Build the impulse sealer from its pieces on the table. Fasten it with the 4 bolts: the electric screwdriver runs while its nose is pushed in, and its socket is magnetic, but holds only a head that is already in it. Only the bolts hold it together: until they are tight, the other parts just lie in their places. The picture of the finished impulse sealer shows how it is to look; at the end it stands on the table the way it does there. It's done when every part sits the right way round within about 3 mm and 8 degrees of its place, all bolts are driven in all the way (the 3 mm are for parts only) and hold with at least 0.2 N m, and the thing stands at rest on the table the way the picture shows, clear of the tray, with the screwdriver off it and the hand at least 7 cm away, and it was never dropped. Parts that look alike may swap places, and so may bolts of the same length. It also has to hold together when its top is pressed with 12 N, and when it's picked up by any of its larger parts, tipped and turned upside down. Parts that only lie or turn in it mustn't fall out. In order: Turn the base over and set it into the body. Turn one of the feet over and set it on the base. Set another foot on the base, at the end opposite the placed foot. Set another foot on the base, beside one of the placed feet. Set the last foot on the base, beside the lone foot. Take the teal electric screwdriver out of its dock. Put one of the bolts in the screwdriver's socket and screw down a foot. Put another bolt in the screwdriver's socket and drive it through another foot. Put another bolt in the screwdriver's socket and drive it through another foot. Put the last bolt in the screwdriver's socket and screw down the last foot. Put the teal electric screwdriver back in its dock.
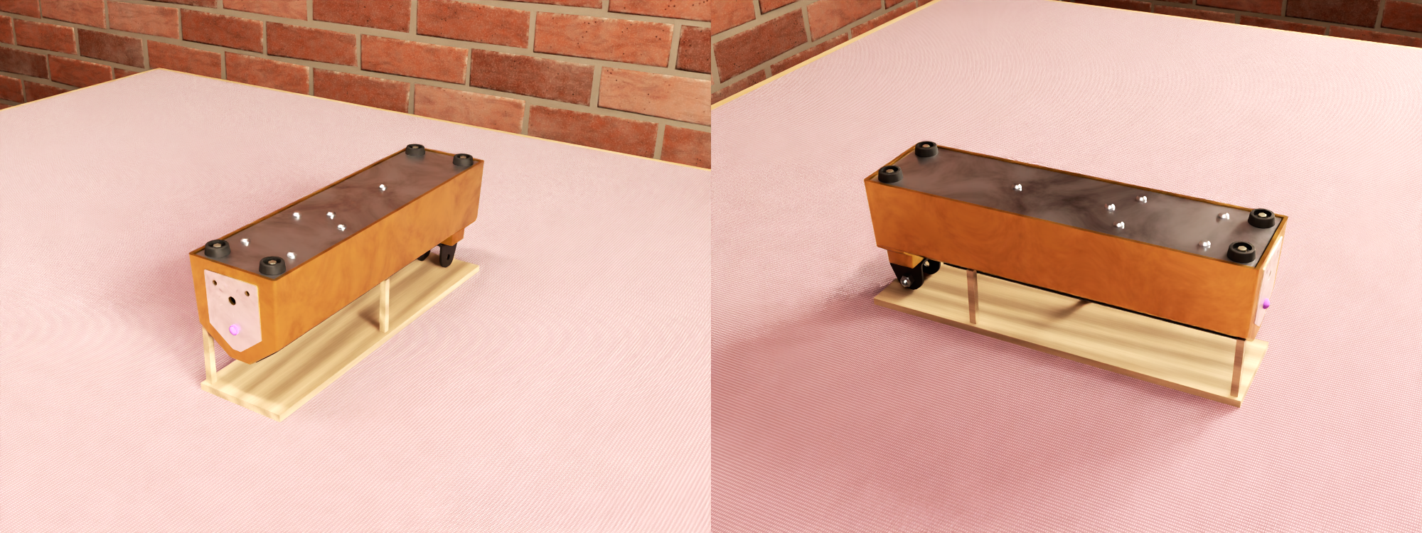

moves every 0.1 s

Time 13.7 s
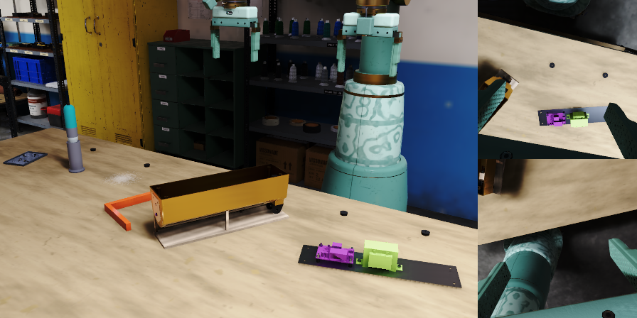C520 R499541559500600500416500554110e538481620 L574543517500600500584500445110e637481553

hold
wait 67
L500501499
L497504496500500501500
L494510489499501503500e504498481
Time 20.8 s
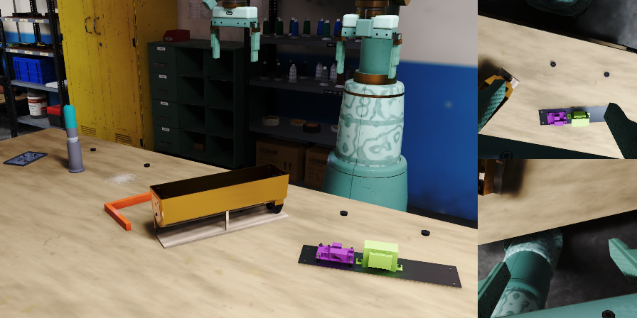C520 R499541559500600500416500554110e538481620 L573544516500600500584500445110e636481552

L495517480498501505500e508496468
L499523468498500506500e510492461
L507525455497497506500e511488456
L517523442495494506500e513485453
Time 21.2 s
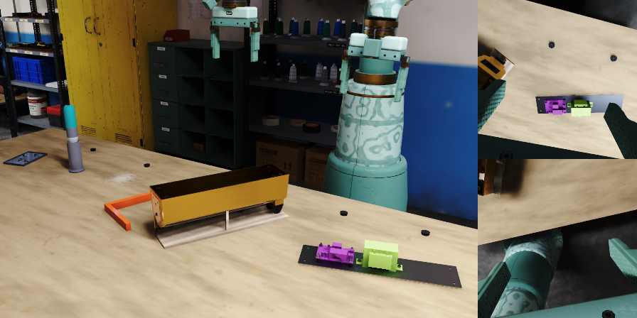C520 R499541559500600500416500554110e538481620 L573553502493600496584504446110e640477535

L526517432493492506500e515482455
L532510429491491505500e514480460
L533504434491491504500e513482468
L528499448493493503500
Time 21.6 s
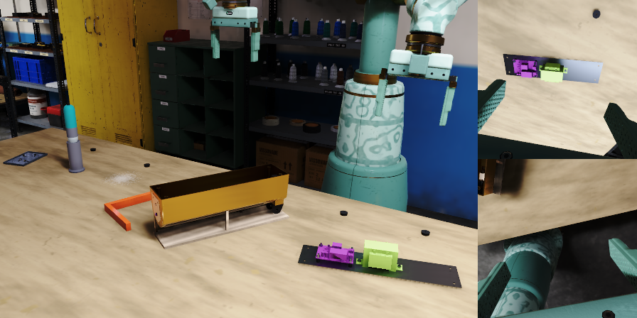C520 R499541559500600500416500554110e538481620 L586559473487598483590504457110e645469518

L518497468495496502500e507491487
L507498487
hold
hold
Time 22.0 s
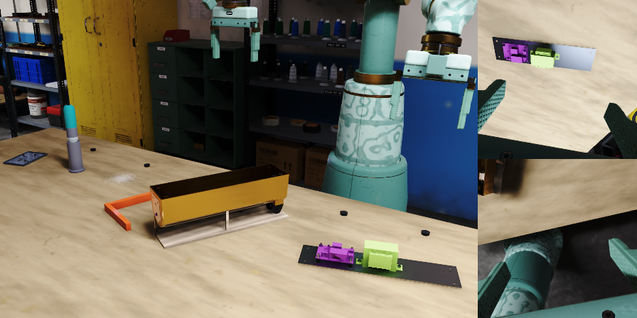C520 R499541559500600500416500554110e538481620 L590558464486597478591504460110e646467514

hold
hold
hold
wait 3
R501500499
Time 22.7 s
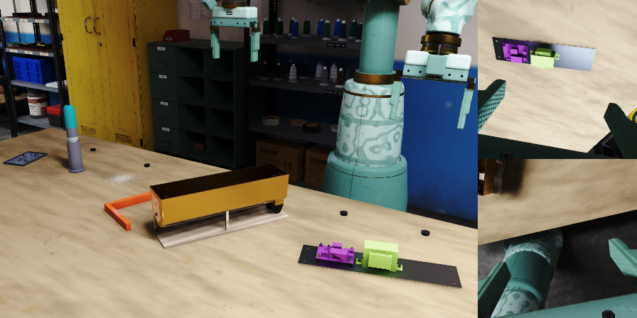C520 R499541559500600500416500554110e538481620 L590558464486597478591504460110e646467514

R503501492499500500500
R505503480496499500500e491499495
R508506468494499500500e483497493
R511509461493500499500e479494488
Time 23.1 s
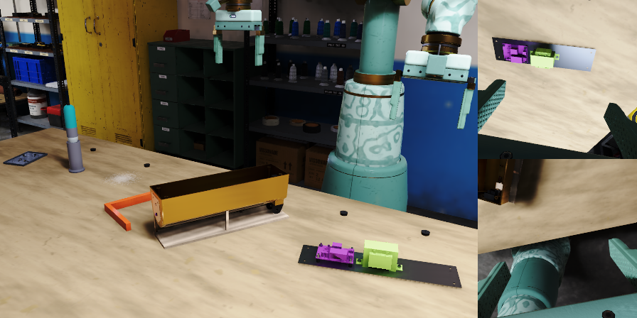C520 R501542551500600495416503554110e534481617 L590558464486597478591504460110e647467514

R511512458492501499500e476491485
R508515462492502500500e473489485
R500518471493504502500e471487486
R490520480494506503500e470485487
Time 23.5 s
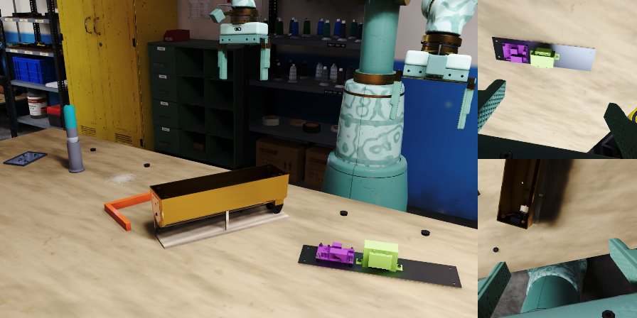C520 R504549534499599485417507556110e523476610 L590558464486597478591504460110e647467514

R479519489495507503500e472484488
R470516497496508505500e474484491
R466512502496508505500e478486494
R469508504496506505500e483489496
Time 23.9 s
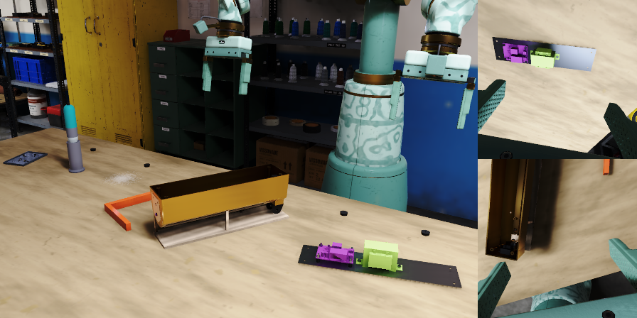C520 R491557532489597479424505565110e512469605 L590558464486597478591504460110e646467514

R477504504498504504500
R488501503499502502500
R497500501
hold
hold
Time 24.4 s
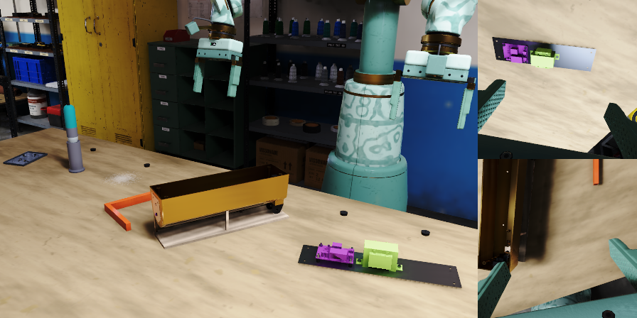C520 R486558532486597478426504567110e509467604 L590558464486597478591504460110e646467514

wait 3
R500499500
L501499500
Re495501502 Le504503499
hold
Re496505504 Le505505499
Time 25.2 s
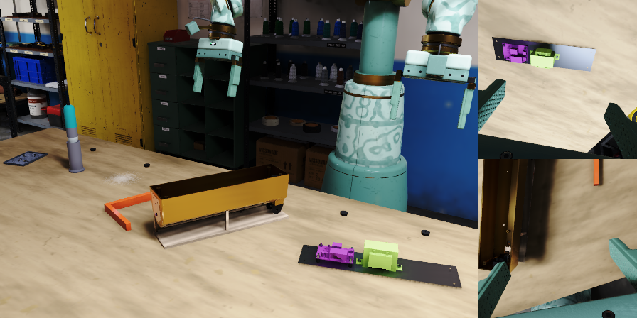C520 R486558532486596478426504567110e508468605 L590558464486597478591504460110e647468514

L500499500
Re496508506 Le507508498
hold
Re495510507 Le508510498
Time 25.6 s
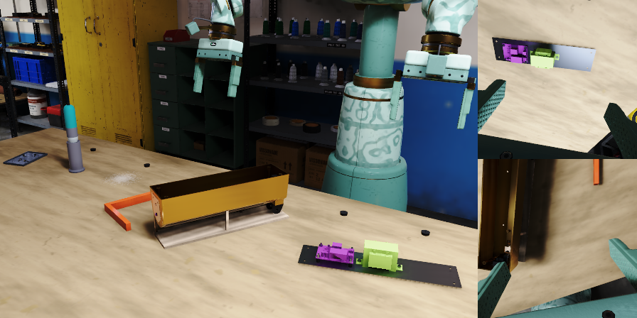C520 R486558533486597478426504567110e507470607 L590558464486597479591504460110e650470514

R500498500e495511507 Le508511498
Re495511507 Le508512498
Re495510505 Le508510497
Re495512505 Le508511497
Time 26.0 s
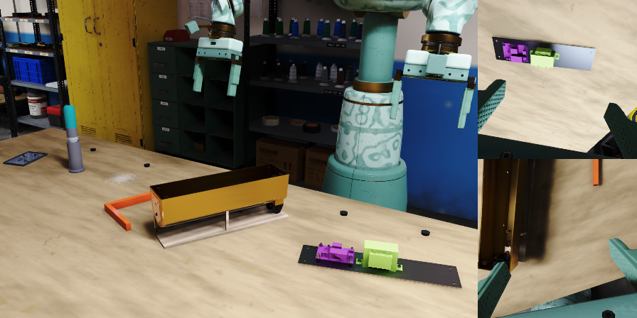C520 R486558532486596478426504567110e504475610 L590558464486597478591504460110e654475513

Re494512506 Le508512497
Re494513506 L500499500e508513497
Re494514505 Le508514497
Re494514505 Le507514497
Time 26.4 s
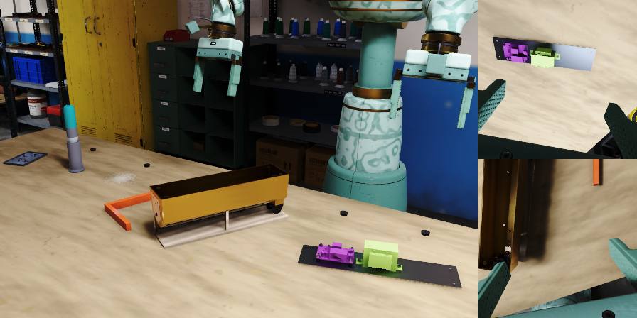C520 R486558532486596478426504567110e502481613 L590558464486597478591504460110e657481511

Re494514505 Le507514497
Re494515504 Le507515496
Re494515504 Le507515496
Re494515503 Le506516496
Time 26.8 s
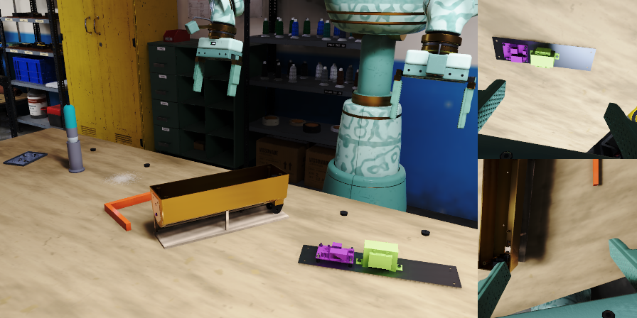C520 R486558532486596478426504567110e499488615 L590558464486597478591504460110e660488510

Re493516503 Le506516496
Re493517503 Le506516495
Re494517502 Le505516495
Re493516502 Le504516495
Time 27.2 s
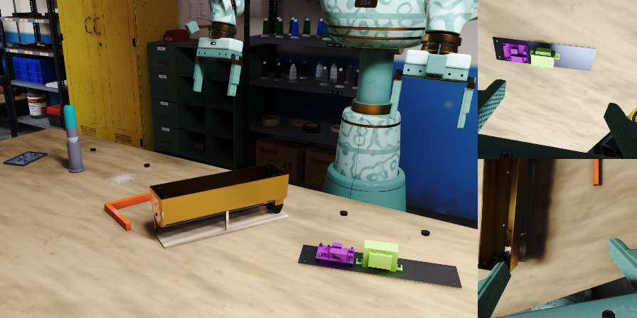C520 R486558533485596478426504567110e496495617 L590558464486597478591504460110e663495508

Re493516501 Le504517494
Re493517501 Le504517494
Re493517500 Le503517494
Re493517499 Le503517493
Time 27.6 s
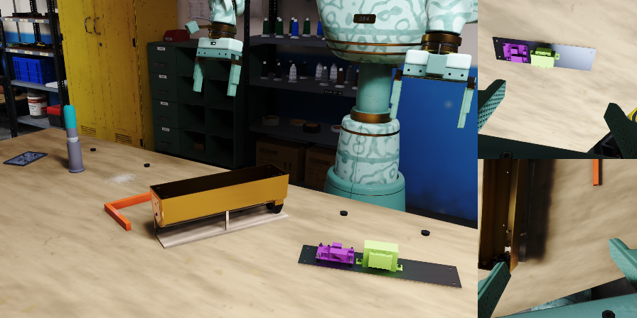C520 R486558533485596478426504567110e493502617 L590558464486597478591504460110e665502505

Re493517499 Le502517493
Re492517499 Le502517493
Re492517498 Le502517492
Re492517497 Le501517491
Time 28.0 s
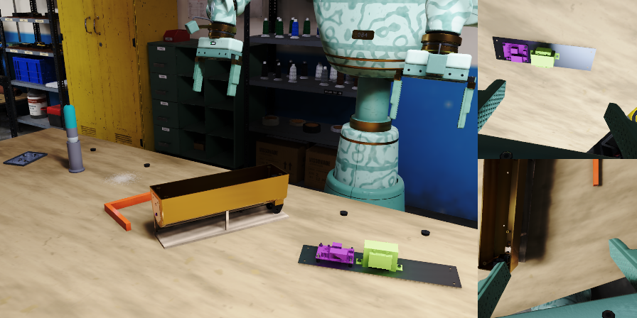C520 R486558532485596478426504567110e490510617 L590558464486597478591504460110e666510502

Re491517497 Le501517491
Re491516497 Le501516490
Re491516496 Le501516490
Re490515496 Le500515490
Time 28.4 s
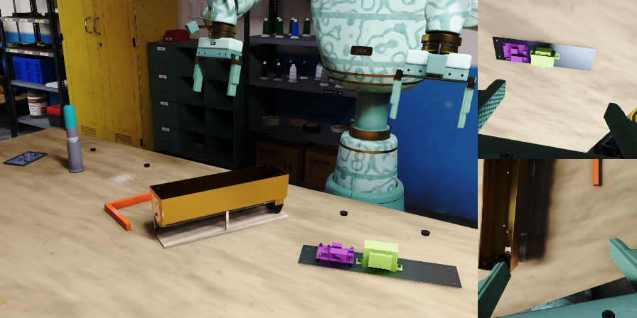C520 R486558532485596478426504567110e487516616 L590558464486597478591504460110e666516499

Re490514496 Le500515490
Re490514495 Le500514490
Re491513495 Le500513490
Re491512495 Le499511490
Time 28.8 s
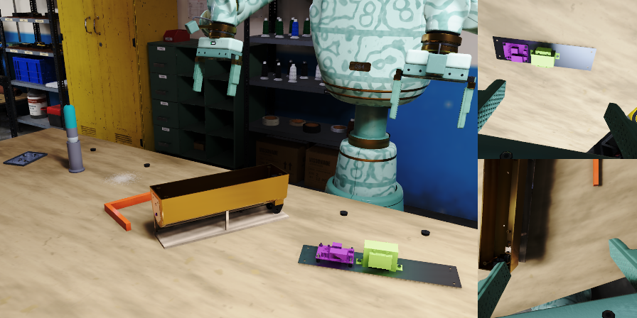C520 R486558532485596478426504567110e483522614 L590558464486597478591504460110e666522495

Re492511495 Le499510490
Re492509495 Le499509491
Re493508496 Le499509492
Re493508496 Le499508492
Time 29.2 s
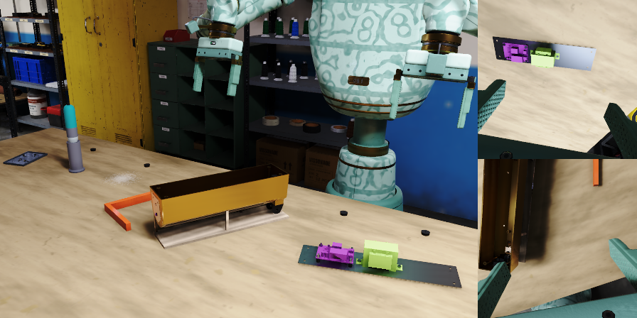C520 R486558532485596478426504567110e480526612 L590558464486597478591504460110e666526491

Re493507496 Le499507492
Re494506496 Le499506493
Re494506496 Le499506493
hold
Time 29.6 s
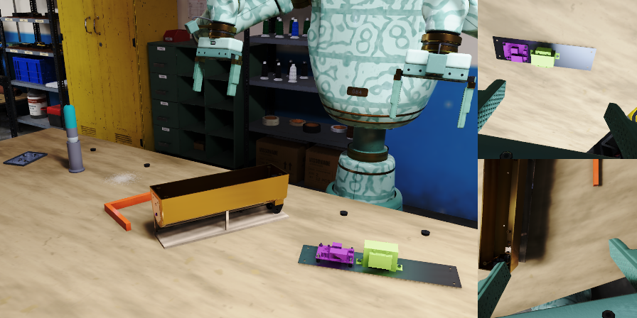C520 R486558532485596478426504567110e477529611 L590558464486597478592504460110e665529488

Re495505497 Le500505494
hold
R500502500e494505497 L501502501e500505494
hold
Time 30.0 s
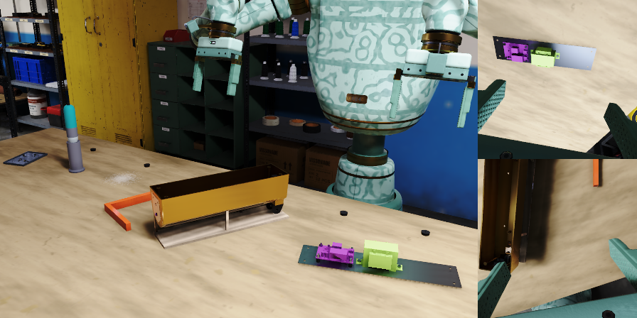C520 R486557532485596478426504567110e475531610 L590558464486597478591504460110e665531485

Re496504497 Le499504495
hold
hold
L500500500
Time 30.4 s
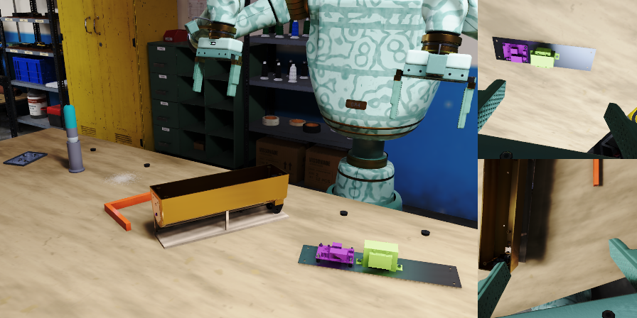C520 R486558532485596478426504567110e474532609 L590558464486597478592504460110e665532484

Re497503498 Le499503496
hold
hold
hold
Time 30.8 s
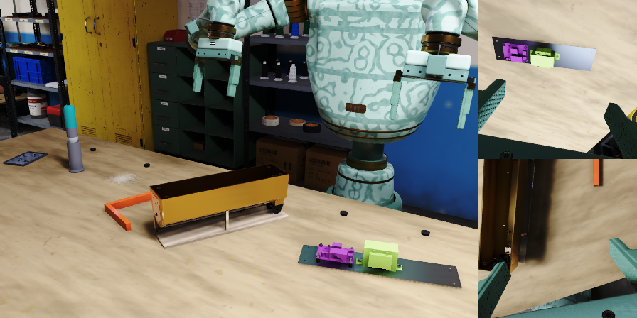C520 R486558532485596478426504567110e473532608 L590558464486597478591504460110e665532483

hold
hold
hold
L500500500
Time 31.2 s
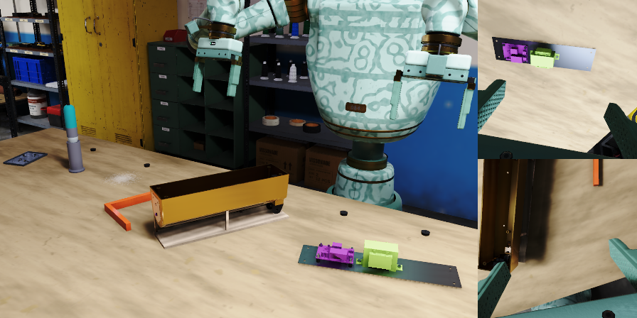C520 R486558532485596478426504567110e473532608 L590558464486597478592504460110e665532483

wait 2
L500499500
R500499501
Re495502498 L500499501e499502495
hold
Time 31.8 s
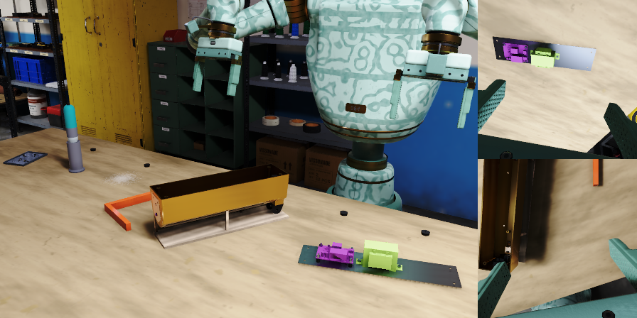C520 R486558533485596478426504567110e472533608 L590558464486597478592504460110e665533482

Re492503495 Le499504491
R501498500e491503494 Le499504490
Re490505494 Le499505489
Re491504494 Le499503490
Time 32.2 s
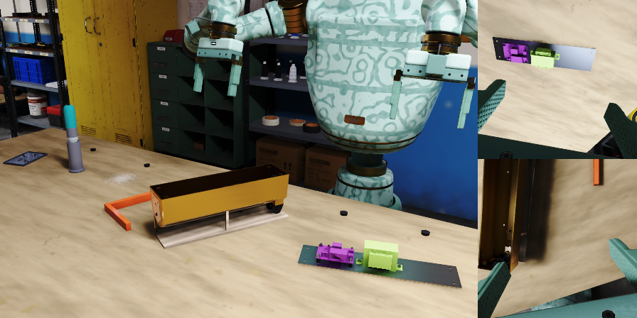C520 R486558532485596478426504567110e469534606 L590558464486597478592504460110e664534479

Re492504495 Le498503491
hold
Re494503496 Le498503493
R500500501e494504495 L501500501e498504492
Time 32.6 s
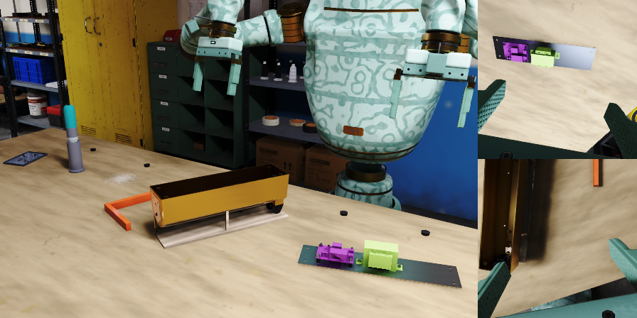C520 R486557533485596478426504567110e467536604 L590557464486597478592504460110e663535476

R500502500 L500502500
R499500499
L501500501e499502497
L501501502
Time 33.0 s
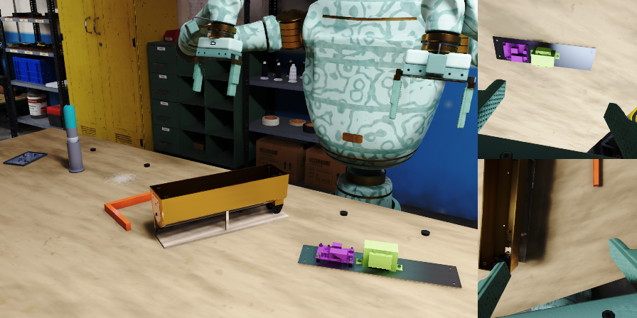C520 R486558533485596478426504567110e465537603 L590558464486597478591504460110e663537474

hold
hold
hold
hold
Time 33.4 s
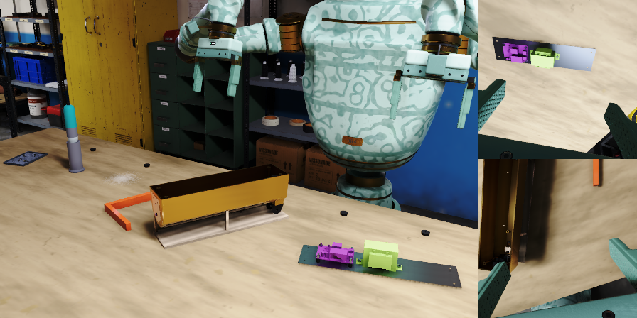C520 R486558533485596478426504567110e465537603 L590558464486597478592504460110e663537474

hold
hold
hold
hold
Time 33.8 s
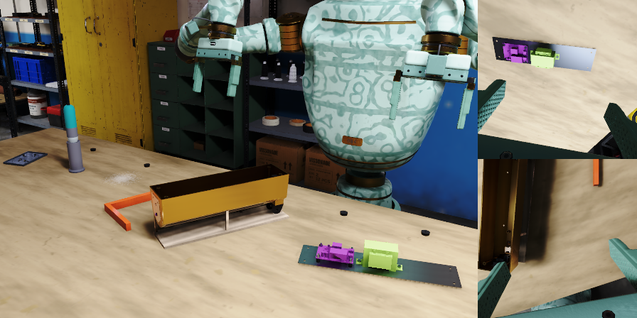C520 R486558532485596478426504567110e465537603 L590558464486597478592504460110e663537473

hold
hold
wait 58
L499502499500499500497
L495510496
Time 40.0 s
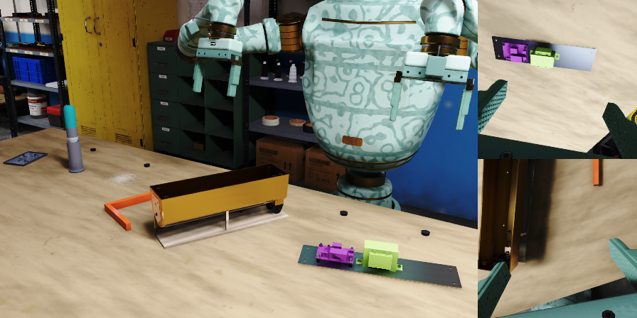C520 R486558532485596478426504567110e465537603 L590559464486597478592504461107e663537473

L491520493500498500493
L487530490499497499500
L483537488499497499494e482531504
L482540486499496499500
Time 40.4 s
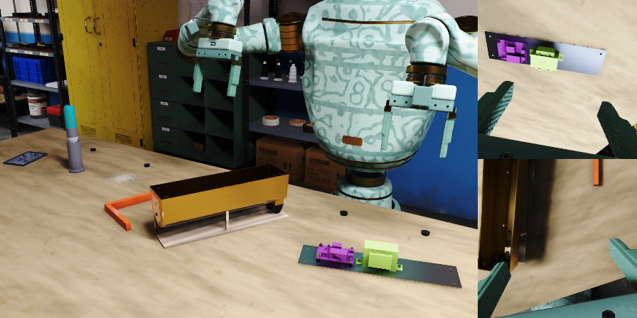C520 R486558532485596478426504567110e465537603 L583574459489597478594503465094e657547474

L482540485499496499493
L482540485499496500500e479534510
L482541486499496500494
L483542488498496499500
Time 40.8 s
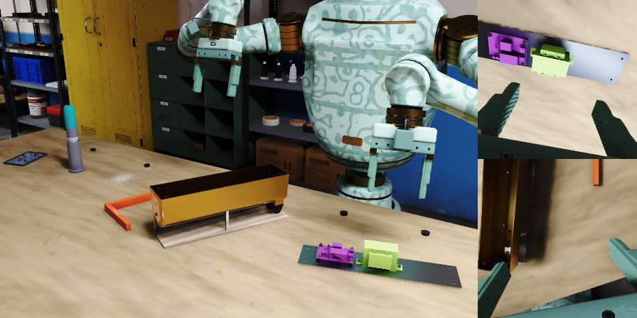C520 R486558532485596478426504567110e465537603 L576590453491597477595501470081e648561478

L485542490
L490542493499498500500
L495537496
L498527498
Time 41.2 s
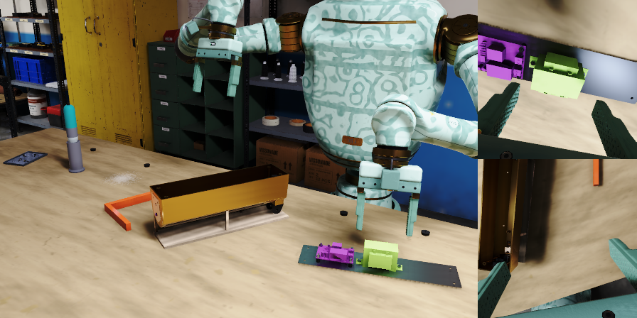C520 R486558532485596478426504567110e465537603 L571608449493597476596500473081e643571483

L500516499499500501503
L500506500
L500501500499500500495
hold
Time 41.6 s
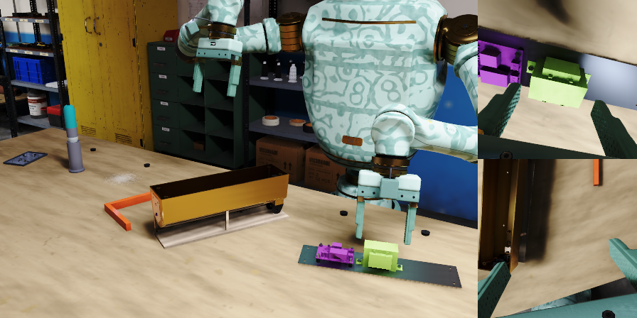C520 R486558532485596478426504567110e465537603 L571613449493597475596500473079e643573485

hold
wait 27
L501502500
L500509500
L499514500
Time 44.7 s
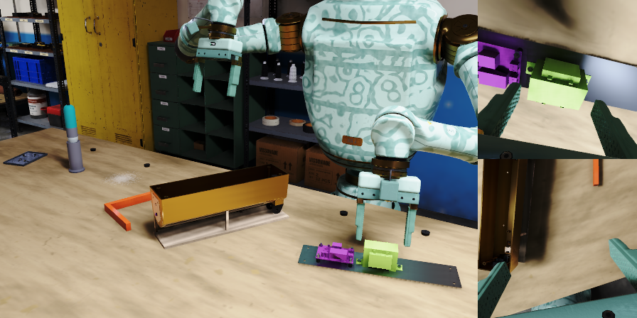C520 R486558532485596478426504567110e465537603 L571614449493597475596500473079e643573485

L500514501500501500500
L501512501
hold
L500501501
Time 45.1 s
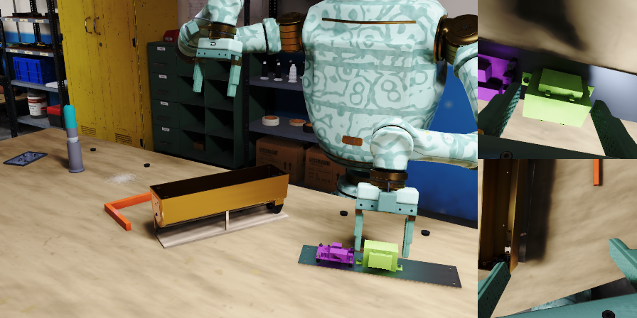C520 R486558532485596478426504567110e465537603 L571619449493597475596500473079e643575487

L500499501500500500461
hold
hold
hold
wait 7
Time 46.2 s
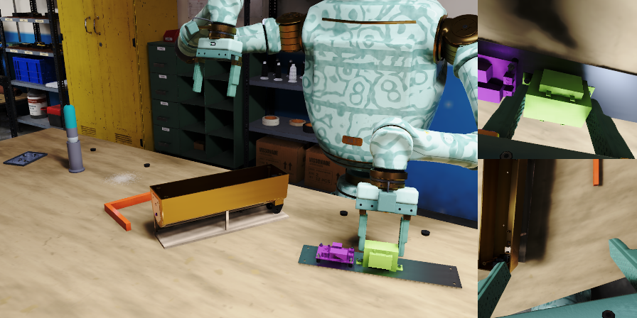C520 R486558532485596478426504567110e465537603 L571619449493597475596500472062e643575487

hold
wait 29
R501499499499498500500 L500493500
R502498498497495502500 L500484499
R504497496496491503500 L500470500501499501500
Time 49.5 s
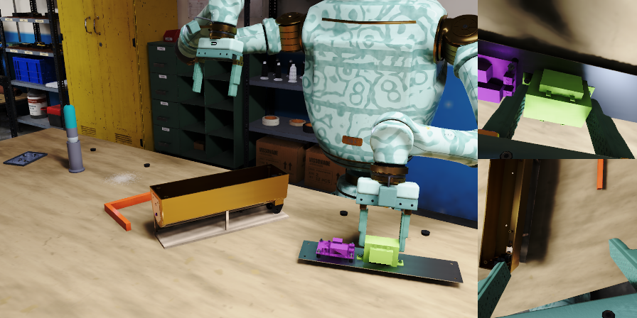C520 R486558532485596475424505564110e465538603 L571617449493597475596500472062e643574486

R505496493494487504500 L499458503502499502500
R505495492493485505500 L495451505503500505500
R506495492493484506497 L492450507506500508500
R507495491493483506500e506521495 L490454511509499510500e499484491
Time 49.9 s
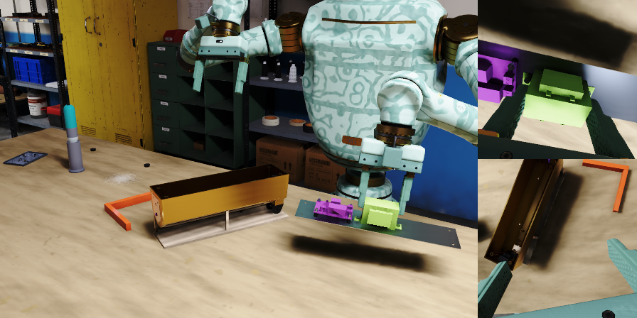C520 R488556528485592463411504545107e466544602 L569597451486597481596508473062e643566481

R507495490492483505500 L489458514511499513500
R507496491492484505500 L488465515511499514500
R507495492493484506500 L488469514511499514500
R507494492493484506500 L488474514512499514500
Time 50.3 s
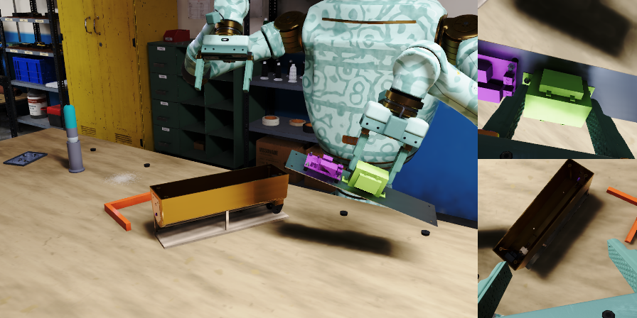C520 R491554524489586450402500521107e469553600 L564582457467594496593531478062e644562479

R507494491493484505500e511523491 L488477514512499514500
R507494491493484505500 L488480513511499514500
R507494492492484505497 L488482514511499514500e499511505
R507494493492484505507 L488483515512498514500
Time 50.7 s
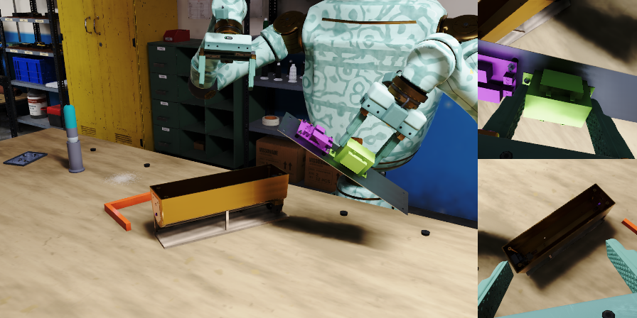C520 R495551520498578437401492493104e475563596 L558572463446583513582556489062e644564480

R507495492493484506500 L488484514512498514500
R508495492493484506500e517520487 L488485514511499514500
R509495492492484505500 L489488513511499514500
R508495492492484505500 L489489513511499514500
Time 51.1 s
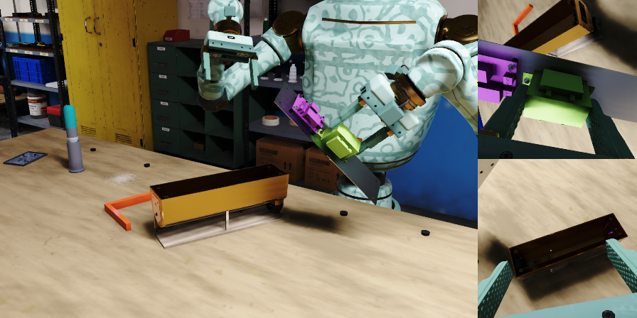C520 R498549516509570430407482469104e482572591 L552567469429566525568573502062e644570483

R507495493493484506503 L489488513511499514500
R507494493493484506500 L488488512511499514500e493519514
R508494493493484505494e517510485 L488488512512499514500
R508495493493484505500 L489488512512499514500
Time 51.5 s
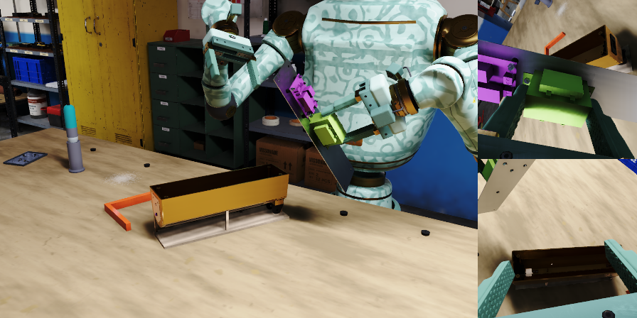C520 R501547513520565427417471452101e488576585 L547562474418547533554583515062e641578489

R508495493492484505500 L490489513511499514500
R509494494492483505500 L491490513511499514500
R509494495493484506500 L491490512511499514500
R509494495493484506500 L491491512511499514500e487519524
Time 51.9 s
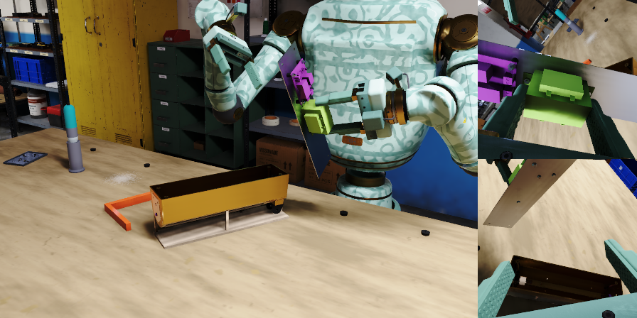C520 R505545510536558427437457435101e493578580 L542558479409519538532589533062e638586498

R508495495493484505503 L491492512512499514500
R508495495493484505500 L490492512512499514500
R509495494492484505496 L490492512511499514500
R508495494492484505500 L491491511511499513500
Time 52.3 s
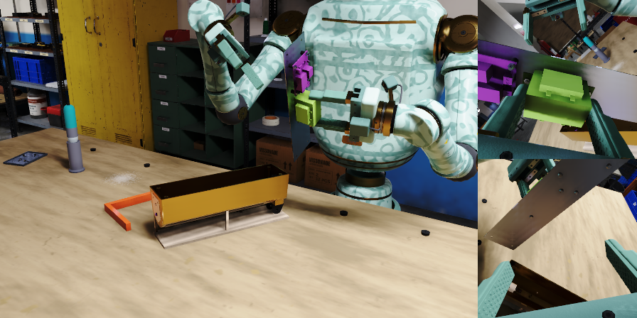C520 R508543507548554431456447428102e496577575 L538555484407496538515587547062e632594509

R508495495493484505496e498494494 L491492511512499513500e481512530
R508496496493484505500 L491493510511499514500
R508496496492484505500 L492494510510499513500
R510496494492484505500e498492494 L494495508509499510500
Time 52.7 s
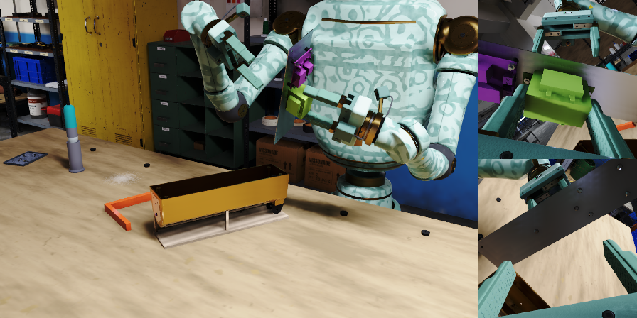C520 R512541504562550440483434427098e496575572 L534552488411469533496578563062e624598522

R511497493493484506500e493490496 L496496506506499508500
R512499492493484506503 L498497504503500505500
R515502490493484505500
R519505488495488503497
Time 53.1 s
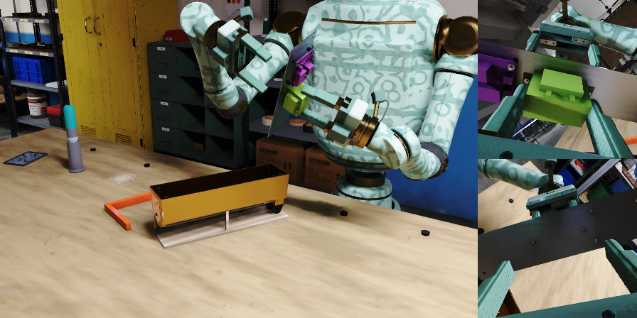C520 R518542500572550451506426433100e496571568 L533551489413463531491575566062e621599527

R522510486497494502500
R521512487 L500498501
R518510490
R511507494
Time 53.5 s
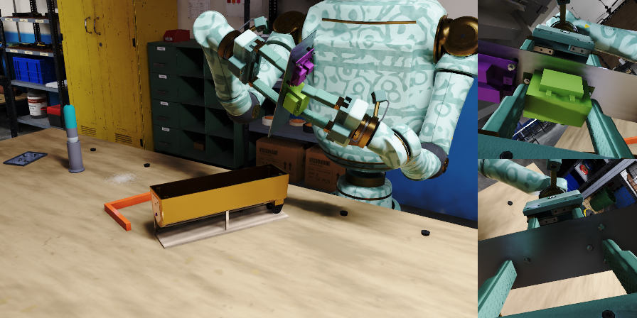C520 R526547494573550453509425434096e504573564 L533551489412463531491575566062e621599527

R504502499500500500500
R501500501
hold
hold
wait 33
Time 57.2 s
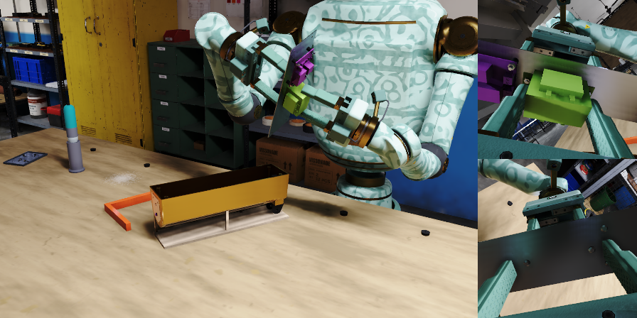C520 R527547494573550453509425434096e505574564 L533551489412463531491575566062e621599527

R500499501500500500494
R501500499
R503503496499501501500
R505504496
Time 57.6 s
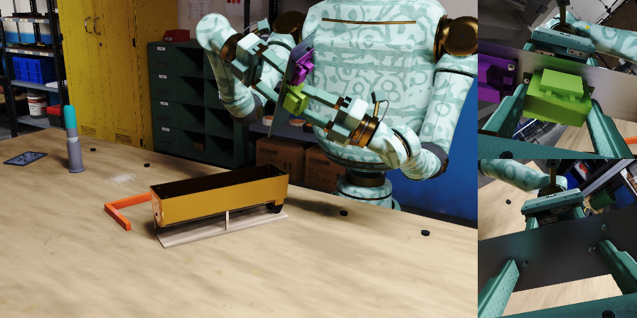C520 R527548493572550452509425435090e506574563 L533551489412463531491575566062e621599527

R505502497
R504501498
R503502498
R503502499
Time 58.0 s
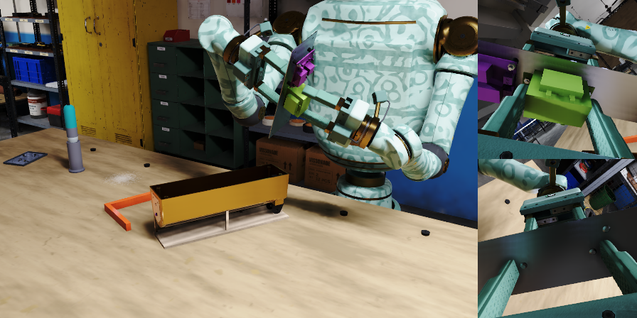C520 R528549492572550452509425435090e508575563 L533552489412463531491575566062e621599526

R503501499
R503500499500500500496
hold
R502501500500500500497
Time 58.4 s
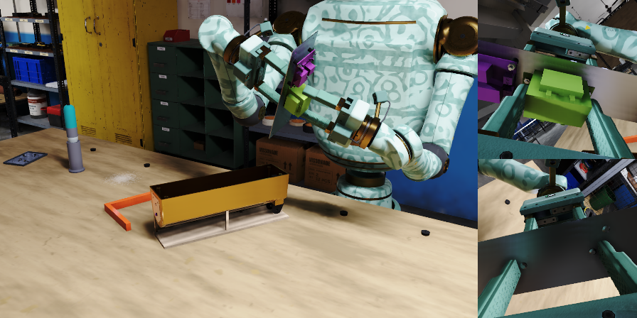C520 R528549492572550452509425434087e508575562 L533552489412463531491575566062e622599526

hold
hold
R503500500500500501497
hold
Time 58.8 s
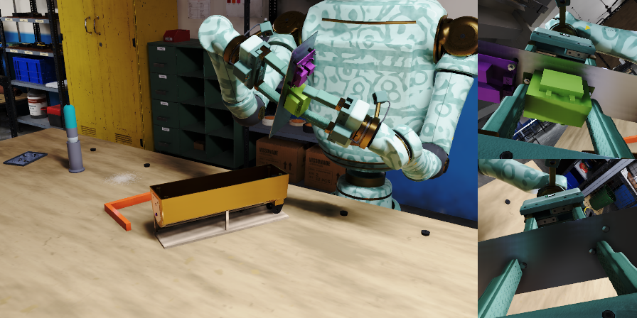C520 R528549492572551452509425434083e508575563 L533552489412463531491575566062e622599527

R502501500500500500497
R502501499500500500504
hold
R503500500500500500490
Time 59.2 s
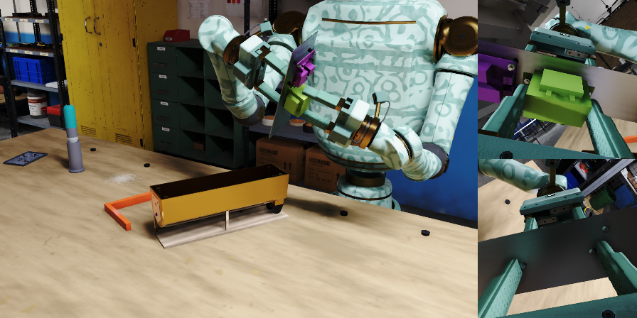C520 R528549492572550452509425434083e508575563 L533552489412463531491575566062e622599526

hold
R502501500
hold
hold
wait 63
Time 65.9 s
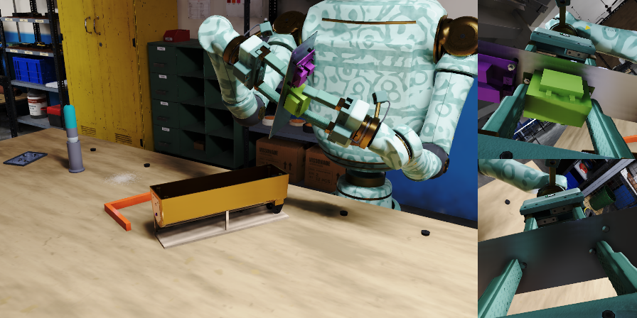C520 R528549492572550452509425434083e508575563 L533552489412463531492575566062e622599526

L499497503500500501522
hold
L499499501
hold
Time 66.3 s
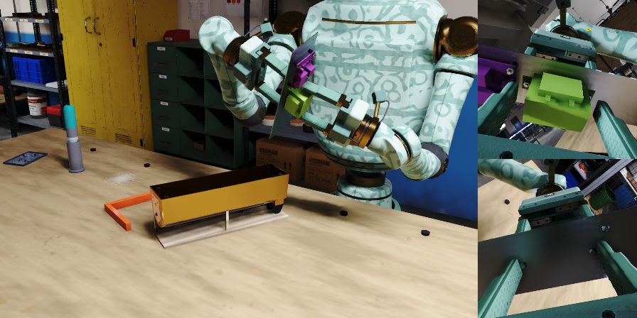C520 R528549492572550452508425434083e508575563 L533551489413462530491575566084e621599527

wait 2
L500499501
L506502498
L514507494499500499503
R499499500501502501500e503500498 L519511492495502499497
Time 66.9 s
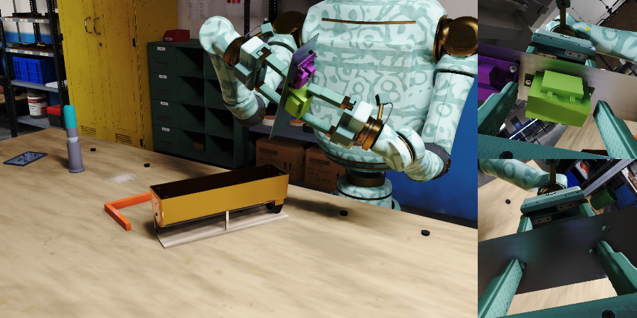C520 R529550492572551453509425434083e508575563 L536553488412463530491575566087e624600526

R497500500502504501500 L519511492490504499492
R495502499505507500500 L514510493486506499500
R491505499507510501500 L508508496484507499497
R489506500508511502500 L504507499483507498500
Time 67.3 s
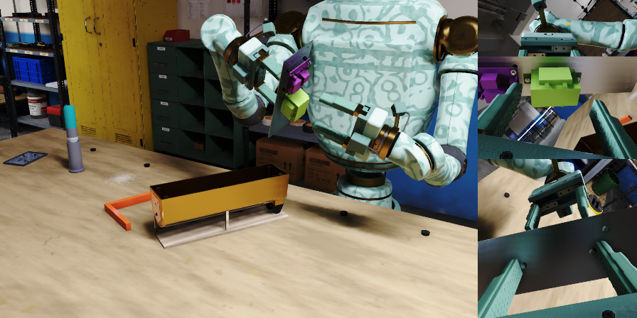C520 R527551491567555450504430429083e507575563 L542557485414470542496585553076e629597517

R489506500509512501500 L503506500482506498497e500488478
R490506499509512501500 L503505499482506499500
R489507500510512502500 L502505499483507499497
R489507500510512502500 L502505499483507498500
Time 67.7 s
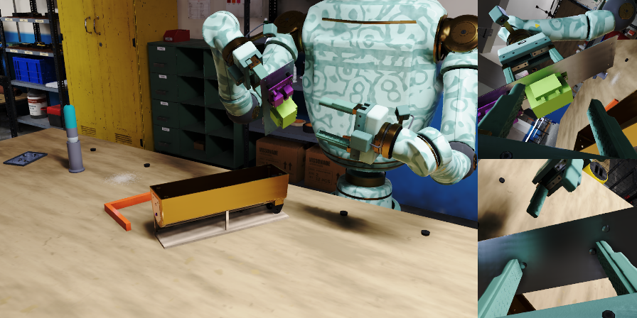C520 R521555491553566447491443418083e503573565 L543560484420487558503597525070e629592507

R489506500509512502500 L501505499483506498496
R489506500509512502500 L501505499483506498500
R490506501509512502500e493495501 L501505499482507498500
R489507501509513502500 L501505498483507498500
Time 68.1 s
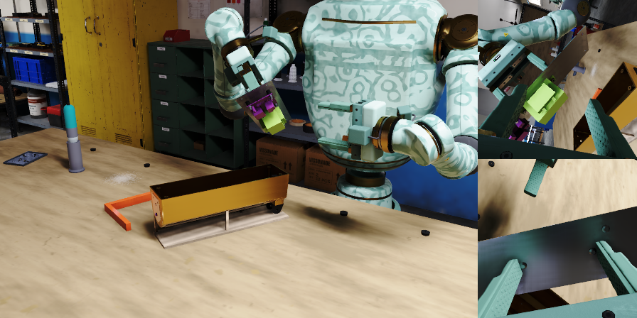C520 R516559491541576449476455414083e498571566 L544563484426506567507600498066e629586498

R489506501509512502500 L501505498483506499494
R489506501509512502500 L501505499482506499500
R489506501509512502500 L502505498483506498497e495488490
R489506501509512502500 L502505498483506498500
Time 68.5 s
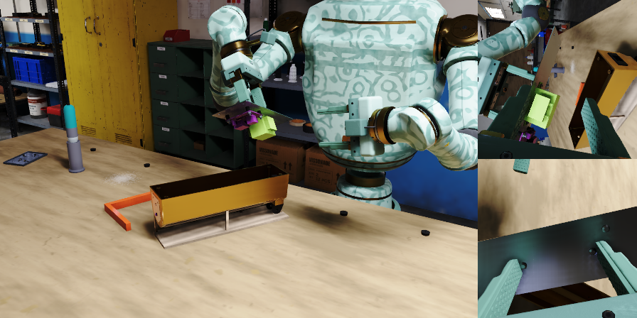C520 R512562491530583454462466414083e494567567 L544565483432523570507597475057e627580493

R488507501509512502500 L501504498483507498497
R488507502509512502500 L501504498482507498500
R488505502509512502500e487482502 L500504497482506499497
R489506502510512502500 L500504497483506499500
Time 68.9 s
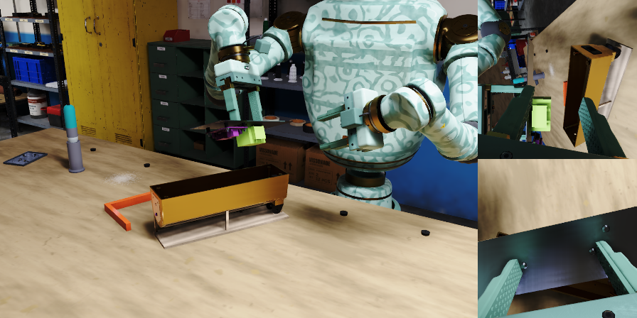C520 R506566491518591463445478419083e489560567 L544568481441546566505584446051e625574489

R490506502509512502500 L500504497483507498497
R490506501509512502500 L501504496483507498500
R489505501509512502500 L501504496483506498497
R489505502509512502500 L501504496483506499500e494495498
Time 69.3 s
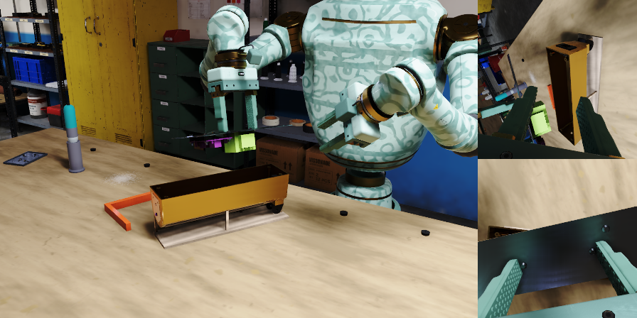C520 R501570491510596475431489428083e487554566 L544570479449564558501567426045e623570486

R490506502509512502500 L500504496482506499497
R490508501510512502500 L500503496482506499500
R491509502510512503500e498483495 L501503496483507498497
R491514502509512503500 L501504496483507498500
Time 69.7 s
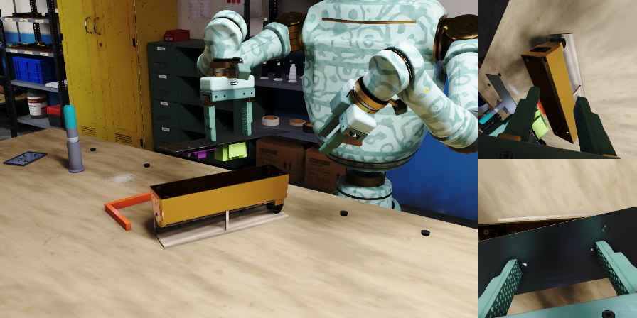C520 R496574492503599490419496442083e486547563 L544572477456579543494545411039e621568485

R490519502508512502500 L500503496483506499497e501495496
R493524501506509501500 L500503495483506499500
R496526500504505501500 L500503494483506498497
R498526501 L500502495483506498500e499497498
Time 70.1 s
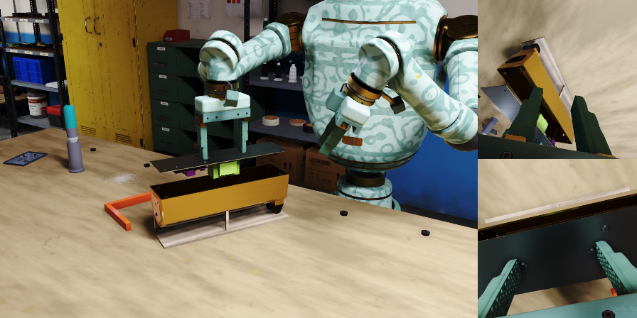C520 R493585492500600500412500453083e489549561 L544574475461589525485521403033e621566484

R500525501 L500501496484506499500
R500521501 L500501497487505499500e501498499
R501515501 L500501498491504499500
R501508501
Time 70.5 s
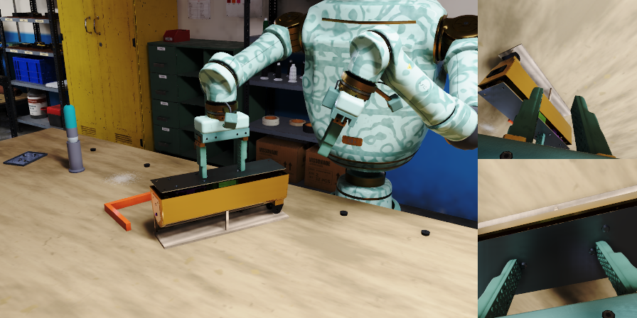C520 R493595492500600500412500453083e490555562 L544575473464593510478501403033e621565484

L500500501499500500500
hold
R501498500 L501499501
hold
hold
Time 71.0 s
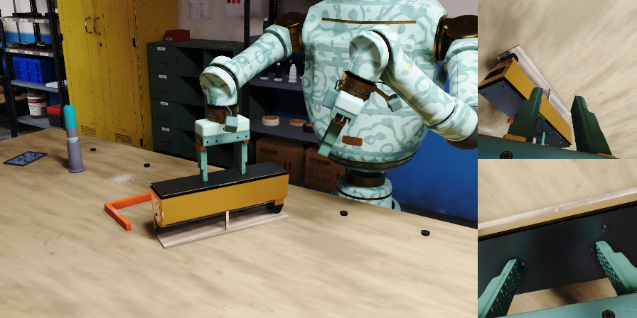C520 R493596492500600500412500453083e491556562 L544575473464593509478501403033e621565484

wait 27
R500499501
R500501501
R501503501499500500500
R501503500
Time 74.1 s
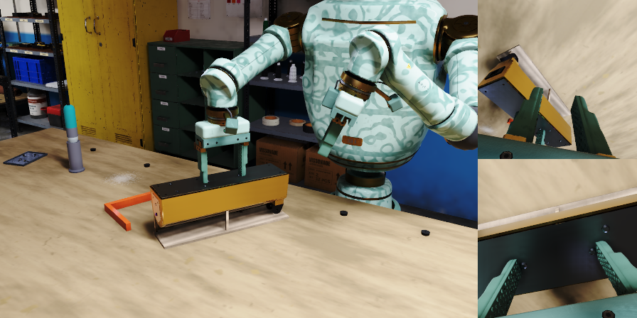C520 R493598492500600499412500453083e491557563 L544575473464593509478501403033e621565484

R500502501
R501501501
R501501501
hold
R500501501500500501500
hold
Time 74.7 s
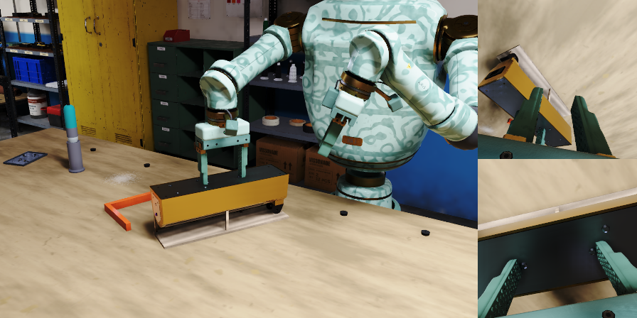C520 R493598492500600500412500453083e491557563 L544575473464593509478501403033e621565484

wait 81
R500501500500500501514
R500501500500500501511
hold
R501501501
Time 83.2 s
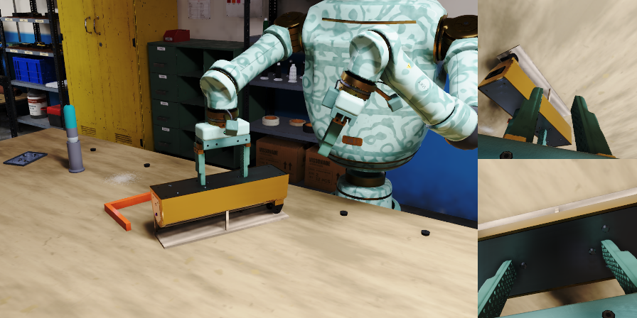C520 R493598492500600500412500453094e491557563 L544575473464593509478501403033e621565484

R501498501 L502500499
R501488500 L507500496499499499500
R504476500499500500497 L514500492499497499500
R514466500498500499500 L522499488498496498500
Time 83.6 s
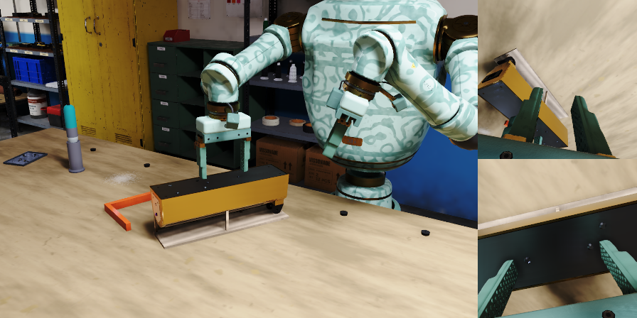C520 R494593492500600499412499453091e490554563 L547575471465593507480500402033e624565483

R526466498497500498494 L528500485498495497500
R539479495495500498500 L531501482498494497500
R548495493494500497493 L533501481498493497500
R553507493494500496500e514516494 L534501481498493496500
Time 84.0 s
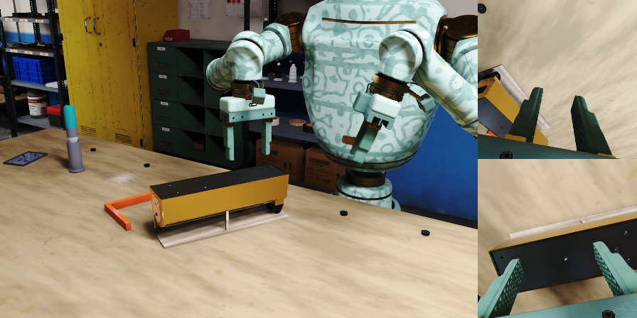C520 R507584490502600493412498453078e490551561 L559575464468595502488497401033e636563479

R553512494494500496494 L534501481498493496500
R552514496494500496500 L534501479497493496500
R550513497493500496494e520522497 L534500479497493496500e524496499
R550513496493500496500 L534500481498493497500
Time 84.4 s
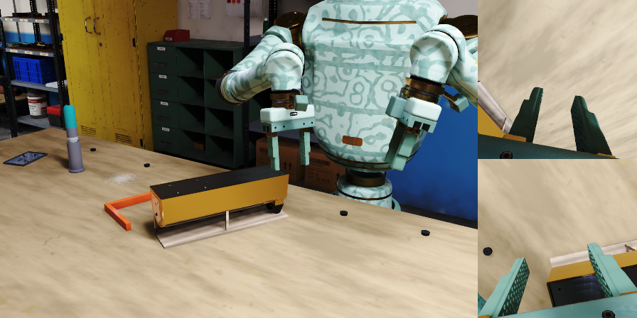C520 R533590488508598482411499454066e498560559 L576576454474596494500494400033e648561478

R549513495493500496494 L534501482498493497500
R550513495494500497500 L534500481497493496500
R549513495494500497494 L533499480497494496500e520496501
R550513496493500496500 L534500480498494496500
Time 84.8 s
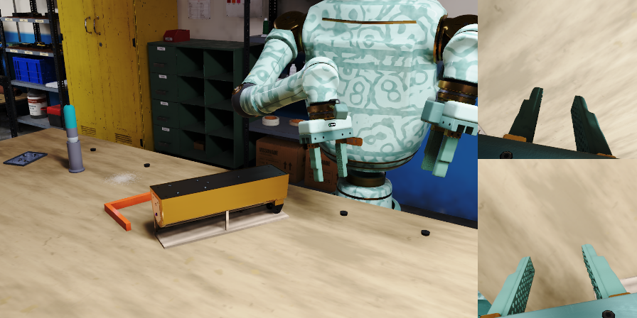C520 R555596485513595473411499454054e509568556 L591576445480597488509490401033e659559479

R551512497493500496494 L534501481498493496500
R551512497493500497500e531516500 L535500482497493496500e519497505
R551513497493500497494 L535500483497493496500
R551513497493500496500 L536500482497493496500
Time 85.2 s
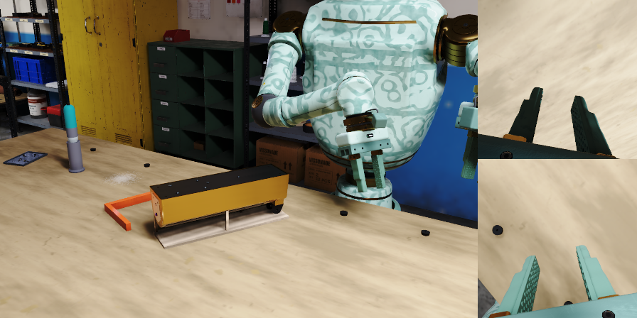C520 R578602484518591463411499454042e523575555 L606577437487598483519485403033e667557481

R549513497493500496494 L536500482497493497500e517498505
R549514495493500497500 L535500483498493497500
R547517494493500497496 L533500483498493496500
R539524495494500497500 L529499484497494497500e508499504
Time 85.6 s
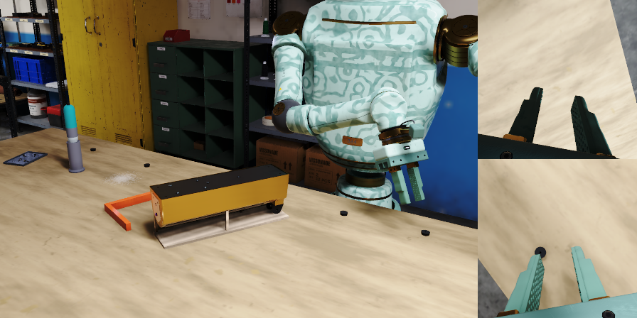C520 R600608481523586454411499454032e536578555 L622577429494597478528481406033e674556483

R528529496496500498500 L525499486498495497500
R514527498 L517500490499496498500
R504520501499500499500 L510500494499498499500
R499510501 L505500498499499499500
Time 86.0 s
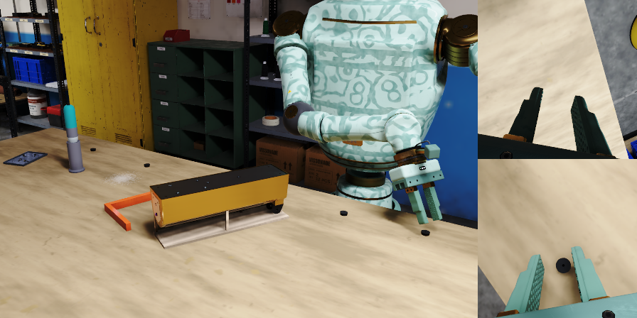C520 R608619480524584451411499455032e542580557 L630577424498597476533478408033e676556484

L501499500
R499501501
hold
hold
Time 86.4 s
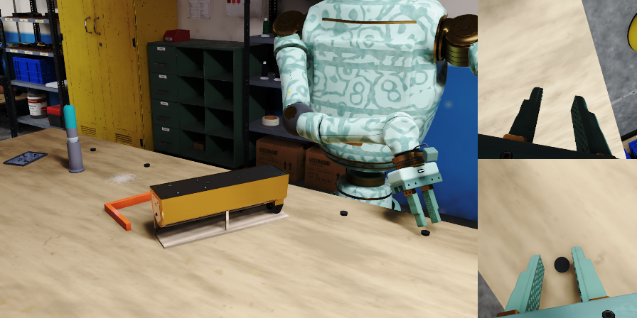C520 R608620480525584451411500455032e542580557 L631577424499597476534478409033e677555484

hold
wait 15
R500501500
R500506501
R500511501
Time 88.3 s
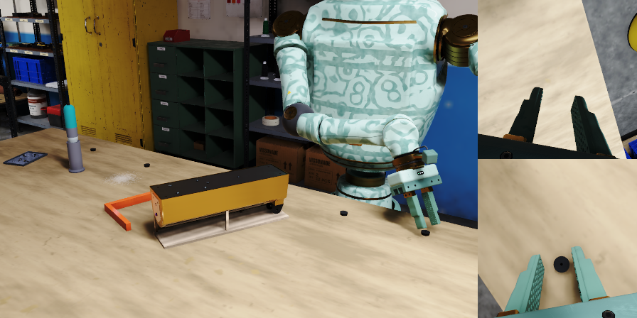C520 R608622481525584451411500455032e542581558 L631577424499597476534478409033e676555484

R499511500
R499508500
R500504501
hold
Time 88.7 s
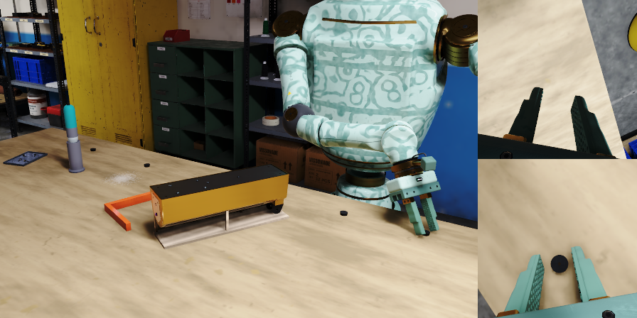C520 R608625481525584451411500455032e542582558 L631577424499597476534478409033e676555484

hold
R500499500500500500477
hold
hold
hold
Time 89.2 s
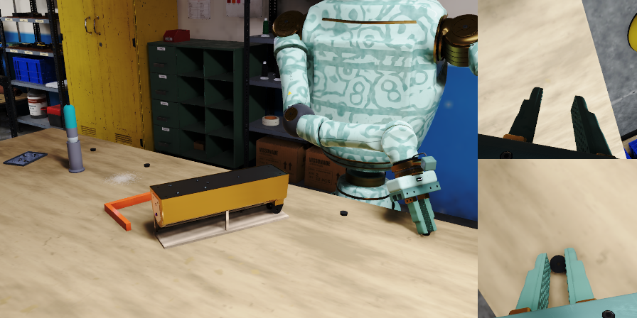C520 R608625480525584451411500455018e543581558 L631577424499597476534478409033e676555484

hold
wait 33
R499492501 L497499503500500501500
R499482501 L492498507501501503500
R494471502502502496500 L486498513503501506500
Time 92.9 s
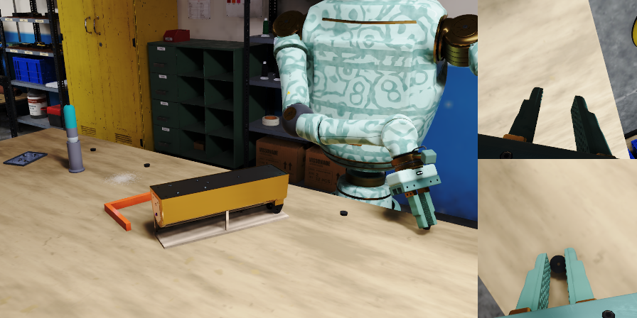C520 R607620481525584451411501455018e542581558 L628576426495597477534480408033e677555484

R487464503504505492500e484497498 L481497518504501509500e501503502
R481467505506506489500 L476497521504501510500
R477475506507507487500 L473497523504502511500
R475482506507508486500 L472497524505502512500
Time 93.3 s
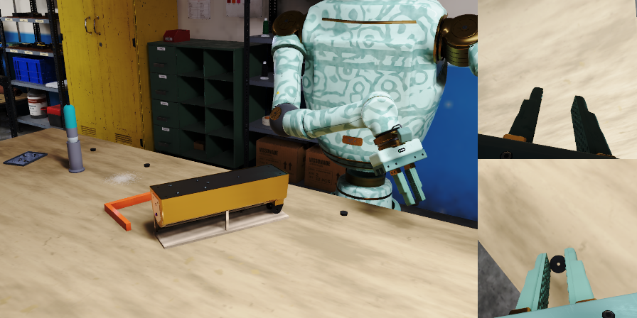C520 R598607483535582456409520465018e534581559 L617575435479596483534491406033e677557485

R475485505508508485500 L471497525506502513503e497510503
R476486504508508485500 L471496525505502512500
R476485504508508486500 L472496524505502512495
R475483505507508486500 L473496524505502512500e494513504
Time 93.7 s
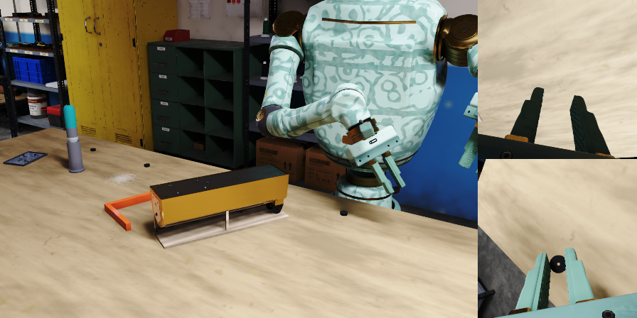C520 R587600485548578460412544480018e525583563 L604574446462592491532504405031e676561486

R476483506507508485500 L473497525505502512500
R476484505507508485500 L472497525505502512500
R476483503507508486500 L471497525505502512500e489518506
R476483503507508486500 L471497524505502512500
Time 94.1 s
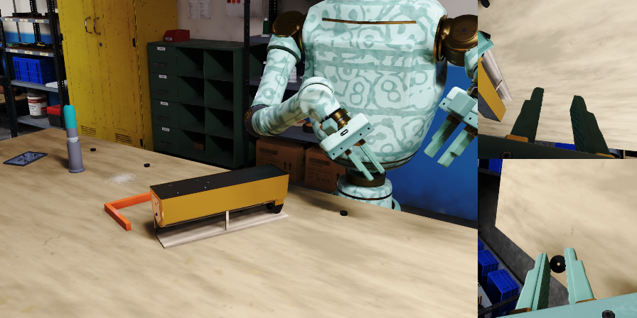C520 R576593486560570461423564496018e517584567 L592573457445584499527517405031e672568488

R475484504508508486500 L472496524505502512500
R475484505507508485500 L472496524505502512500e485521510
R475483505507508485500 L473496524505502513500
R475484505507508486500 L473496524505501512500
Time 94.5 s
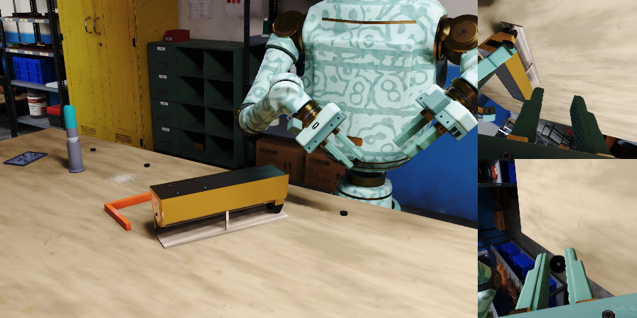C520 R566586488569561461438577512018e509584572 L581571466432573506521527406031e666577493

R476485504507507486500 L473496524505501512500e481522513
R475484504507507485500 L473495525505502512500
R475484505507508486500 L473495524505502512500e478522517
R476483505507508486500 L474495524505502512500
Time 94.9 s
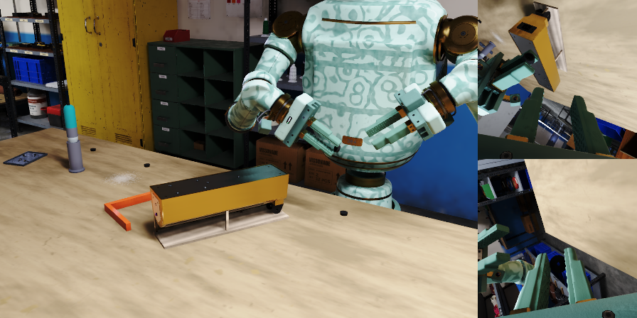C520 R554578490577548458461587529018e503584577 L567569478419557513512539409031e657586499

R476482505507508486500e491500511 L474495524505502512500
R475482504507508486500 L475495524505502512500
R474483503507508485500 L475494524504502512500e475519526
R475484503507507485500 L473494522504501512500
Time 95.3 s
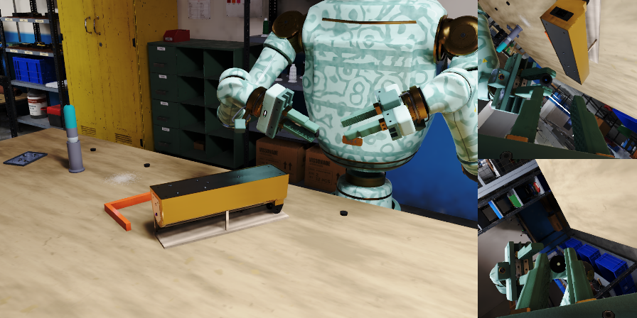C520 R542570492581536453486589542018e498584582 L555567488410540519502546411031e647594509

R477484503506507487500 L470495520504501511500
R481487502505506490500 L471496515503501508500e472508519
R487490502504504493500 L474497510502501504500
R493494501502502496500 L480499506501500502500
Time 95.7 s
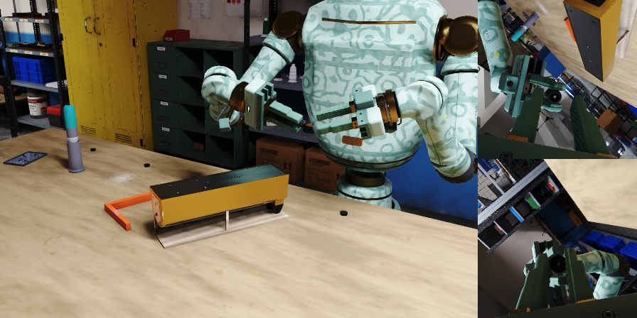C520 R534565492581528449501587550018e494582585 L543566494407530522495550413031e635598516

L487499503
L494499501
hold
hold
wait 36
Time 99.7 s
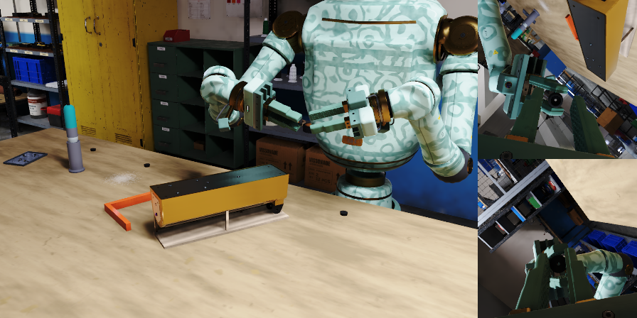C520 R534565492581527449502587549018e494582585 L540565494407530522496550413031e632598517

L497500501
L491501501500499499500e490499503
L488501501
L489500502500499499500
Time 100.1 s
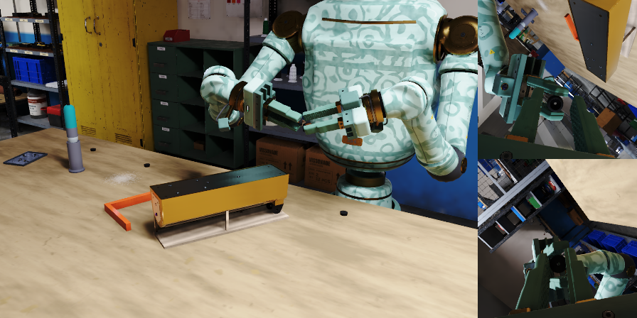C520 R534565492581527449502587549018e494582585 L536566494407531521497550413031e628598518

L493500501
hold
L500499500
L500499500500500500478
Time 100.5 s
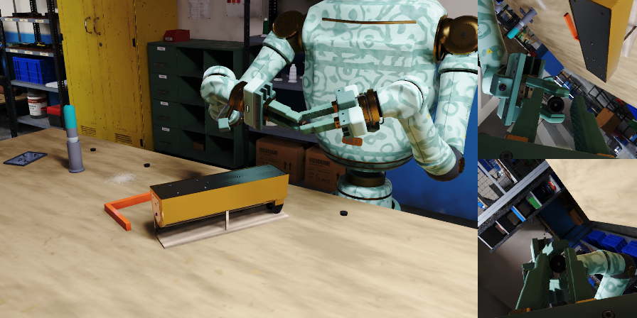C520 R534565492581527449502587549018e494582585 L535566494407531521498550413031e627597518

hold
hold
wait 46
R500500500500500500515
hold
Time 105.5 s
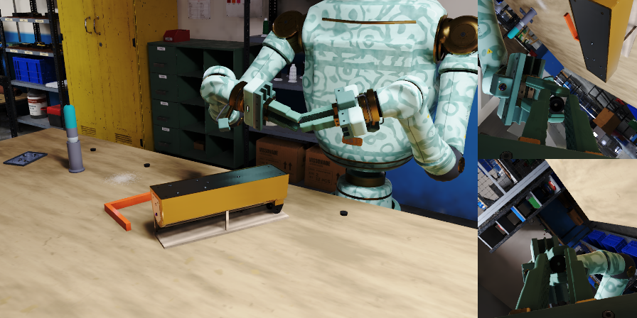C520 R534565492581527449502587550018e494582585 L535566494407531521498550413018e627597518

hold
R501499501
hold
hold
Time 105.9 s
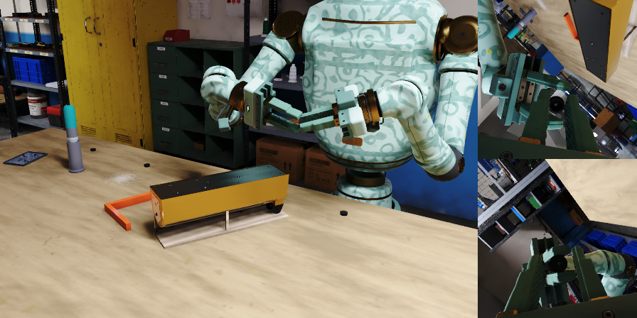C520 R534565492581527449502587550033e494582585 L535566494407531521498550413018e627597518

R497500501 L505500501500500499500
R493500501 L513500501501499498500
R488500502 L514501501502497494500
R482502505501501501500 L507505501504496489500e504495487
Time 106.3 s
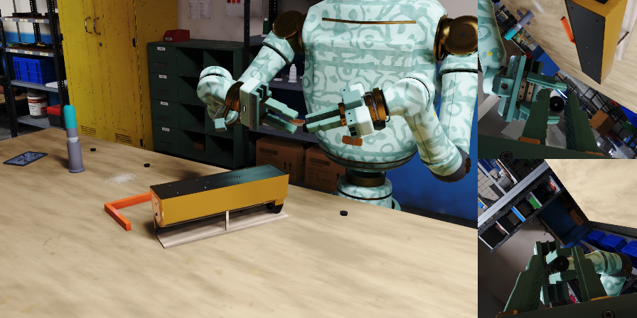C520 R532565493581527449502587550033e493582586 L538566495408534519500551414018e631597516

R478506510502502504500 L500508502506495486500
R478509515503502507500 L496509503506494484500
R480510520505502509500e487495518 L495508503505493484500
R482511523505502509500 L494508503505494484500
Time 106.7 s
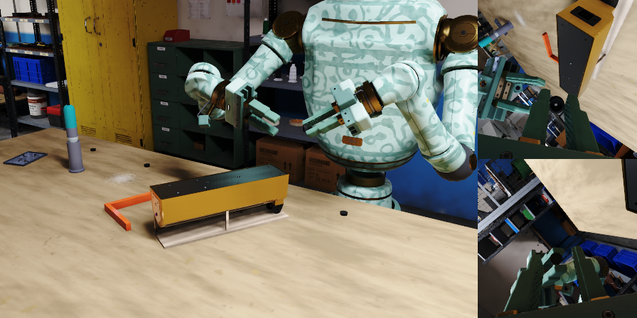C520 R522569499576538448496584554033e488580593 L538570495417554515522556420018e629593508

R484511524505502509500 L494508503506494484500
R484511524506502510500 L495508503506493484500e487483482
R483511523506503510500 L495508503506494484500
R482511523505503510500 L494508503506494484500
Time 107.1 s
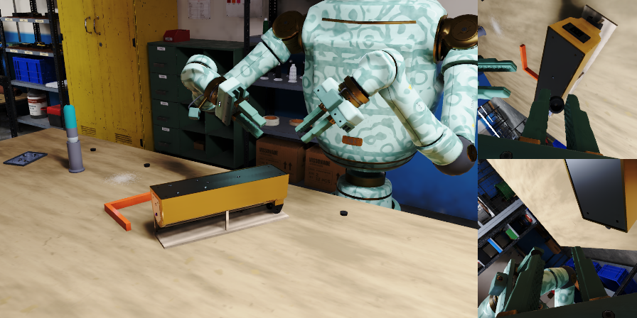C520 R514574509567553448486578561033e482576603 L535574497431572513544555429018e624586500

R483511523505502509500 L494507503506494485500
R483510524505502509500 L495506504505494485500
R483510524505502510500e493491522 L495506504505493484500
R483510524506502510500 L495506504506493484500
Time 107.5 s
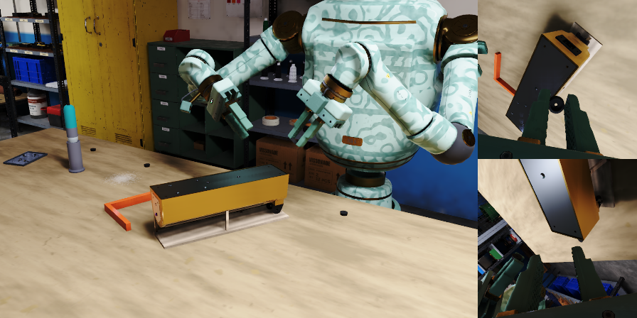C520 R506579520557565450477571567033e478572614 L532578498449585513563547439018e617576493

R483511523506503509500 L496507504506494484500
R484511522505503509500 L496507504506494485500e482479493
R484510522505502510500 L495506504506494485500
R483510523506502510500 L496506505506494485500
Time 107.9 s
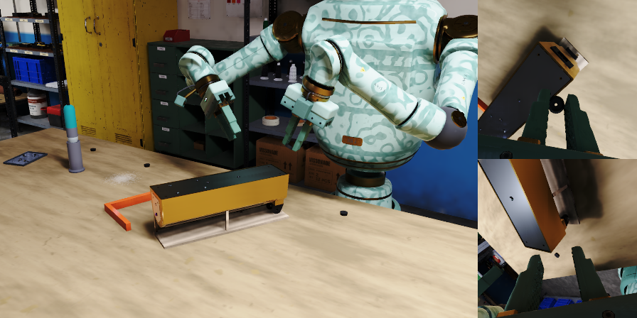C520 R499584528546575453472562573033e475567623 L530581499467593518577537448018e610566489

R484509521505502508500e498491517 L496506504505493484500
R487507518504502507500 L496507504505493484500
R490506514503501505500 L496508505506494485500
R494504509502501504500 L496509505506494485500
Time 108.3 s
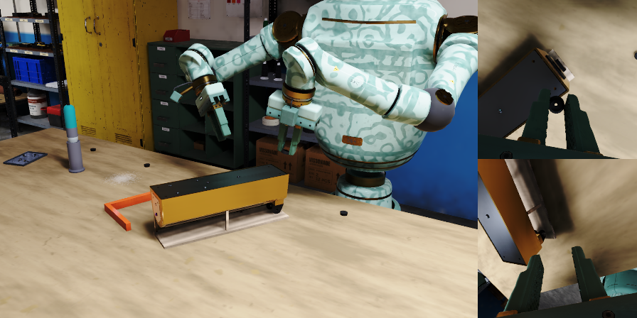C520 R493588537535583457467554578033e474563630 L528585501489597523589520460018e601556489

R497502505 L495512505505494485500
R499500503 L495517505505494486500
L497519504504495490500
L499519502501497495500e491507511
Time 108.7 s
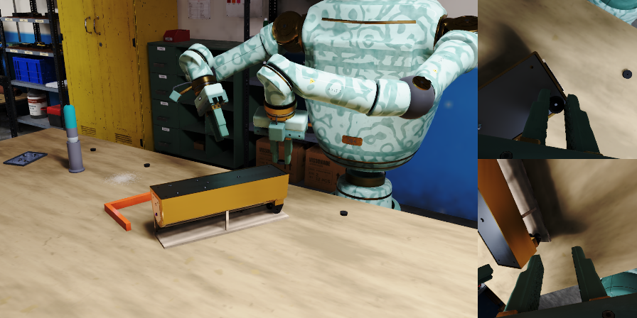C520 R491589539532585458466552579033e474562632 L526591503508594532595502469018e593551494

L500514501500499498500
hold
hold
hold
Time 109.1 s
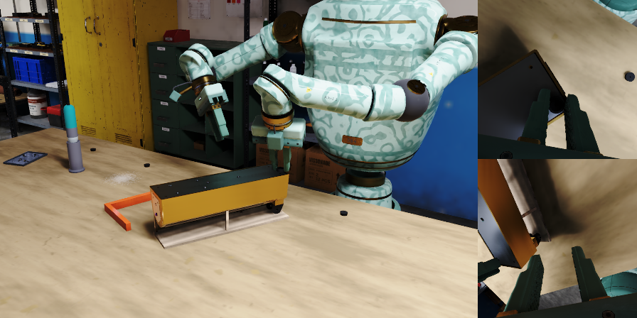C520 R491588539532585458466552579033e474562632 L526596503510594533596500471018e592553496

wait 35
L501500500
L501501500499500501500
L500502500498500501500
L500502500498500501500
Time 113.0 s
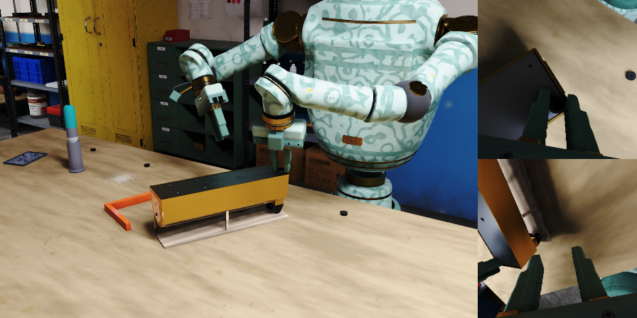C520 R491588539532585458466552579033e474562632 L526597503509595531596500471018e592554496

L500502500498500501500
L500502499
L500501500498500500500
L500501500
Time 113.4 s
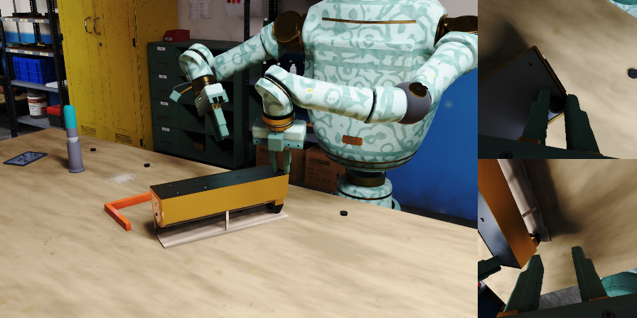C520 R491588539532585458466552579033e474562632 L526597503509595528596500471018e592555496

L500501500499500501500
hold
hold
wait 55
L501500500
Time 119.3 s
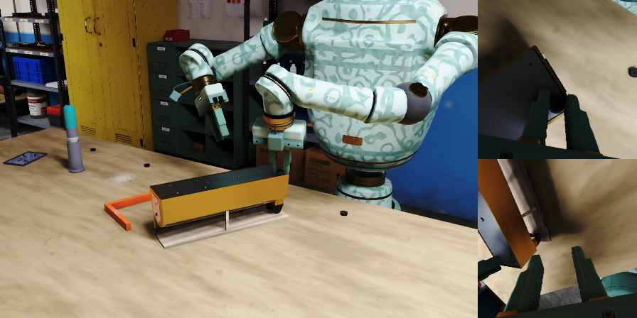C520 R491588539532585458466552579033e474562632 L526598503508596528596500471018e593555496

L501499500
L501498501
hold
hold
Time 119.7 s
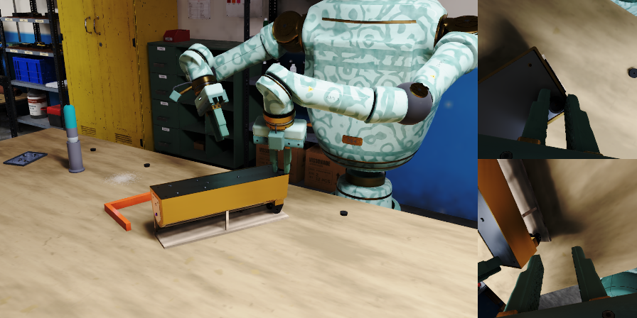C520 R491588539532585458466552579033e474562632 L526597503508596528596500471018e593555495

hold
L500499500500500500515
hold
R504500499500499502500 L500499500500500500487
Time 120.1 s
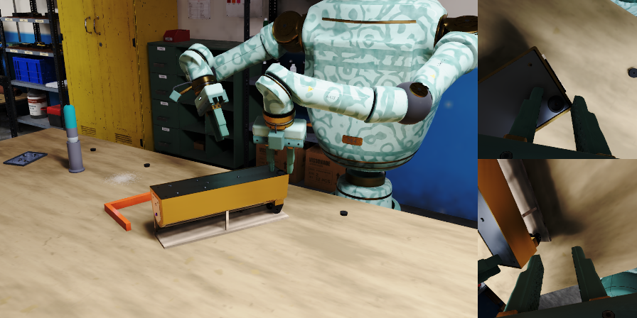C520 R491589539532585458466552579033e474562632 L526597503508596528596500471030e593555495

R512501495499497504500 L501498500
R521501490499495507500 L501494500
R531501486498492510500e502514475 L502488499
R538501483497490512500 L507483495499500500500
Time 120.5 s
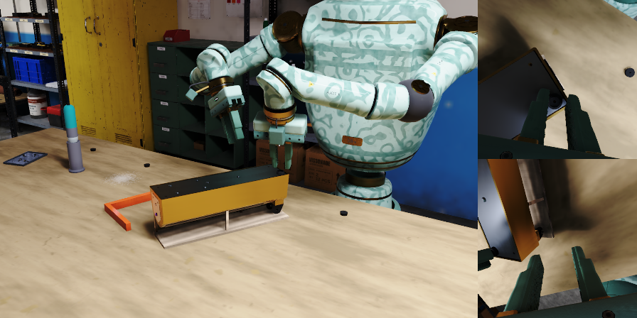C520 R500589535527587459455549574033e474566625 L526594503508596528596500471020e593553494

R540502483497489513500 L515480487498500501500
R541503483497489514500e509515461 L523483481497500502500
R541504482497489514500 L531493476496500502500
R540503481496489513500 L534500473496500502500e534507481
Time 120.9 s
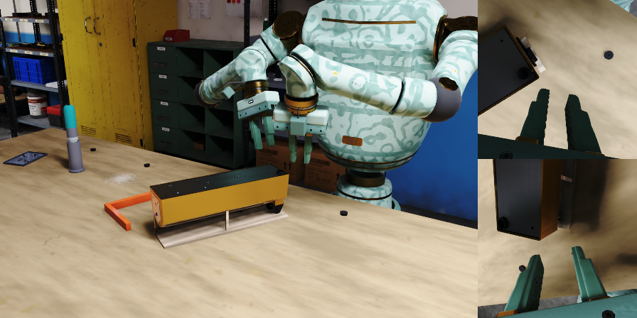C520 R520591526513590458431539561033e478572607 L538588493505597522596502471020e603551485

R540502481496489513500 L535502472496500501500
R540501482497490513500e520508454 L535501473495500501500
R541501482497490514500 L536501473495500502500
R541503481497489514500 L536502473496500502500e536506491
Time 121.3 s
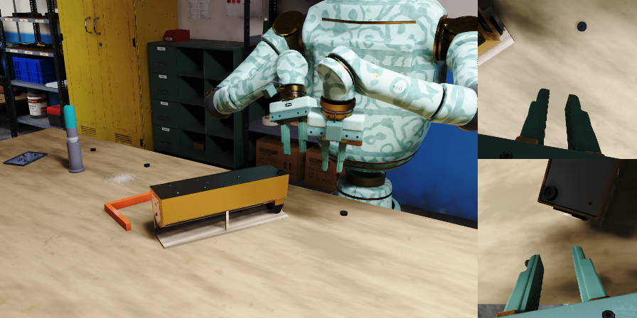C520 R539592517502589455415526547033e487576587 L553589481502599515596503471020e620553478

R540504481497489513500 L535501472496500501500
R539508482497489513500 L534500472495500501500
R539516482496489513500 L533500472495500502500
R537524483497490512500 L533500473496499502500
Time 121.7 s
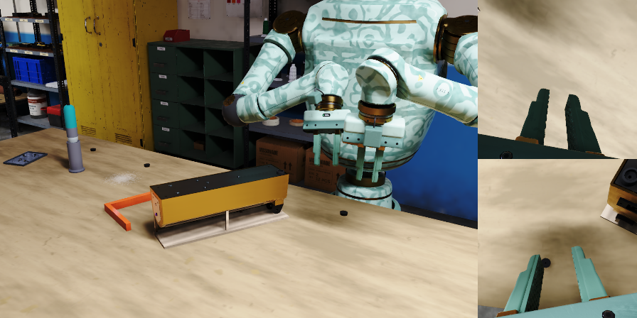C520 R556598509492586450405509531033e501578571 L569589468499600508596504471020e636555476

R532531485498492510500 L534501473495499502500
R524537489498494507500 L533502474495500501500
R514542493498496504500 L530502476496500501500
R507539496 L525501480497500501500
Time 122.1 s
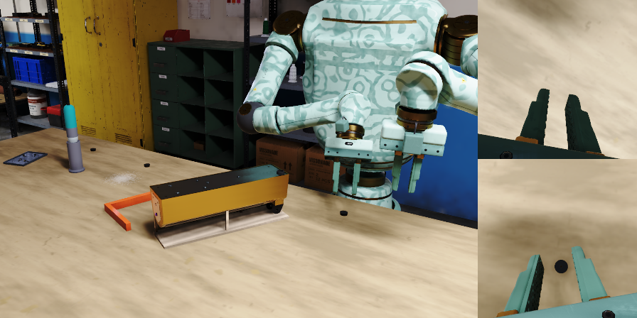C520 R565615504486584447403499524033e511582569 L583590457496600501596504471020e650556476

R503528499500499500500 L518500486497500501500
R500517501 L511499492
R499508501
R499502501 L500500500
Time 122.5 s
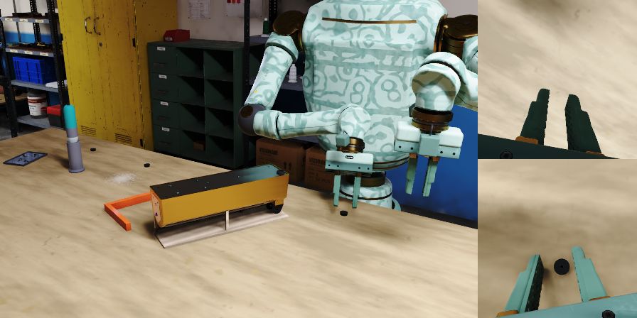C520 R566621504487584447403499523033e511584570 L587590454495600499596504471020e655556477

hold
hold
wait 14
R501502501
R501506502
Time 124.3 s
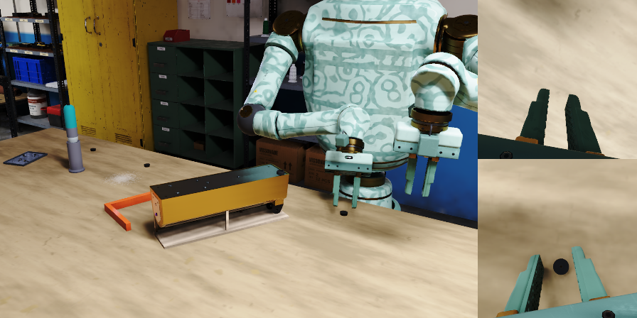C520 R566621504487584447403499523033e511584570 L586590454495600499596504471020e655556477

R501508502
R500509502e497500500
R500507501
R500503500
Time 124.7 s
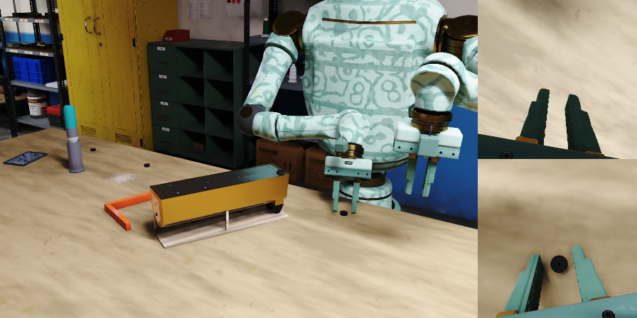C520 R566625504487584447403499523033e511584571 L586590454495600499596504471020e655556477

hold
hold
R500499501500500500476
hold
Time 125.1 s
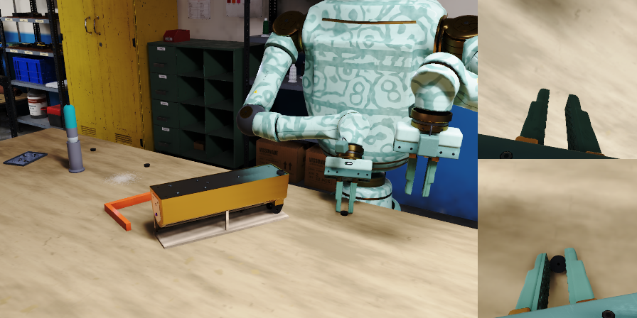C520 R566625505487584447403499523018e511584571 L586590454495600499596504471020e655556477

hold
hold
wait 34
R500492500499500500500 L498497502501500501500
R500482500 L495495504503500503505
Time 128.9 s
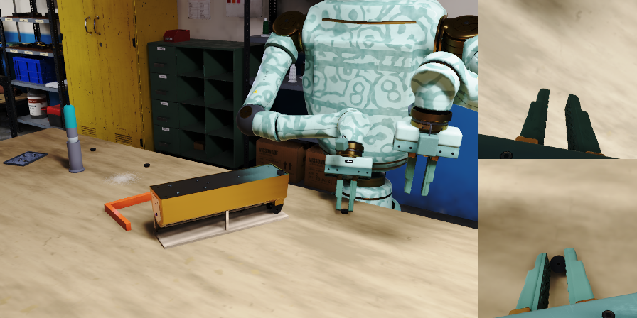C520 R566624504487584447403500523018e511584571 L586590454495600500596505471020e655556477

R496470499496499498500 L490492506504499506500
R493459496490499496500e483491501 L486489509506499508500e496504501
R491460495486499495500 L484487511508499509497
R489467495484499494500 L482486510509499510500
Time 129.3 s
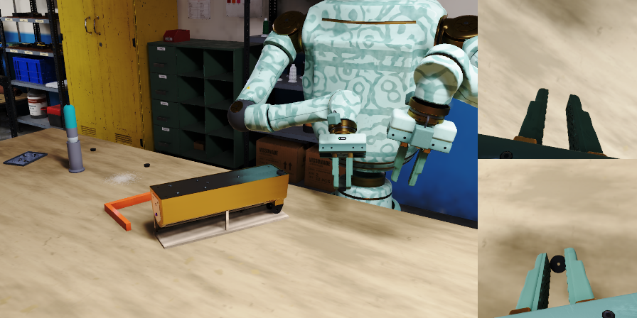C520 R563607503493574434403510521018e505581572 L579585458482598511594521474022e653557477

R488471494483498493500 L482485510509499511500
R488472494483498493500 L482485511509499511500
R488472494482498494500e476490516 L482486511509498511500
R489472494482498494500 L482485511509498511503
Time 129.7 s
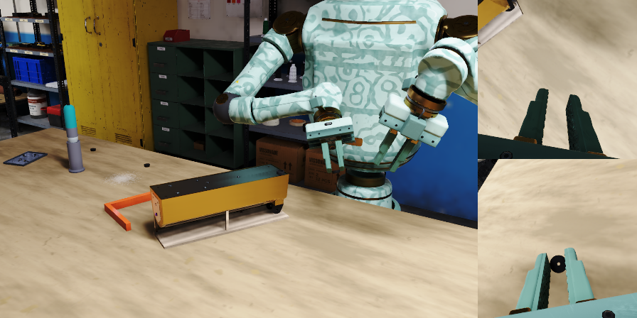C520 R557594500502555416404524513018e494578578 L571578463465591523590539480024e651558477

R489473495483498493500 L483484511509499511500
R487473496483498493500e481492519 L483485512509499511500e493509504
R487473496482498493500 L483485512509499511500
R488473496482499493500 L483484511509499511500
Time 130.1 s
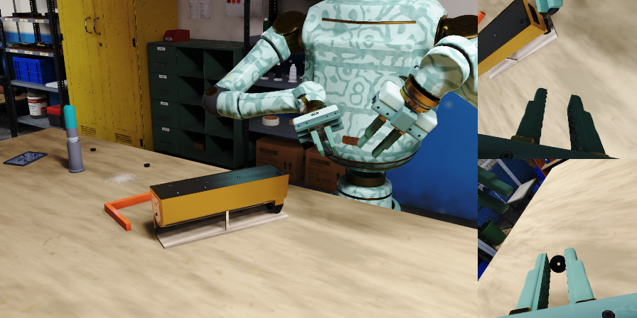C520 R552582498509531405407536503018e486574586 L563571468450580534582556488025e648561478

R488473497482499493500e489496518 L483483511509499511500
R488473497483498493500 L483484510508499510506
R487473497483498494500 L483484509508498510500
R487473497482498494500 L483483509509498511500
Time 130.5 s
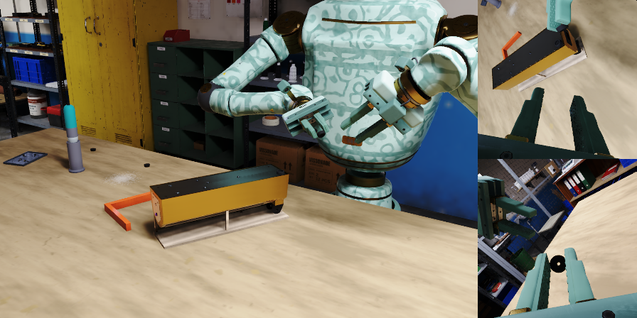C520 R546570496513504401411545490018e482573594 L555564472438566543572569498031e644564479

R487473497482498493500 L484483509509499511497e488512507
R487473497482499493500 L484483510509499511500
R486473498482499493500e504509511 L483483511509499511500
R486473498483499493500 L483483511509499511500
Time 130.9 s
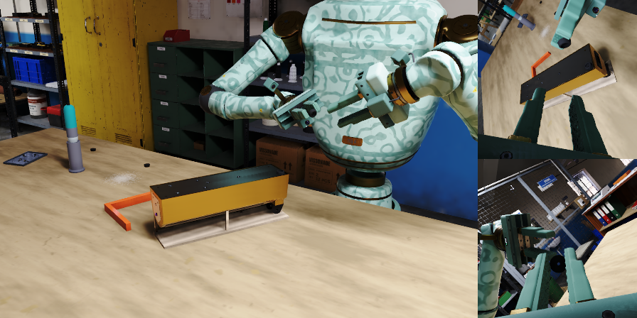C520 R540558495515476404417549475018e482576600 L548556476428548550559580510028e639569482

R486474499483499493500 L483483511509499511500
R487475499484499493500 L483484513509498511500
R490480500487499494500 L482486517508498509505
R493486500491499496500 L482489521506499507500
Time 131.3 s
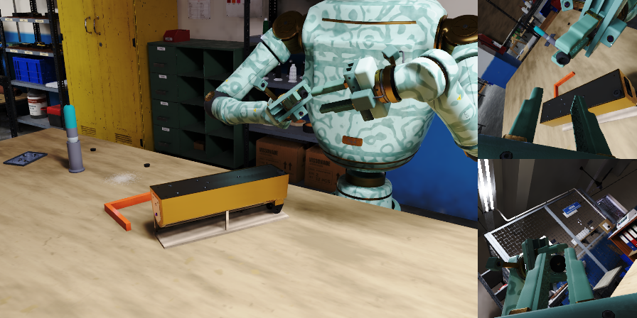C520 R536549495514457411421550464018e486581603 L541550481421532553548585520033e634574486

R496493500495499498500 L486493520503500504497e487510511
L491497515501500502500
R500499501499501500500 L496499508
L499499503
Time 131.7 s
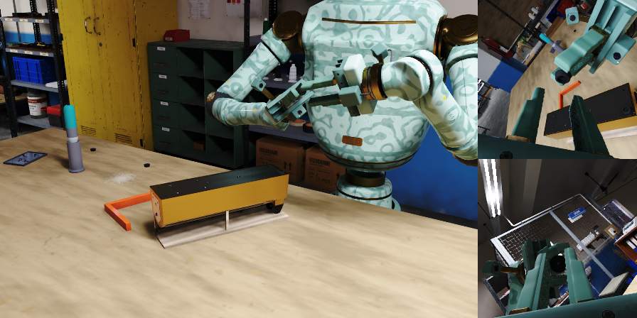C520 R535547495513452413422549461018e487581603 L536549488420527553544587523030e630577490

R501500500500500500500
hold
hold
R500499501
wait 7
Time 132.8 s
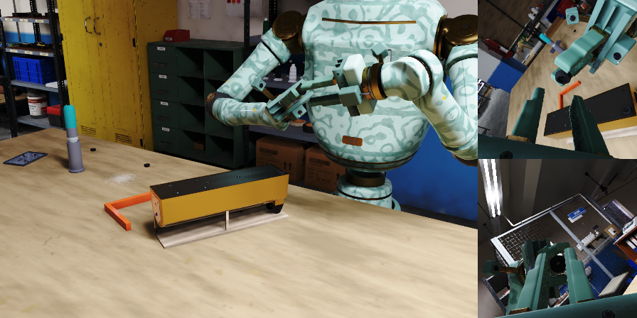C520 R535547495513453413422550461018e487581603 L536549488420527553545587523030e630577490

B500498500
B501493498
B501485496
B501476494
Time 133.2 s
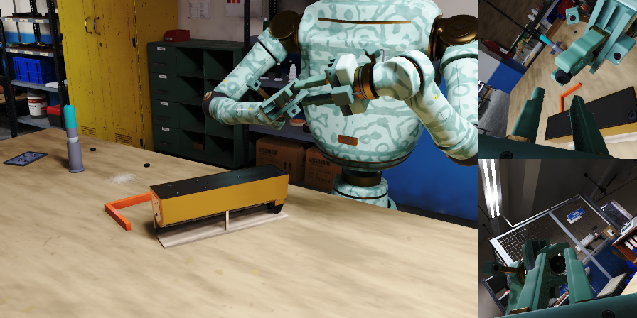C520 R530547498513453413422549462018e484582605 L531549490420527554545587523030e626577491

B502467492
B503460490
B503454489
B503449488
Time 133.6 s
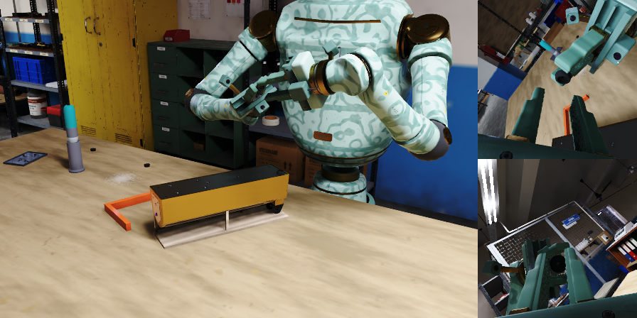C520 R513547508510453412421550464018e469582617 L514549500422527556545587521030e608577499

B504443486
B504440485
L499500501 B503438485
B503436485
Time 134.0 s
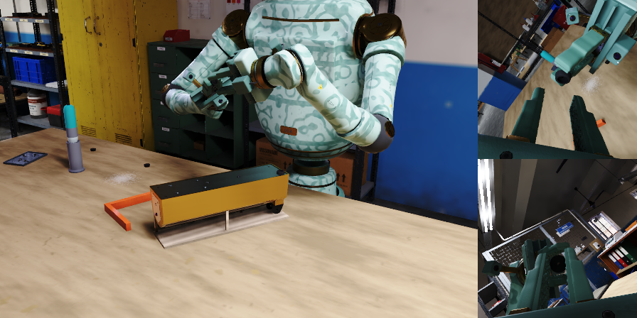C520 R483547528506453412419549468018e447581636 L484549520425527560546587519030e581577512

B504436485
B504439485
B504441486
B503446487
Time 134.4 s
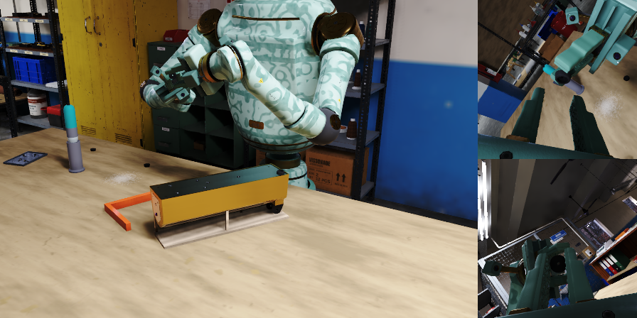C520 R459547545502453412418550471018e425581657 L460549537427527563547587517030e553577527

B503451488
B503457489
B502464491
B502471493
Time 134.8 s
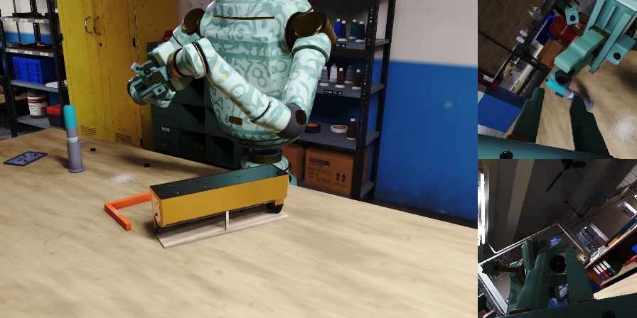C520 R439547561499453412417550474018e410581673 L439549553430527566548586515030e534577539

B502479495
B501488497
hold
hold
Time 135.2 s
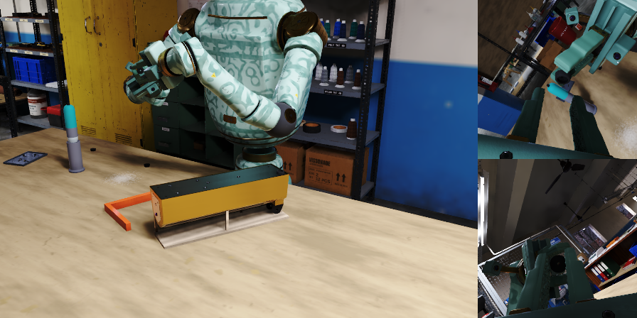C520 R435547564499453412417549475018e406581678 L435549557430527566548587515030e528577542

hold
hold
hold
hold
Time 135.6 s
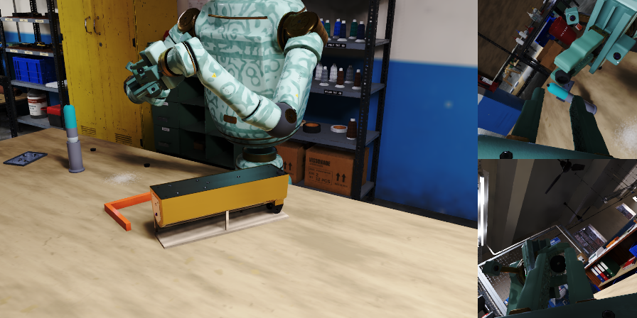C520 R435547564499453412417550475018e406581678 L435549556430527566548587515030e528577542

hold
hold
hold
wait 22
L500500506
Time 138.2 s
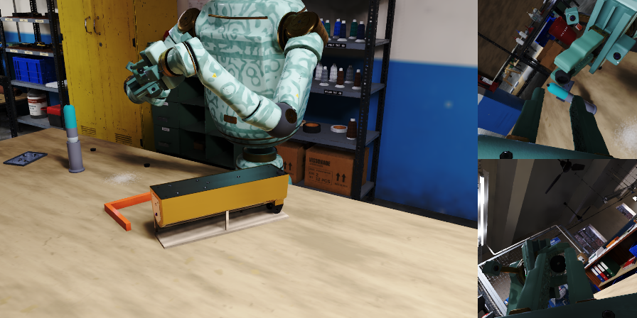C520 R435547564499453412417550475018e406581678 L435549556430527566548587515030e528577542

L499500512
L498500513
L498500511
L498500506
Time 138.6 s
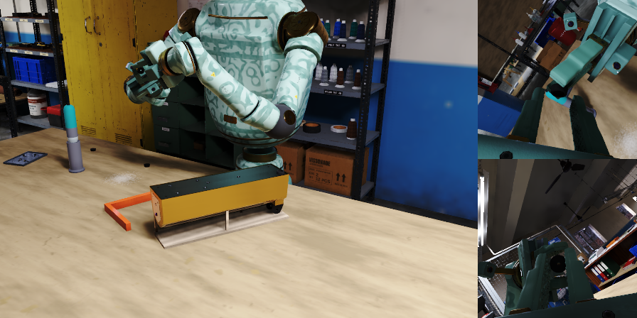C520 R435547564499453412417550475018e406581678 L434549561430527566548587515030e527578544

hold
hold
L501499501500500500479
hold
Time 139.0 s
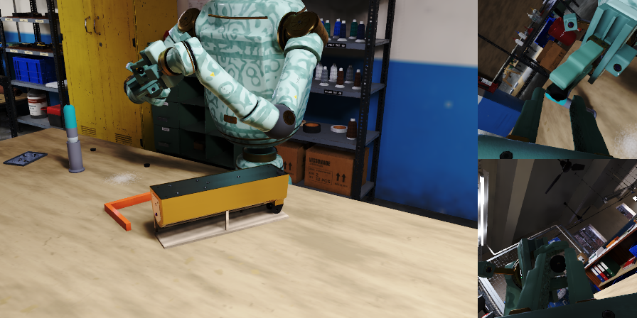C520 R435547564499453412417550475018e406581678 L434549562430527566548587515030e527578544

hold
hold
hold
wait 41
R500499500500500500514
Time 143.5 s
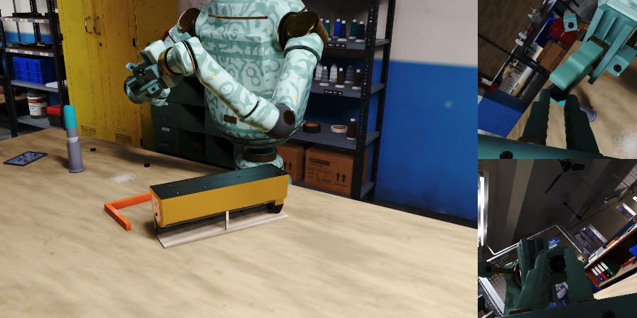C520 R435547564499453412417550475020e406581678 L434549562430527566548587515017e527578544

hold
hold
R501500501
hold
R499501507 L502500494
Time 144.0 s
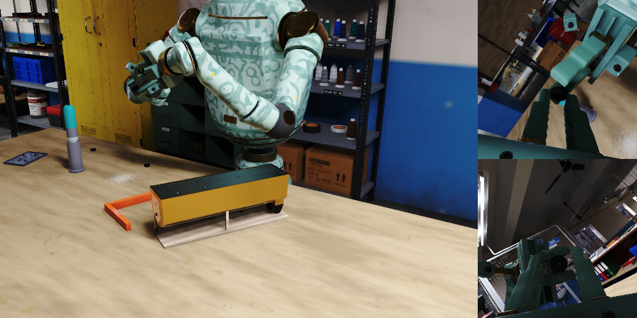C520 R435547564499453412417550475032e406581678 L434549562430527566548586515017e527578544

R495502516502500501500 L505502484499500500500
R494509519507500502500 L508506474494500499500
R496518516512500504500 L512512466488500496500e509487485
R498524511515500505500 L512515464484500495500
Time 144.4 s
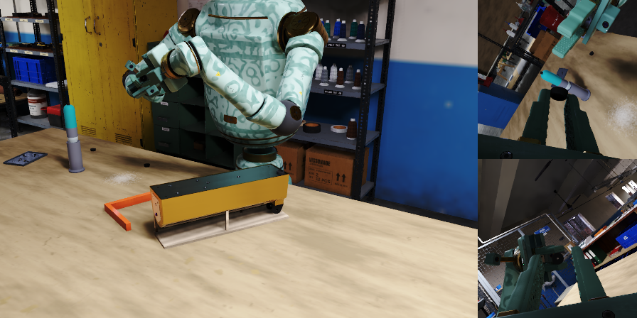C520 R432553571500465406415549482032e402577688 L438553549431537562551586504017e530575540

R499525507517500505500 L510516464482500494500
R499525505518500505500e484475507 L509516465482499494500
R499526505518500505500 L511516464482499494500
R499526505518500506500 L512515465482500494500
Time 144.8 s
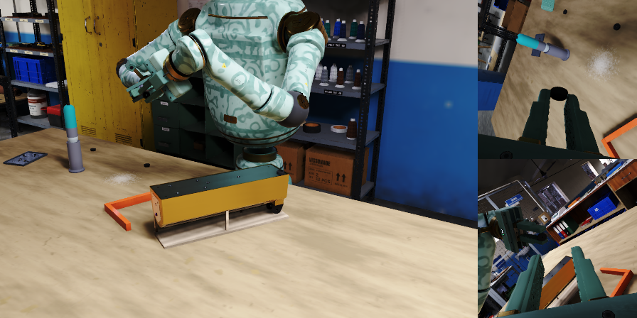C520 R432563573502488401411546493032e396568692 L442559535435556551557580484017e534567533

R499526505518500506500 L512515465482500494500e504490493
R499526506518500505500 L512516464481500494500
R500525506518500505500 L511516464482500495500
R500525506518500505500e489479491 L511515463482499495500
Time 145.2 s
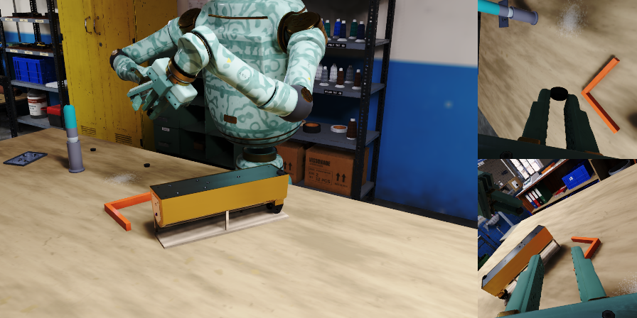C520 R432575576501515401408538505032e391559691 L447567519440573533563568463017e535563530

R500526507518500505500 L512515463482499494500
R499526507518500505500 L511514464482500494500
R498525508519500505500 L511513465481500495500
R498525509519500505500 L511514465481499495500e500503502
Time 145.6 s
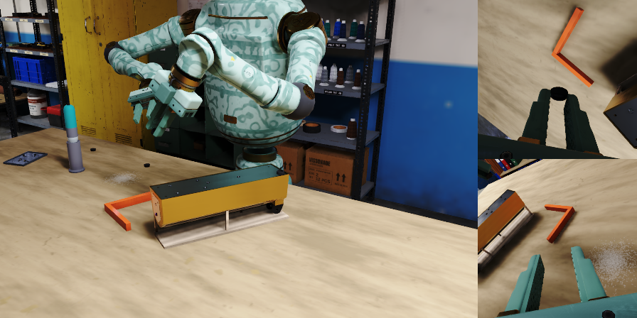C520 R431588579498545411405526515032e388552686 L453574500448585508569547445017e536561529

R499524508518500505500 L512514464482499494500
R498524508518500505500 L511513464482500494500
R498525509518500505500e496489479 L511512465481500495500
R498526509518500505500 L511511465481499495500
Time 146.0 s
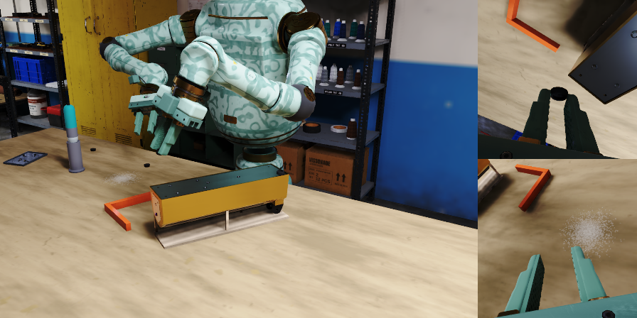C520 R430600583494567426403514520032e386548678 L458580484456588484572524435017e537563530

R498528509518500506500 L511511464482499495500
R499533509518500505500 L511517466483500495500
R498538509516501504500 L509527470484500496500
R499535508511501503500 L506529480488500498500
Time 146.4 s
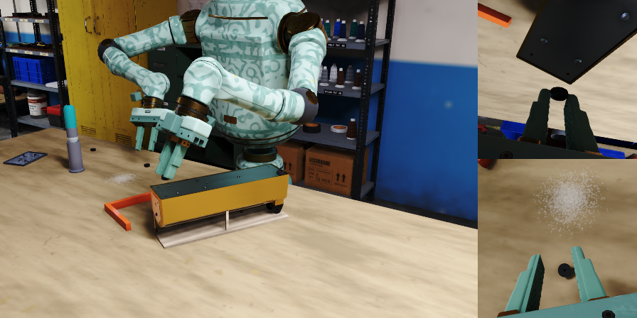C520 R429613586489581443403502522032e387548669 L463588471462586465573504432017e539565531

R500526505506500502500e504508491 L502525492494500499500
R501515502 L500515499
L500506501
L500501501
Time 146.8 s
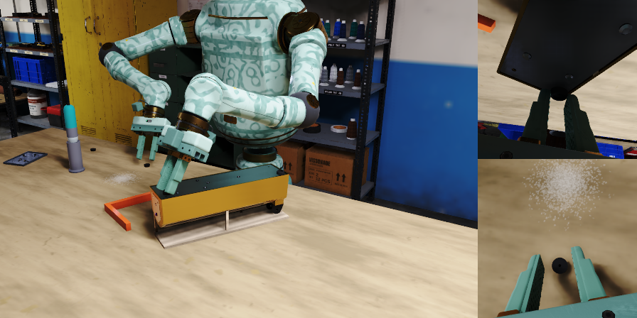C520 R429621587487584447402499522032e389551667 L463595468463584460573500432017e540568532

hold
hold
R500500501
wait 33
R501503500 L500500500
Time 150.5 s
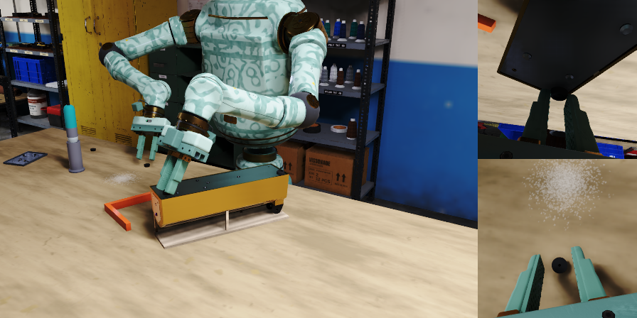C520 R429621588487584447402499522032e389551667 L463595469463584460573500432017e540568532

R501507500 L499502499
R501509500 L498503499
R502509501 L499502500
R501506501 L500501500
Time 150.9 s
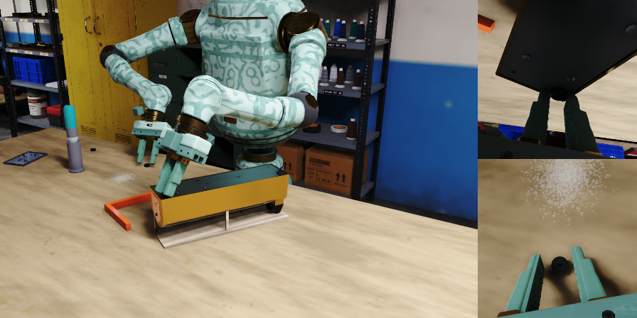C520 R429625587487584447402499522032e390554666 L462597468463584460573500432017e539568532

hold
hold
R500500500500500500477
hold
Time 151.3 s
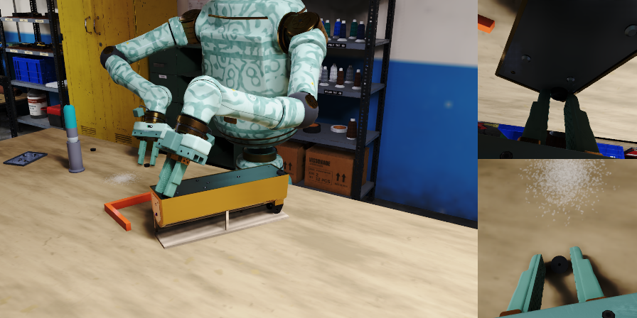C520 R429625587487584447402499522018e390554667 L463597468463584460573500432017e539568532

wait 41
L500500500
hold
L500501499
hold
hold
hold
hold
hold
hold
hold
hold
hold
hold
hold
hold
hold
hold
hold
hold
hold
hold
hold
hold
hold
hold
hold
hold
hold
hold
hold
hold
hold
hold
hold
hold
hold
hold
hold
hold
L500499500
L500498500
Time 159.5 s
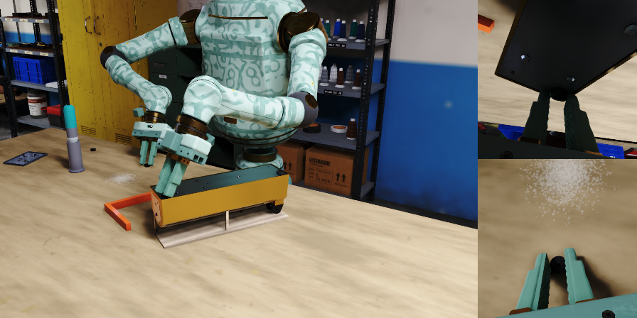C520 R429625587487584447402499522017e390554667 L462597468463584460573500432017e539568532

hold
hold
hold
L500499500500500500514
L500499500500500500503
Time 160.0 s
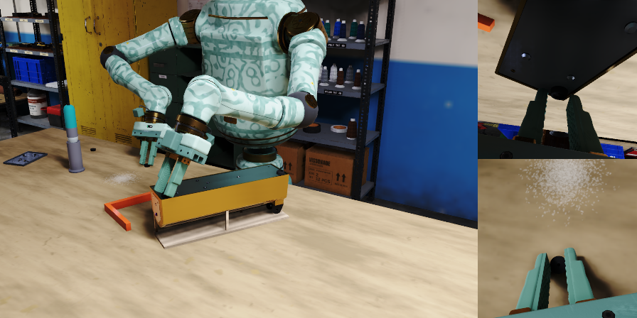C520 R429625587487584447402499522017e390554667 L462596468463584460573500432023e539568532

R501497500
R501490500 L501498500
R500481499499501499500 L501493501
R501471498498501497500e494483502 L500485502500501501500
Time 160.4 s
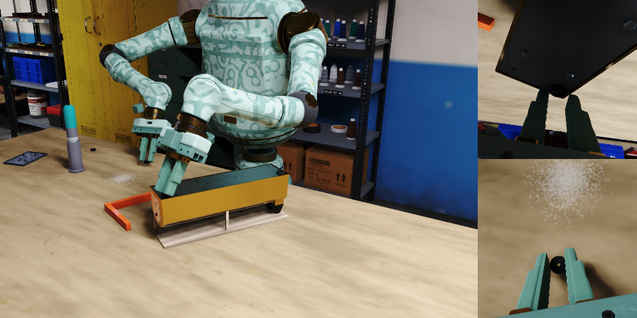C520 R429622587487584447403500522017e389552667 L463596468463584460573500432020e539567532

R503466496497502494500 L499478507500503503500
R503466493495504491500 L496475517500508506500
R503468491494504489500 L493476525500513508504
R503472491493504488500 L492482528500514509500
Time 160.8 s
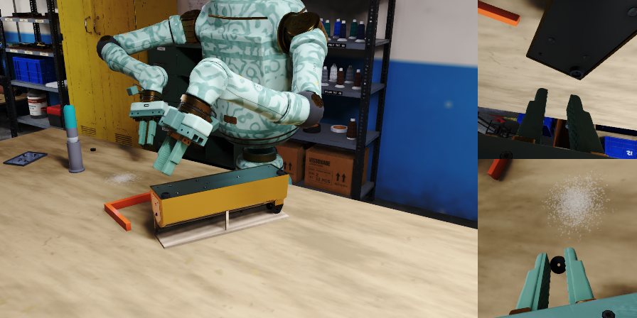C520 R430608585494581442404512526017e386545670 L461586473455581464567504426023e543567531

R502476491493504488500 L491487529500515510500
R502478491493504488500 L491488529500515511500
R502477490493505488500e498493509 L491488530500515511500
R502477491493505488500 L492488530500515510500
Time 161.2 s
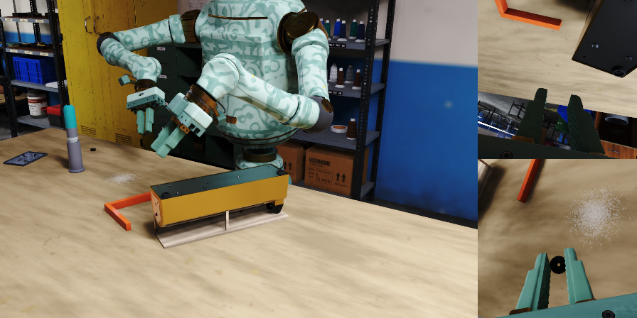C520 R431597581505575434410532530017e386543674 L457580486436573475548513413024e549571533

R502476491493504488500 L493488530500515510500
R501477491493504487500 L493489531500515510500
R501477491493504488500 L493488531500515511500
R502476491493505488500 L493487531500515511500e502511508
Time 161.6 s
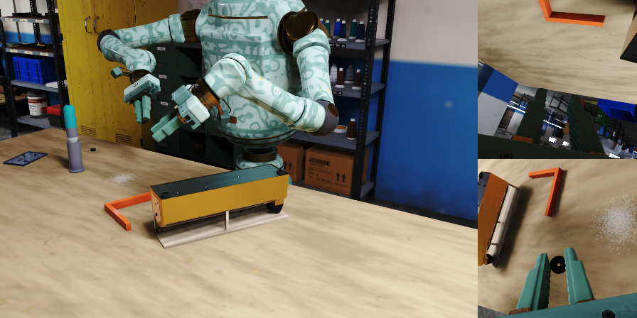C520 R432587576514566426421552532017e385541678 L454574499422562491525517405024e553575536

R503476492493505488500 L493487531500515510504
R502477492493504488500 L493488531500515510500
R502477492493504488500 L493488532500515510500
R502477492493505488500 L494489532500515510500
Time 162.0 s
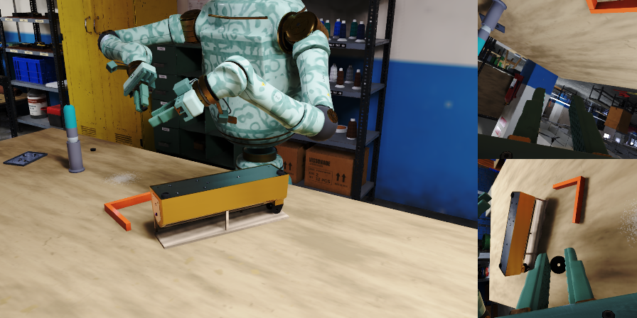C520 R433575572520554418436571531017e385542680 L450568515413547513496519402028e553579539

R501477492493505488500 L494488531500515510500
R501477492493504488500 L495488530500515510500
R501476491493504488500 L495488531500515511500e490509509
R502476491493505488500 L496488531500515511500
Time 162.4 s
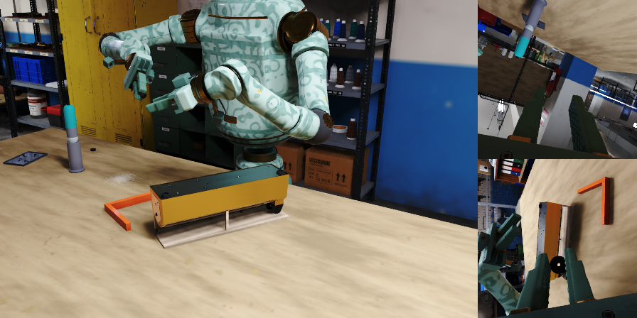C520 R433564568523541412453584527017e386544680 L448563529411533533471516406028e550582542

R502476491493505488500e502507497 L496487531500515510500
R502476492493505488500 L496487530500515510500
R501477492493505488500 L496488530499515510504
R500479493493504489500 L496487530500515510500
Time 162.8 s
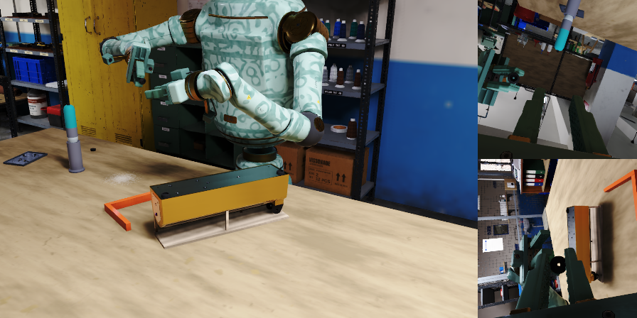C520 R434555565523530407469593522017e387548679 L446558540416521550451510413028e545584545

R500481494494503492500 L494487531500514509500
R501487495496502494500 L489486533500512509500
R501492497498502496500 L485487530500510507500
R500496499 L486490522e479501506
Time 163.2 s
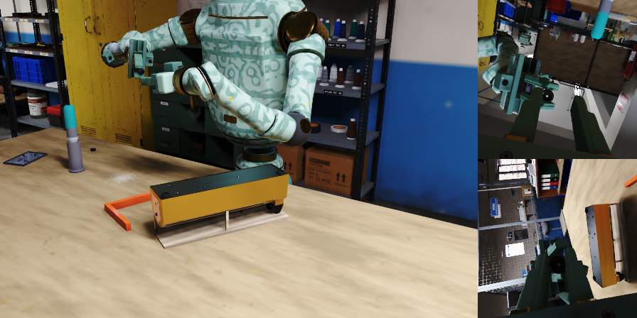C520 R434548562522520404482597516017e388552677 L441552556427509567433501426032e536585547

L490494513500501501503
hold
L499499501500500500495
hold
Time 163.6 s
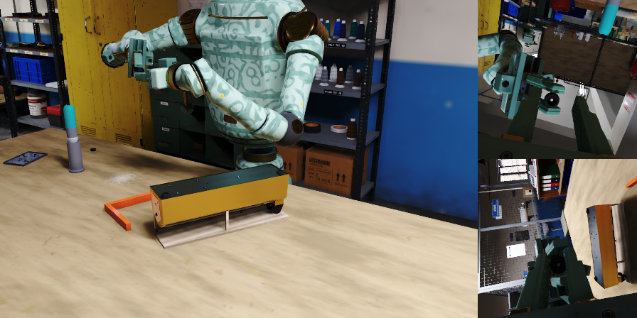C520 R434548562522520404482597516017e388552677 L438551559427509568432500427030e533585549

hold
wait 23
L500499502
L498498506
L495497509500500501500
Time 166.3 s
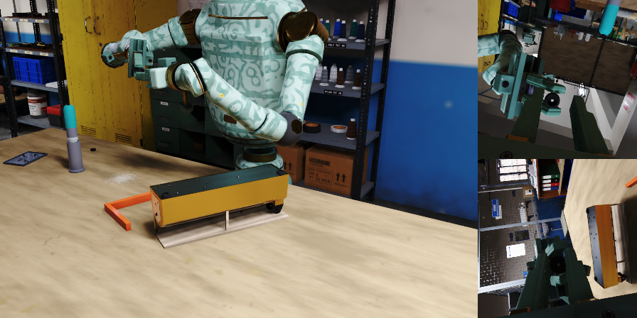C520 R434548562522520404482597516017e388552677 L438550560427509568432500427030e532585549

L494497509
L495498507
hold
L500499501
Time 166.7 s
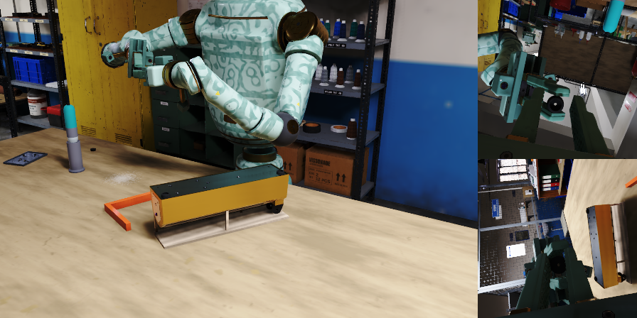C520 R434548562522520404482597516017e388552677 L435550563427508568432500427030e530585550

L500499501500500500479
hold
hold
L501500500
hold
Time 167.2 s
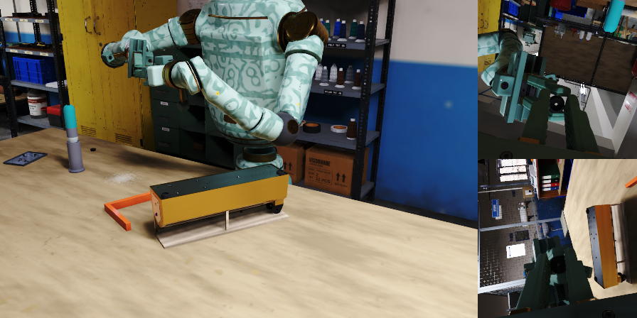C520 R434548562522520404482597516017e388552677 L435549563427508568432500427017e530585550

hold
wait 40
R500499501500500500515
hold
hold
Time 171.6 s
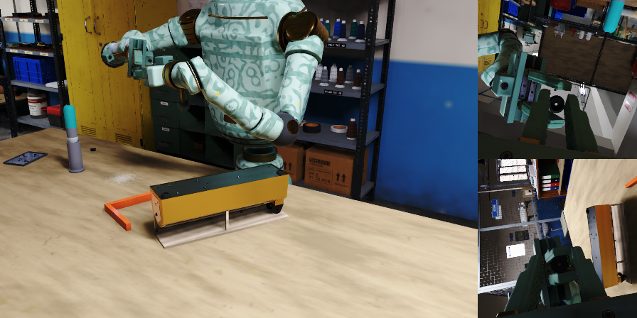C520 R434548562522520404482597516032e388552677 L435550563427508568432500427017e530585550

hold
hold
R498499503 L505501496
R493498507 L513504490499500499500
R487499513501500502500 L521508486495502497500
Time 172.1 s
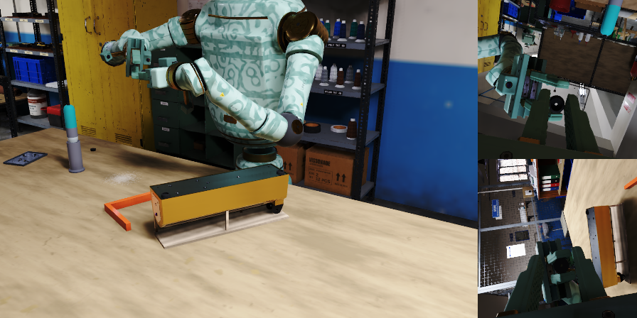C520 R432547563522520404482597516032e387551679 L438551561427509568432500427017e533585549

R482504520503499504500 L527512484489503493500
R480511523505499507500e496475530 L529514484485504491500
R481518522507499509500 L528514486484504490500
R481521521508498510500 L527515486484504490500
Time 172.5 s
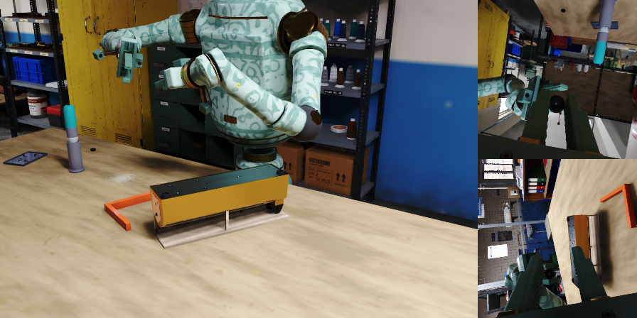C520 R424552572520529406473593523032e386542691 L450557554433531567428494431017e543579540

R481522521509498511500 L527515485484504490500
R481522520509498511500 L527514485484504490500
R482523520509498511500 L528513485484504490500e517481487
R482523520509499511500 L529513484484504490500
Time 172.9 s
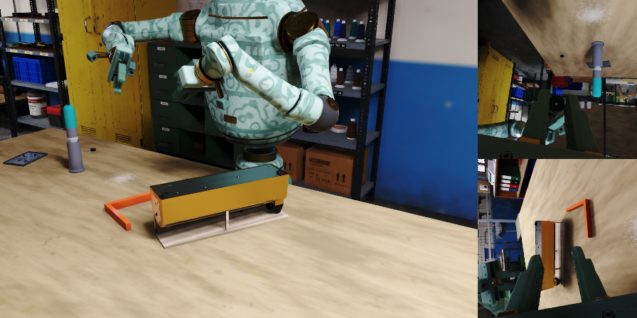C520 R415563582517544412457584533032e387535700 L462563547443556560423489437017e552570533

R483522521509499511500 L528513485485504490500
R483522521509498510500 L528513485484504490500
R483523520509498510500 L528512484484504489500
R482523520509499511500 L528512484484504490500
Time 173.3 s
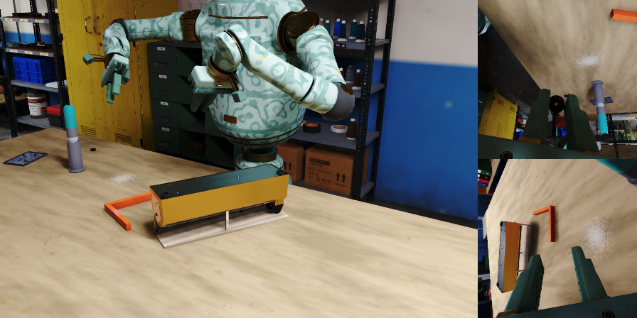C520 R406574592509559420442569543032e388533706 L476570539458579544417487446017e560562529

R482523521509499511500 L528513483484504490500
R482523521509499511500 L529513482484504490500e514488497
R481522521509499511500 L528512483485503490500
R480521521509498510500 L528511483485503490500
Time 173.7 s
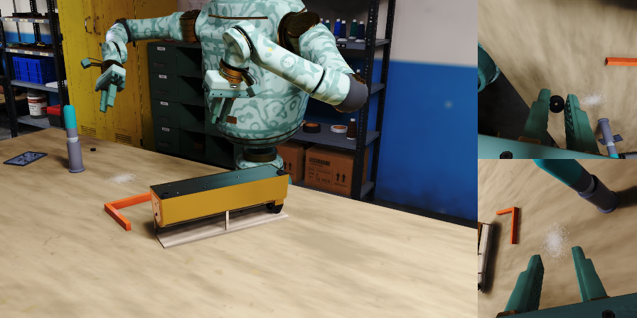C520 R398585601500570428430551550032e390533711 L489576531473593525412488453017e567556527

R480521522509498510500 L529511482484504490500
R481521523509499511500 L529510483484504490500
R481521523509499511500 L528509483484503490500
R481521522509499511500 L528509483484503490500e512495502
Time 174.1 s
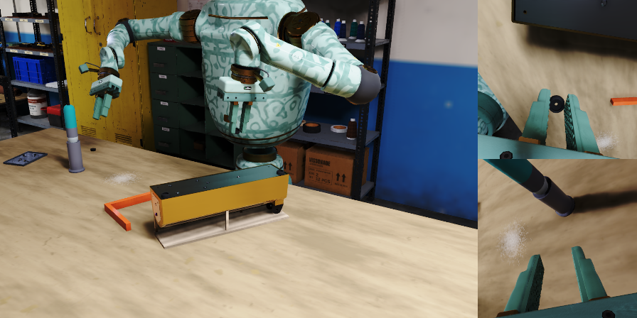C520 R390593610491577437423535553032e392533715 L500580524487599505409490460017e575551528

R481521521509499511500 L528510483484504490500
R481521520508499510500 L528509482485504490500
R481521520508498510500 L529509482485503490500
R483520520508499510500e501499501 L528515484485503490500
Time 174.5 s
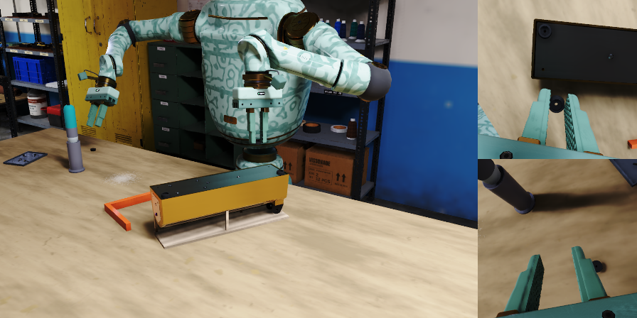C520 R380604620478583448417512555032e393535717 L514585515504598479405497468017e581549530

R485518518507499509500 L524523486486503491500
R488513514506499507500 L517526491490503494500
R491509510504500505500 L509523496495501497500e506515508
R495504505502500503500 L503514498498500499500
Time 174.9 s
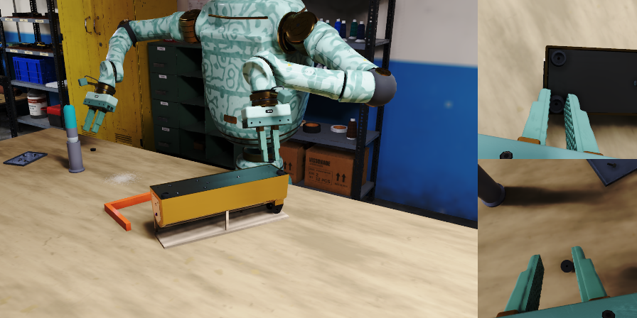C520 R376609625471584454416501554032e393535717 L521595512510594468404500471017e586554534

L500506500
hold
hold
hold
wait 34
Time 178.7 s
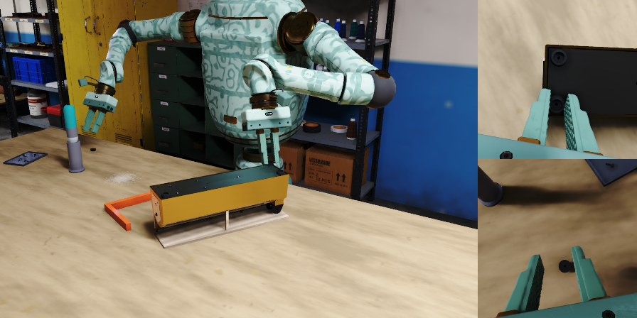C520 R375610625470584454416500554032e393535717 L521596512510594467404500471017e586555534

R500506501 L500501500
R500516501 L500503500
R500525501 L499503500
R500529502 L499503500
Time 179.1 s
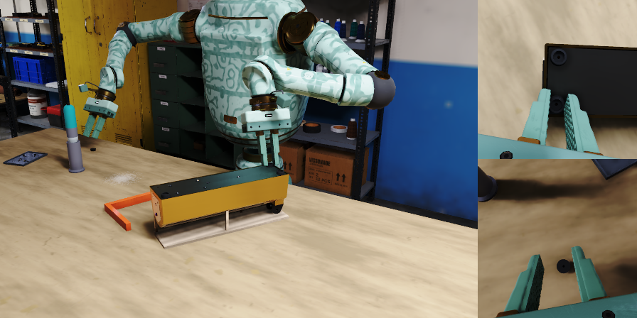C520 R375615625470584454416500554032e393537715 L521597512510594467404500471017e586556534

R501526503
R501519501
R501511500
hold
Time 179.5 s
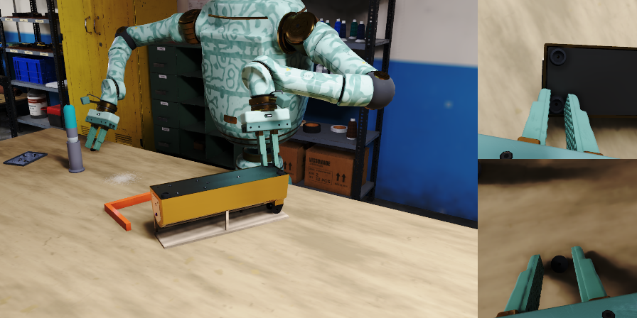C520 R375625626470584454416500554032e392541713 L520597512511594467404501471017e586556534

hold
hold
R500499500500500500477
hold
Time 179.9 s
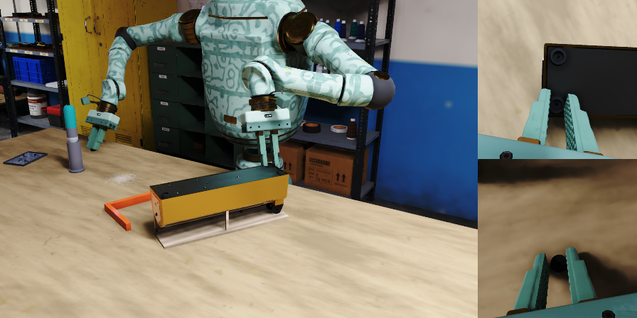C520 R375625626470584454416500554021e392541713 L520597512511594467404501471017e586556534

hold
hold
hold
hold
hold
hold
hold
hold
hold
hold
hold
hold
hold
R500500500
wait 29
L499500501
L499499501
L500499500
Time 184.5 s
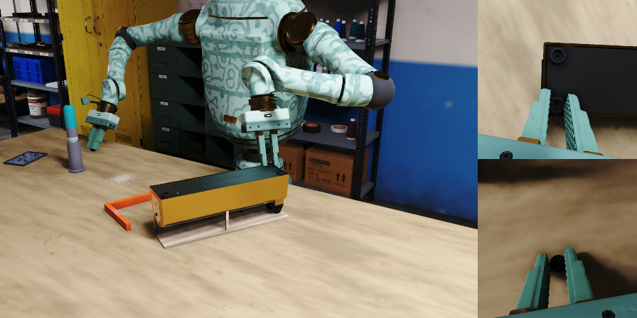C520 R375625626470584454416500554017e392541713 L520597512511594467404500471017e586556534

hold
hold
L500499500500500500514
L500499500500500500503
R500496500
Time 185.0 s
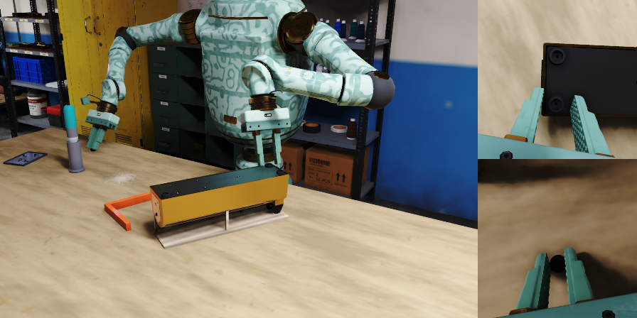C520 R375625626470584454416500554017e392541713 L520597512510594467404500471021e586556534

R499488500 L500498500
R500479498 L500492501
R505471495498500498500 L499483502501500501500
R509466490496501495500 L494477504504499502500
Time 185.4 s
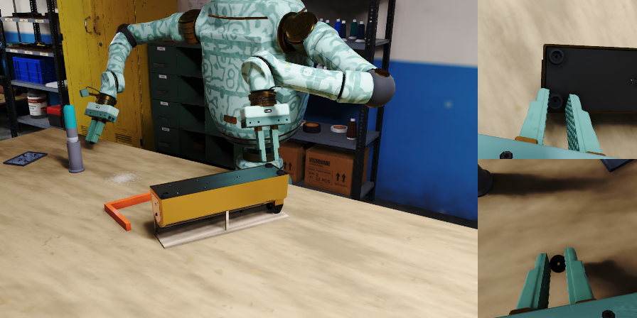C520 R376617625471583453416501554017e393538716 L520593512510594468404500471020e586553533

R515467483494501492500 L484475510509497505500
R520471477492501490500 L476478514513496508504
R523474475491502489500e496494494 L473484516515496509500
R524474474490502488500 L472488516515496510500
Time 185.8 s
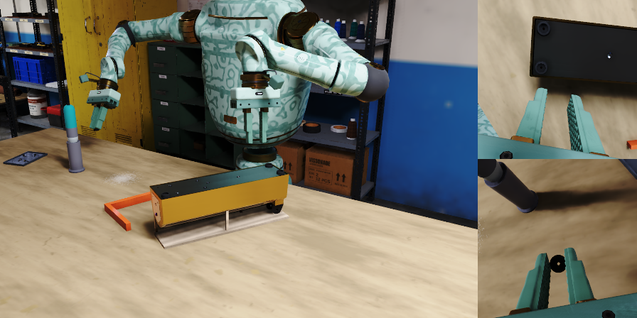C520 R384603616482581445419519555017e392535715 L510584518501599485406496465024e579550529

R524475474490501488500 L472490516515495510500
R524475475490501488500 L471489517516495510500
R523475475490502488500 L472488517515496509500e483507498
R524475475491502488500 L473488517515496509500
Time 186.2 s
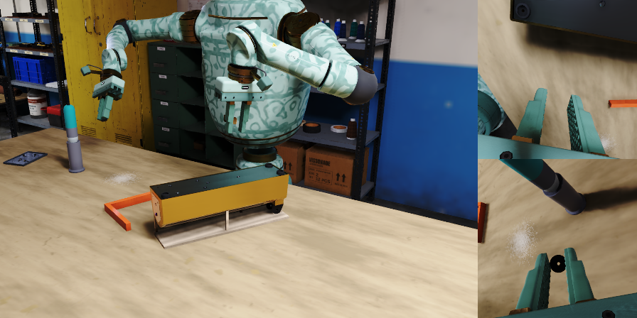C520 R393593606493575435425539553017e390534711 L499580524488599505410492458024e571552527

R525475475490501488500 L472488518515495510500
R523475475490501489500 L472488518515495510500
R522474475490501489500 L472487518515496510500
R522473475490502488500 L472486517515496510505
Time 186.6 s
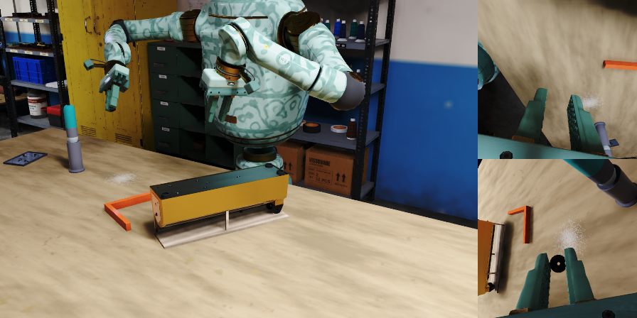C520 R405581593505564423437562547017e388534706 L485573533471591529415490449024e565555527

R523474476490502488500 L471485517515496510500e482514503
R524475476490501488500 L471485516515495510500
R524474475490501489500 L471486516515495510500
R524473475490502489500 L472487516515496510500
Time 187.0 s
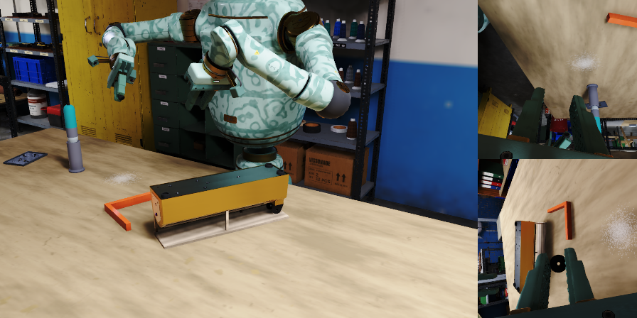C520 R414571583513552416449577539017e386537698 L473568539458579544420490441029e557561528

R523473475490502488500 L472487516515496510500
R522473475490502488500e498511477 L472486516515495509500e481520510
R522473477490502489500 L473486515515495509500
R521474479490502489500 L473486514515495510500
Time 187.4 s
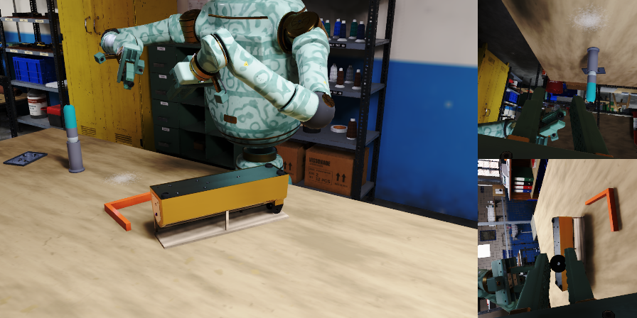C520 R426557571519534408467591527017e386542688 L459561547443558558426494433029e548569532

R519475480491502489500 L473485514515495510500
R515479483493501492500 L471483517514496509500
R511486488495501495500 L467483521512496508500
R507492493496501496500 L469485522509497507500e473513516
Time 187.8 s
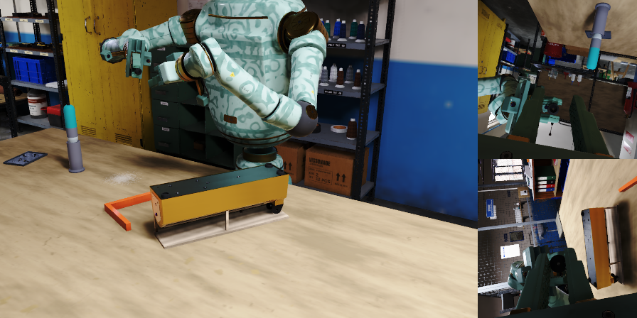C520 R433548563521522405480596518017e387549679 L445554554433536565431499428029e538575538

R503496498498500498500 L479490518505498504500
L489494512
L496497505
R501500500
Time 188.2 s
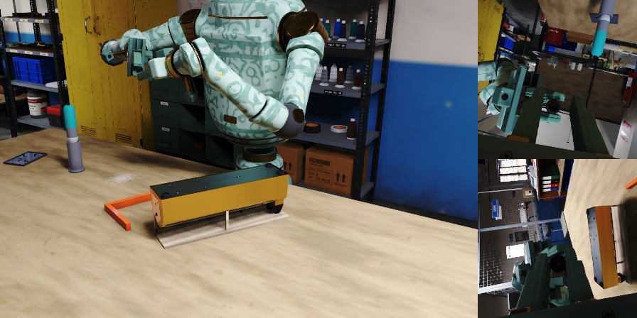C520 R433547563521520404482597516017e387550678 L439551559430531565432500427029e532577541

hold
hold
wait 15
L499499502
L495497506
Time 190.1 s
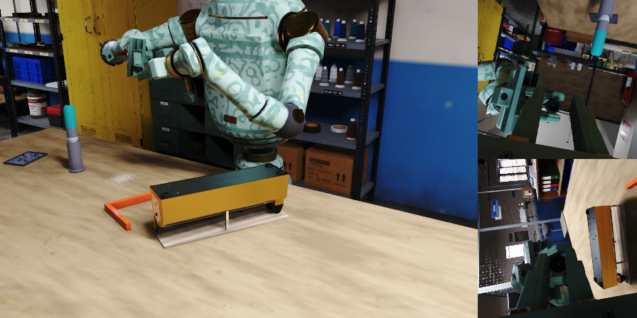C520 R433547562521520404482597516017e387550678 L439551559430531565432500427029e532577541

L491496509501500501500
L491496509
L494497507
hold
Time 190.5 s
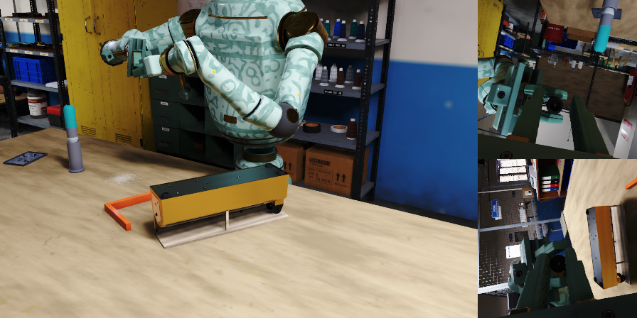C520 R433547562521520404482597516017e387550678 L435550563430530565432500427029e529577542

hold
L500500501500500500480
L500500501
hold
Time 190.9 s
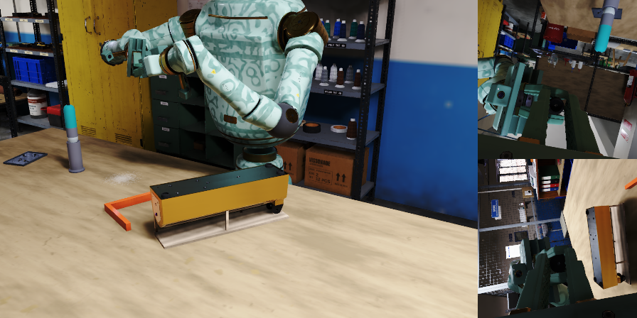C520 R433547562521520404482597516017e387550678 L435550563430530565432500427018e529577542

hold
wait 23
R501499501500500500515
hold
hold
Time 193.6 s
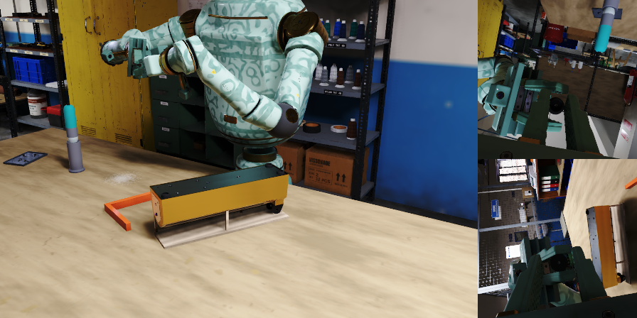C520 R433547562521520404482597516032e387550678 L435550563430530565432500427017e529577542

hold
R500500500
hold
L501499500
R498498503 L506502494499500500500
R495497506 L512505486497501499500
R489497511501500501500 L514509480492503498500e509492490
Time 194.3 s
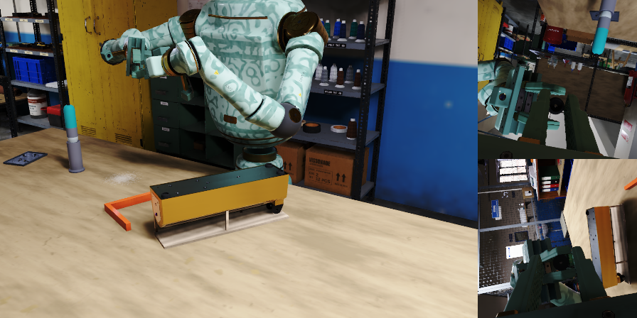C520 R432547564521520404482597516032e387549679 L437551560431532565432499427017e531577541

R484498515503501501500 L512512477487505496500
R479501517505501501500 L510513476484506495500
R476506518508502502500 L508513476483507494500
R476509518511502503500e498473521 L507513476483507494500
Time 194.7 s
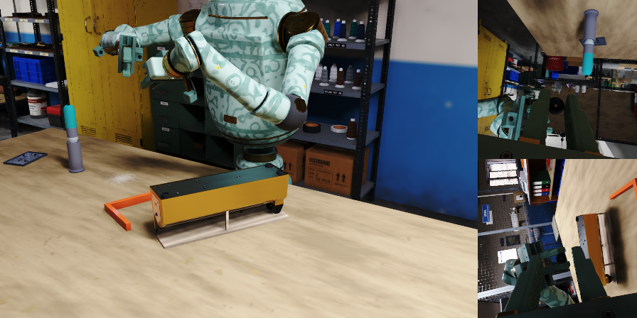C520 R423548571518528406480595524032e385541689 L442557549439550562425489435017e533569534

R477510517512502503500 L506513476483506495500
R476509517511502503500 L506513476483506495500
R477509517511502503500 L506513476483506495500
R477509517512503503500 L506512476483506495500
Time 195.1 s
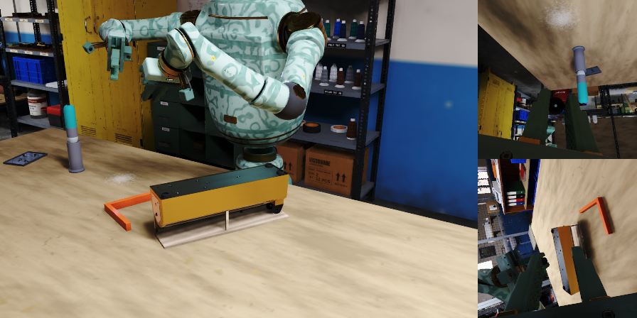C520 R412552578514545412477588541032e386532697 L445563538450569552417480447017e531561530

R477509517512503503500 L506511476483506495500
R477509518511502503500 L506511476483506495500
R476509518511502503500 L507512475483506495500
R476508518512502503500 L507511474483507494500e494493499
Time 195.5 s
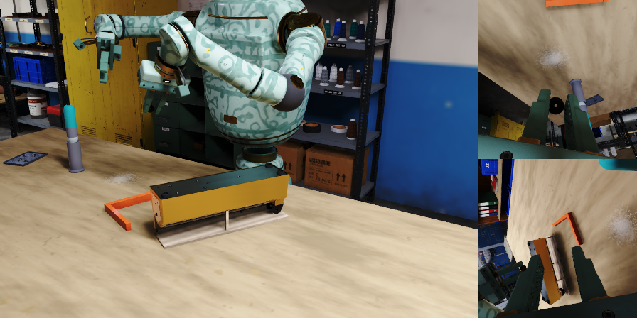C520 R402557586508560420475579556032e387529702 L447568527460584536411475462017e530556528

R477508517512503503500 L507510474483507494500
R477508517511503503500 L506511475482506495500
R478509517511502503500 L507510475482506495500
R480507515510502503500 L506510475483506495500
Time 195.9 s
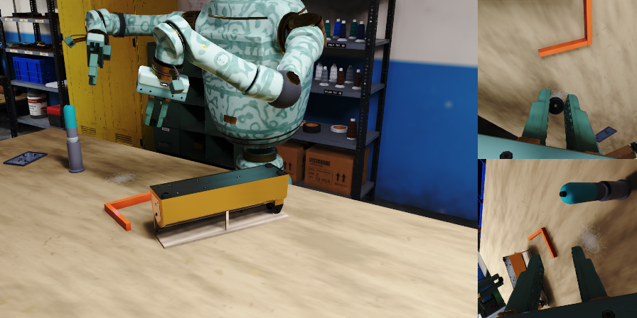C520 R392560593503571430474568568032e387527704 L450573517470593519406474476017e528554528

R482506513508502503500 L505510474483506495500
R487505510506502502500 L506510474483507495500
R492503506504501501500 L507509476483507495500
R496501503 L506509476483506495500
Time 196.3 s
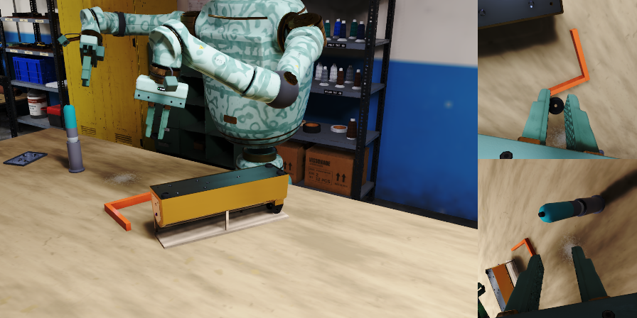C520 R385563598499579439474559576032e387527704 L453578504479598494402479495017e526554529

L504509475483506495500
L504509475483507495500
L505509475483507496500
L506509474483506496500
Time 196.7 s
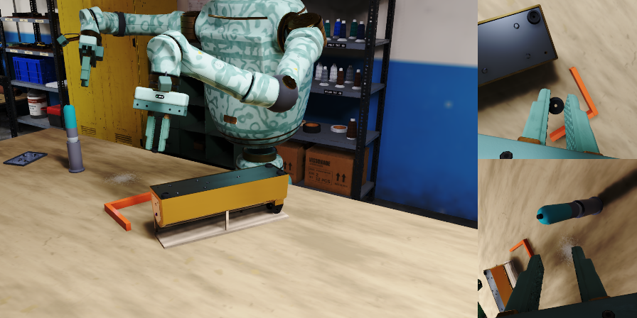C520 R385563598499579439474559577032e387527704 L455582494485595474401486508017e527557530

L505510474483506496500
L505517476483506496500
L505524477485506496500
L503524485490504497500
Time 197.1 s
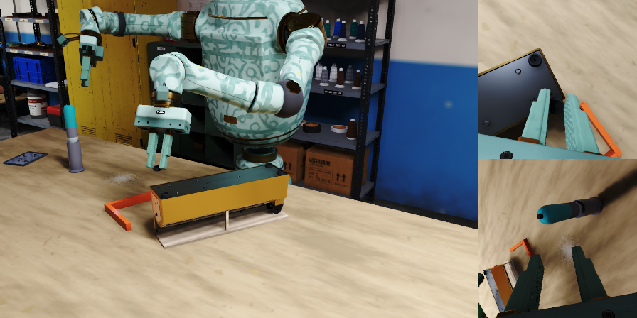C520 R385563598499579439474559577032e387527704 L458589481489586451402499520017e530561530

L501521494495502500500
L500513499
hold
L500500501500500500500
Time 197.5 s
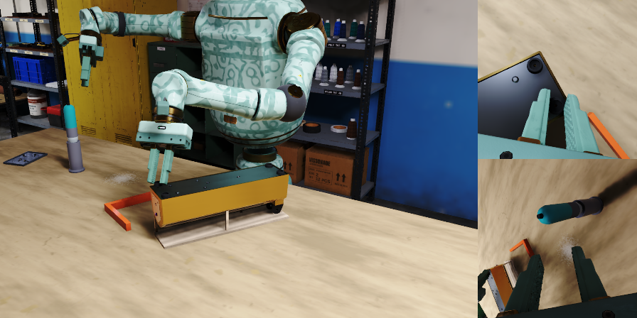C520 R385563598499579439474559577032e387527704 L458596479488584447402500522017e532563531

hold
hold
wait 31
L500500500
L500502499
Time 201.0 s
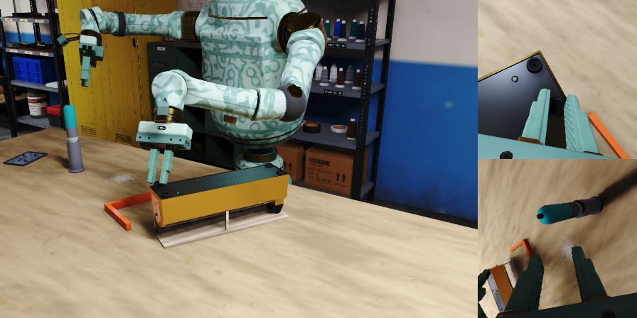C520 R385563598499579439474559577032e387527704 L458596479488584447402500522017e531563531

L500503499
L501503500
L501503500
hold
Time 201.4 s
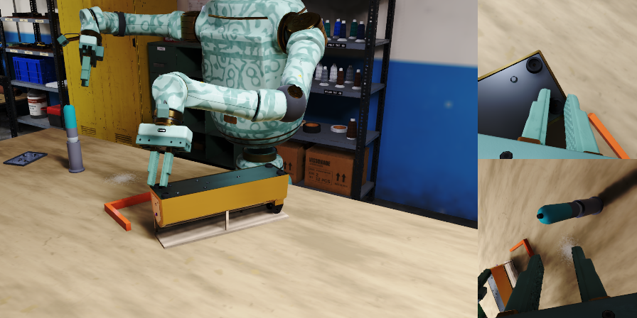C520 R385563598499579439474559577032e387527704 L458597479488584447402500522017e532563531

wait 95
L500500500
L500499500
hold
hold
L501499500
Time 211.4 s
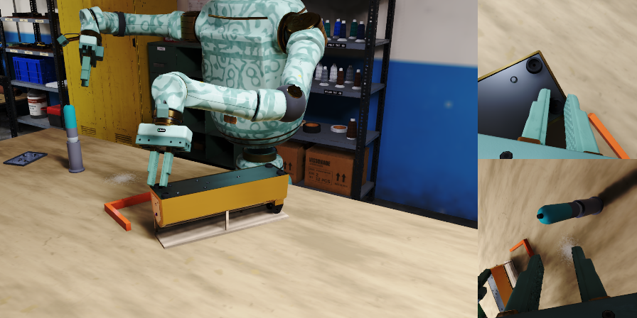C520 R385563598499579439474559577032e387527704 L458597479488584447402500522017e531563531

L501499500500500500514
L500499500500500500503
hold
hold
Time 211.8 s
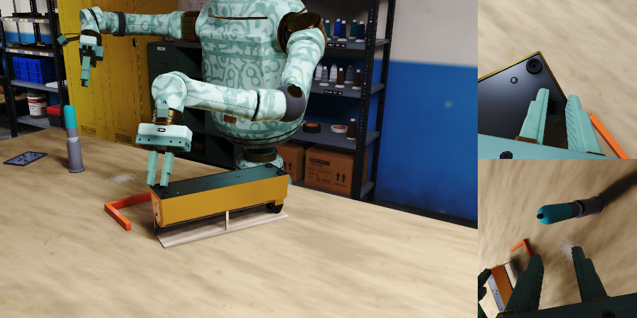C520 R385563598499579439474559577032e387527704 L458597479488584447402500522020e531563531

hold
L501498500
L501497501
L500491502
L499483503500501500504
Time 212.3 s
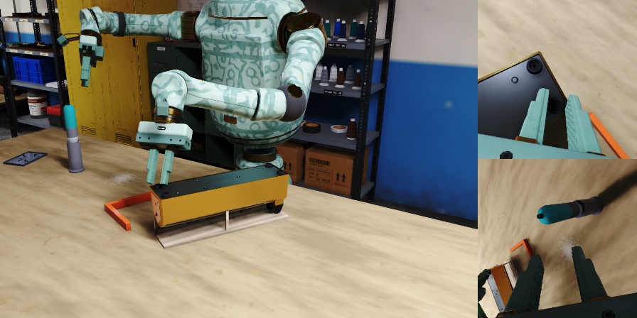C520 R385563598499579439474559577032e387527704 L458596479488584447402500522020e531563531

L495477509502505498500
L488475519503511496506
L482479527504514496500
L481485530504515495504
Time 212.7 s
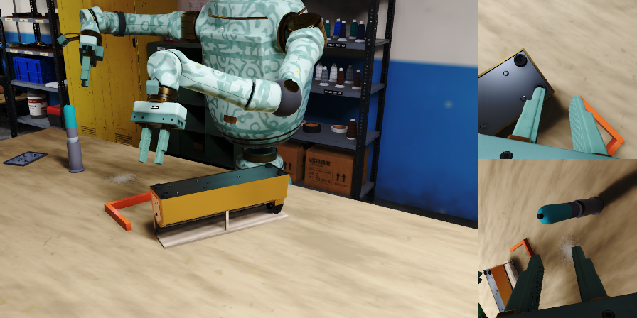C520 R385563598499579439474559577032e387527704 L453585487484586452407503536028e528559531

L481488531505516495500
L481490531505517495504
L481489531505517495500
L481488531505516495504
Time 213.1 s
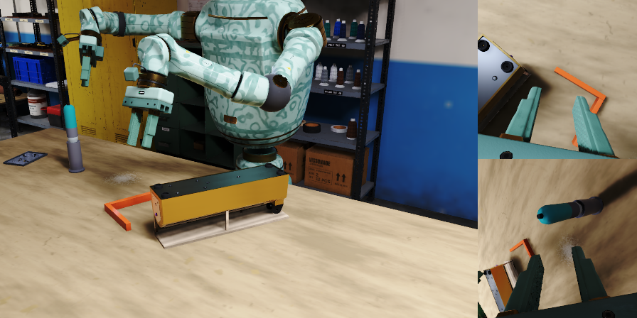C520 R385563598499579439474558577032e387527704 L445581499481590462417506556036e521556532

L481488532505516495500
L482489532504516495504e480493508
L483488532504516495500
L484488533505517495504
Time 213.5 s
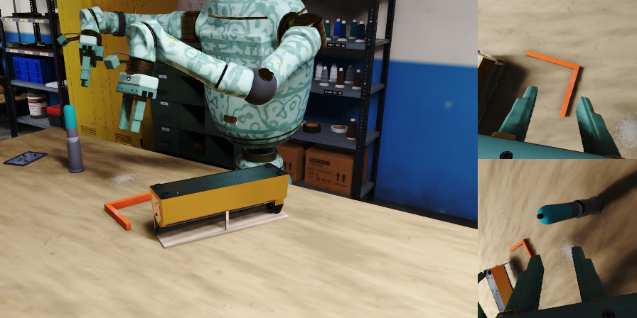C520 R385563598499579439474559577032e387527704 L435575514480595474437508577044e512553535

L483488532505517495500
L482488532505516495504
L481488532505516495500
L481488532505516496504
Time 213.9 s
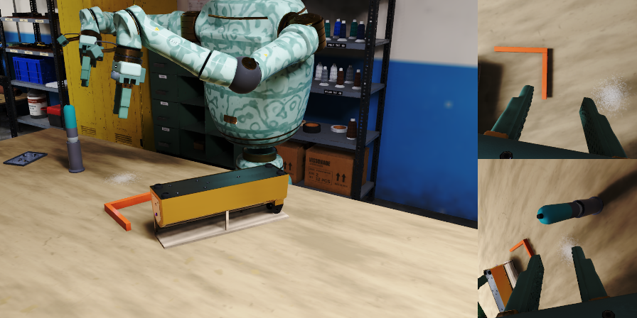C520 R385563598499579439474558577032e387527704 L427570529483598487460505591052e502546540

L483489530504515496500
L484490529504515496500
L487492524503513496500
L491494517502509498500
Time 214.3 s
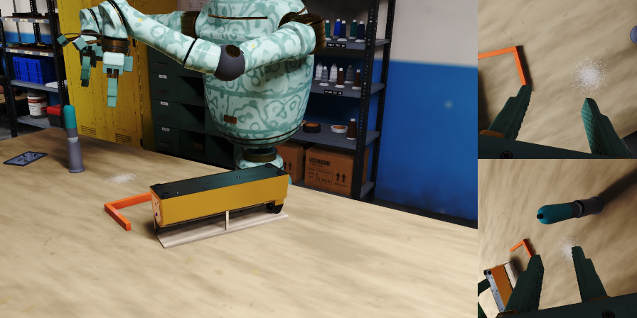C520 R385563598499579439474558577032e387527704 L421566540487599495480502598056e493540547

L496496509502505499500
R501499500 L499497503501501500505
hold
L501500500500500500497
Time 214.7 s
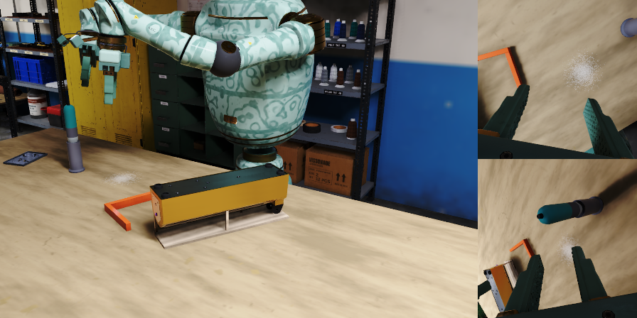C520 R385563598499579439474559577032e387527704 L419565543488599498485500599061e491538548

L501500500
hold
hold
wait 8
B501495495
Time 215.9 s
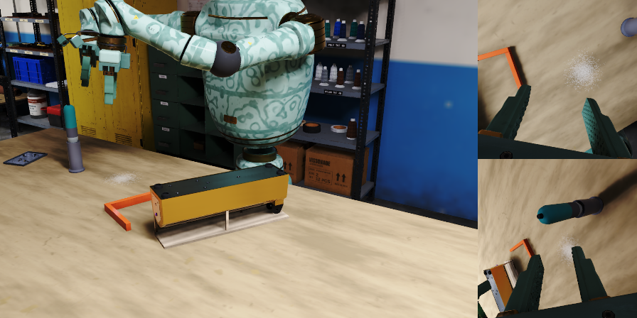C520 R385563598499579439474559577032e387527704 L419565543488599498486500599058e491538548

B504483482
B508469467
B510458455
B510454451
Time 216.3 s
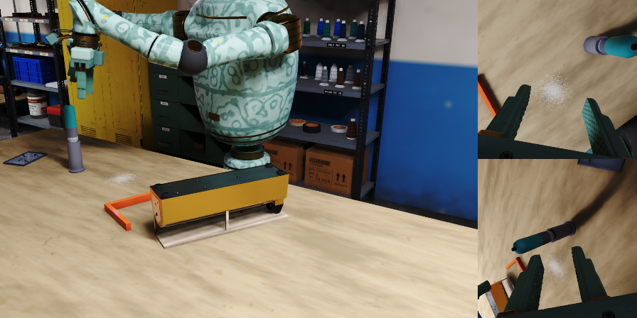C520 R365563622492579440483558579032e381527723 L393565564488599500497500600058e470538558

R501499501500500500500 B509458456
B507468466
R503498498 B504482481
hold
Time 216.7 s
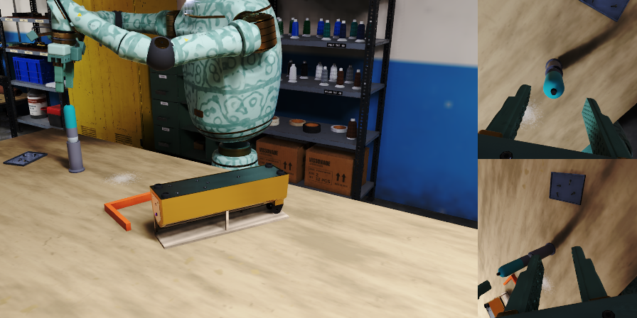C520 R353563642487579440489559580032e377526744 L375565581489599500505501600058e449538571

hold
hold
hold
hold
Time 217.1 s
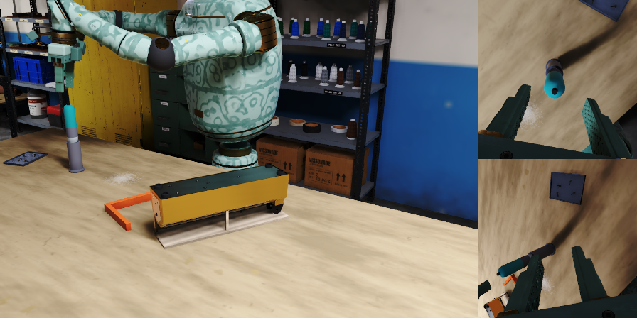C520 R353563641487579441489558581032e377526744 L376565581488599500505500600058e448538571

hold
hold
hold
hold
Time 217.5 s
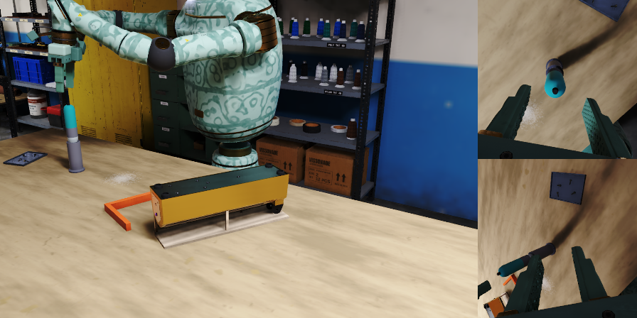C520 R353563641487579441489558581032e377526744 L376565581488599500505500600058e448538571

hold
hold
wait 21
L501501500500498500500
L501503500500495500500
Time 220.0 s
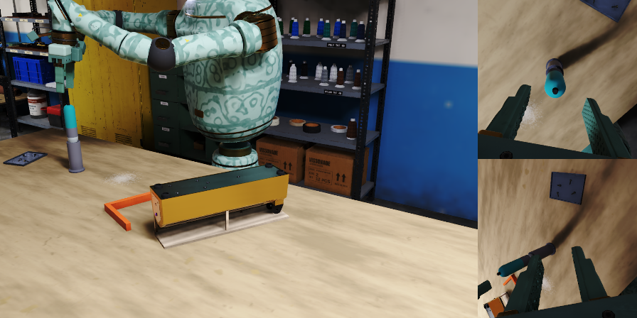C520 R353563641487579441489558581032e377526744 L376565581488599500503500600058e448538571

L501506499500490500500
L501510499500486501500
L501517500500486501500
L501523499500489500500
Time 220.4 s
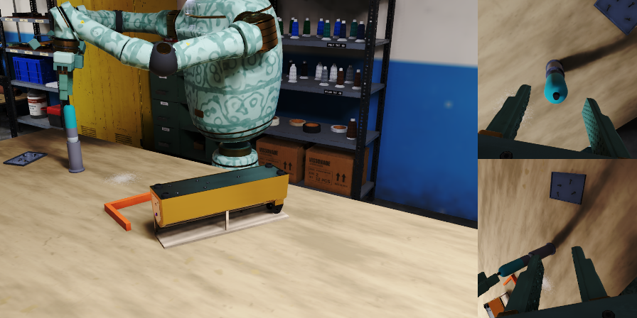C520 R354563641487579441489558581032e377526744 L376572580488599498484500599058e450542570

L501527499500493500500
L502530500
L503531500
L502532499
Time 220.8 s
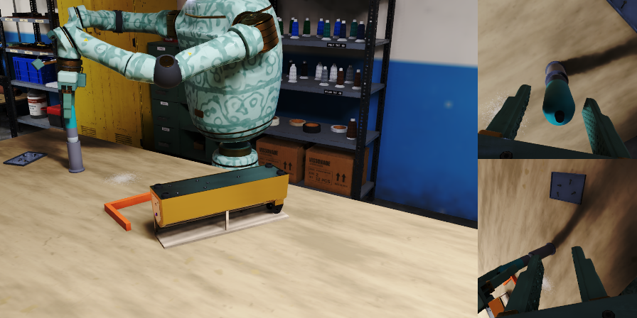C520 R353563641487579441489558581032e377526744 L377585580488599497479500598058e452550570

L500529500
L500522501
L500514501
L500506501
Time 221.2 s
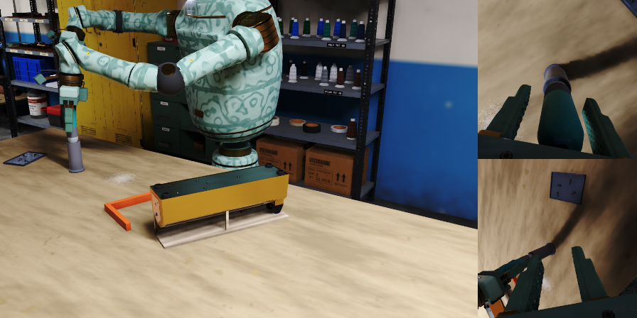C520 R353563641487579441489558581032e377526744 L377594580488599497479500598058e453555572

hold
hold
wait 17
L500499500
L499499500500500500460
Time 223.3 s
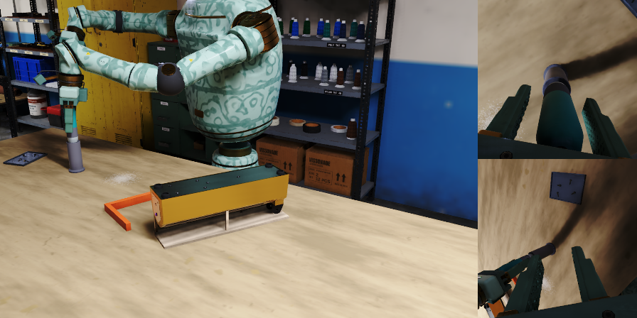C520 R353563641487579441489558581032e377526744 L377594580488599497480500598058e453555572

L499499501500500500460
L500500501500500500460
L501500500500500500483
hold
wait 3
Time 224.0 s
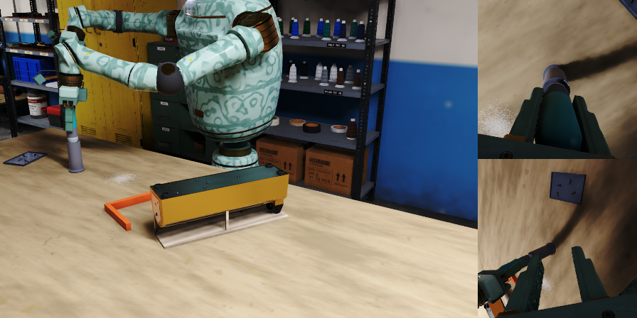C520 R353563641487579441489558581032e377526744 L376594580488599497480500598032e453555572

R500501499501499500503 L501495500
R499505498504497500500 L501486500
R499510497508494500492 L500474500
R497516496512491501500 L499465500
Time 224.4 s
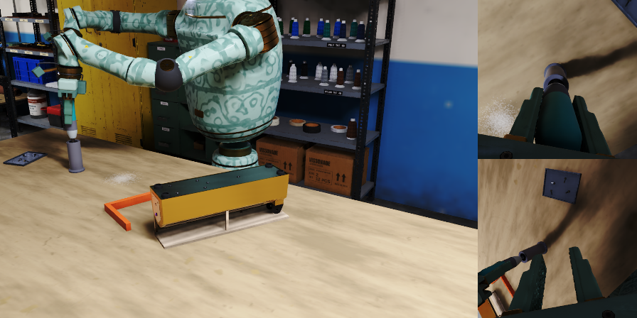C520 R353567640490584447484551584027e375526741 L376587580488599497480500598032e452553571

R496519495514490501496 L499461500
R496520493514489501500 L500462501
R495519493515489501497 L501462502
R495519494515489501500 L501463502
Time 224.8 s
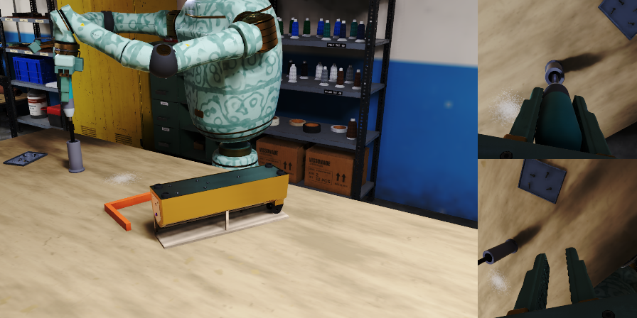C520 R350576637497594466468531590020e370526728 L376570580488599497480500598032e450543570

R495519494515489501496 L501466501
R495520495515489501500 L500473500
R495519495515489501497 L500482500
R495517495514489501500 L501491500
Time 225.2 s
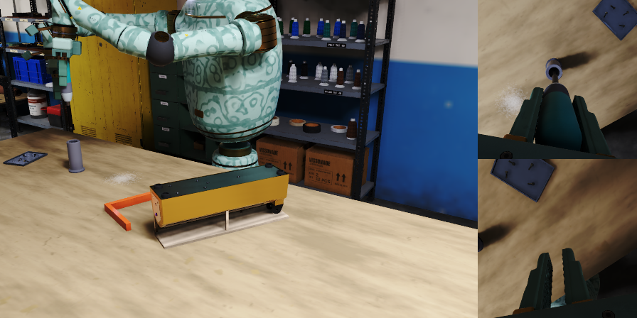C520 R348585634500599488452510587013e367527713 L376561581488599497480500598032e448534571

R495514495512491501500
R496510497509494501500
R498506499505496501500
hold
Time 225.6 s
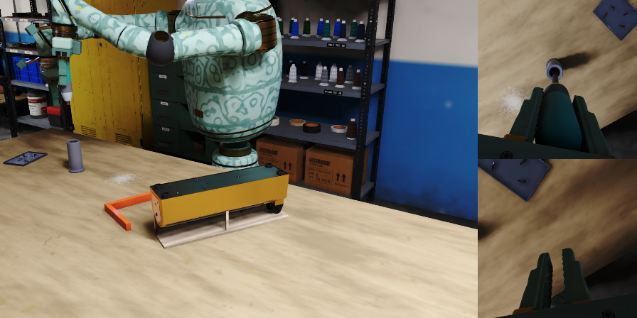C520 R346589633500600500444500583013e367528703 L376561580488599497480500598032e448534570

R501500500500500500503
hold
R501499500500500500496
hold
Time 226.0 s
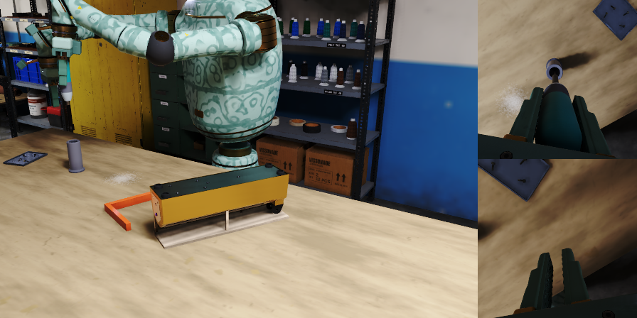C520 R346589633500600500444500583012e367528702 L376561580488599497480500598032e448534570

hold
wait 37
B500498503
B502492515
B504483531
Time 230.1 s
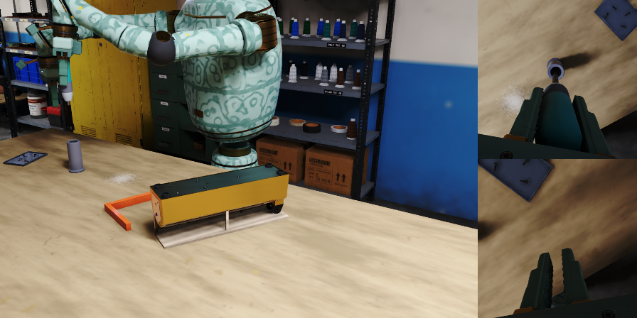C520 R346589631500600500443500582012e365528701 L377561579488599497478500597032e449534571

B506474545
B507468556
B508465563
B509464565
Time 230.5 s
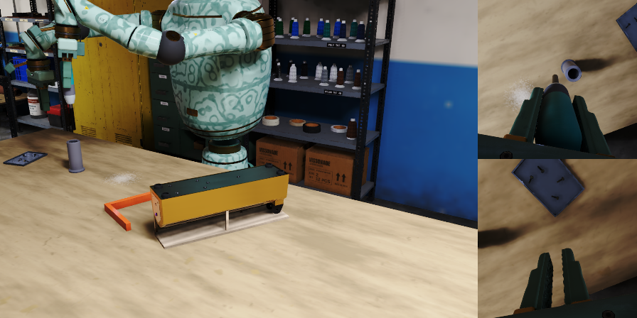C520 R344589618500600500432500573012e351528687 L382561571489599495464500593032e455534573

B509465561
B507470553
B505478540
B503486524
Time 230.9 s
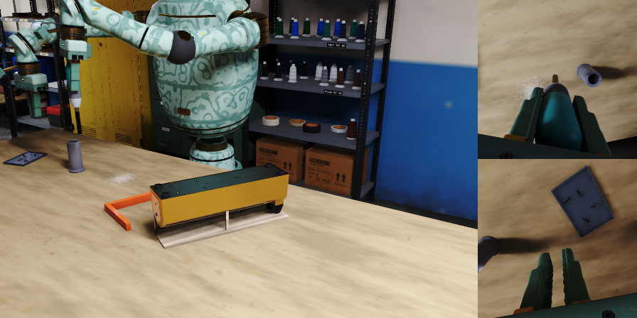C520 R343589601500600500420500560012e340528672 L389561561490599494448500586032e461534575

hold
hold
hold
hold
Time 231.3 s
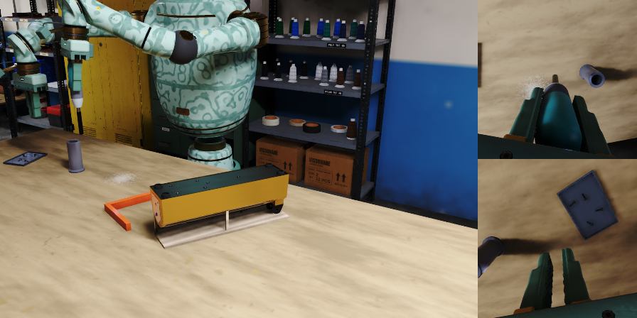C520 R344589598500600500419500558012e339528670 L391561560490599493446500584032e462534576

hold
hold
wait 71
R500500501500500500503
R495505500500497500500 L502499502500500503500
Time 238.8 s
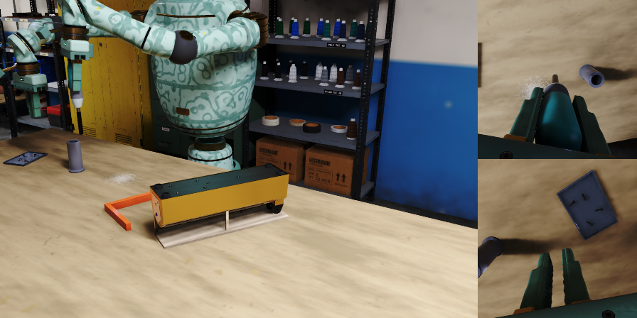C520 R344589598500600500419500558014e339528670 L391561560490599493446500584032e461534576

R489513500500493500496 L505501503501501506500
R482522499500489500500 L508502504502502510500
R475530498500485500500 L509502505503503514500
R472535498500483500500 L511503506503503516500
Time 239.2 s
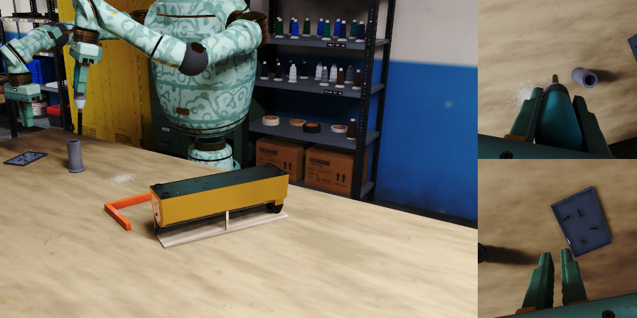C520 R336599598501600501410500544010e340534669 L393562561474597496449490586032e470543571

R471537500499483501500 L513503506503502517500
R477539500499486501500 L513502506503503517500
R485540500499491501503 L512501507503503517500
R492534500499495501503 L512501507503503517500
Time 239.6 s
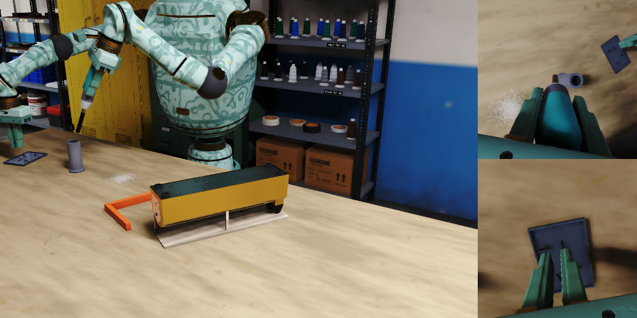C520 R326616597501600501403500524010e344545665 L398563564449586501458474587032e483559570

R497524500499498501503 L512501506503503517500
R499512500499500501496 L513500507503502517500e522536516
L513500507503502517500
R500499501 L513500507502503517500
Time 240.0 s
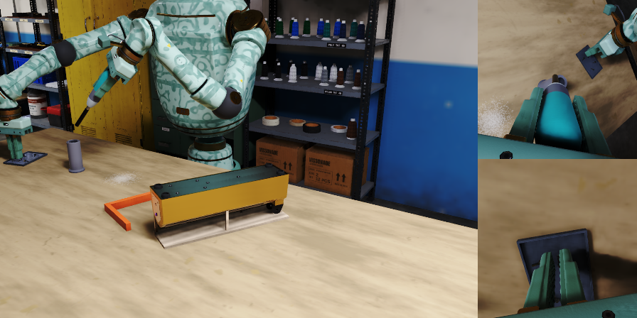C520 R325623597500600500403500523008e346549664 L403564566431572506468462587032e493575577

L513501506502503517500
L513500506503503516500
L512500506503502515500
L510500504502502512500
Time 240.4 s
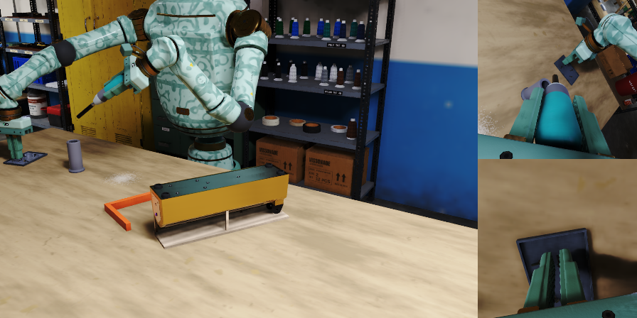C520 R325623597500600500403500523008e346549664 L409564569414550512484452586032e502588587

L507500503501501508500e504514517
L503500502501501505500
hold
L500499501500500500500
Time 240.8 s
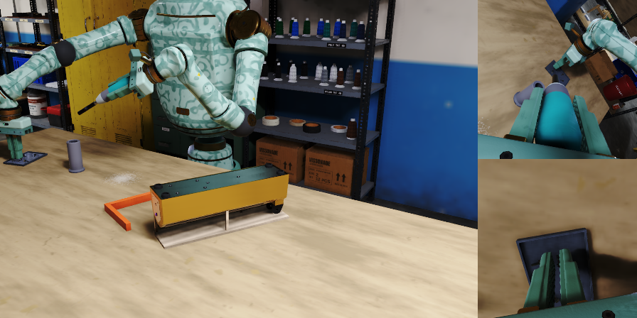C520 R325623597500600500403500523008e346549664 L411565570410542514490449586032e503591592

hold
hold
hold
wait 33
R500502500
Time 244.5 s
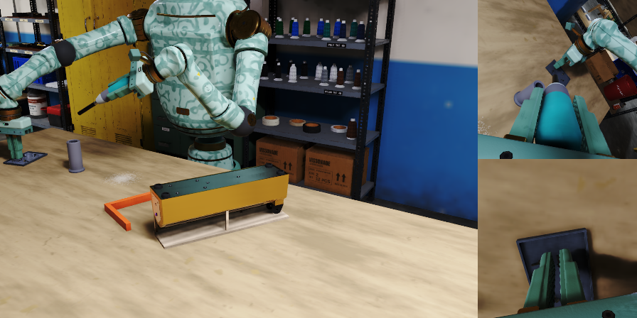C520 R325623597500600500403500523008e346549664 L411565570411543514489450586032e503591592

R500505500
R501506500
R501505500
R501503500500501500500
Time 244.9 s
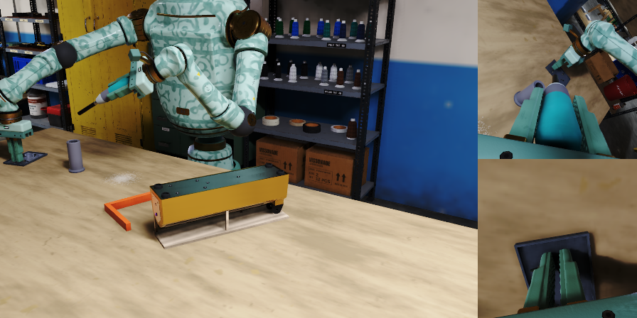C520 R325626597500600500403500523008e347550663 L411565570411543514489450586032e503591592

hold
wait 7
R500500501
R500501501
hold
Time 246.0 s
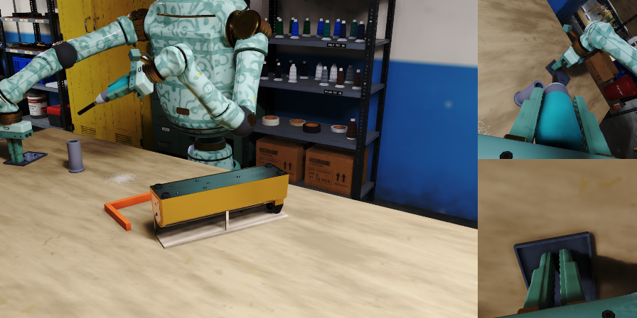C520 R325626597500600500403500524008e347550663 L411565570411543514489450586032e503591592

hold
R501500500500500500492
hold
R500500500
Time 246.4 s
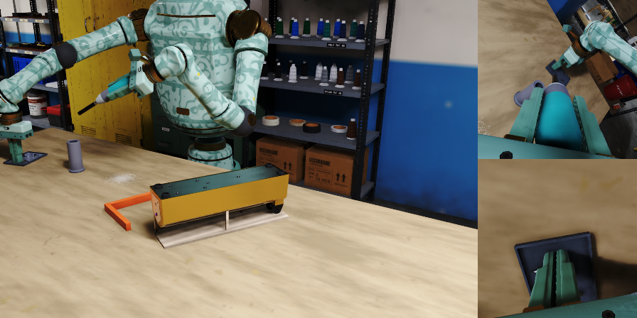C520 R325626597500600500403500524002e347550663 L411565570411543514489450586032e503591592

hold
hold
hold
hold
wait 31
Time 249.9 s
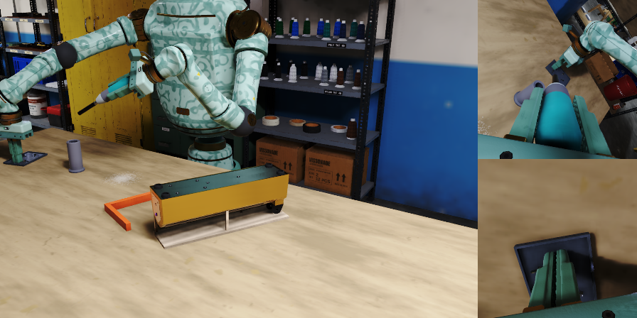C520 R325626597500600500403500524001e347550663 L411565570411543514489450586032e503591592

R500493501 L501497504498501500500
R501483500 L502494509495504498500
R507474500501504498500 L503491514491507496500
R514471500503510496500 L503489518488509495500
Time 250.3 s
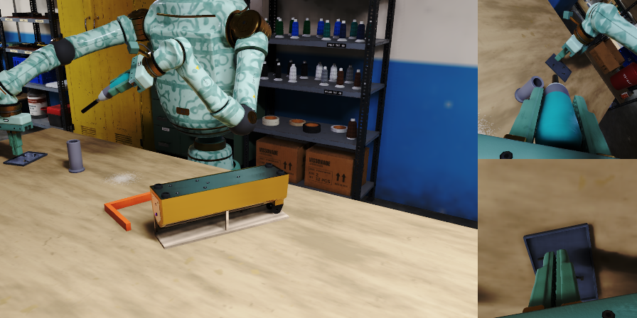C520 R326620597501600500404501526001e345547664 L411563573413547515493457590032e503589588

R519474500504514494500 L504488520486510495500
R522481501504516493500e497487498 L504488520486510494500
R523487502504516494500 L501491521486510494500
R522489501504516494500 L498495521487510494500
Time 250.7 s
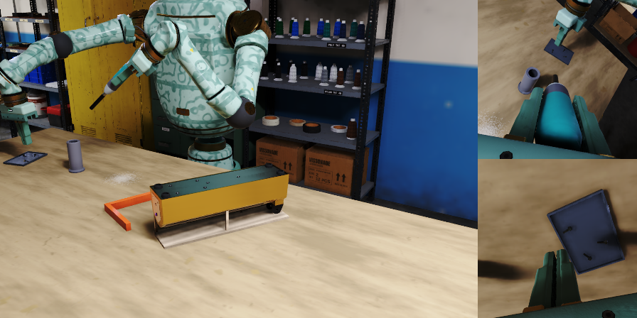C520 R335611597510599505412506548001e344542664 L412559582420558516504478597032e502582580

R522490500504516493500 L493501516491507496500e488493497
R523490500504516493500 L489508510496503499500
R522490500504516493500 L491508505499501500500
R523490500504517493500
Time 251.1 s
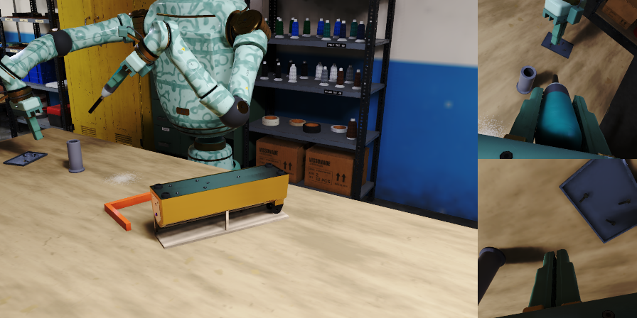C520 R346606597523597507430511571001e344540664 L408561587424563517510486599032e498581580

R523490500504516494500
R523491500503516494500 L501498501
R523491499503516493500
R522490499503516493500
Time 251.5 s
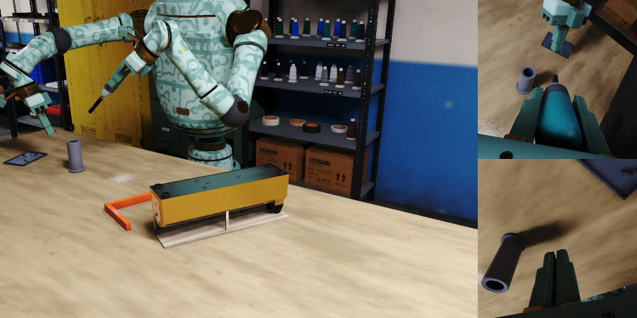C520 R356603596533594505451513587001e343538665 L408561587424563517510486599032e498581580

R521490499504516493500
R522490498504516493500
R522490498503515494500
R522490498503515494500
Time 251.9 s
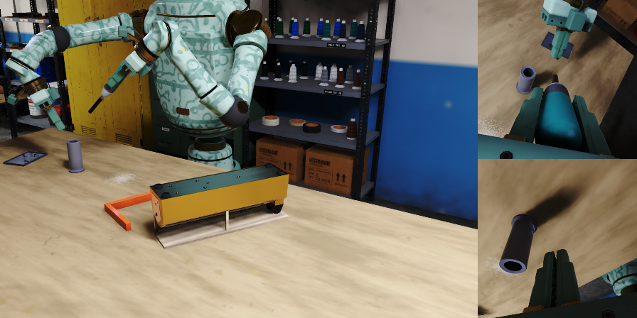C520 R365599595541591501472511595001e342536666 L408561587424563517510486598032e498581580

R523489499504516493500
R523489499504516493500
R522489499503516494500
R522489498503516494500
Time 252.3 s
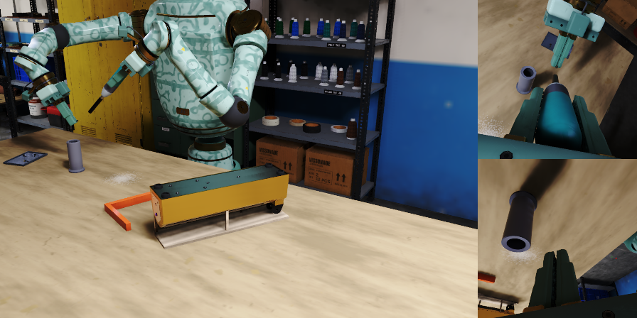C520 R375594595550587495498507600001e340535669 L408561587424563517510486598032e498581580

R521490498503515494500
R519491498503514494500
R515492499502512495500
R510494500502508496500
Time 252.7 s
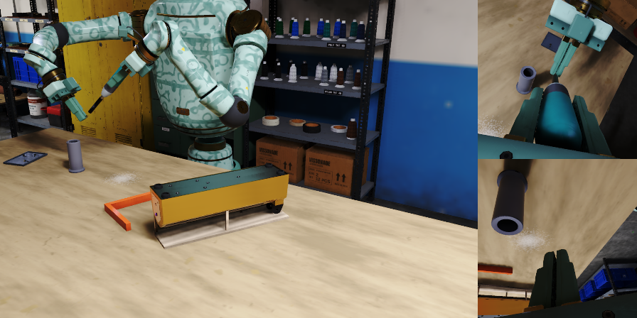C520 R383590594555583487520502598001e339534671 L408561587424563517510486598032e498581580

R505497500501504498500
hold
hold
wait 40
L499501502499500500500
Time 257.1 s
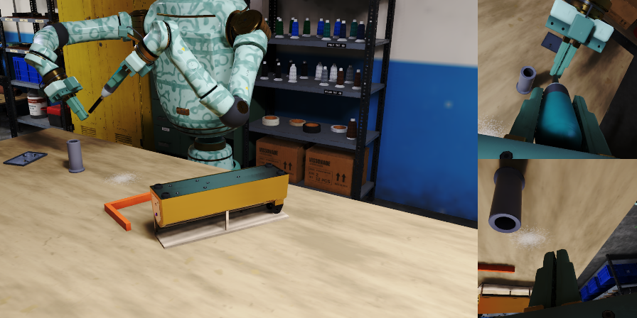C520 R384590593556582486523501597001e339534672 L408561587424563517510486599032e498581580

L496504503499499500500
L495505504499499500500
L496505503
L497504502
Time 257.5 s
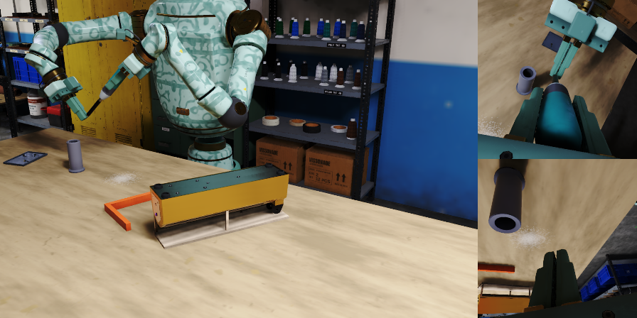C520 R384590593556582486523501597001e339534672 L406564588424563515509487599032e496582582

L497504502
R502497500 L496504502
L496504502
hold
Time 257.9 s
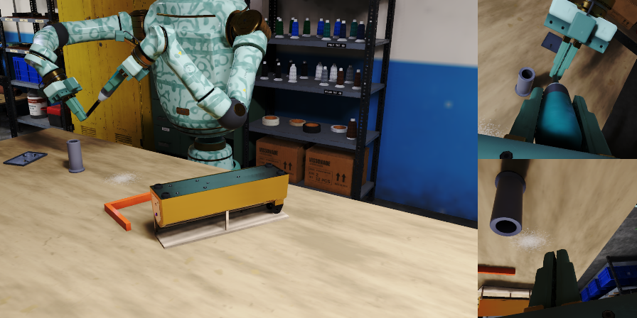C520 R383591594555583486523500597002e339534672 L405565588424563515509487599032e496583583

L500500501
L501498500
L501498500
L501499501
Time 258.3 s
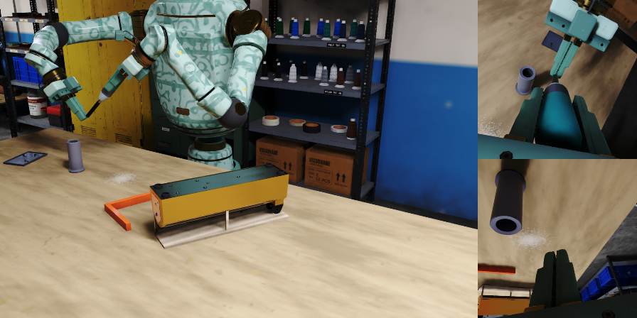C520 R383590593555582486523501597001e339534672 L406564588424564515509487599032e496583582

hold
L500499501
hold
hold
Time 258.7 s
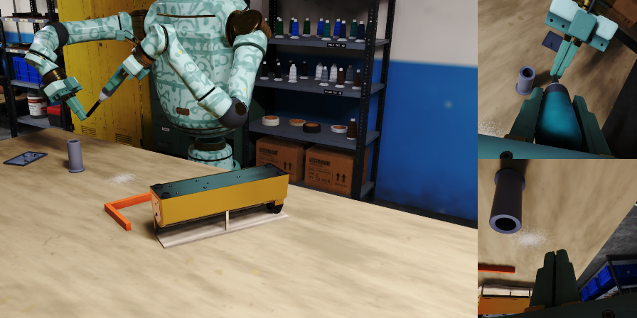C520 R384590593555582486523501597001e339534672 L406564588424564515509487599032e496582582

hold
hold
hold
hold
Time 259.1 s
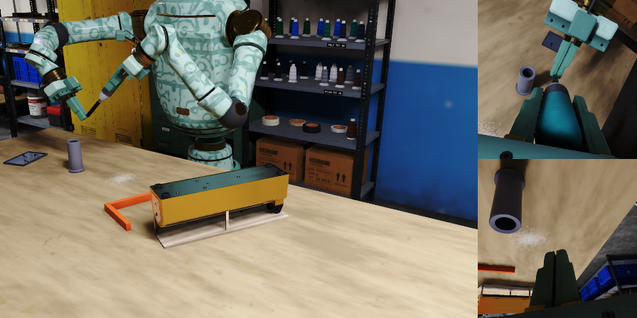C520 R384590593556582486523501597001e339534672 L406564588424563515509487599032e496583582

hold
hold
hold
hold
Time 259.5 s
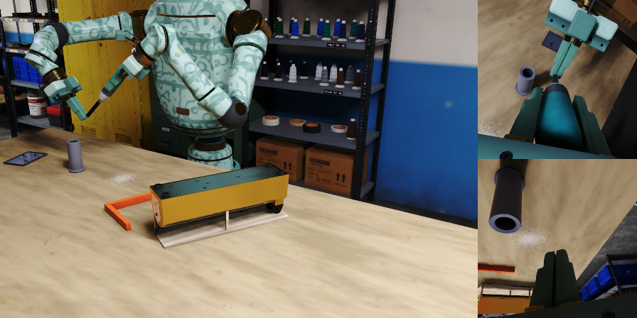C520 R384590593556582486523501597001e339534672 L406564588424563515509487599032e496583582

hold
hold
hold
hold
hold
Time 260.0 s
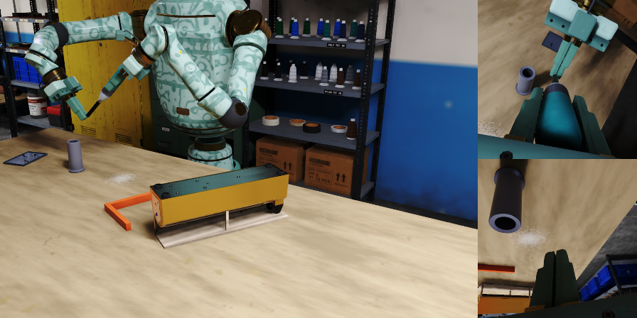C520 R384590593556582486523501597001e339534672 L406564588424563515509487599032e496583582

hold
hold
hold
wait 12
R501500501500500500515
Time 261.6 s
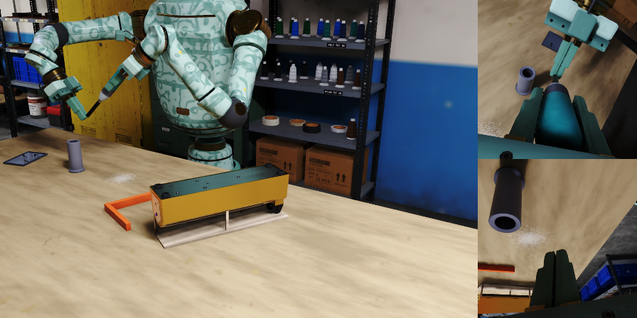C520 R384590593556582486523501597001e339534672 L406564588424563515509487599032e496583582

R501500501500500500511
hold
hold
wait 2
L501498500
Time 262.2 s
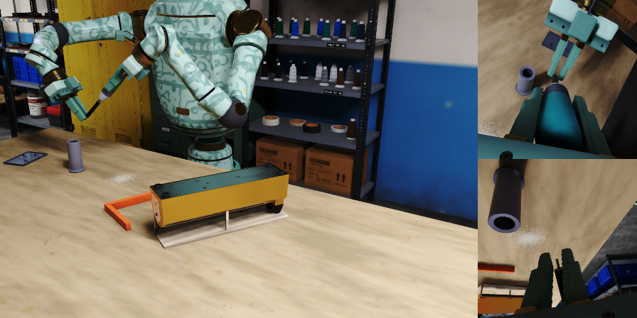C520 R384590593556582486523501597011e339534672 L406564588424563515509487599032e496583583

R500499500 L505495500
R499500500 L509491498e504497495
R494506502499499500500 L515488495500499500500
R487513505499496501500 L520487491500498498500
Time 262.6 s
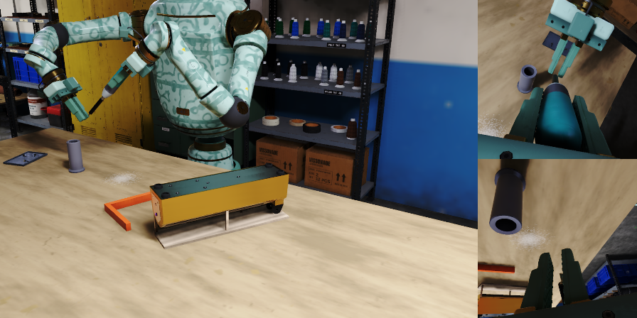C520 R383590593556582486523501597011e339535672 L409562588424563515509487599032e498581580

R484513506498491501500 L524490487501497497500
R485510505496486502500 L528495483501496495500e524487486
R487507505495483502500 L529496481501495494500
R488506506495483502500 L528497480501494494500
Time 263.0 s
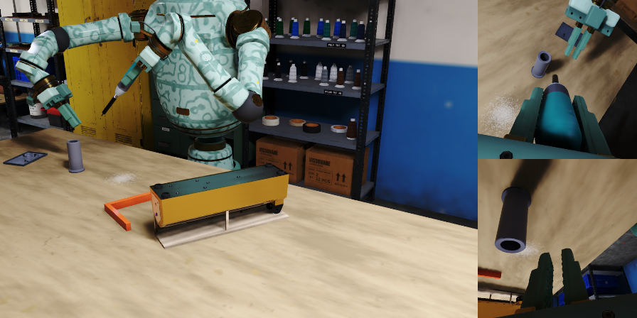C520 R376596596556582493503507600011e339538671 L421559580428569511501485599032e509575573

R488504505495483503500 L529498479501494494500
R489503505495483503500 L529498479501494494500
R490503505495483502500 L530497479501494494500e526486494
R489503505495483502500 L530497479500494494500
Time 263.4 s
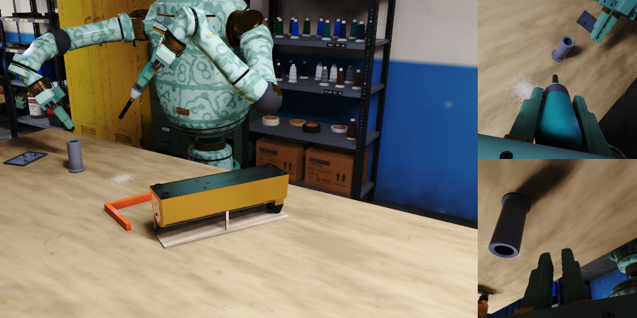C520 R371598598554584501477514596011e341539669 L434558571434575506491484598032e521568570

R489502505495483503500 L529497480500494494500
R489502505495483503500 L529497480501494494500
R489503505495483503500 L530497479501494494500
R489503504495483502500 L530497479501494494500
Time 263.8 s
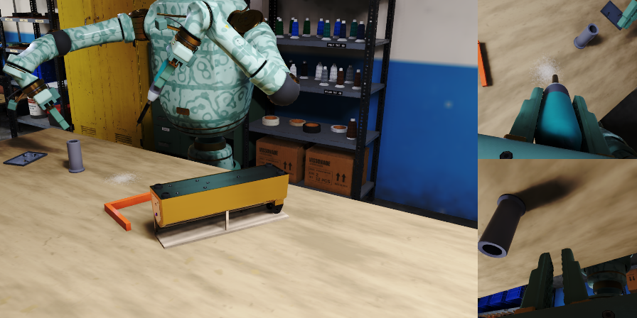C520 R366599600550586507455520587011e342540668 L446557563440580502481484597032e533561568

R489503504495483502500 L529498479501494494500e521487501
R489504504495483503500 L529498479501494494500
R489504503495483503500 L529498480501494494500
R488503504495483503500 L530497479500494494500
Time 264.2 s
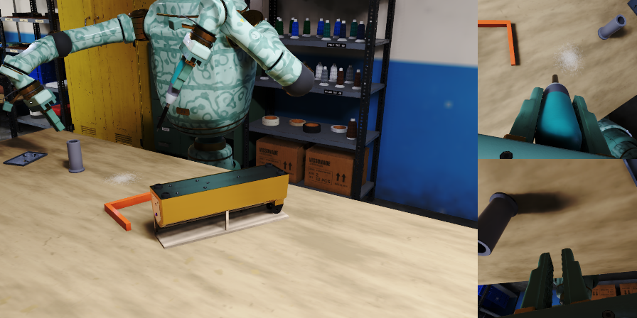C520 R361601601545589513433524570011e343541666 L459557553448585498471485594032e543554569

R488503504495483502500 L530497480500494494500
R488503504495483502500 L530498480501494494500
R489503504495483503500 L530498480501494494500
R489503504495483503500 L530498481501494494500
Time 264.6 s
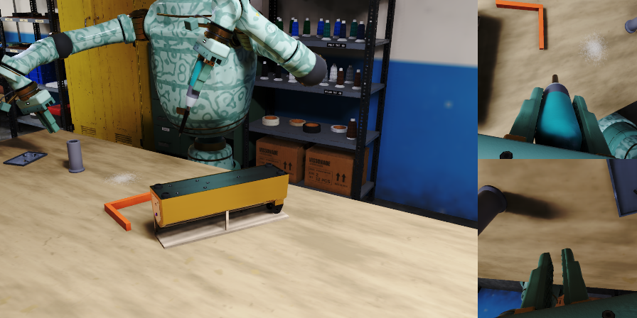C520 R355603603537591517414526544011e343542665 L474556543457590494460487591032e551548571

R489503504495483503500 L530497482501494494500e511490504
R488504503495483502500 L530497481500494494500
R488504503495483502500 L529497481500495494500
R488503503495483503500 L529496481501495494500
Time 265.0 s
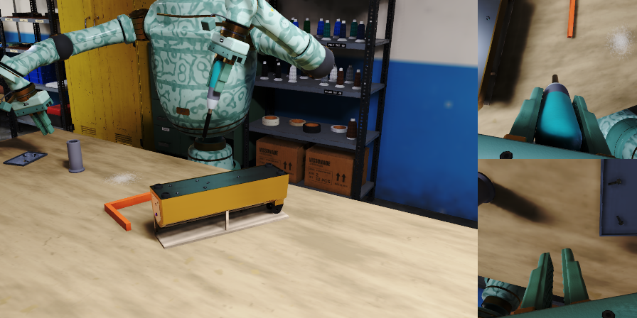C520 R350605604529594519405526518011e344544665 L487556534466594492451490587032e556543573

R488502503495483503500 L530497482501494494500
R489503503495483502500 L530498482500494494500
R488504503495483502500 L530497481500494494500
R488504503495483503500 L530496481501494494500
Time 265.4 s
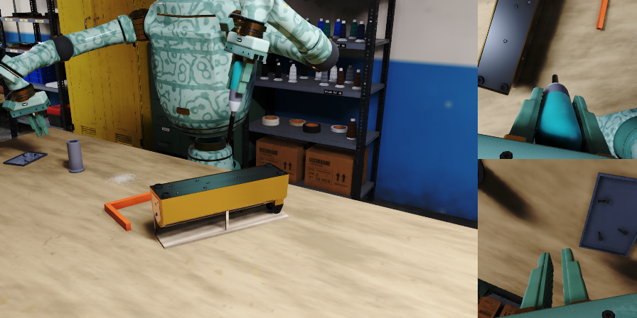C520 R345606605522596518403523494011e343545667 L499555526475596491444493582032e558538574

R488503503495483503500 L529496481501494494500
R489504503495482503500 L528496481500494494500
R489503503495483502500 L528498481500494493500e499491498
R488503502495483502500e496501508 L526502482501494494500e500491499
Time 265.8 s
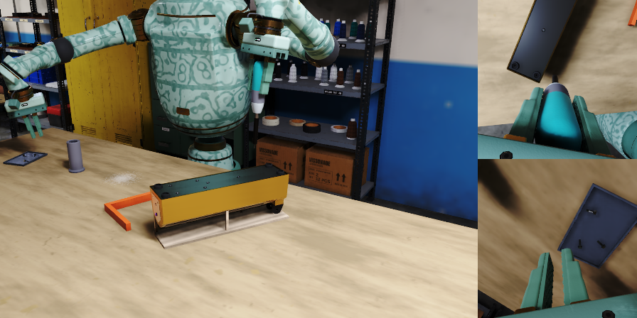C520 R339608607512598515409517463011e342547670 L514554517486599491435498576032e558535573

R488503502495483502500 L519509487500496496500
R488503502495483502500 L511515493
R488504503494483503500 L505515498500499499500
R489506503494483503500 L501509500
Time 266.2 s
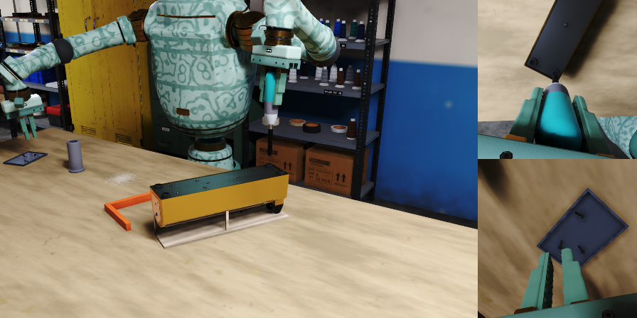C520 R334610607507599510420511441011e341549674 L520559513490599491432500574032e559536574

R489508503495483502500 L499503501
R489511503495483502500
R490518503495484502500
R491523503496486502500
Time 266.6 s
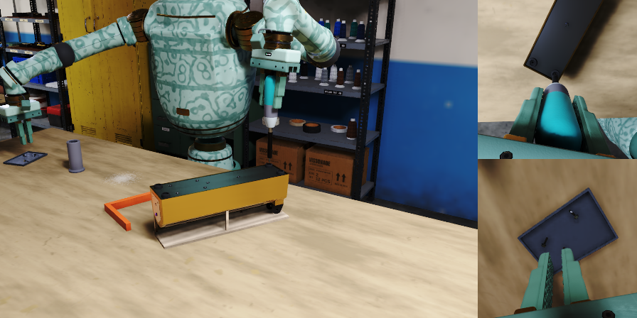C520 R329616608501600503440503420011e341553678 L520561513490599491432500573032e559536574

R494523501497492502500
R498519500498497501500
R500510500
hold
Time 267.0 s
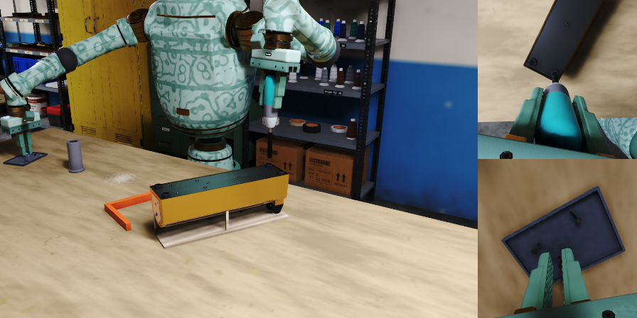C520 R327624608500600500447500415011e342557678 L520561512491599492432500573032e559536574

hold
hold
hold
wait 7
R500500501
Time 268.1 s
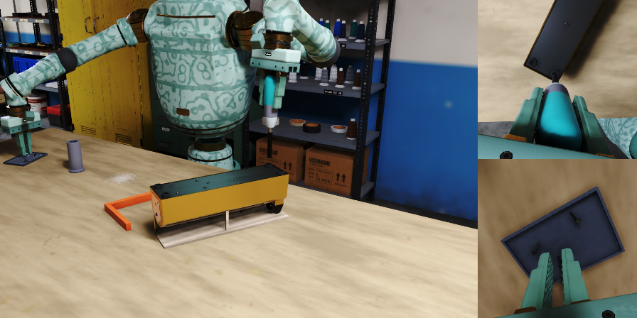C520 R327624608500600500447500416011e342557678 L519561513490599491432500573032e559536574

hold
hold
hold
hold
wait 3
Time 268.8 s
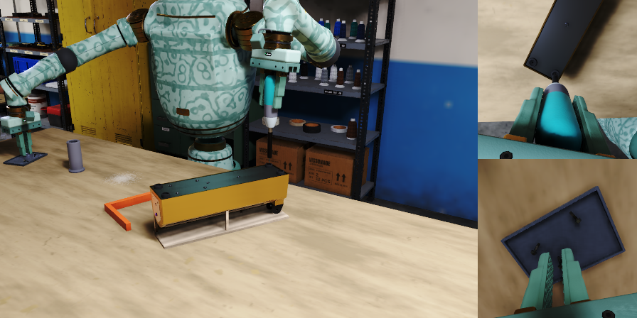C520 R327624609500600500447500416011e342557679 L519561513490599491432500573032e559536574

hold
hold
hold
hold
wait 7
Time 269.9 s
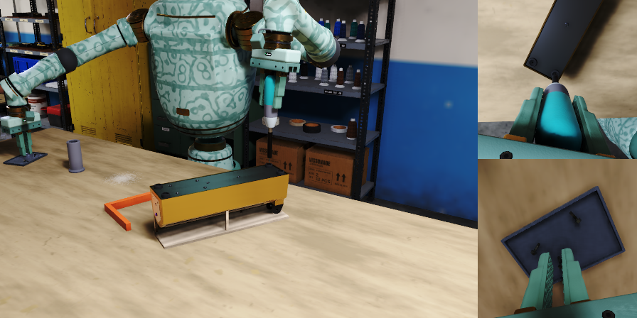C520 R327624609500600500447500416011e342557678 L520561513490599491432500573032e559536574

hold
hold
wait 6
R500500500 L500499501
R500503500 L500501500
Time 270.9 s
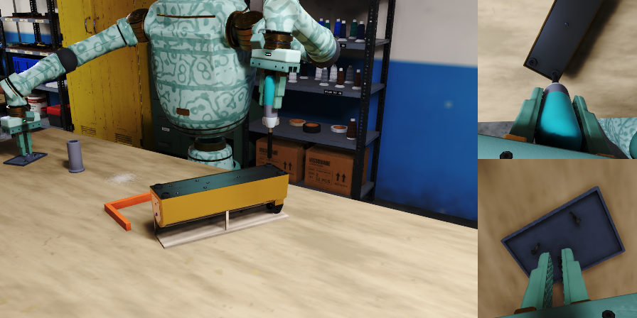C520 R327624609500600500447500416011e342557678 L519561513490599491432500573032e559536574

R500506501 L500502500
R500506501 L499502501
R500504500 L500502501
L500501501
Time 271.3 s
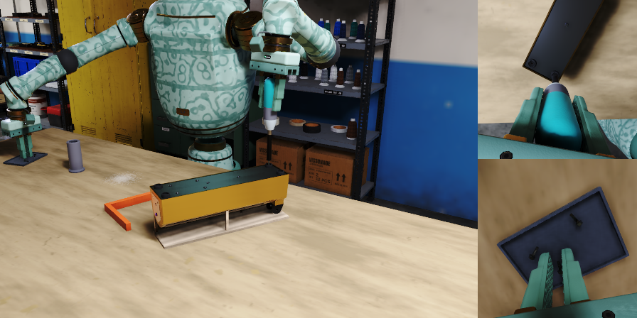C520 R327626608500600500447500415012e343558678 L519563512490599491432500573032e559537574

R500500501500500500488 L500501501
L500501501
hold
hold
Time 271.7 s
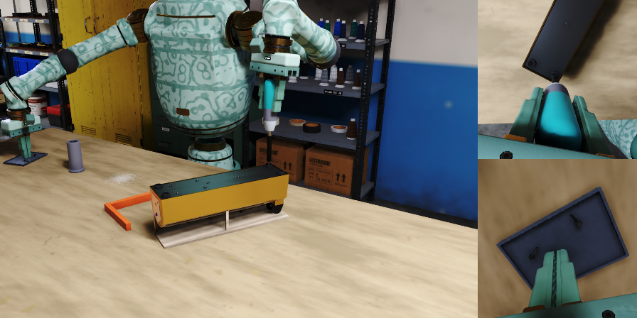C520 R327626608500600500447500415001e343558678 L519563513490599491432500573032e559537574

hold
hold
hold
hold
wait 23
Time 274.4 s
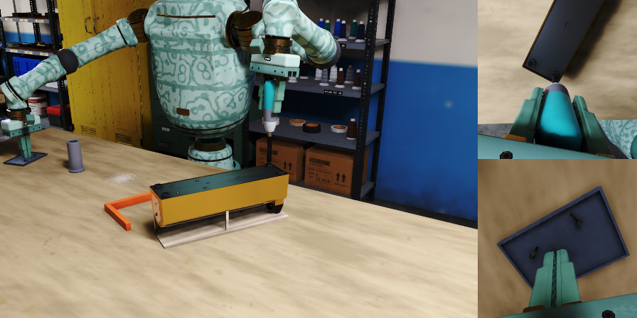C520 R327626608500600500447500415001e343558678 L519564512491599492432500573032e559537574

hold
hold
L500499500
hold
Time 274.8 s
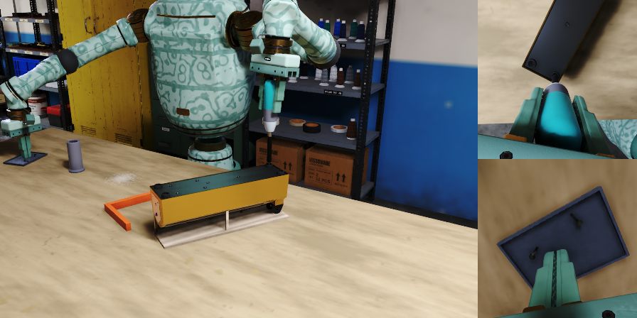C520 R327626608500600500447500415001e343558678 L519564512491599491432500573032e559537574

hold
hold
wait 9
L500498501
L500497501
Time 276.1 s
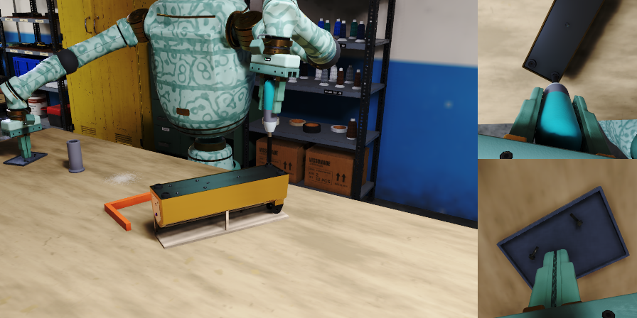C520 R327626608500600500447500415001e343558678 L519564512490599491432500573032e559537574

L500496500
hold
hold
hold
L500500501
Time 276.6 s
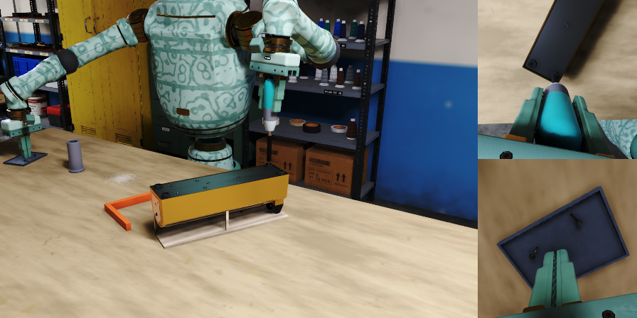C520 R327626608500600500447500415001e343558678 L519563512490599491432500573032e559537574

L500501501
L500502501
hold
hold
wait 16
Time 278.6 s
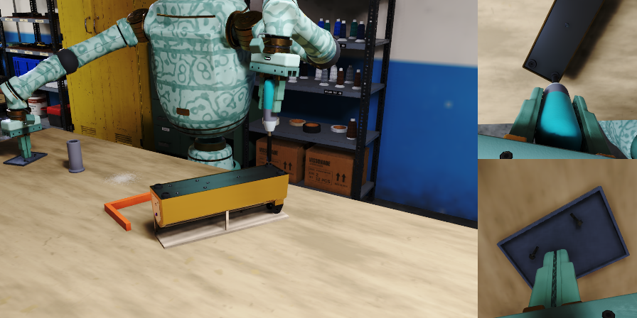C520 R327626609500600500447500415001e343558678 L519564512490599491432500573032e559537574

L500500500
L500498500
L500497501
hold
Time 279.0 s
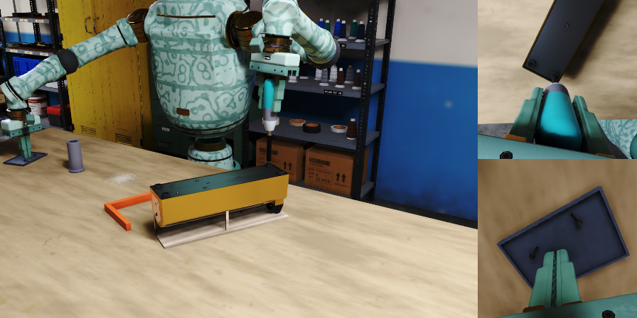C520 R327626608500600500447500415001e343558678 L519563512490599492432500573032e559537574

L500498501
L500500500
L500501500
L500501501
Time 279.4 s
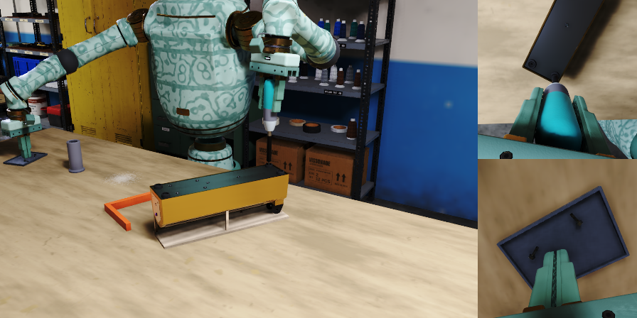C520 R327626608500600500447500415001e343558678 L519563512491599491432500573032e559537574

hold
R500500500 L500501501
hold
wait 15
L500500501
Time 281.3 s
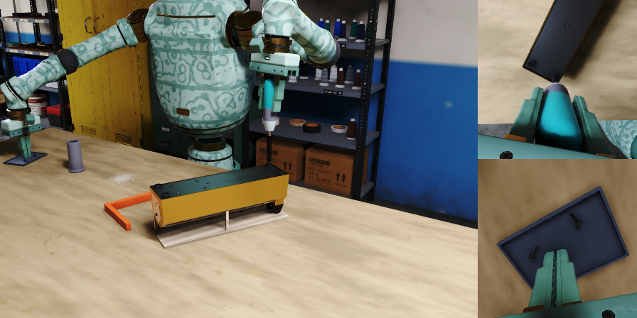C520 R327626608500600500447500415001e343558678 L519563512491599491432500573032e559537574

L500499501
L500498501
L500498501500500500500
L500499500
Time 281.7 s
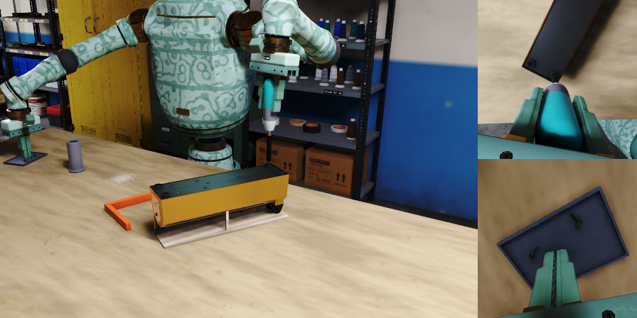C520 R327626608500600500447500415001e343558678 L519563512491599491432500573032e559537574

hold
L500500501
hold
L500501501
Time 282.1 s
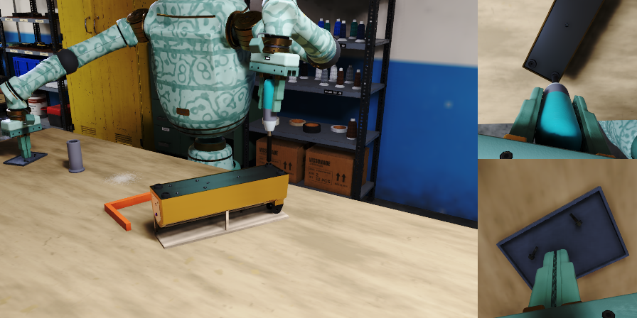C520 R327626608500600500447500415001e343558678 L519563513491599491432500573032e559537574

hold
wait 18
L500499501
L500497501
hold
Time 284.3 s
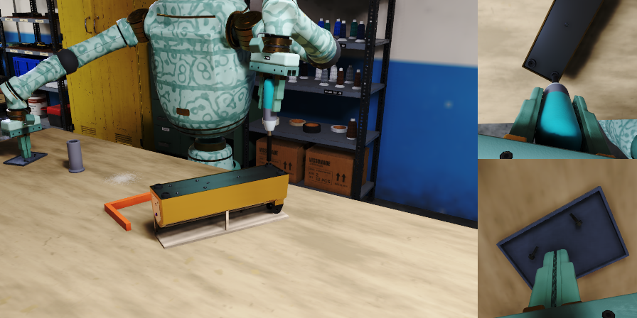C520 R327626608500600500447500415001e343558678 L519563513491599491432500573032e559537574

hold
L500500501
L501501501
hold
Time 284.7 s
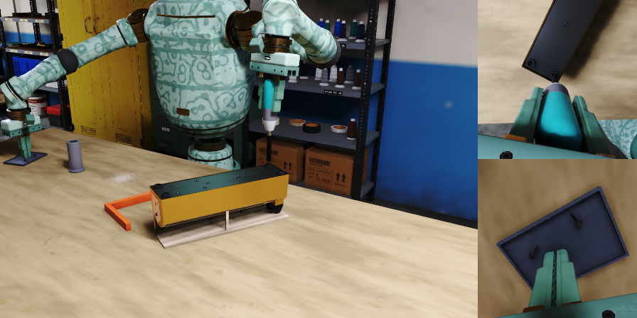C520 R327626608500600500447500415001e343558678 L519563513490599491432500573032e559537574

L500501500
L500501500
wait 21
L500500500
L500498499
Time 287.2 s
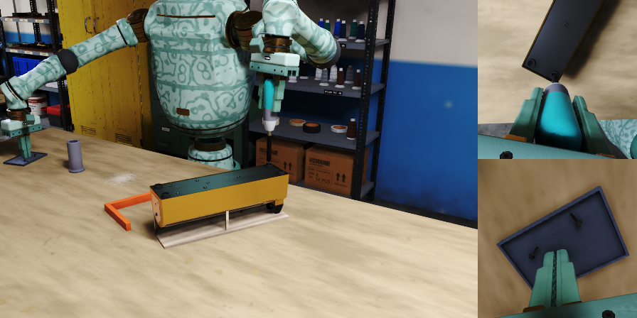C520 R327626608500600500447500415001e343558678 L519563513490599491432500573032e559537574

hold
L499498500
L499499501
L500500501
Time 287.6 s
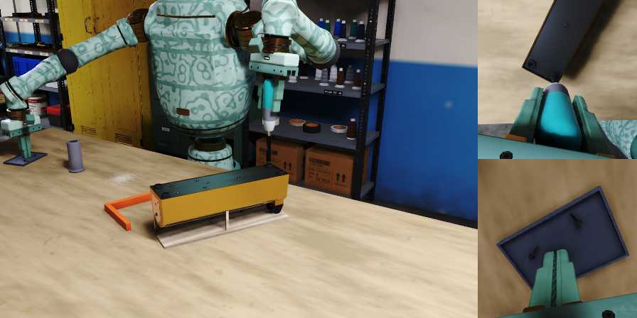C520 R327626608500600500447500415001e343558678 L519563512491599491432500573032e559537574

hold
L500501500
L500502500
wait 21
L500500500
L501498501
L501497501
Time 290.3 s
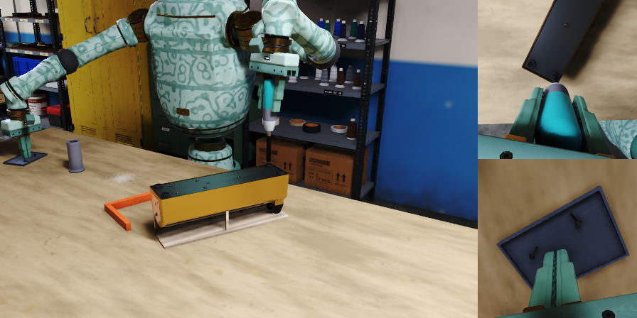C520 R327626608500600500447500415001e343558678 L519563512491599491432500573032e559537574

hold
hold
L500500500
hold
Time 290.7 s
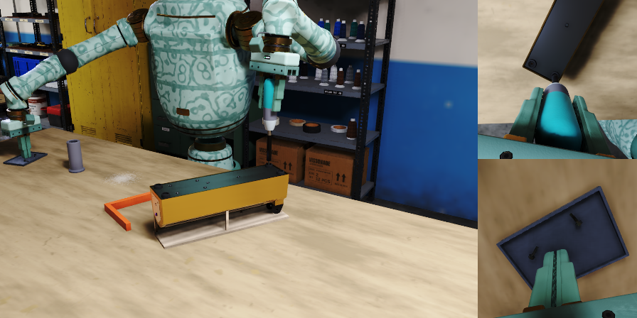C520 R327626608500600500447500415001e343558678 L519563512491599491432500573032e559537574

L501500501
L501501501
hold
hold
hold
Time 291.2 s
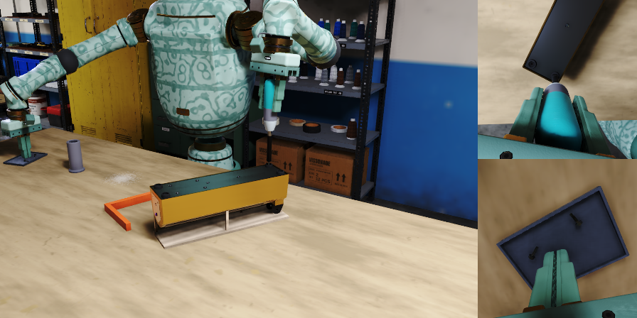C520 R327626608500600500447500415001e343558678 L519563512490599491432500573032e559537574

L500501501
hold
hold
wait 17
L500499501
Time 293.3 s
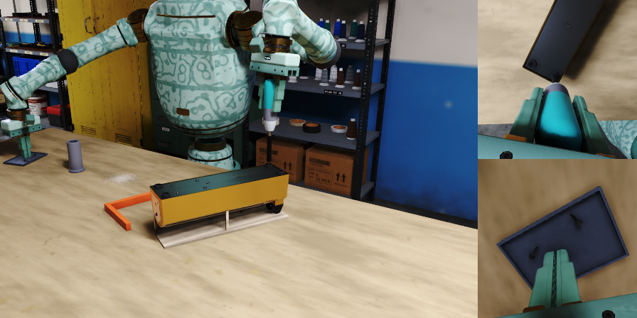C520 R327626608500600500447500415001e343558678 L519563512490599491432500573032e559537574

L500498501
hold
hold
L500499501
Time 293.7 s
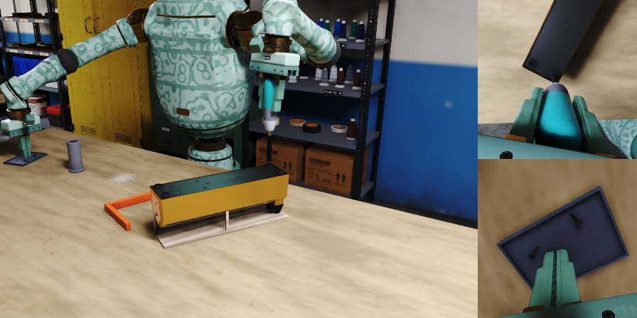C520 R327626608500600500447500415001e343558678 L519563513491599491432500573032e559537574

L499500501
L500500501
L500501501
hold
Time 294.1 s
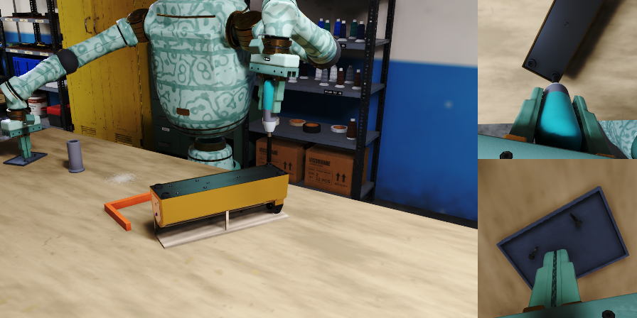C520 R327626608500600500447500415001e343558678 L519564513491599491432500573032e559537574

hold
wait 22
L500498500
L500498499
hold
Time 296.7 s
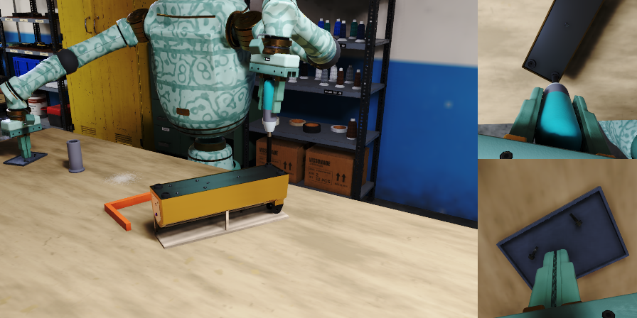C520 R327626608500600500447500415001e343558678 L519564512491599491432500573032e559537574

L501499501
L500499501
hold
L500500500
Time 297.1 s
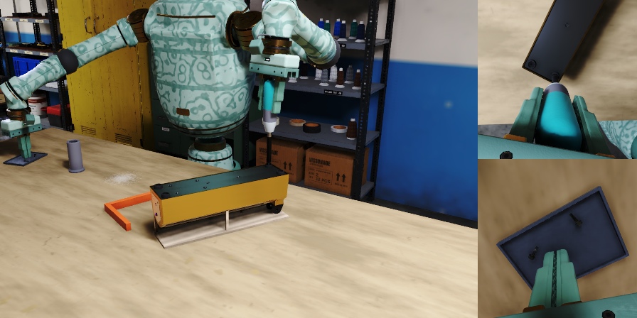C520 R327626608500600500447500415001e343558678 L519564512491599491432500573032e559537574

L501501499
L501500500
L501499502
hold
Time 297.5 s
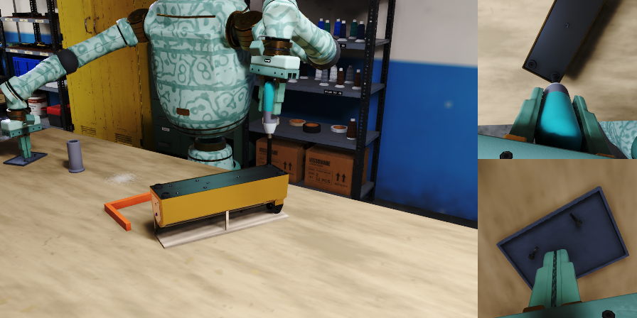C520 R327626608500600500447500415001e343558678 L519565512491599491432500573032e559537574

L499499502
L499499501
L499498499
hold
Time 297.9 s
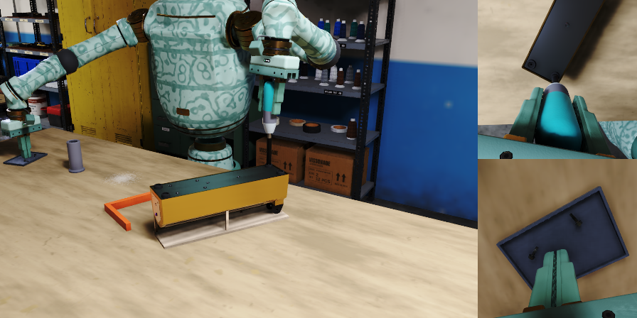C520 R327626608500600500447500415001e343558678 L519565512491599491432500573032e559537574

L501499500
hold
L501499501
hold
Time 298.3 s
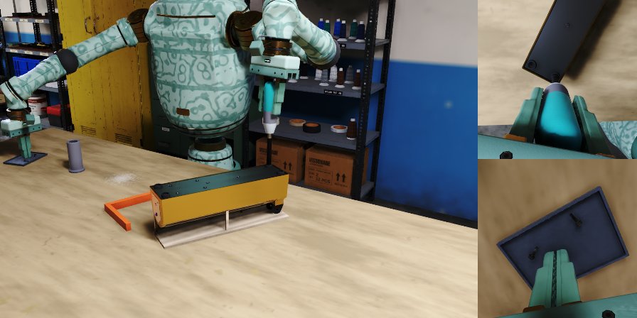C520 R327626608500600500447500415001e343558678 L519565512490599491432500573032e559537574

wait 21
L500500501
L500502501
L500504501
hold
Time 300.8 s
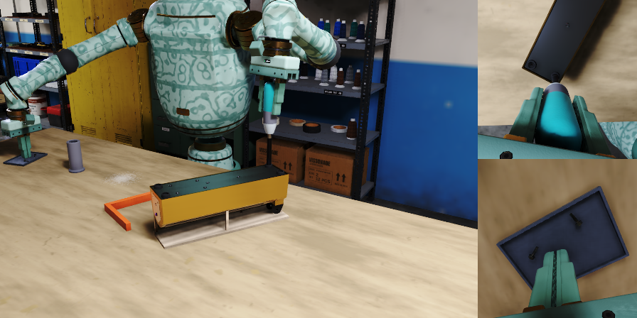C520 R327626608500600500447500415001e343558678 L519565512491599490432501573032e559538574

L500503500
L500504500
hold
hold
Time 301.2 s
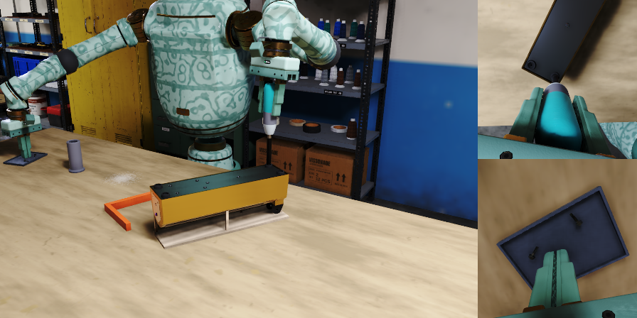C520 R327626608500600500447500415001e343558678 L519565512490599491432500573032e559538574

L500504500
L501505500
hold
hold
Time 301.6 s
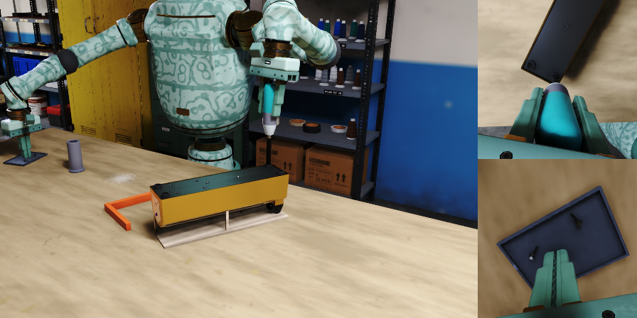C520 R327626609500600500447500415001e343558678 L519566512490599491432500573032e560538575

hold
hold
L501505500
hold
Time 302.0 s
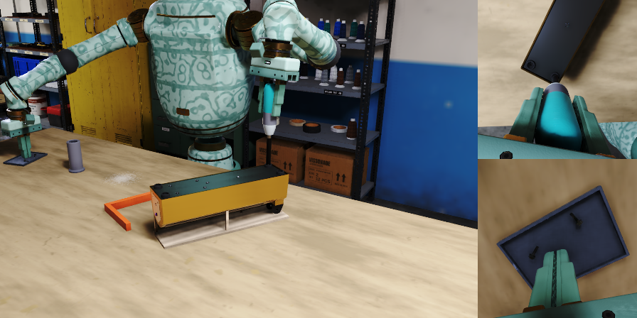C520 R327626609500600500447500415001e343558678 L519566512490599491432500573032e560538575

hold
hold
hold
hold
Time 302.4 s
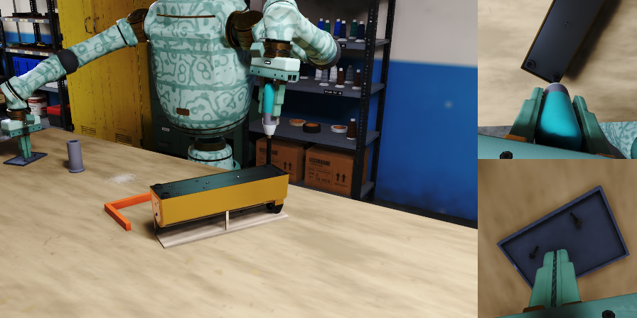C520 R327626609500600500447500415001e343558678 L519566512490599491432500573032e560538575

hold
hold
Le501498501
hold
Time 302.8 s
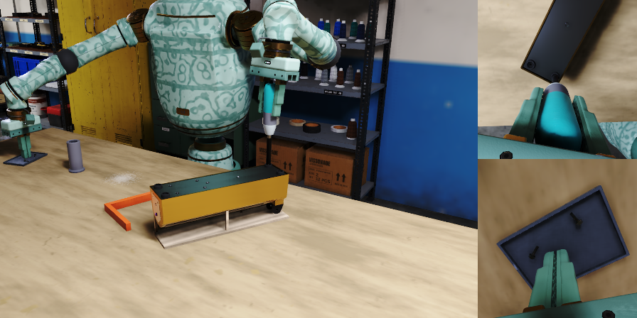C520 R327626609500600500447500415001e343558678 L519566512490599491432500573032e560537575

hold
hold
L500505499
hold
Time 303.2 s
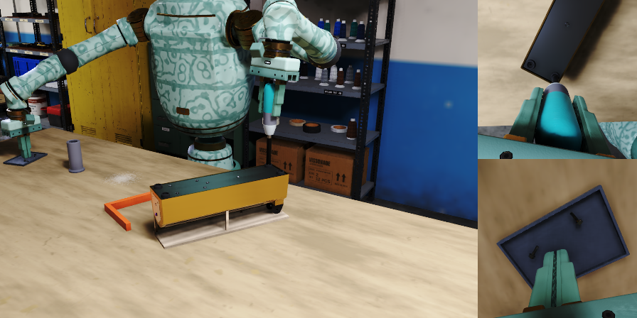C520 R327626609500600500447500415001e343558678 L519566512490599491432500573032e560537575

hold
hold
hold
hold
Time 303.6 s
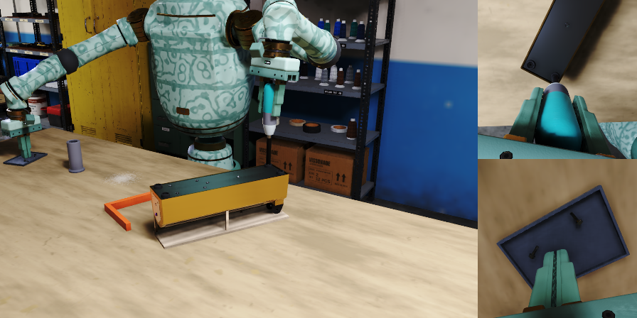C520 R327626609500600500447500415001e343558678 L519566512490599491432500573032e560537575

hold
hold
hold
hold
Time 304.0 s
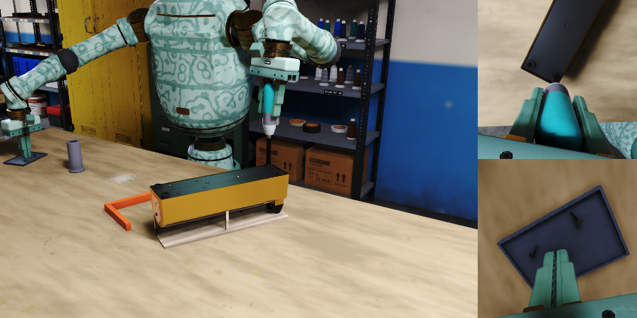C520 R327626609500600500447500415001e343558678 L519566512490599491432500573032e560537575

hold
hold
hold
L501503500
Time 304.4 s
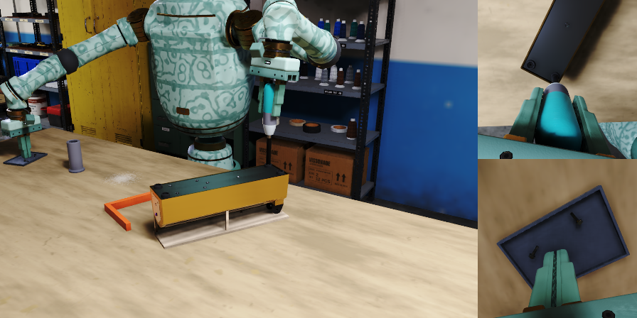C520 R327626609500600500447500415001e343558678 L519566512490599491432500573032e560537575

L501499500
L501498499
hold
L501502500
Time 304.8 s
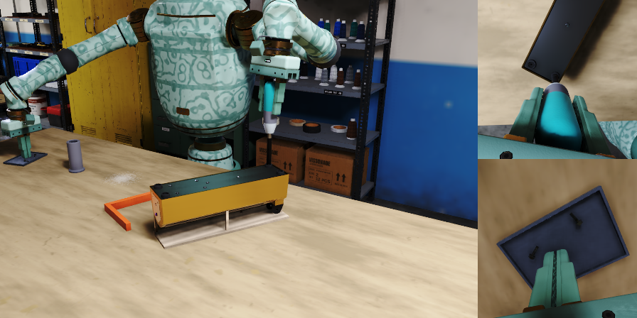C520 R327626608500600500447500415001e343558678 L519565512490599491432500573032e559537574

hold
L501501501
L499501501
L498501501
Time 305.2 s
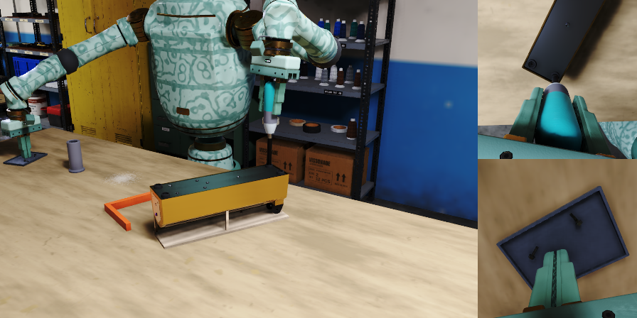C520 R327626608500600500447500415001e343558678 L519565512490599491432500573032e560537575

L498501500
L499501499
hold
L500501499
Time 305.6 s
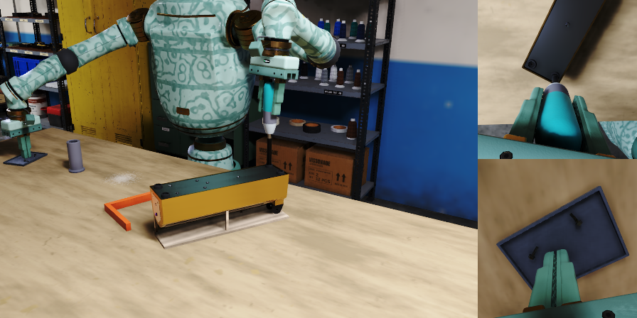C520 R327626608500600500447500415001e343558678 L519565512491599491432500573032e559537574

L501501500
L502501501
L501501502
hold
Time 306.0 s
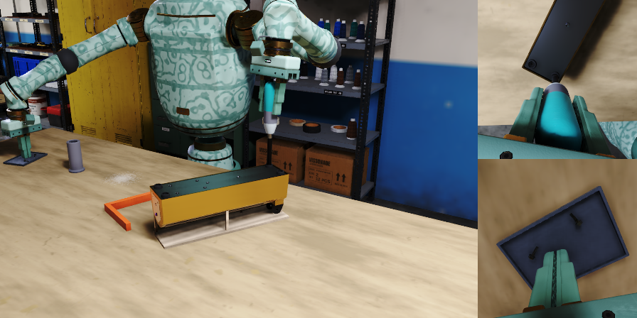C520 R327626608500600500447500415001e343558678 L519565512490599491432500573032e560537575

L499501501
L498501501
L498501500
L498501499
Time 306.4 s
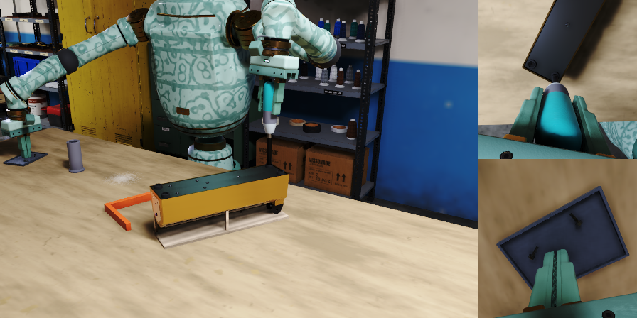C520 R327626608500600500447500415001e343558678 L519565512491599491432501573032e560537574

L499501498
L500501499
L501501500
L501501501
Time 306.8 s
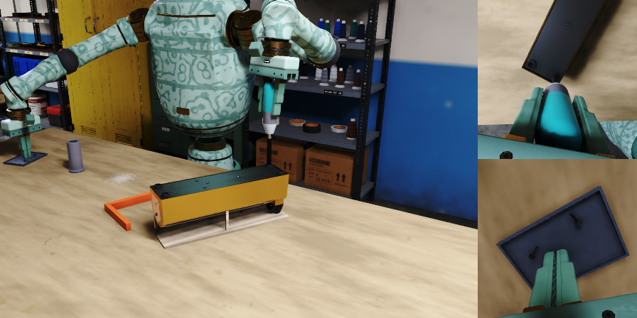C520 R327626608500600500447500415001e343558678 L519565512491599491432500573032e559537574

L500501501
hold
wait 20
L500502500
L500503500
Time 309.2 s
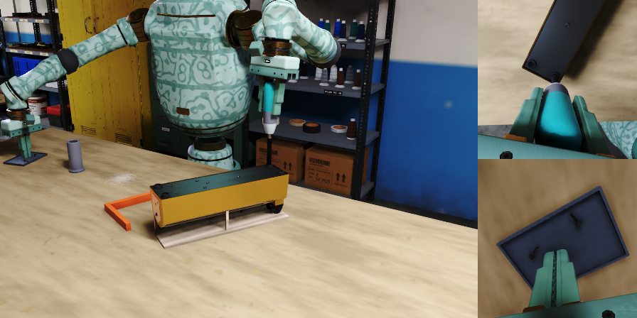C520 R327626608500600500447500415001e343558678 L519565512491599491432500573032e560537575

L500504500
hold
L500503500
L499504500
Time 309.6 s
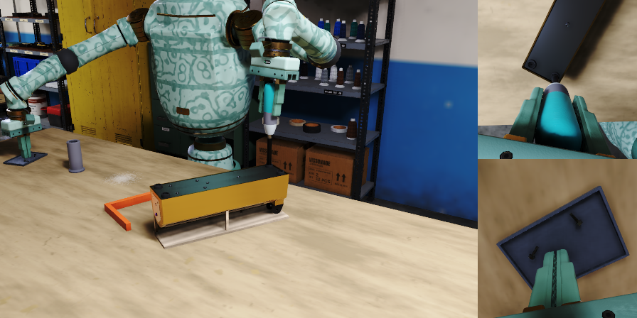C520 R327626608500600500447500415001e343558678 L519566512491599491432500573032e560537575

hold
L500504500
L500504500
hold
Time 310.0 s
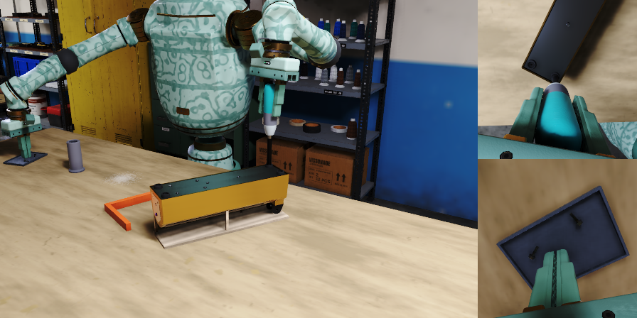C520 R327626609500600500447500415001e343558678 L519566512491599491432501573032e560537575

L500504500
hold
hold
L499504500
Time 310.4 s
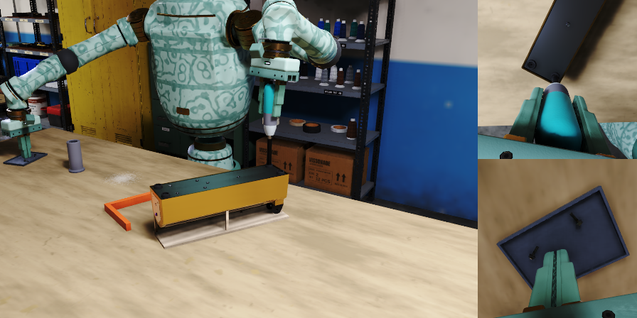C520 R327626609500600500447500415001e343558678 L519566512491599491432501573032e560537575

hold
L500504500
L500505500
hold
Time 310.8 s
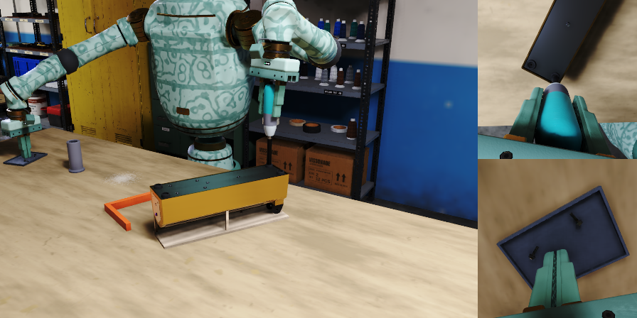C520 R327626609500600500447500415001e343558678 L519566512491599490432501573032e560537575

hold
hold
hold
hold
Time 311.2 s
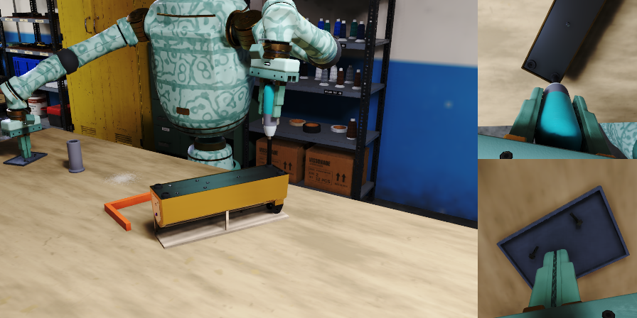C520 R327626609500600500447500415001e343558678 L519566512491599491432501573032e560537575

hold
hold
hold
hold
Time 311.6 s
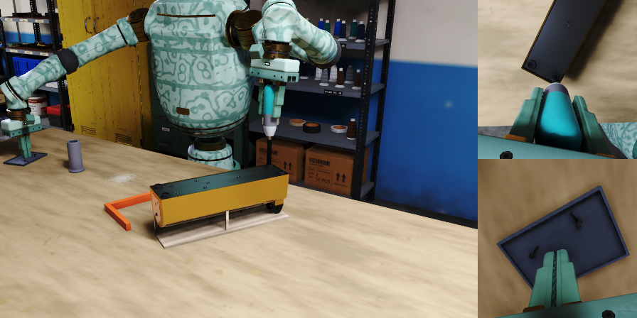C520 R327626609500600500447500415001e343558678 L519567512491599491432501573032e560537575

hold
L499505500
hold
L500504500
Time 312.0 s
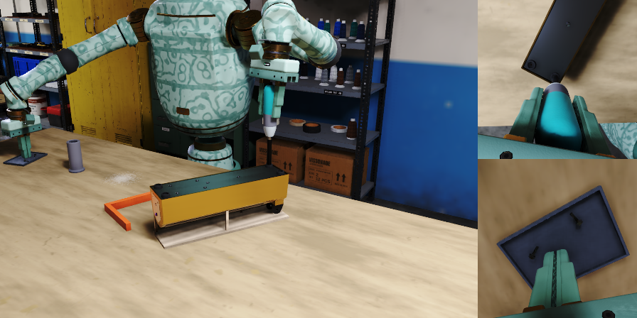C520 R327626609500600500447500415001e343558678 L519567512491599490432501573032e560537575

hold
hold
L500505500
hold
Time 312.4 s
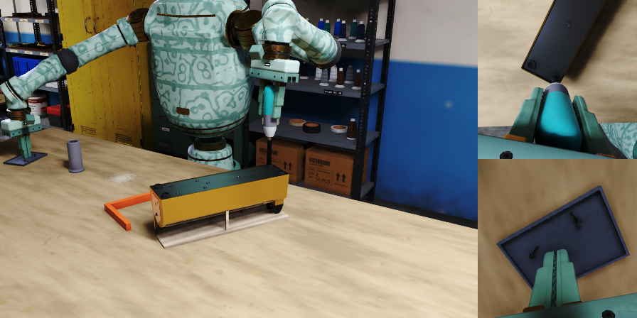C520 R327626609500600500447500415001e343558678 L519567512491599490432501573032e560537575

hold
hold
hold
hold
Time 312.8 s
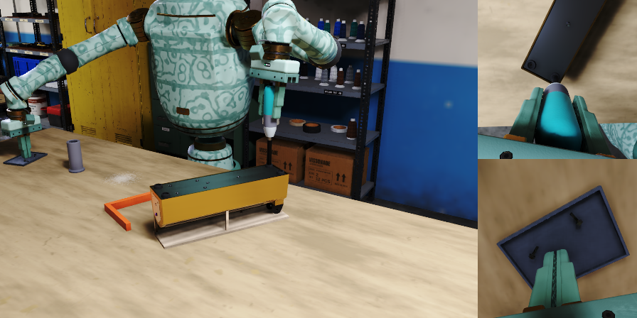C520 R327626609500600500447500415001e343558678 L519567512491599490432501573032e560537575

hold
L499505500
hold
hold
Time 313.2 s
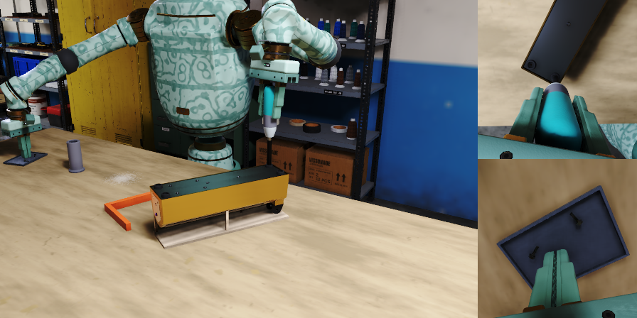C520 R327626609500600500447500415001e343558678 L519567512491599490431501572032e560537575

hold
hold
hold
hold
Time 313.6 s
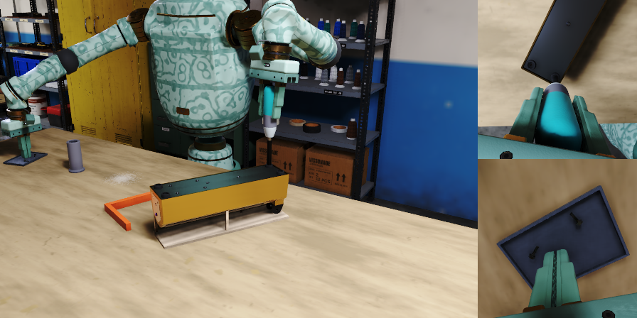C520 R327626609500600500447500415001e343558678 L519567512491599490432501573032e560537575

hold
hold
hold
hold
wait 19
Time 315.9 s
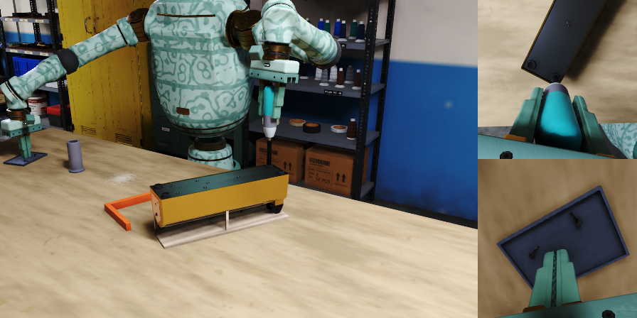C520 R327626609500600500447500415001e343558678 L519567512491599490432501573032e560537575

hold
hold
hold
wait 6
R500497500 L500503500
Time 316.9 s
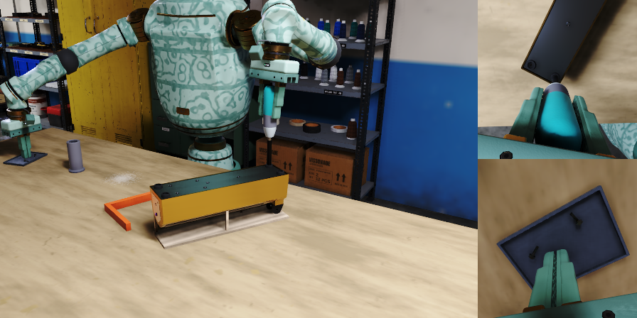C520 R327626609500600500447500415001e343558678 L519567512491599490432501573032e560537575

R501488500 L500499500
R504478499500498502500 L501495500
R509472498499494507500 L501493500
R514473498498491511500 L500488500
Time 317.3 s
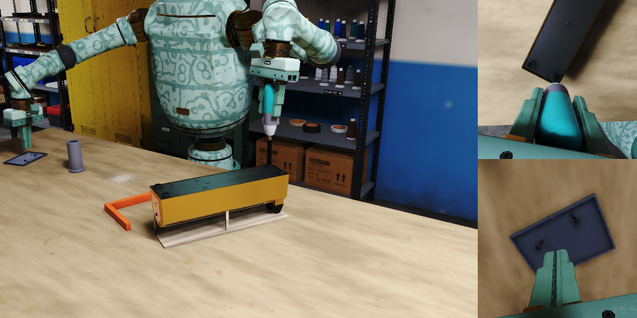C520 R329616608492600498452494412001e341554680 L519565512491599492432500573032e560537575

R516481498498489512500 L499478502
R516489497498488512500 L493474506499501500500
R516492496497488513500 L479478513500502500500
R516492496497488513500 L467484521500503500500
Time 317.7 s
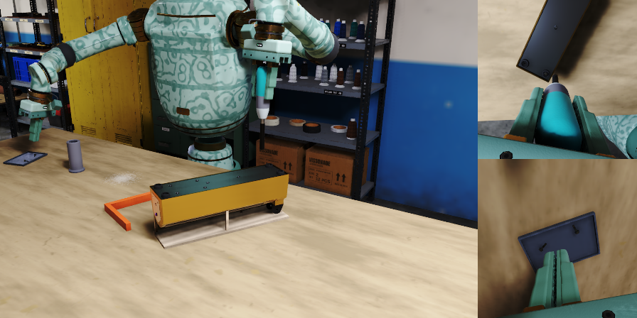C520 R336611606476597492469484406001e339553682 L515557515491599491433500574032e558534573

R517493496497489513500 L460489526500504500500
R517493495497489513500 L457494528501504500500
R517494495497488513500 L456496527501504500500e487495491
R517493496497488513500 L455496526500505500500
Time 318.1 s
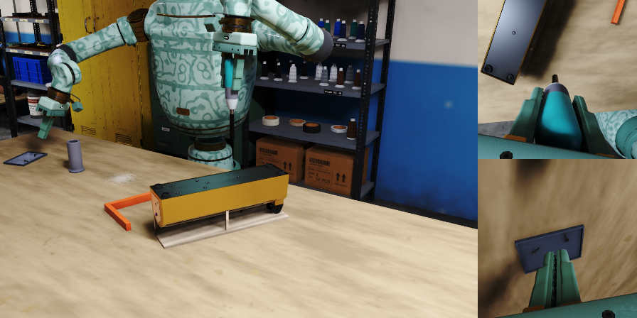C520 R344608604457588480493474404001e340554682 L494553527491599492438501579032e553532569

R517493496497489513500 L454496527500505501500
R517492496498489513500 L454495528500504501500
R518492496498488514500 L456495528501504500500e476489489
R518492496497488514500 L457495526501504500500
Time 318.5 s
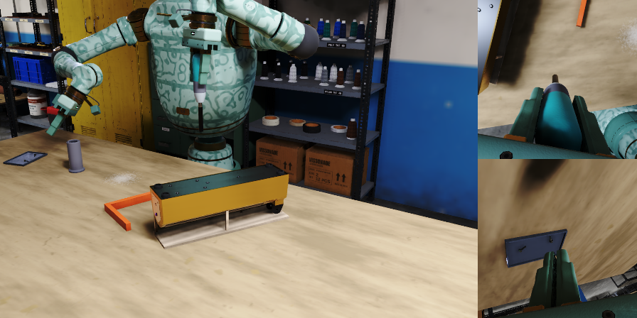C520 R351605602446578469513472405001e342556679 L476552538490599493443501582032e543529564

R519492496497489513500 L457495526500504501500
R519493496497489513500 L457496526500504501500
R519492496497488514500 L457495526500504500500
R519492496497488513500 L457494528500504500500
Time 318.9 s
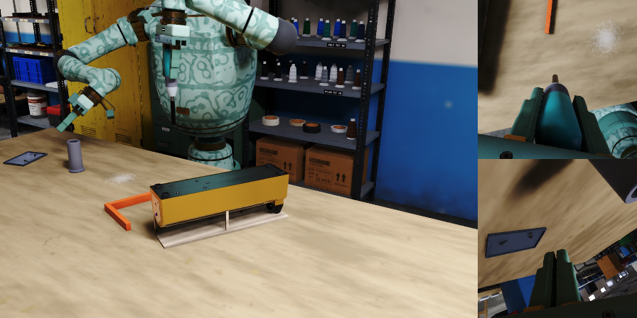C520 R360601600437562453538473412001e344558677 L454550550490599493449501586032e528526559

R519491495497488513500 L457495528500504501500
R518491495497488513500 L458495527500504501500
R520491495497488513500e504502490 L458495528500504500500
R520491496497489514500 L458494528500504500500
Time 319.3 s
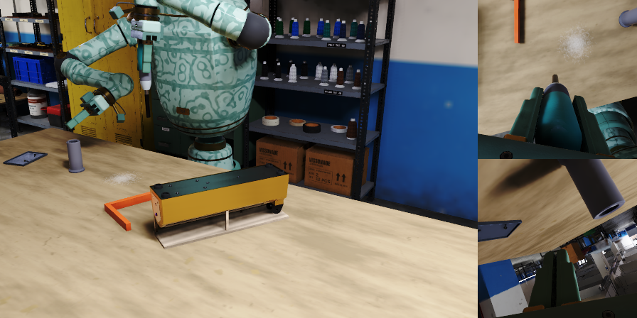C520 R369597597436547439559479422001e346560673 L435549563490599494454501589032e509522558

R520491496497489514500 L457494528500505501500
R520491495497488513500 L457495527500505501500
R521491495497488513500 L456495527500504501500
R520492495497489513500 L456495526500504501500
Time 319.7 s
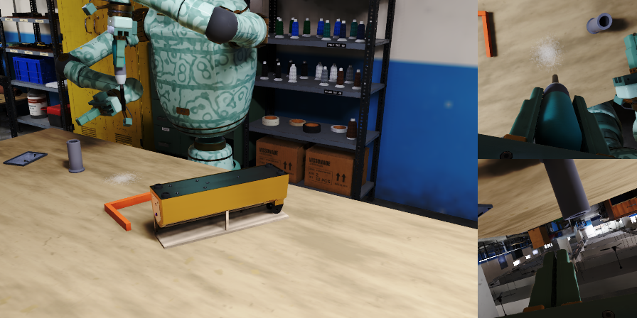C520 R378593595440531426575489434001e348561669 L416547574489599495460501592032e489518561

R519492495497489513500 L457496526500504501500
R518493496498490511500 L458497527500504501500
R514495498498492508500 L458496527500504501500e457501523
R508496499498495505500e501494493 L459497525500504501500
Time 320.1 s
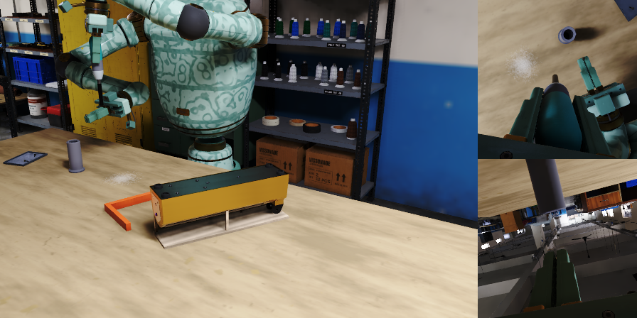C520 R385590594446519418584499445001e350560665 L397546586489599496466500594032e470517570

R504498500 L461503523500504501500
L468508520500503501500
L482514511
L494515503
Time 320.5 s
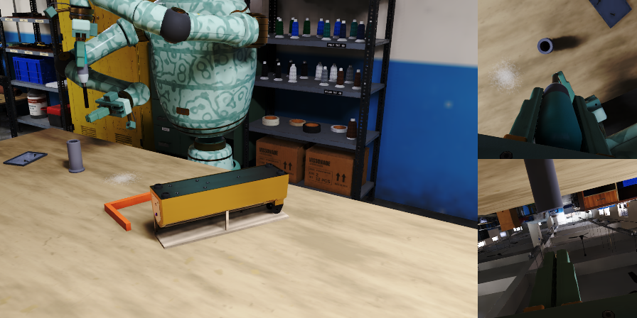C520 R385590594447518417584500446001e350559664 L385551593489599496469501595032e457520580

L500508500
L501501500
hold
L500499500
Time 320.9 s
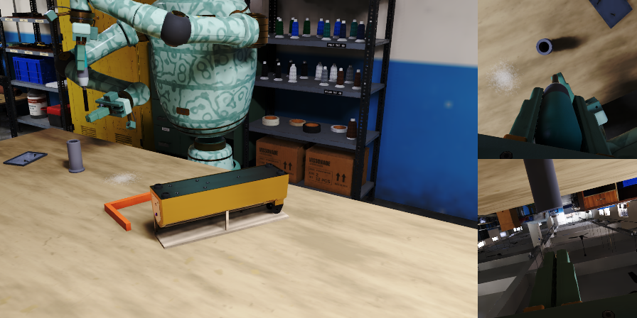C520 R385590593447518417584500446001e350559664 L385552593488599496469500595032e457522579

R500499500
hold
hold
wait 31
L499502500501500499500
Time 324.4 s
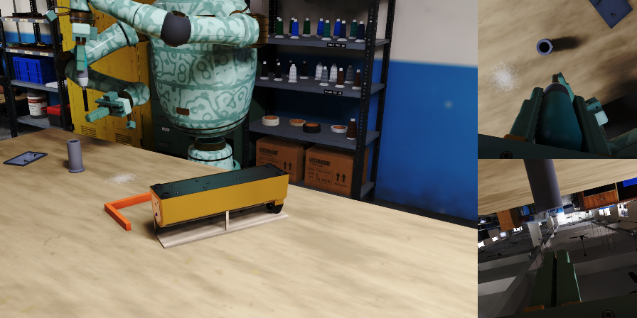C520 R385590593447518417584500446001e350558664 L385552593488599496469500595032e457522579

L497505500502500497500
L497506500502500497500
L499505500
L500505500
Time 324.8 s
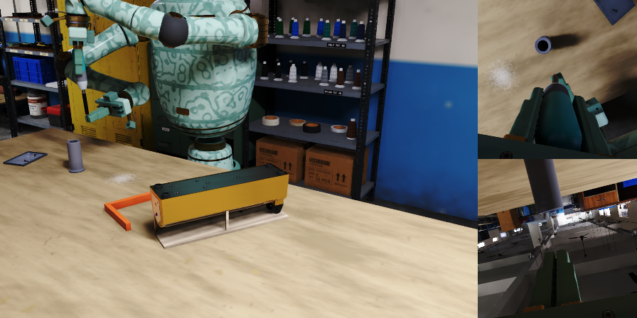C520 R385590593447519417584500446001e350558664 L384555592492600499469499595032e456523581

L501506500
L501507500
L501506500
L500503500
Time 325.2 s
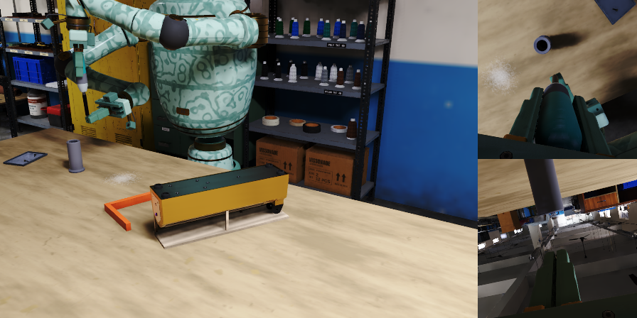C520 R385591593447520417584500446001e350558664 L384557592492600500469498595032e456525581

L500500500
R501496501499500501500 L500498500
L500499500
L500500500
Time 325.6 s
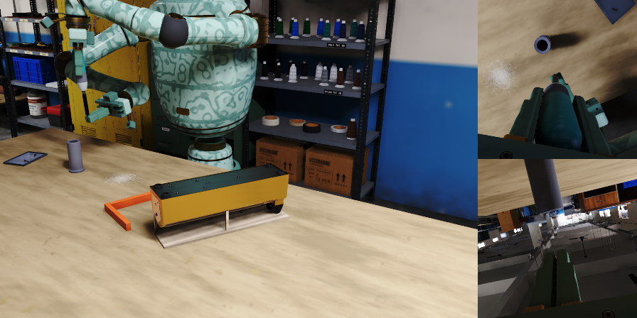C520 R385590593447519417584500446001e350558663 L384556592492600499469498595032e455524581

hold
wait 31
R501499501499500501515
R501499501499500501510
hold
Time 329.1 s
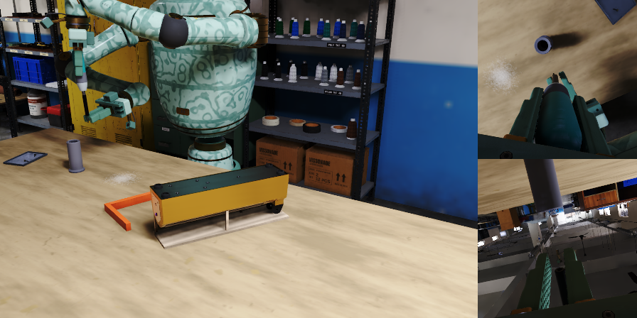C520 R385590593447518417584500446016e350559663 L384556592492600499469499595032e455524581

R500500501
hold
hold
L501495500
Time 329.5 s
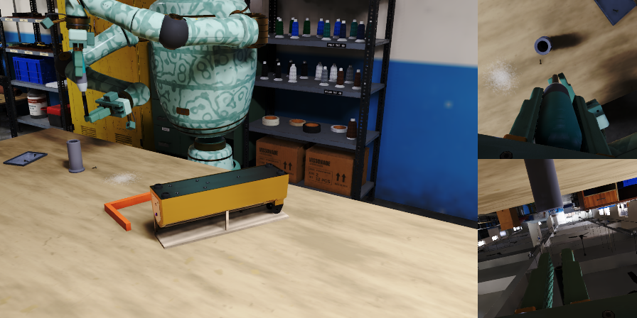C520 R385590593447518417584500446011e350559664 L384556592492600499469499595032e455524581

L501487500
R500504500500500499500 L506482497
R499513501500501498500 L516483490500498500500
R496518502500504496500 L526488482500497500500
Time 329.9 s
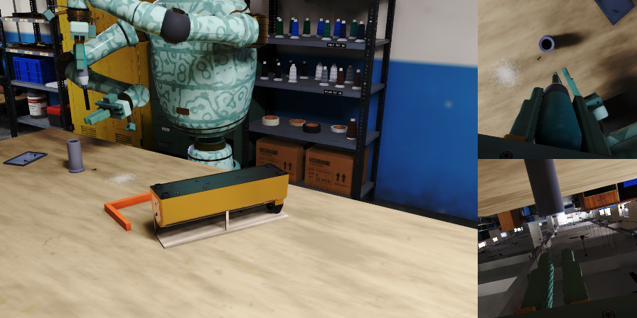C520 R385592593447519417584499446011e351560664 L385551591491600498469499595032e458520579

R491516503499509493500 L533494478500497500500
R486511504498512490500 L536497477500496500500
R484506505498513488500 L538499477500496500500
R485503505498513488500 L538500478500496499500
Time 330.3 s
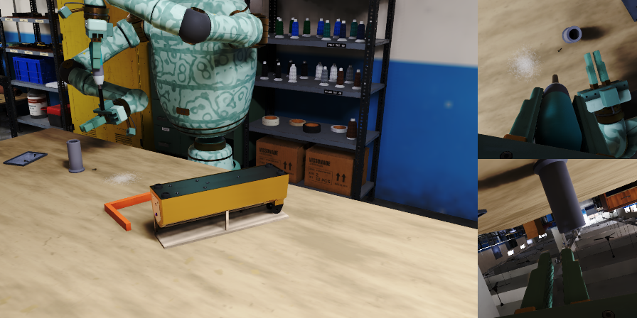C520 R380598595438524425575488435011e352566668 L400549581490600497463499593032e473520568

R485503506498514488500e502511509 L537501478500496499500
R484503506498514488500 L537501477500496499500
R485503506498514489500 L538501475500496500500
R486503506498513489500 L538500475500496500500
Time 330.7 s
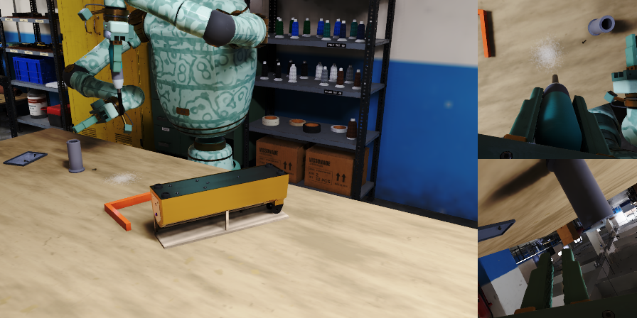C520 R372600597429537440553472420011e353571672 L418550570490599496457499590032e490521561

R487503505497513488500 L538499476500496499500e536505491
R486503505497514488503e505508505 L537499477500496499500
R486504505498514489500 L536500477500496500500
R486503505498513489496 L537500476500496500500
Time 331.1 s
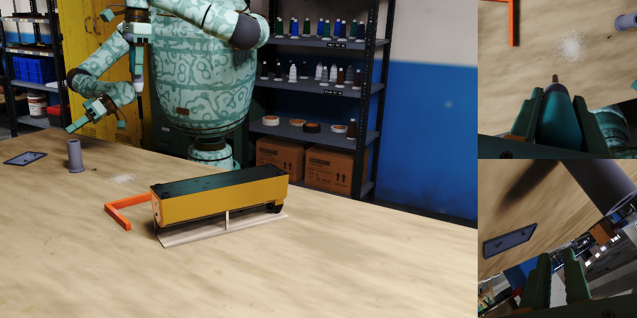C520 R365602599425548454529461412014e355575675 L435550559491599496452499588032e506523558

R487504505498513488500 L538501475500496500500
R487504504498514488500 L538500475499496500500
R488504505498514488500 L538501476499496499500
R488503505498513488500 L539501477500496499500
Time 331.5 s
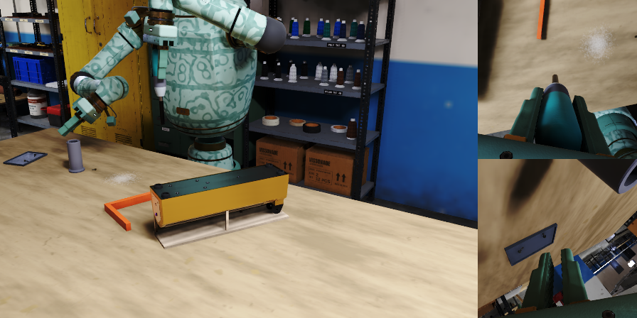C520 R360604601428561468502456410010e357578677 L451551548491599495446500584032e522525558

R487502505498513489500 L539500478500496500500
R488503505498514489500 L537499478500496500500
R488503505498514488500e501502500 L535499477499496500500
R488503505498513488500 L535500477499496500500
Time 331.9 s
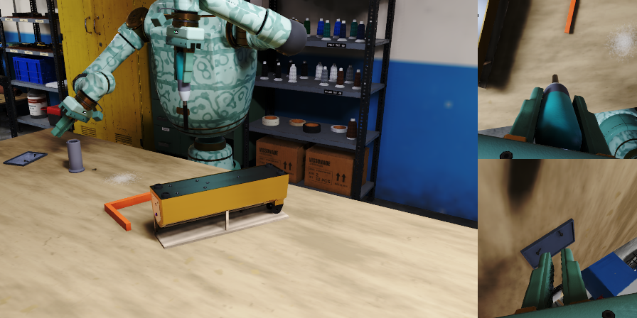C520 R355606603433572479479455413010e358580677 L466551539491599494442499581032e536526561

R489502504498513489500 L535501477500496500500
R489503504498513489503 L536501477500496500500
R489503504497513488500 L536500477499496500500
R488502504498514488500 L536499477499496500500
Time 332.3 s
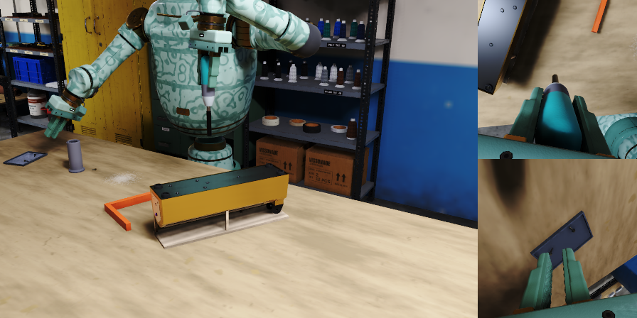C520 R349607605446584490451459423013e358580677 L484552527491599493437499577032e545528565

R488503504498514488496 L536500477500496500500
R488503503498513489500 L537500476499496500500
R488502504498513489500 L537501477499496500500
R488502504498513488500 L537501477499496500500
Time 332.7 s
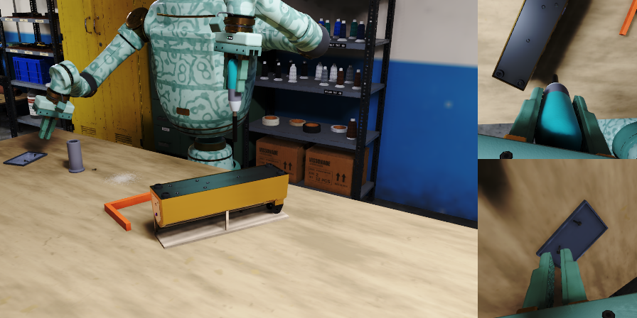C520 R344609606461592498429468437009e358579676 L501553516491599492432499573032e551529568

R488503504498513488500 L536500477499496500500
R489503504497513489500 L535499478499496500500
R489503504497514489500 L536500478499496500500
R489505503498514488500 L534505480499497500500
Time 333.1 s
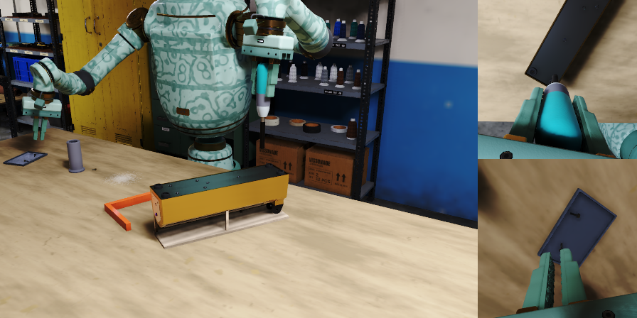C520 R339611608478598500413481454009e356577677 L517554506491599491428499569032e553529569

R489507502498513488500 L527514484500497499500
R489512502498512489500 L517518489
R490520502498512490500 L506516495
R493524502498509492500 L501510499499500500500
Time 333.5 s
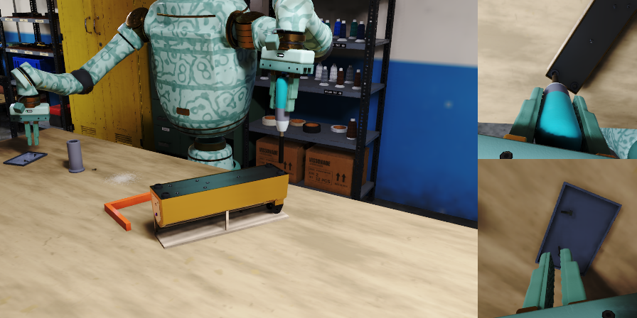C520 R334615608494600501405495470009e356576676 L525560501492599491426500567032e553532569

R496522502499504496500 L500503501
R499516502499501499500
hold
hold
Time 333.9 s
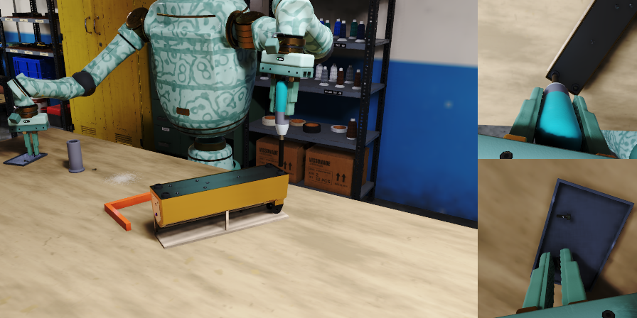C520 R333624609501600500403500477009e357578676 L525562501492599491426500567032e553533570

hold
hold
hold
hold
hold
hold
hold
hold
L500499501
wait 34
R500500501500501500500 L500496501
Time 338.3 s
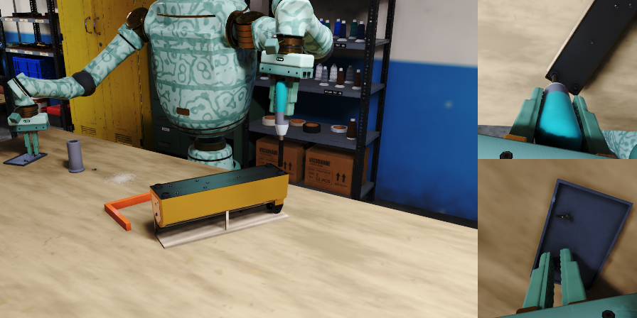C520 R333624609500600499403500476009e357578676 L525562501492599491426500567032e553533570

R501499501 L500492500
R501498501501501500500 L500488500
L500487501
L499483502
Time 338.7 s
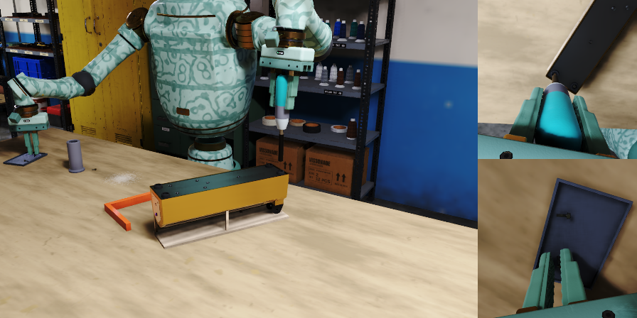C520 R333624609500600500402500478009e357578676 L525558501492599491426500567032e552531569

L496475503500500501500
L485476510501500503500
L468486519502500505500
L457496525502500507500
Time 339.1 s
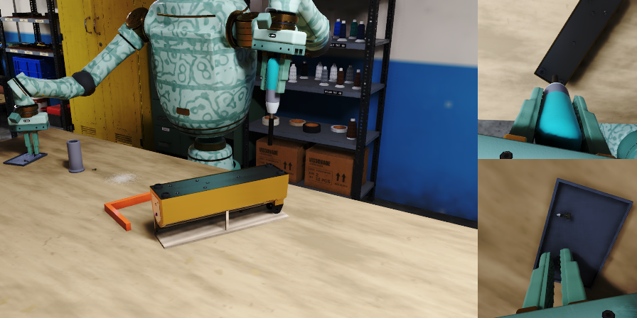C520 R333624609500600500402500478009e357578676 L518550505487599492426496567032e551528568

L453501528503500509500
L452503529504500509500
L452503529503500509500
L452502528503500509500
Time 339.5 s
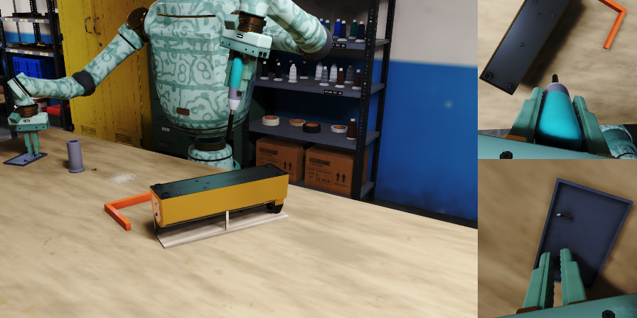C520 R333624609500600500402500478009e357578676 L496552517475597495427484567032e552530569

L452501527503500509500
L451500527503500509500
L451500529503500509500
L451501529503501509500
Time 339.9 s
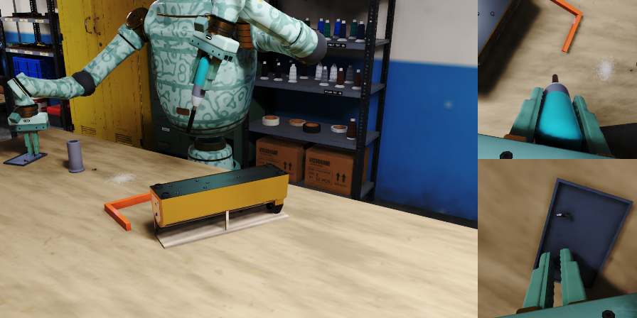C520 R333624609500600500402500478009e357578676 L475552529463593499430472566032e548533567

L452502529503501509500
L452503528503500509500
L451502527503500509500
L452502526503500509500
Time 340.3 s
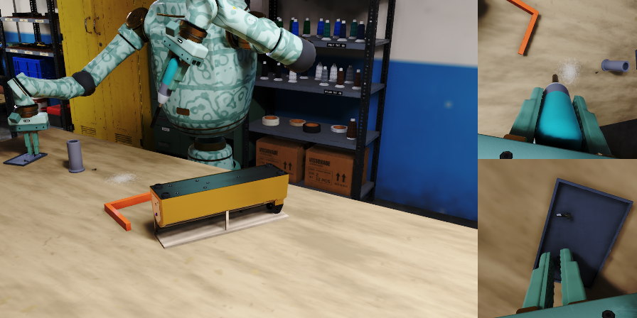C520 R333624609500600500402500478009e357578676 L456554539453588503434462565032e539538563

L453501527502500509500
L453500529502500509500
L452498529503500509500
L451499528503500509500
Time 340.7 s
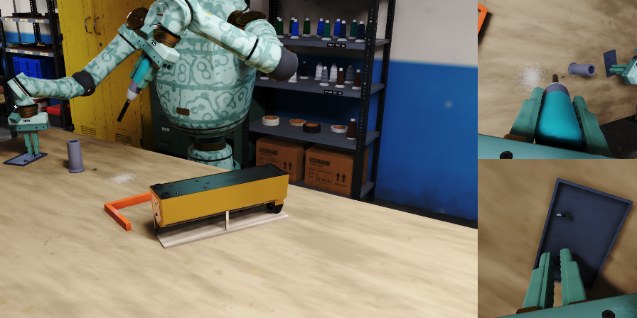C520 R333624609500600500402500478009e357578676 L435555551442581506439452563032e527544561

L452502528503500509500e465520500
L454503527503500509500
L455502527502500509500
L462501524502500508500
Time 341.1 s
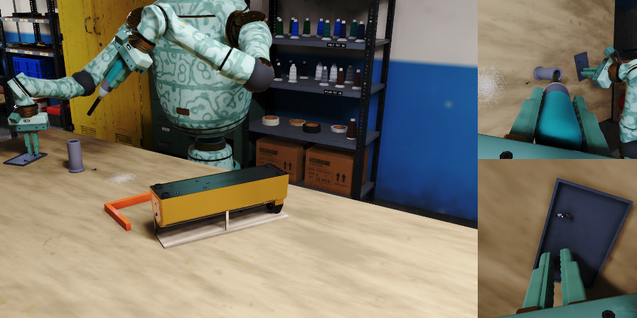C520 R333624609500600500402500478009e357578676 L411556564432572510447441561032e512551561

L473499517502500506500
L485499510
L495499505
hold
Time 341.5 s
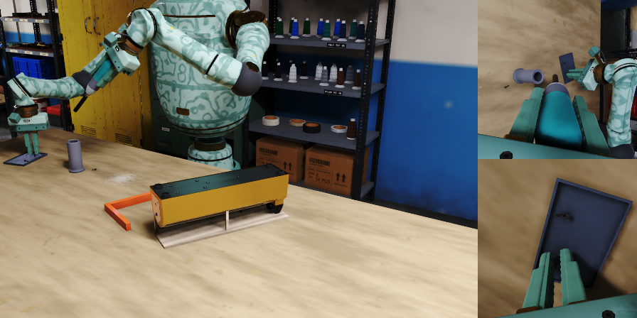C520 R333624609500600500402500478009e357578676 L403556569428569511449438560032e506554562

L501499501500500501500
hold
L500498500
hold
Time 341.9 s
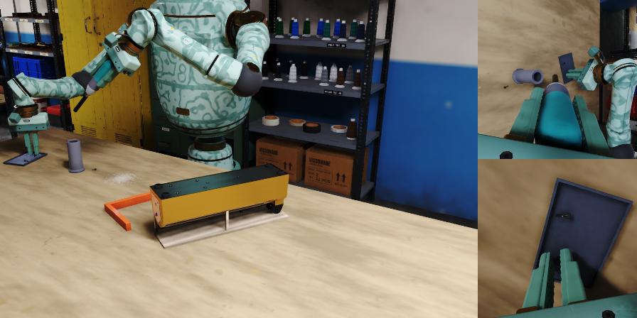C520 R333624609500600500402500478009e357578676 L403556569428568511450438560032e506554562

hold
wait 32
R500500500
R500503501
R501505501
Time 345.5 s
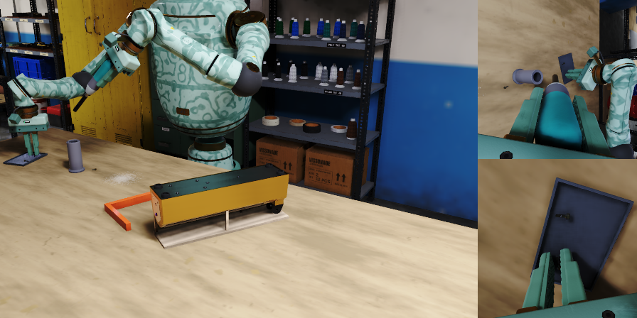C520 R333625609500600500402500478009e357578676 L403556569428568511450438560032e506554562

R501505501
R500503501
hold
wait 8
R500500500
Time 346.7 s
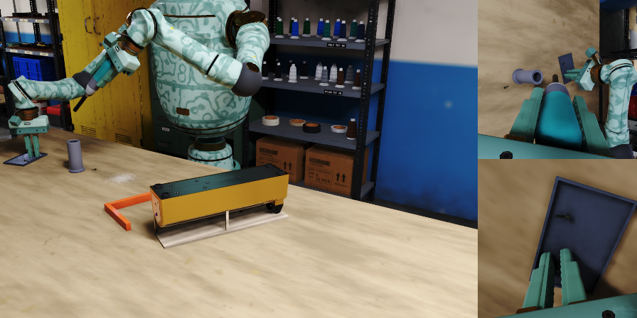C520 R333626609500600500402500478009e357579676 L403556569428568511450438560032e506554562

R500501500
hold
hold
R501500501500500500491
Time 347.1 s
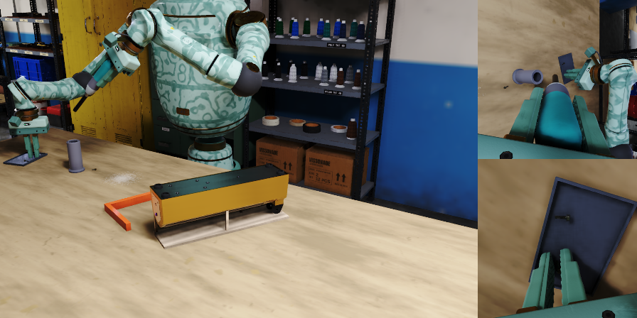C520 R333626609500600500402500478009e357579676 L403556569428568511450438560032e506554562

hold
hold
hold
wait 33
R500499500 L500499501
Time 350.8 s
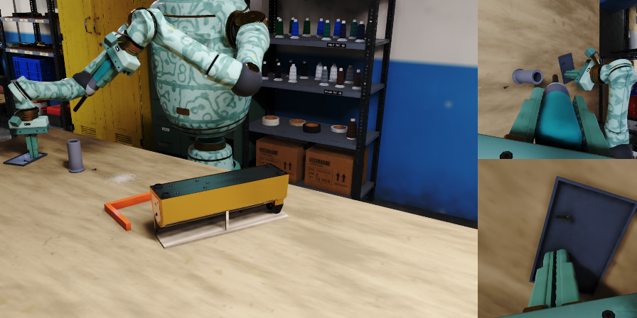C520 R333626609500600500402500478001e357579676 L403556569428568511450438560032e506554562

R500490500 L496504503
R501480499500502500500 L492509505
R505474497501507498500 L491509505
R510473495503513496500 L492508504
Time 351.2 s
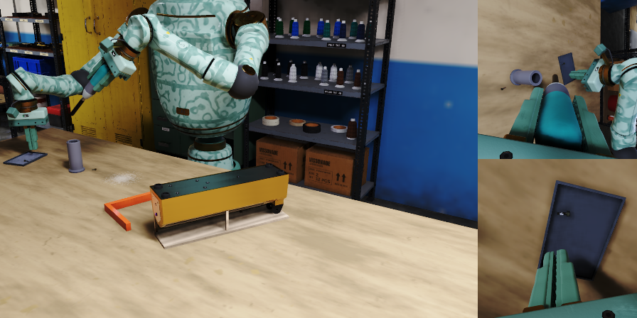C520 R335618608502600501401502486001e356577675 L399560570428568511450438560032e503556563

R512477493504516496500 L495505502
R513484493505517495500 L499501501
R513488493505517495500
R513490493504516495500e494485491
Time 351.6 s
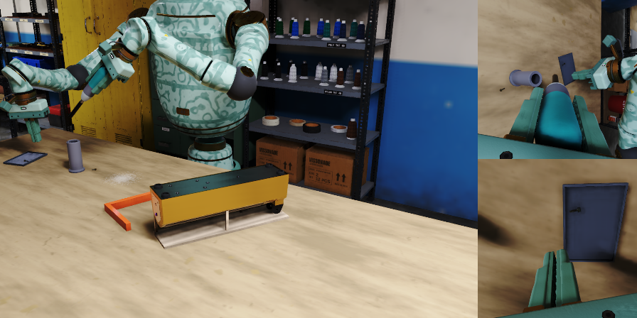C520 R339611605509599506401508509001e354571669 L398561571428568511450438560032e502557564

R513492493504517495500
R512492493504517495500
R513492492504517495500
R513492492504517495500
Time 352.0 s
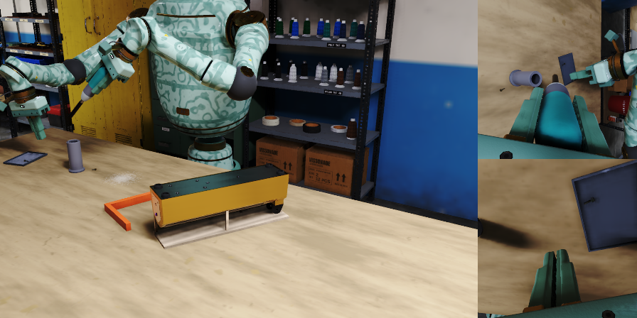C520 R345608601518598509407514535001e353565665 L398561570428568511450438560032e502557564

R513492493504517496500
R513491493503517496500
R512491492503516495500
R512492492504516495500
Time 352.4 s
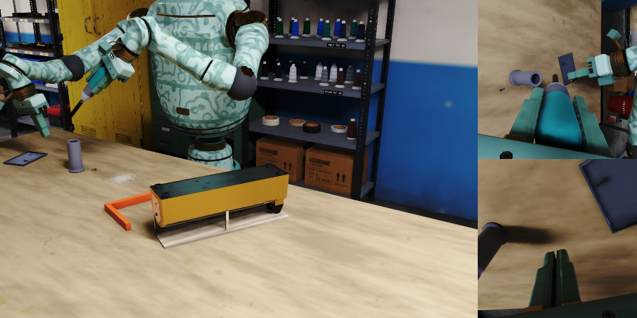C520 R351604597528595509423517561001e353562662 L398561571428568511450438560032e502557564

R512492492504517495500
R513492492504517495500
R512491492504517495500
R512492492504517496500
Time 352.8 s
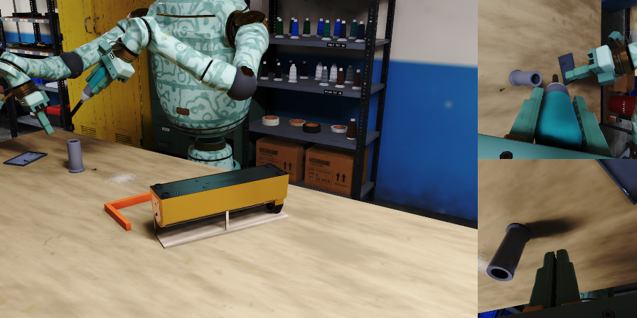C520 R356601594536593507440517578001e353559660 L398561570428568511450438560032e502557564

R513492492504517496500e502500497
R512492491504517495500
R512492491503516495500
R512492491503516495500
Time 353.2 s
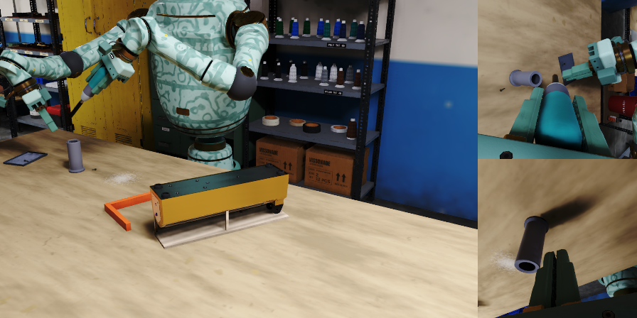C520 R361598589544590502464515592001e353558659 L398561570428568511450438560032e502557564

R513492492504517495500
R513491492504517495500
R512491491504517496500
R512492491504517496500
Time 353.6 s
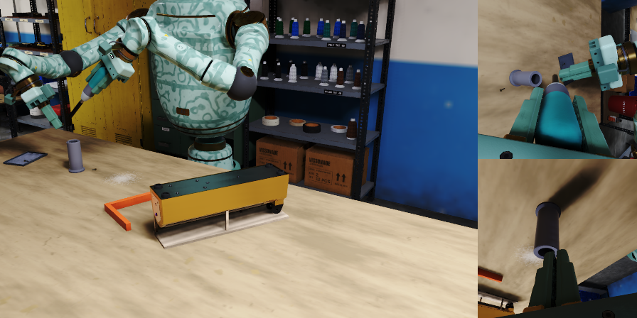C520 R367594585550587496490511599001e353557658 L398561570428568511450438560032e502557564

R512492491504517495500
R512491491504517495500
R511491492503516495500
R510493493503515496500
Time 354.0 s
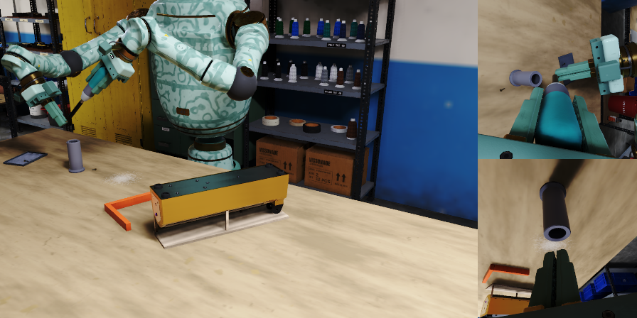C520 R372591581554583486519503598001e352557659 L398561570428568511450438560032e502557564

R508495494502512497500
R506497496502508498500e502504501
R503498499501504499500
hold
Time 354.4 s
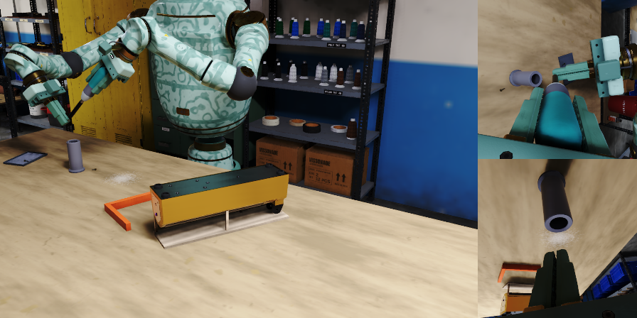C520 R374590579554582483530500595001e353558660 L399561570428568511450438560032e502557564

hold
hold
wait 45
L500501501501500501500
L499506503501500503500
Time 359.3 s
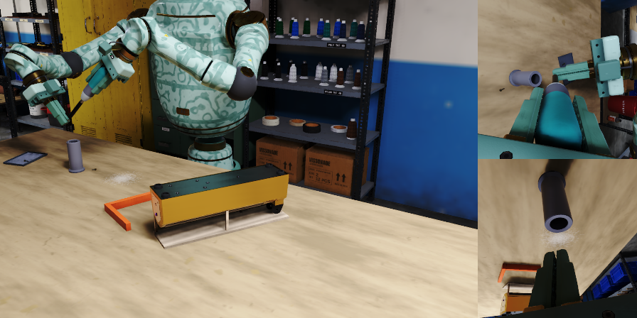C520 R374590579554582483530500596001e353558660 L398561571428568511450437560032e502557564

L498508503501500503500
L497507503
L496505502
L496505503
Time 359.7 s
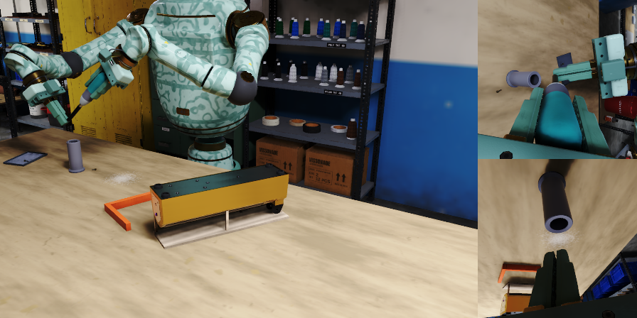C520 R374590579554582483530500595001e353558660 L397565571426566512452435559032e502561565

L496504503
L496504503
R503496499 L496504502
L499501501
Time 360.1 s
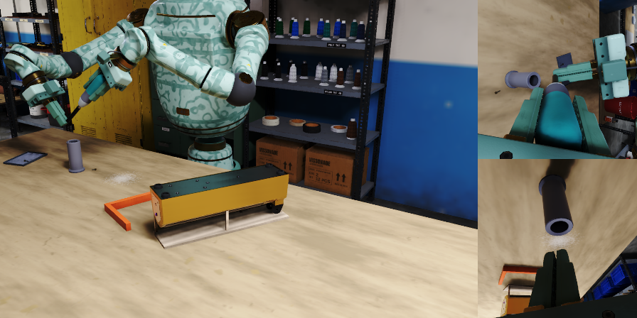C520 R373590579553583483530500595001e353558660 L396566572426566512452435559032e501562566

L502498501
L502498501
L501499501
hold
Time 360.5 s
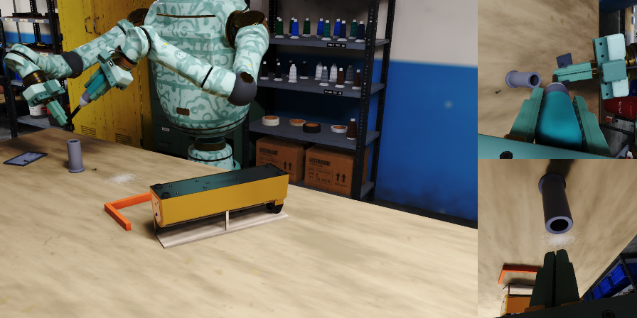C520 R374590579554583483530500596001e353558660 L396566572426566512452435559032e502561566

hold
hold
hold
hold
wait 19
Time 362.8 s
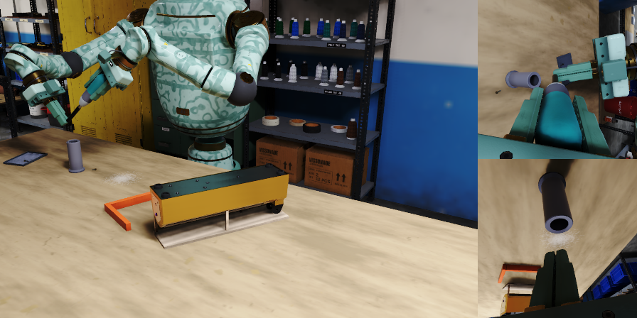C520 R374590579554582483530500596001e353558660 L396566572426566511452435559032e502561566

hold
hold
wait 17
R501499501500500499514
R501499501500500499511
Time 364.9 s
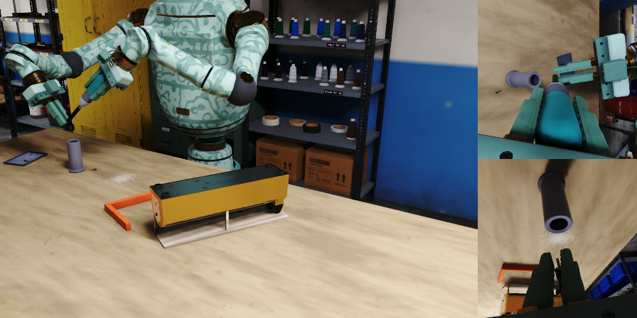C520 R374590579554582483530500596009e353558660 L397566572426566512452435559032e502561566

hold
hold
R501499500
hold
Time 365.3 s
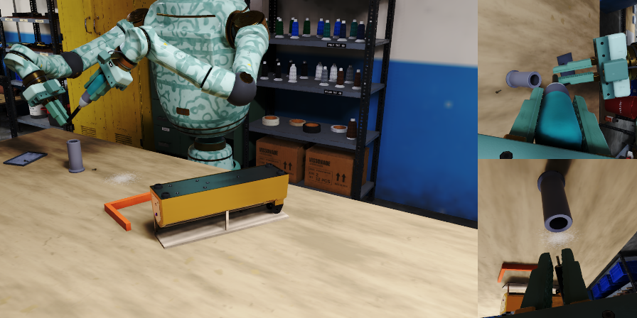C520 R374590579555582483530500596012e353558660 L396566572426566512452435559032e502561566

L505494499
L512488497
R498501501 L524486491500500499500
R495505502 L536488482498500496500
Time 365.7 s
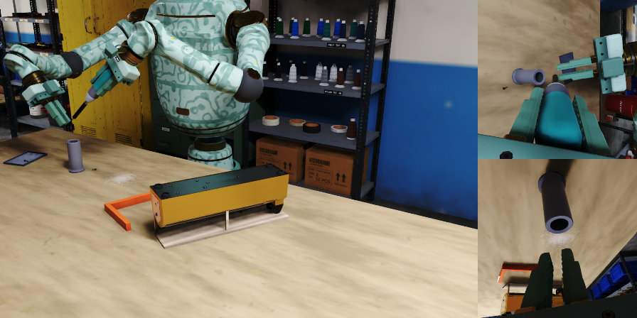C520 R374590579555582483530500596012e353558659 L404562569427567511451436559032e507559564

R490509504500500501504 L543491477498500494500
R483513507500499503500 L547494475498500492500
R479514509501497506500 L548496474497500491500
R478512510501496509500 L548496473497500491500
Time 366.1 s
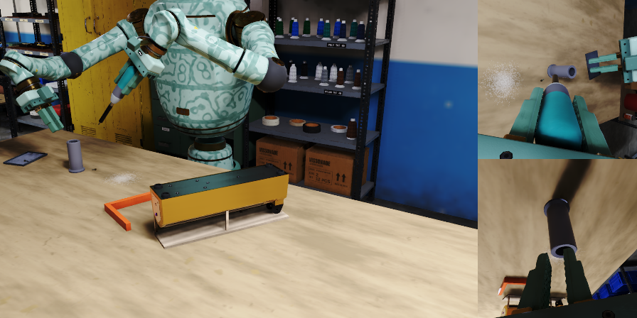C520 R367596582551585485527501596016e352559661 L422560559434575509444444561032e522551562

R477511510501495510500 L548496474497500492500
R476511511502495511500 L549496474497500492500
R476510512502495511503 L549496473497500491500
R476509512502495511500 L549495472498500491500
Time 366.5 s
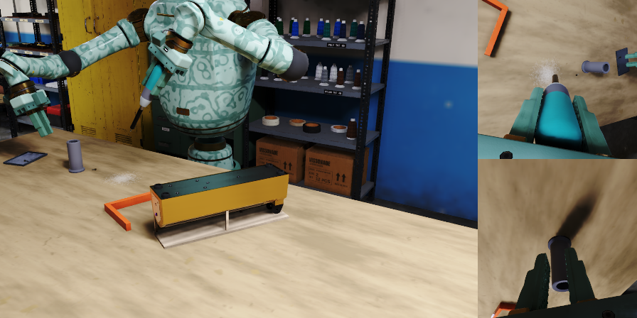C520 R356601586538592490520502598019e350558663 L443558547444583505438454563032e536544563

R476509511502495511500 L549496473497500492500
R477508511502495511500 L549497474497500492500
R477508511502495511504 L548498474497500491500
R477509510502495511500 L547499474497500491500
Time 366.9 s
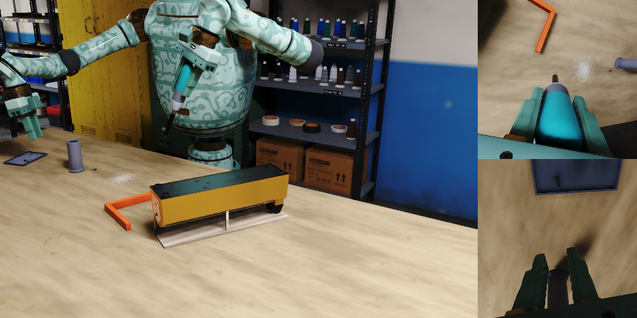C520 R344605591521598496510502599023e349557664 L467557534457590502432467565032e546538566

R476511510502495511500 L548498474497500491500
R476512511501495511500e500506506 L549497473497500492500
R477515511501496510503 L549496473497500492500
R479521509501496509500 L547494474497500491500
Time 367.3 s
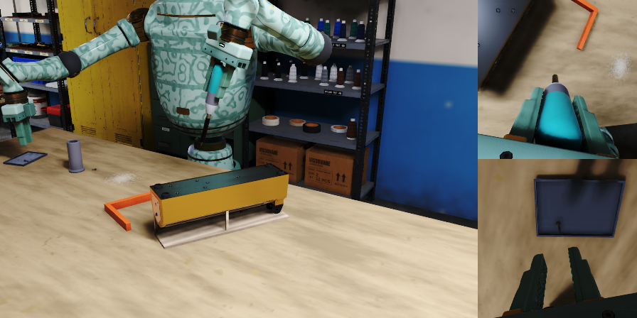C520 R335611595507600499504501600026e349559666 L486556523467594499429476567032e552534569

R484524507501497507500 L547494473497500491500
R492523504501498504500 L547495473497500491500
R498519502 L549496474497499491500
R500513501 L549497475497499491500
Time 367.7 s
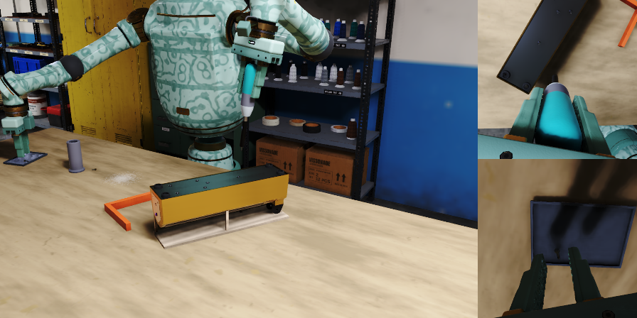C520 R330621597501600501500499600026e350562667 L509554510481598494426490567032e553531570

R501508501 L547501475497500492500
L541507477497500492500
L530513483498500494500
L516517492
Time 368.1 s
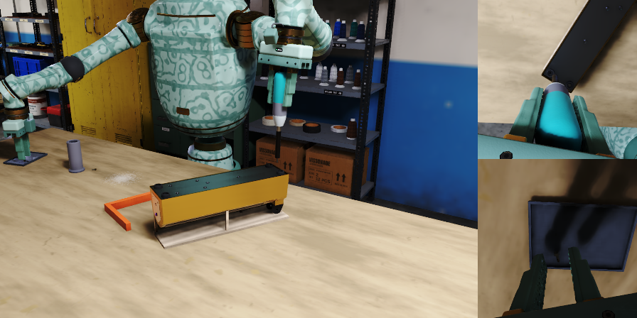C520 R331623597500600501501499600026e351563667 L525559501490599491426498567032e552531569

L505515498
L502506500
hold
hold
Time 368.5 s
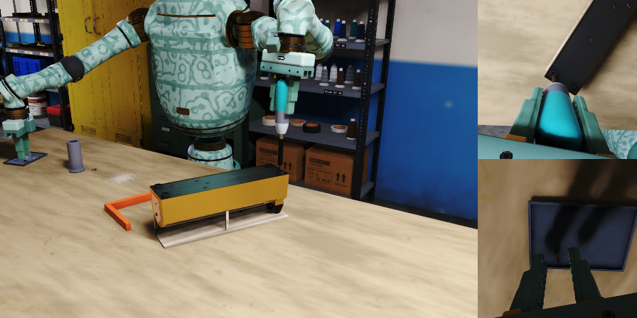C520 R331623597500600500501500600026e351563667 L525562501490599491426499567032e553533570

L500499501500500499500
hold
hold
hold
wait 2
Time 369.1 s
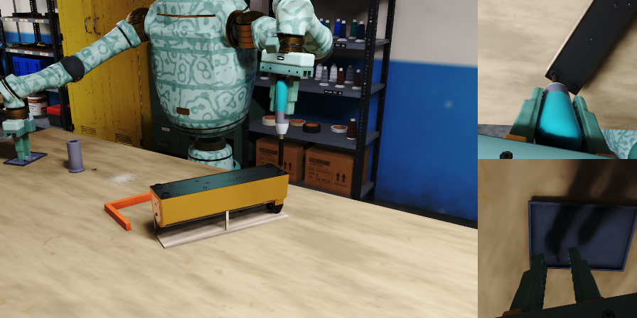C520 R331623597500600500501500600026e351563667 L525562501491599491426500567032e553533569

hold
hold
hold
hold
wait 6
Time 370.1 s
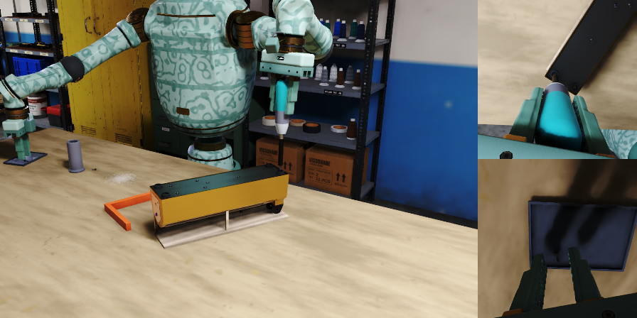C520 R331623597500600500501500600026e351563667 L525562501491599491426500567032e553533569

hold
hold
hold
hold
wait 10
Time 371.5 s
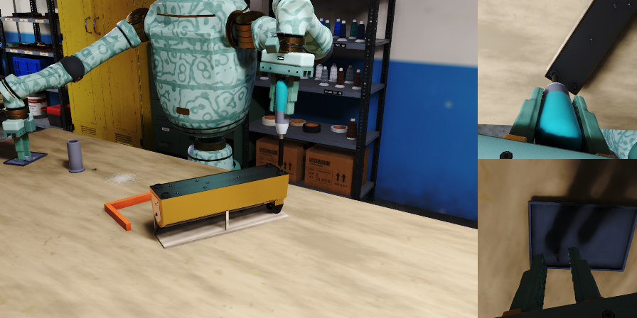C520 R331623597500600500501500600026e351563667 L525562501491599491426500567032e553533569

hold
hold
hold
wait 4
R500499500500500501494
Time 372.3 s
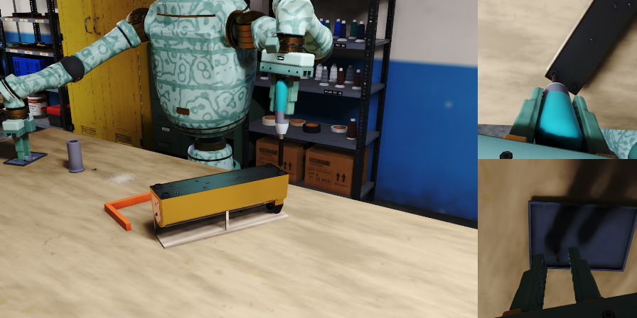C520 R330623597500600500501500600026e351563667 L525562501491599491426500567032e553533569

R500500500 L500500500
R501500500499498500494 L500501500
L500501500
R500500501500498500500 L500500501
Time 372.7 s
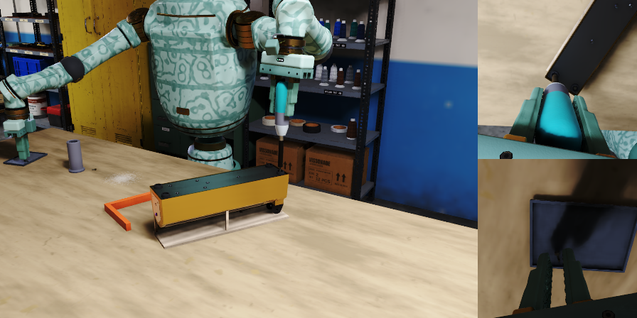C520 R331623597500600500498500600014e351563667 L525563501491599491426499567032e553533569

L501500501
R500500500 L501500501
R500502500 L501500501
R500505500 L500500501
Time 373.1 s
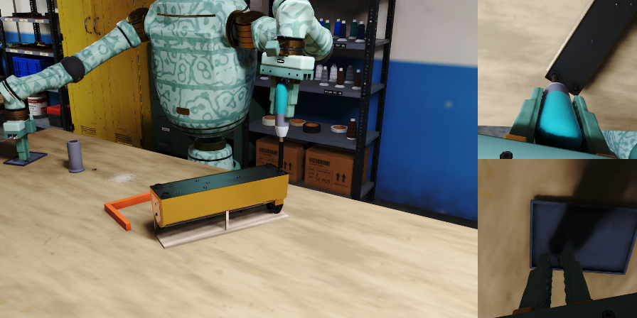C520 R331624597500600500498500600014e351564666 L525563501491599491426499567032e553534570

R500506501 L500500500
R500504501
R500502500
hold
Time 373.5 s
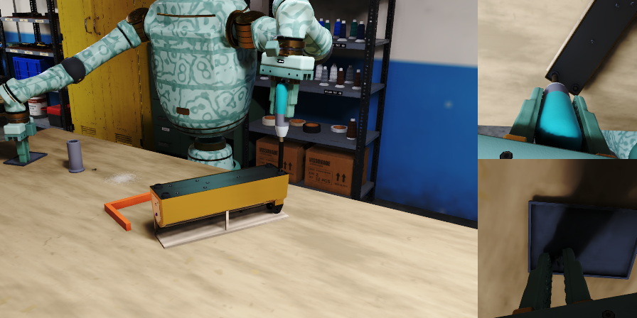C520 R331626597500600500498500600014e352564666 L525563501491599491426499567032e553534569

hold
R500499501500500500493
hold
hold
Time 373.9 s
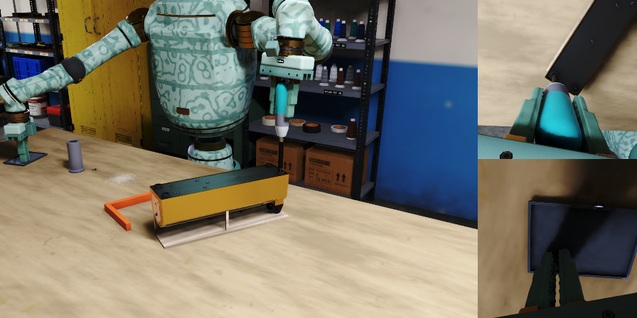C520 R331626597500600500498500600006e352564666 L525563501491599491426499567032e553534569

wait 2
R498500501
R495500503
R494500504
R494500504
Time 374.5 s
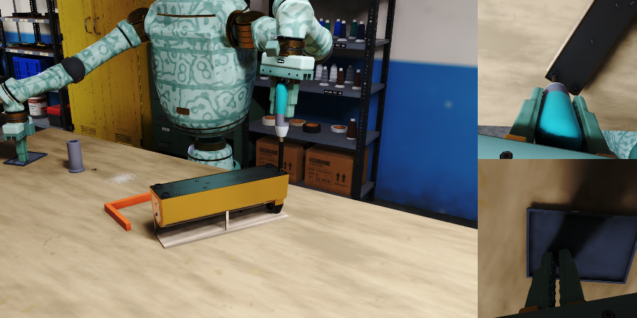C520 R329626598500600500498500600006e351564667 L525563501491599491426499567032e553534569

hold
R499500501500500500505
hold
hold
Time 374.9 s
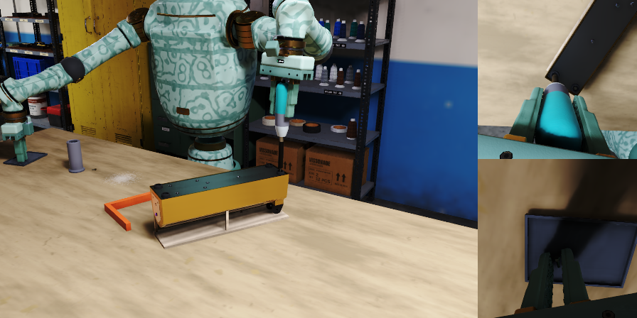C520 R328626599500600500498500600011e351564667 L525563501491599491426499567032e553534569

hold
hold
R500497500
R500493500500500500506
R500493500
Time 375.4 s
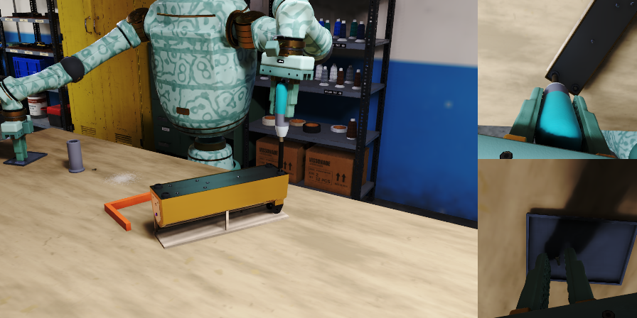C520 R328625599500600500498500600017e351564667 L525563501491599491426499567032e553534569

R500495500500500500505
R500496500
R500497500
R500498501
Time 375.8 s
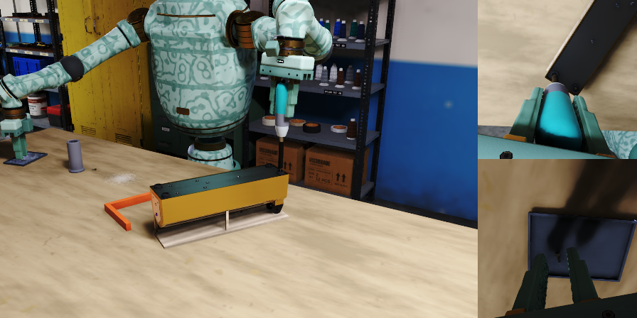C520 R328623598500600500498500600022e350563667 L525563501491599491426499567032e553534569

hold
hold
hold
hold
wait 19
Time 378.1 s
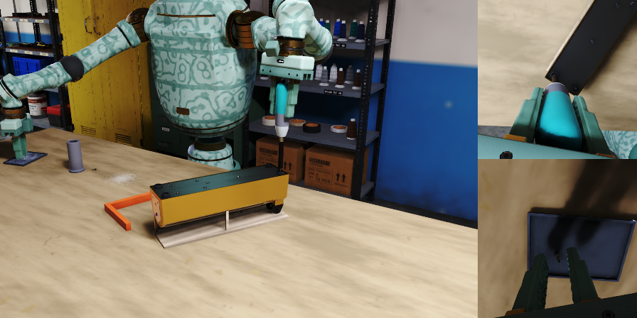C520 R328623599500600500498500600022e350563667 L525563501491599491426499567032e553534569

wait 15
L500498500
L500497500
hold
L500497501
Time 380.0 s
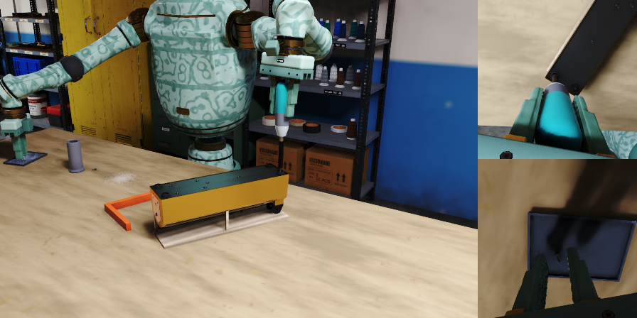C520 R328623598500600500498500600022e350563667 L525563501491599491426500567032e553534569

L500498501
L500500501
hold
L501500501
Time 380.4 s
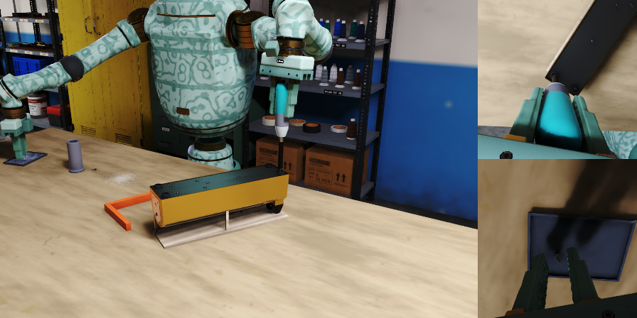C520 R328623598500600500498500600022e350563667 L525563501491599491426500567032e553534569

hold
L500499500
hold
hold
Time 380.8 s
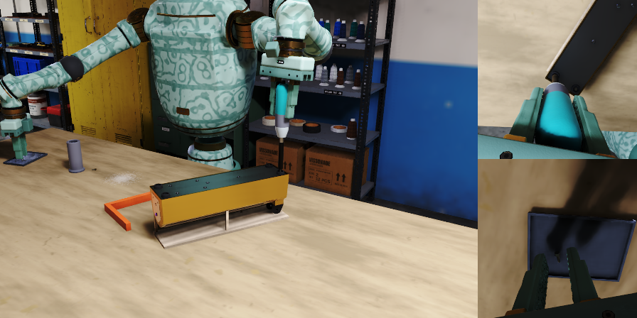C520 R328623599500600500498500600022e350563667 L525564500491599491426500567032e553534569

hold
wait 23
L500499502
L499499502
L499499501
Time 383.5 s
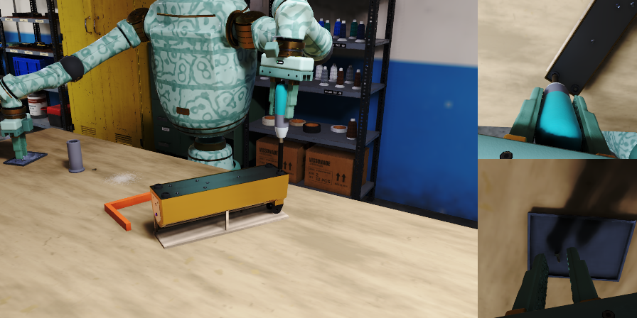C520 R328623599500600500498500600022e350563667 L525564501491599491426500567032e553534570

L499499500
L501499500
L502499501
L502500502
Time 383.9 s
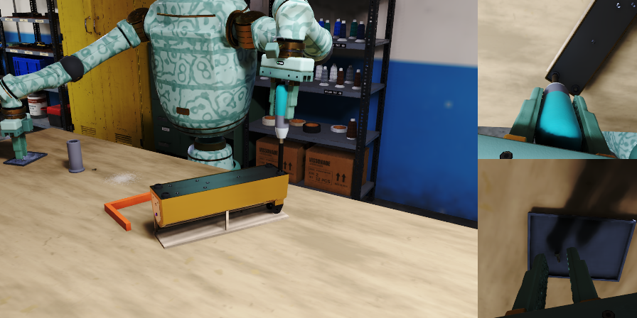C520 R328623599500600500498500600022e350563667 L525564501491599491426500567032e553534570

L500501502
hold
L499499500
hold
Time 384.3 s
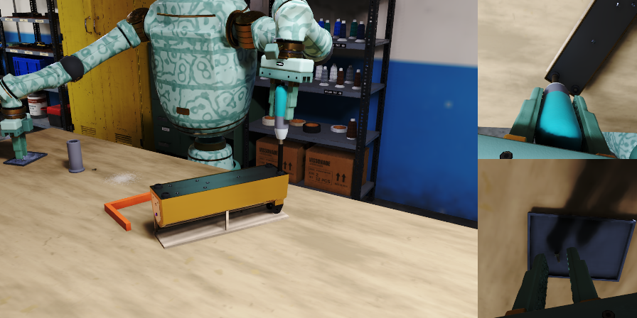C520 R328623599500600500498500600022e350563667 L525565501491599491426500567032e553534570

L501499499
L502499500
L502499501
L501500501
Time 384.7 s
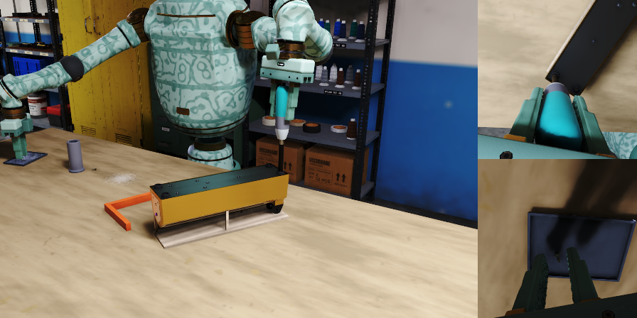C520 R328623599500600500498500600022e350563667 L525565501491599491426499567032e553534570

L500500501
hold
hold
L500500501
hold
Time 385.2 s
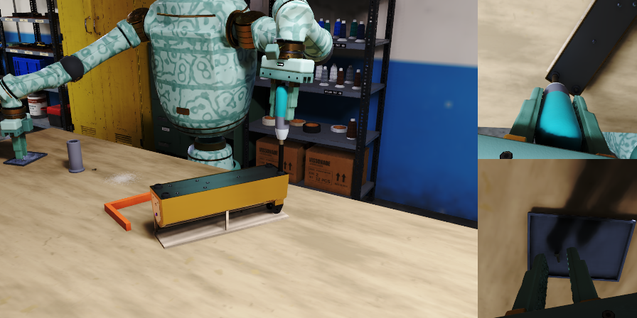C520 R328623599500600500498500600022e350563667 L525565501491599491426500567032e553534570

hold
hold
hold
hold
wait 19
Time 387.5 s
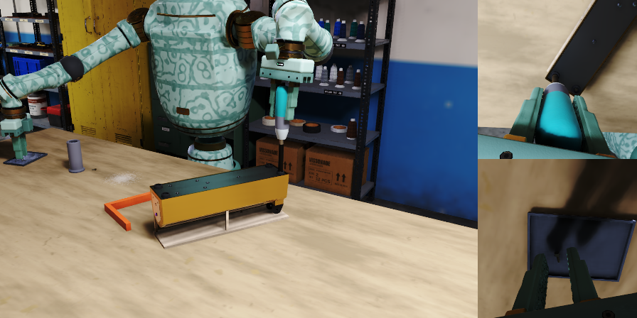C520 R328623599500600500498500600022e350563667 L525565501491599491426500567032e553534570

hold
hold
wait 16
L500501501
L500502501
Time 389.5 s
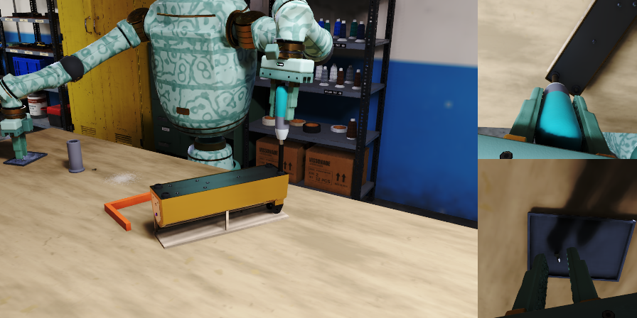C520 R328623599500600500498500600022e350563667 L525565501492599491426500567032e553534570

L500503500
L500503500
L500503500
L500503500
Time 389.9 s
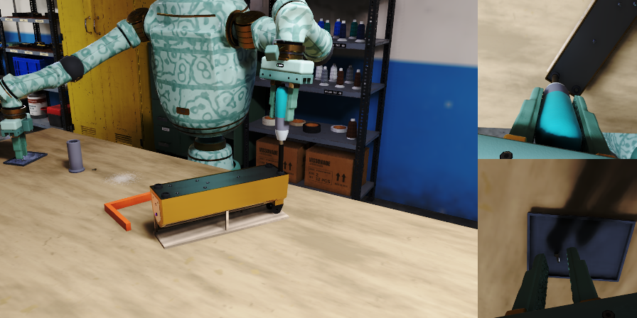C520 R328623599500600500498500600022e350563667 L525566501492599491426500567032e553535570

L500504500
hold
hold
L500503500
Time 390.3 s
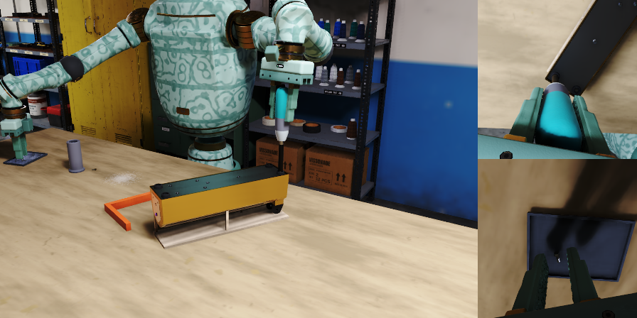C520 R328623599500600500498500600022e350563667 L525566501492599491426500567032e553535570

L500504500
hold
hold
hold
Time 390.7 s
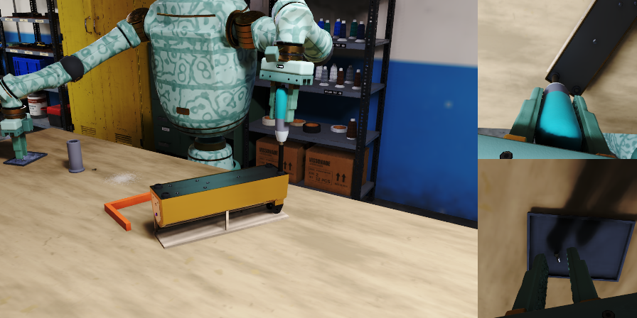C520 R328623599500600500498500600022e350563667 L525566501492599491426500567032e553535570

L500504500
hold
hold
L500504500
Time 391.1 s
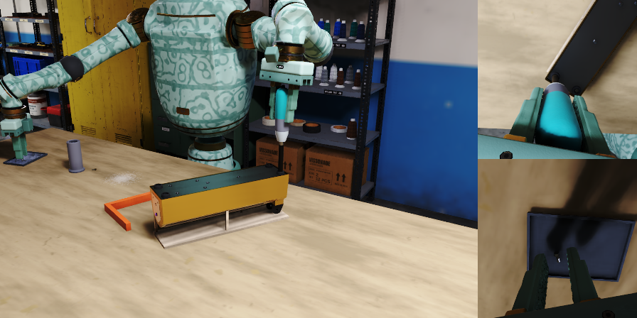C520 R328623599500600500498500600022e350563667 L525566501492599491426500567032e553535570

hold
hold
hold
hold
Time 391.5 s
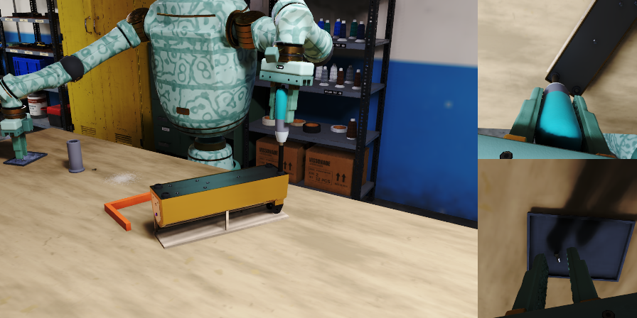C520 R328623599500600500498500600022e350563667 L525567501492599491426500567032e553535570

Le499507500
hold
hold
hold
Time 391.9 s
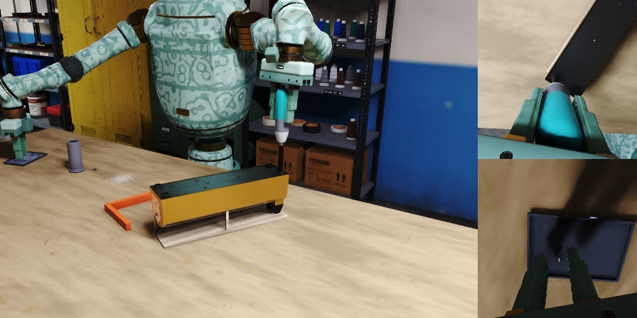C520 R328623599500600500498500600022e350564668 L525567501492599491426500567032e553536570

L500504501
L500504500
L500504500
hold
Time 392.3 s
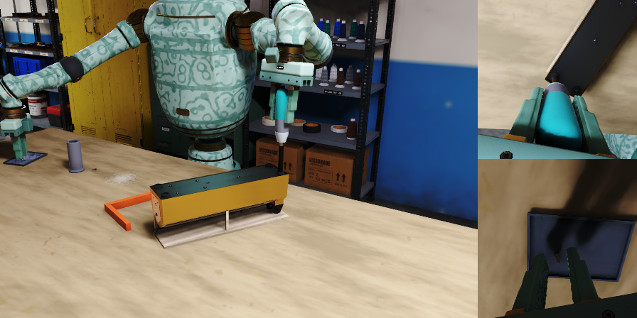C520 R328623599500600500498500600022e350564668 L525567501492599490426500567032e553536570

L500504500
L500504500
hold
L500504500
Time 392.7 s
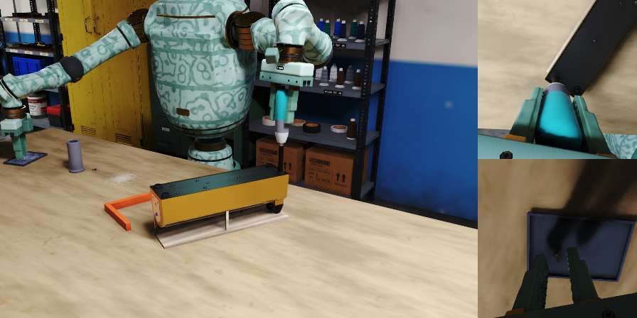C520 R328623599500600500498500600022e350564668 L525567501491599491426500567032e553537570

hold
L500505500
hold
L500504500
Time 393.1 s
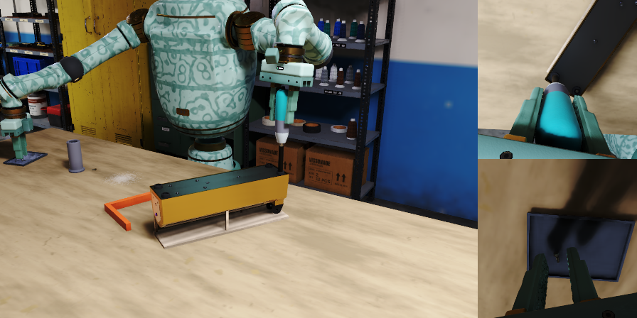C520 R328623599500600500498500600022e350564668 L525567501491599490426500567032e553537570

hold
hold
hold
L500505500
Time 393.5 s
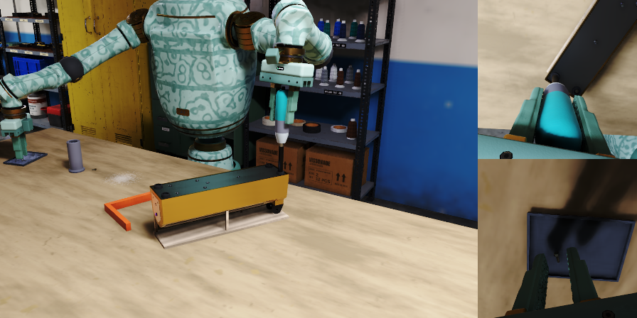C520 R328623599500600500498500600022e350564668 L525567501491599491425500566032e553537570

hold
hold
L500504500
hold
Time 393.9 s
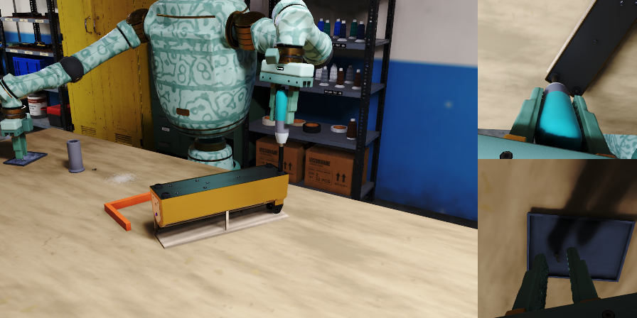C520 R328623599500600500498500600022e350564668 L525567501491599491426500567032e553537570

hold
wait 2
Le498505501
hold
hold
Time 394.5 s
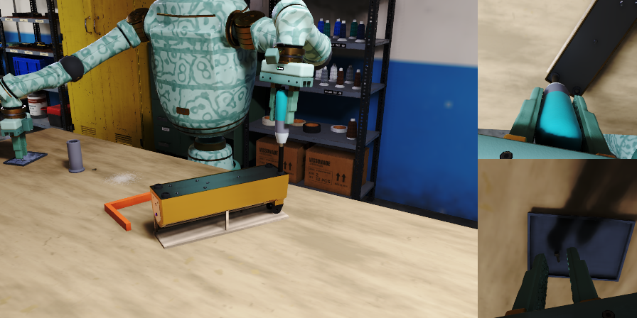C520 R328623599500600500498500600022e350563667 L525567501491599490426500567032e553537570

hold
hold
hold
hold
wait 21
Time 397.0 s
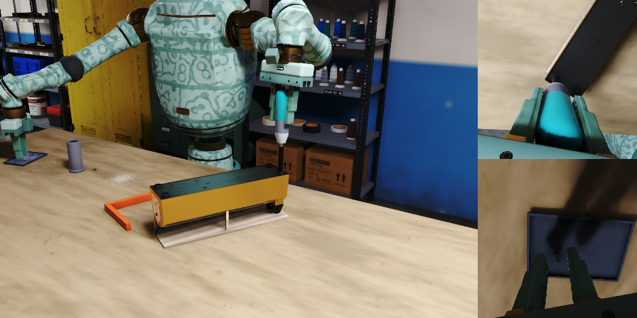C520 R328623599500600500498500600022e350563667 L525567501491599490426500567032e553537570

hold
R501499500500499501500
R501499500500495501500 L500501500
R500498500500491500503 L500498501
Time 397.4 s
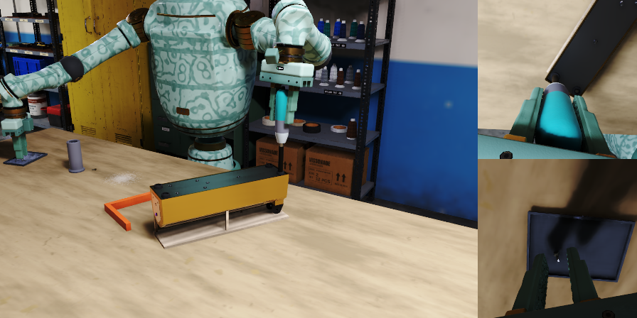C520 R328623599499600500494500600022e350563668 L525567501491599491426500567032e553537570

R500497500500487500500 L500497501
R501496500500483500497 L500496501
R502496500500482500500 L500494501
R501495500500482500500 L500490501
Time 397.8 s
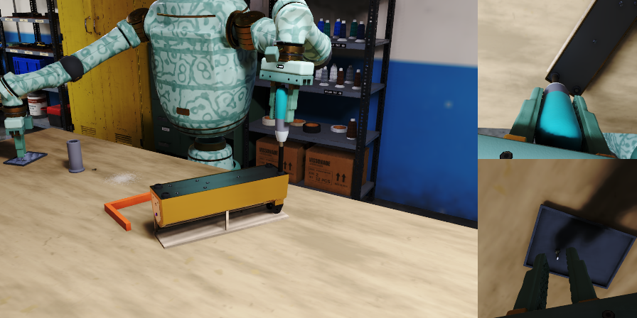C520 R328621598499600500471500596021e350563668 L525566501492599491426500567032e552537569

R501495501500482500500 L500487501
R501496501500482499500 L499485501
R501496500500482499500 L496480501500499500500
R500496500500482500503 L491478503499497500500
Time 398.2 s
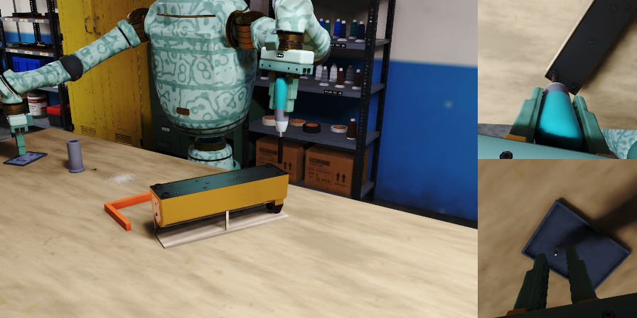C520 R329619598500600500445500583021e349562668 L524559501491599491426499567032e551534568

R500496501500481500500 L481483507499495500500
R501496501500481500495 L473489510500494500500
R501496500500482500500 L470493510501493500500
R500497500500482500500 L469495509500492500500
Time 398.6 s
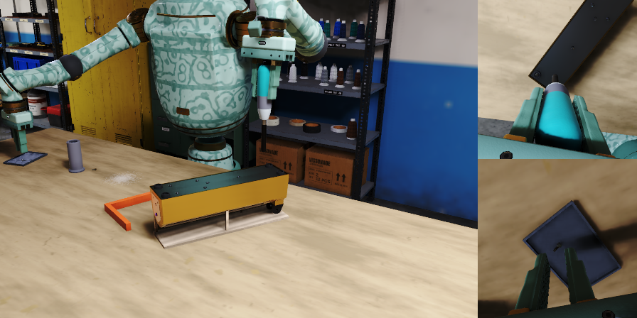C520 R329618599500600500425500567018e349562668 L515554504492599490421500561032e548531567

R500496500500482500500 L468496508500492500500
R501496501500482500500 L468496509500493501500
R501497501500482500500 L468495509500493501500
R501497501500482500503 L469494510500492500500
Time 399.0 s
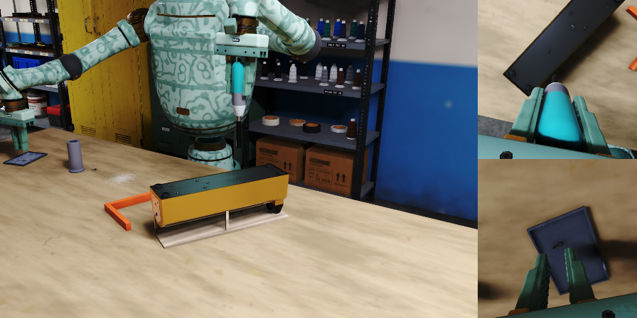C520 R329617599500600500408500540018e349562668 L499553508493599489413500550032e543530564

R501496500500482500500 L469494510500492500500
R501497500500482500500 L470495509500493500500
R502497500499482500500 L471495510500493500500
R502496501500482500503 L471494510500492500500
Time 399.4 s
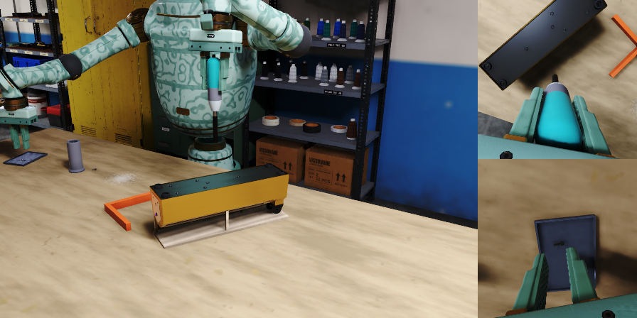C520 R329615599500600500401500516022e349561669 L487551511495599488408500540032e537528561

R501496501500482500495 L470494510500492501500
R500497501500481500494 L468495510500493501500
R500497501500481500500 L469495510500493500500
R500497501500482500500 L469495510500493500500
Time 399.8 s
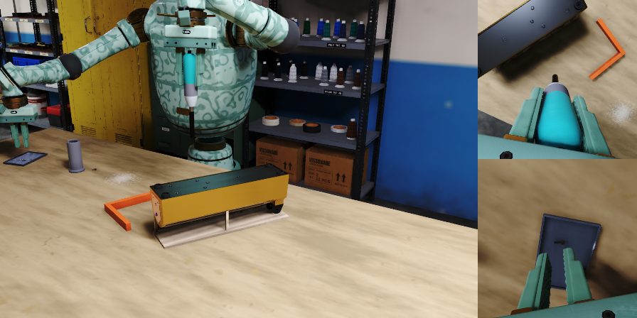C520 R330614599500600500401500483015e349561669 L472549516497599488404500527032e528524559

R501498501500482500500 L469495510500493500500
R501498500500482500500 L470495510500492500500
R501498500500482500503 L470494510500492500500
R501498500500482500500 L470494510499493501500
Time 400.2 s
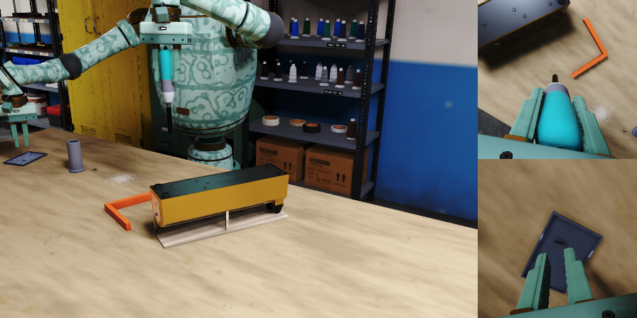C520 R330613599500600500409500460017e349561669 L460548519498599488401500517032e518520558

R501498501500482500495 L469495511499493501500
R501497501500482500500 L469495511500492500500
R501498501500482500500 L469495510500492500500
R502499500500482500500 L469496509500493500500
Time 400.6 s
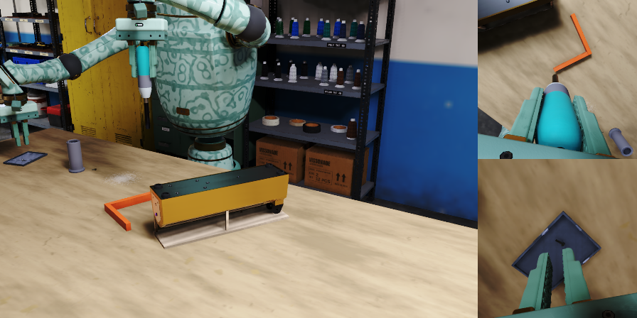C520 R330613599500600500424500435013e349561669 L446546523500599487400500505032e506517558

R502499500500481500500 L470496509500493500500
R501499500499481500500 L470494509499492501500
R501500501499482500503 L471494509499492501500
R501501501500482500500 L471494509500493500500
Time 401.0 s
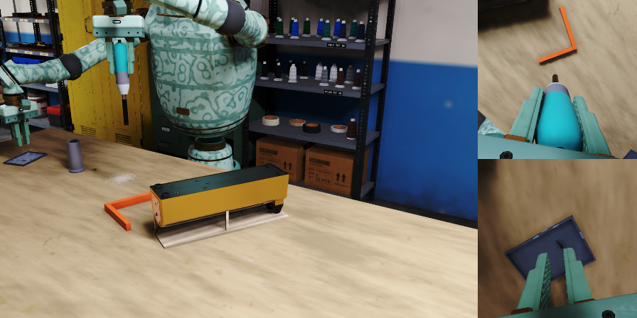C520 R330613599500600500445500416016e349562669 L432545527501599487400500493032e493513561

R501502501500482500495 L471493509500493500500
R501503501500482500500 L473494509499493500500
R501505501500482500500 L477495508499494500500
R501507500500482500500 L481496507500495500500
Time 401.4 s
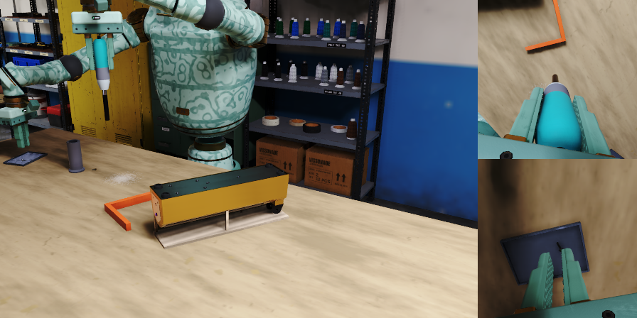C520 R331614599500600500475500403011e349563669 L418543531503599487402500481032e479510567

R501512500500483500500 L487497505500497501500
R501514500500485500500 L492498504499498501500
R501508500500492501500 L497498502
L500498501500500500500
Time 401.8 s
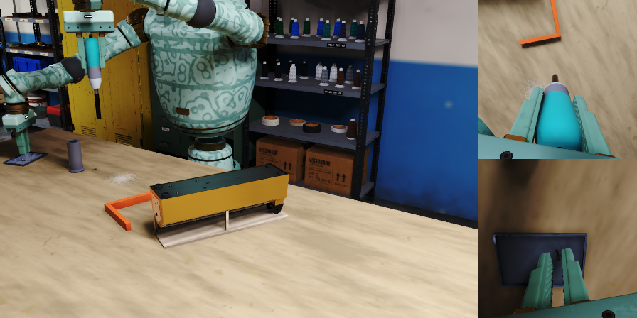C520 R331619599500600500495500400011e351564668 L414542532503599487403500478032e474509569

hold
hold
hold
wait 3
R500505501
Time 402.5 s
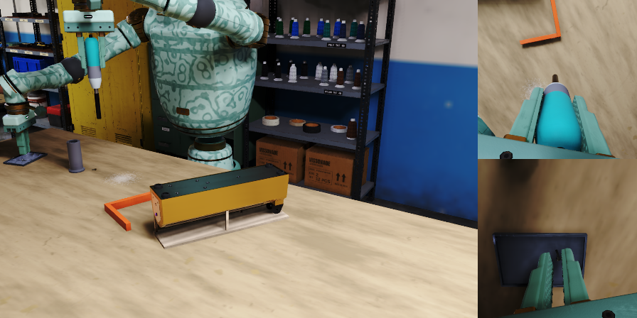C520 R331620599500600500495500400011e351564668 L414542532503599487402500478032e474509569

R501512502500499500500 L501498502
R501512502
R501505501499499500500
hold
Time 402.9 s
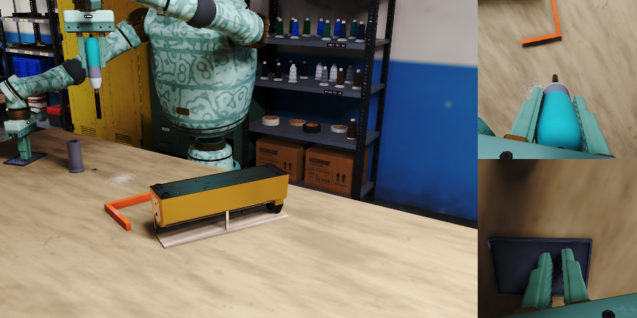C520 R331624599500600500496500400011e352566668 L414542532503599487402500478032e475509569

hold
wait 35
R500501500
R500504500
R501505501
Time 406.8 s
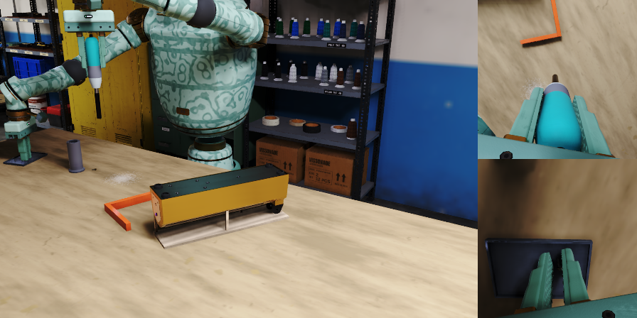C520 R331625599500600500496500400011e352566668 L414542532503599487402500478032e475509569

R500505501
R500503501
hold
hold
R500499500500500500488
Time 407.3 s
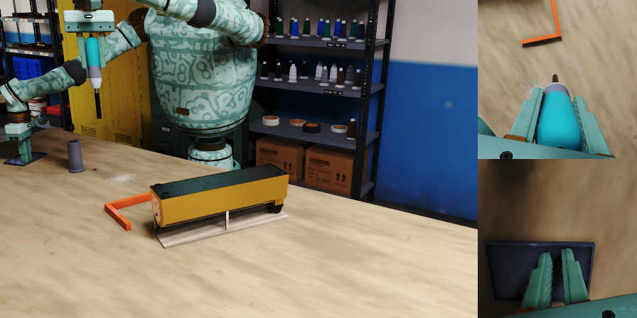C520 R331626599500600500496500400011e352567668 L414542532503599487402500478032e475509569

hold
hold
hold
hold
hold
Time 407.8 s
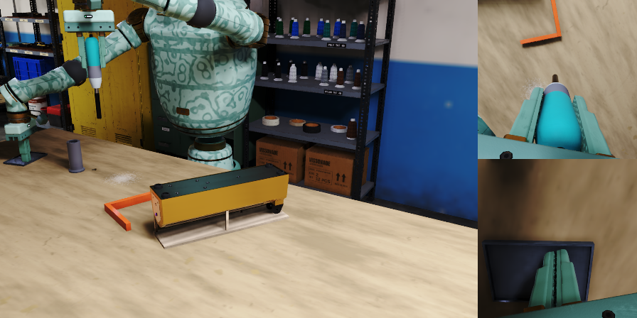C520 R331626599500600500496500400001e352567668 L414542532503599487402500478032e475509569

hold
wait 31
R501496501 L500501501
R501487500500499500500 L500509500
R503478497499498502500 L501515499
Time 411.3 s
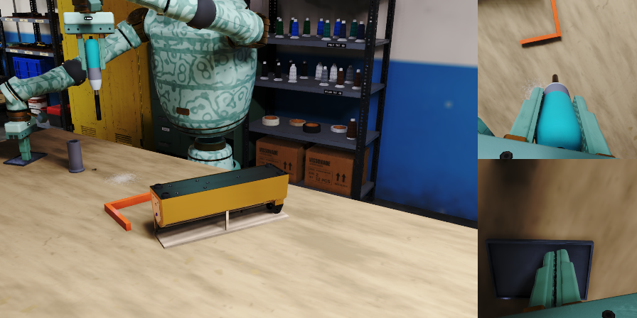C520 R331624599500600500497500400001e352566668 L414544532503599487402500478032e475511569

R511472490496495505500 L500516499501500500500
R518472484493491507500 L500511501
R521480480492489509500 L500504502
R524488479491488510500
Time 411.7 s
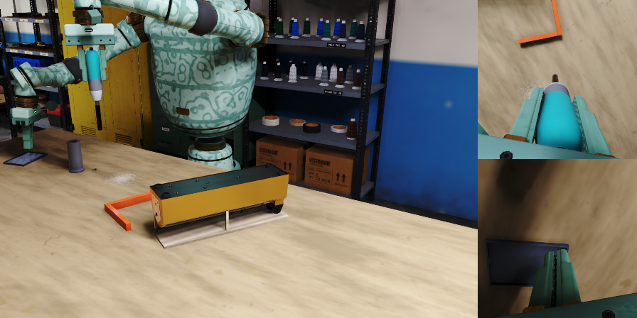C520 R337613592490599490510491401001e351565669 L414550532503599488402500478032e476514567

R525492479490488510500
R524492480490488510500
R525492480491488510500
R526492479491488510500
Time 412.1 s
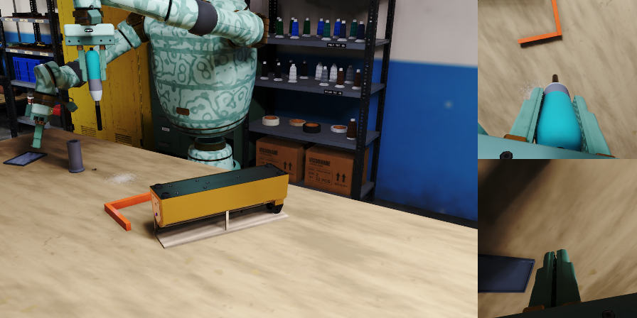C520 R348610583478594473530480407001e353569669 L414550532503599488402500478032e476514567

R526491479490489510500
R525491479490488510500
R526491479490488510500
R526491479491488510500
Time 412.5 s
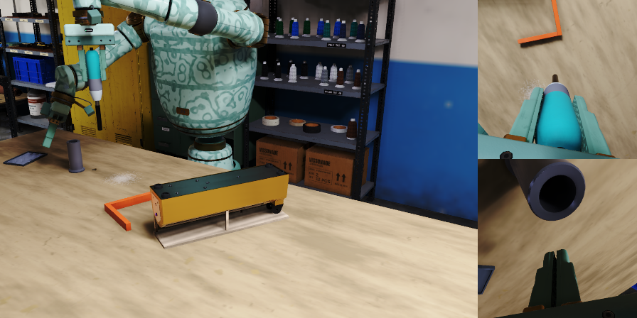C520 R358606574472586457547474416001e356571667 L414550532503599488402500478032e476514567

R525491479491488510500
R525490479490488510500
R527490480490488510500
R528490480490488510500
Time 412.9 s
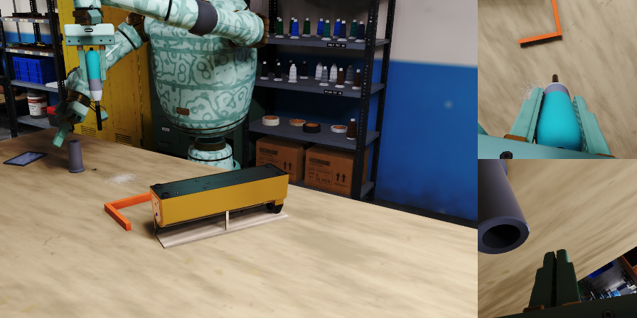C520 R371602563469572438568472433001e360572663 L414550532503599488402500478032e476514567

R527490480490489510500
R527490480490488510500
R527491480491488510500
R528490479491488510500
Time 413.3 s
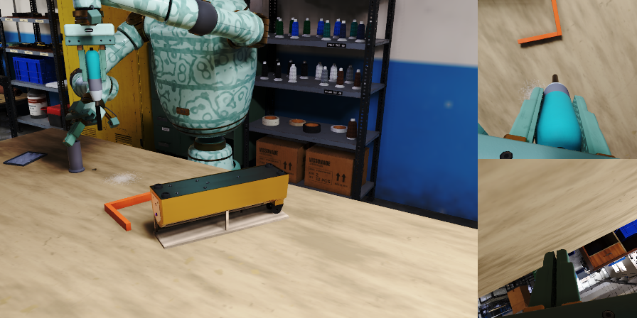C520 R382598555470559425581474448001e364572659 L414550532503599488402500478032e476514567

R528490479490488510500
R527491480490488510500
R527491481490488510500
R527490481491488510500
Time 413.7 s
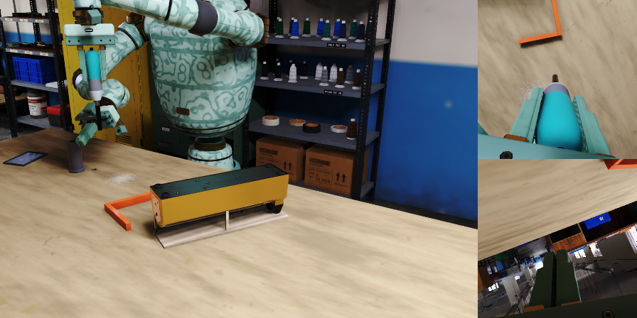C520 R394594546477543413593482467001e368571654 L414550532503599488402500478032e476514567

R528490481491488510500
R528491481491488509500
R526491482491489509500
R523491485492490508500
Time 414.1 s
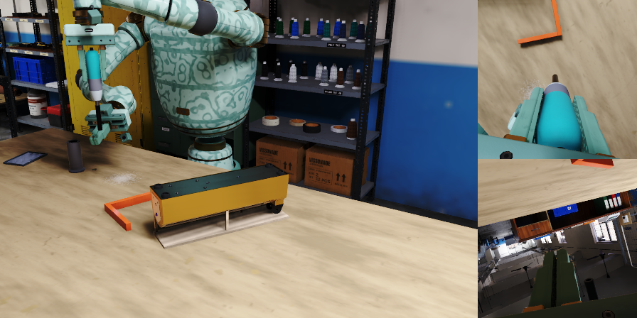C520 R408590536490526404599495488001e373569648 L414550532503599488402500478032e476514567

R517493490494493506500
R509496494496496504500
hold
R500499500500499500500
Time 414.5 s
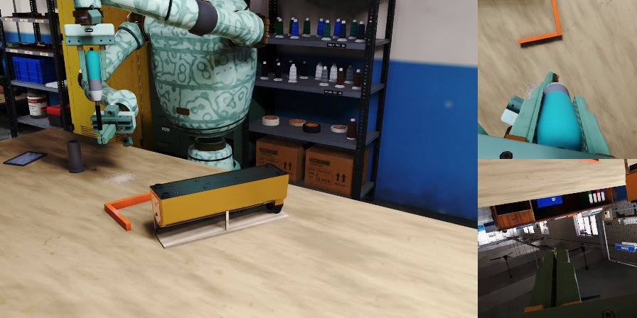C520 R413588532496519402600501496001e375568646 L414550532503599488402500478032e476514567

R500499501
hold
hold
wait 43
L501499501
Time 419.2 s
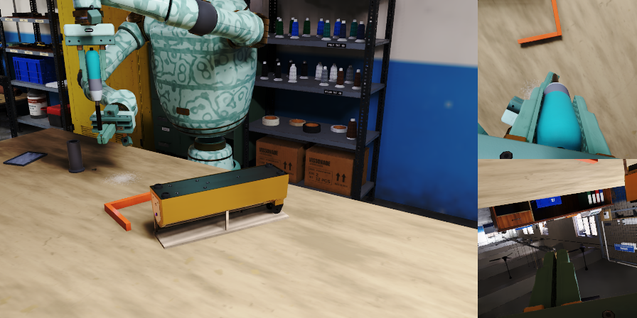C520 R413588532496519402600501496001e375568646 L414550532503599488402500478032e476514567

L502503501
L502508501500500501500
L501507501501500501500
L501505501
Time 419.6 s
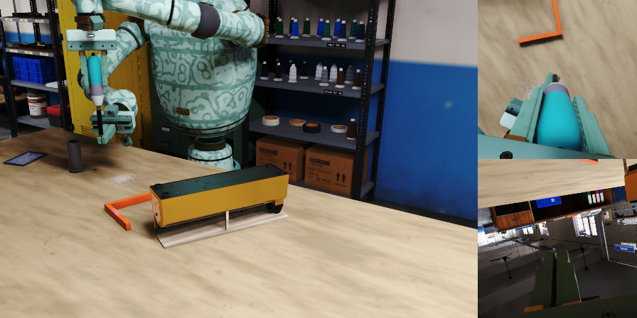C520 R413588532496520402600501496001e375568646 L414553532502599489402499478032e477516566

L501504501
L501505501
R501496500 L501506501
L501506502
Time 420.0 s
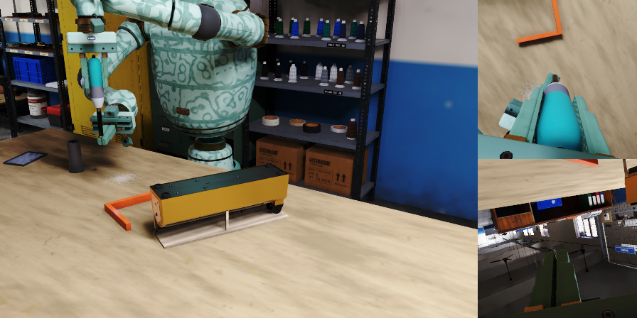C520 R413589532496520402600501496001e375568646 L414554532502599489402499478032e478517566

L501503502
L500500502
L500498501
L500498501
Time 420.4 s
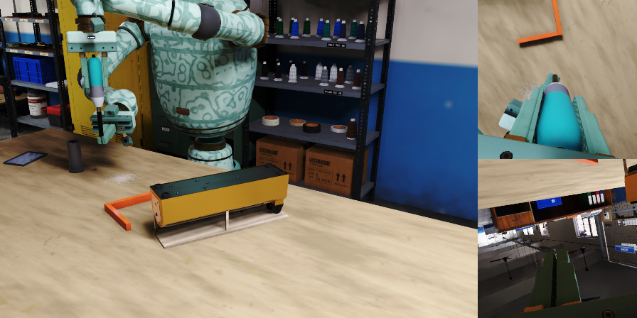C520 R413588532496520402600501496001e375568646 L414554532502599488402499478032e478517566

hold
R500498501499500500500
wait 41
R501498501499500500515
R501499500499500500510
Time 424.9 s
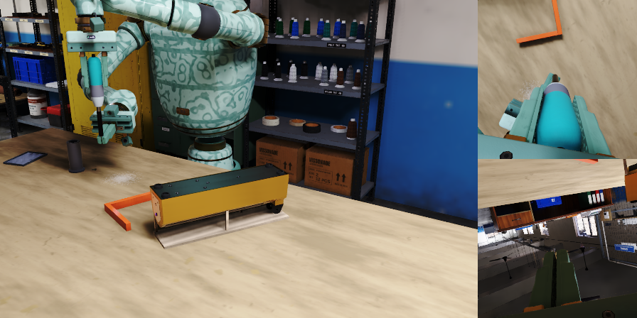C520 R413588532496519402600501496001e375568646 L414554532502599489402499478032e478517566

R500500501500500500500
hold
R500500501
L501491501
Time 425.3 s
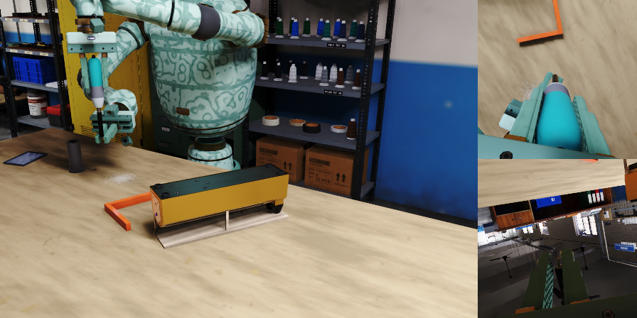C520 R413588532496519402600501496011e375568646 L414554532502599489402500478032e478517566

L502482500
R500505502 L512481496
R499514503 L526485489
R492516511505501500500 L537492483
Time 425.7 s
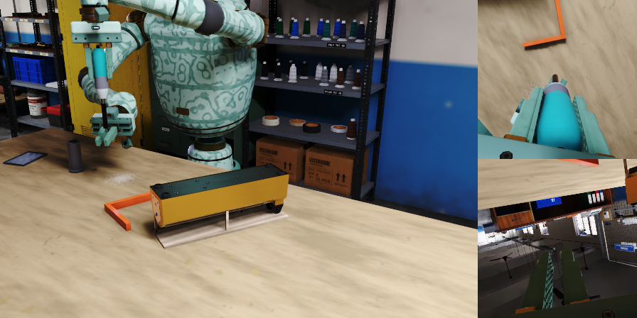C520 R413591533496519402600501496011e375570647 L420548530502599489402499478032e482514565

R481511523511502500500 L543497481500500500500
R471504533514502500500 L544499481
R467500537516502500500 L545500481
R467498538516502500500e462474519 L544501480
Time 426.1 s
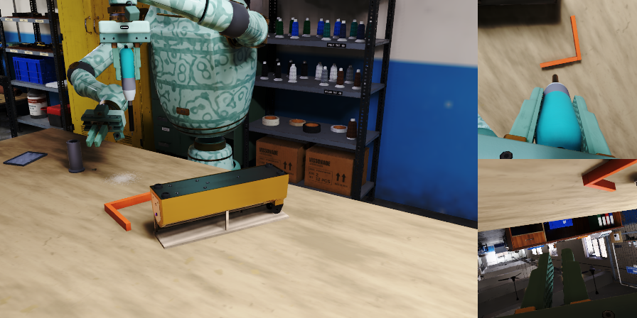C520 R401594546493538408600502493011e362565654 L439548521502599488402499478032e499515559

R468497538517502499500 L543501479
R466497539517502500500 L543501479
R466497539517502500500 L543500480
R465497539517502500500 L544500480
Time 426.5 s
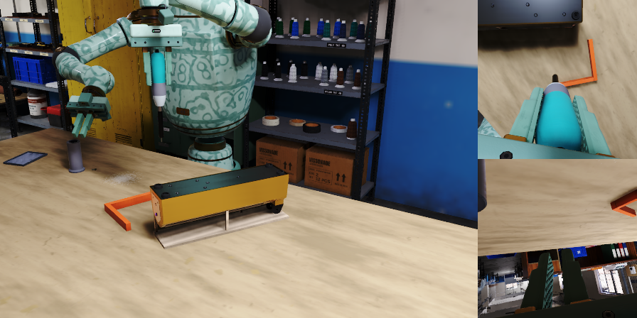C520 R387593562491559420600503491011e348553664 L458549511502599489402499478032e512518558

R465496540517502500500 L545500480499500499500
R466495540518502500500 L543501481
R466495540518503500500 L542501482
R467496540517503499500 L542501482
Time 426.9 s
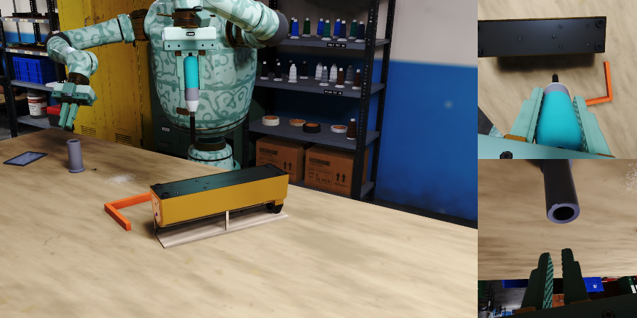C520 R371592580488577438599506489011e339541675 L478550502502599488402500478032e523520558

R468496540517502499500 L542500481
R468496540518502500500 L542499481
R468496540518502500500 L543499479
R469496539517502500500 L542499479
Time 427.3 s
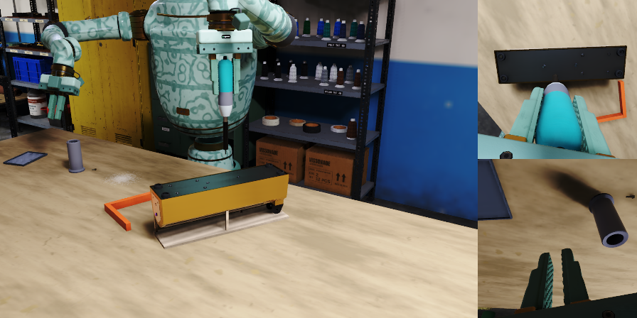C520 R357590597487591460599509487011e334533685 L497550493502599489402500478032e527521559

R470496537516502500500 L540499481
R476496531513502499500 L532499485
R483496522509502500500 L521500490
R490497512506501500500 L511499495
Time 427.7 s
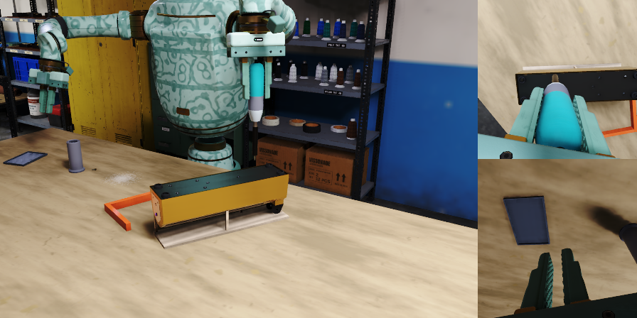C520 R346589610486596477598511486011e333529692 L511551487502599489402500478032e526520559

L503498498
L500498500
R500499501
hold
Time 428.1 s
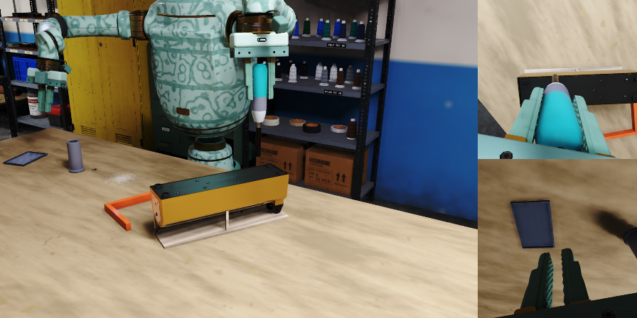C520 R345589611486597480598511486011e333529692 L512551486503599488402500478032e526519559

hold
R500500501
hold
hold
B500501498
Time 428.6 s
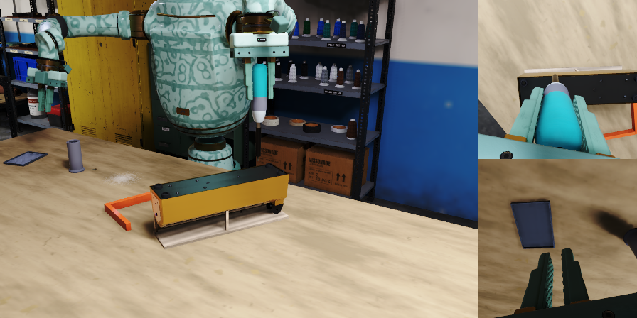C520 R345589611486597480598511486011e333529692 L512551486503599488402500478032e526519559

B499506488
B497515473
B496524458
B496531445
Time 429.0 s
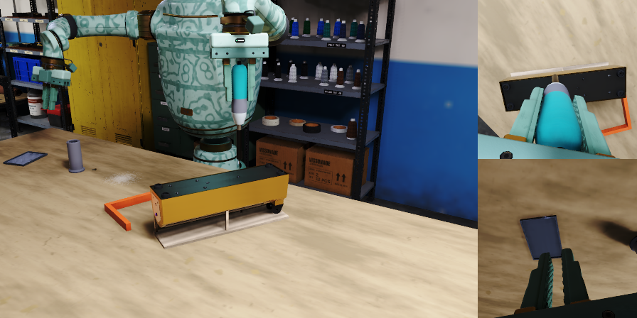C520 R345589619485597481597511479011e340529700 L502551481502599488401500486032e522519553

B496535438
B495537435
B495535437
B496531444
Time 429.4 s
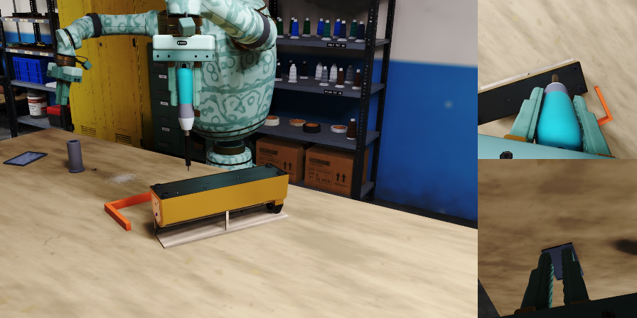C520 R349589639481597485590511458011e359529718 L473551471499599488400500508032e509519538

B497525457
B498516472
B499507487
hold
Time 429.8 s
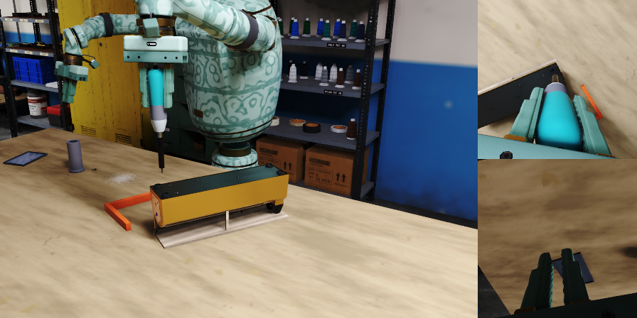C520 R351589645480597486587511452011e369529725 L462551468498599488401500515032e501519532

hold
hold
hold
hold
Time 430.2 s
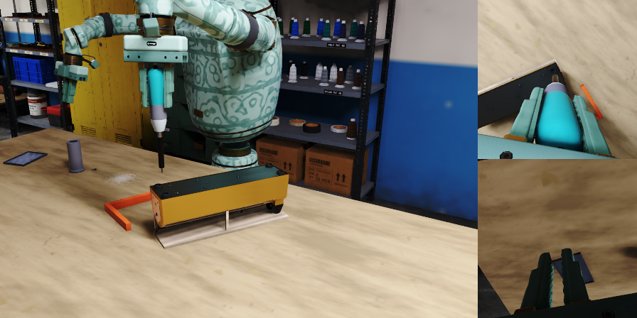C520 R351589645480597486587511452011e369529725 L463551468498599488401500515032e502519532

hold
hold
hold
hold
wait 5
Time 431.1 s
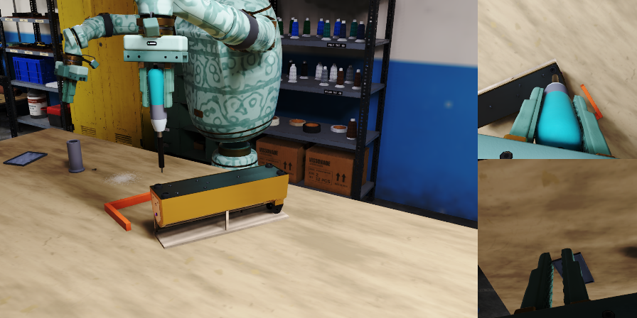C520 R351589645480597486587511452011e369529725 L463551469498599488401500515032e502519532

hold
hold
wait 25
L501499501
L502504500
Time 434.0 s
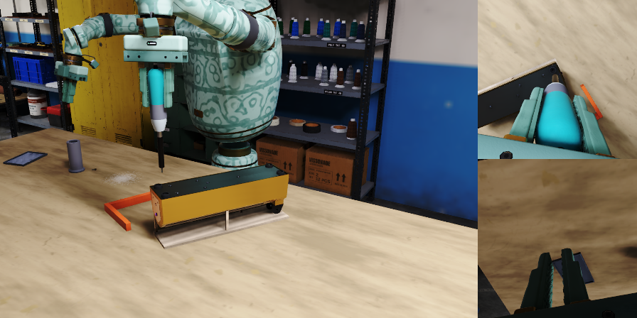C520 R351589645480597486587511452011e369529725 L463551469498599488401500514032e502519532

L504510500
L504516500
L503519500
L501515500
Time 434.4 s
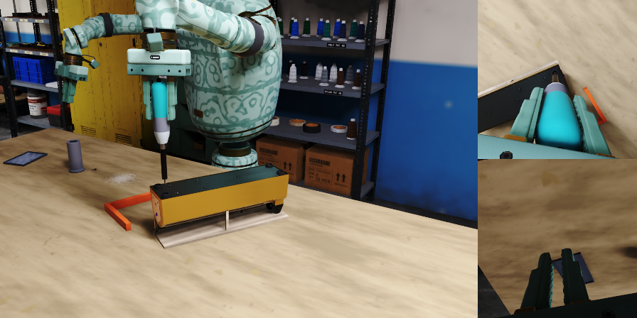C520 R351589645480597486587511452011e369529725 L464558468498599488401500515032e505524531

L500509500
L500504501
hold
hold
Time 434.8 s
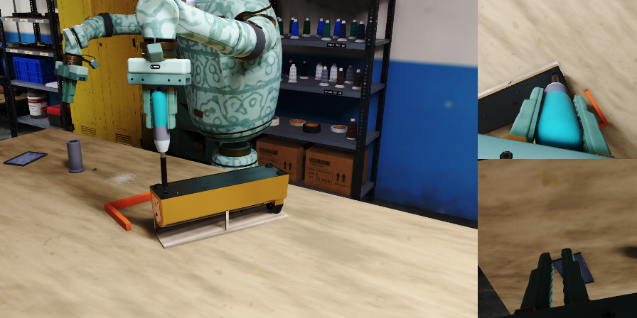C520 R351589645480597486587511452011e369529725 L464561468498599488401500514032e506526531

hold
hold
hold
hold
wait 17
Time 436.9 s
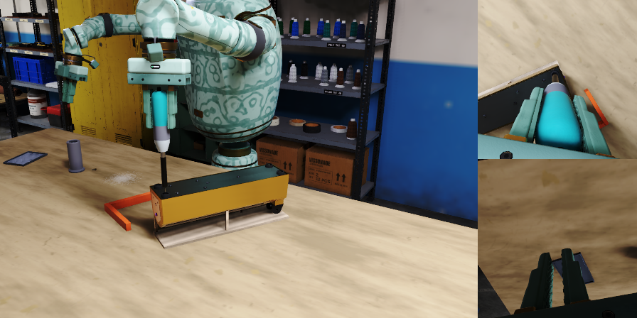C520 R351589645480597486587511452011e369529725 L464561468498599488401500515032e506526531

hold
hold
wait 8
L501500501
L501502500
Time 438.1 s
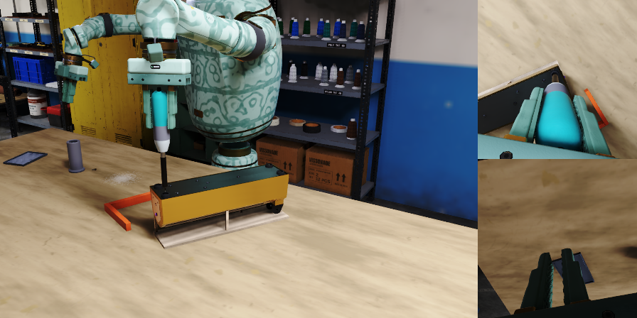C520 R351589645480597486587511452011e369529725 L464562468498599488401500515032e506526531

L501502500
L500501501
L501500501
L501500501
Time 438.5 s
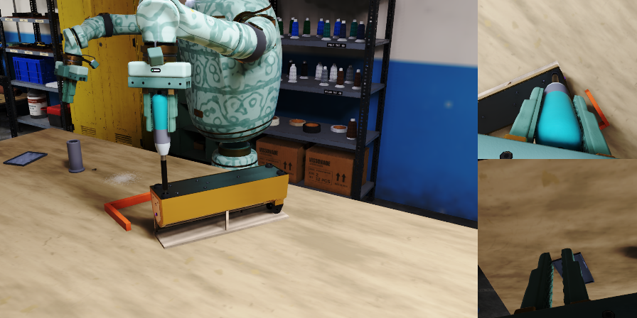C520 R351589645480597486587511452011e369529725 L464563468498599488401500515032e506527531

L501500501
L500500501
hold
hold
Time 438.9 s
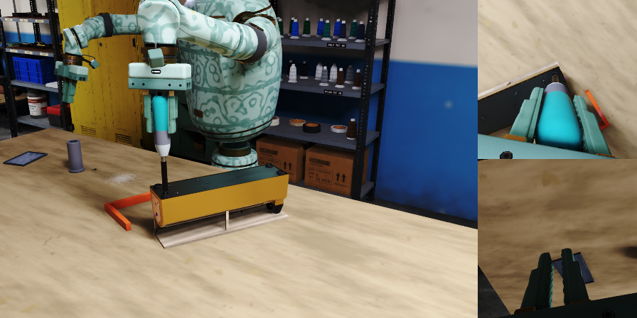C520 R351589645480597486587511452011e369529725 L464564468498599488401500515032e507527531

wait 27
L501499501
L500500502
L500500501
L501499499
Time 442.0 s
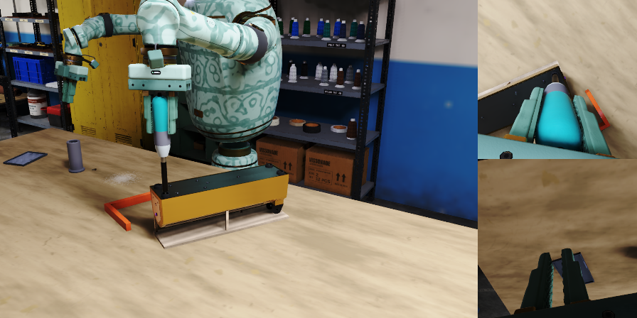C520 R351589645480597486587511452011e369529725 L464564468498599488401500515032e507527531

hold
L502499501
L502500502
L502501501
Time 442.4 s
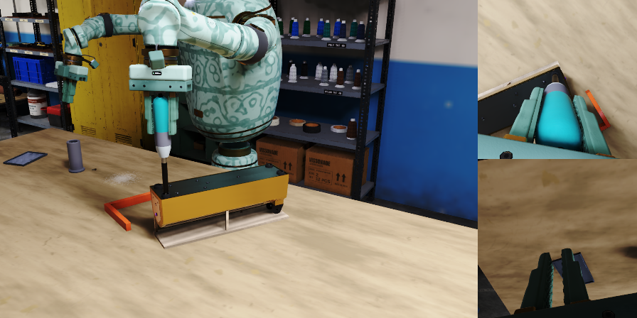C520 R351589645480597486587511452011e369529725 L464565468498599488401500515032e507528531

L501500501
L500499502
L500499501
L500499500
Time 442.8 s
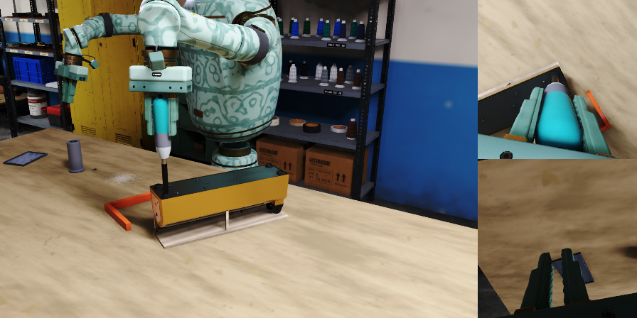C520 R351589645480597486587511452011e369529725 L464565468498599488401500515032e508528531

hold
L501499500
L501499500
L500499501
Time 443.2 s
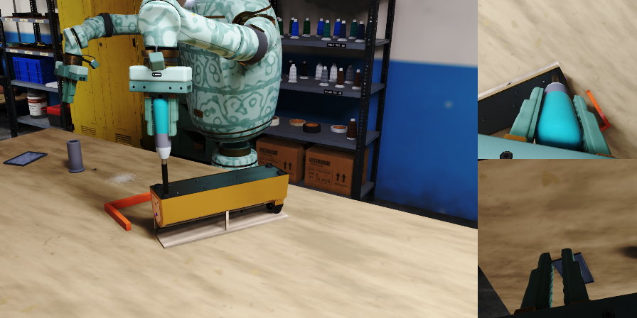C520 R351589645480597486587511452011e369529725 L464565468498599488401500515032e507528531

hold
hold
hold
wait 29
L501500501
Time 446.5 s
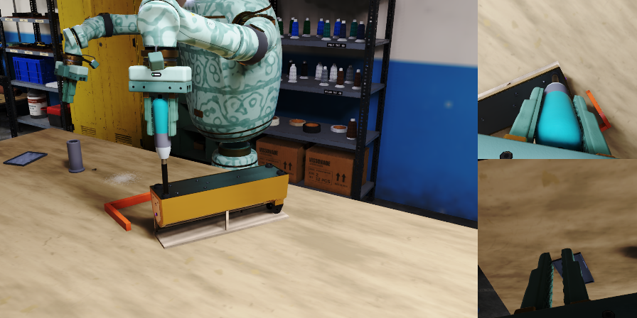C520 R351589645480597486587511452011e369529725 L464565468499599488401500515032e507528531

L501502501
L500503501
L500504500
hold
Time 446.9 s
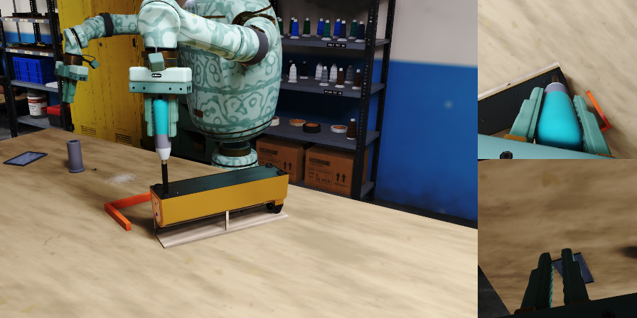C520 R351589645480597486587511452011e369529725 L464565468498599487401500515032e508528531

hold
L501504501
hold
hold
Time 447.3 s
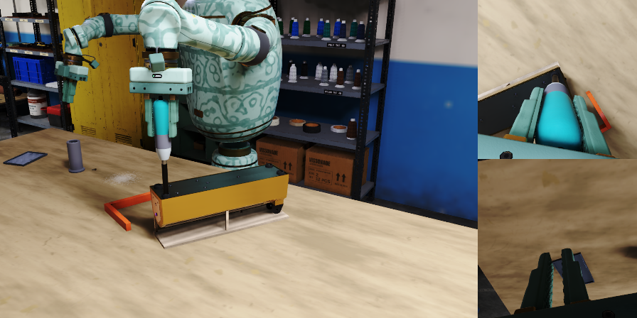C520 R351589646480597486587511452011e369529725 L464566469498599487401500515032e508529531

L500504500
hold
L500504500
hold
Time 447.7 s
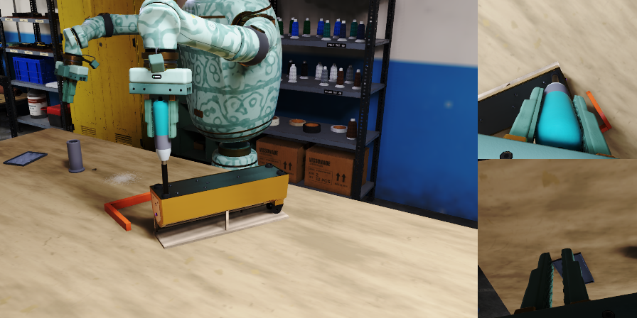C520 R351589646480597486587511452011e369529725 L464566468498599487401500515032e508529531

L500505500
hold
hold
hold
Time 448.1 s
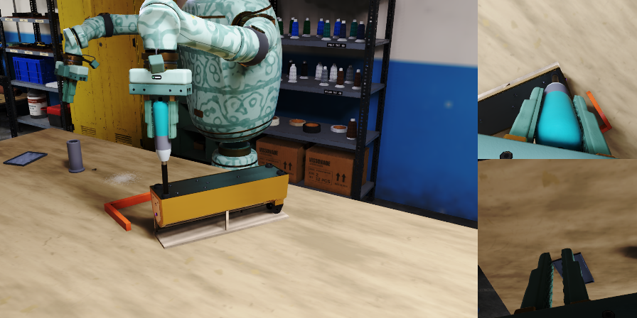C520 R351589646480597486587511452011e369529725 L464566468498599487401500515032e508529531

hold
L501505500
hold
hold
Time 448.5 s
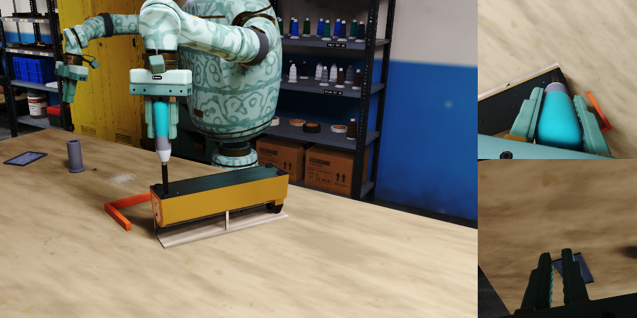C520 R351589646480597486587511452011e369529725 L464567468498599487401500515032e508529531

L500504500
hold
Le495515501
hold
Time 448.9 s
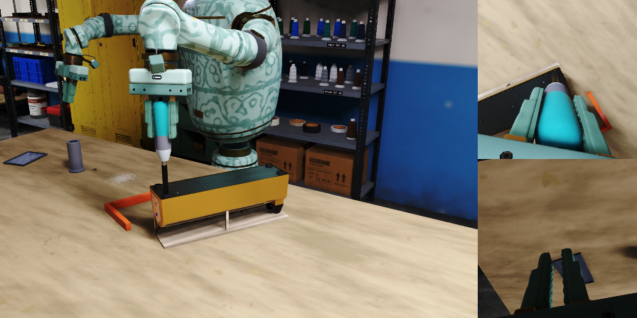C520 R352589646480597486587511452011e369529725 L464567469498599487401500515032e507531531

hold
L501504500
hold
L500505500
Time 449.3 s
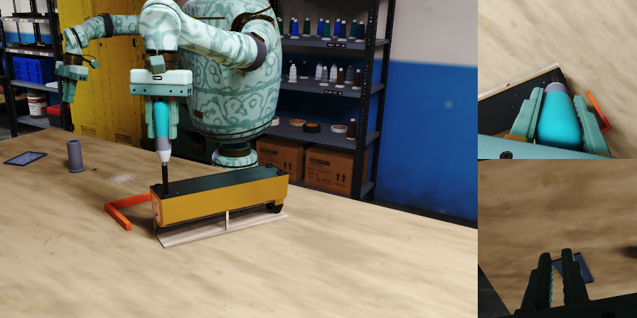C520 R351589646480597486587511452011e369529725 L464567468498599487401500515032e507532531

hold
hold
hold
L501505500
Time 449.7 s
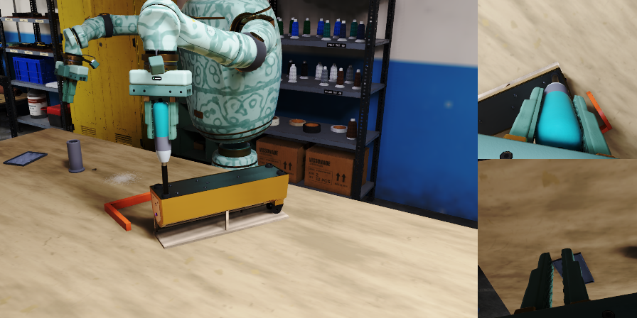C520 R351589646480597486587511452011e369529725 L464567468498599487401500515032e506532531

hold
L500505500
hold
hold
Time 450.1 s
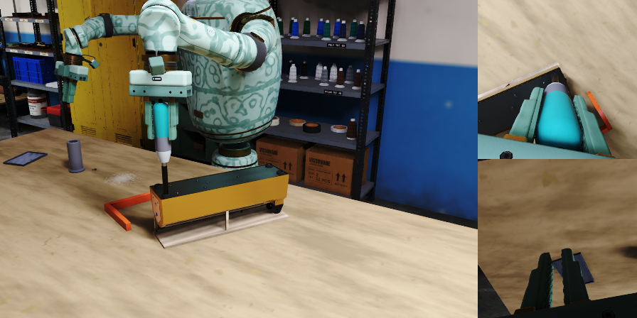C520 R351589646480597486587511452011e369529725 L464567468498599487401500515032e506532531

L500505500
hold
hold
L500505500
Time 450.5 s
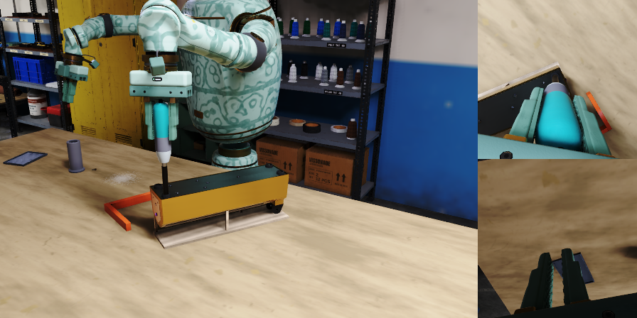C520 R351589646480597486587511452011e369529725 L464567468498599487401500514032e506532531

hold
hold
hold
hold
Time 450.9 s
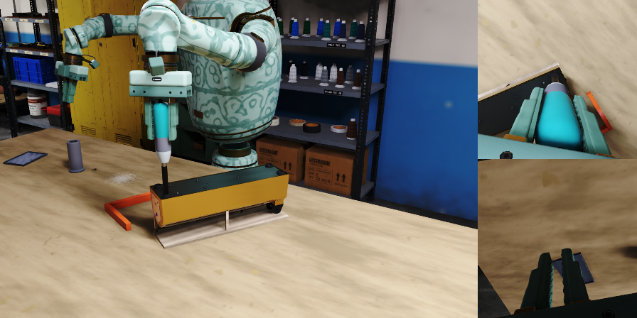C520 R351589646480597486587511452011e369529725 L464567468498599487401500515032e506532531

L500506500
hold
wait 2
Le494512503
hold
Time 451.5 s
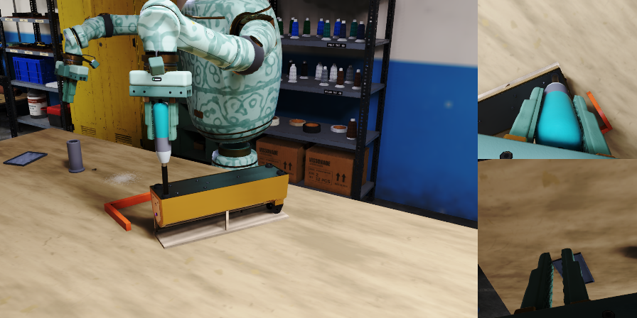C520 R351589646480597486587511452011e369529725 L464567468499599487401500515032e505534531

hold
hold
hold
hold
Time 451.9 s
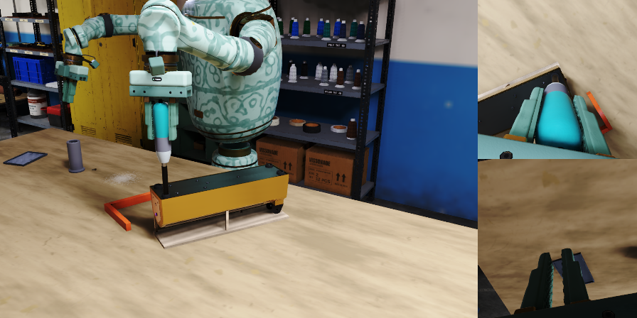C520 R351589646480597486587511452011e369529725 L464567468498599487401500515032e505535531

hold
hold
hold
hold
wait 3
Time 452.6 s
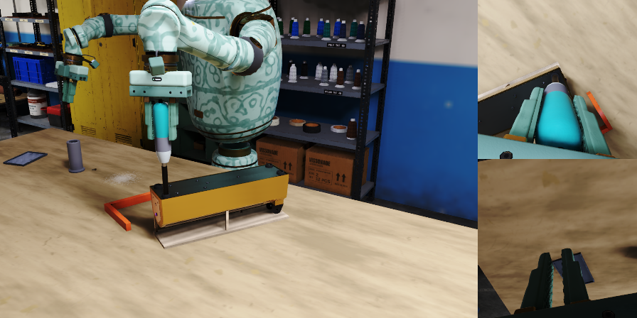C520 R351589646480597486587511452011e369529725 L464567468498599487401500515032e505535531

hold
hold
hold
hold
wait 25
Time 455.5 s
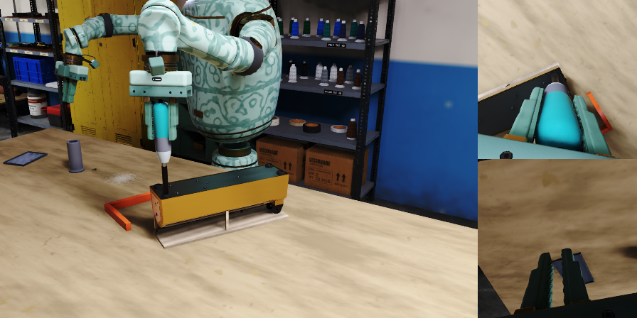C520 R351589646480597486587511452011e369529725 L464567468498599487401500515032e505535531

hold
hold
L500505500
R501500497499504500500 L501502500
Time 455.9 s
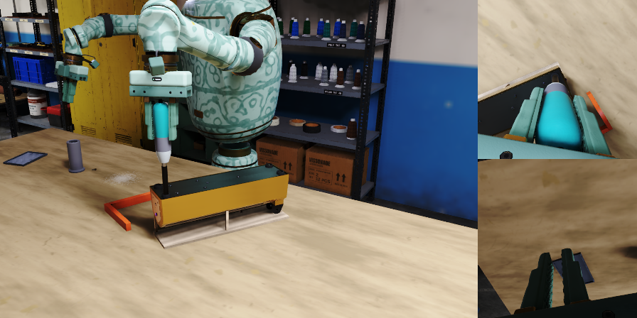C520 R351589646480597486587511452011e369529725 L464567468498599487401500515032e505535531

R503500495497508499500 L501498500
R504500493495511499500 L501495500
R505500491494515499500 L501492501
R506500490494517499500 L501483501
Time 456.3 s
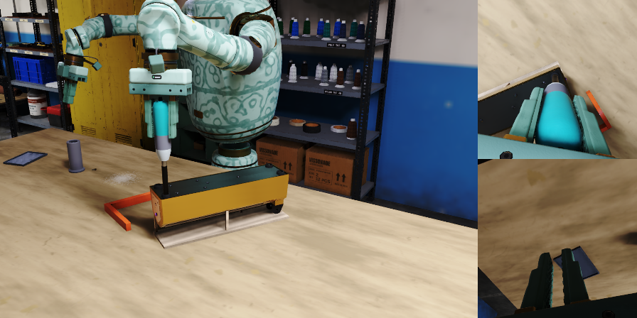C520 R353589642479596483577506437011e369529724 L464566468498599488401500515032e504534531

R506500491494517499500 L501476501
R506501491493517498500 L501478502
R505501491493517499500 L500482501
R505500491494517499500 L500489501
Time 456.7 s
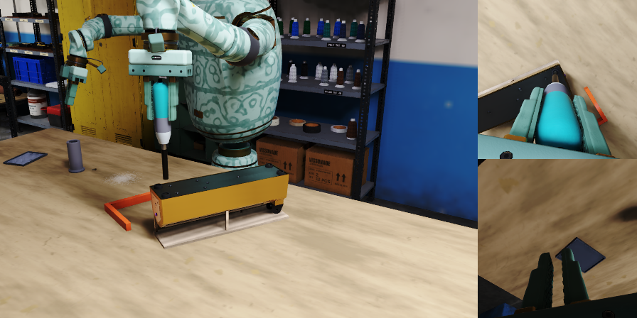C520 R355589639476595480560498420011e368530722 L464557469498599488401500515032e502528531

R505499490493517498500
R505499490493517499500
R505500490494517499500
R505500491494517499500
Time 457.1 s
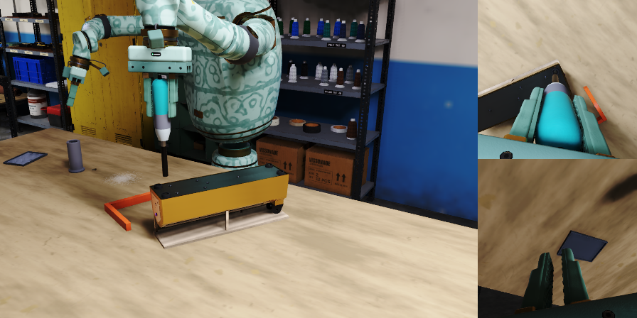C520 R357589633472593477534487407011e368530718 L464556469498599488401500515032e502528531

R505500491493517499500
R505500490493517499500
R505500491493517498500
R505500491493517498500e500497489
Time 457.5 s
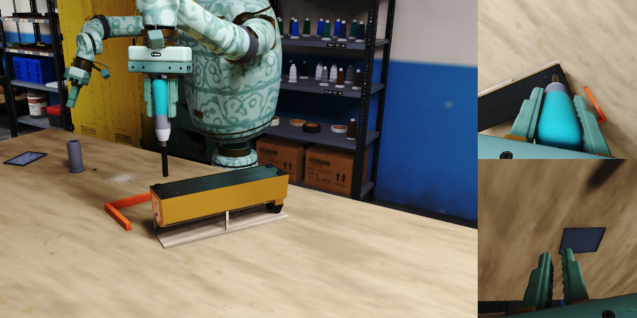C520 R359589629468592475511478403011e367530714 L464556469498599488401500515032e502528531

R505500491494517499500
R505500491494517499500
R505501492493518499500
R505500492493517499500
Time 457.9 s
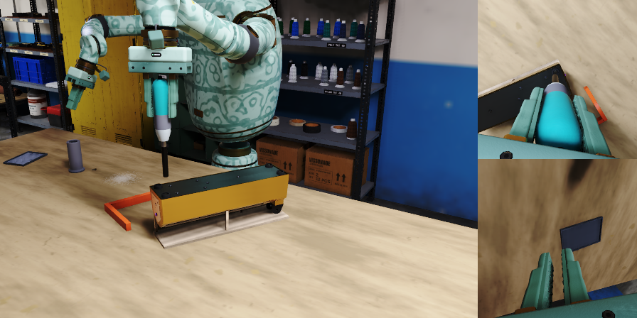C520 R362590625463590475481467407011e367530708 L464556469498599488401500515032e502528532

R506499492494517499500
R505499491494517499500
R505500491493517499500
R505501491493517498500
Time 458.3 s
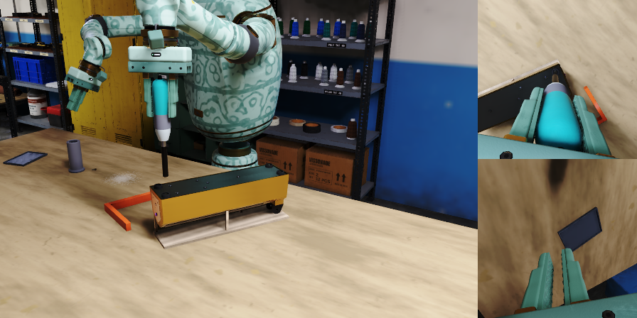C520 R364590621458588477458459419011e367530702 L464556469498599488401500515032e502527532

R505501491493517498500
R505500492494518499500
R505500492494518499500
R505499491493517499500
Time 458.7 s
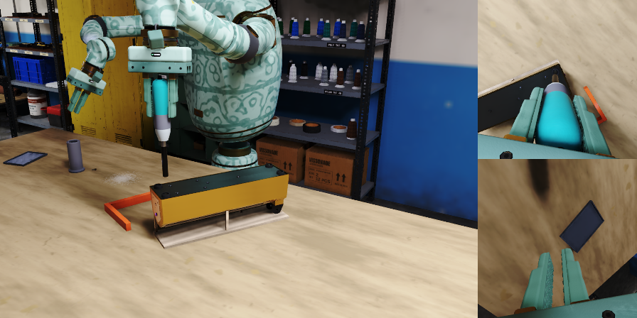C520 R366590617455587480437453439011e368530695 L464556469498599488401500515032e502527532

R505499492493517499500
R506500492493517499500
R506500492493517498500
R506500492494517498500
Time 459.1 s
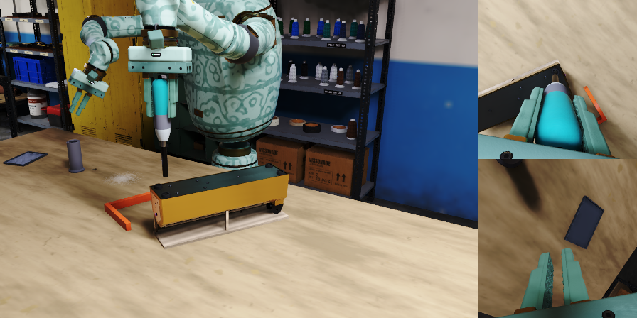C520 R368590613452586483424449460011e369529688 L464556469498599488401500515032e502527532

R506500492494517499504
R505501492494517499500
R505500492493517499497
R505500492493517499500
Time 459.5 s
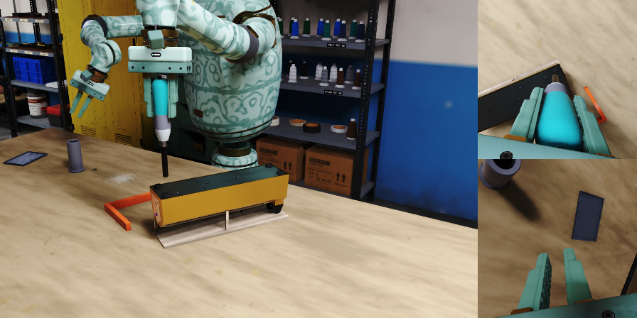C520 R371591609450585488415448490013e372529681 L464556469498599488401500515032e502528532

R506500491493517498500
R506500492493517498500
R505500492494517499500
R506500491494517499500
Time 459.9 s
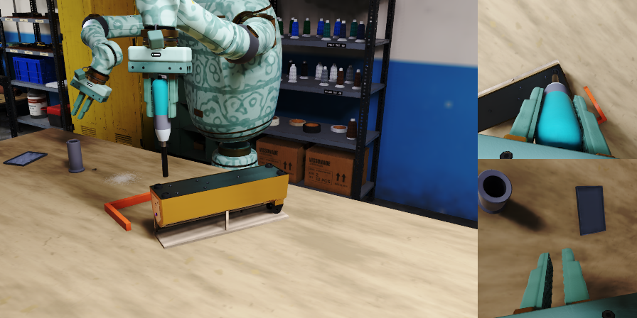C520 R373591605449586493415451518012e374528674 L464556469498599488401500515032e502527532

R506500492494516499500
R504500496496510499500
hold
hold
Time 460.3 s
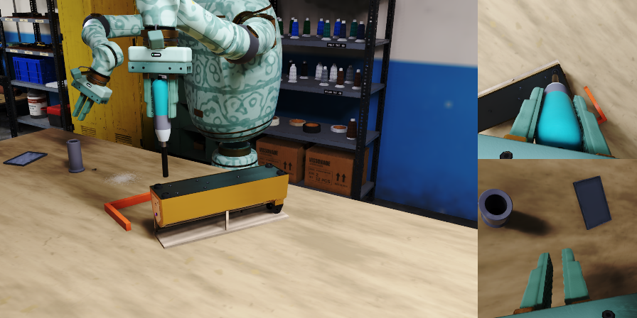C520 R375592602449586496418454534012e376527670 L464556469498599488401500515032e502527532

hold
hold
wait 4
R501500499499502500500
R503500496497509499500 L500498500
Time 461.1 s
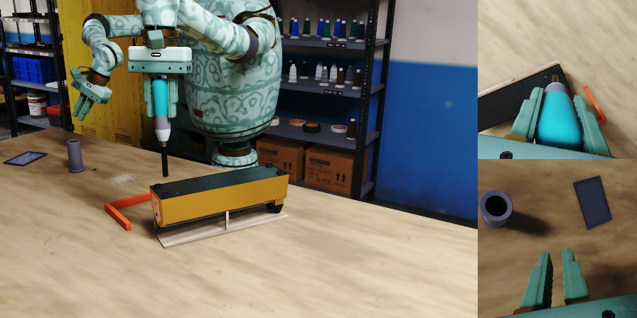C520 R375592602450586496419455537012e376527670 L464556469498599488401500515032e502527532

R505500494495515499504
R506499493494517499500
R507499492493517499497
R506500492493517499500
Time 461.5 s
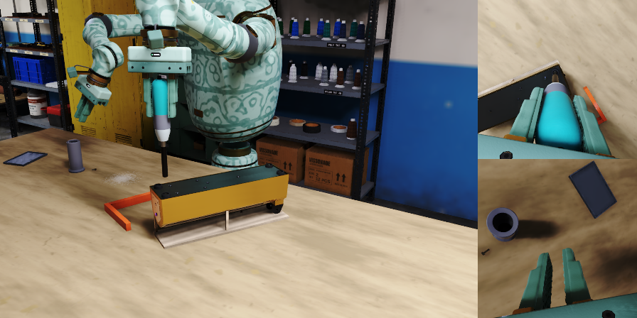C520 R378592598451587501431461561014e380526664 L464556468498599488401500515032e501527532

R506500492493517499500
R506500492493517498500
R506501492493517498500
R506502492494517499500
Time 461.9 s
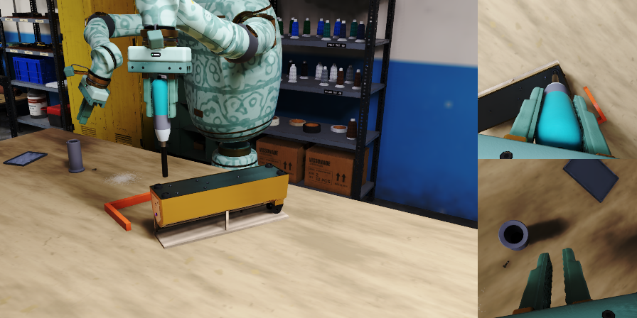C520 R380593594454589505450470581014e383526659 L464556468498599488401500515032e501527532

R507502491494517499500
R506502491493517499500
R506504491493517499504
R506505491493517498500
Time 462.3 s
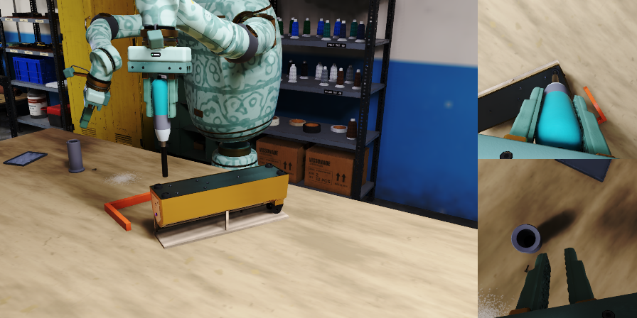C520 R383594589458590508473479594018e388526654 L464556468498599488401500515032e501527532

R507505491493517498500
R507506492493517499500
R506508492493517499500
R506511492493517499500
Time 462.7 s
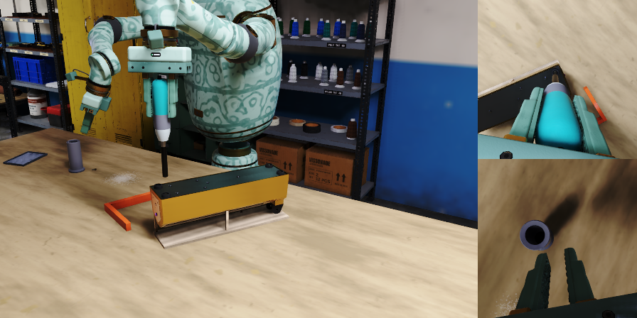C520 R385598585462592509499490599018e392528650 L464556468498599488401500515032e501527532

R507515491493516499503
R507520491493517499500
R507527492494516499495
R505535495496510499500
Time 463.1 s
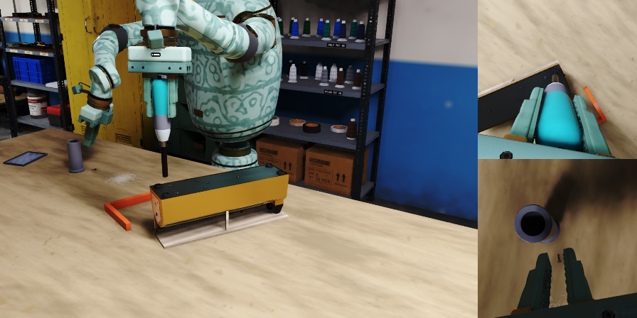C520 R388609581466594510523498597016e397535646 L464556468498599488401500515032e501527532

R503538498497505499500
R501530499498502500500
R501519500
R500508501
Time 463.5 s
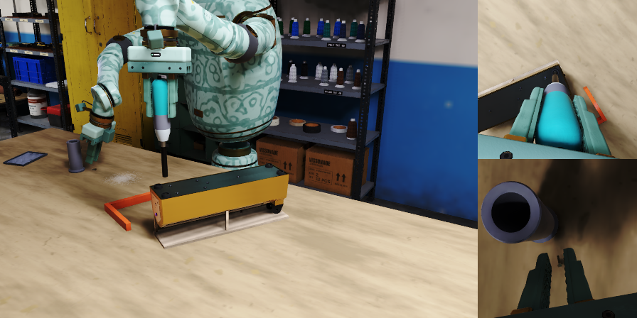C520 R389620581467594510527499596016e402544644 L464556468498599488401500515032e501527532

hold
R500500501
hold
hold
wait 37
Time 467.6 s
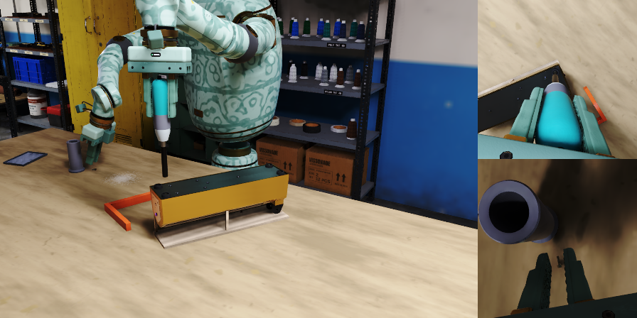C520 R389621581467594509526500596016e401544644 L464556468498599488401500515032e501527532

R500500500500500500497
R500504500500500500507
R500508500
R499509500500499500500
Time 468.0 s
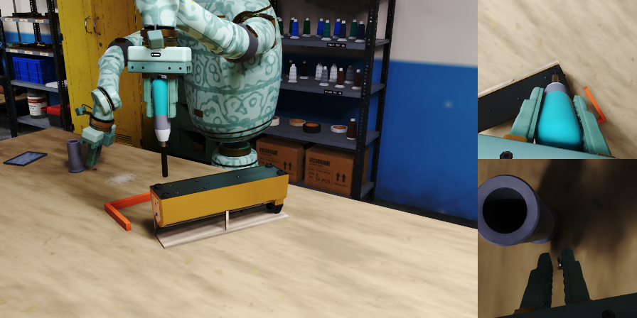C520 R388623581467594509526499597013e403546644 L464556468498599488401500515032e501527532

R499508501
R499507501
R500504501499500501503
R501501501
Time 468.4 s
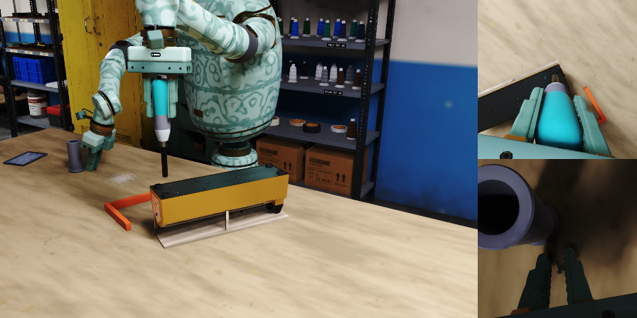C520 R388626581466594509525500597016e404548644 L464556468498599488401500515032e501527532

R500499501500500500495
hold
hold
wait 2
R501500501500500500496
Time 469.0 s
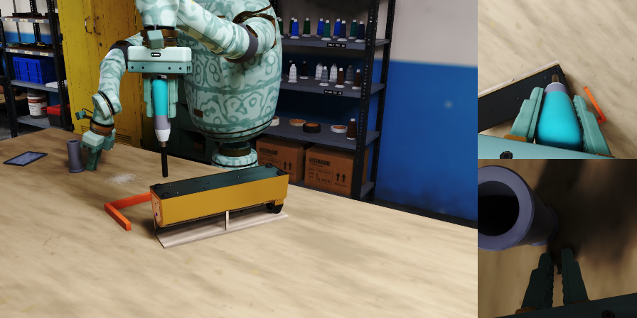C520 R388626581467594509525500597011e404548644 L464556468498599488401500515032e501527532

hold
R500499500
R500499500500500500495
hold
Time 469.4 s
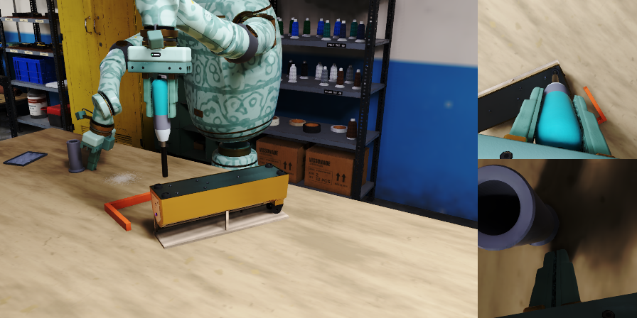C520 R388626581467594509525500597001e404548644 L464556468498599488401500515032e501527532

hold
hold
hold
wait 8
R502497501
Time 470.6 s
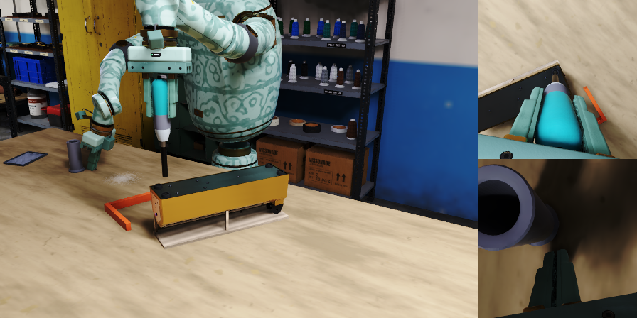C520 R388626581467594509525500597001e404548644 L464556468498599488401500515032e501527532

R503495501500499500500
R507496501500498500500
R512498501500496500500
R516498501500495500500
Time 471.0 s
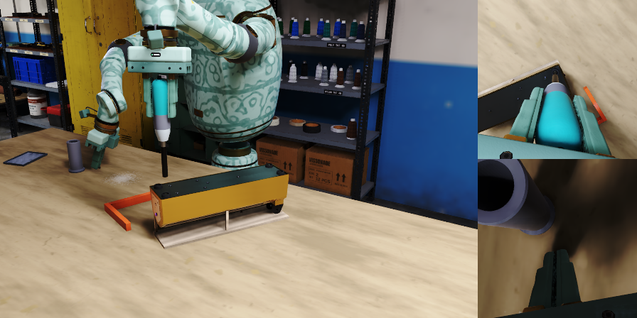C520 R391625581466594508522500598001e403547644 L464556468498599488401500515032e501527532

R519498501500495500500
R519499501500495500500e499495499
R518500501500495500500
R514501501500496499500
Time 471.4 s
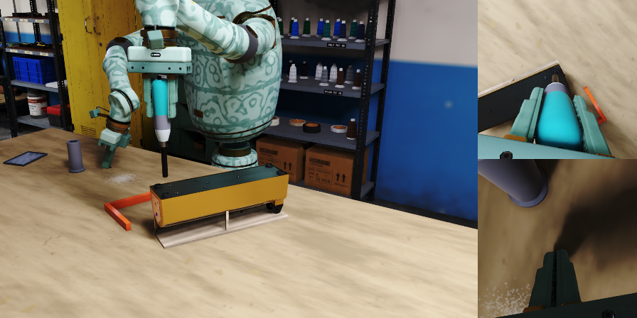C520 R400625581466594505513500599001e402545644 L464556468498599488401500515032e501527532

R509503501500497499500
R505503501500499500500
R502501501500500500515
R500499501500500500506
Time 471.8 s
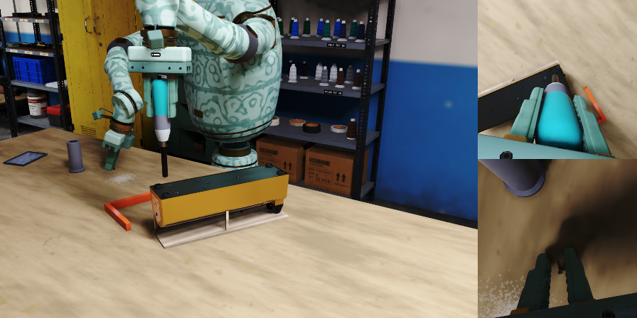C520 R402626581466594504512500599016e403546644 L464556468498599488401500515032e501527532

hold
hold
R500499500500500500507
hold
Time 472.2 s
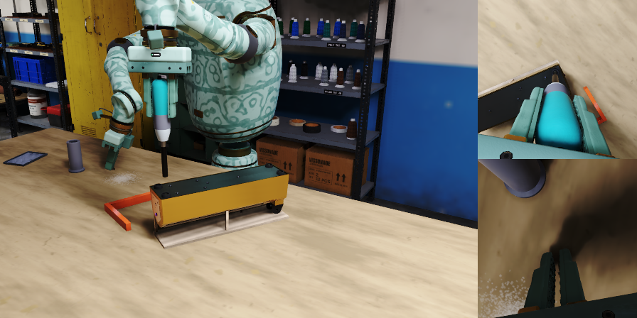C520 R402626581466594504512500599012e402546644 L464556468498599488401500515032e501527532

hold
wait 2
R500496501
R500492501
R500492501499500498500
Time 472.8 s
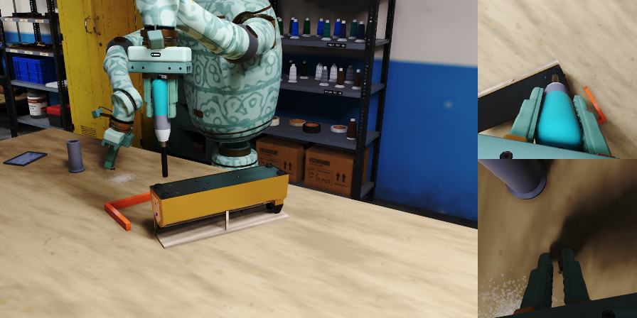C520 R402624581466594504512500599012e402545644 L464556468498599488401500515032e501527532

R501496501499500496500
R500498500500500496500
R500499500500500496500
R501500501499500495500
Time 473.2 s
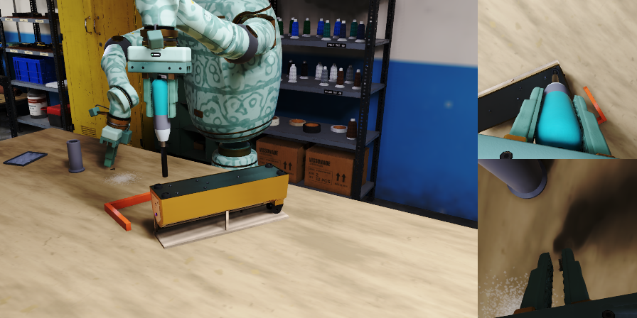C520 R402623581472596504512500599012e400544645 L464556468498599488401500515032e501527532

R501500501499500495500
R500500501499500496500
R500500501499500496500
R500500501499500495500
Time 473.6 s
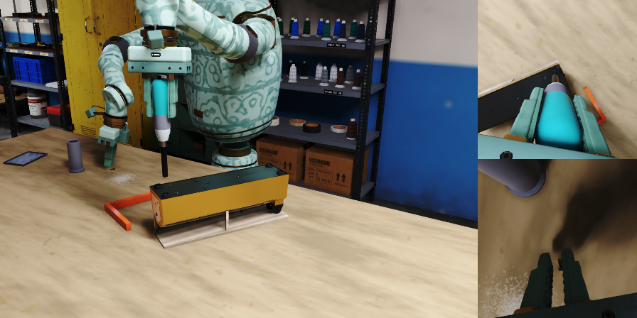C520 R402623581478598502511500599012e398545647 L464556468498599488401500515032e501527532

R500500500499500494500
R500499500499500493500
R500499500499500493500
R500499501499500493500
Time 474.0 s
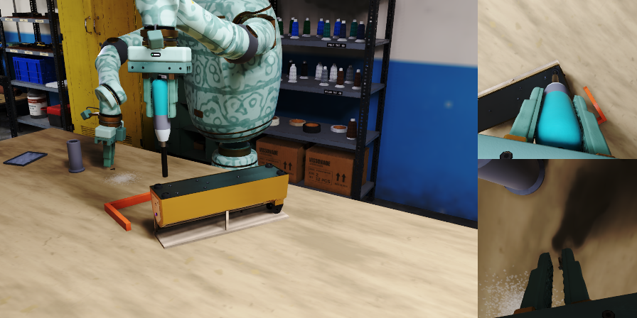C520 R402623581487599501511500599012e396546649 L464556468498599488401500515032e501527532

R501499501499500493500
R501500501499500493500
R501500501499500494500
R500499501
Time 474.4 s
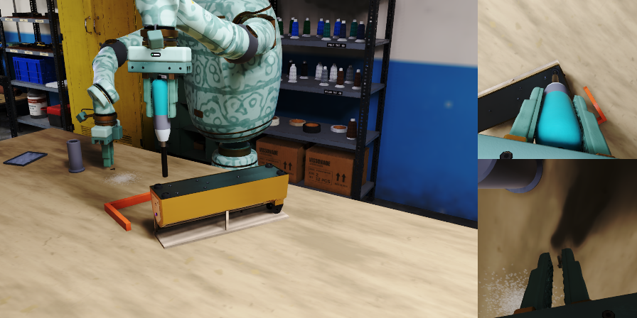C520 R402624581499600500511500599012e394548651 L464556468498599488401500515032e501527532

R500499500500500499500
R500499500
hold
hold
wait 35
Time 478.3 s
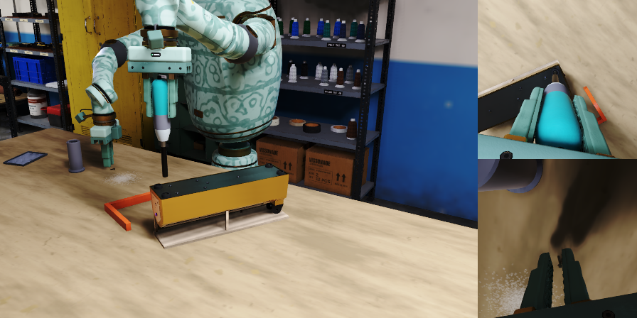C520 R402623581500600500511500599012e394548651 L464556468498599488401500515032e501527532

R501500501 L498497508500501502500
R502502501 L493495517500503503500
R502502500 L489493528501506504500
L485492539502508506500e527506498
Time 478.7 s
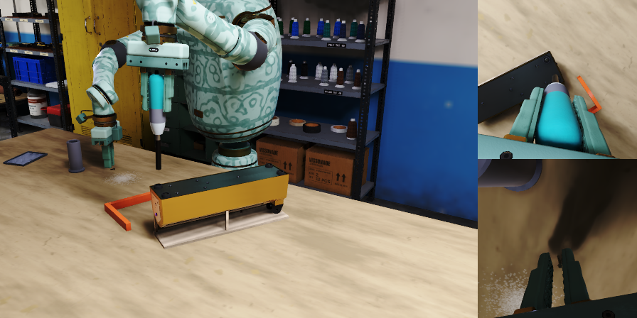C520 R402624581500600500511500599012e395548651 L460554477492599488402495521032e507531531

L483492546503510507500
L484491549504510507500
L482491549504510507500
L481492548503510507500
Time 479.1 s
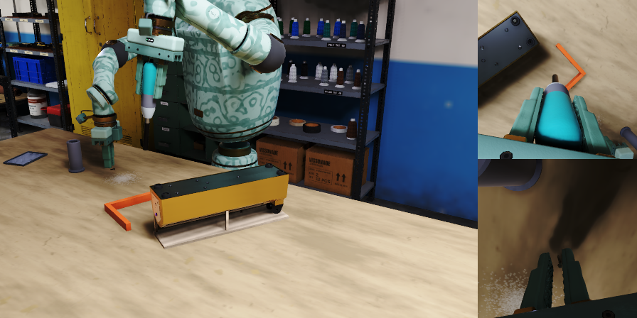C520 R402624581500600500511500599012e395548651 L452551498480598494408484535032e518533531

L481492549503510507500
L481491549503511507500
L481491550503511507500
L481491549503510507500
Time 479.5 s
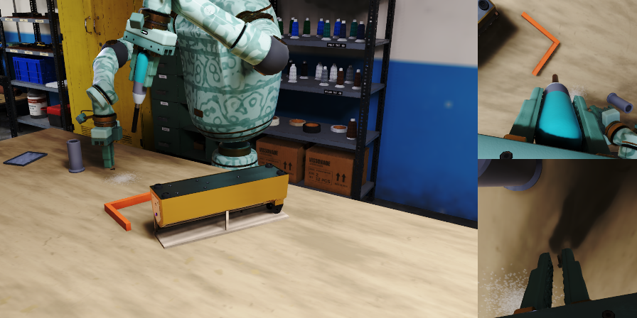C520 R402624581500600500511500599012e395548651 L443548520470595501417473548032e520534531

L482490547503510508500
L484489545503509507500
L487491537503507505500
L491493526502506504500
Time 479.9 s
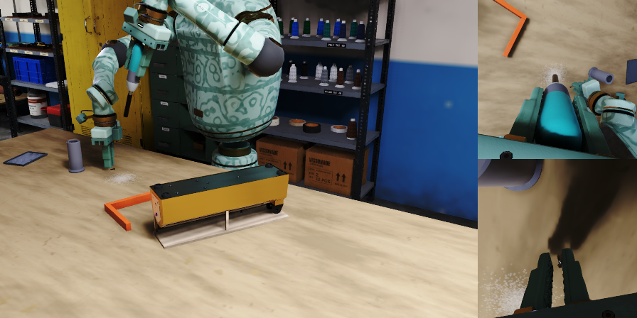C520 R402624581500600500511500599012e395548651 L436545537462592509426464557032e517535531

L495496514
hold
L500498501500500501500
hold
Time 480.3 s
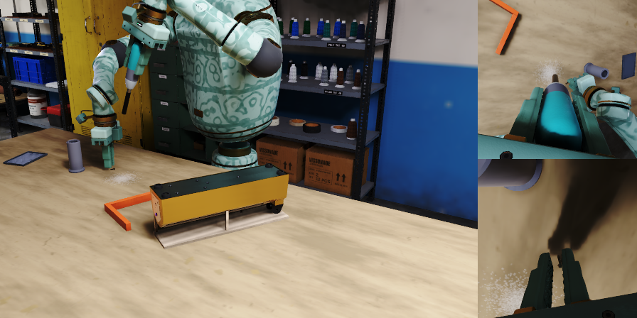C520 R402624581500600500511500599012e395548651 L436545539461592510427463558032e516535531

hold
L501498501
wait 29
R500501501
R500504501500499500500
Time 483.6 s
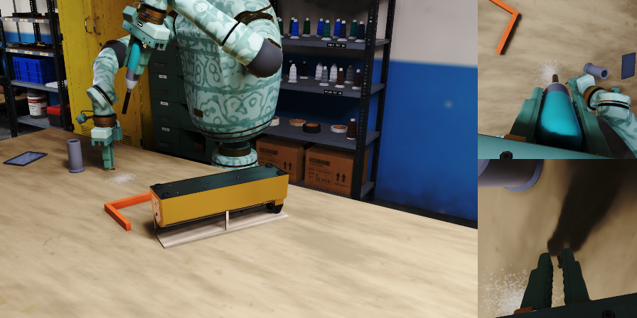C520 R402625581500600500511500599012e395548651 L436544539461591510427463558032e516535531

R500505501500498500500
R501504501
R501502501
hold
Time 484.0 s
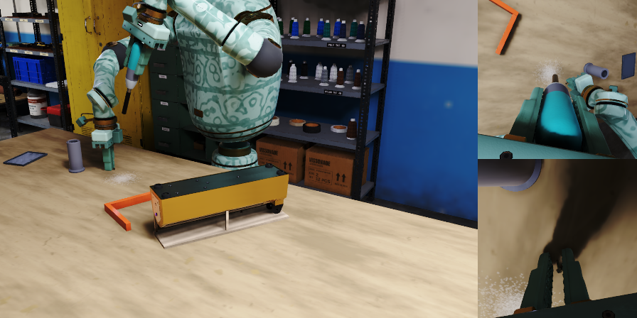C520 R402627582500600500510500600012e396550651 L436544539461591510427463558032e516535531

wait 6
R500500500
R500501500
hold
R500501500
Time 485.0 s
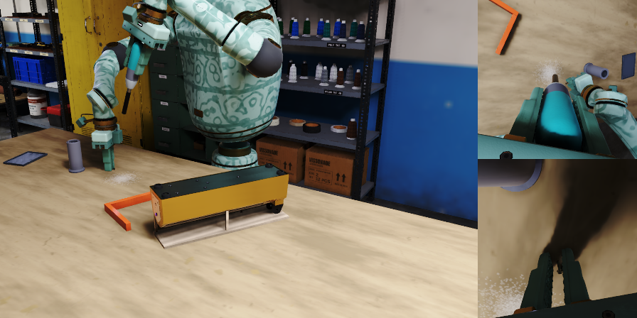C520 R402627581500600500510500600012e396550651 L436544539461591510427463558032e516535531

R500500500500500500497
hold
R501500500500500500507
R501500501500500500504
hold
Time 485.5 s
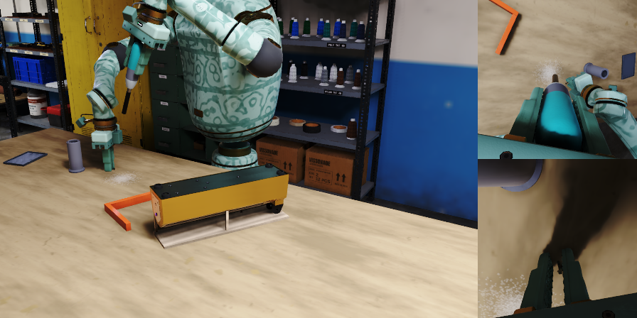C520 R402627581500600500510500600007e396550650 L436544539461591510427463558032e516535531

hold
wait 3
R500500500500500500494
hold
hold
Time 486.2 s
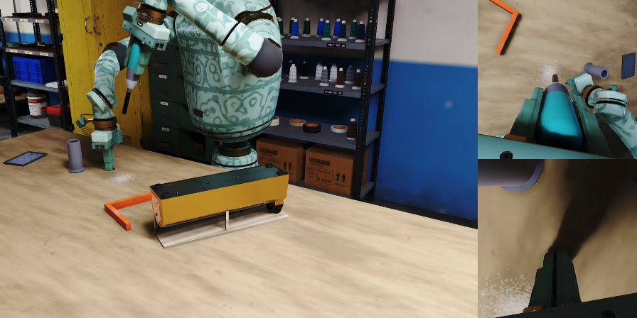C520 R402627581500600500510500600002e396550650 L436544539461591510427463558032e516535531

hold
hold
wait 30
R500498501 L501499501
R500490501 L501503504502500502500
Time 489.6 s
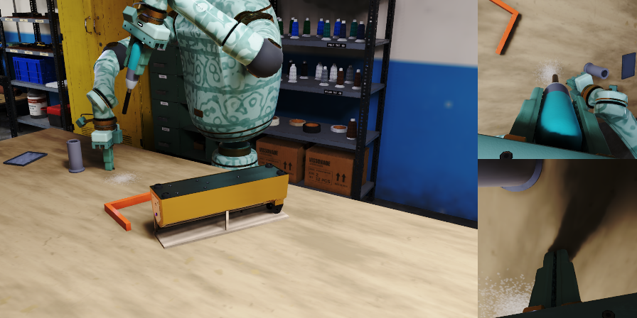C520 R402627581500600500510500600001e396550651 L436544539461591510427463558032e516535531

R500480500499501499500 L501506509504500505500
R502470498498504496500 L502511515507501508500e515521503
R504465497497507492500 L503514519509501511500
R507467496497509489500 L503516521510500512500
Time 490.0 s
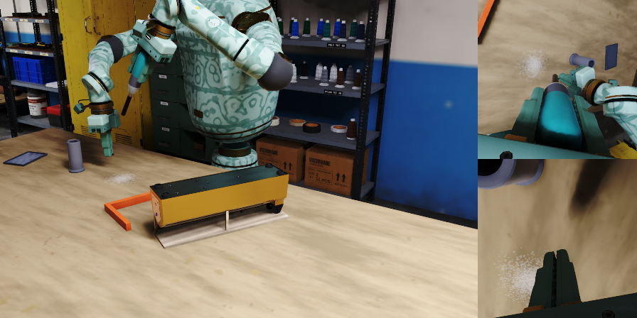C520 R403613580508600496517503598001e391544653 L436551546448583520434446553032e523544532

R508472496496511487500 L502516523510500512500
R508478495495511487500 L498519524509501511500
R507480493495511487500e493495508 L494523522507501508500
R507482493495511487500 L492518516504500505500
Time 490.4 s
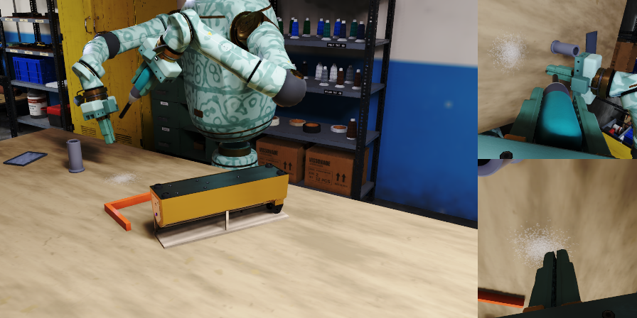C520 R406604578524596488533504594001e387541657 L435559555437572529443432546032e532555537

R508482493495510488500 L493511509
R508481494495511488500 L496505504
R507480494495511488500
R506481495496510488500
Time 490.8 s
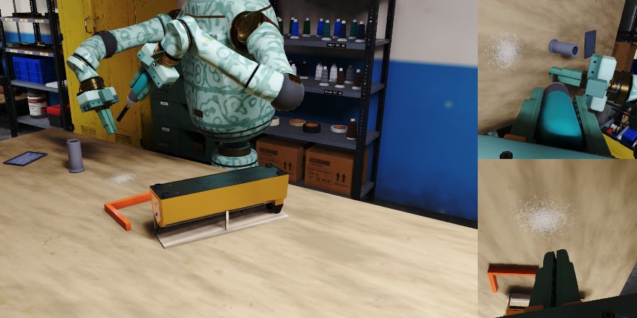C520 R409596575538589475549503587001e384541661 L433562557436571530444431545032e531558538

R506482495496509489500 L501499501
R505487497497507492500
R504491498498504495500
R502496499499502497500
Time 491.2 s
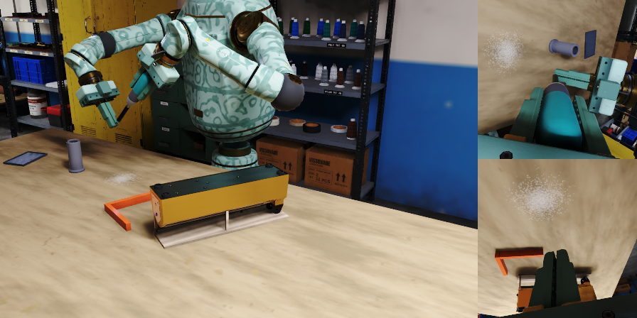C520 R411590573546582467558500581001e382542664 L433562557436571530444431545032e531558538

hold
hold
hold
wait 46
L499503502502500502500
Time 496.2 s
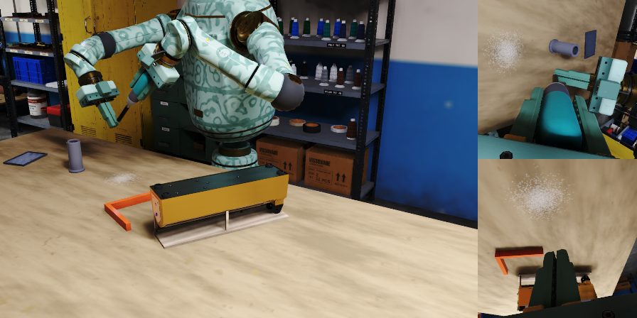C520 R411590573546582467558500581001e382542664 L433562557436571530444430545032e531558538

L498508503503500503500e501514506
R500498501 L498508503
L497505503
L496503503
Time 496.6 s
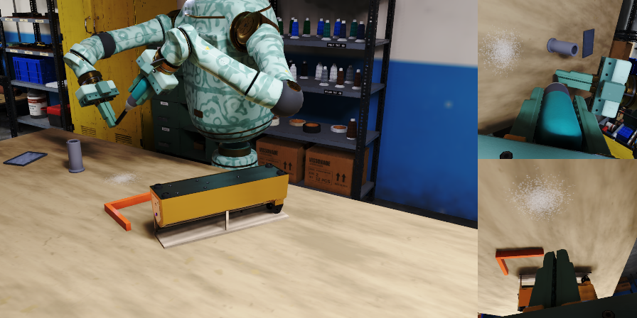C520 R411590573546582467558500581001e381542664 L431566558435569532446428544032e531562540

R502499500499500500500 L496504504
L496504504500500501500
R503497499 L497503503
L499502502
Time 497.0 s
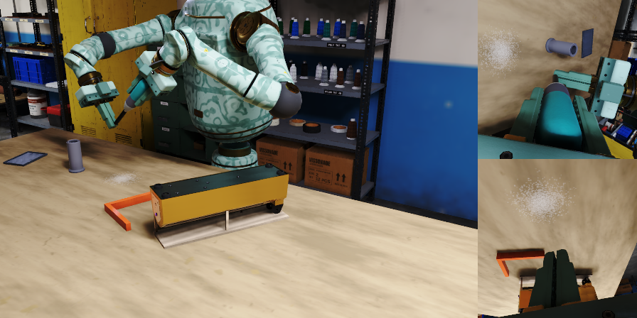C520 R411591573545583467559500581001e381542664 L430567559434568532446428544032e530563540

L501500501
L502499500
L502498500
hold
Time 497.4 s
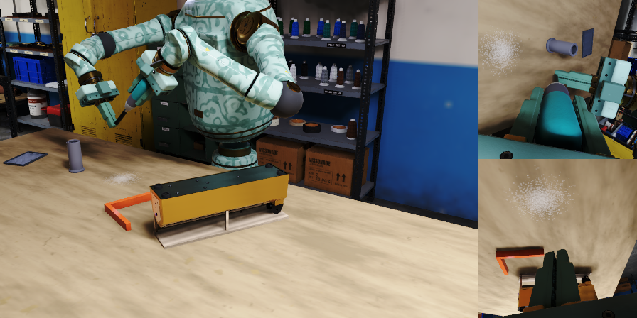C520 R411590573546582467559500581001e381542664 L431566558434568532446428544032e531563540

hold
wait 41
R501499500500500500515
R501499500500500500510
hold
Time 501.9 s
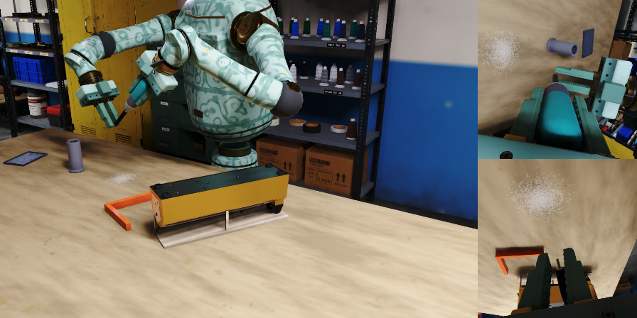C520 R411590573546582467558500581011e381542664 L431566558434568532446428544032e531563540

hold
hold
hold
L504495498
L509488493
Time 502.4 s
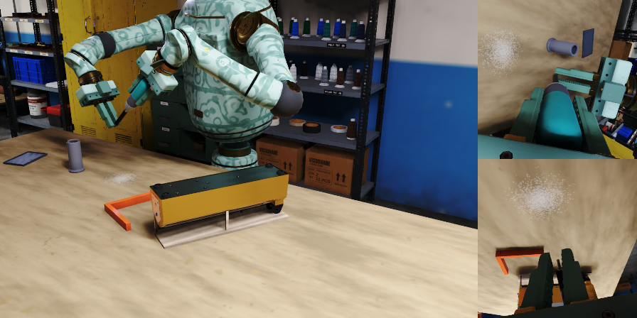C520 R411590573546582467558500581011e381542664 L431566558434568532446428544032e531562540

R497503503 L514485482499500497500
R491510508 L516486468496500493500
R482512519500498503500 L516489458493500491500
R473508532500496507500 L516492452491500489500
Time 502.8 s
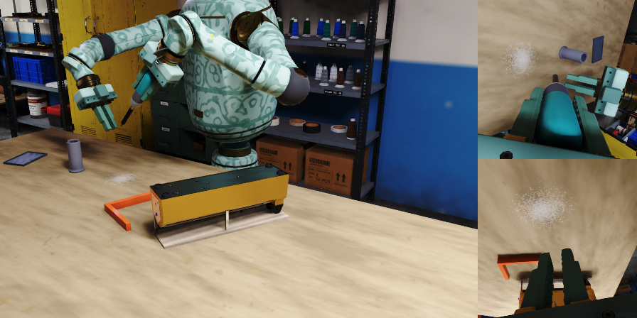C520 R407594577545583467557501582011e379544668 L438560545441576528440436548032e534552537

R469502540501495510500 L516494450490500488500
R467499542501494512500 L516493449490500487500
R467498542501493513500 L515493449490500487500
R466497544502493513500 L515494449490499488500
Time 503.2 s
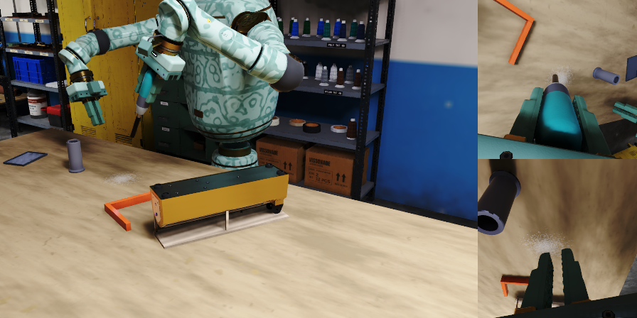C520 R392594595532590471549511586011e371540684 L445558522457589516430456556032e529544533

R466497545502493512500 L515494449490499488500
R467497544502494512500 L516493448490500487500
R466496543502494513500 L515493448490500487500
R467494542502493513500 L515493448490500487500
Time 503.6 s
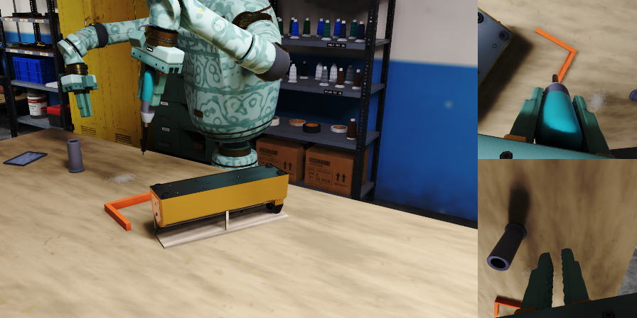C520 R379593612519595474540517590011e368536701 L451556502473596505424476560032e519537531

R467494543501493513500 L514497451490500488500
R466495544501493513500 L513504457491499490500e477493500
R467495543502494512500 L510511469493499492500
R468494541502494512500 L505515485496500496500
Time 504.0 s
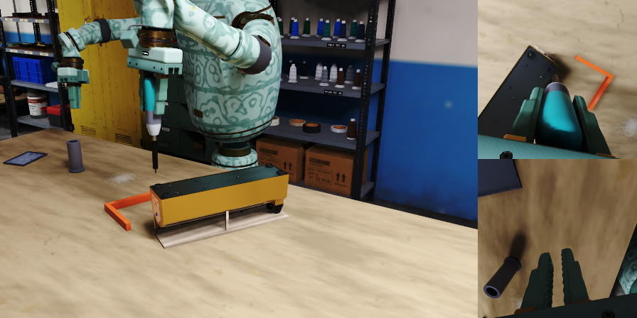C520 R362591633500597477525522594011e368533718 L457558481491599492421498561032e509534531

R473495534501495510500 L502513497
R481496525501496507500
R490498515501498505500
L500499500
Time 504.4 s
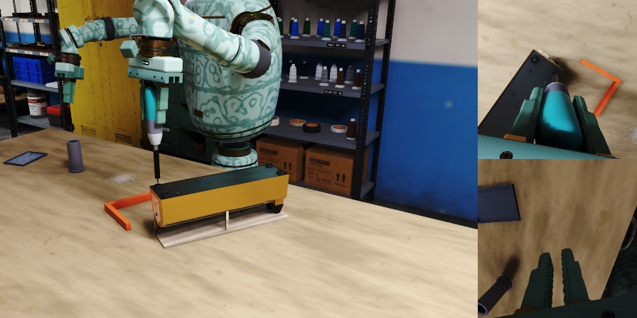C520 R353589644490597478516524596011e370532728 L458561480492599491421499562032e509536531

R499500502
R500500501
hold
hold
hold
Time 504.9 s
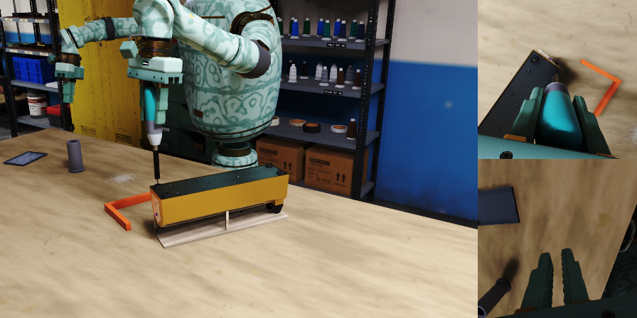C520 R353589644489597478516524596011e370532728 L458562480492599491421499562032e509536531

hold
hold
hold
hold
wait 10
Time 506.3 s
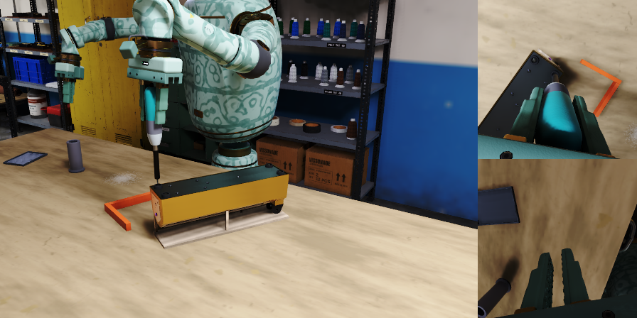C520 R353589644489597478516524596011e370532728 L458562480492599491421499562032e509536531

hold
hold
hold
hold
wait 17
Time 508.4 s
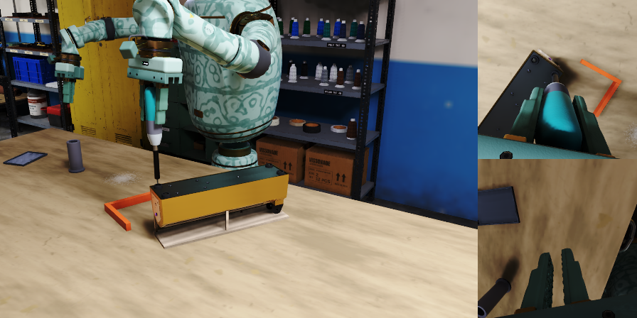C520 R353589644489597478516524596011e370532728 L458562480492599491421499562032e509536531

L501500501
L501502501
L501502500
L501501500
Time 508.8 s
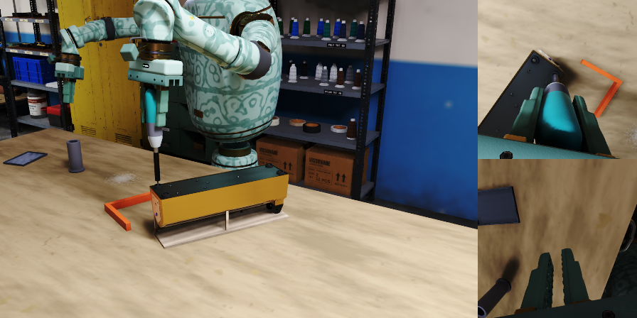C520 R353589644489597478516524596011e370532728 L458563479492599491421499562032e510537531

L501501501
L501501502
L500500501
L500500500
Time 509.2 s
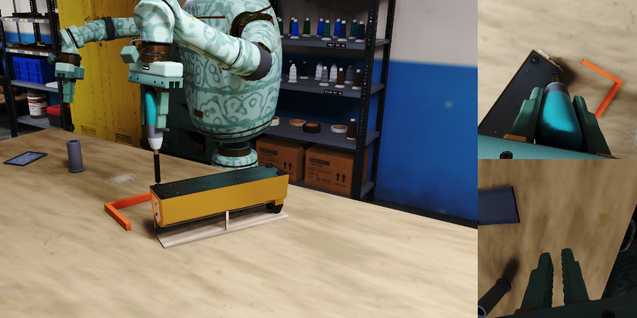C520 R353589644489597478516524596011e370532728 L458564480492599491421499562032e510537531

hold
hold
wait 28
L500499502
L500499503
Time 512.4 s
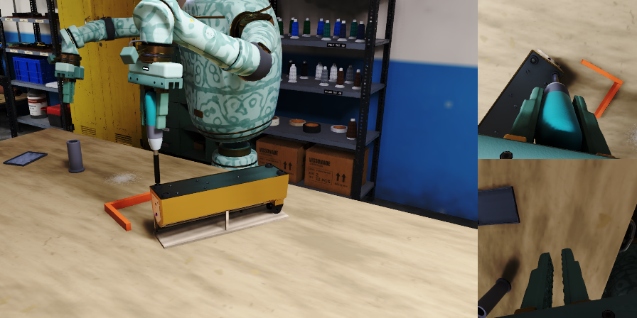C520 R353589644489597478516524596011e370532728 L458564480492599491421499562032e510538531

L500499501
hold
L501499500
L502500501
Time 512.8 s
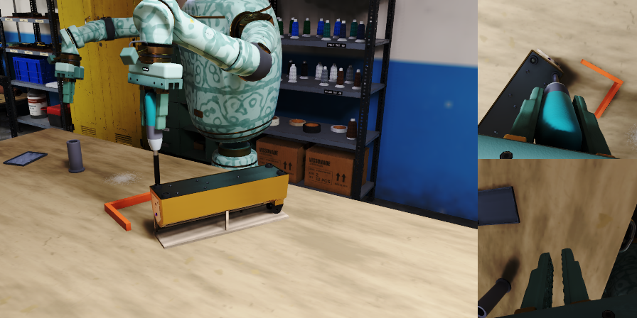C520 R353589644489597478516524596011e370532728 L458564480492599491421499562032e510538531

L502501502
hold
L500500501500500499500
L499500501
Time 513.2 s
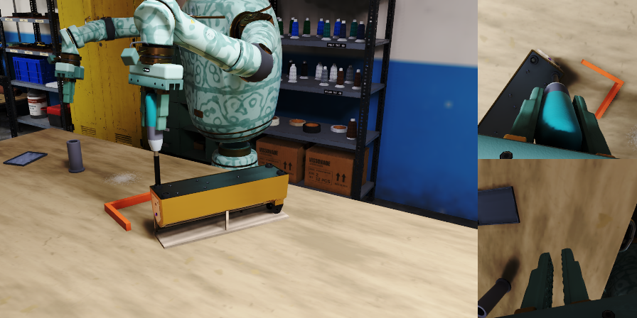C520 R353589644489597478516524596011e370532728 L458565480492599490421500562032e511538531

L499500500
L500500499
L502500499
L502500500
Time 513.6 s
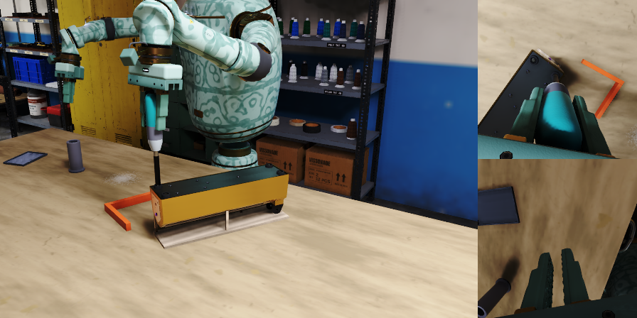C520 R353589644489597478516524596011e370532728 L458565480492599491421500562032e510538531

L502500501
hold
hold
hold
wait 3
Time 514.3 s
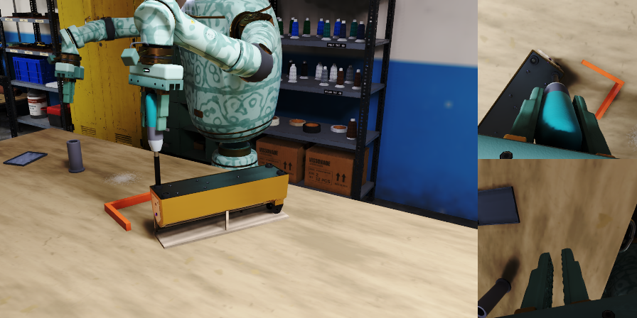C520 R353589644489597478516524596011e370532728 L458565480492599490421500562032e511538531

hold
hold
hold
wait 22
L501501501
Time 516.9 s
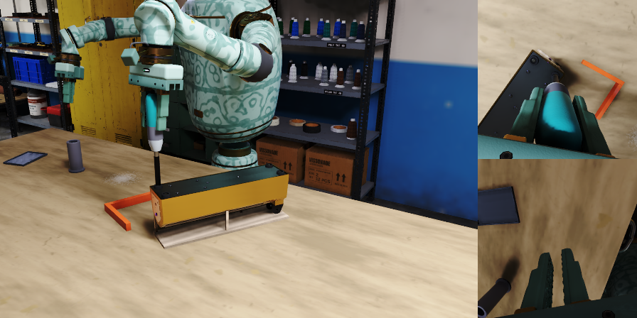C520 R353589644489597478516524596011e370532728 L458565480492599490421500562032e511538531

L501503501
L501504501
hold
L500504500
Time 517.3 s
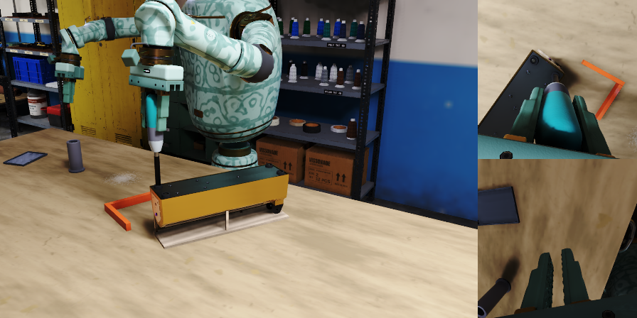C520 R353589644489597478516524596011e370532728 L458565480492599490421500562032e511539531

hold
L501504501
hold
L501504500
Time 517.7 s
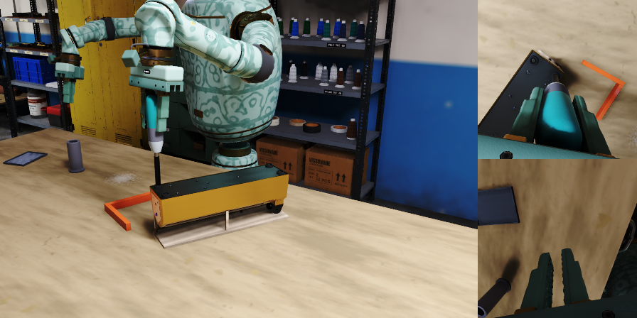C520 R353589644489597478516524596011e370532728 L458566480492599489421500562032e511539531

hold
hold
L500505501
hold
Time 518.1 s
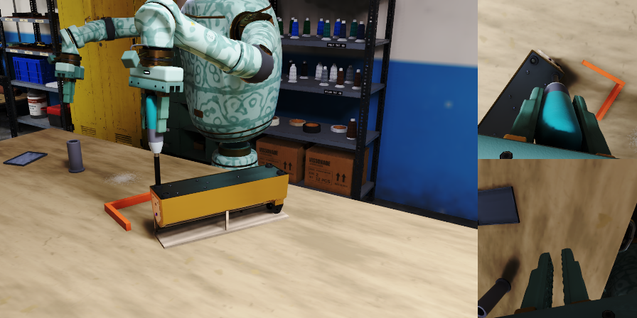C520 R353589645489597478516524596011e370532728 L458566480492599489421500562032e511539531

hold
hold
L501505500
hold
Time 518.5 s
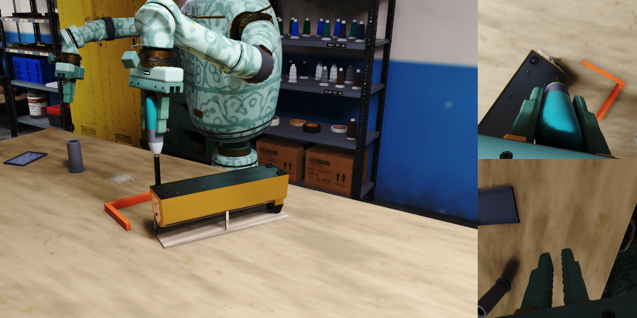C520 R353589645489597478516524596011e370532728 L458566480492599490421500562032e511539531

hold
hold
hold
hold
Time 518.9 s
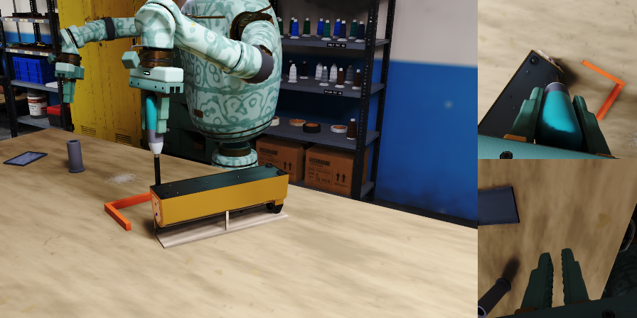C520 R353589645489597478516524596011e370532728 L458566480492599490421500562032e511539531

hold
Le502498500
hold
hold
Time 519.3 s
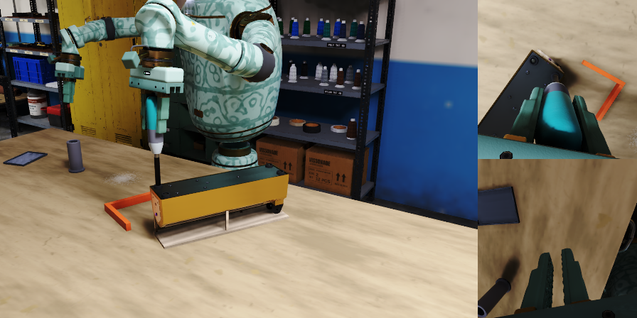C520 R353589645489597478516524596011e370532728 L458566480491599490421500561032e512539531

hold
L500505501
hold
hold
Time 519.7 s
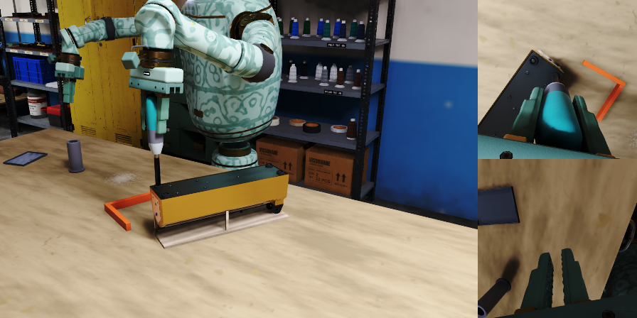C520 R353589645489597478516524596011e370532728 L458567480492599489421500562032e512539531

L501505500
hold
hold
hold
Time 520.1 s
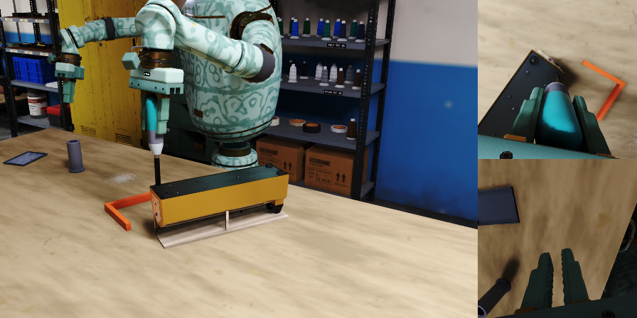C520 R353589645489597478516524596011e370532728 L458567480492599490421500561032e512539531

L500505501
hold
L501505500
L501505500
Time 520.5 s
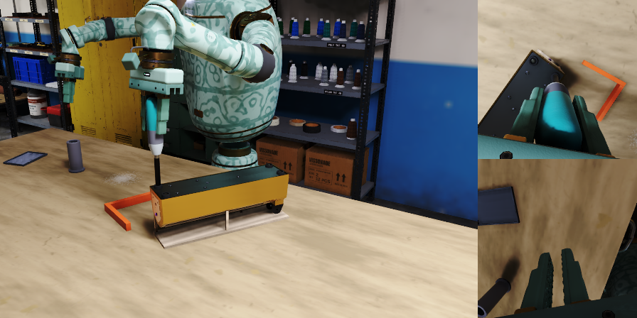C520 R353589645489597478516524596011e370532728 L458567480492599490421500561032e512539531

hold
hold
hold
L501506501
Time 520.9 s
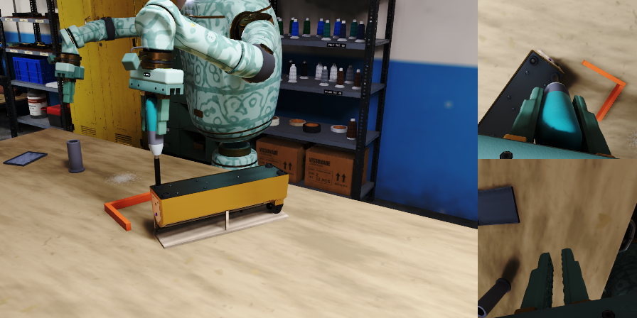C520 R353589645489597478516524596011e370532728 L458567480492599490421500561032e512539531

hold
L500505500
L500505500
hold
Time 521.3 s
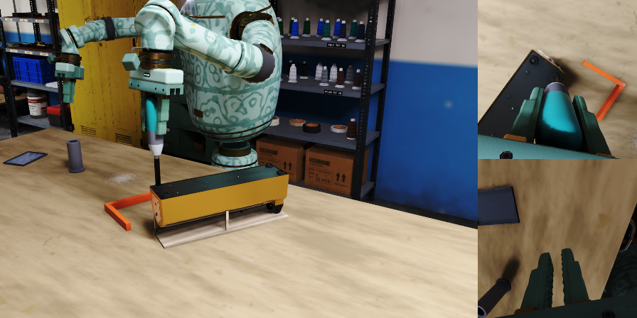C520 R353589645489597478516524596011e370532728 L458567480492599490421500561032e512539531

hold
hold
hold
hold
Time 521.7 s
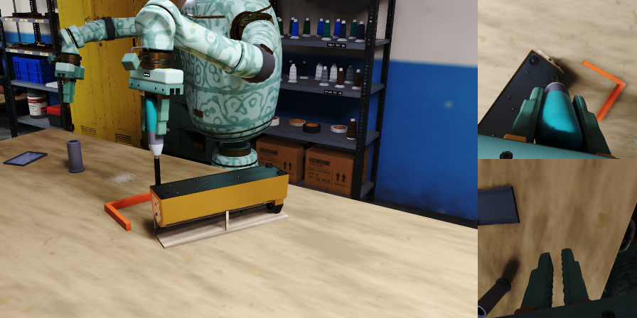C520 R353589645489597478516524596011e370532728 L458567480492599490421500561032e512539531

hold
hold
hold
hold
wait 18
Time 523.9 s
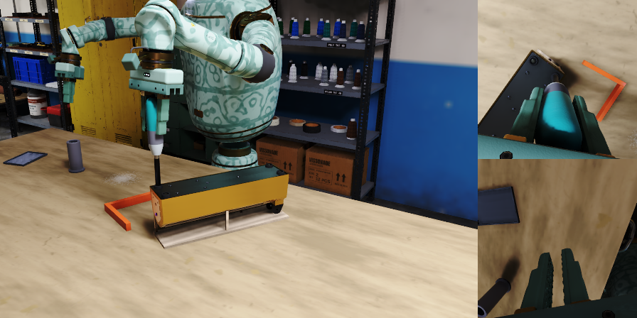C520 R353589645489597478516524596011e370532728 L458567480492599490421500561032e512539531

hold
hold
hold
hold
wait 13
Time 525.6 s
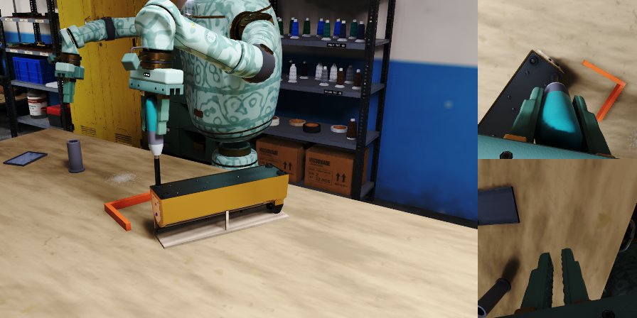C520 R353589645489597478516524596011e370532728 L458567480492599490421500561032e512539531

hold
hold
hold
hold
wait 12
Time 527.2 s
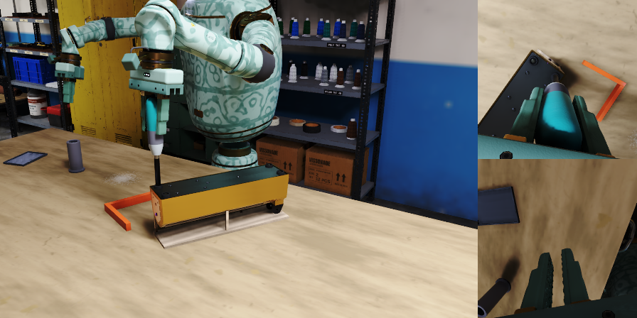C520 R353589645489597478516524596011e370532728 L458567480492599490421500561032e512539531

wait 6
L501501500
L501497500
L501494501
L501490501
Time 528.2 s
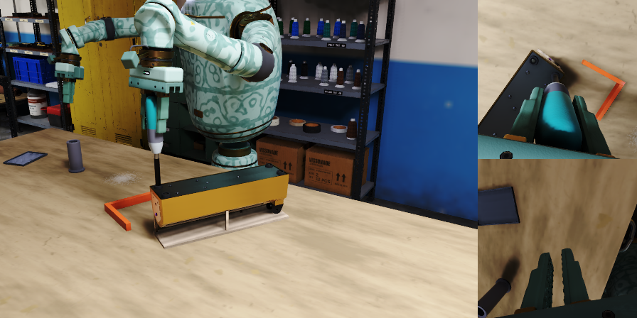C520 R353589644489597478516524596011e370532728 L458566480492599490421500562032e511538531

L500479503
L496474507
L485479519
L475489532
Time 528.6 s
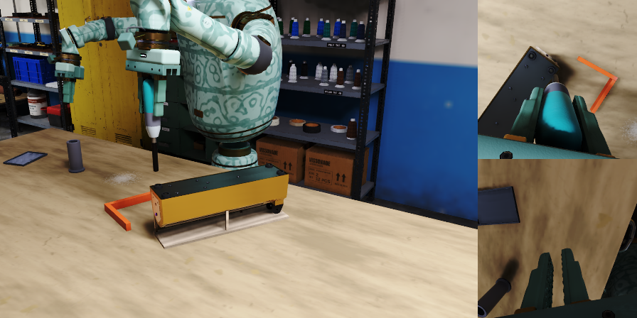C520 R353589644489597478516524596011e370532728 L457558482492599490421500561032e510533531

L470497538
L468502540
L468503541
L468502541
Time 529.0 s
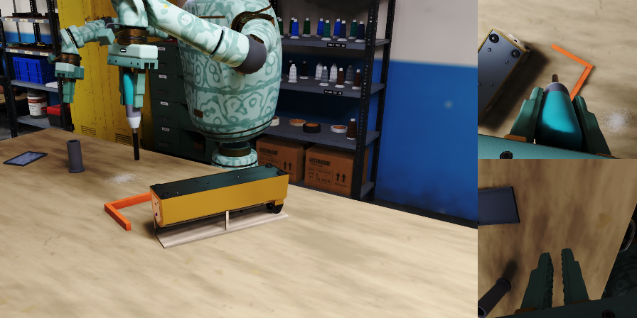C520 R353589644489597478516524596011e370532728 L443558498493599490421500561032e506533531

L468501540
L467501541
L467501541
L468501541
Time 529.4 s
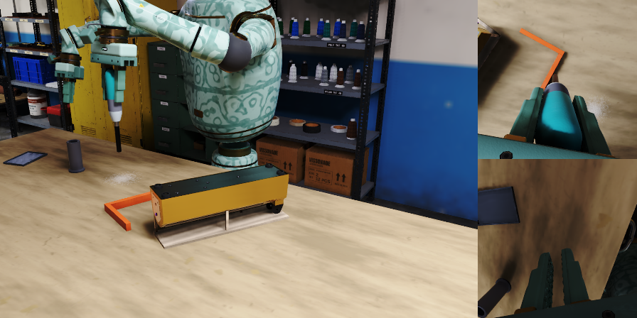C520 R353589644489597478516524596011e370532728 L428559516493599490421500561032e496532533

L468502541
L467503541
L467501540
L468500541
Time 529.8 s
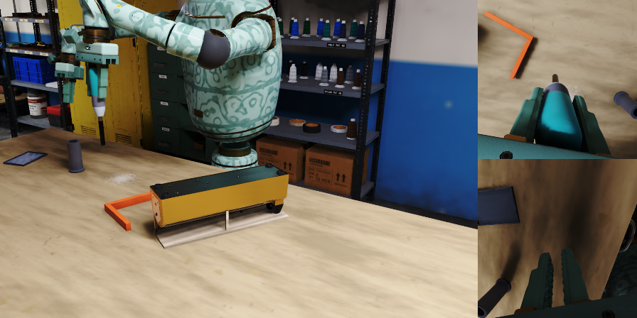C520 R353589644489597478516524596011e370532728 L413560534493599490421500561032e483531538

L469502541
L470502541e467501520
L470502541
L470502541
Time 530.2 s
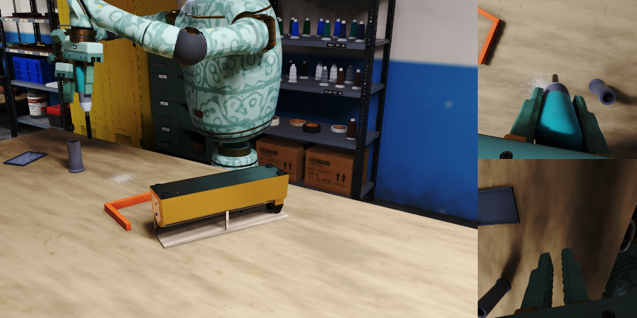C520 R353589644489597478516524596011e370532728 L397562554493599490421500561032e468530546

L470502541
L470502540
L469502539
L469505537
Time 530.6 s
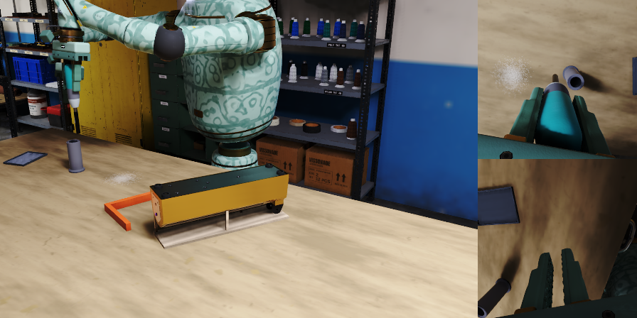C520 R353589644489597478516524596011e370532728 L385563570493599490421500561032e454529560

L477516527
L487528515
L496532506
L501532501500500500500
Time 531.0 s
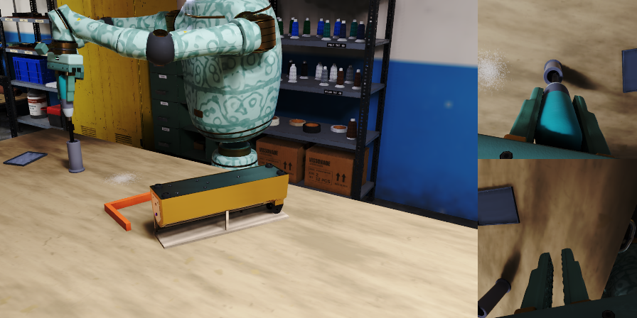C520 R353589644489597478516524596011e370532728 L376574580493599490421500561032e449535569

L502531500
L502530500
L502526499
L502518499
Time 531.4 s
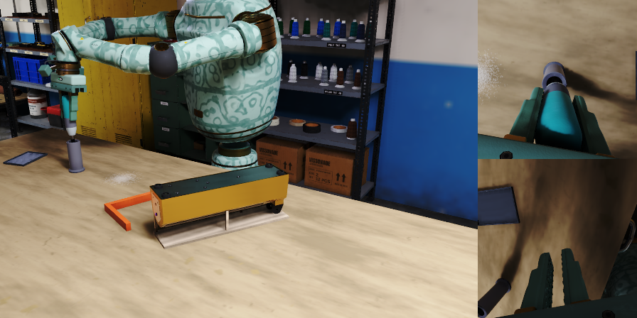C520 R353589644489597478516524596011e370532728 L376588580493599490421501561032e450543569

L501509500
hold
L501498501
hold
hold
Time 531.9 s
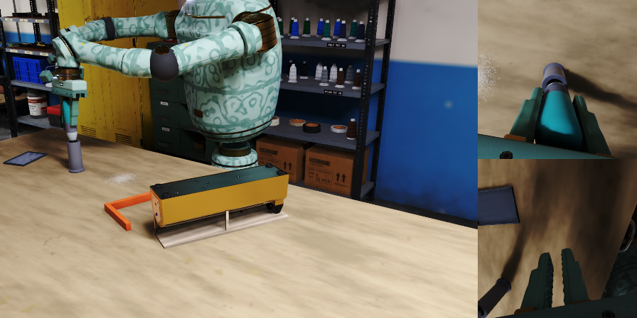C520 R353589644489597478516524596011e370532728 L377591580493599490421500562032e450545569

hold
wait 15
L501500500
L501503500
L501505500
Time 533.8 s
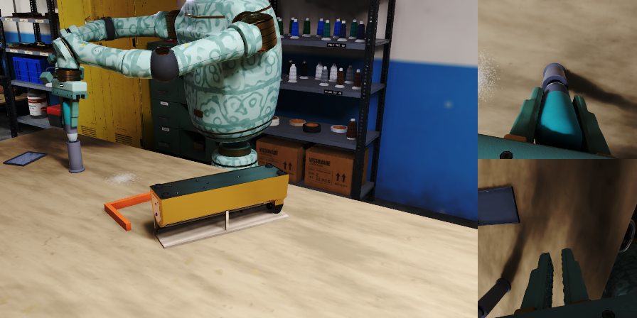C520 R353589644489597478516524596011e370532728 L377592580493599490421500561032e450545569

L501506500499500501500
L501505500
L501504500
L501502500
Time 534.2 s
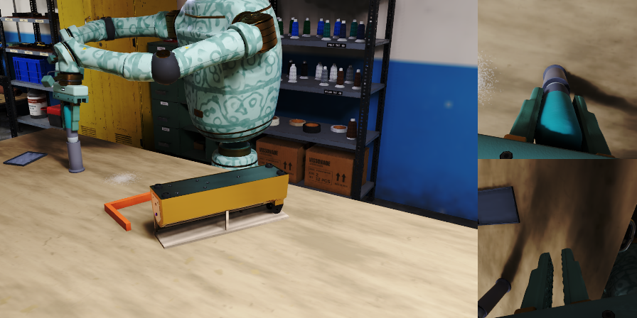C520 R353589644489597478516524596011e370532728 L377594580492599489421500561032e451547569

hold
hold
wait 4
L501501501501500500526
hold
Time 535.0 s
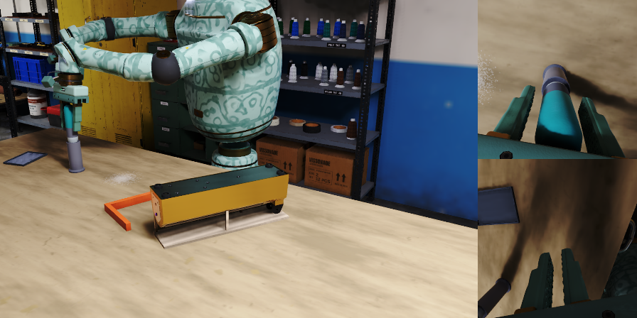C520 R353589644489597478516524596011e370532728 L377595580492599490421500561058e451547569

L500500500500500500500
hold
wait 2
L501499500
L501491500
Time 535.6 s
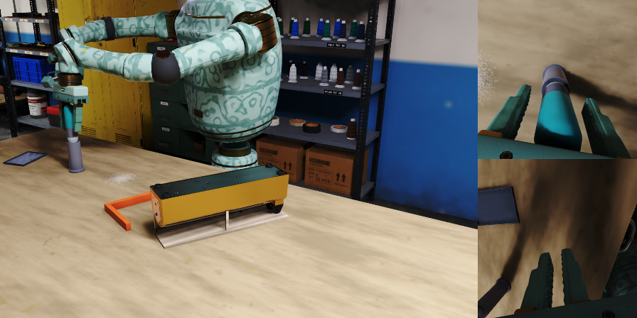C520 R353589644489597478516524596011e370532728 L377595580492599490421500562058e451547569

L501481501
L501469501
L501460501
L501457500
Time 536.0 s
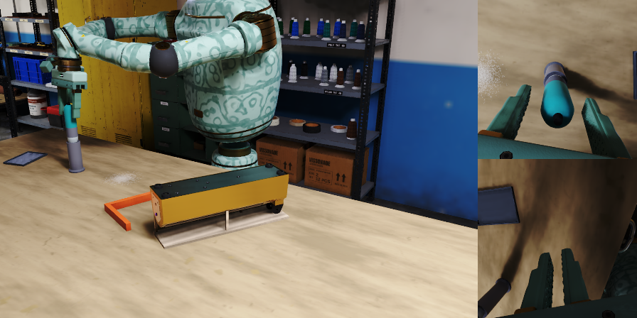C520 R353589644489597478516524596011e370532728 L377582580492599490421500561058e450540567

L500458500
L500468500
L500479501
L500489500
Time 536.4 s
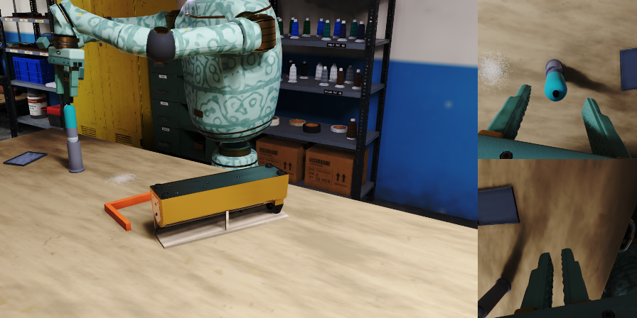C520 R353589644489597478516524596011e370532728 L377569580492599490421500562058e449531568

hold
hold
hold
hold
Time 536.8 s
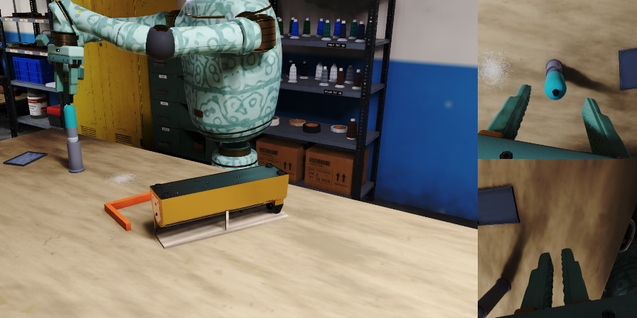C520 R353589644489597478516524596011e370532728 L377567580492599490421500561058e449531568

hold
hold
hold
hold
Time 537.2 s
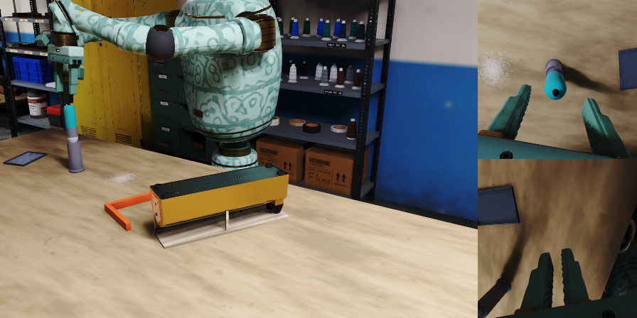C520 R353589644489597478516524596011e370532728 L377567580492599490421500561058e449531568

done
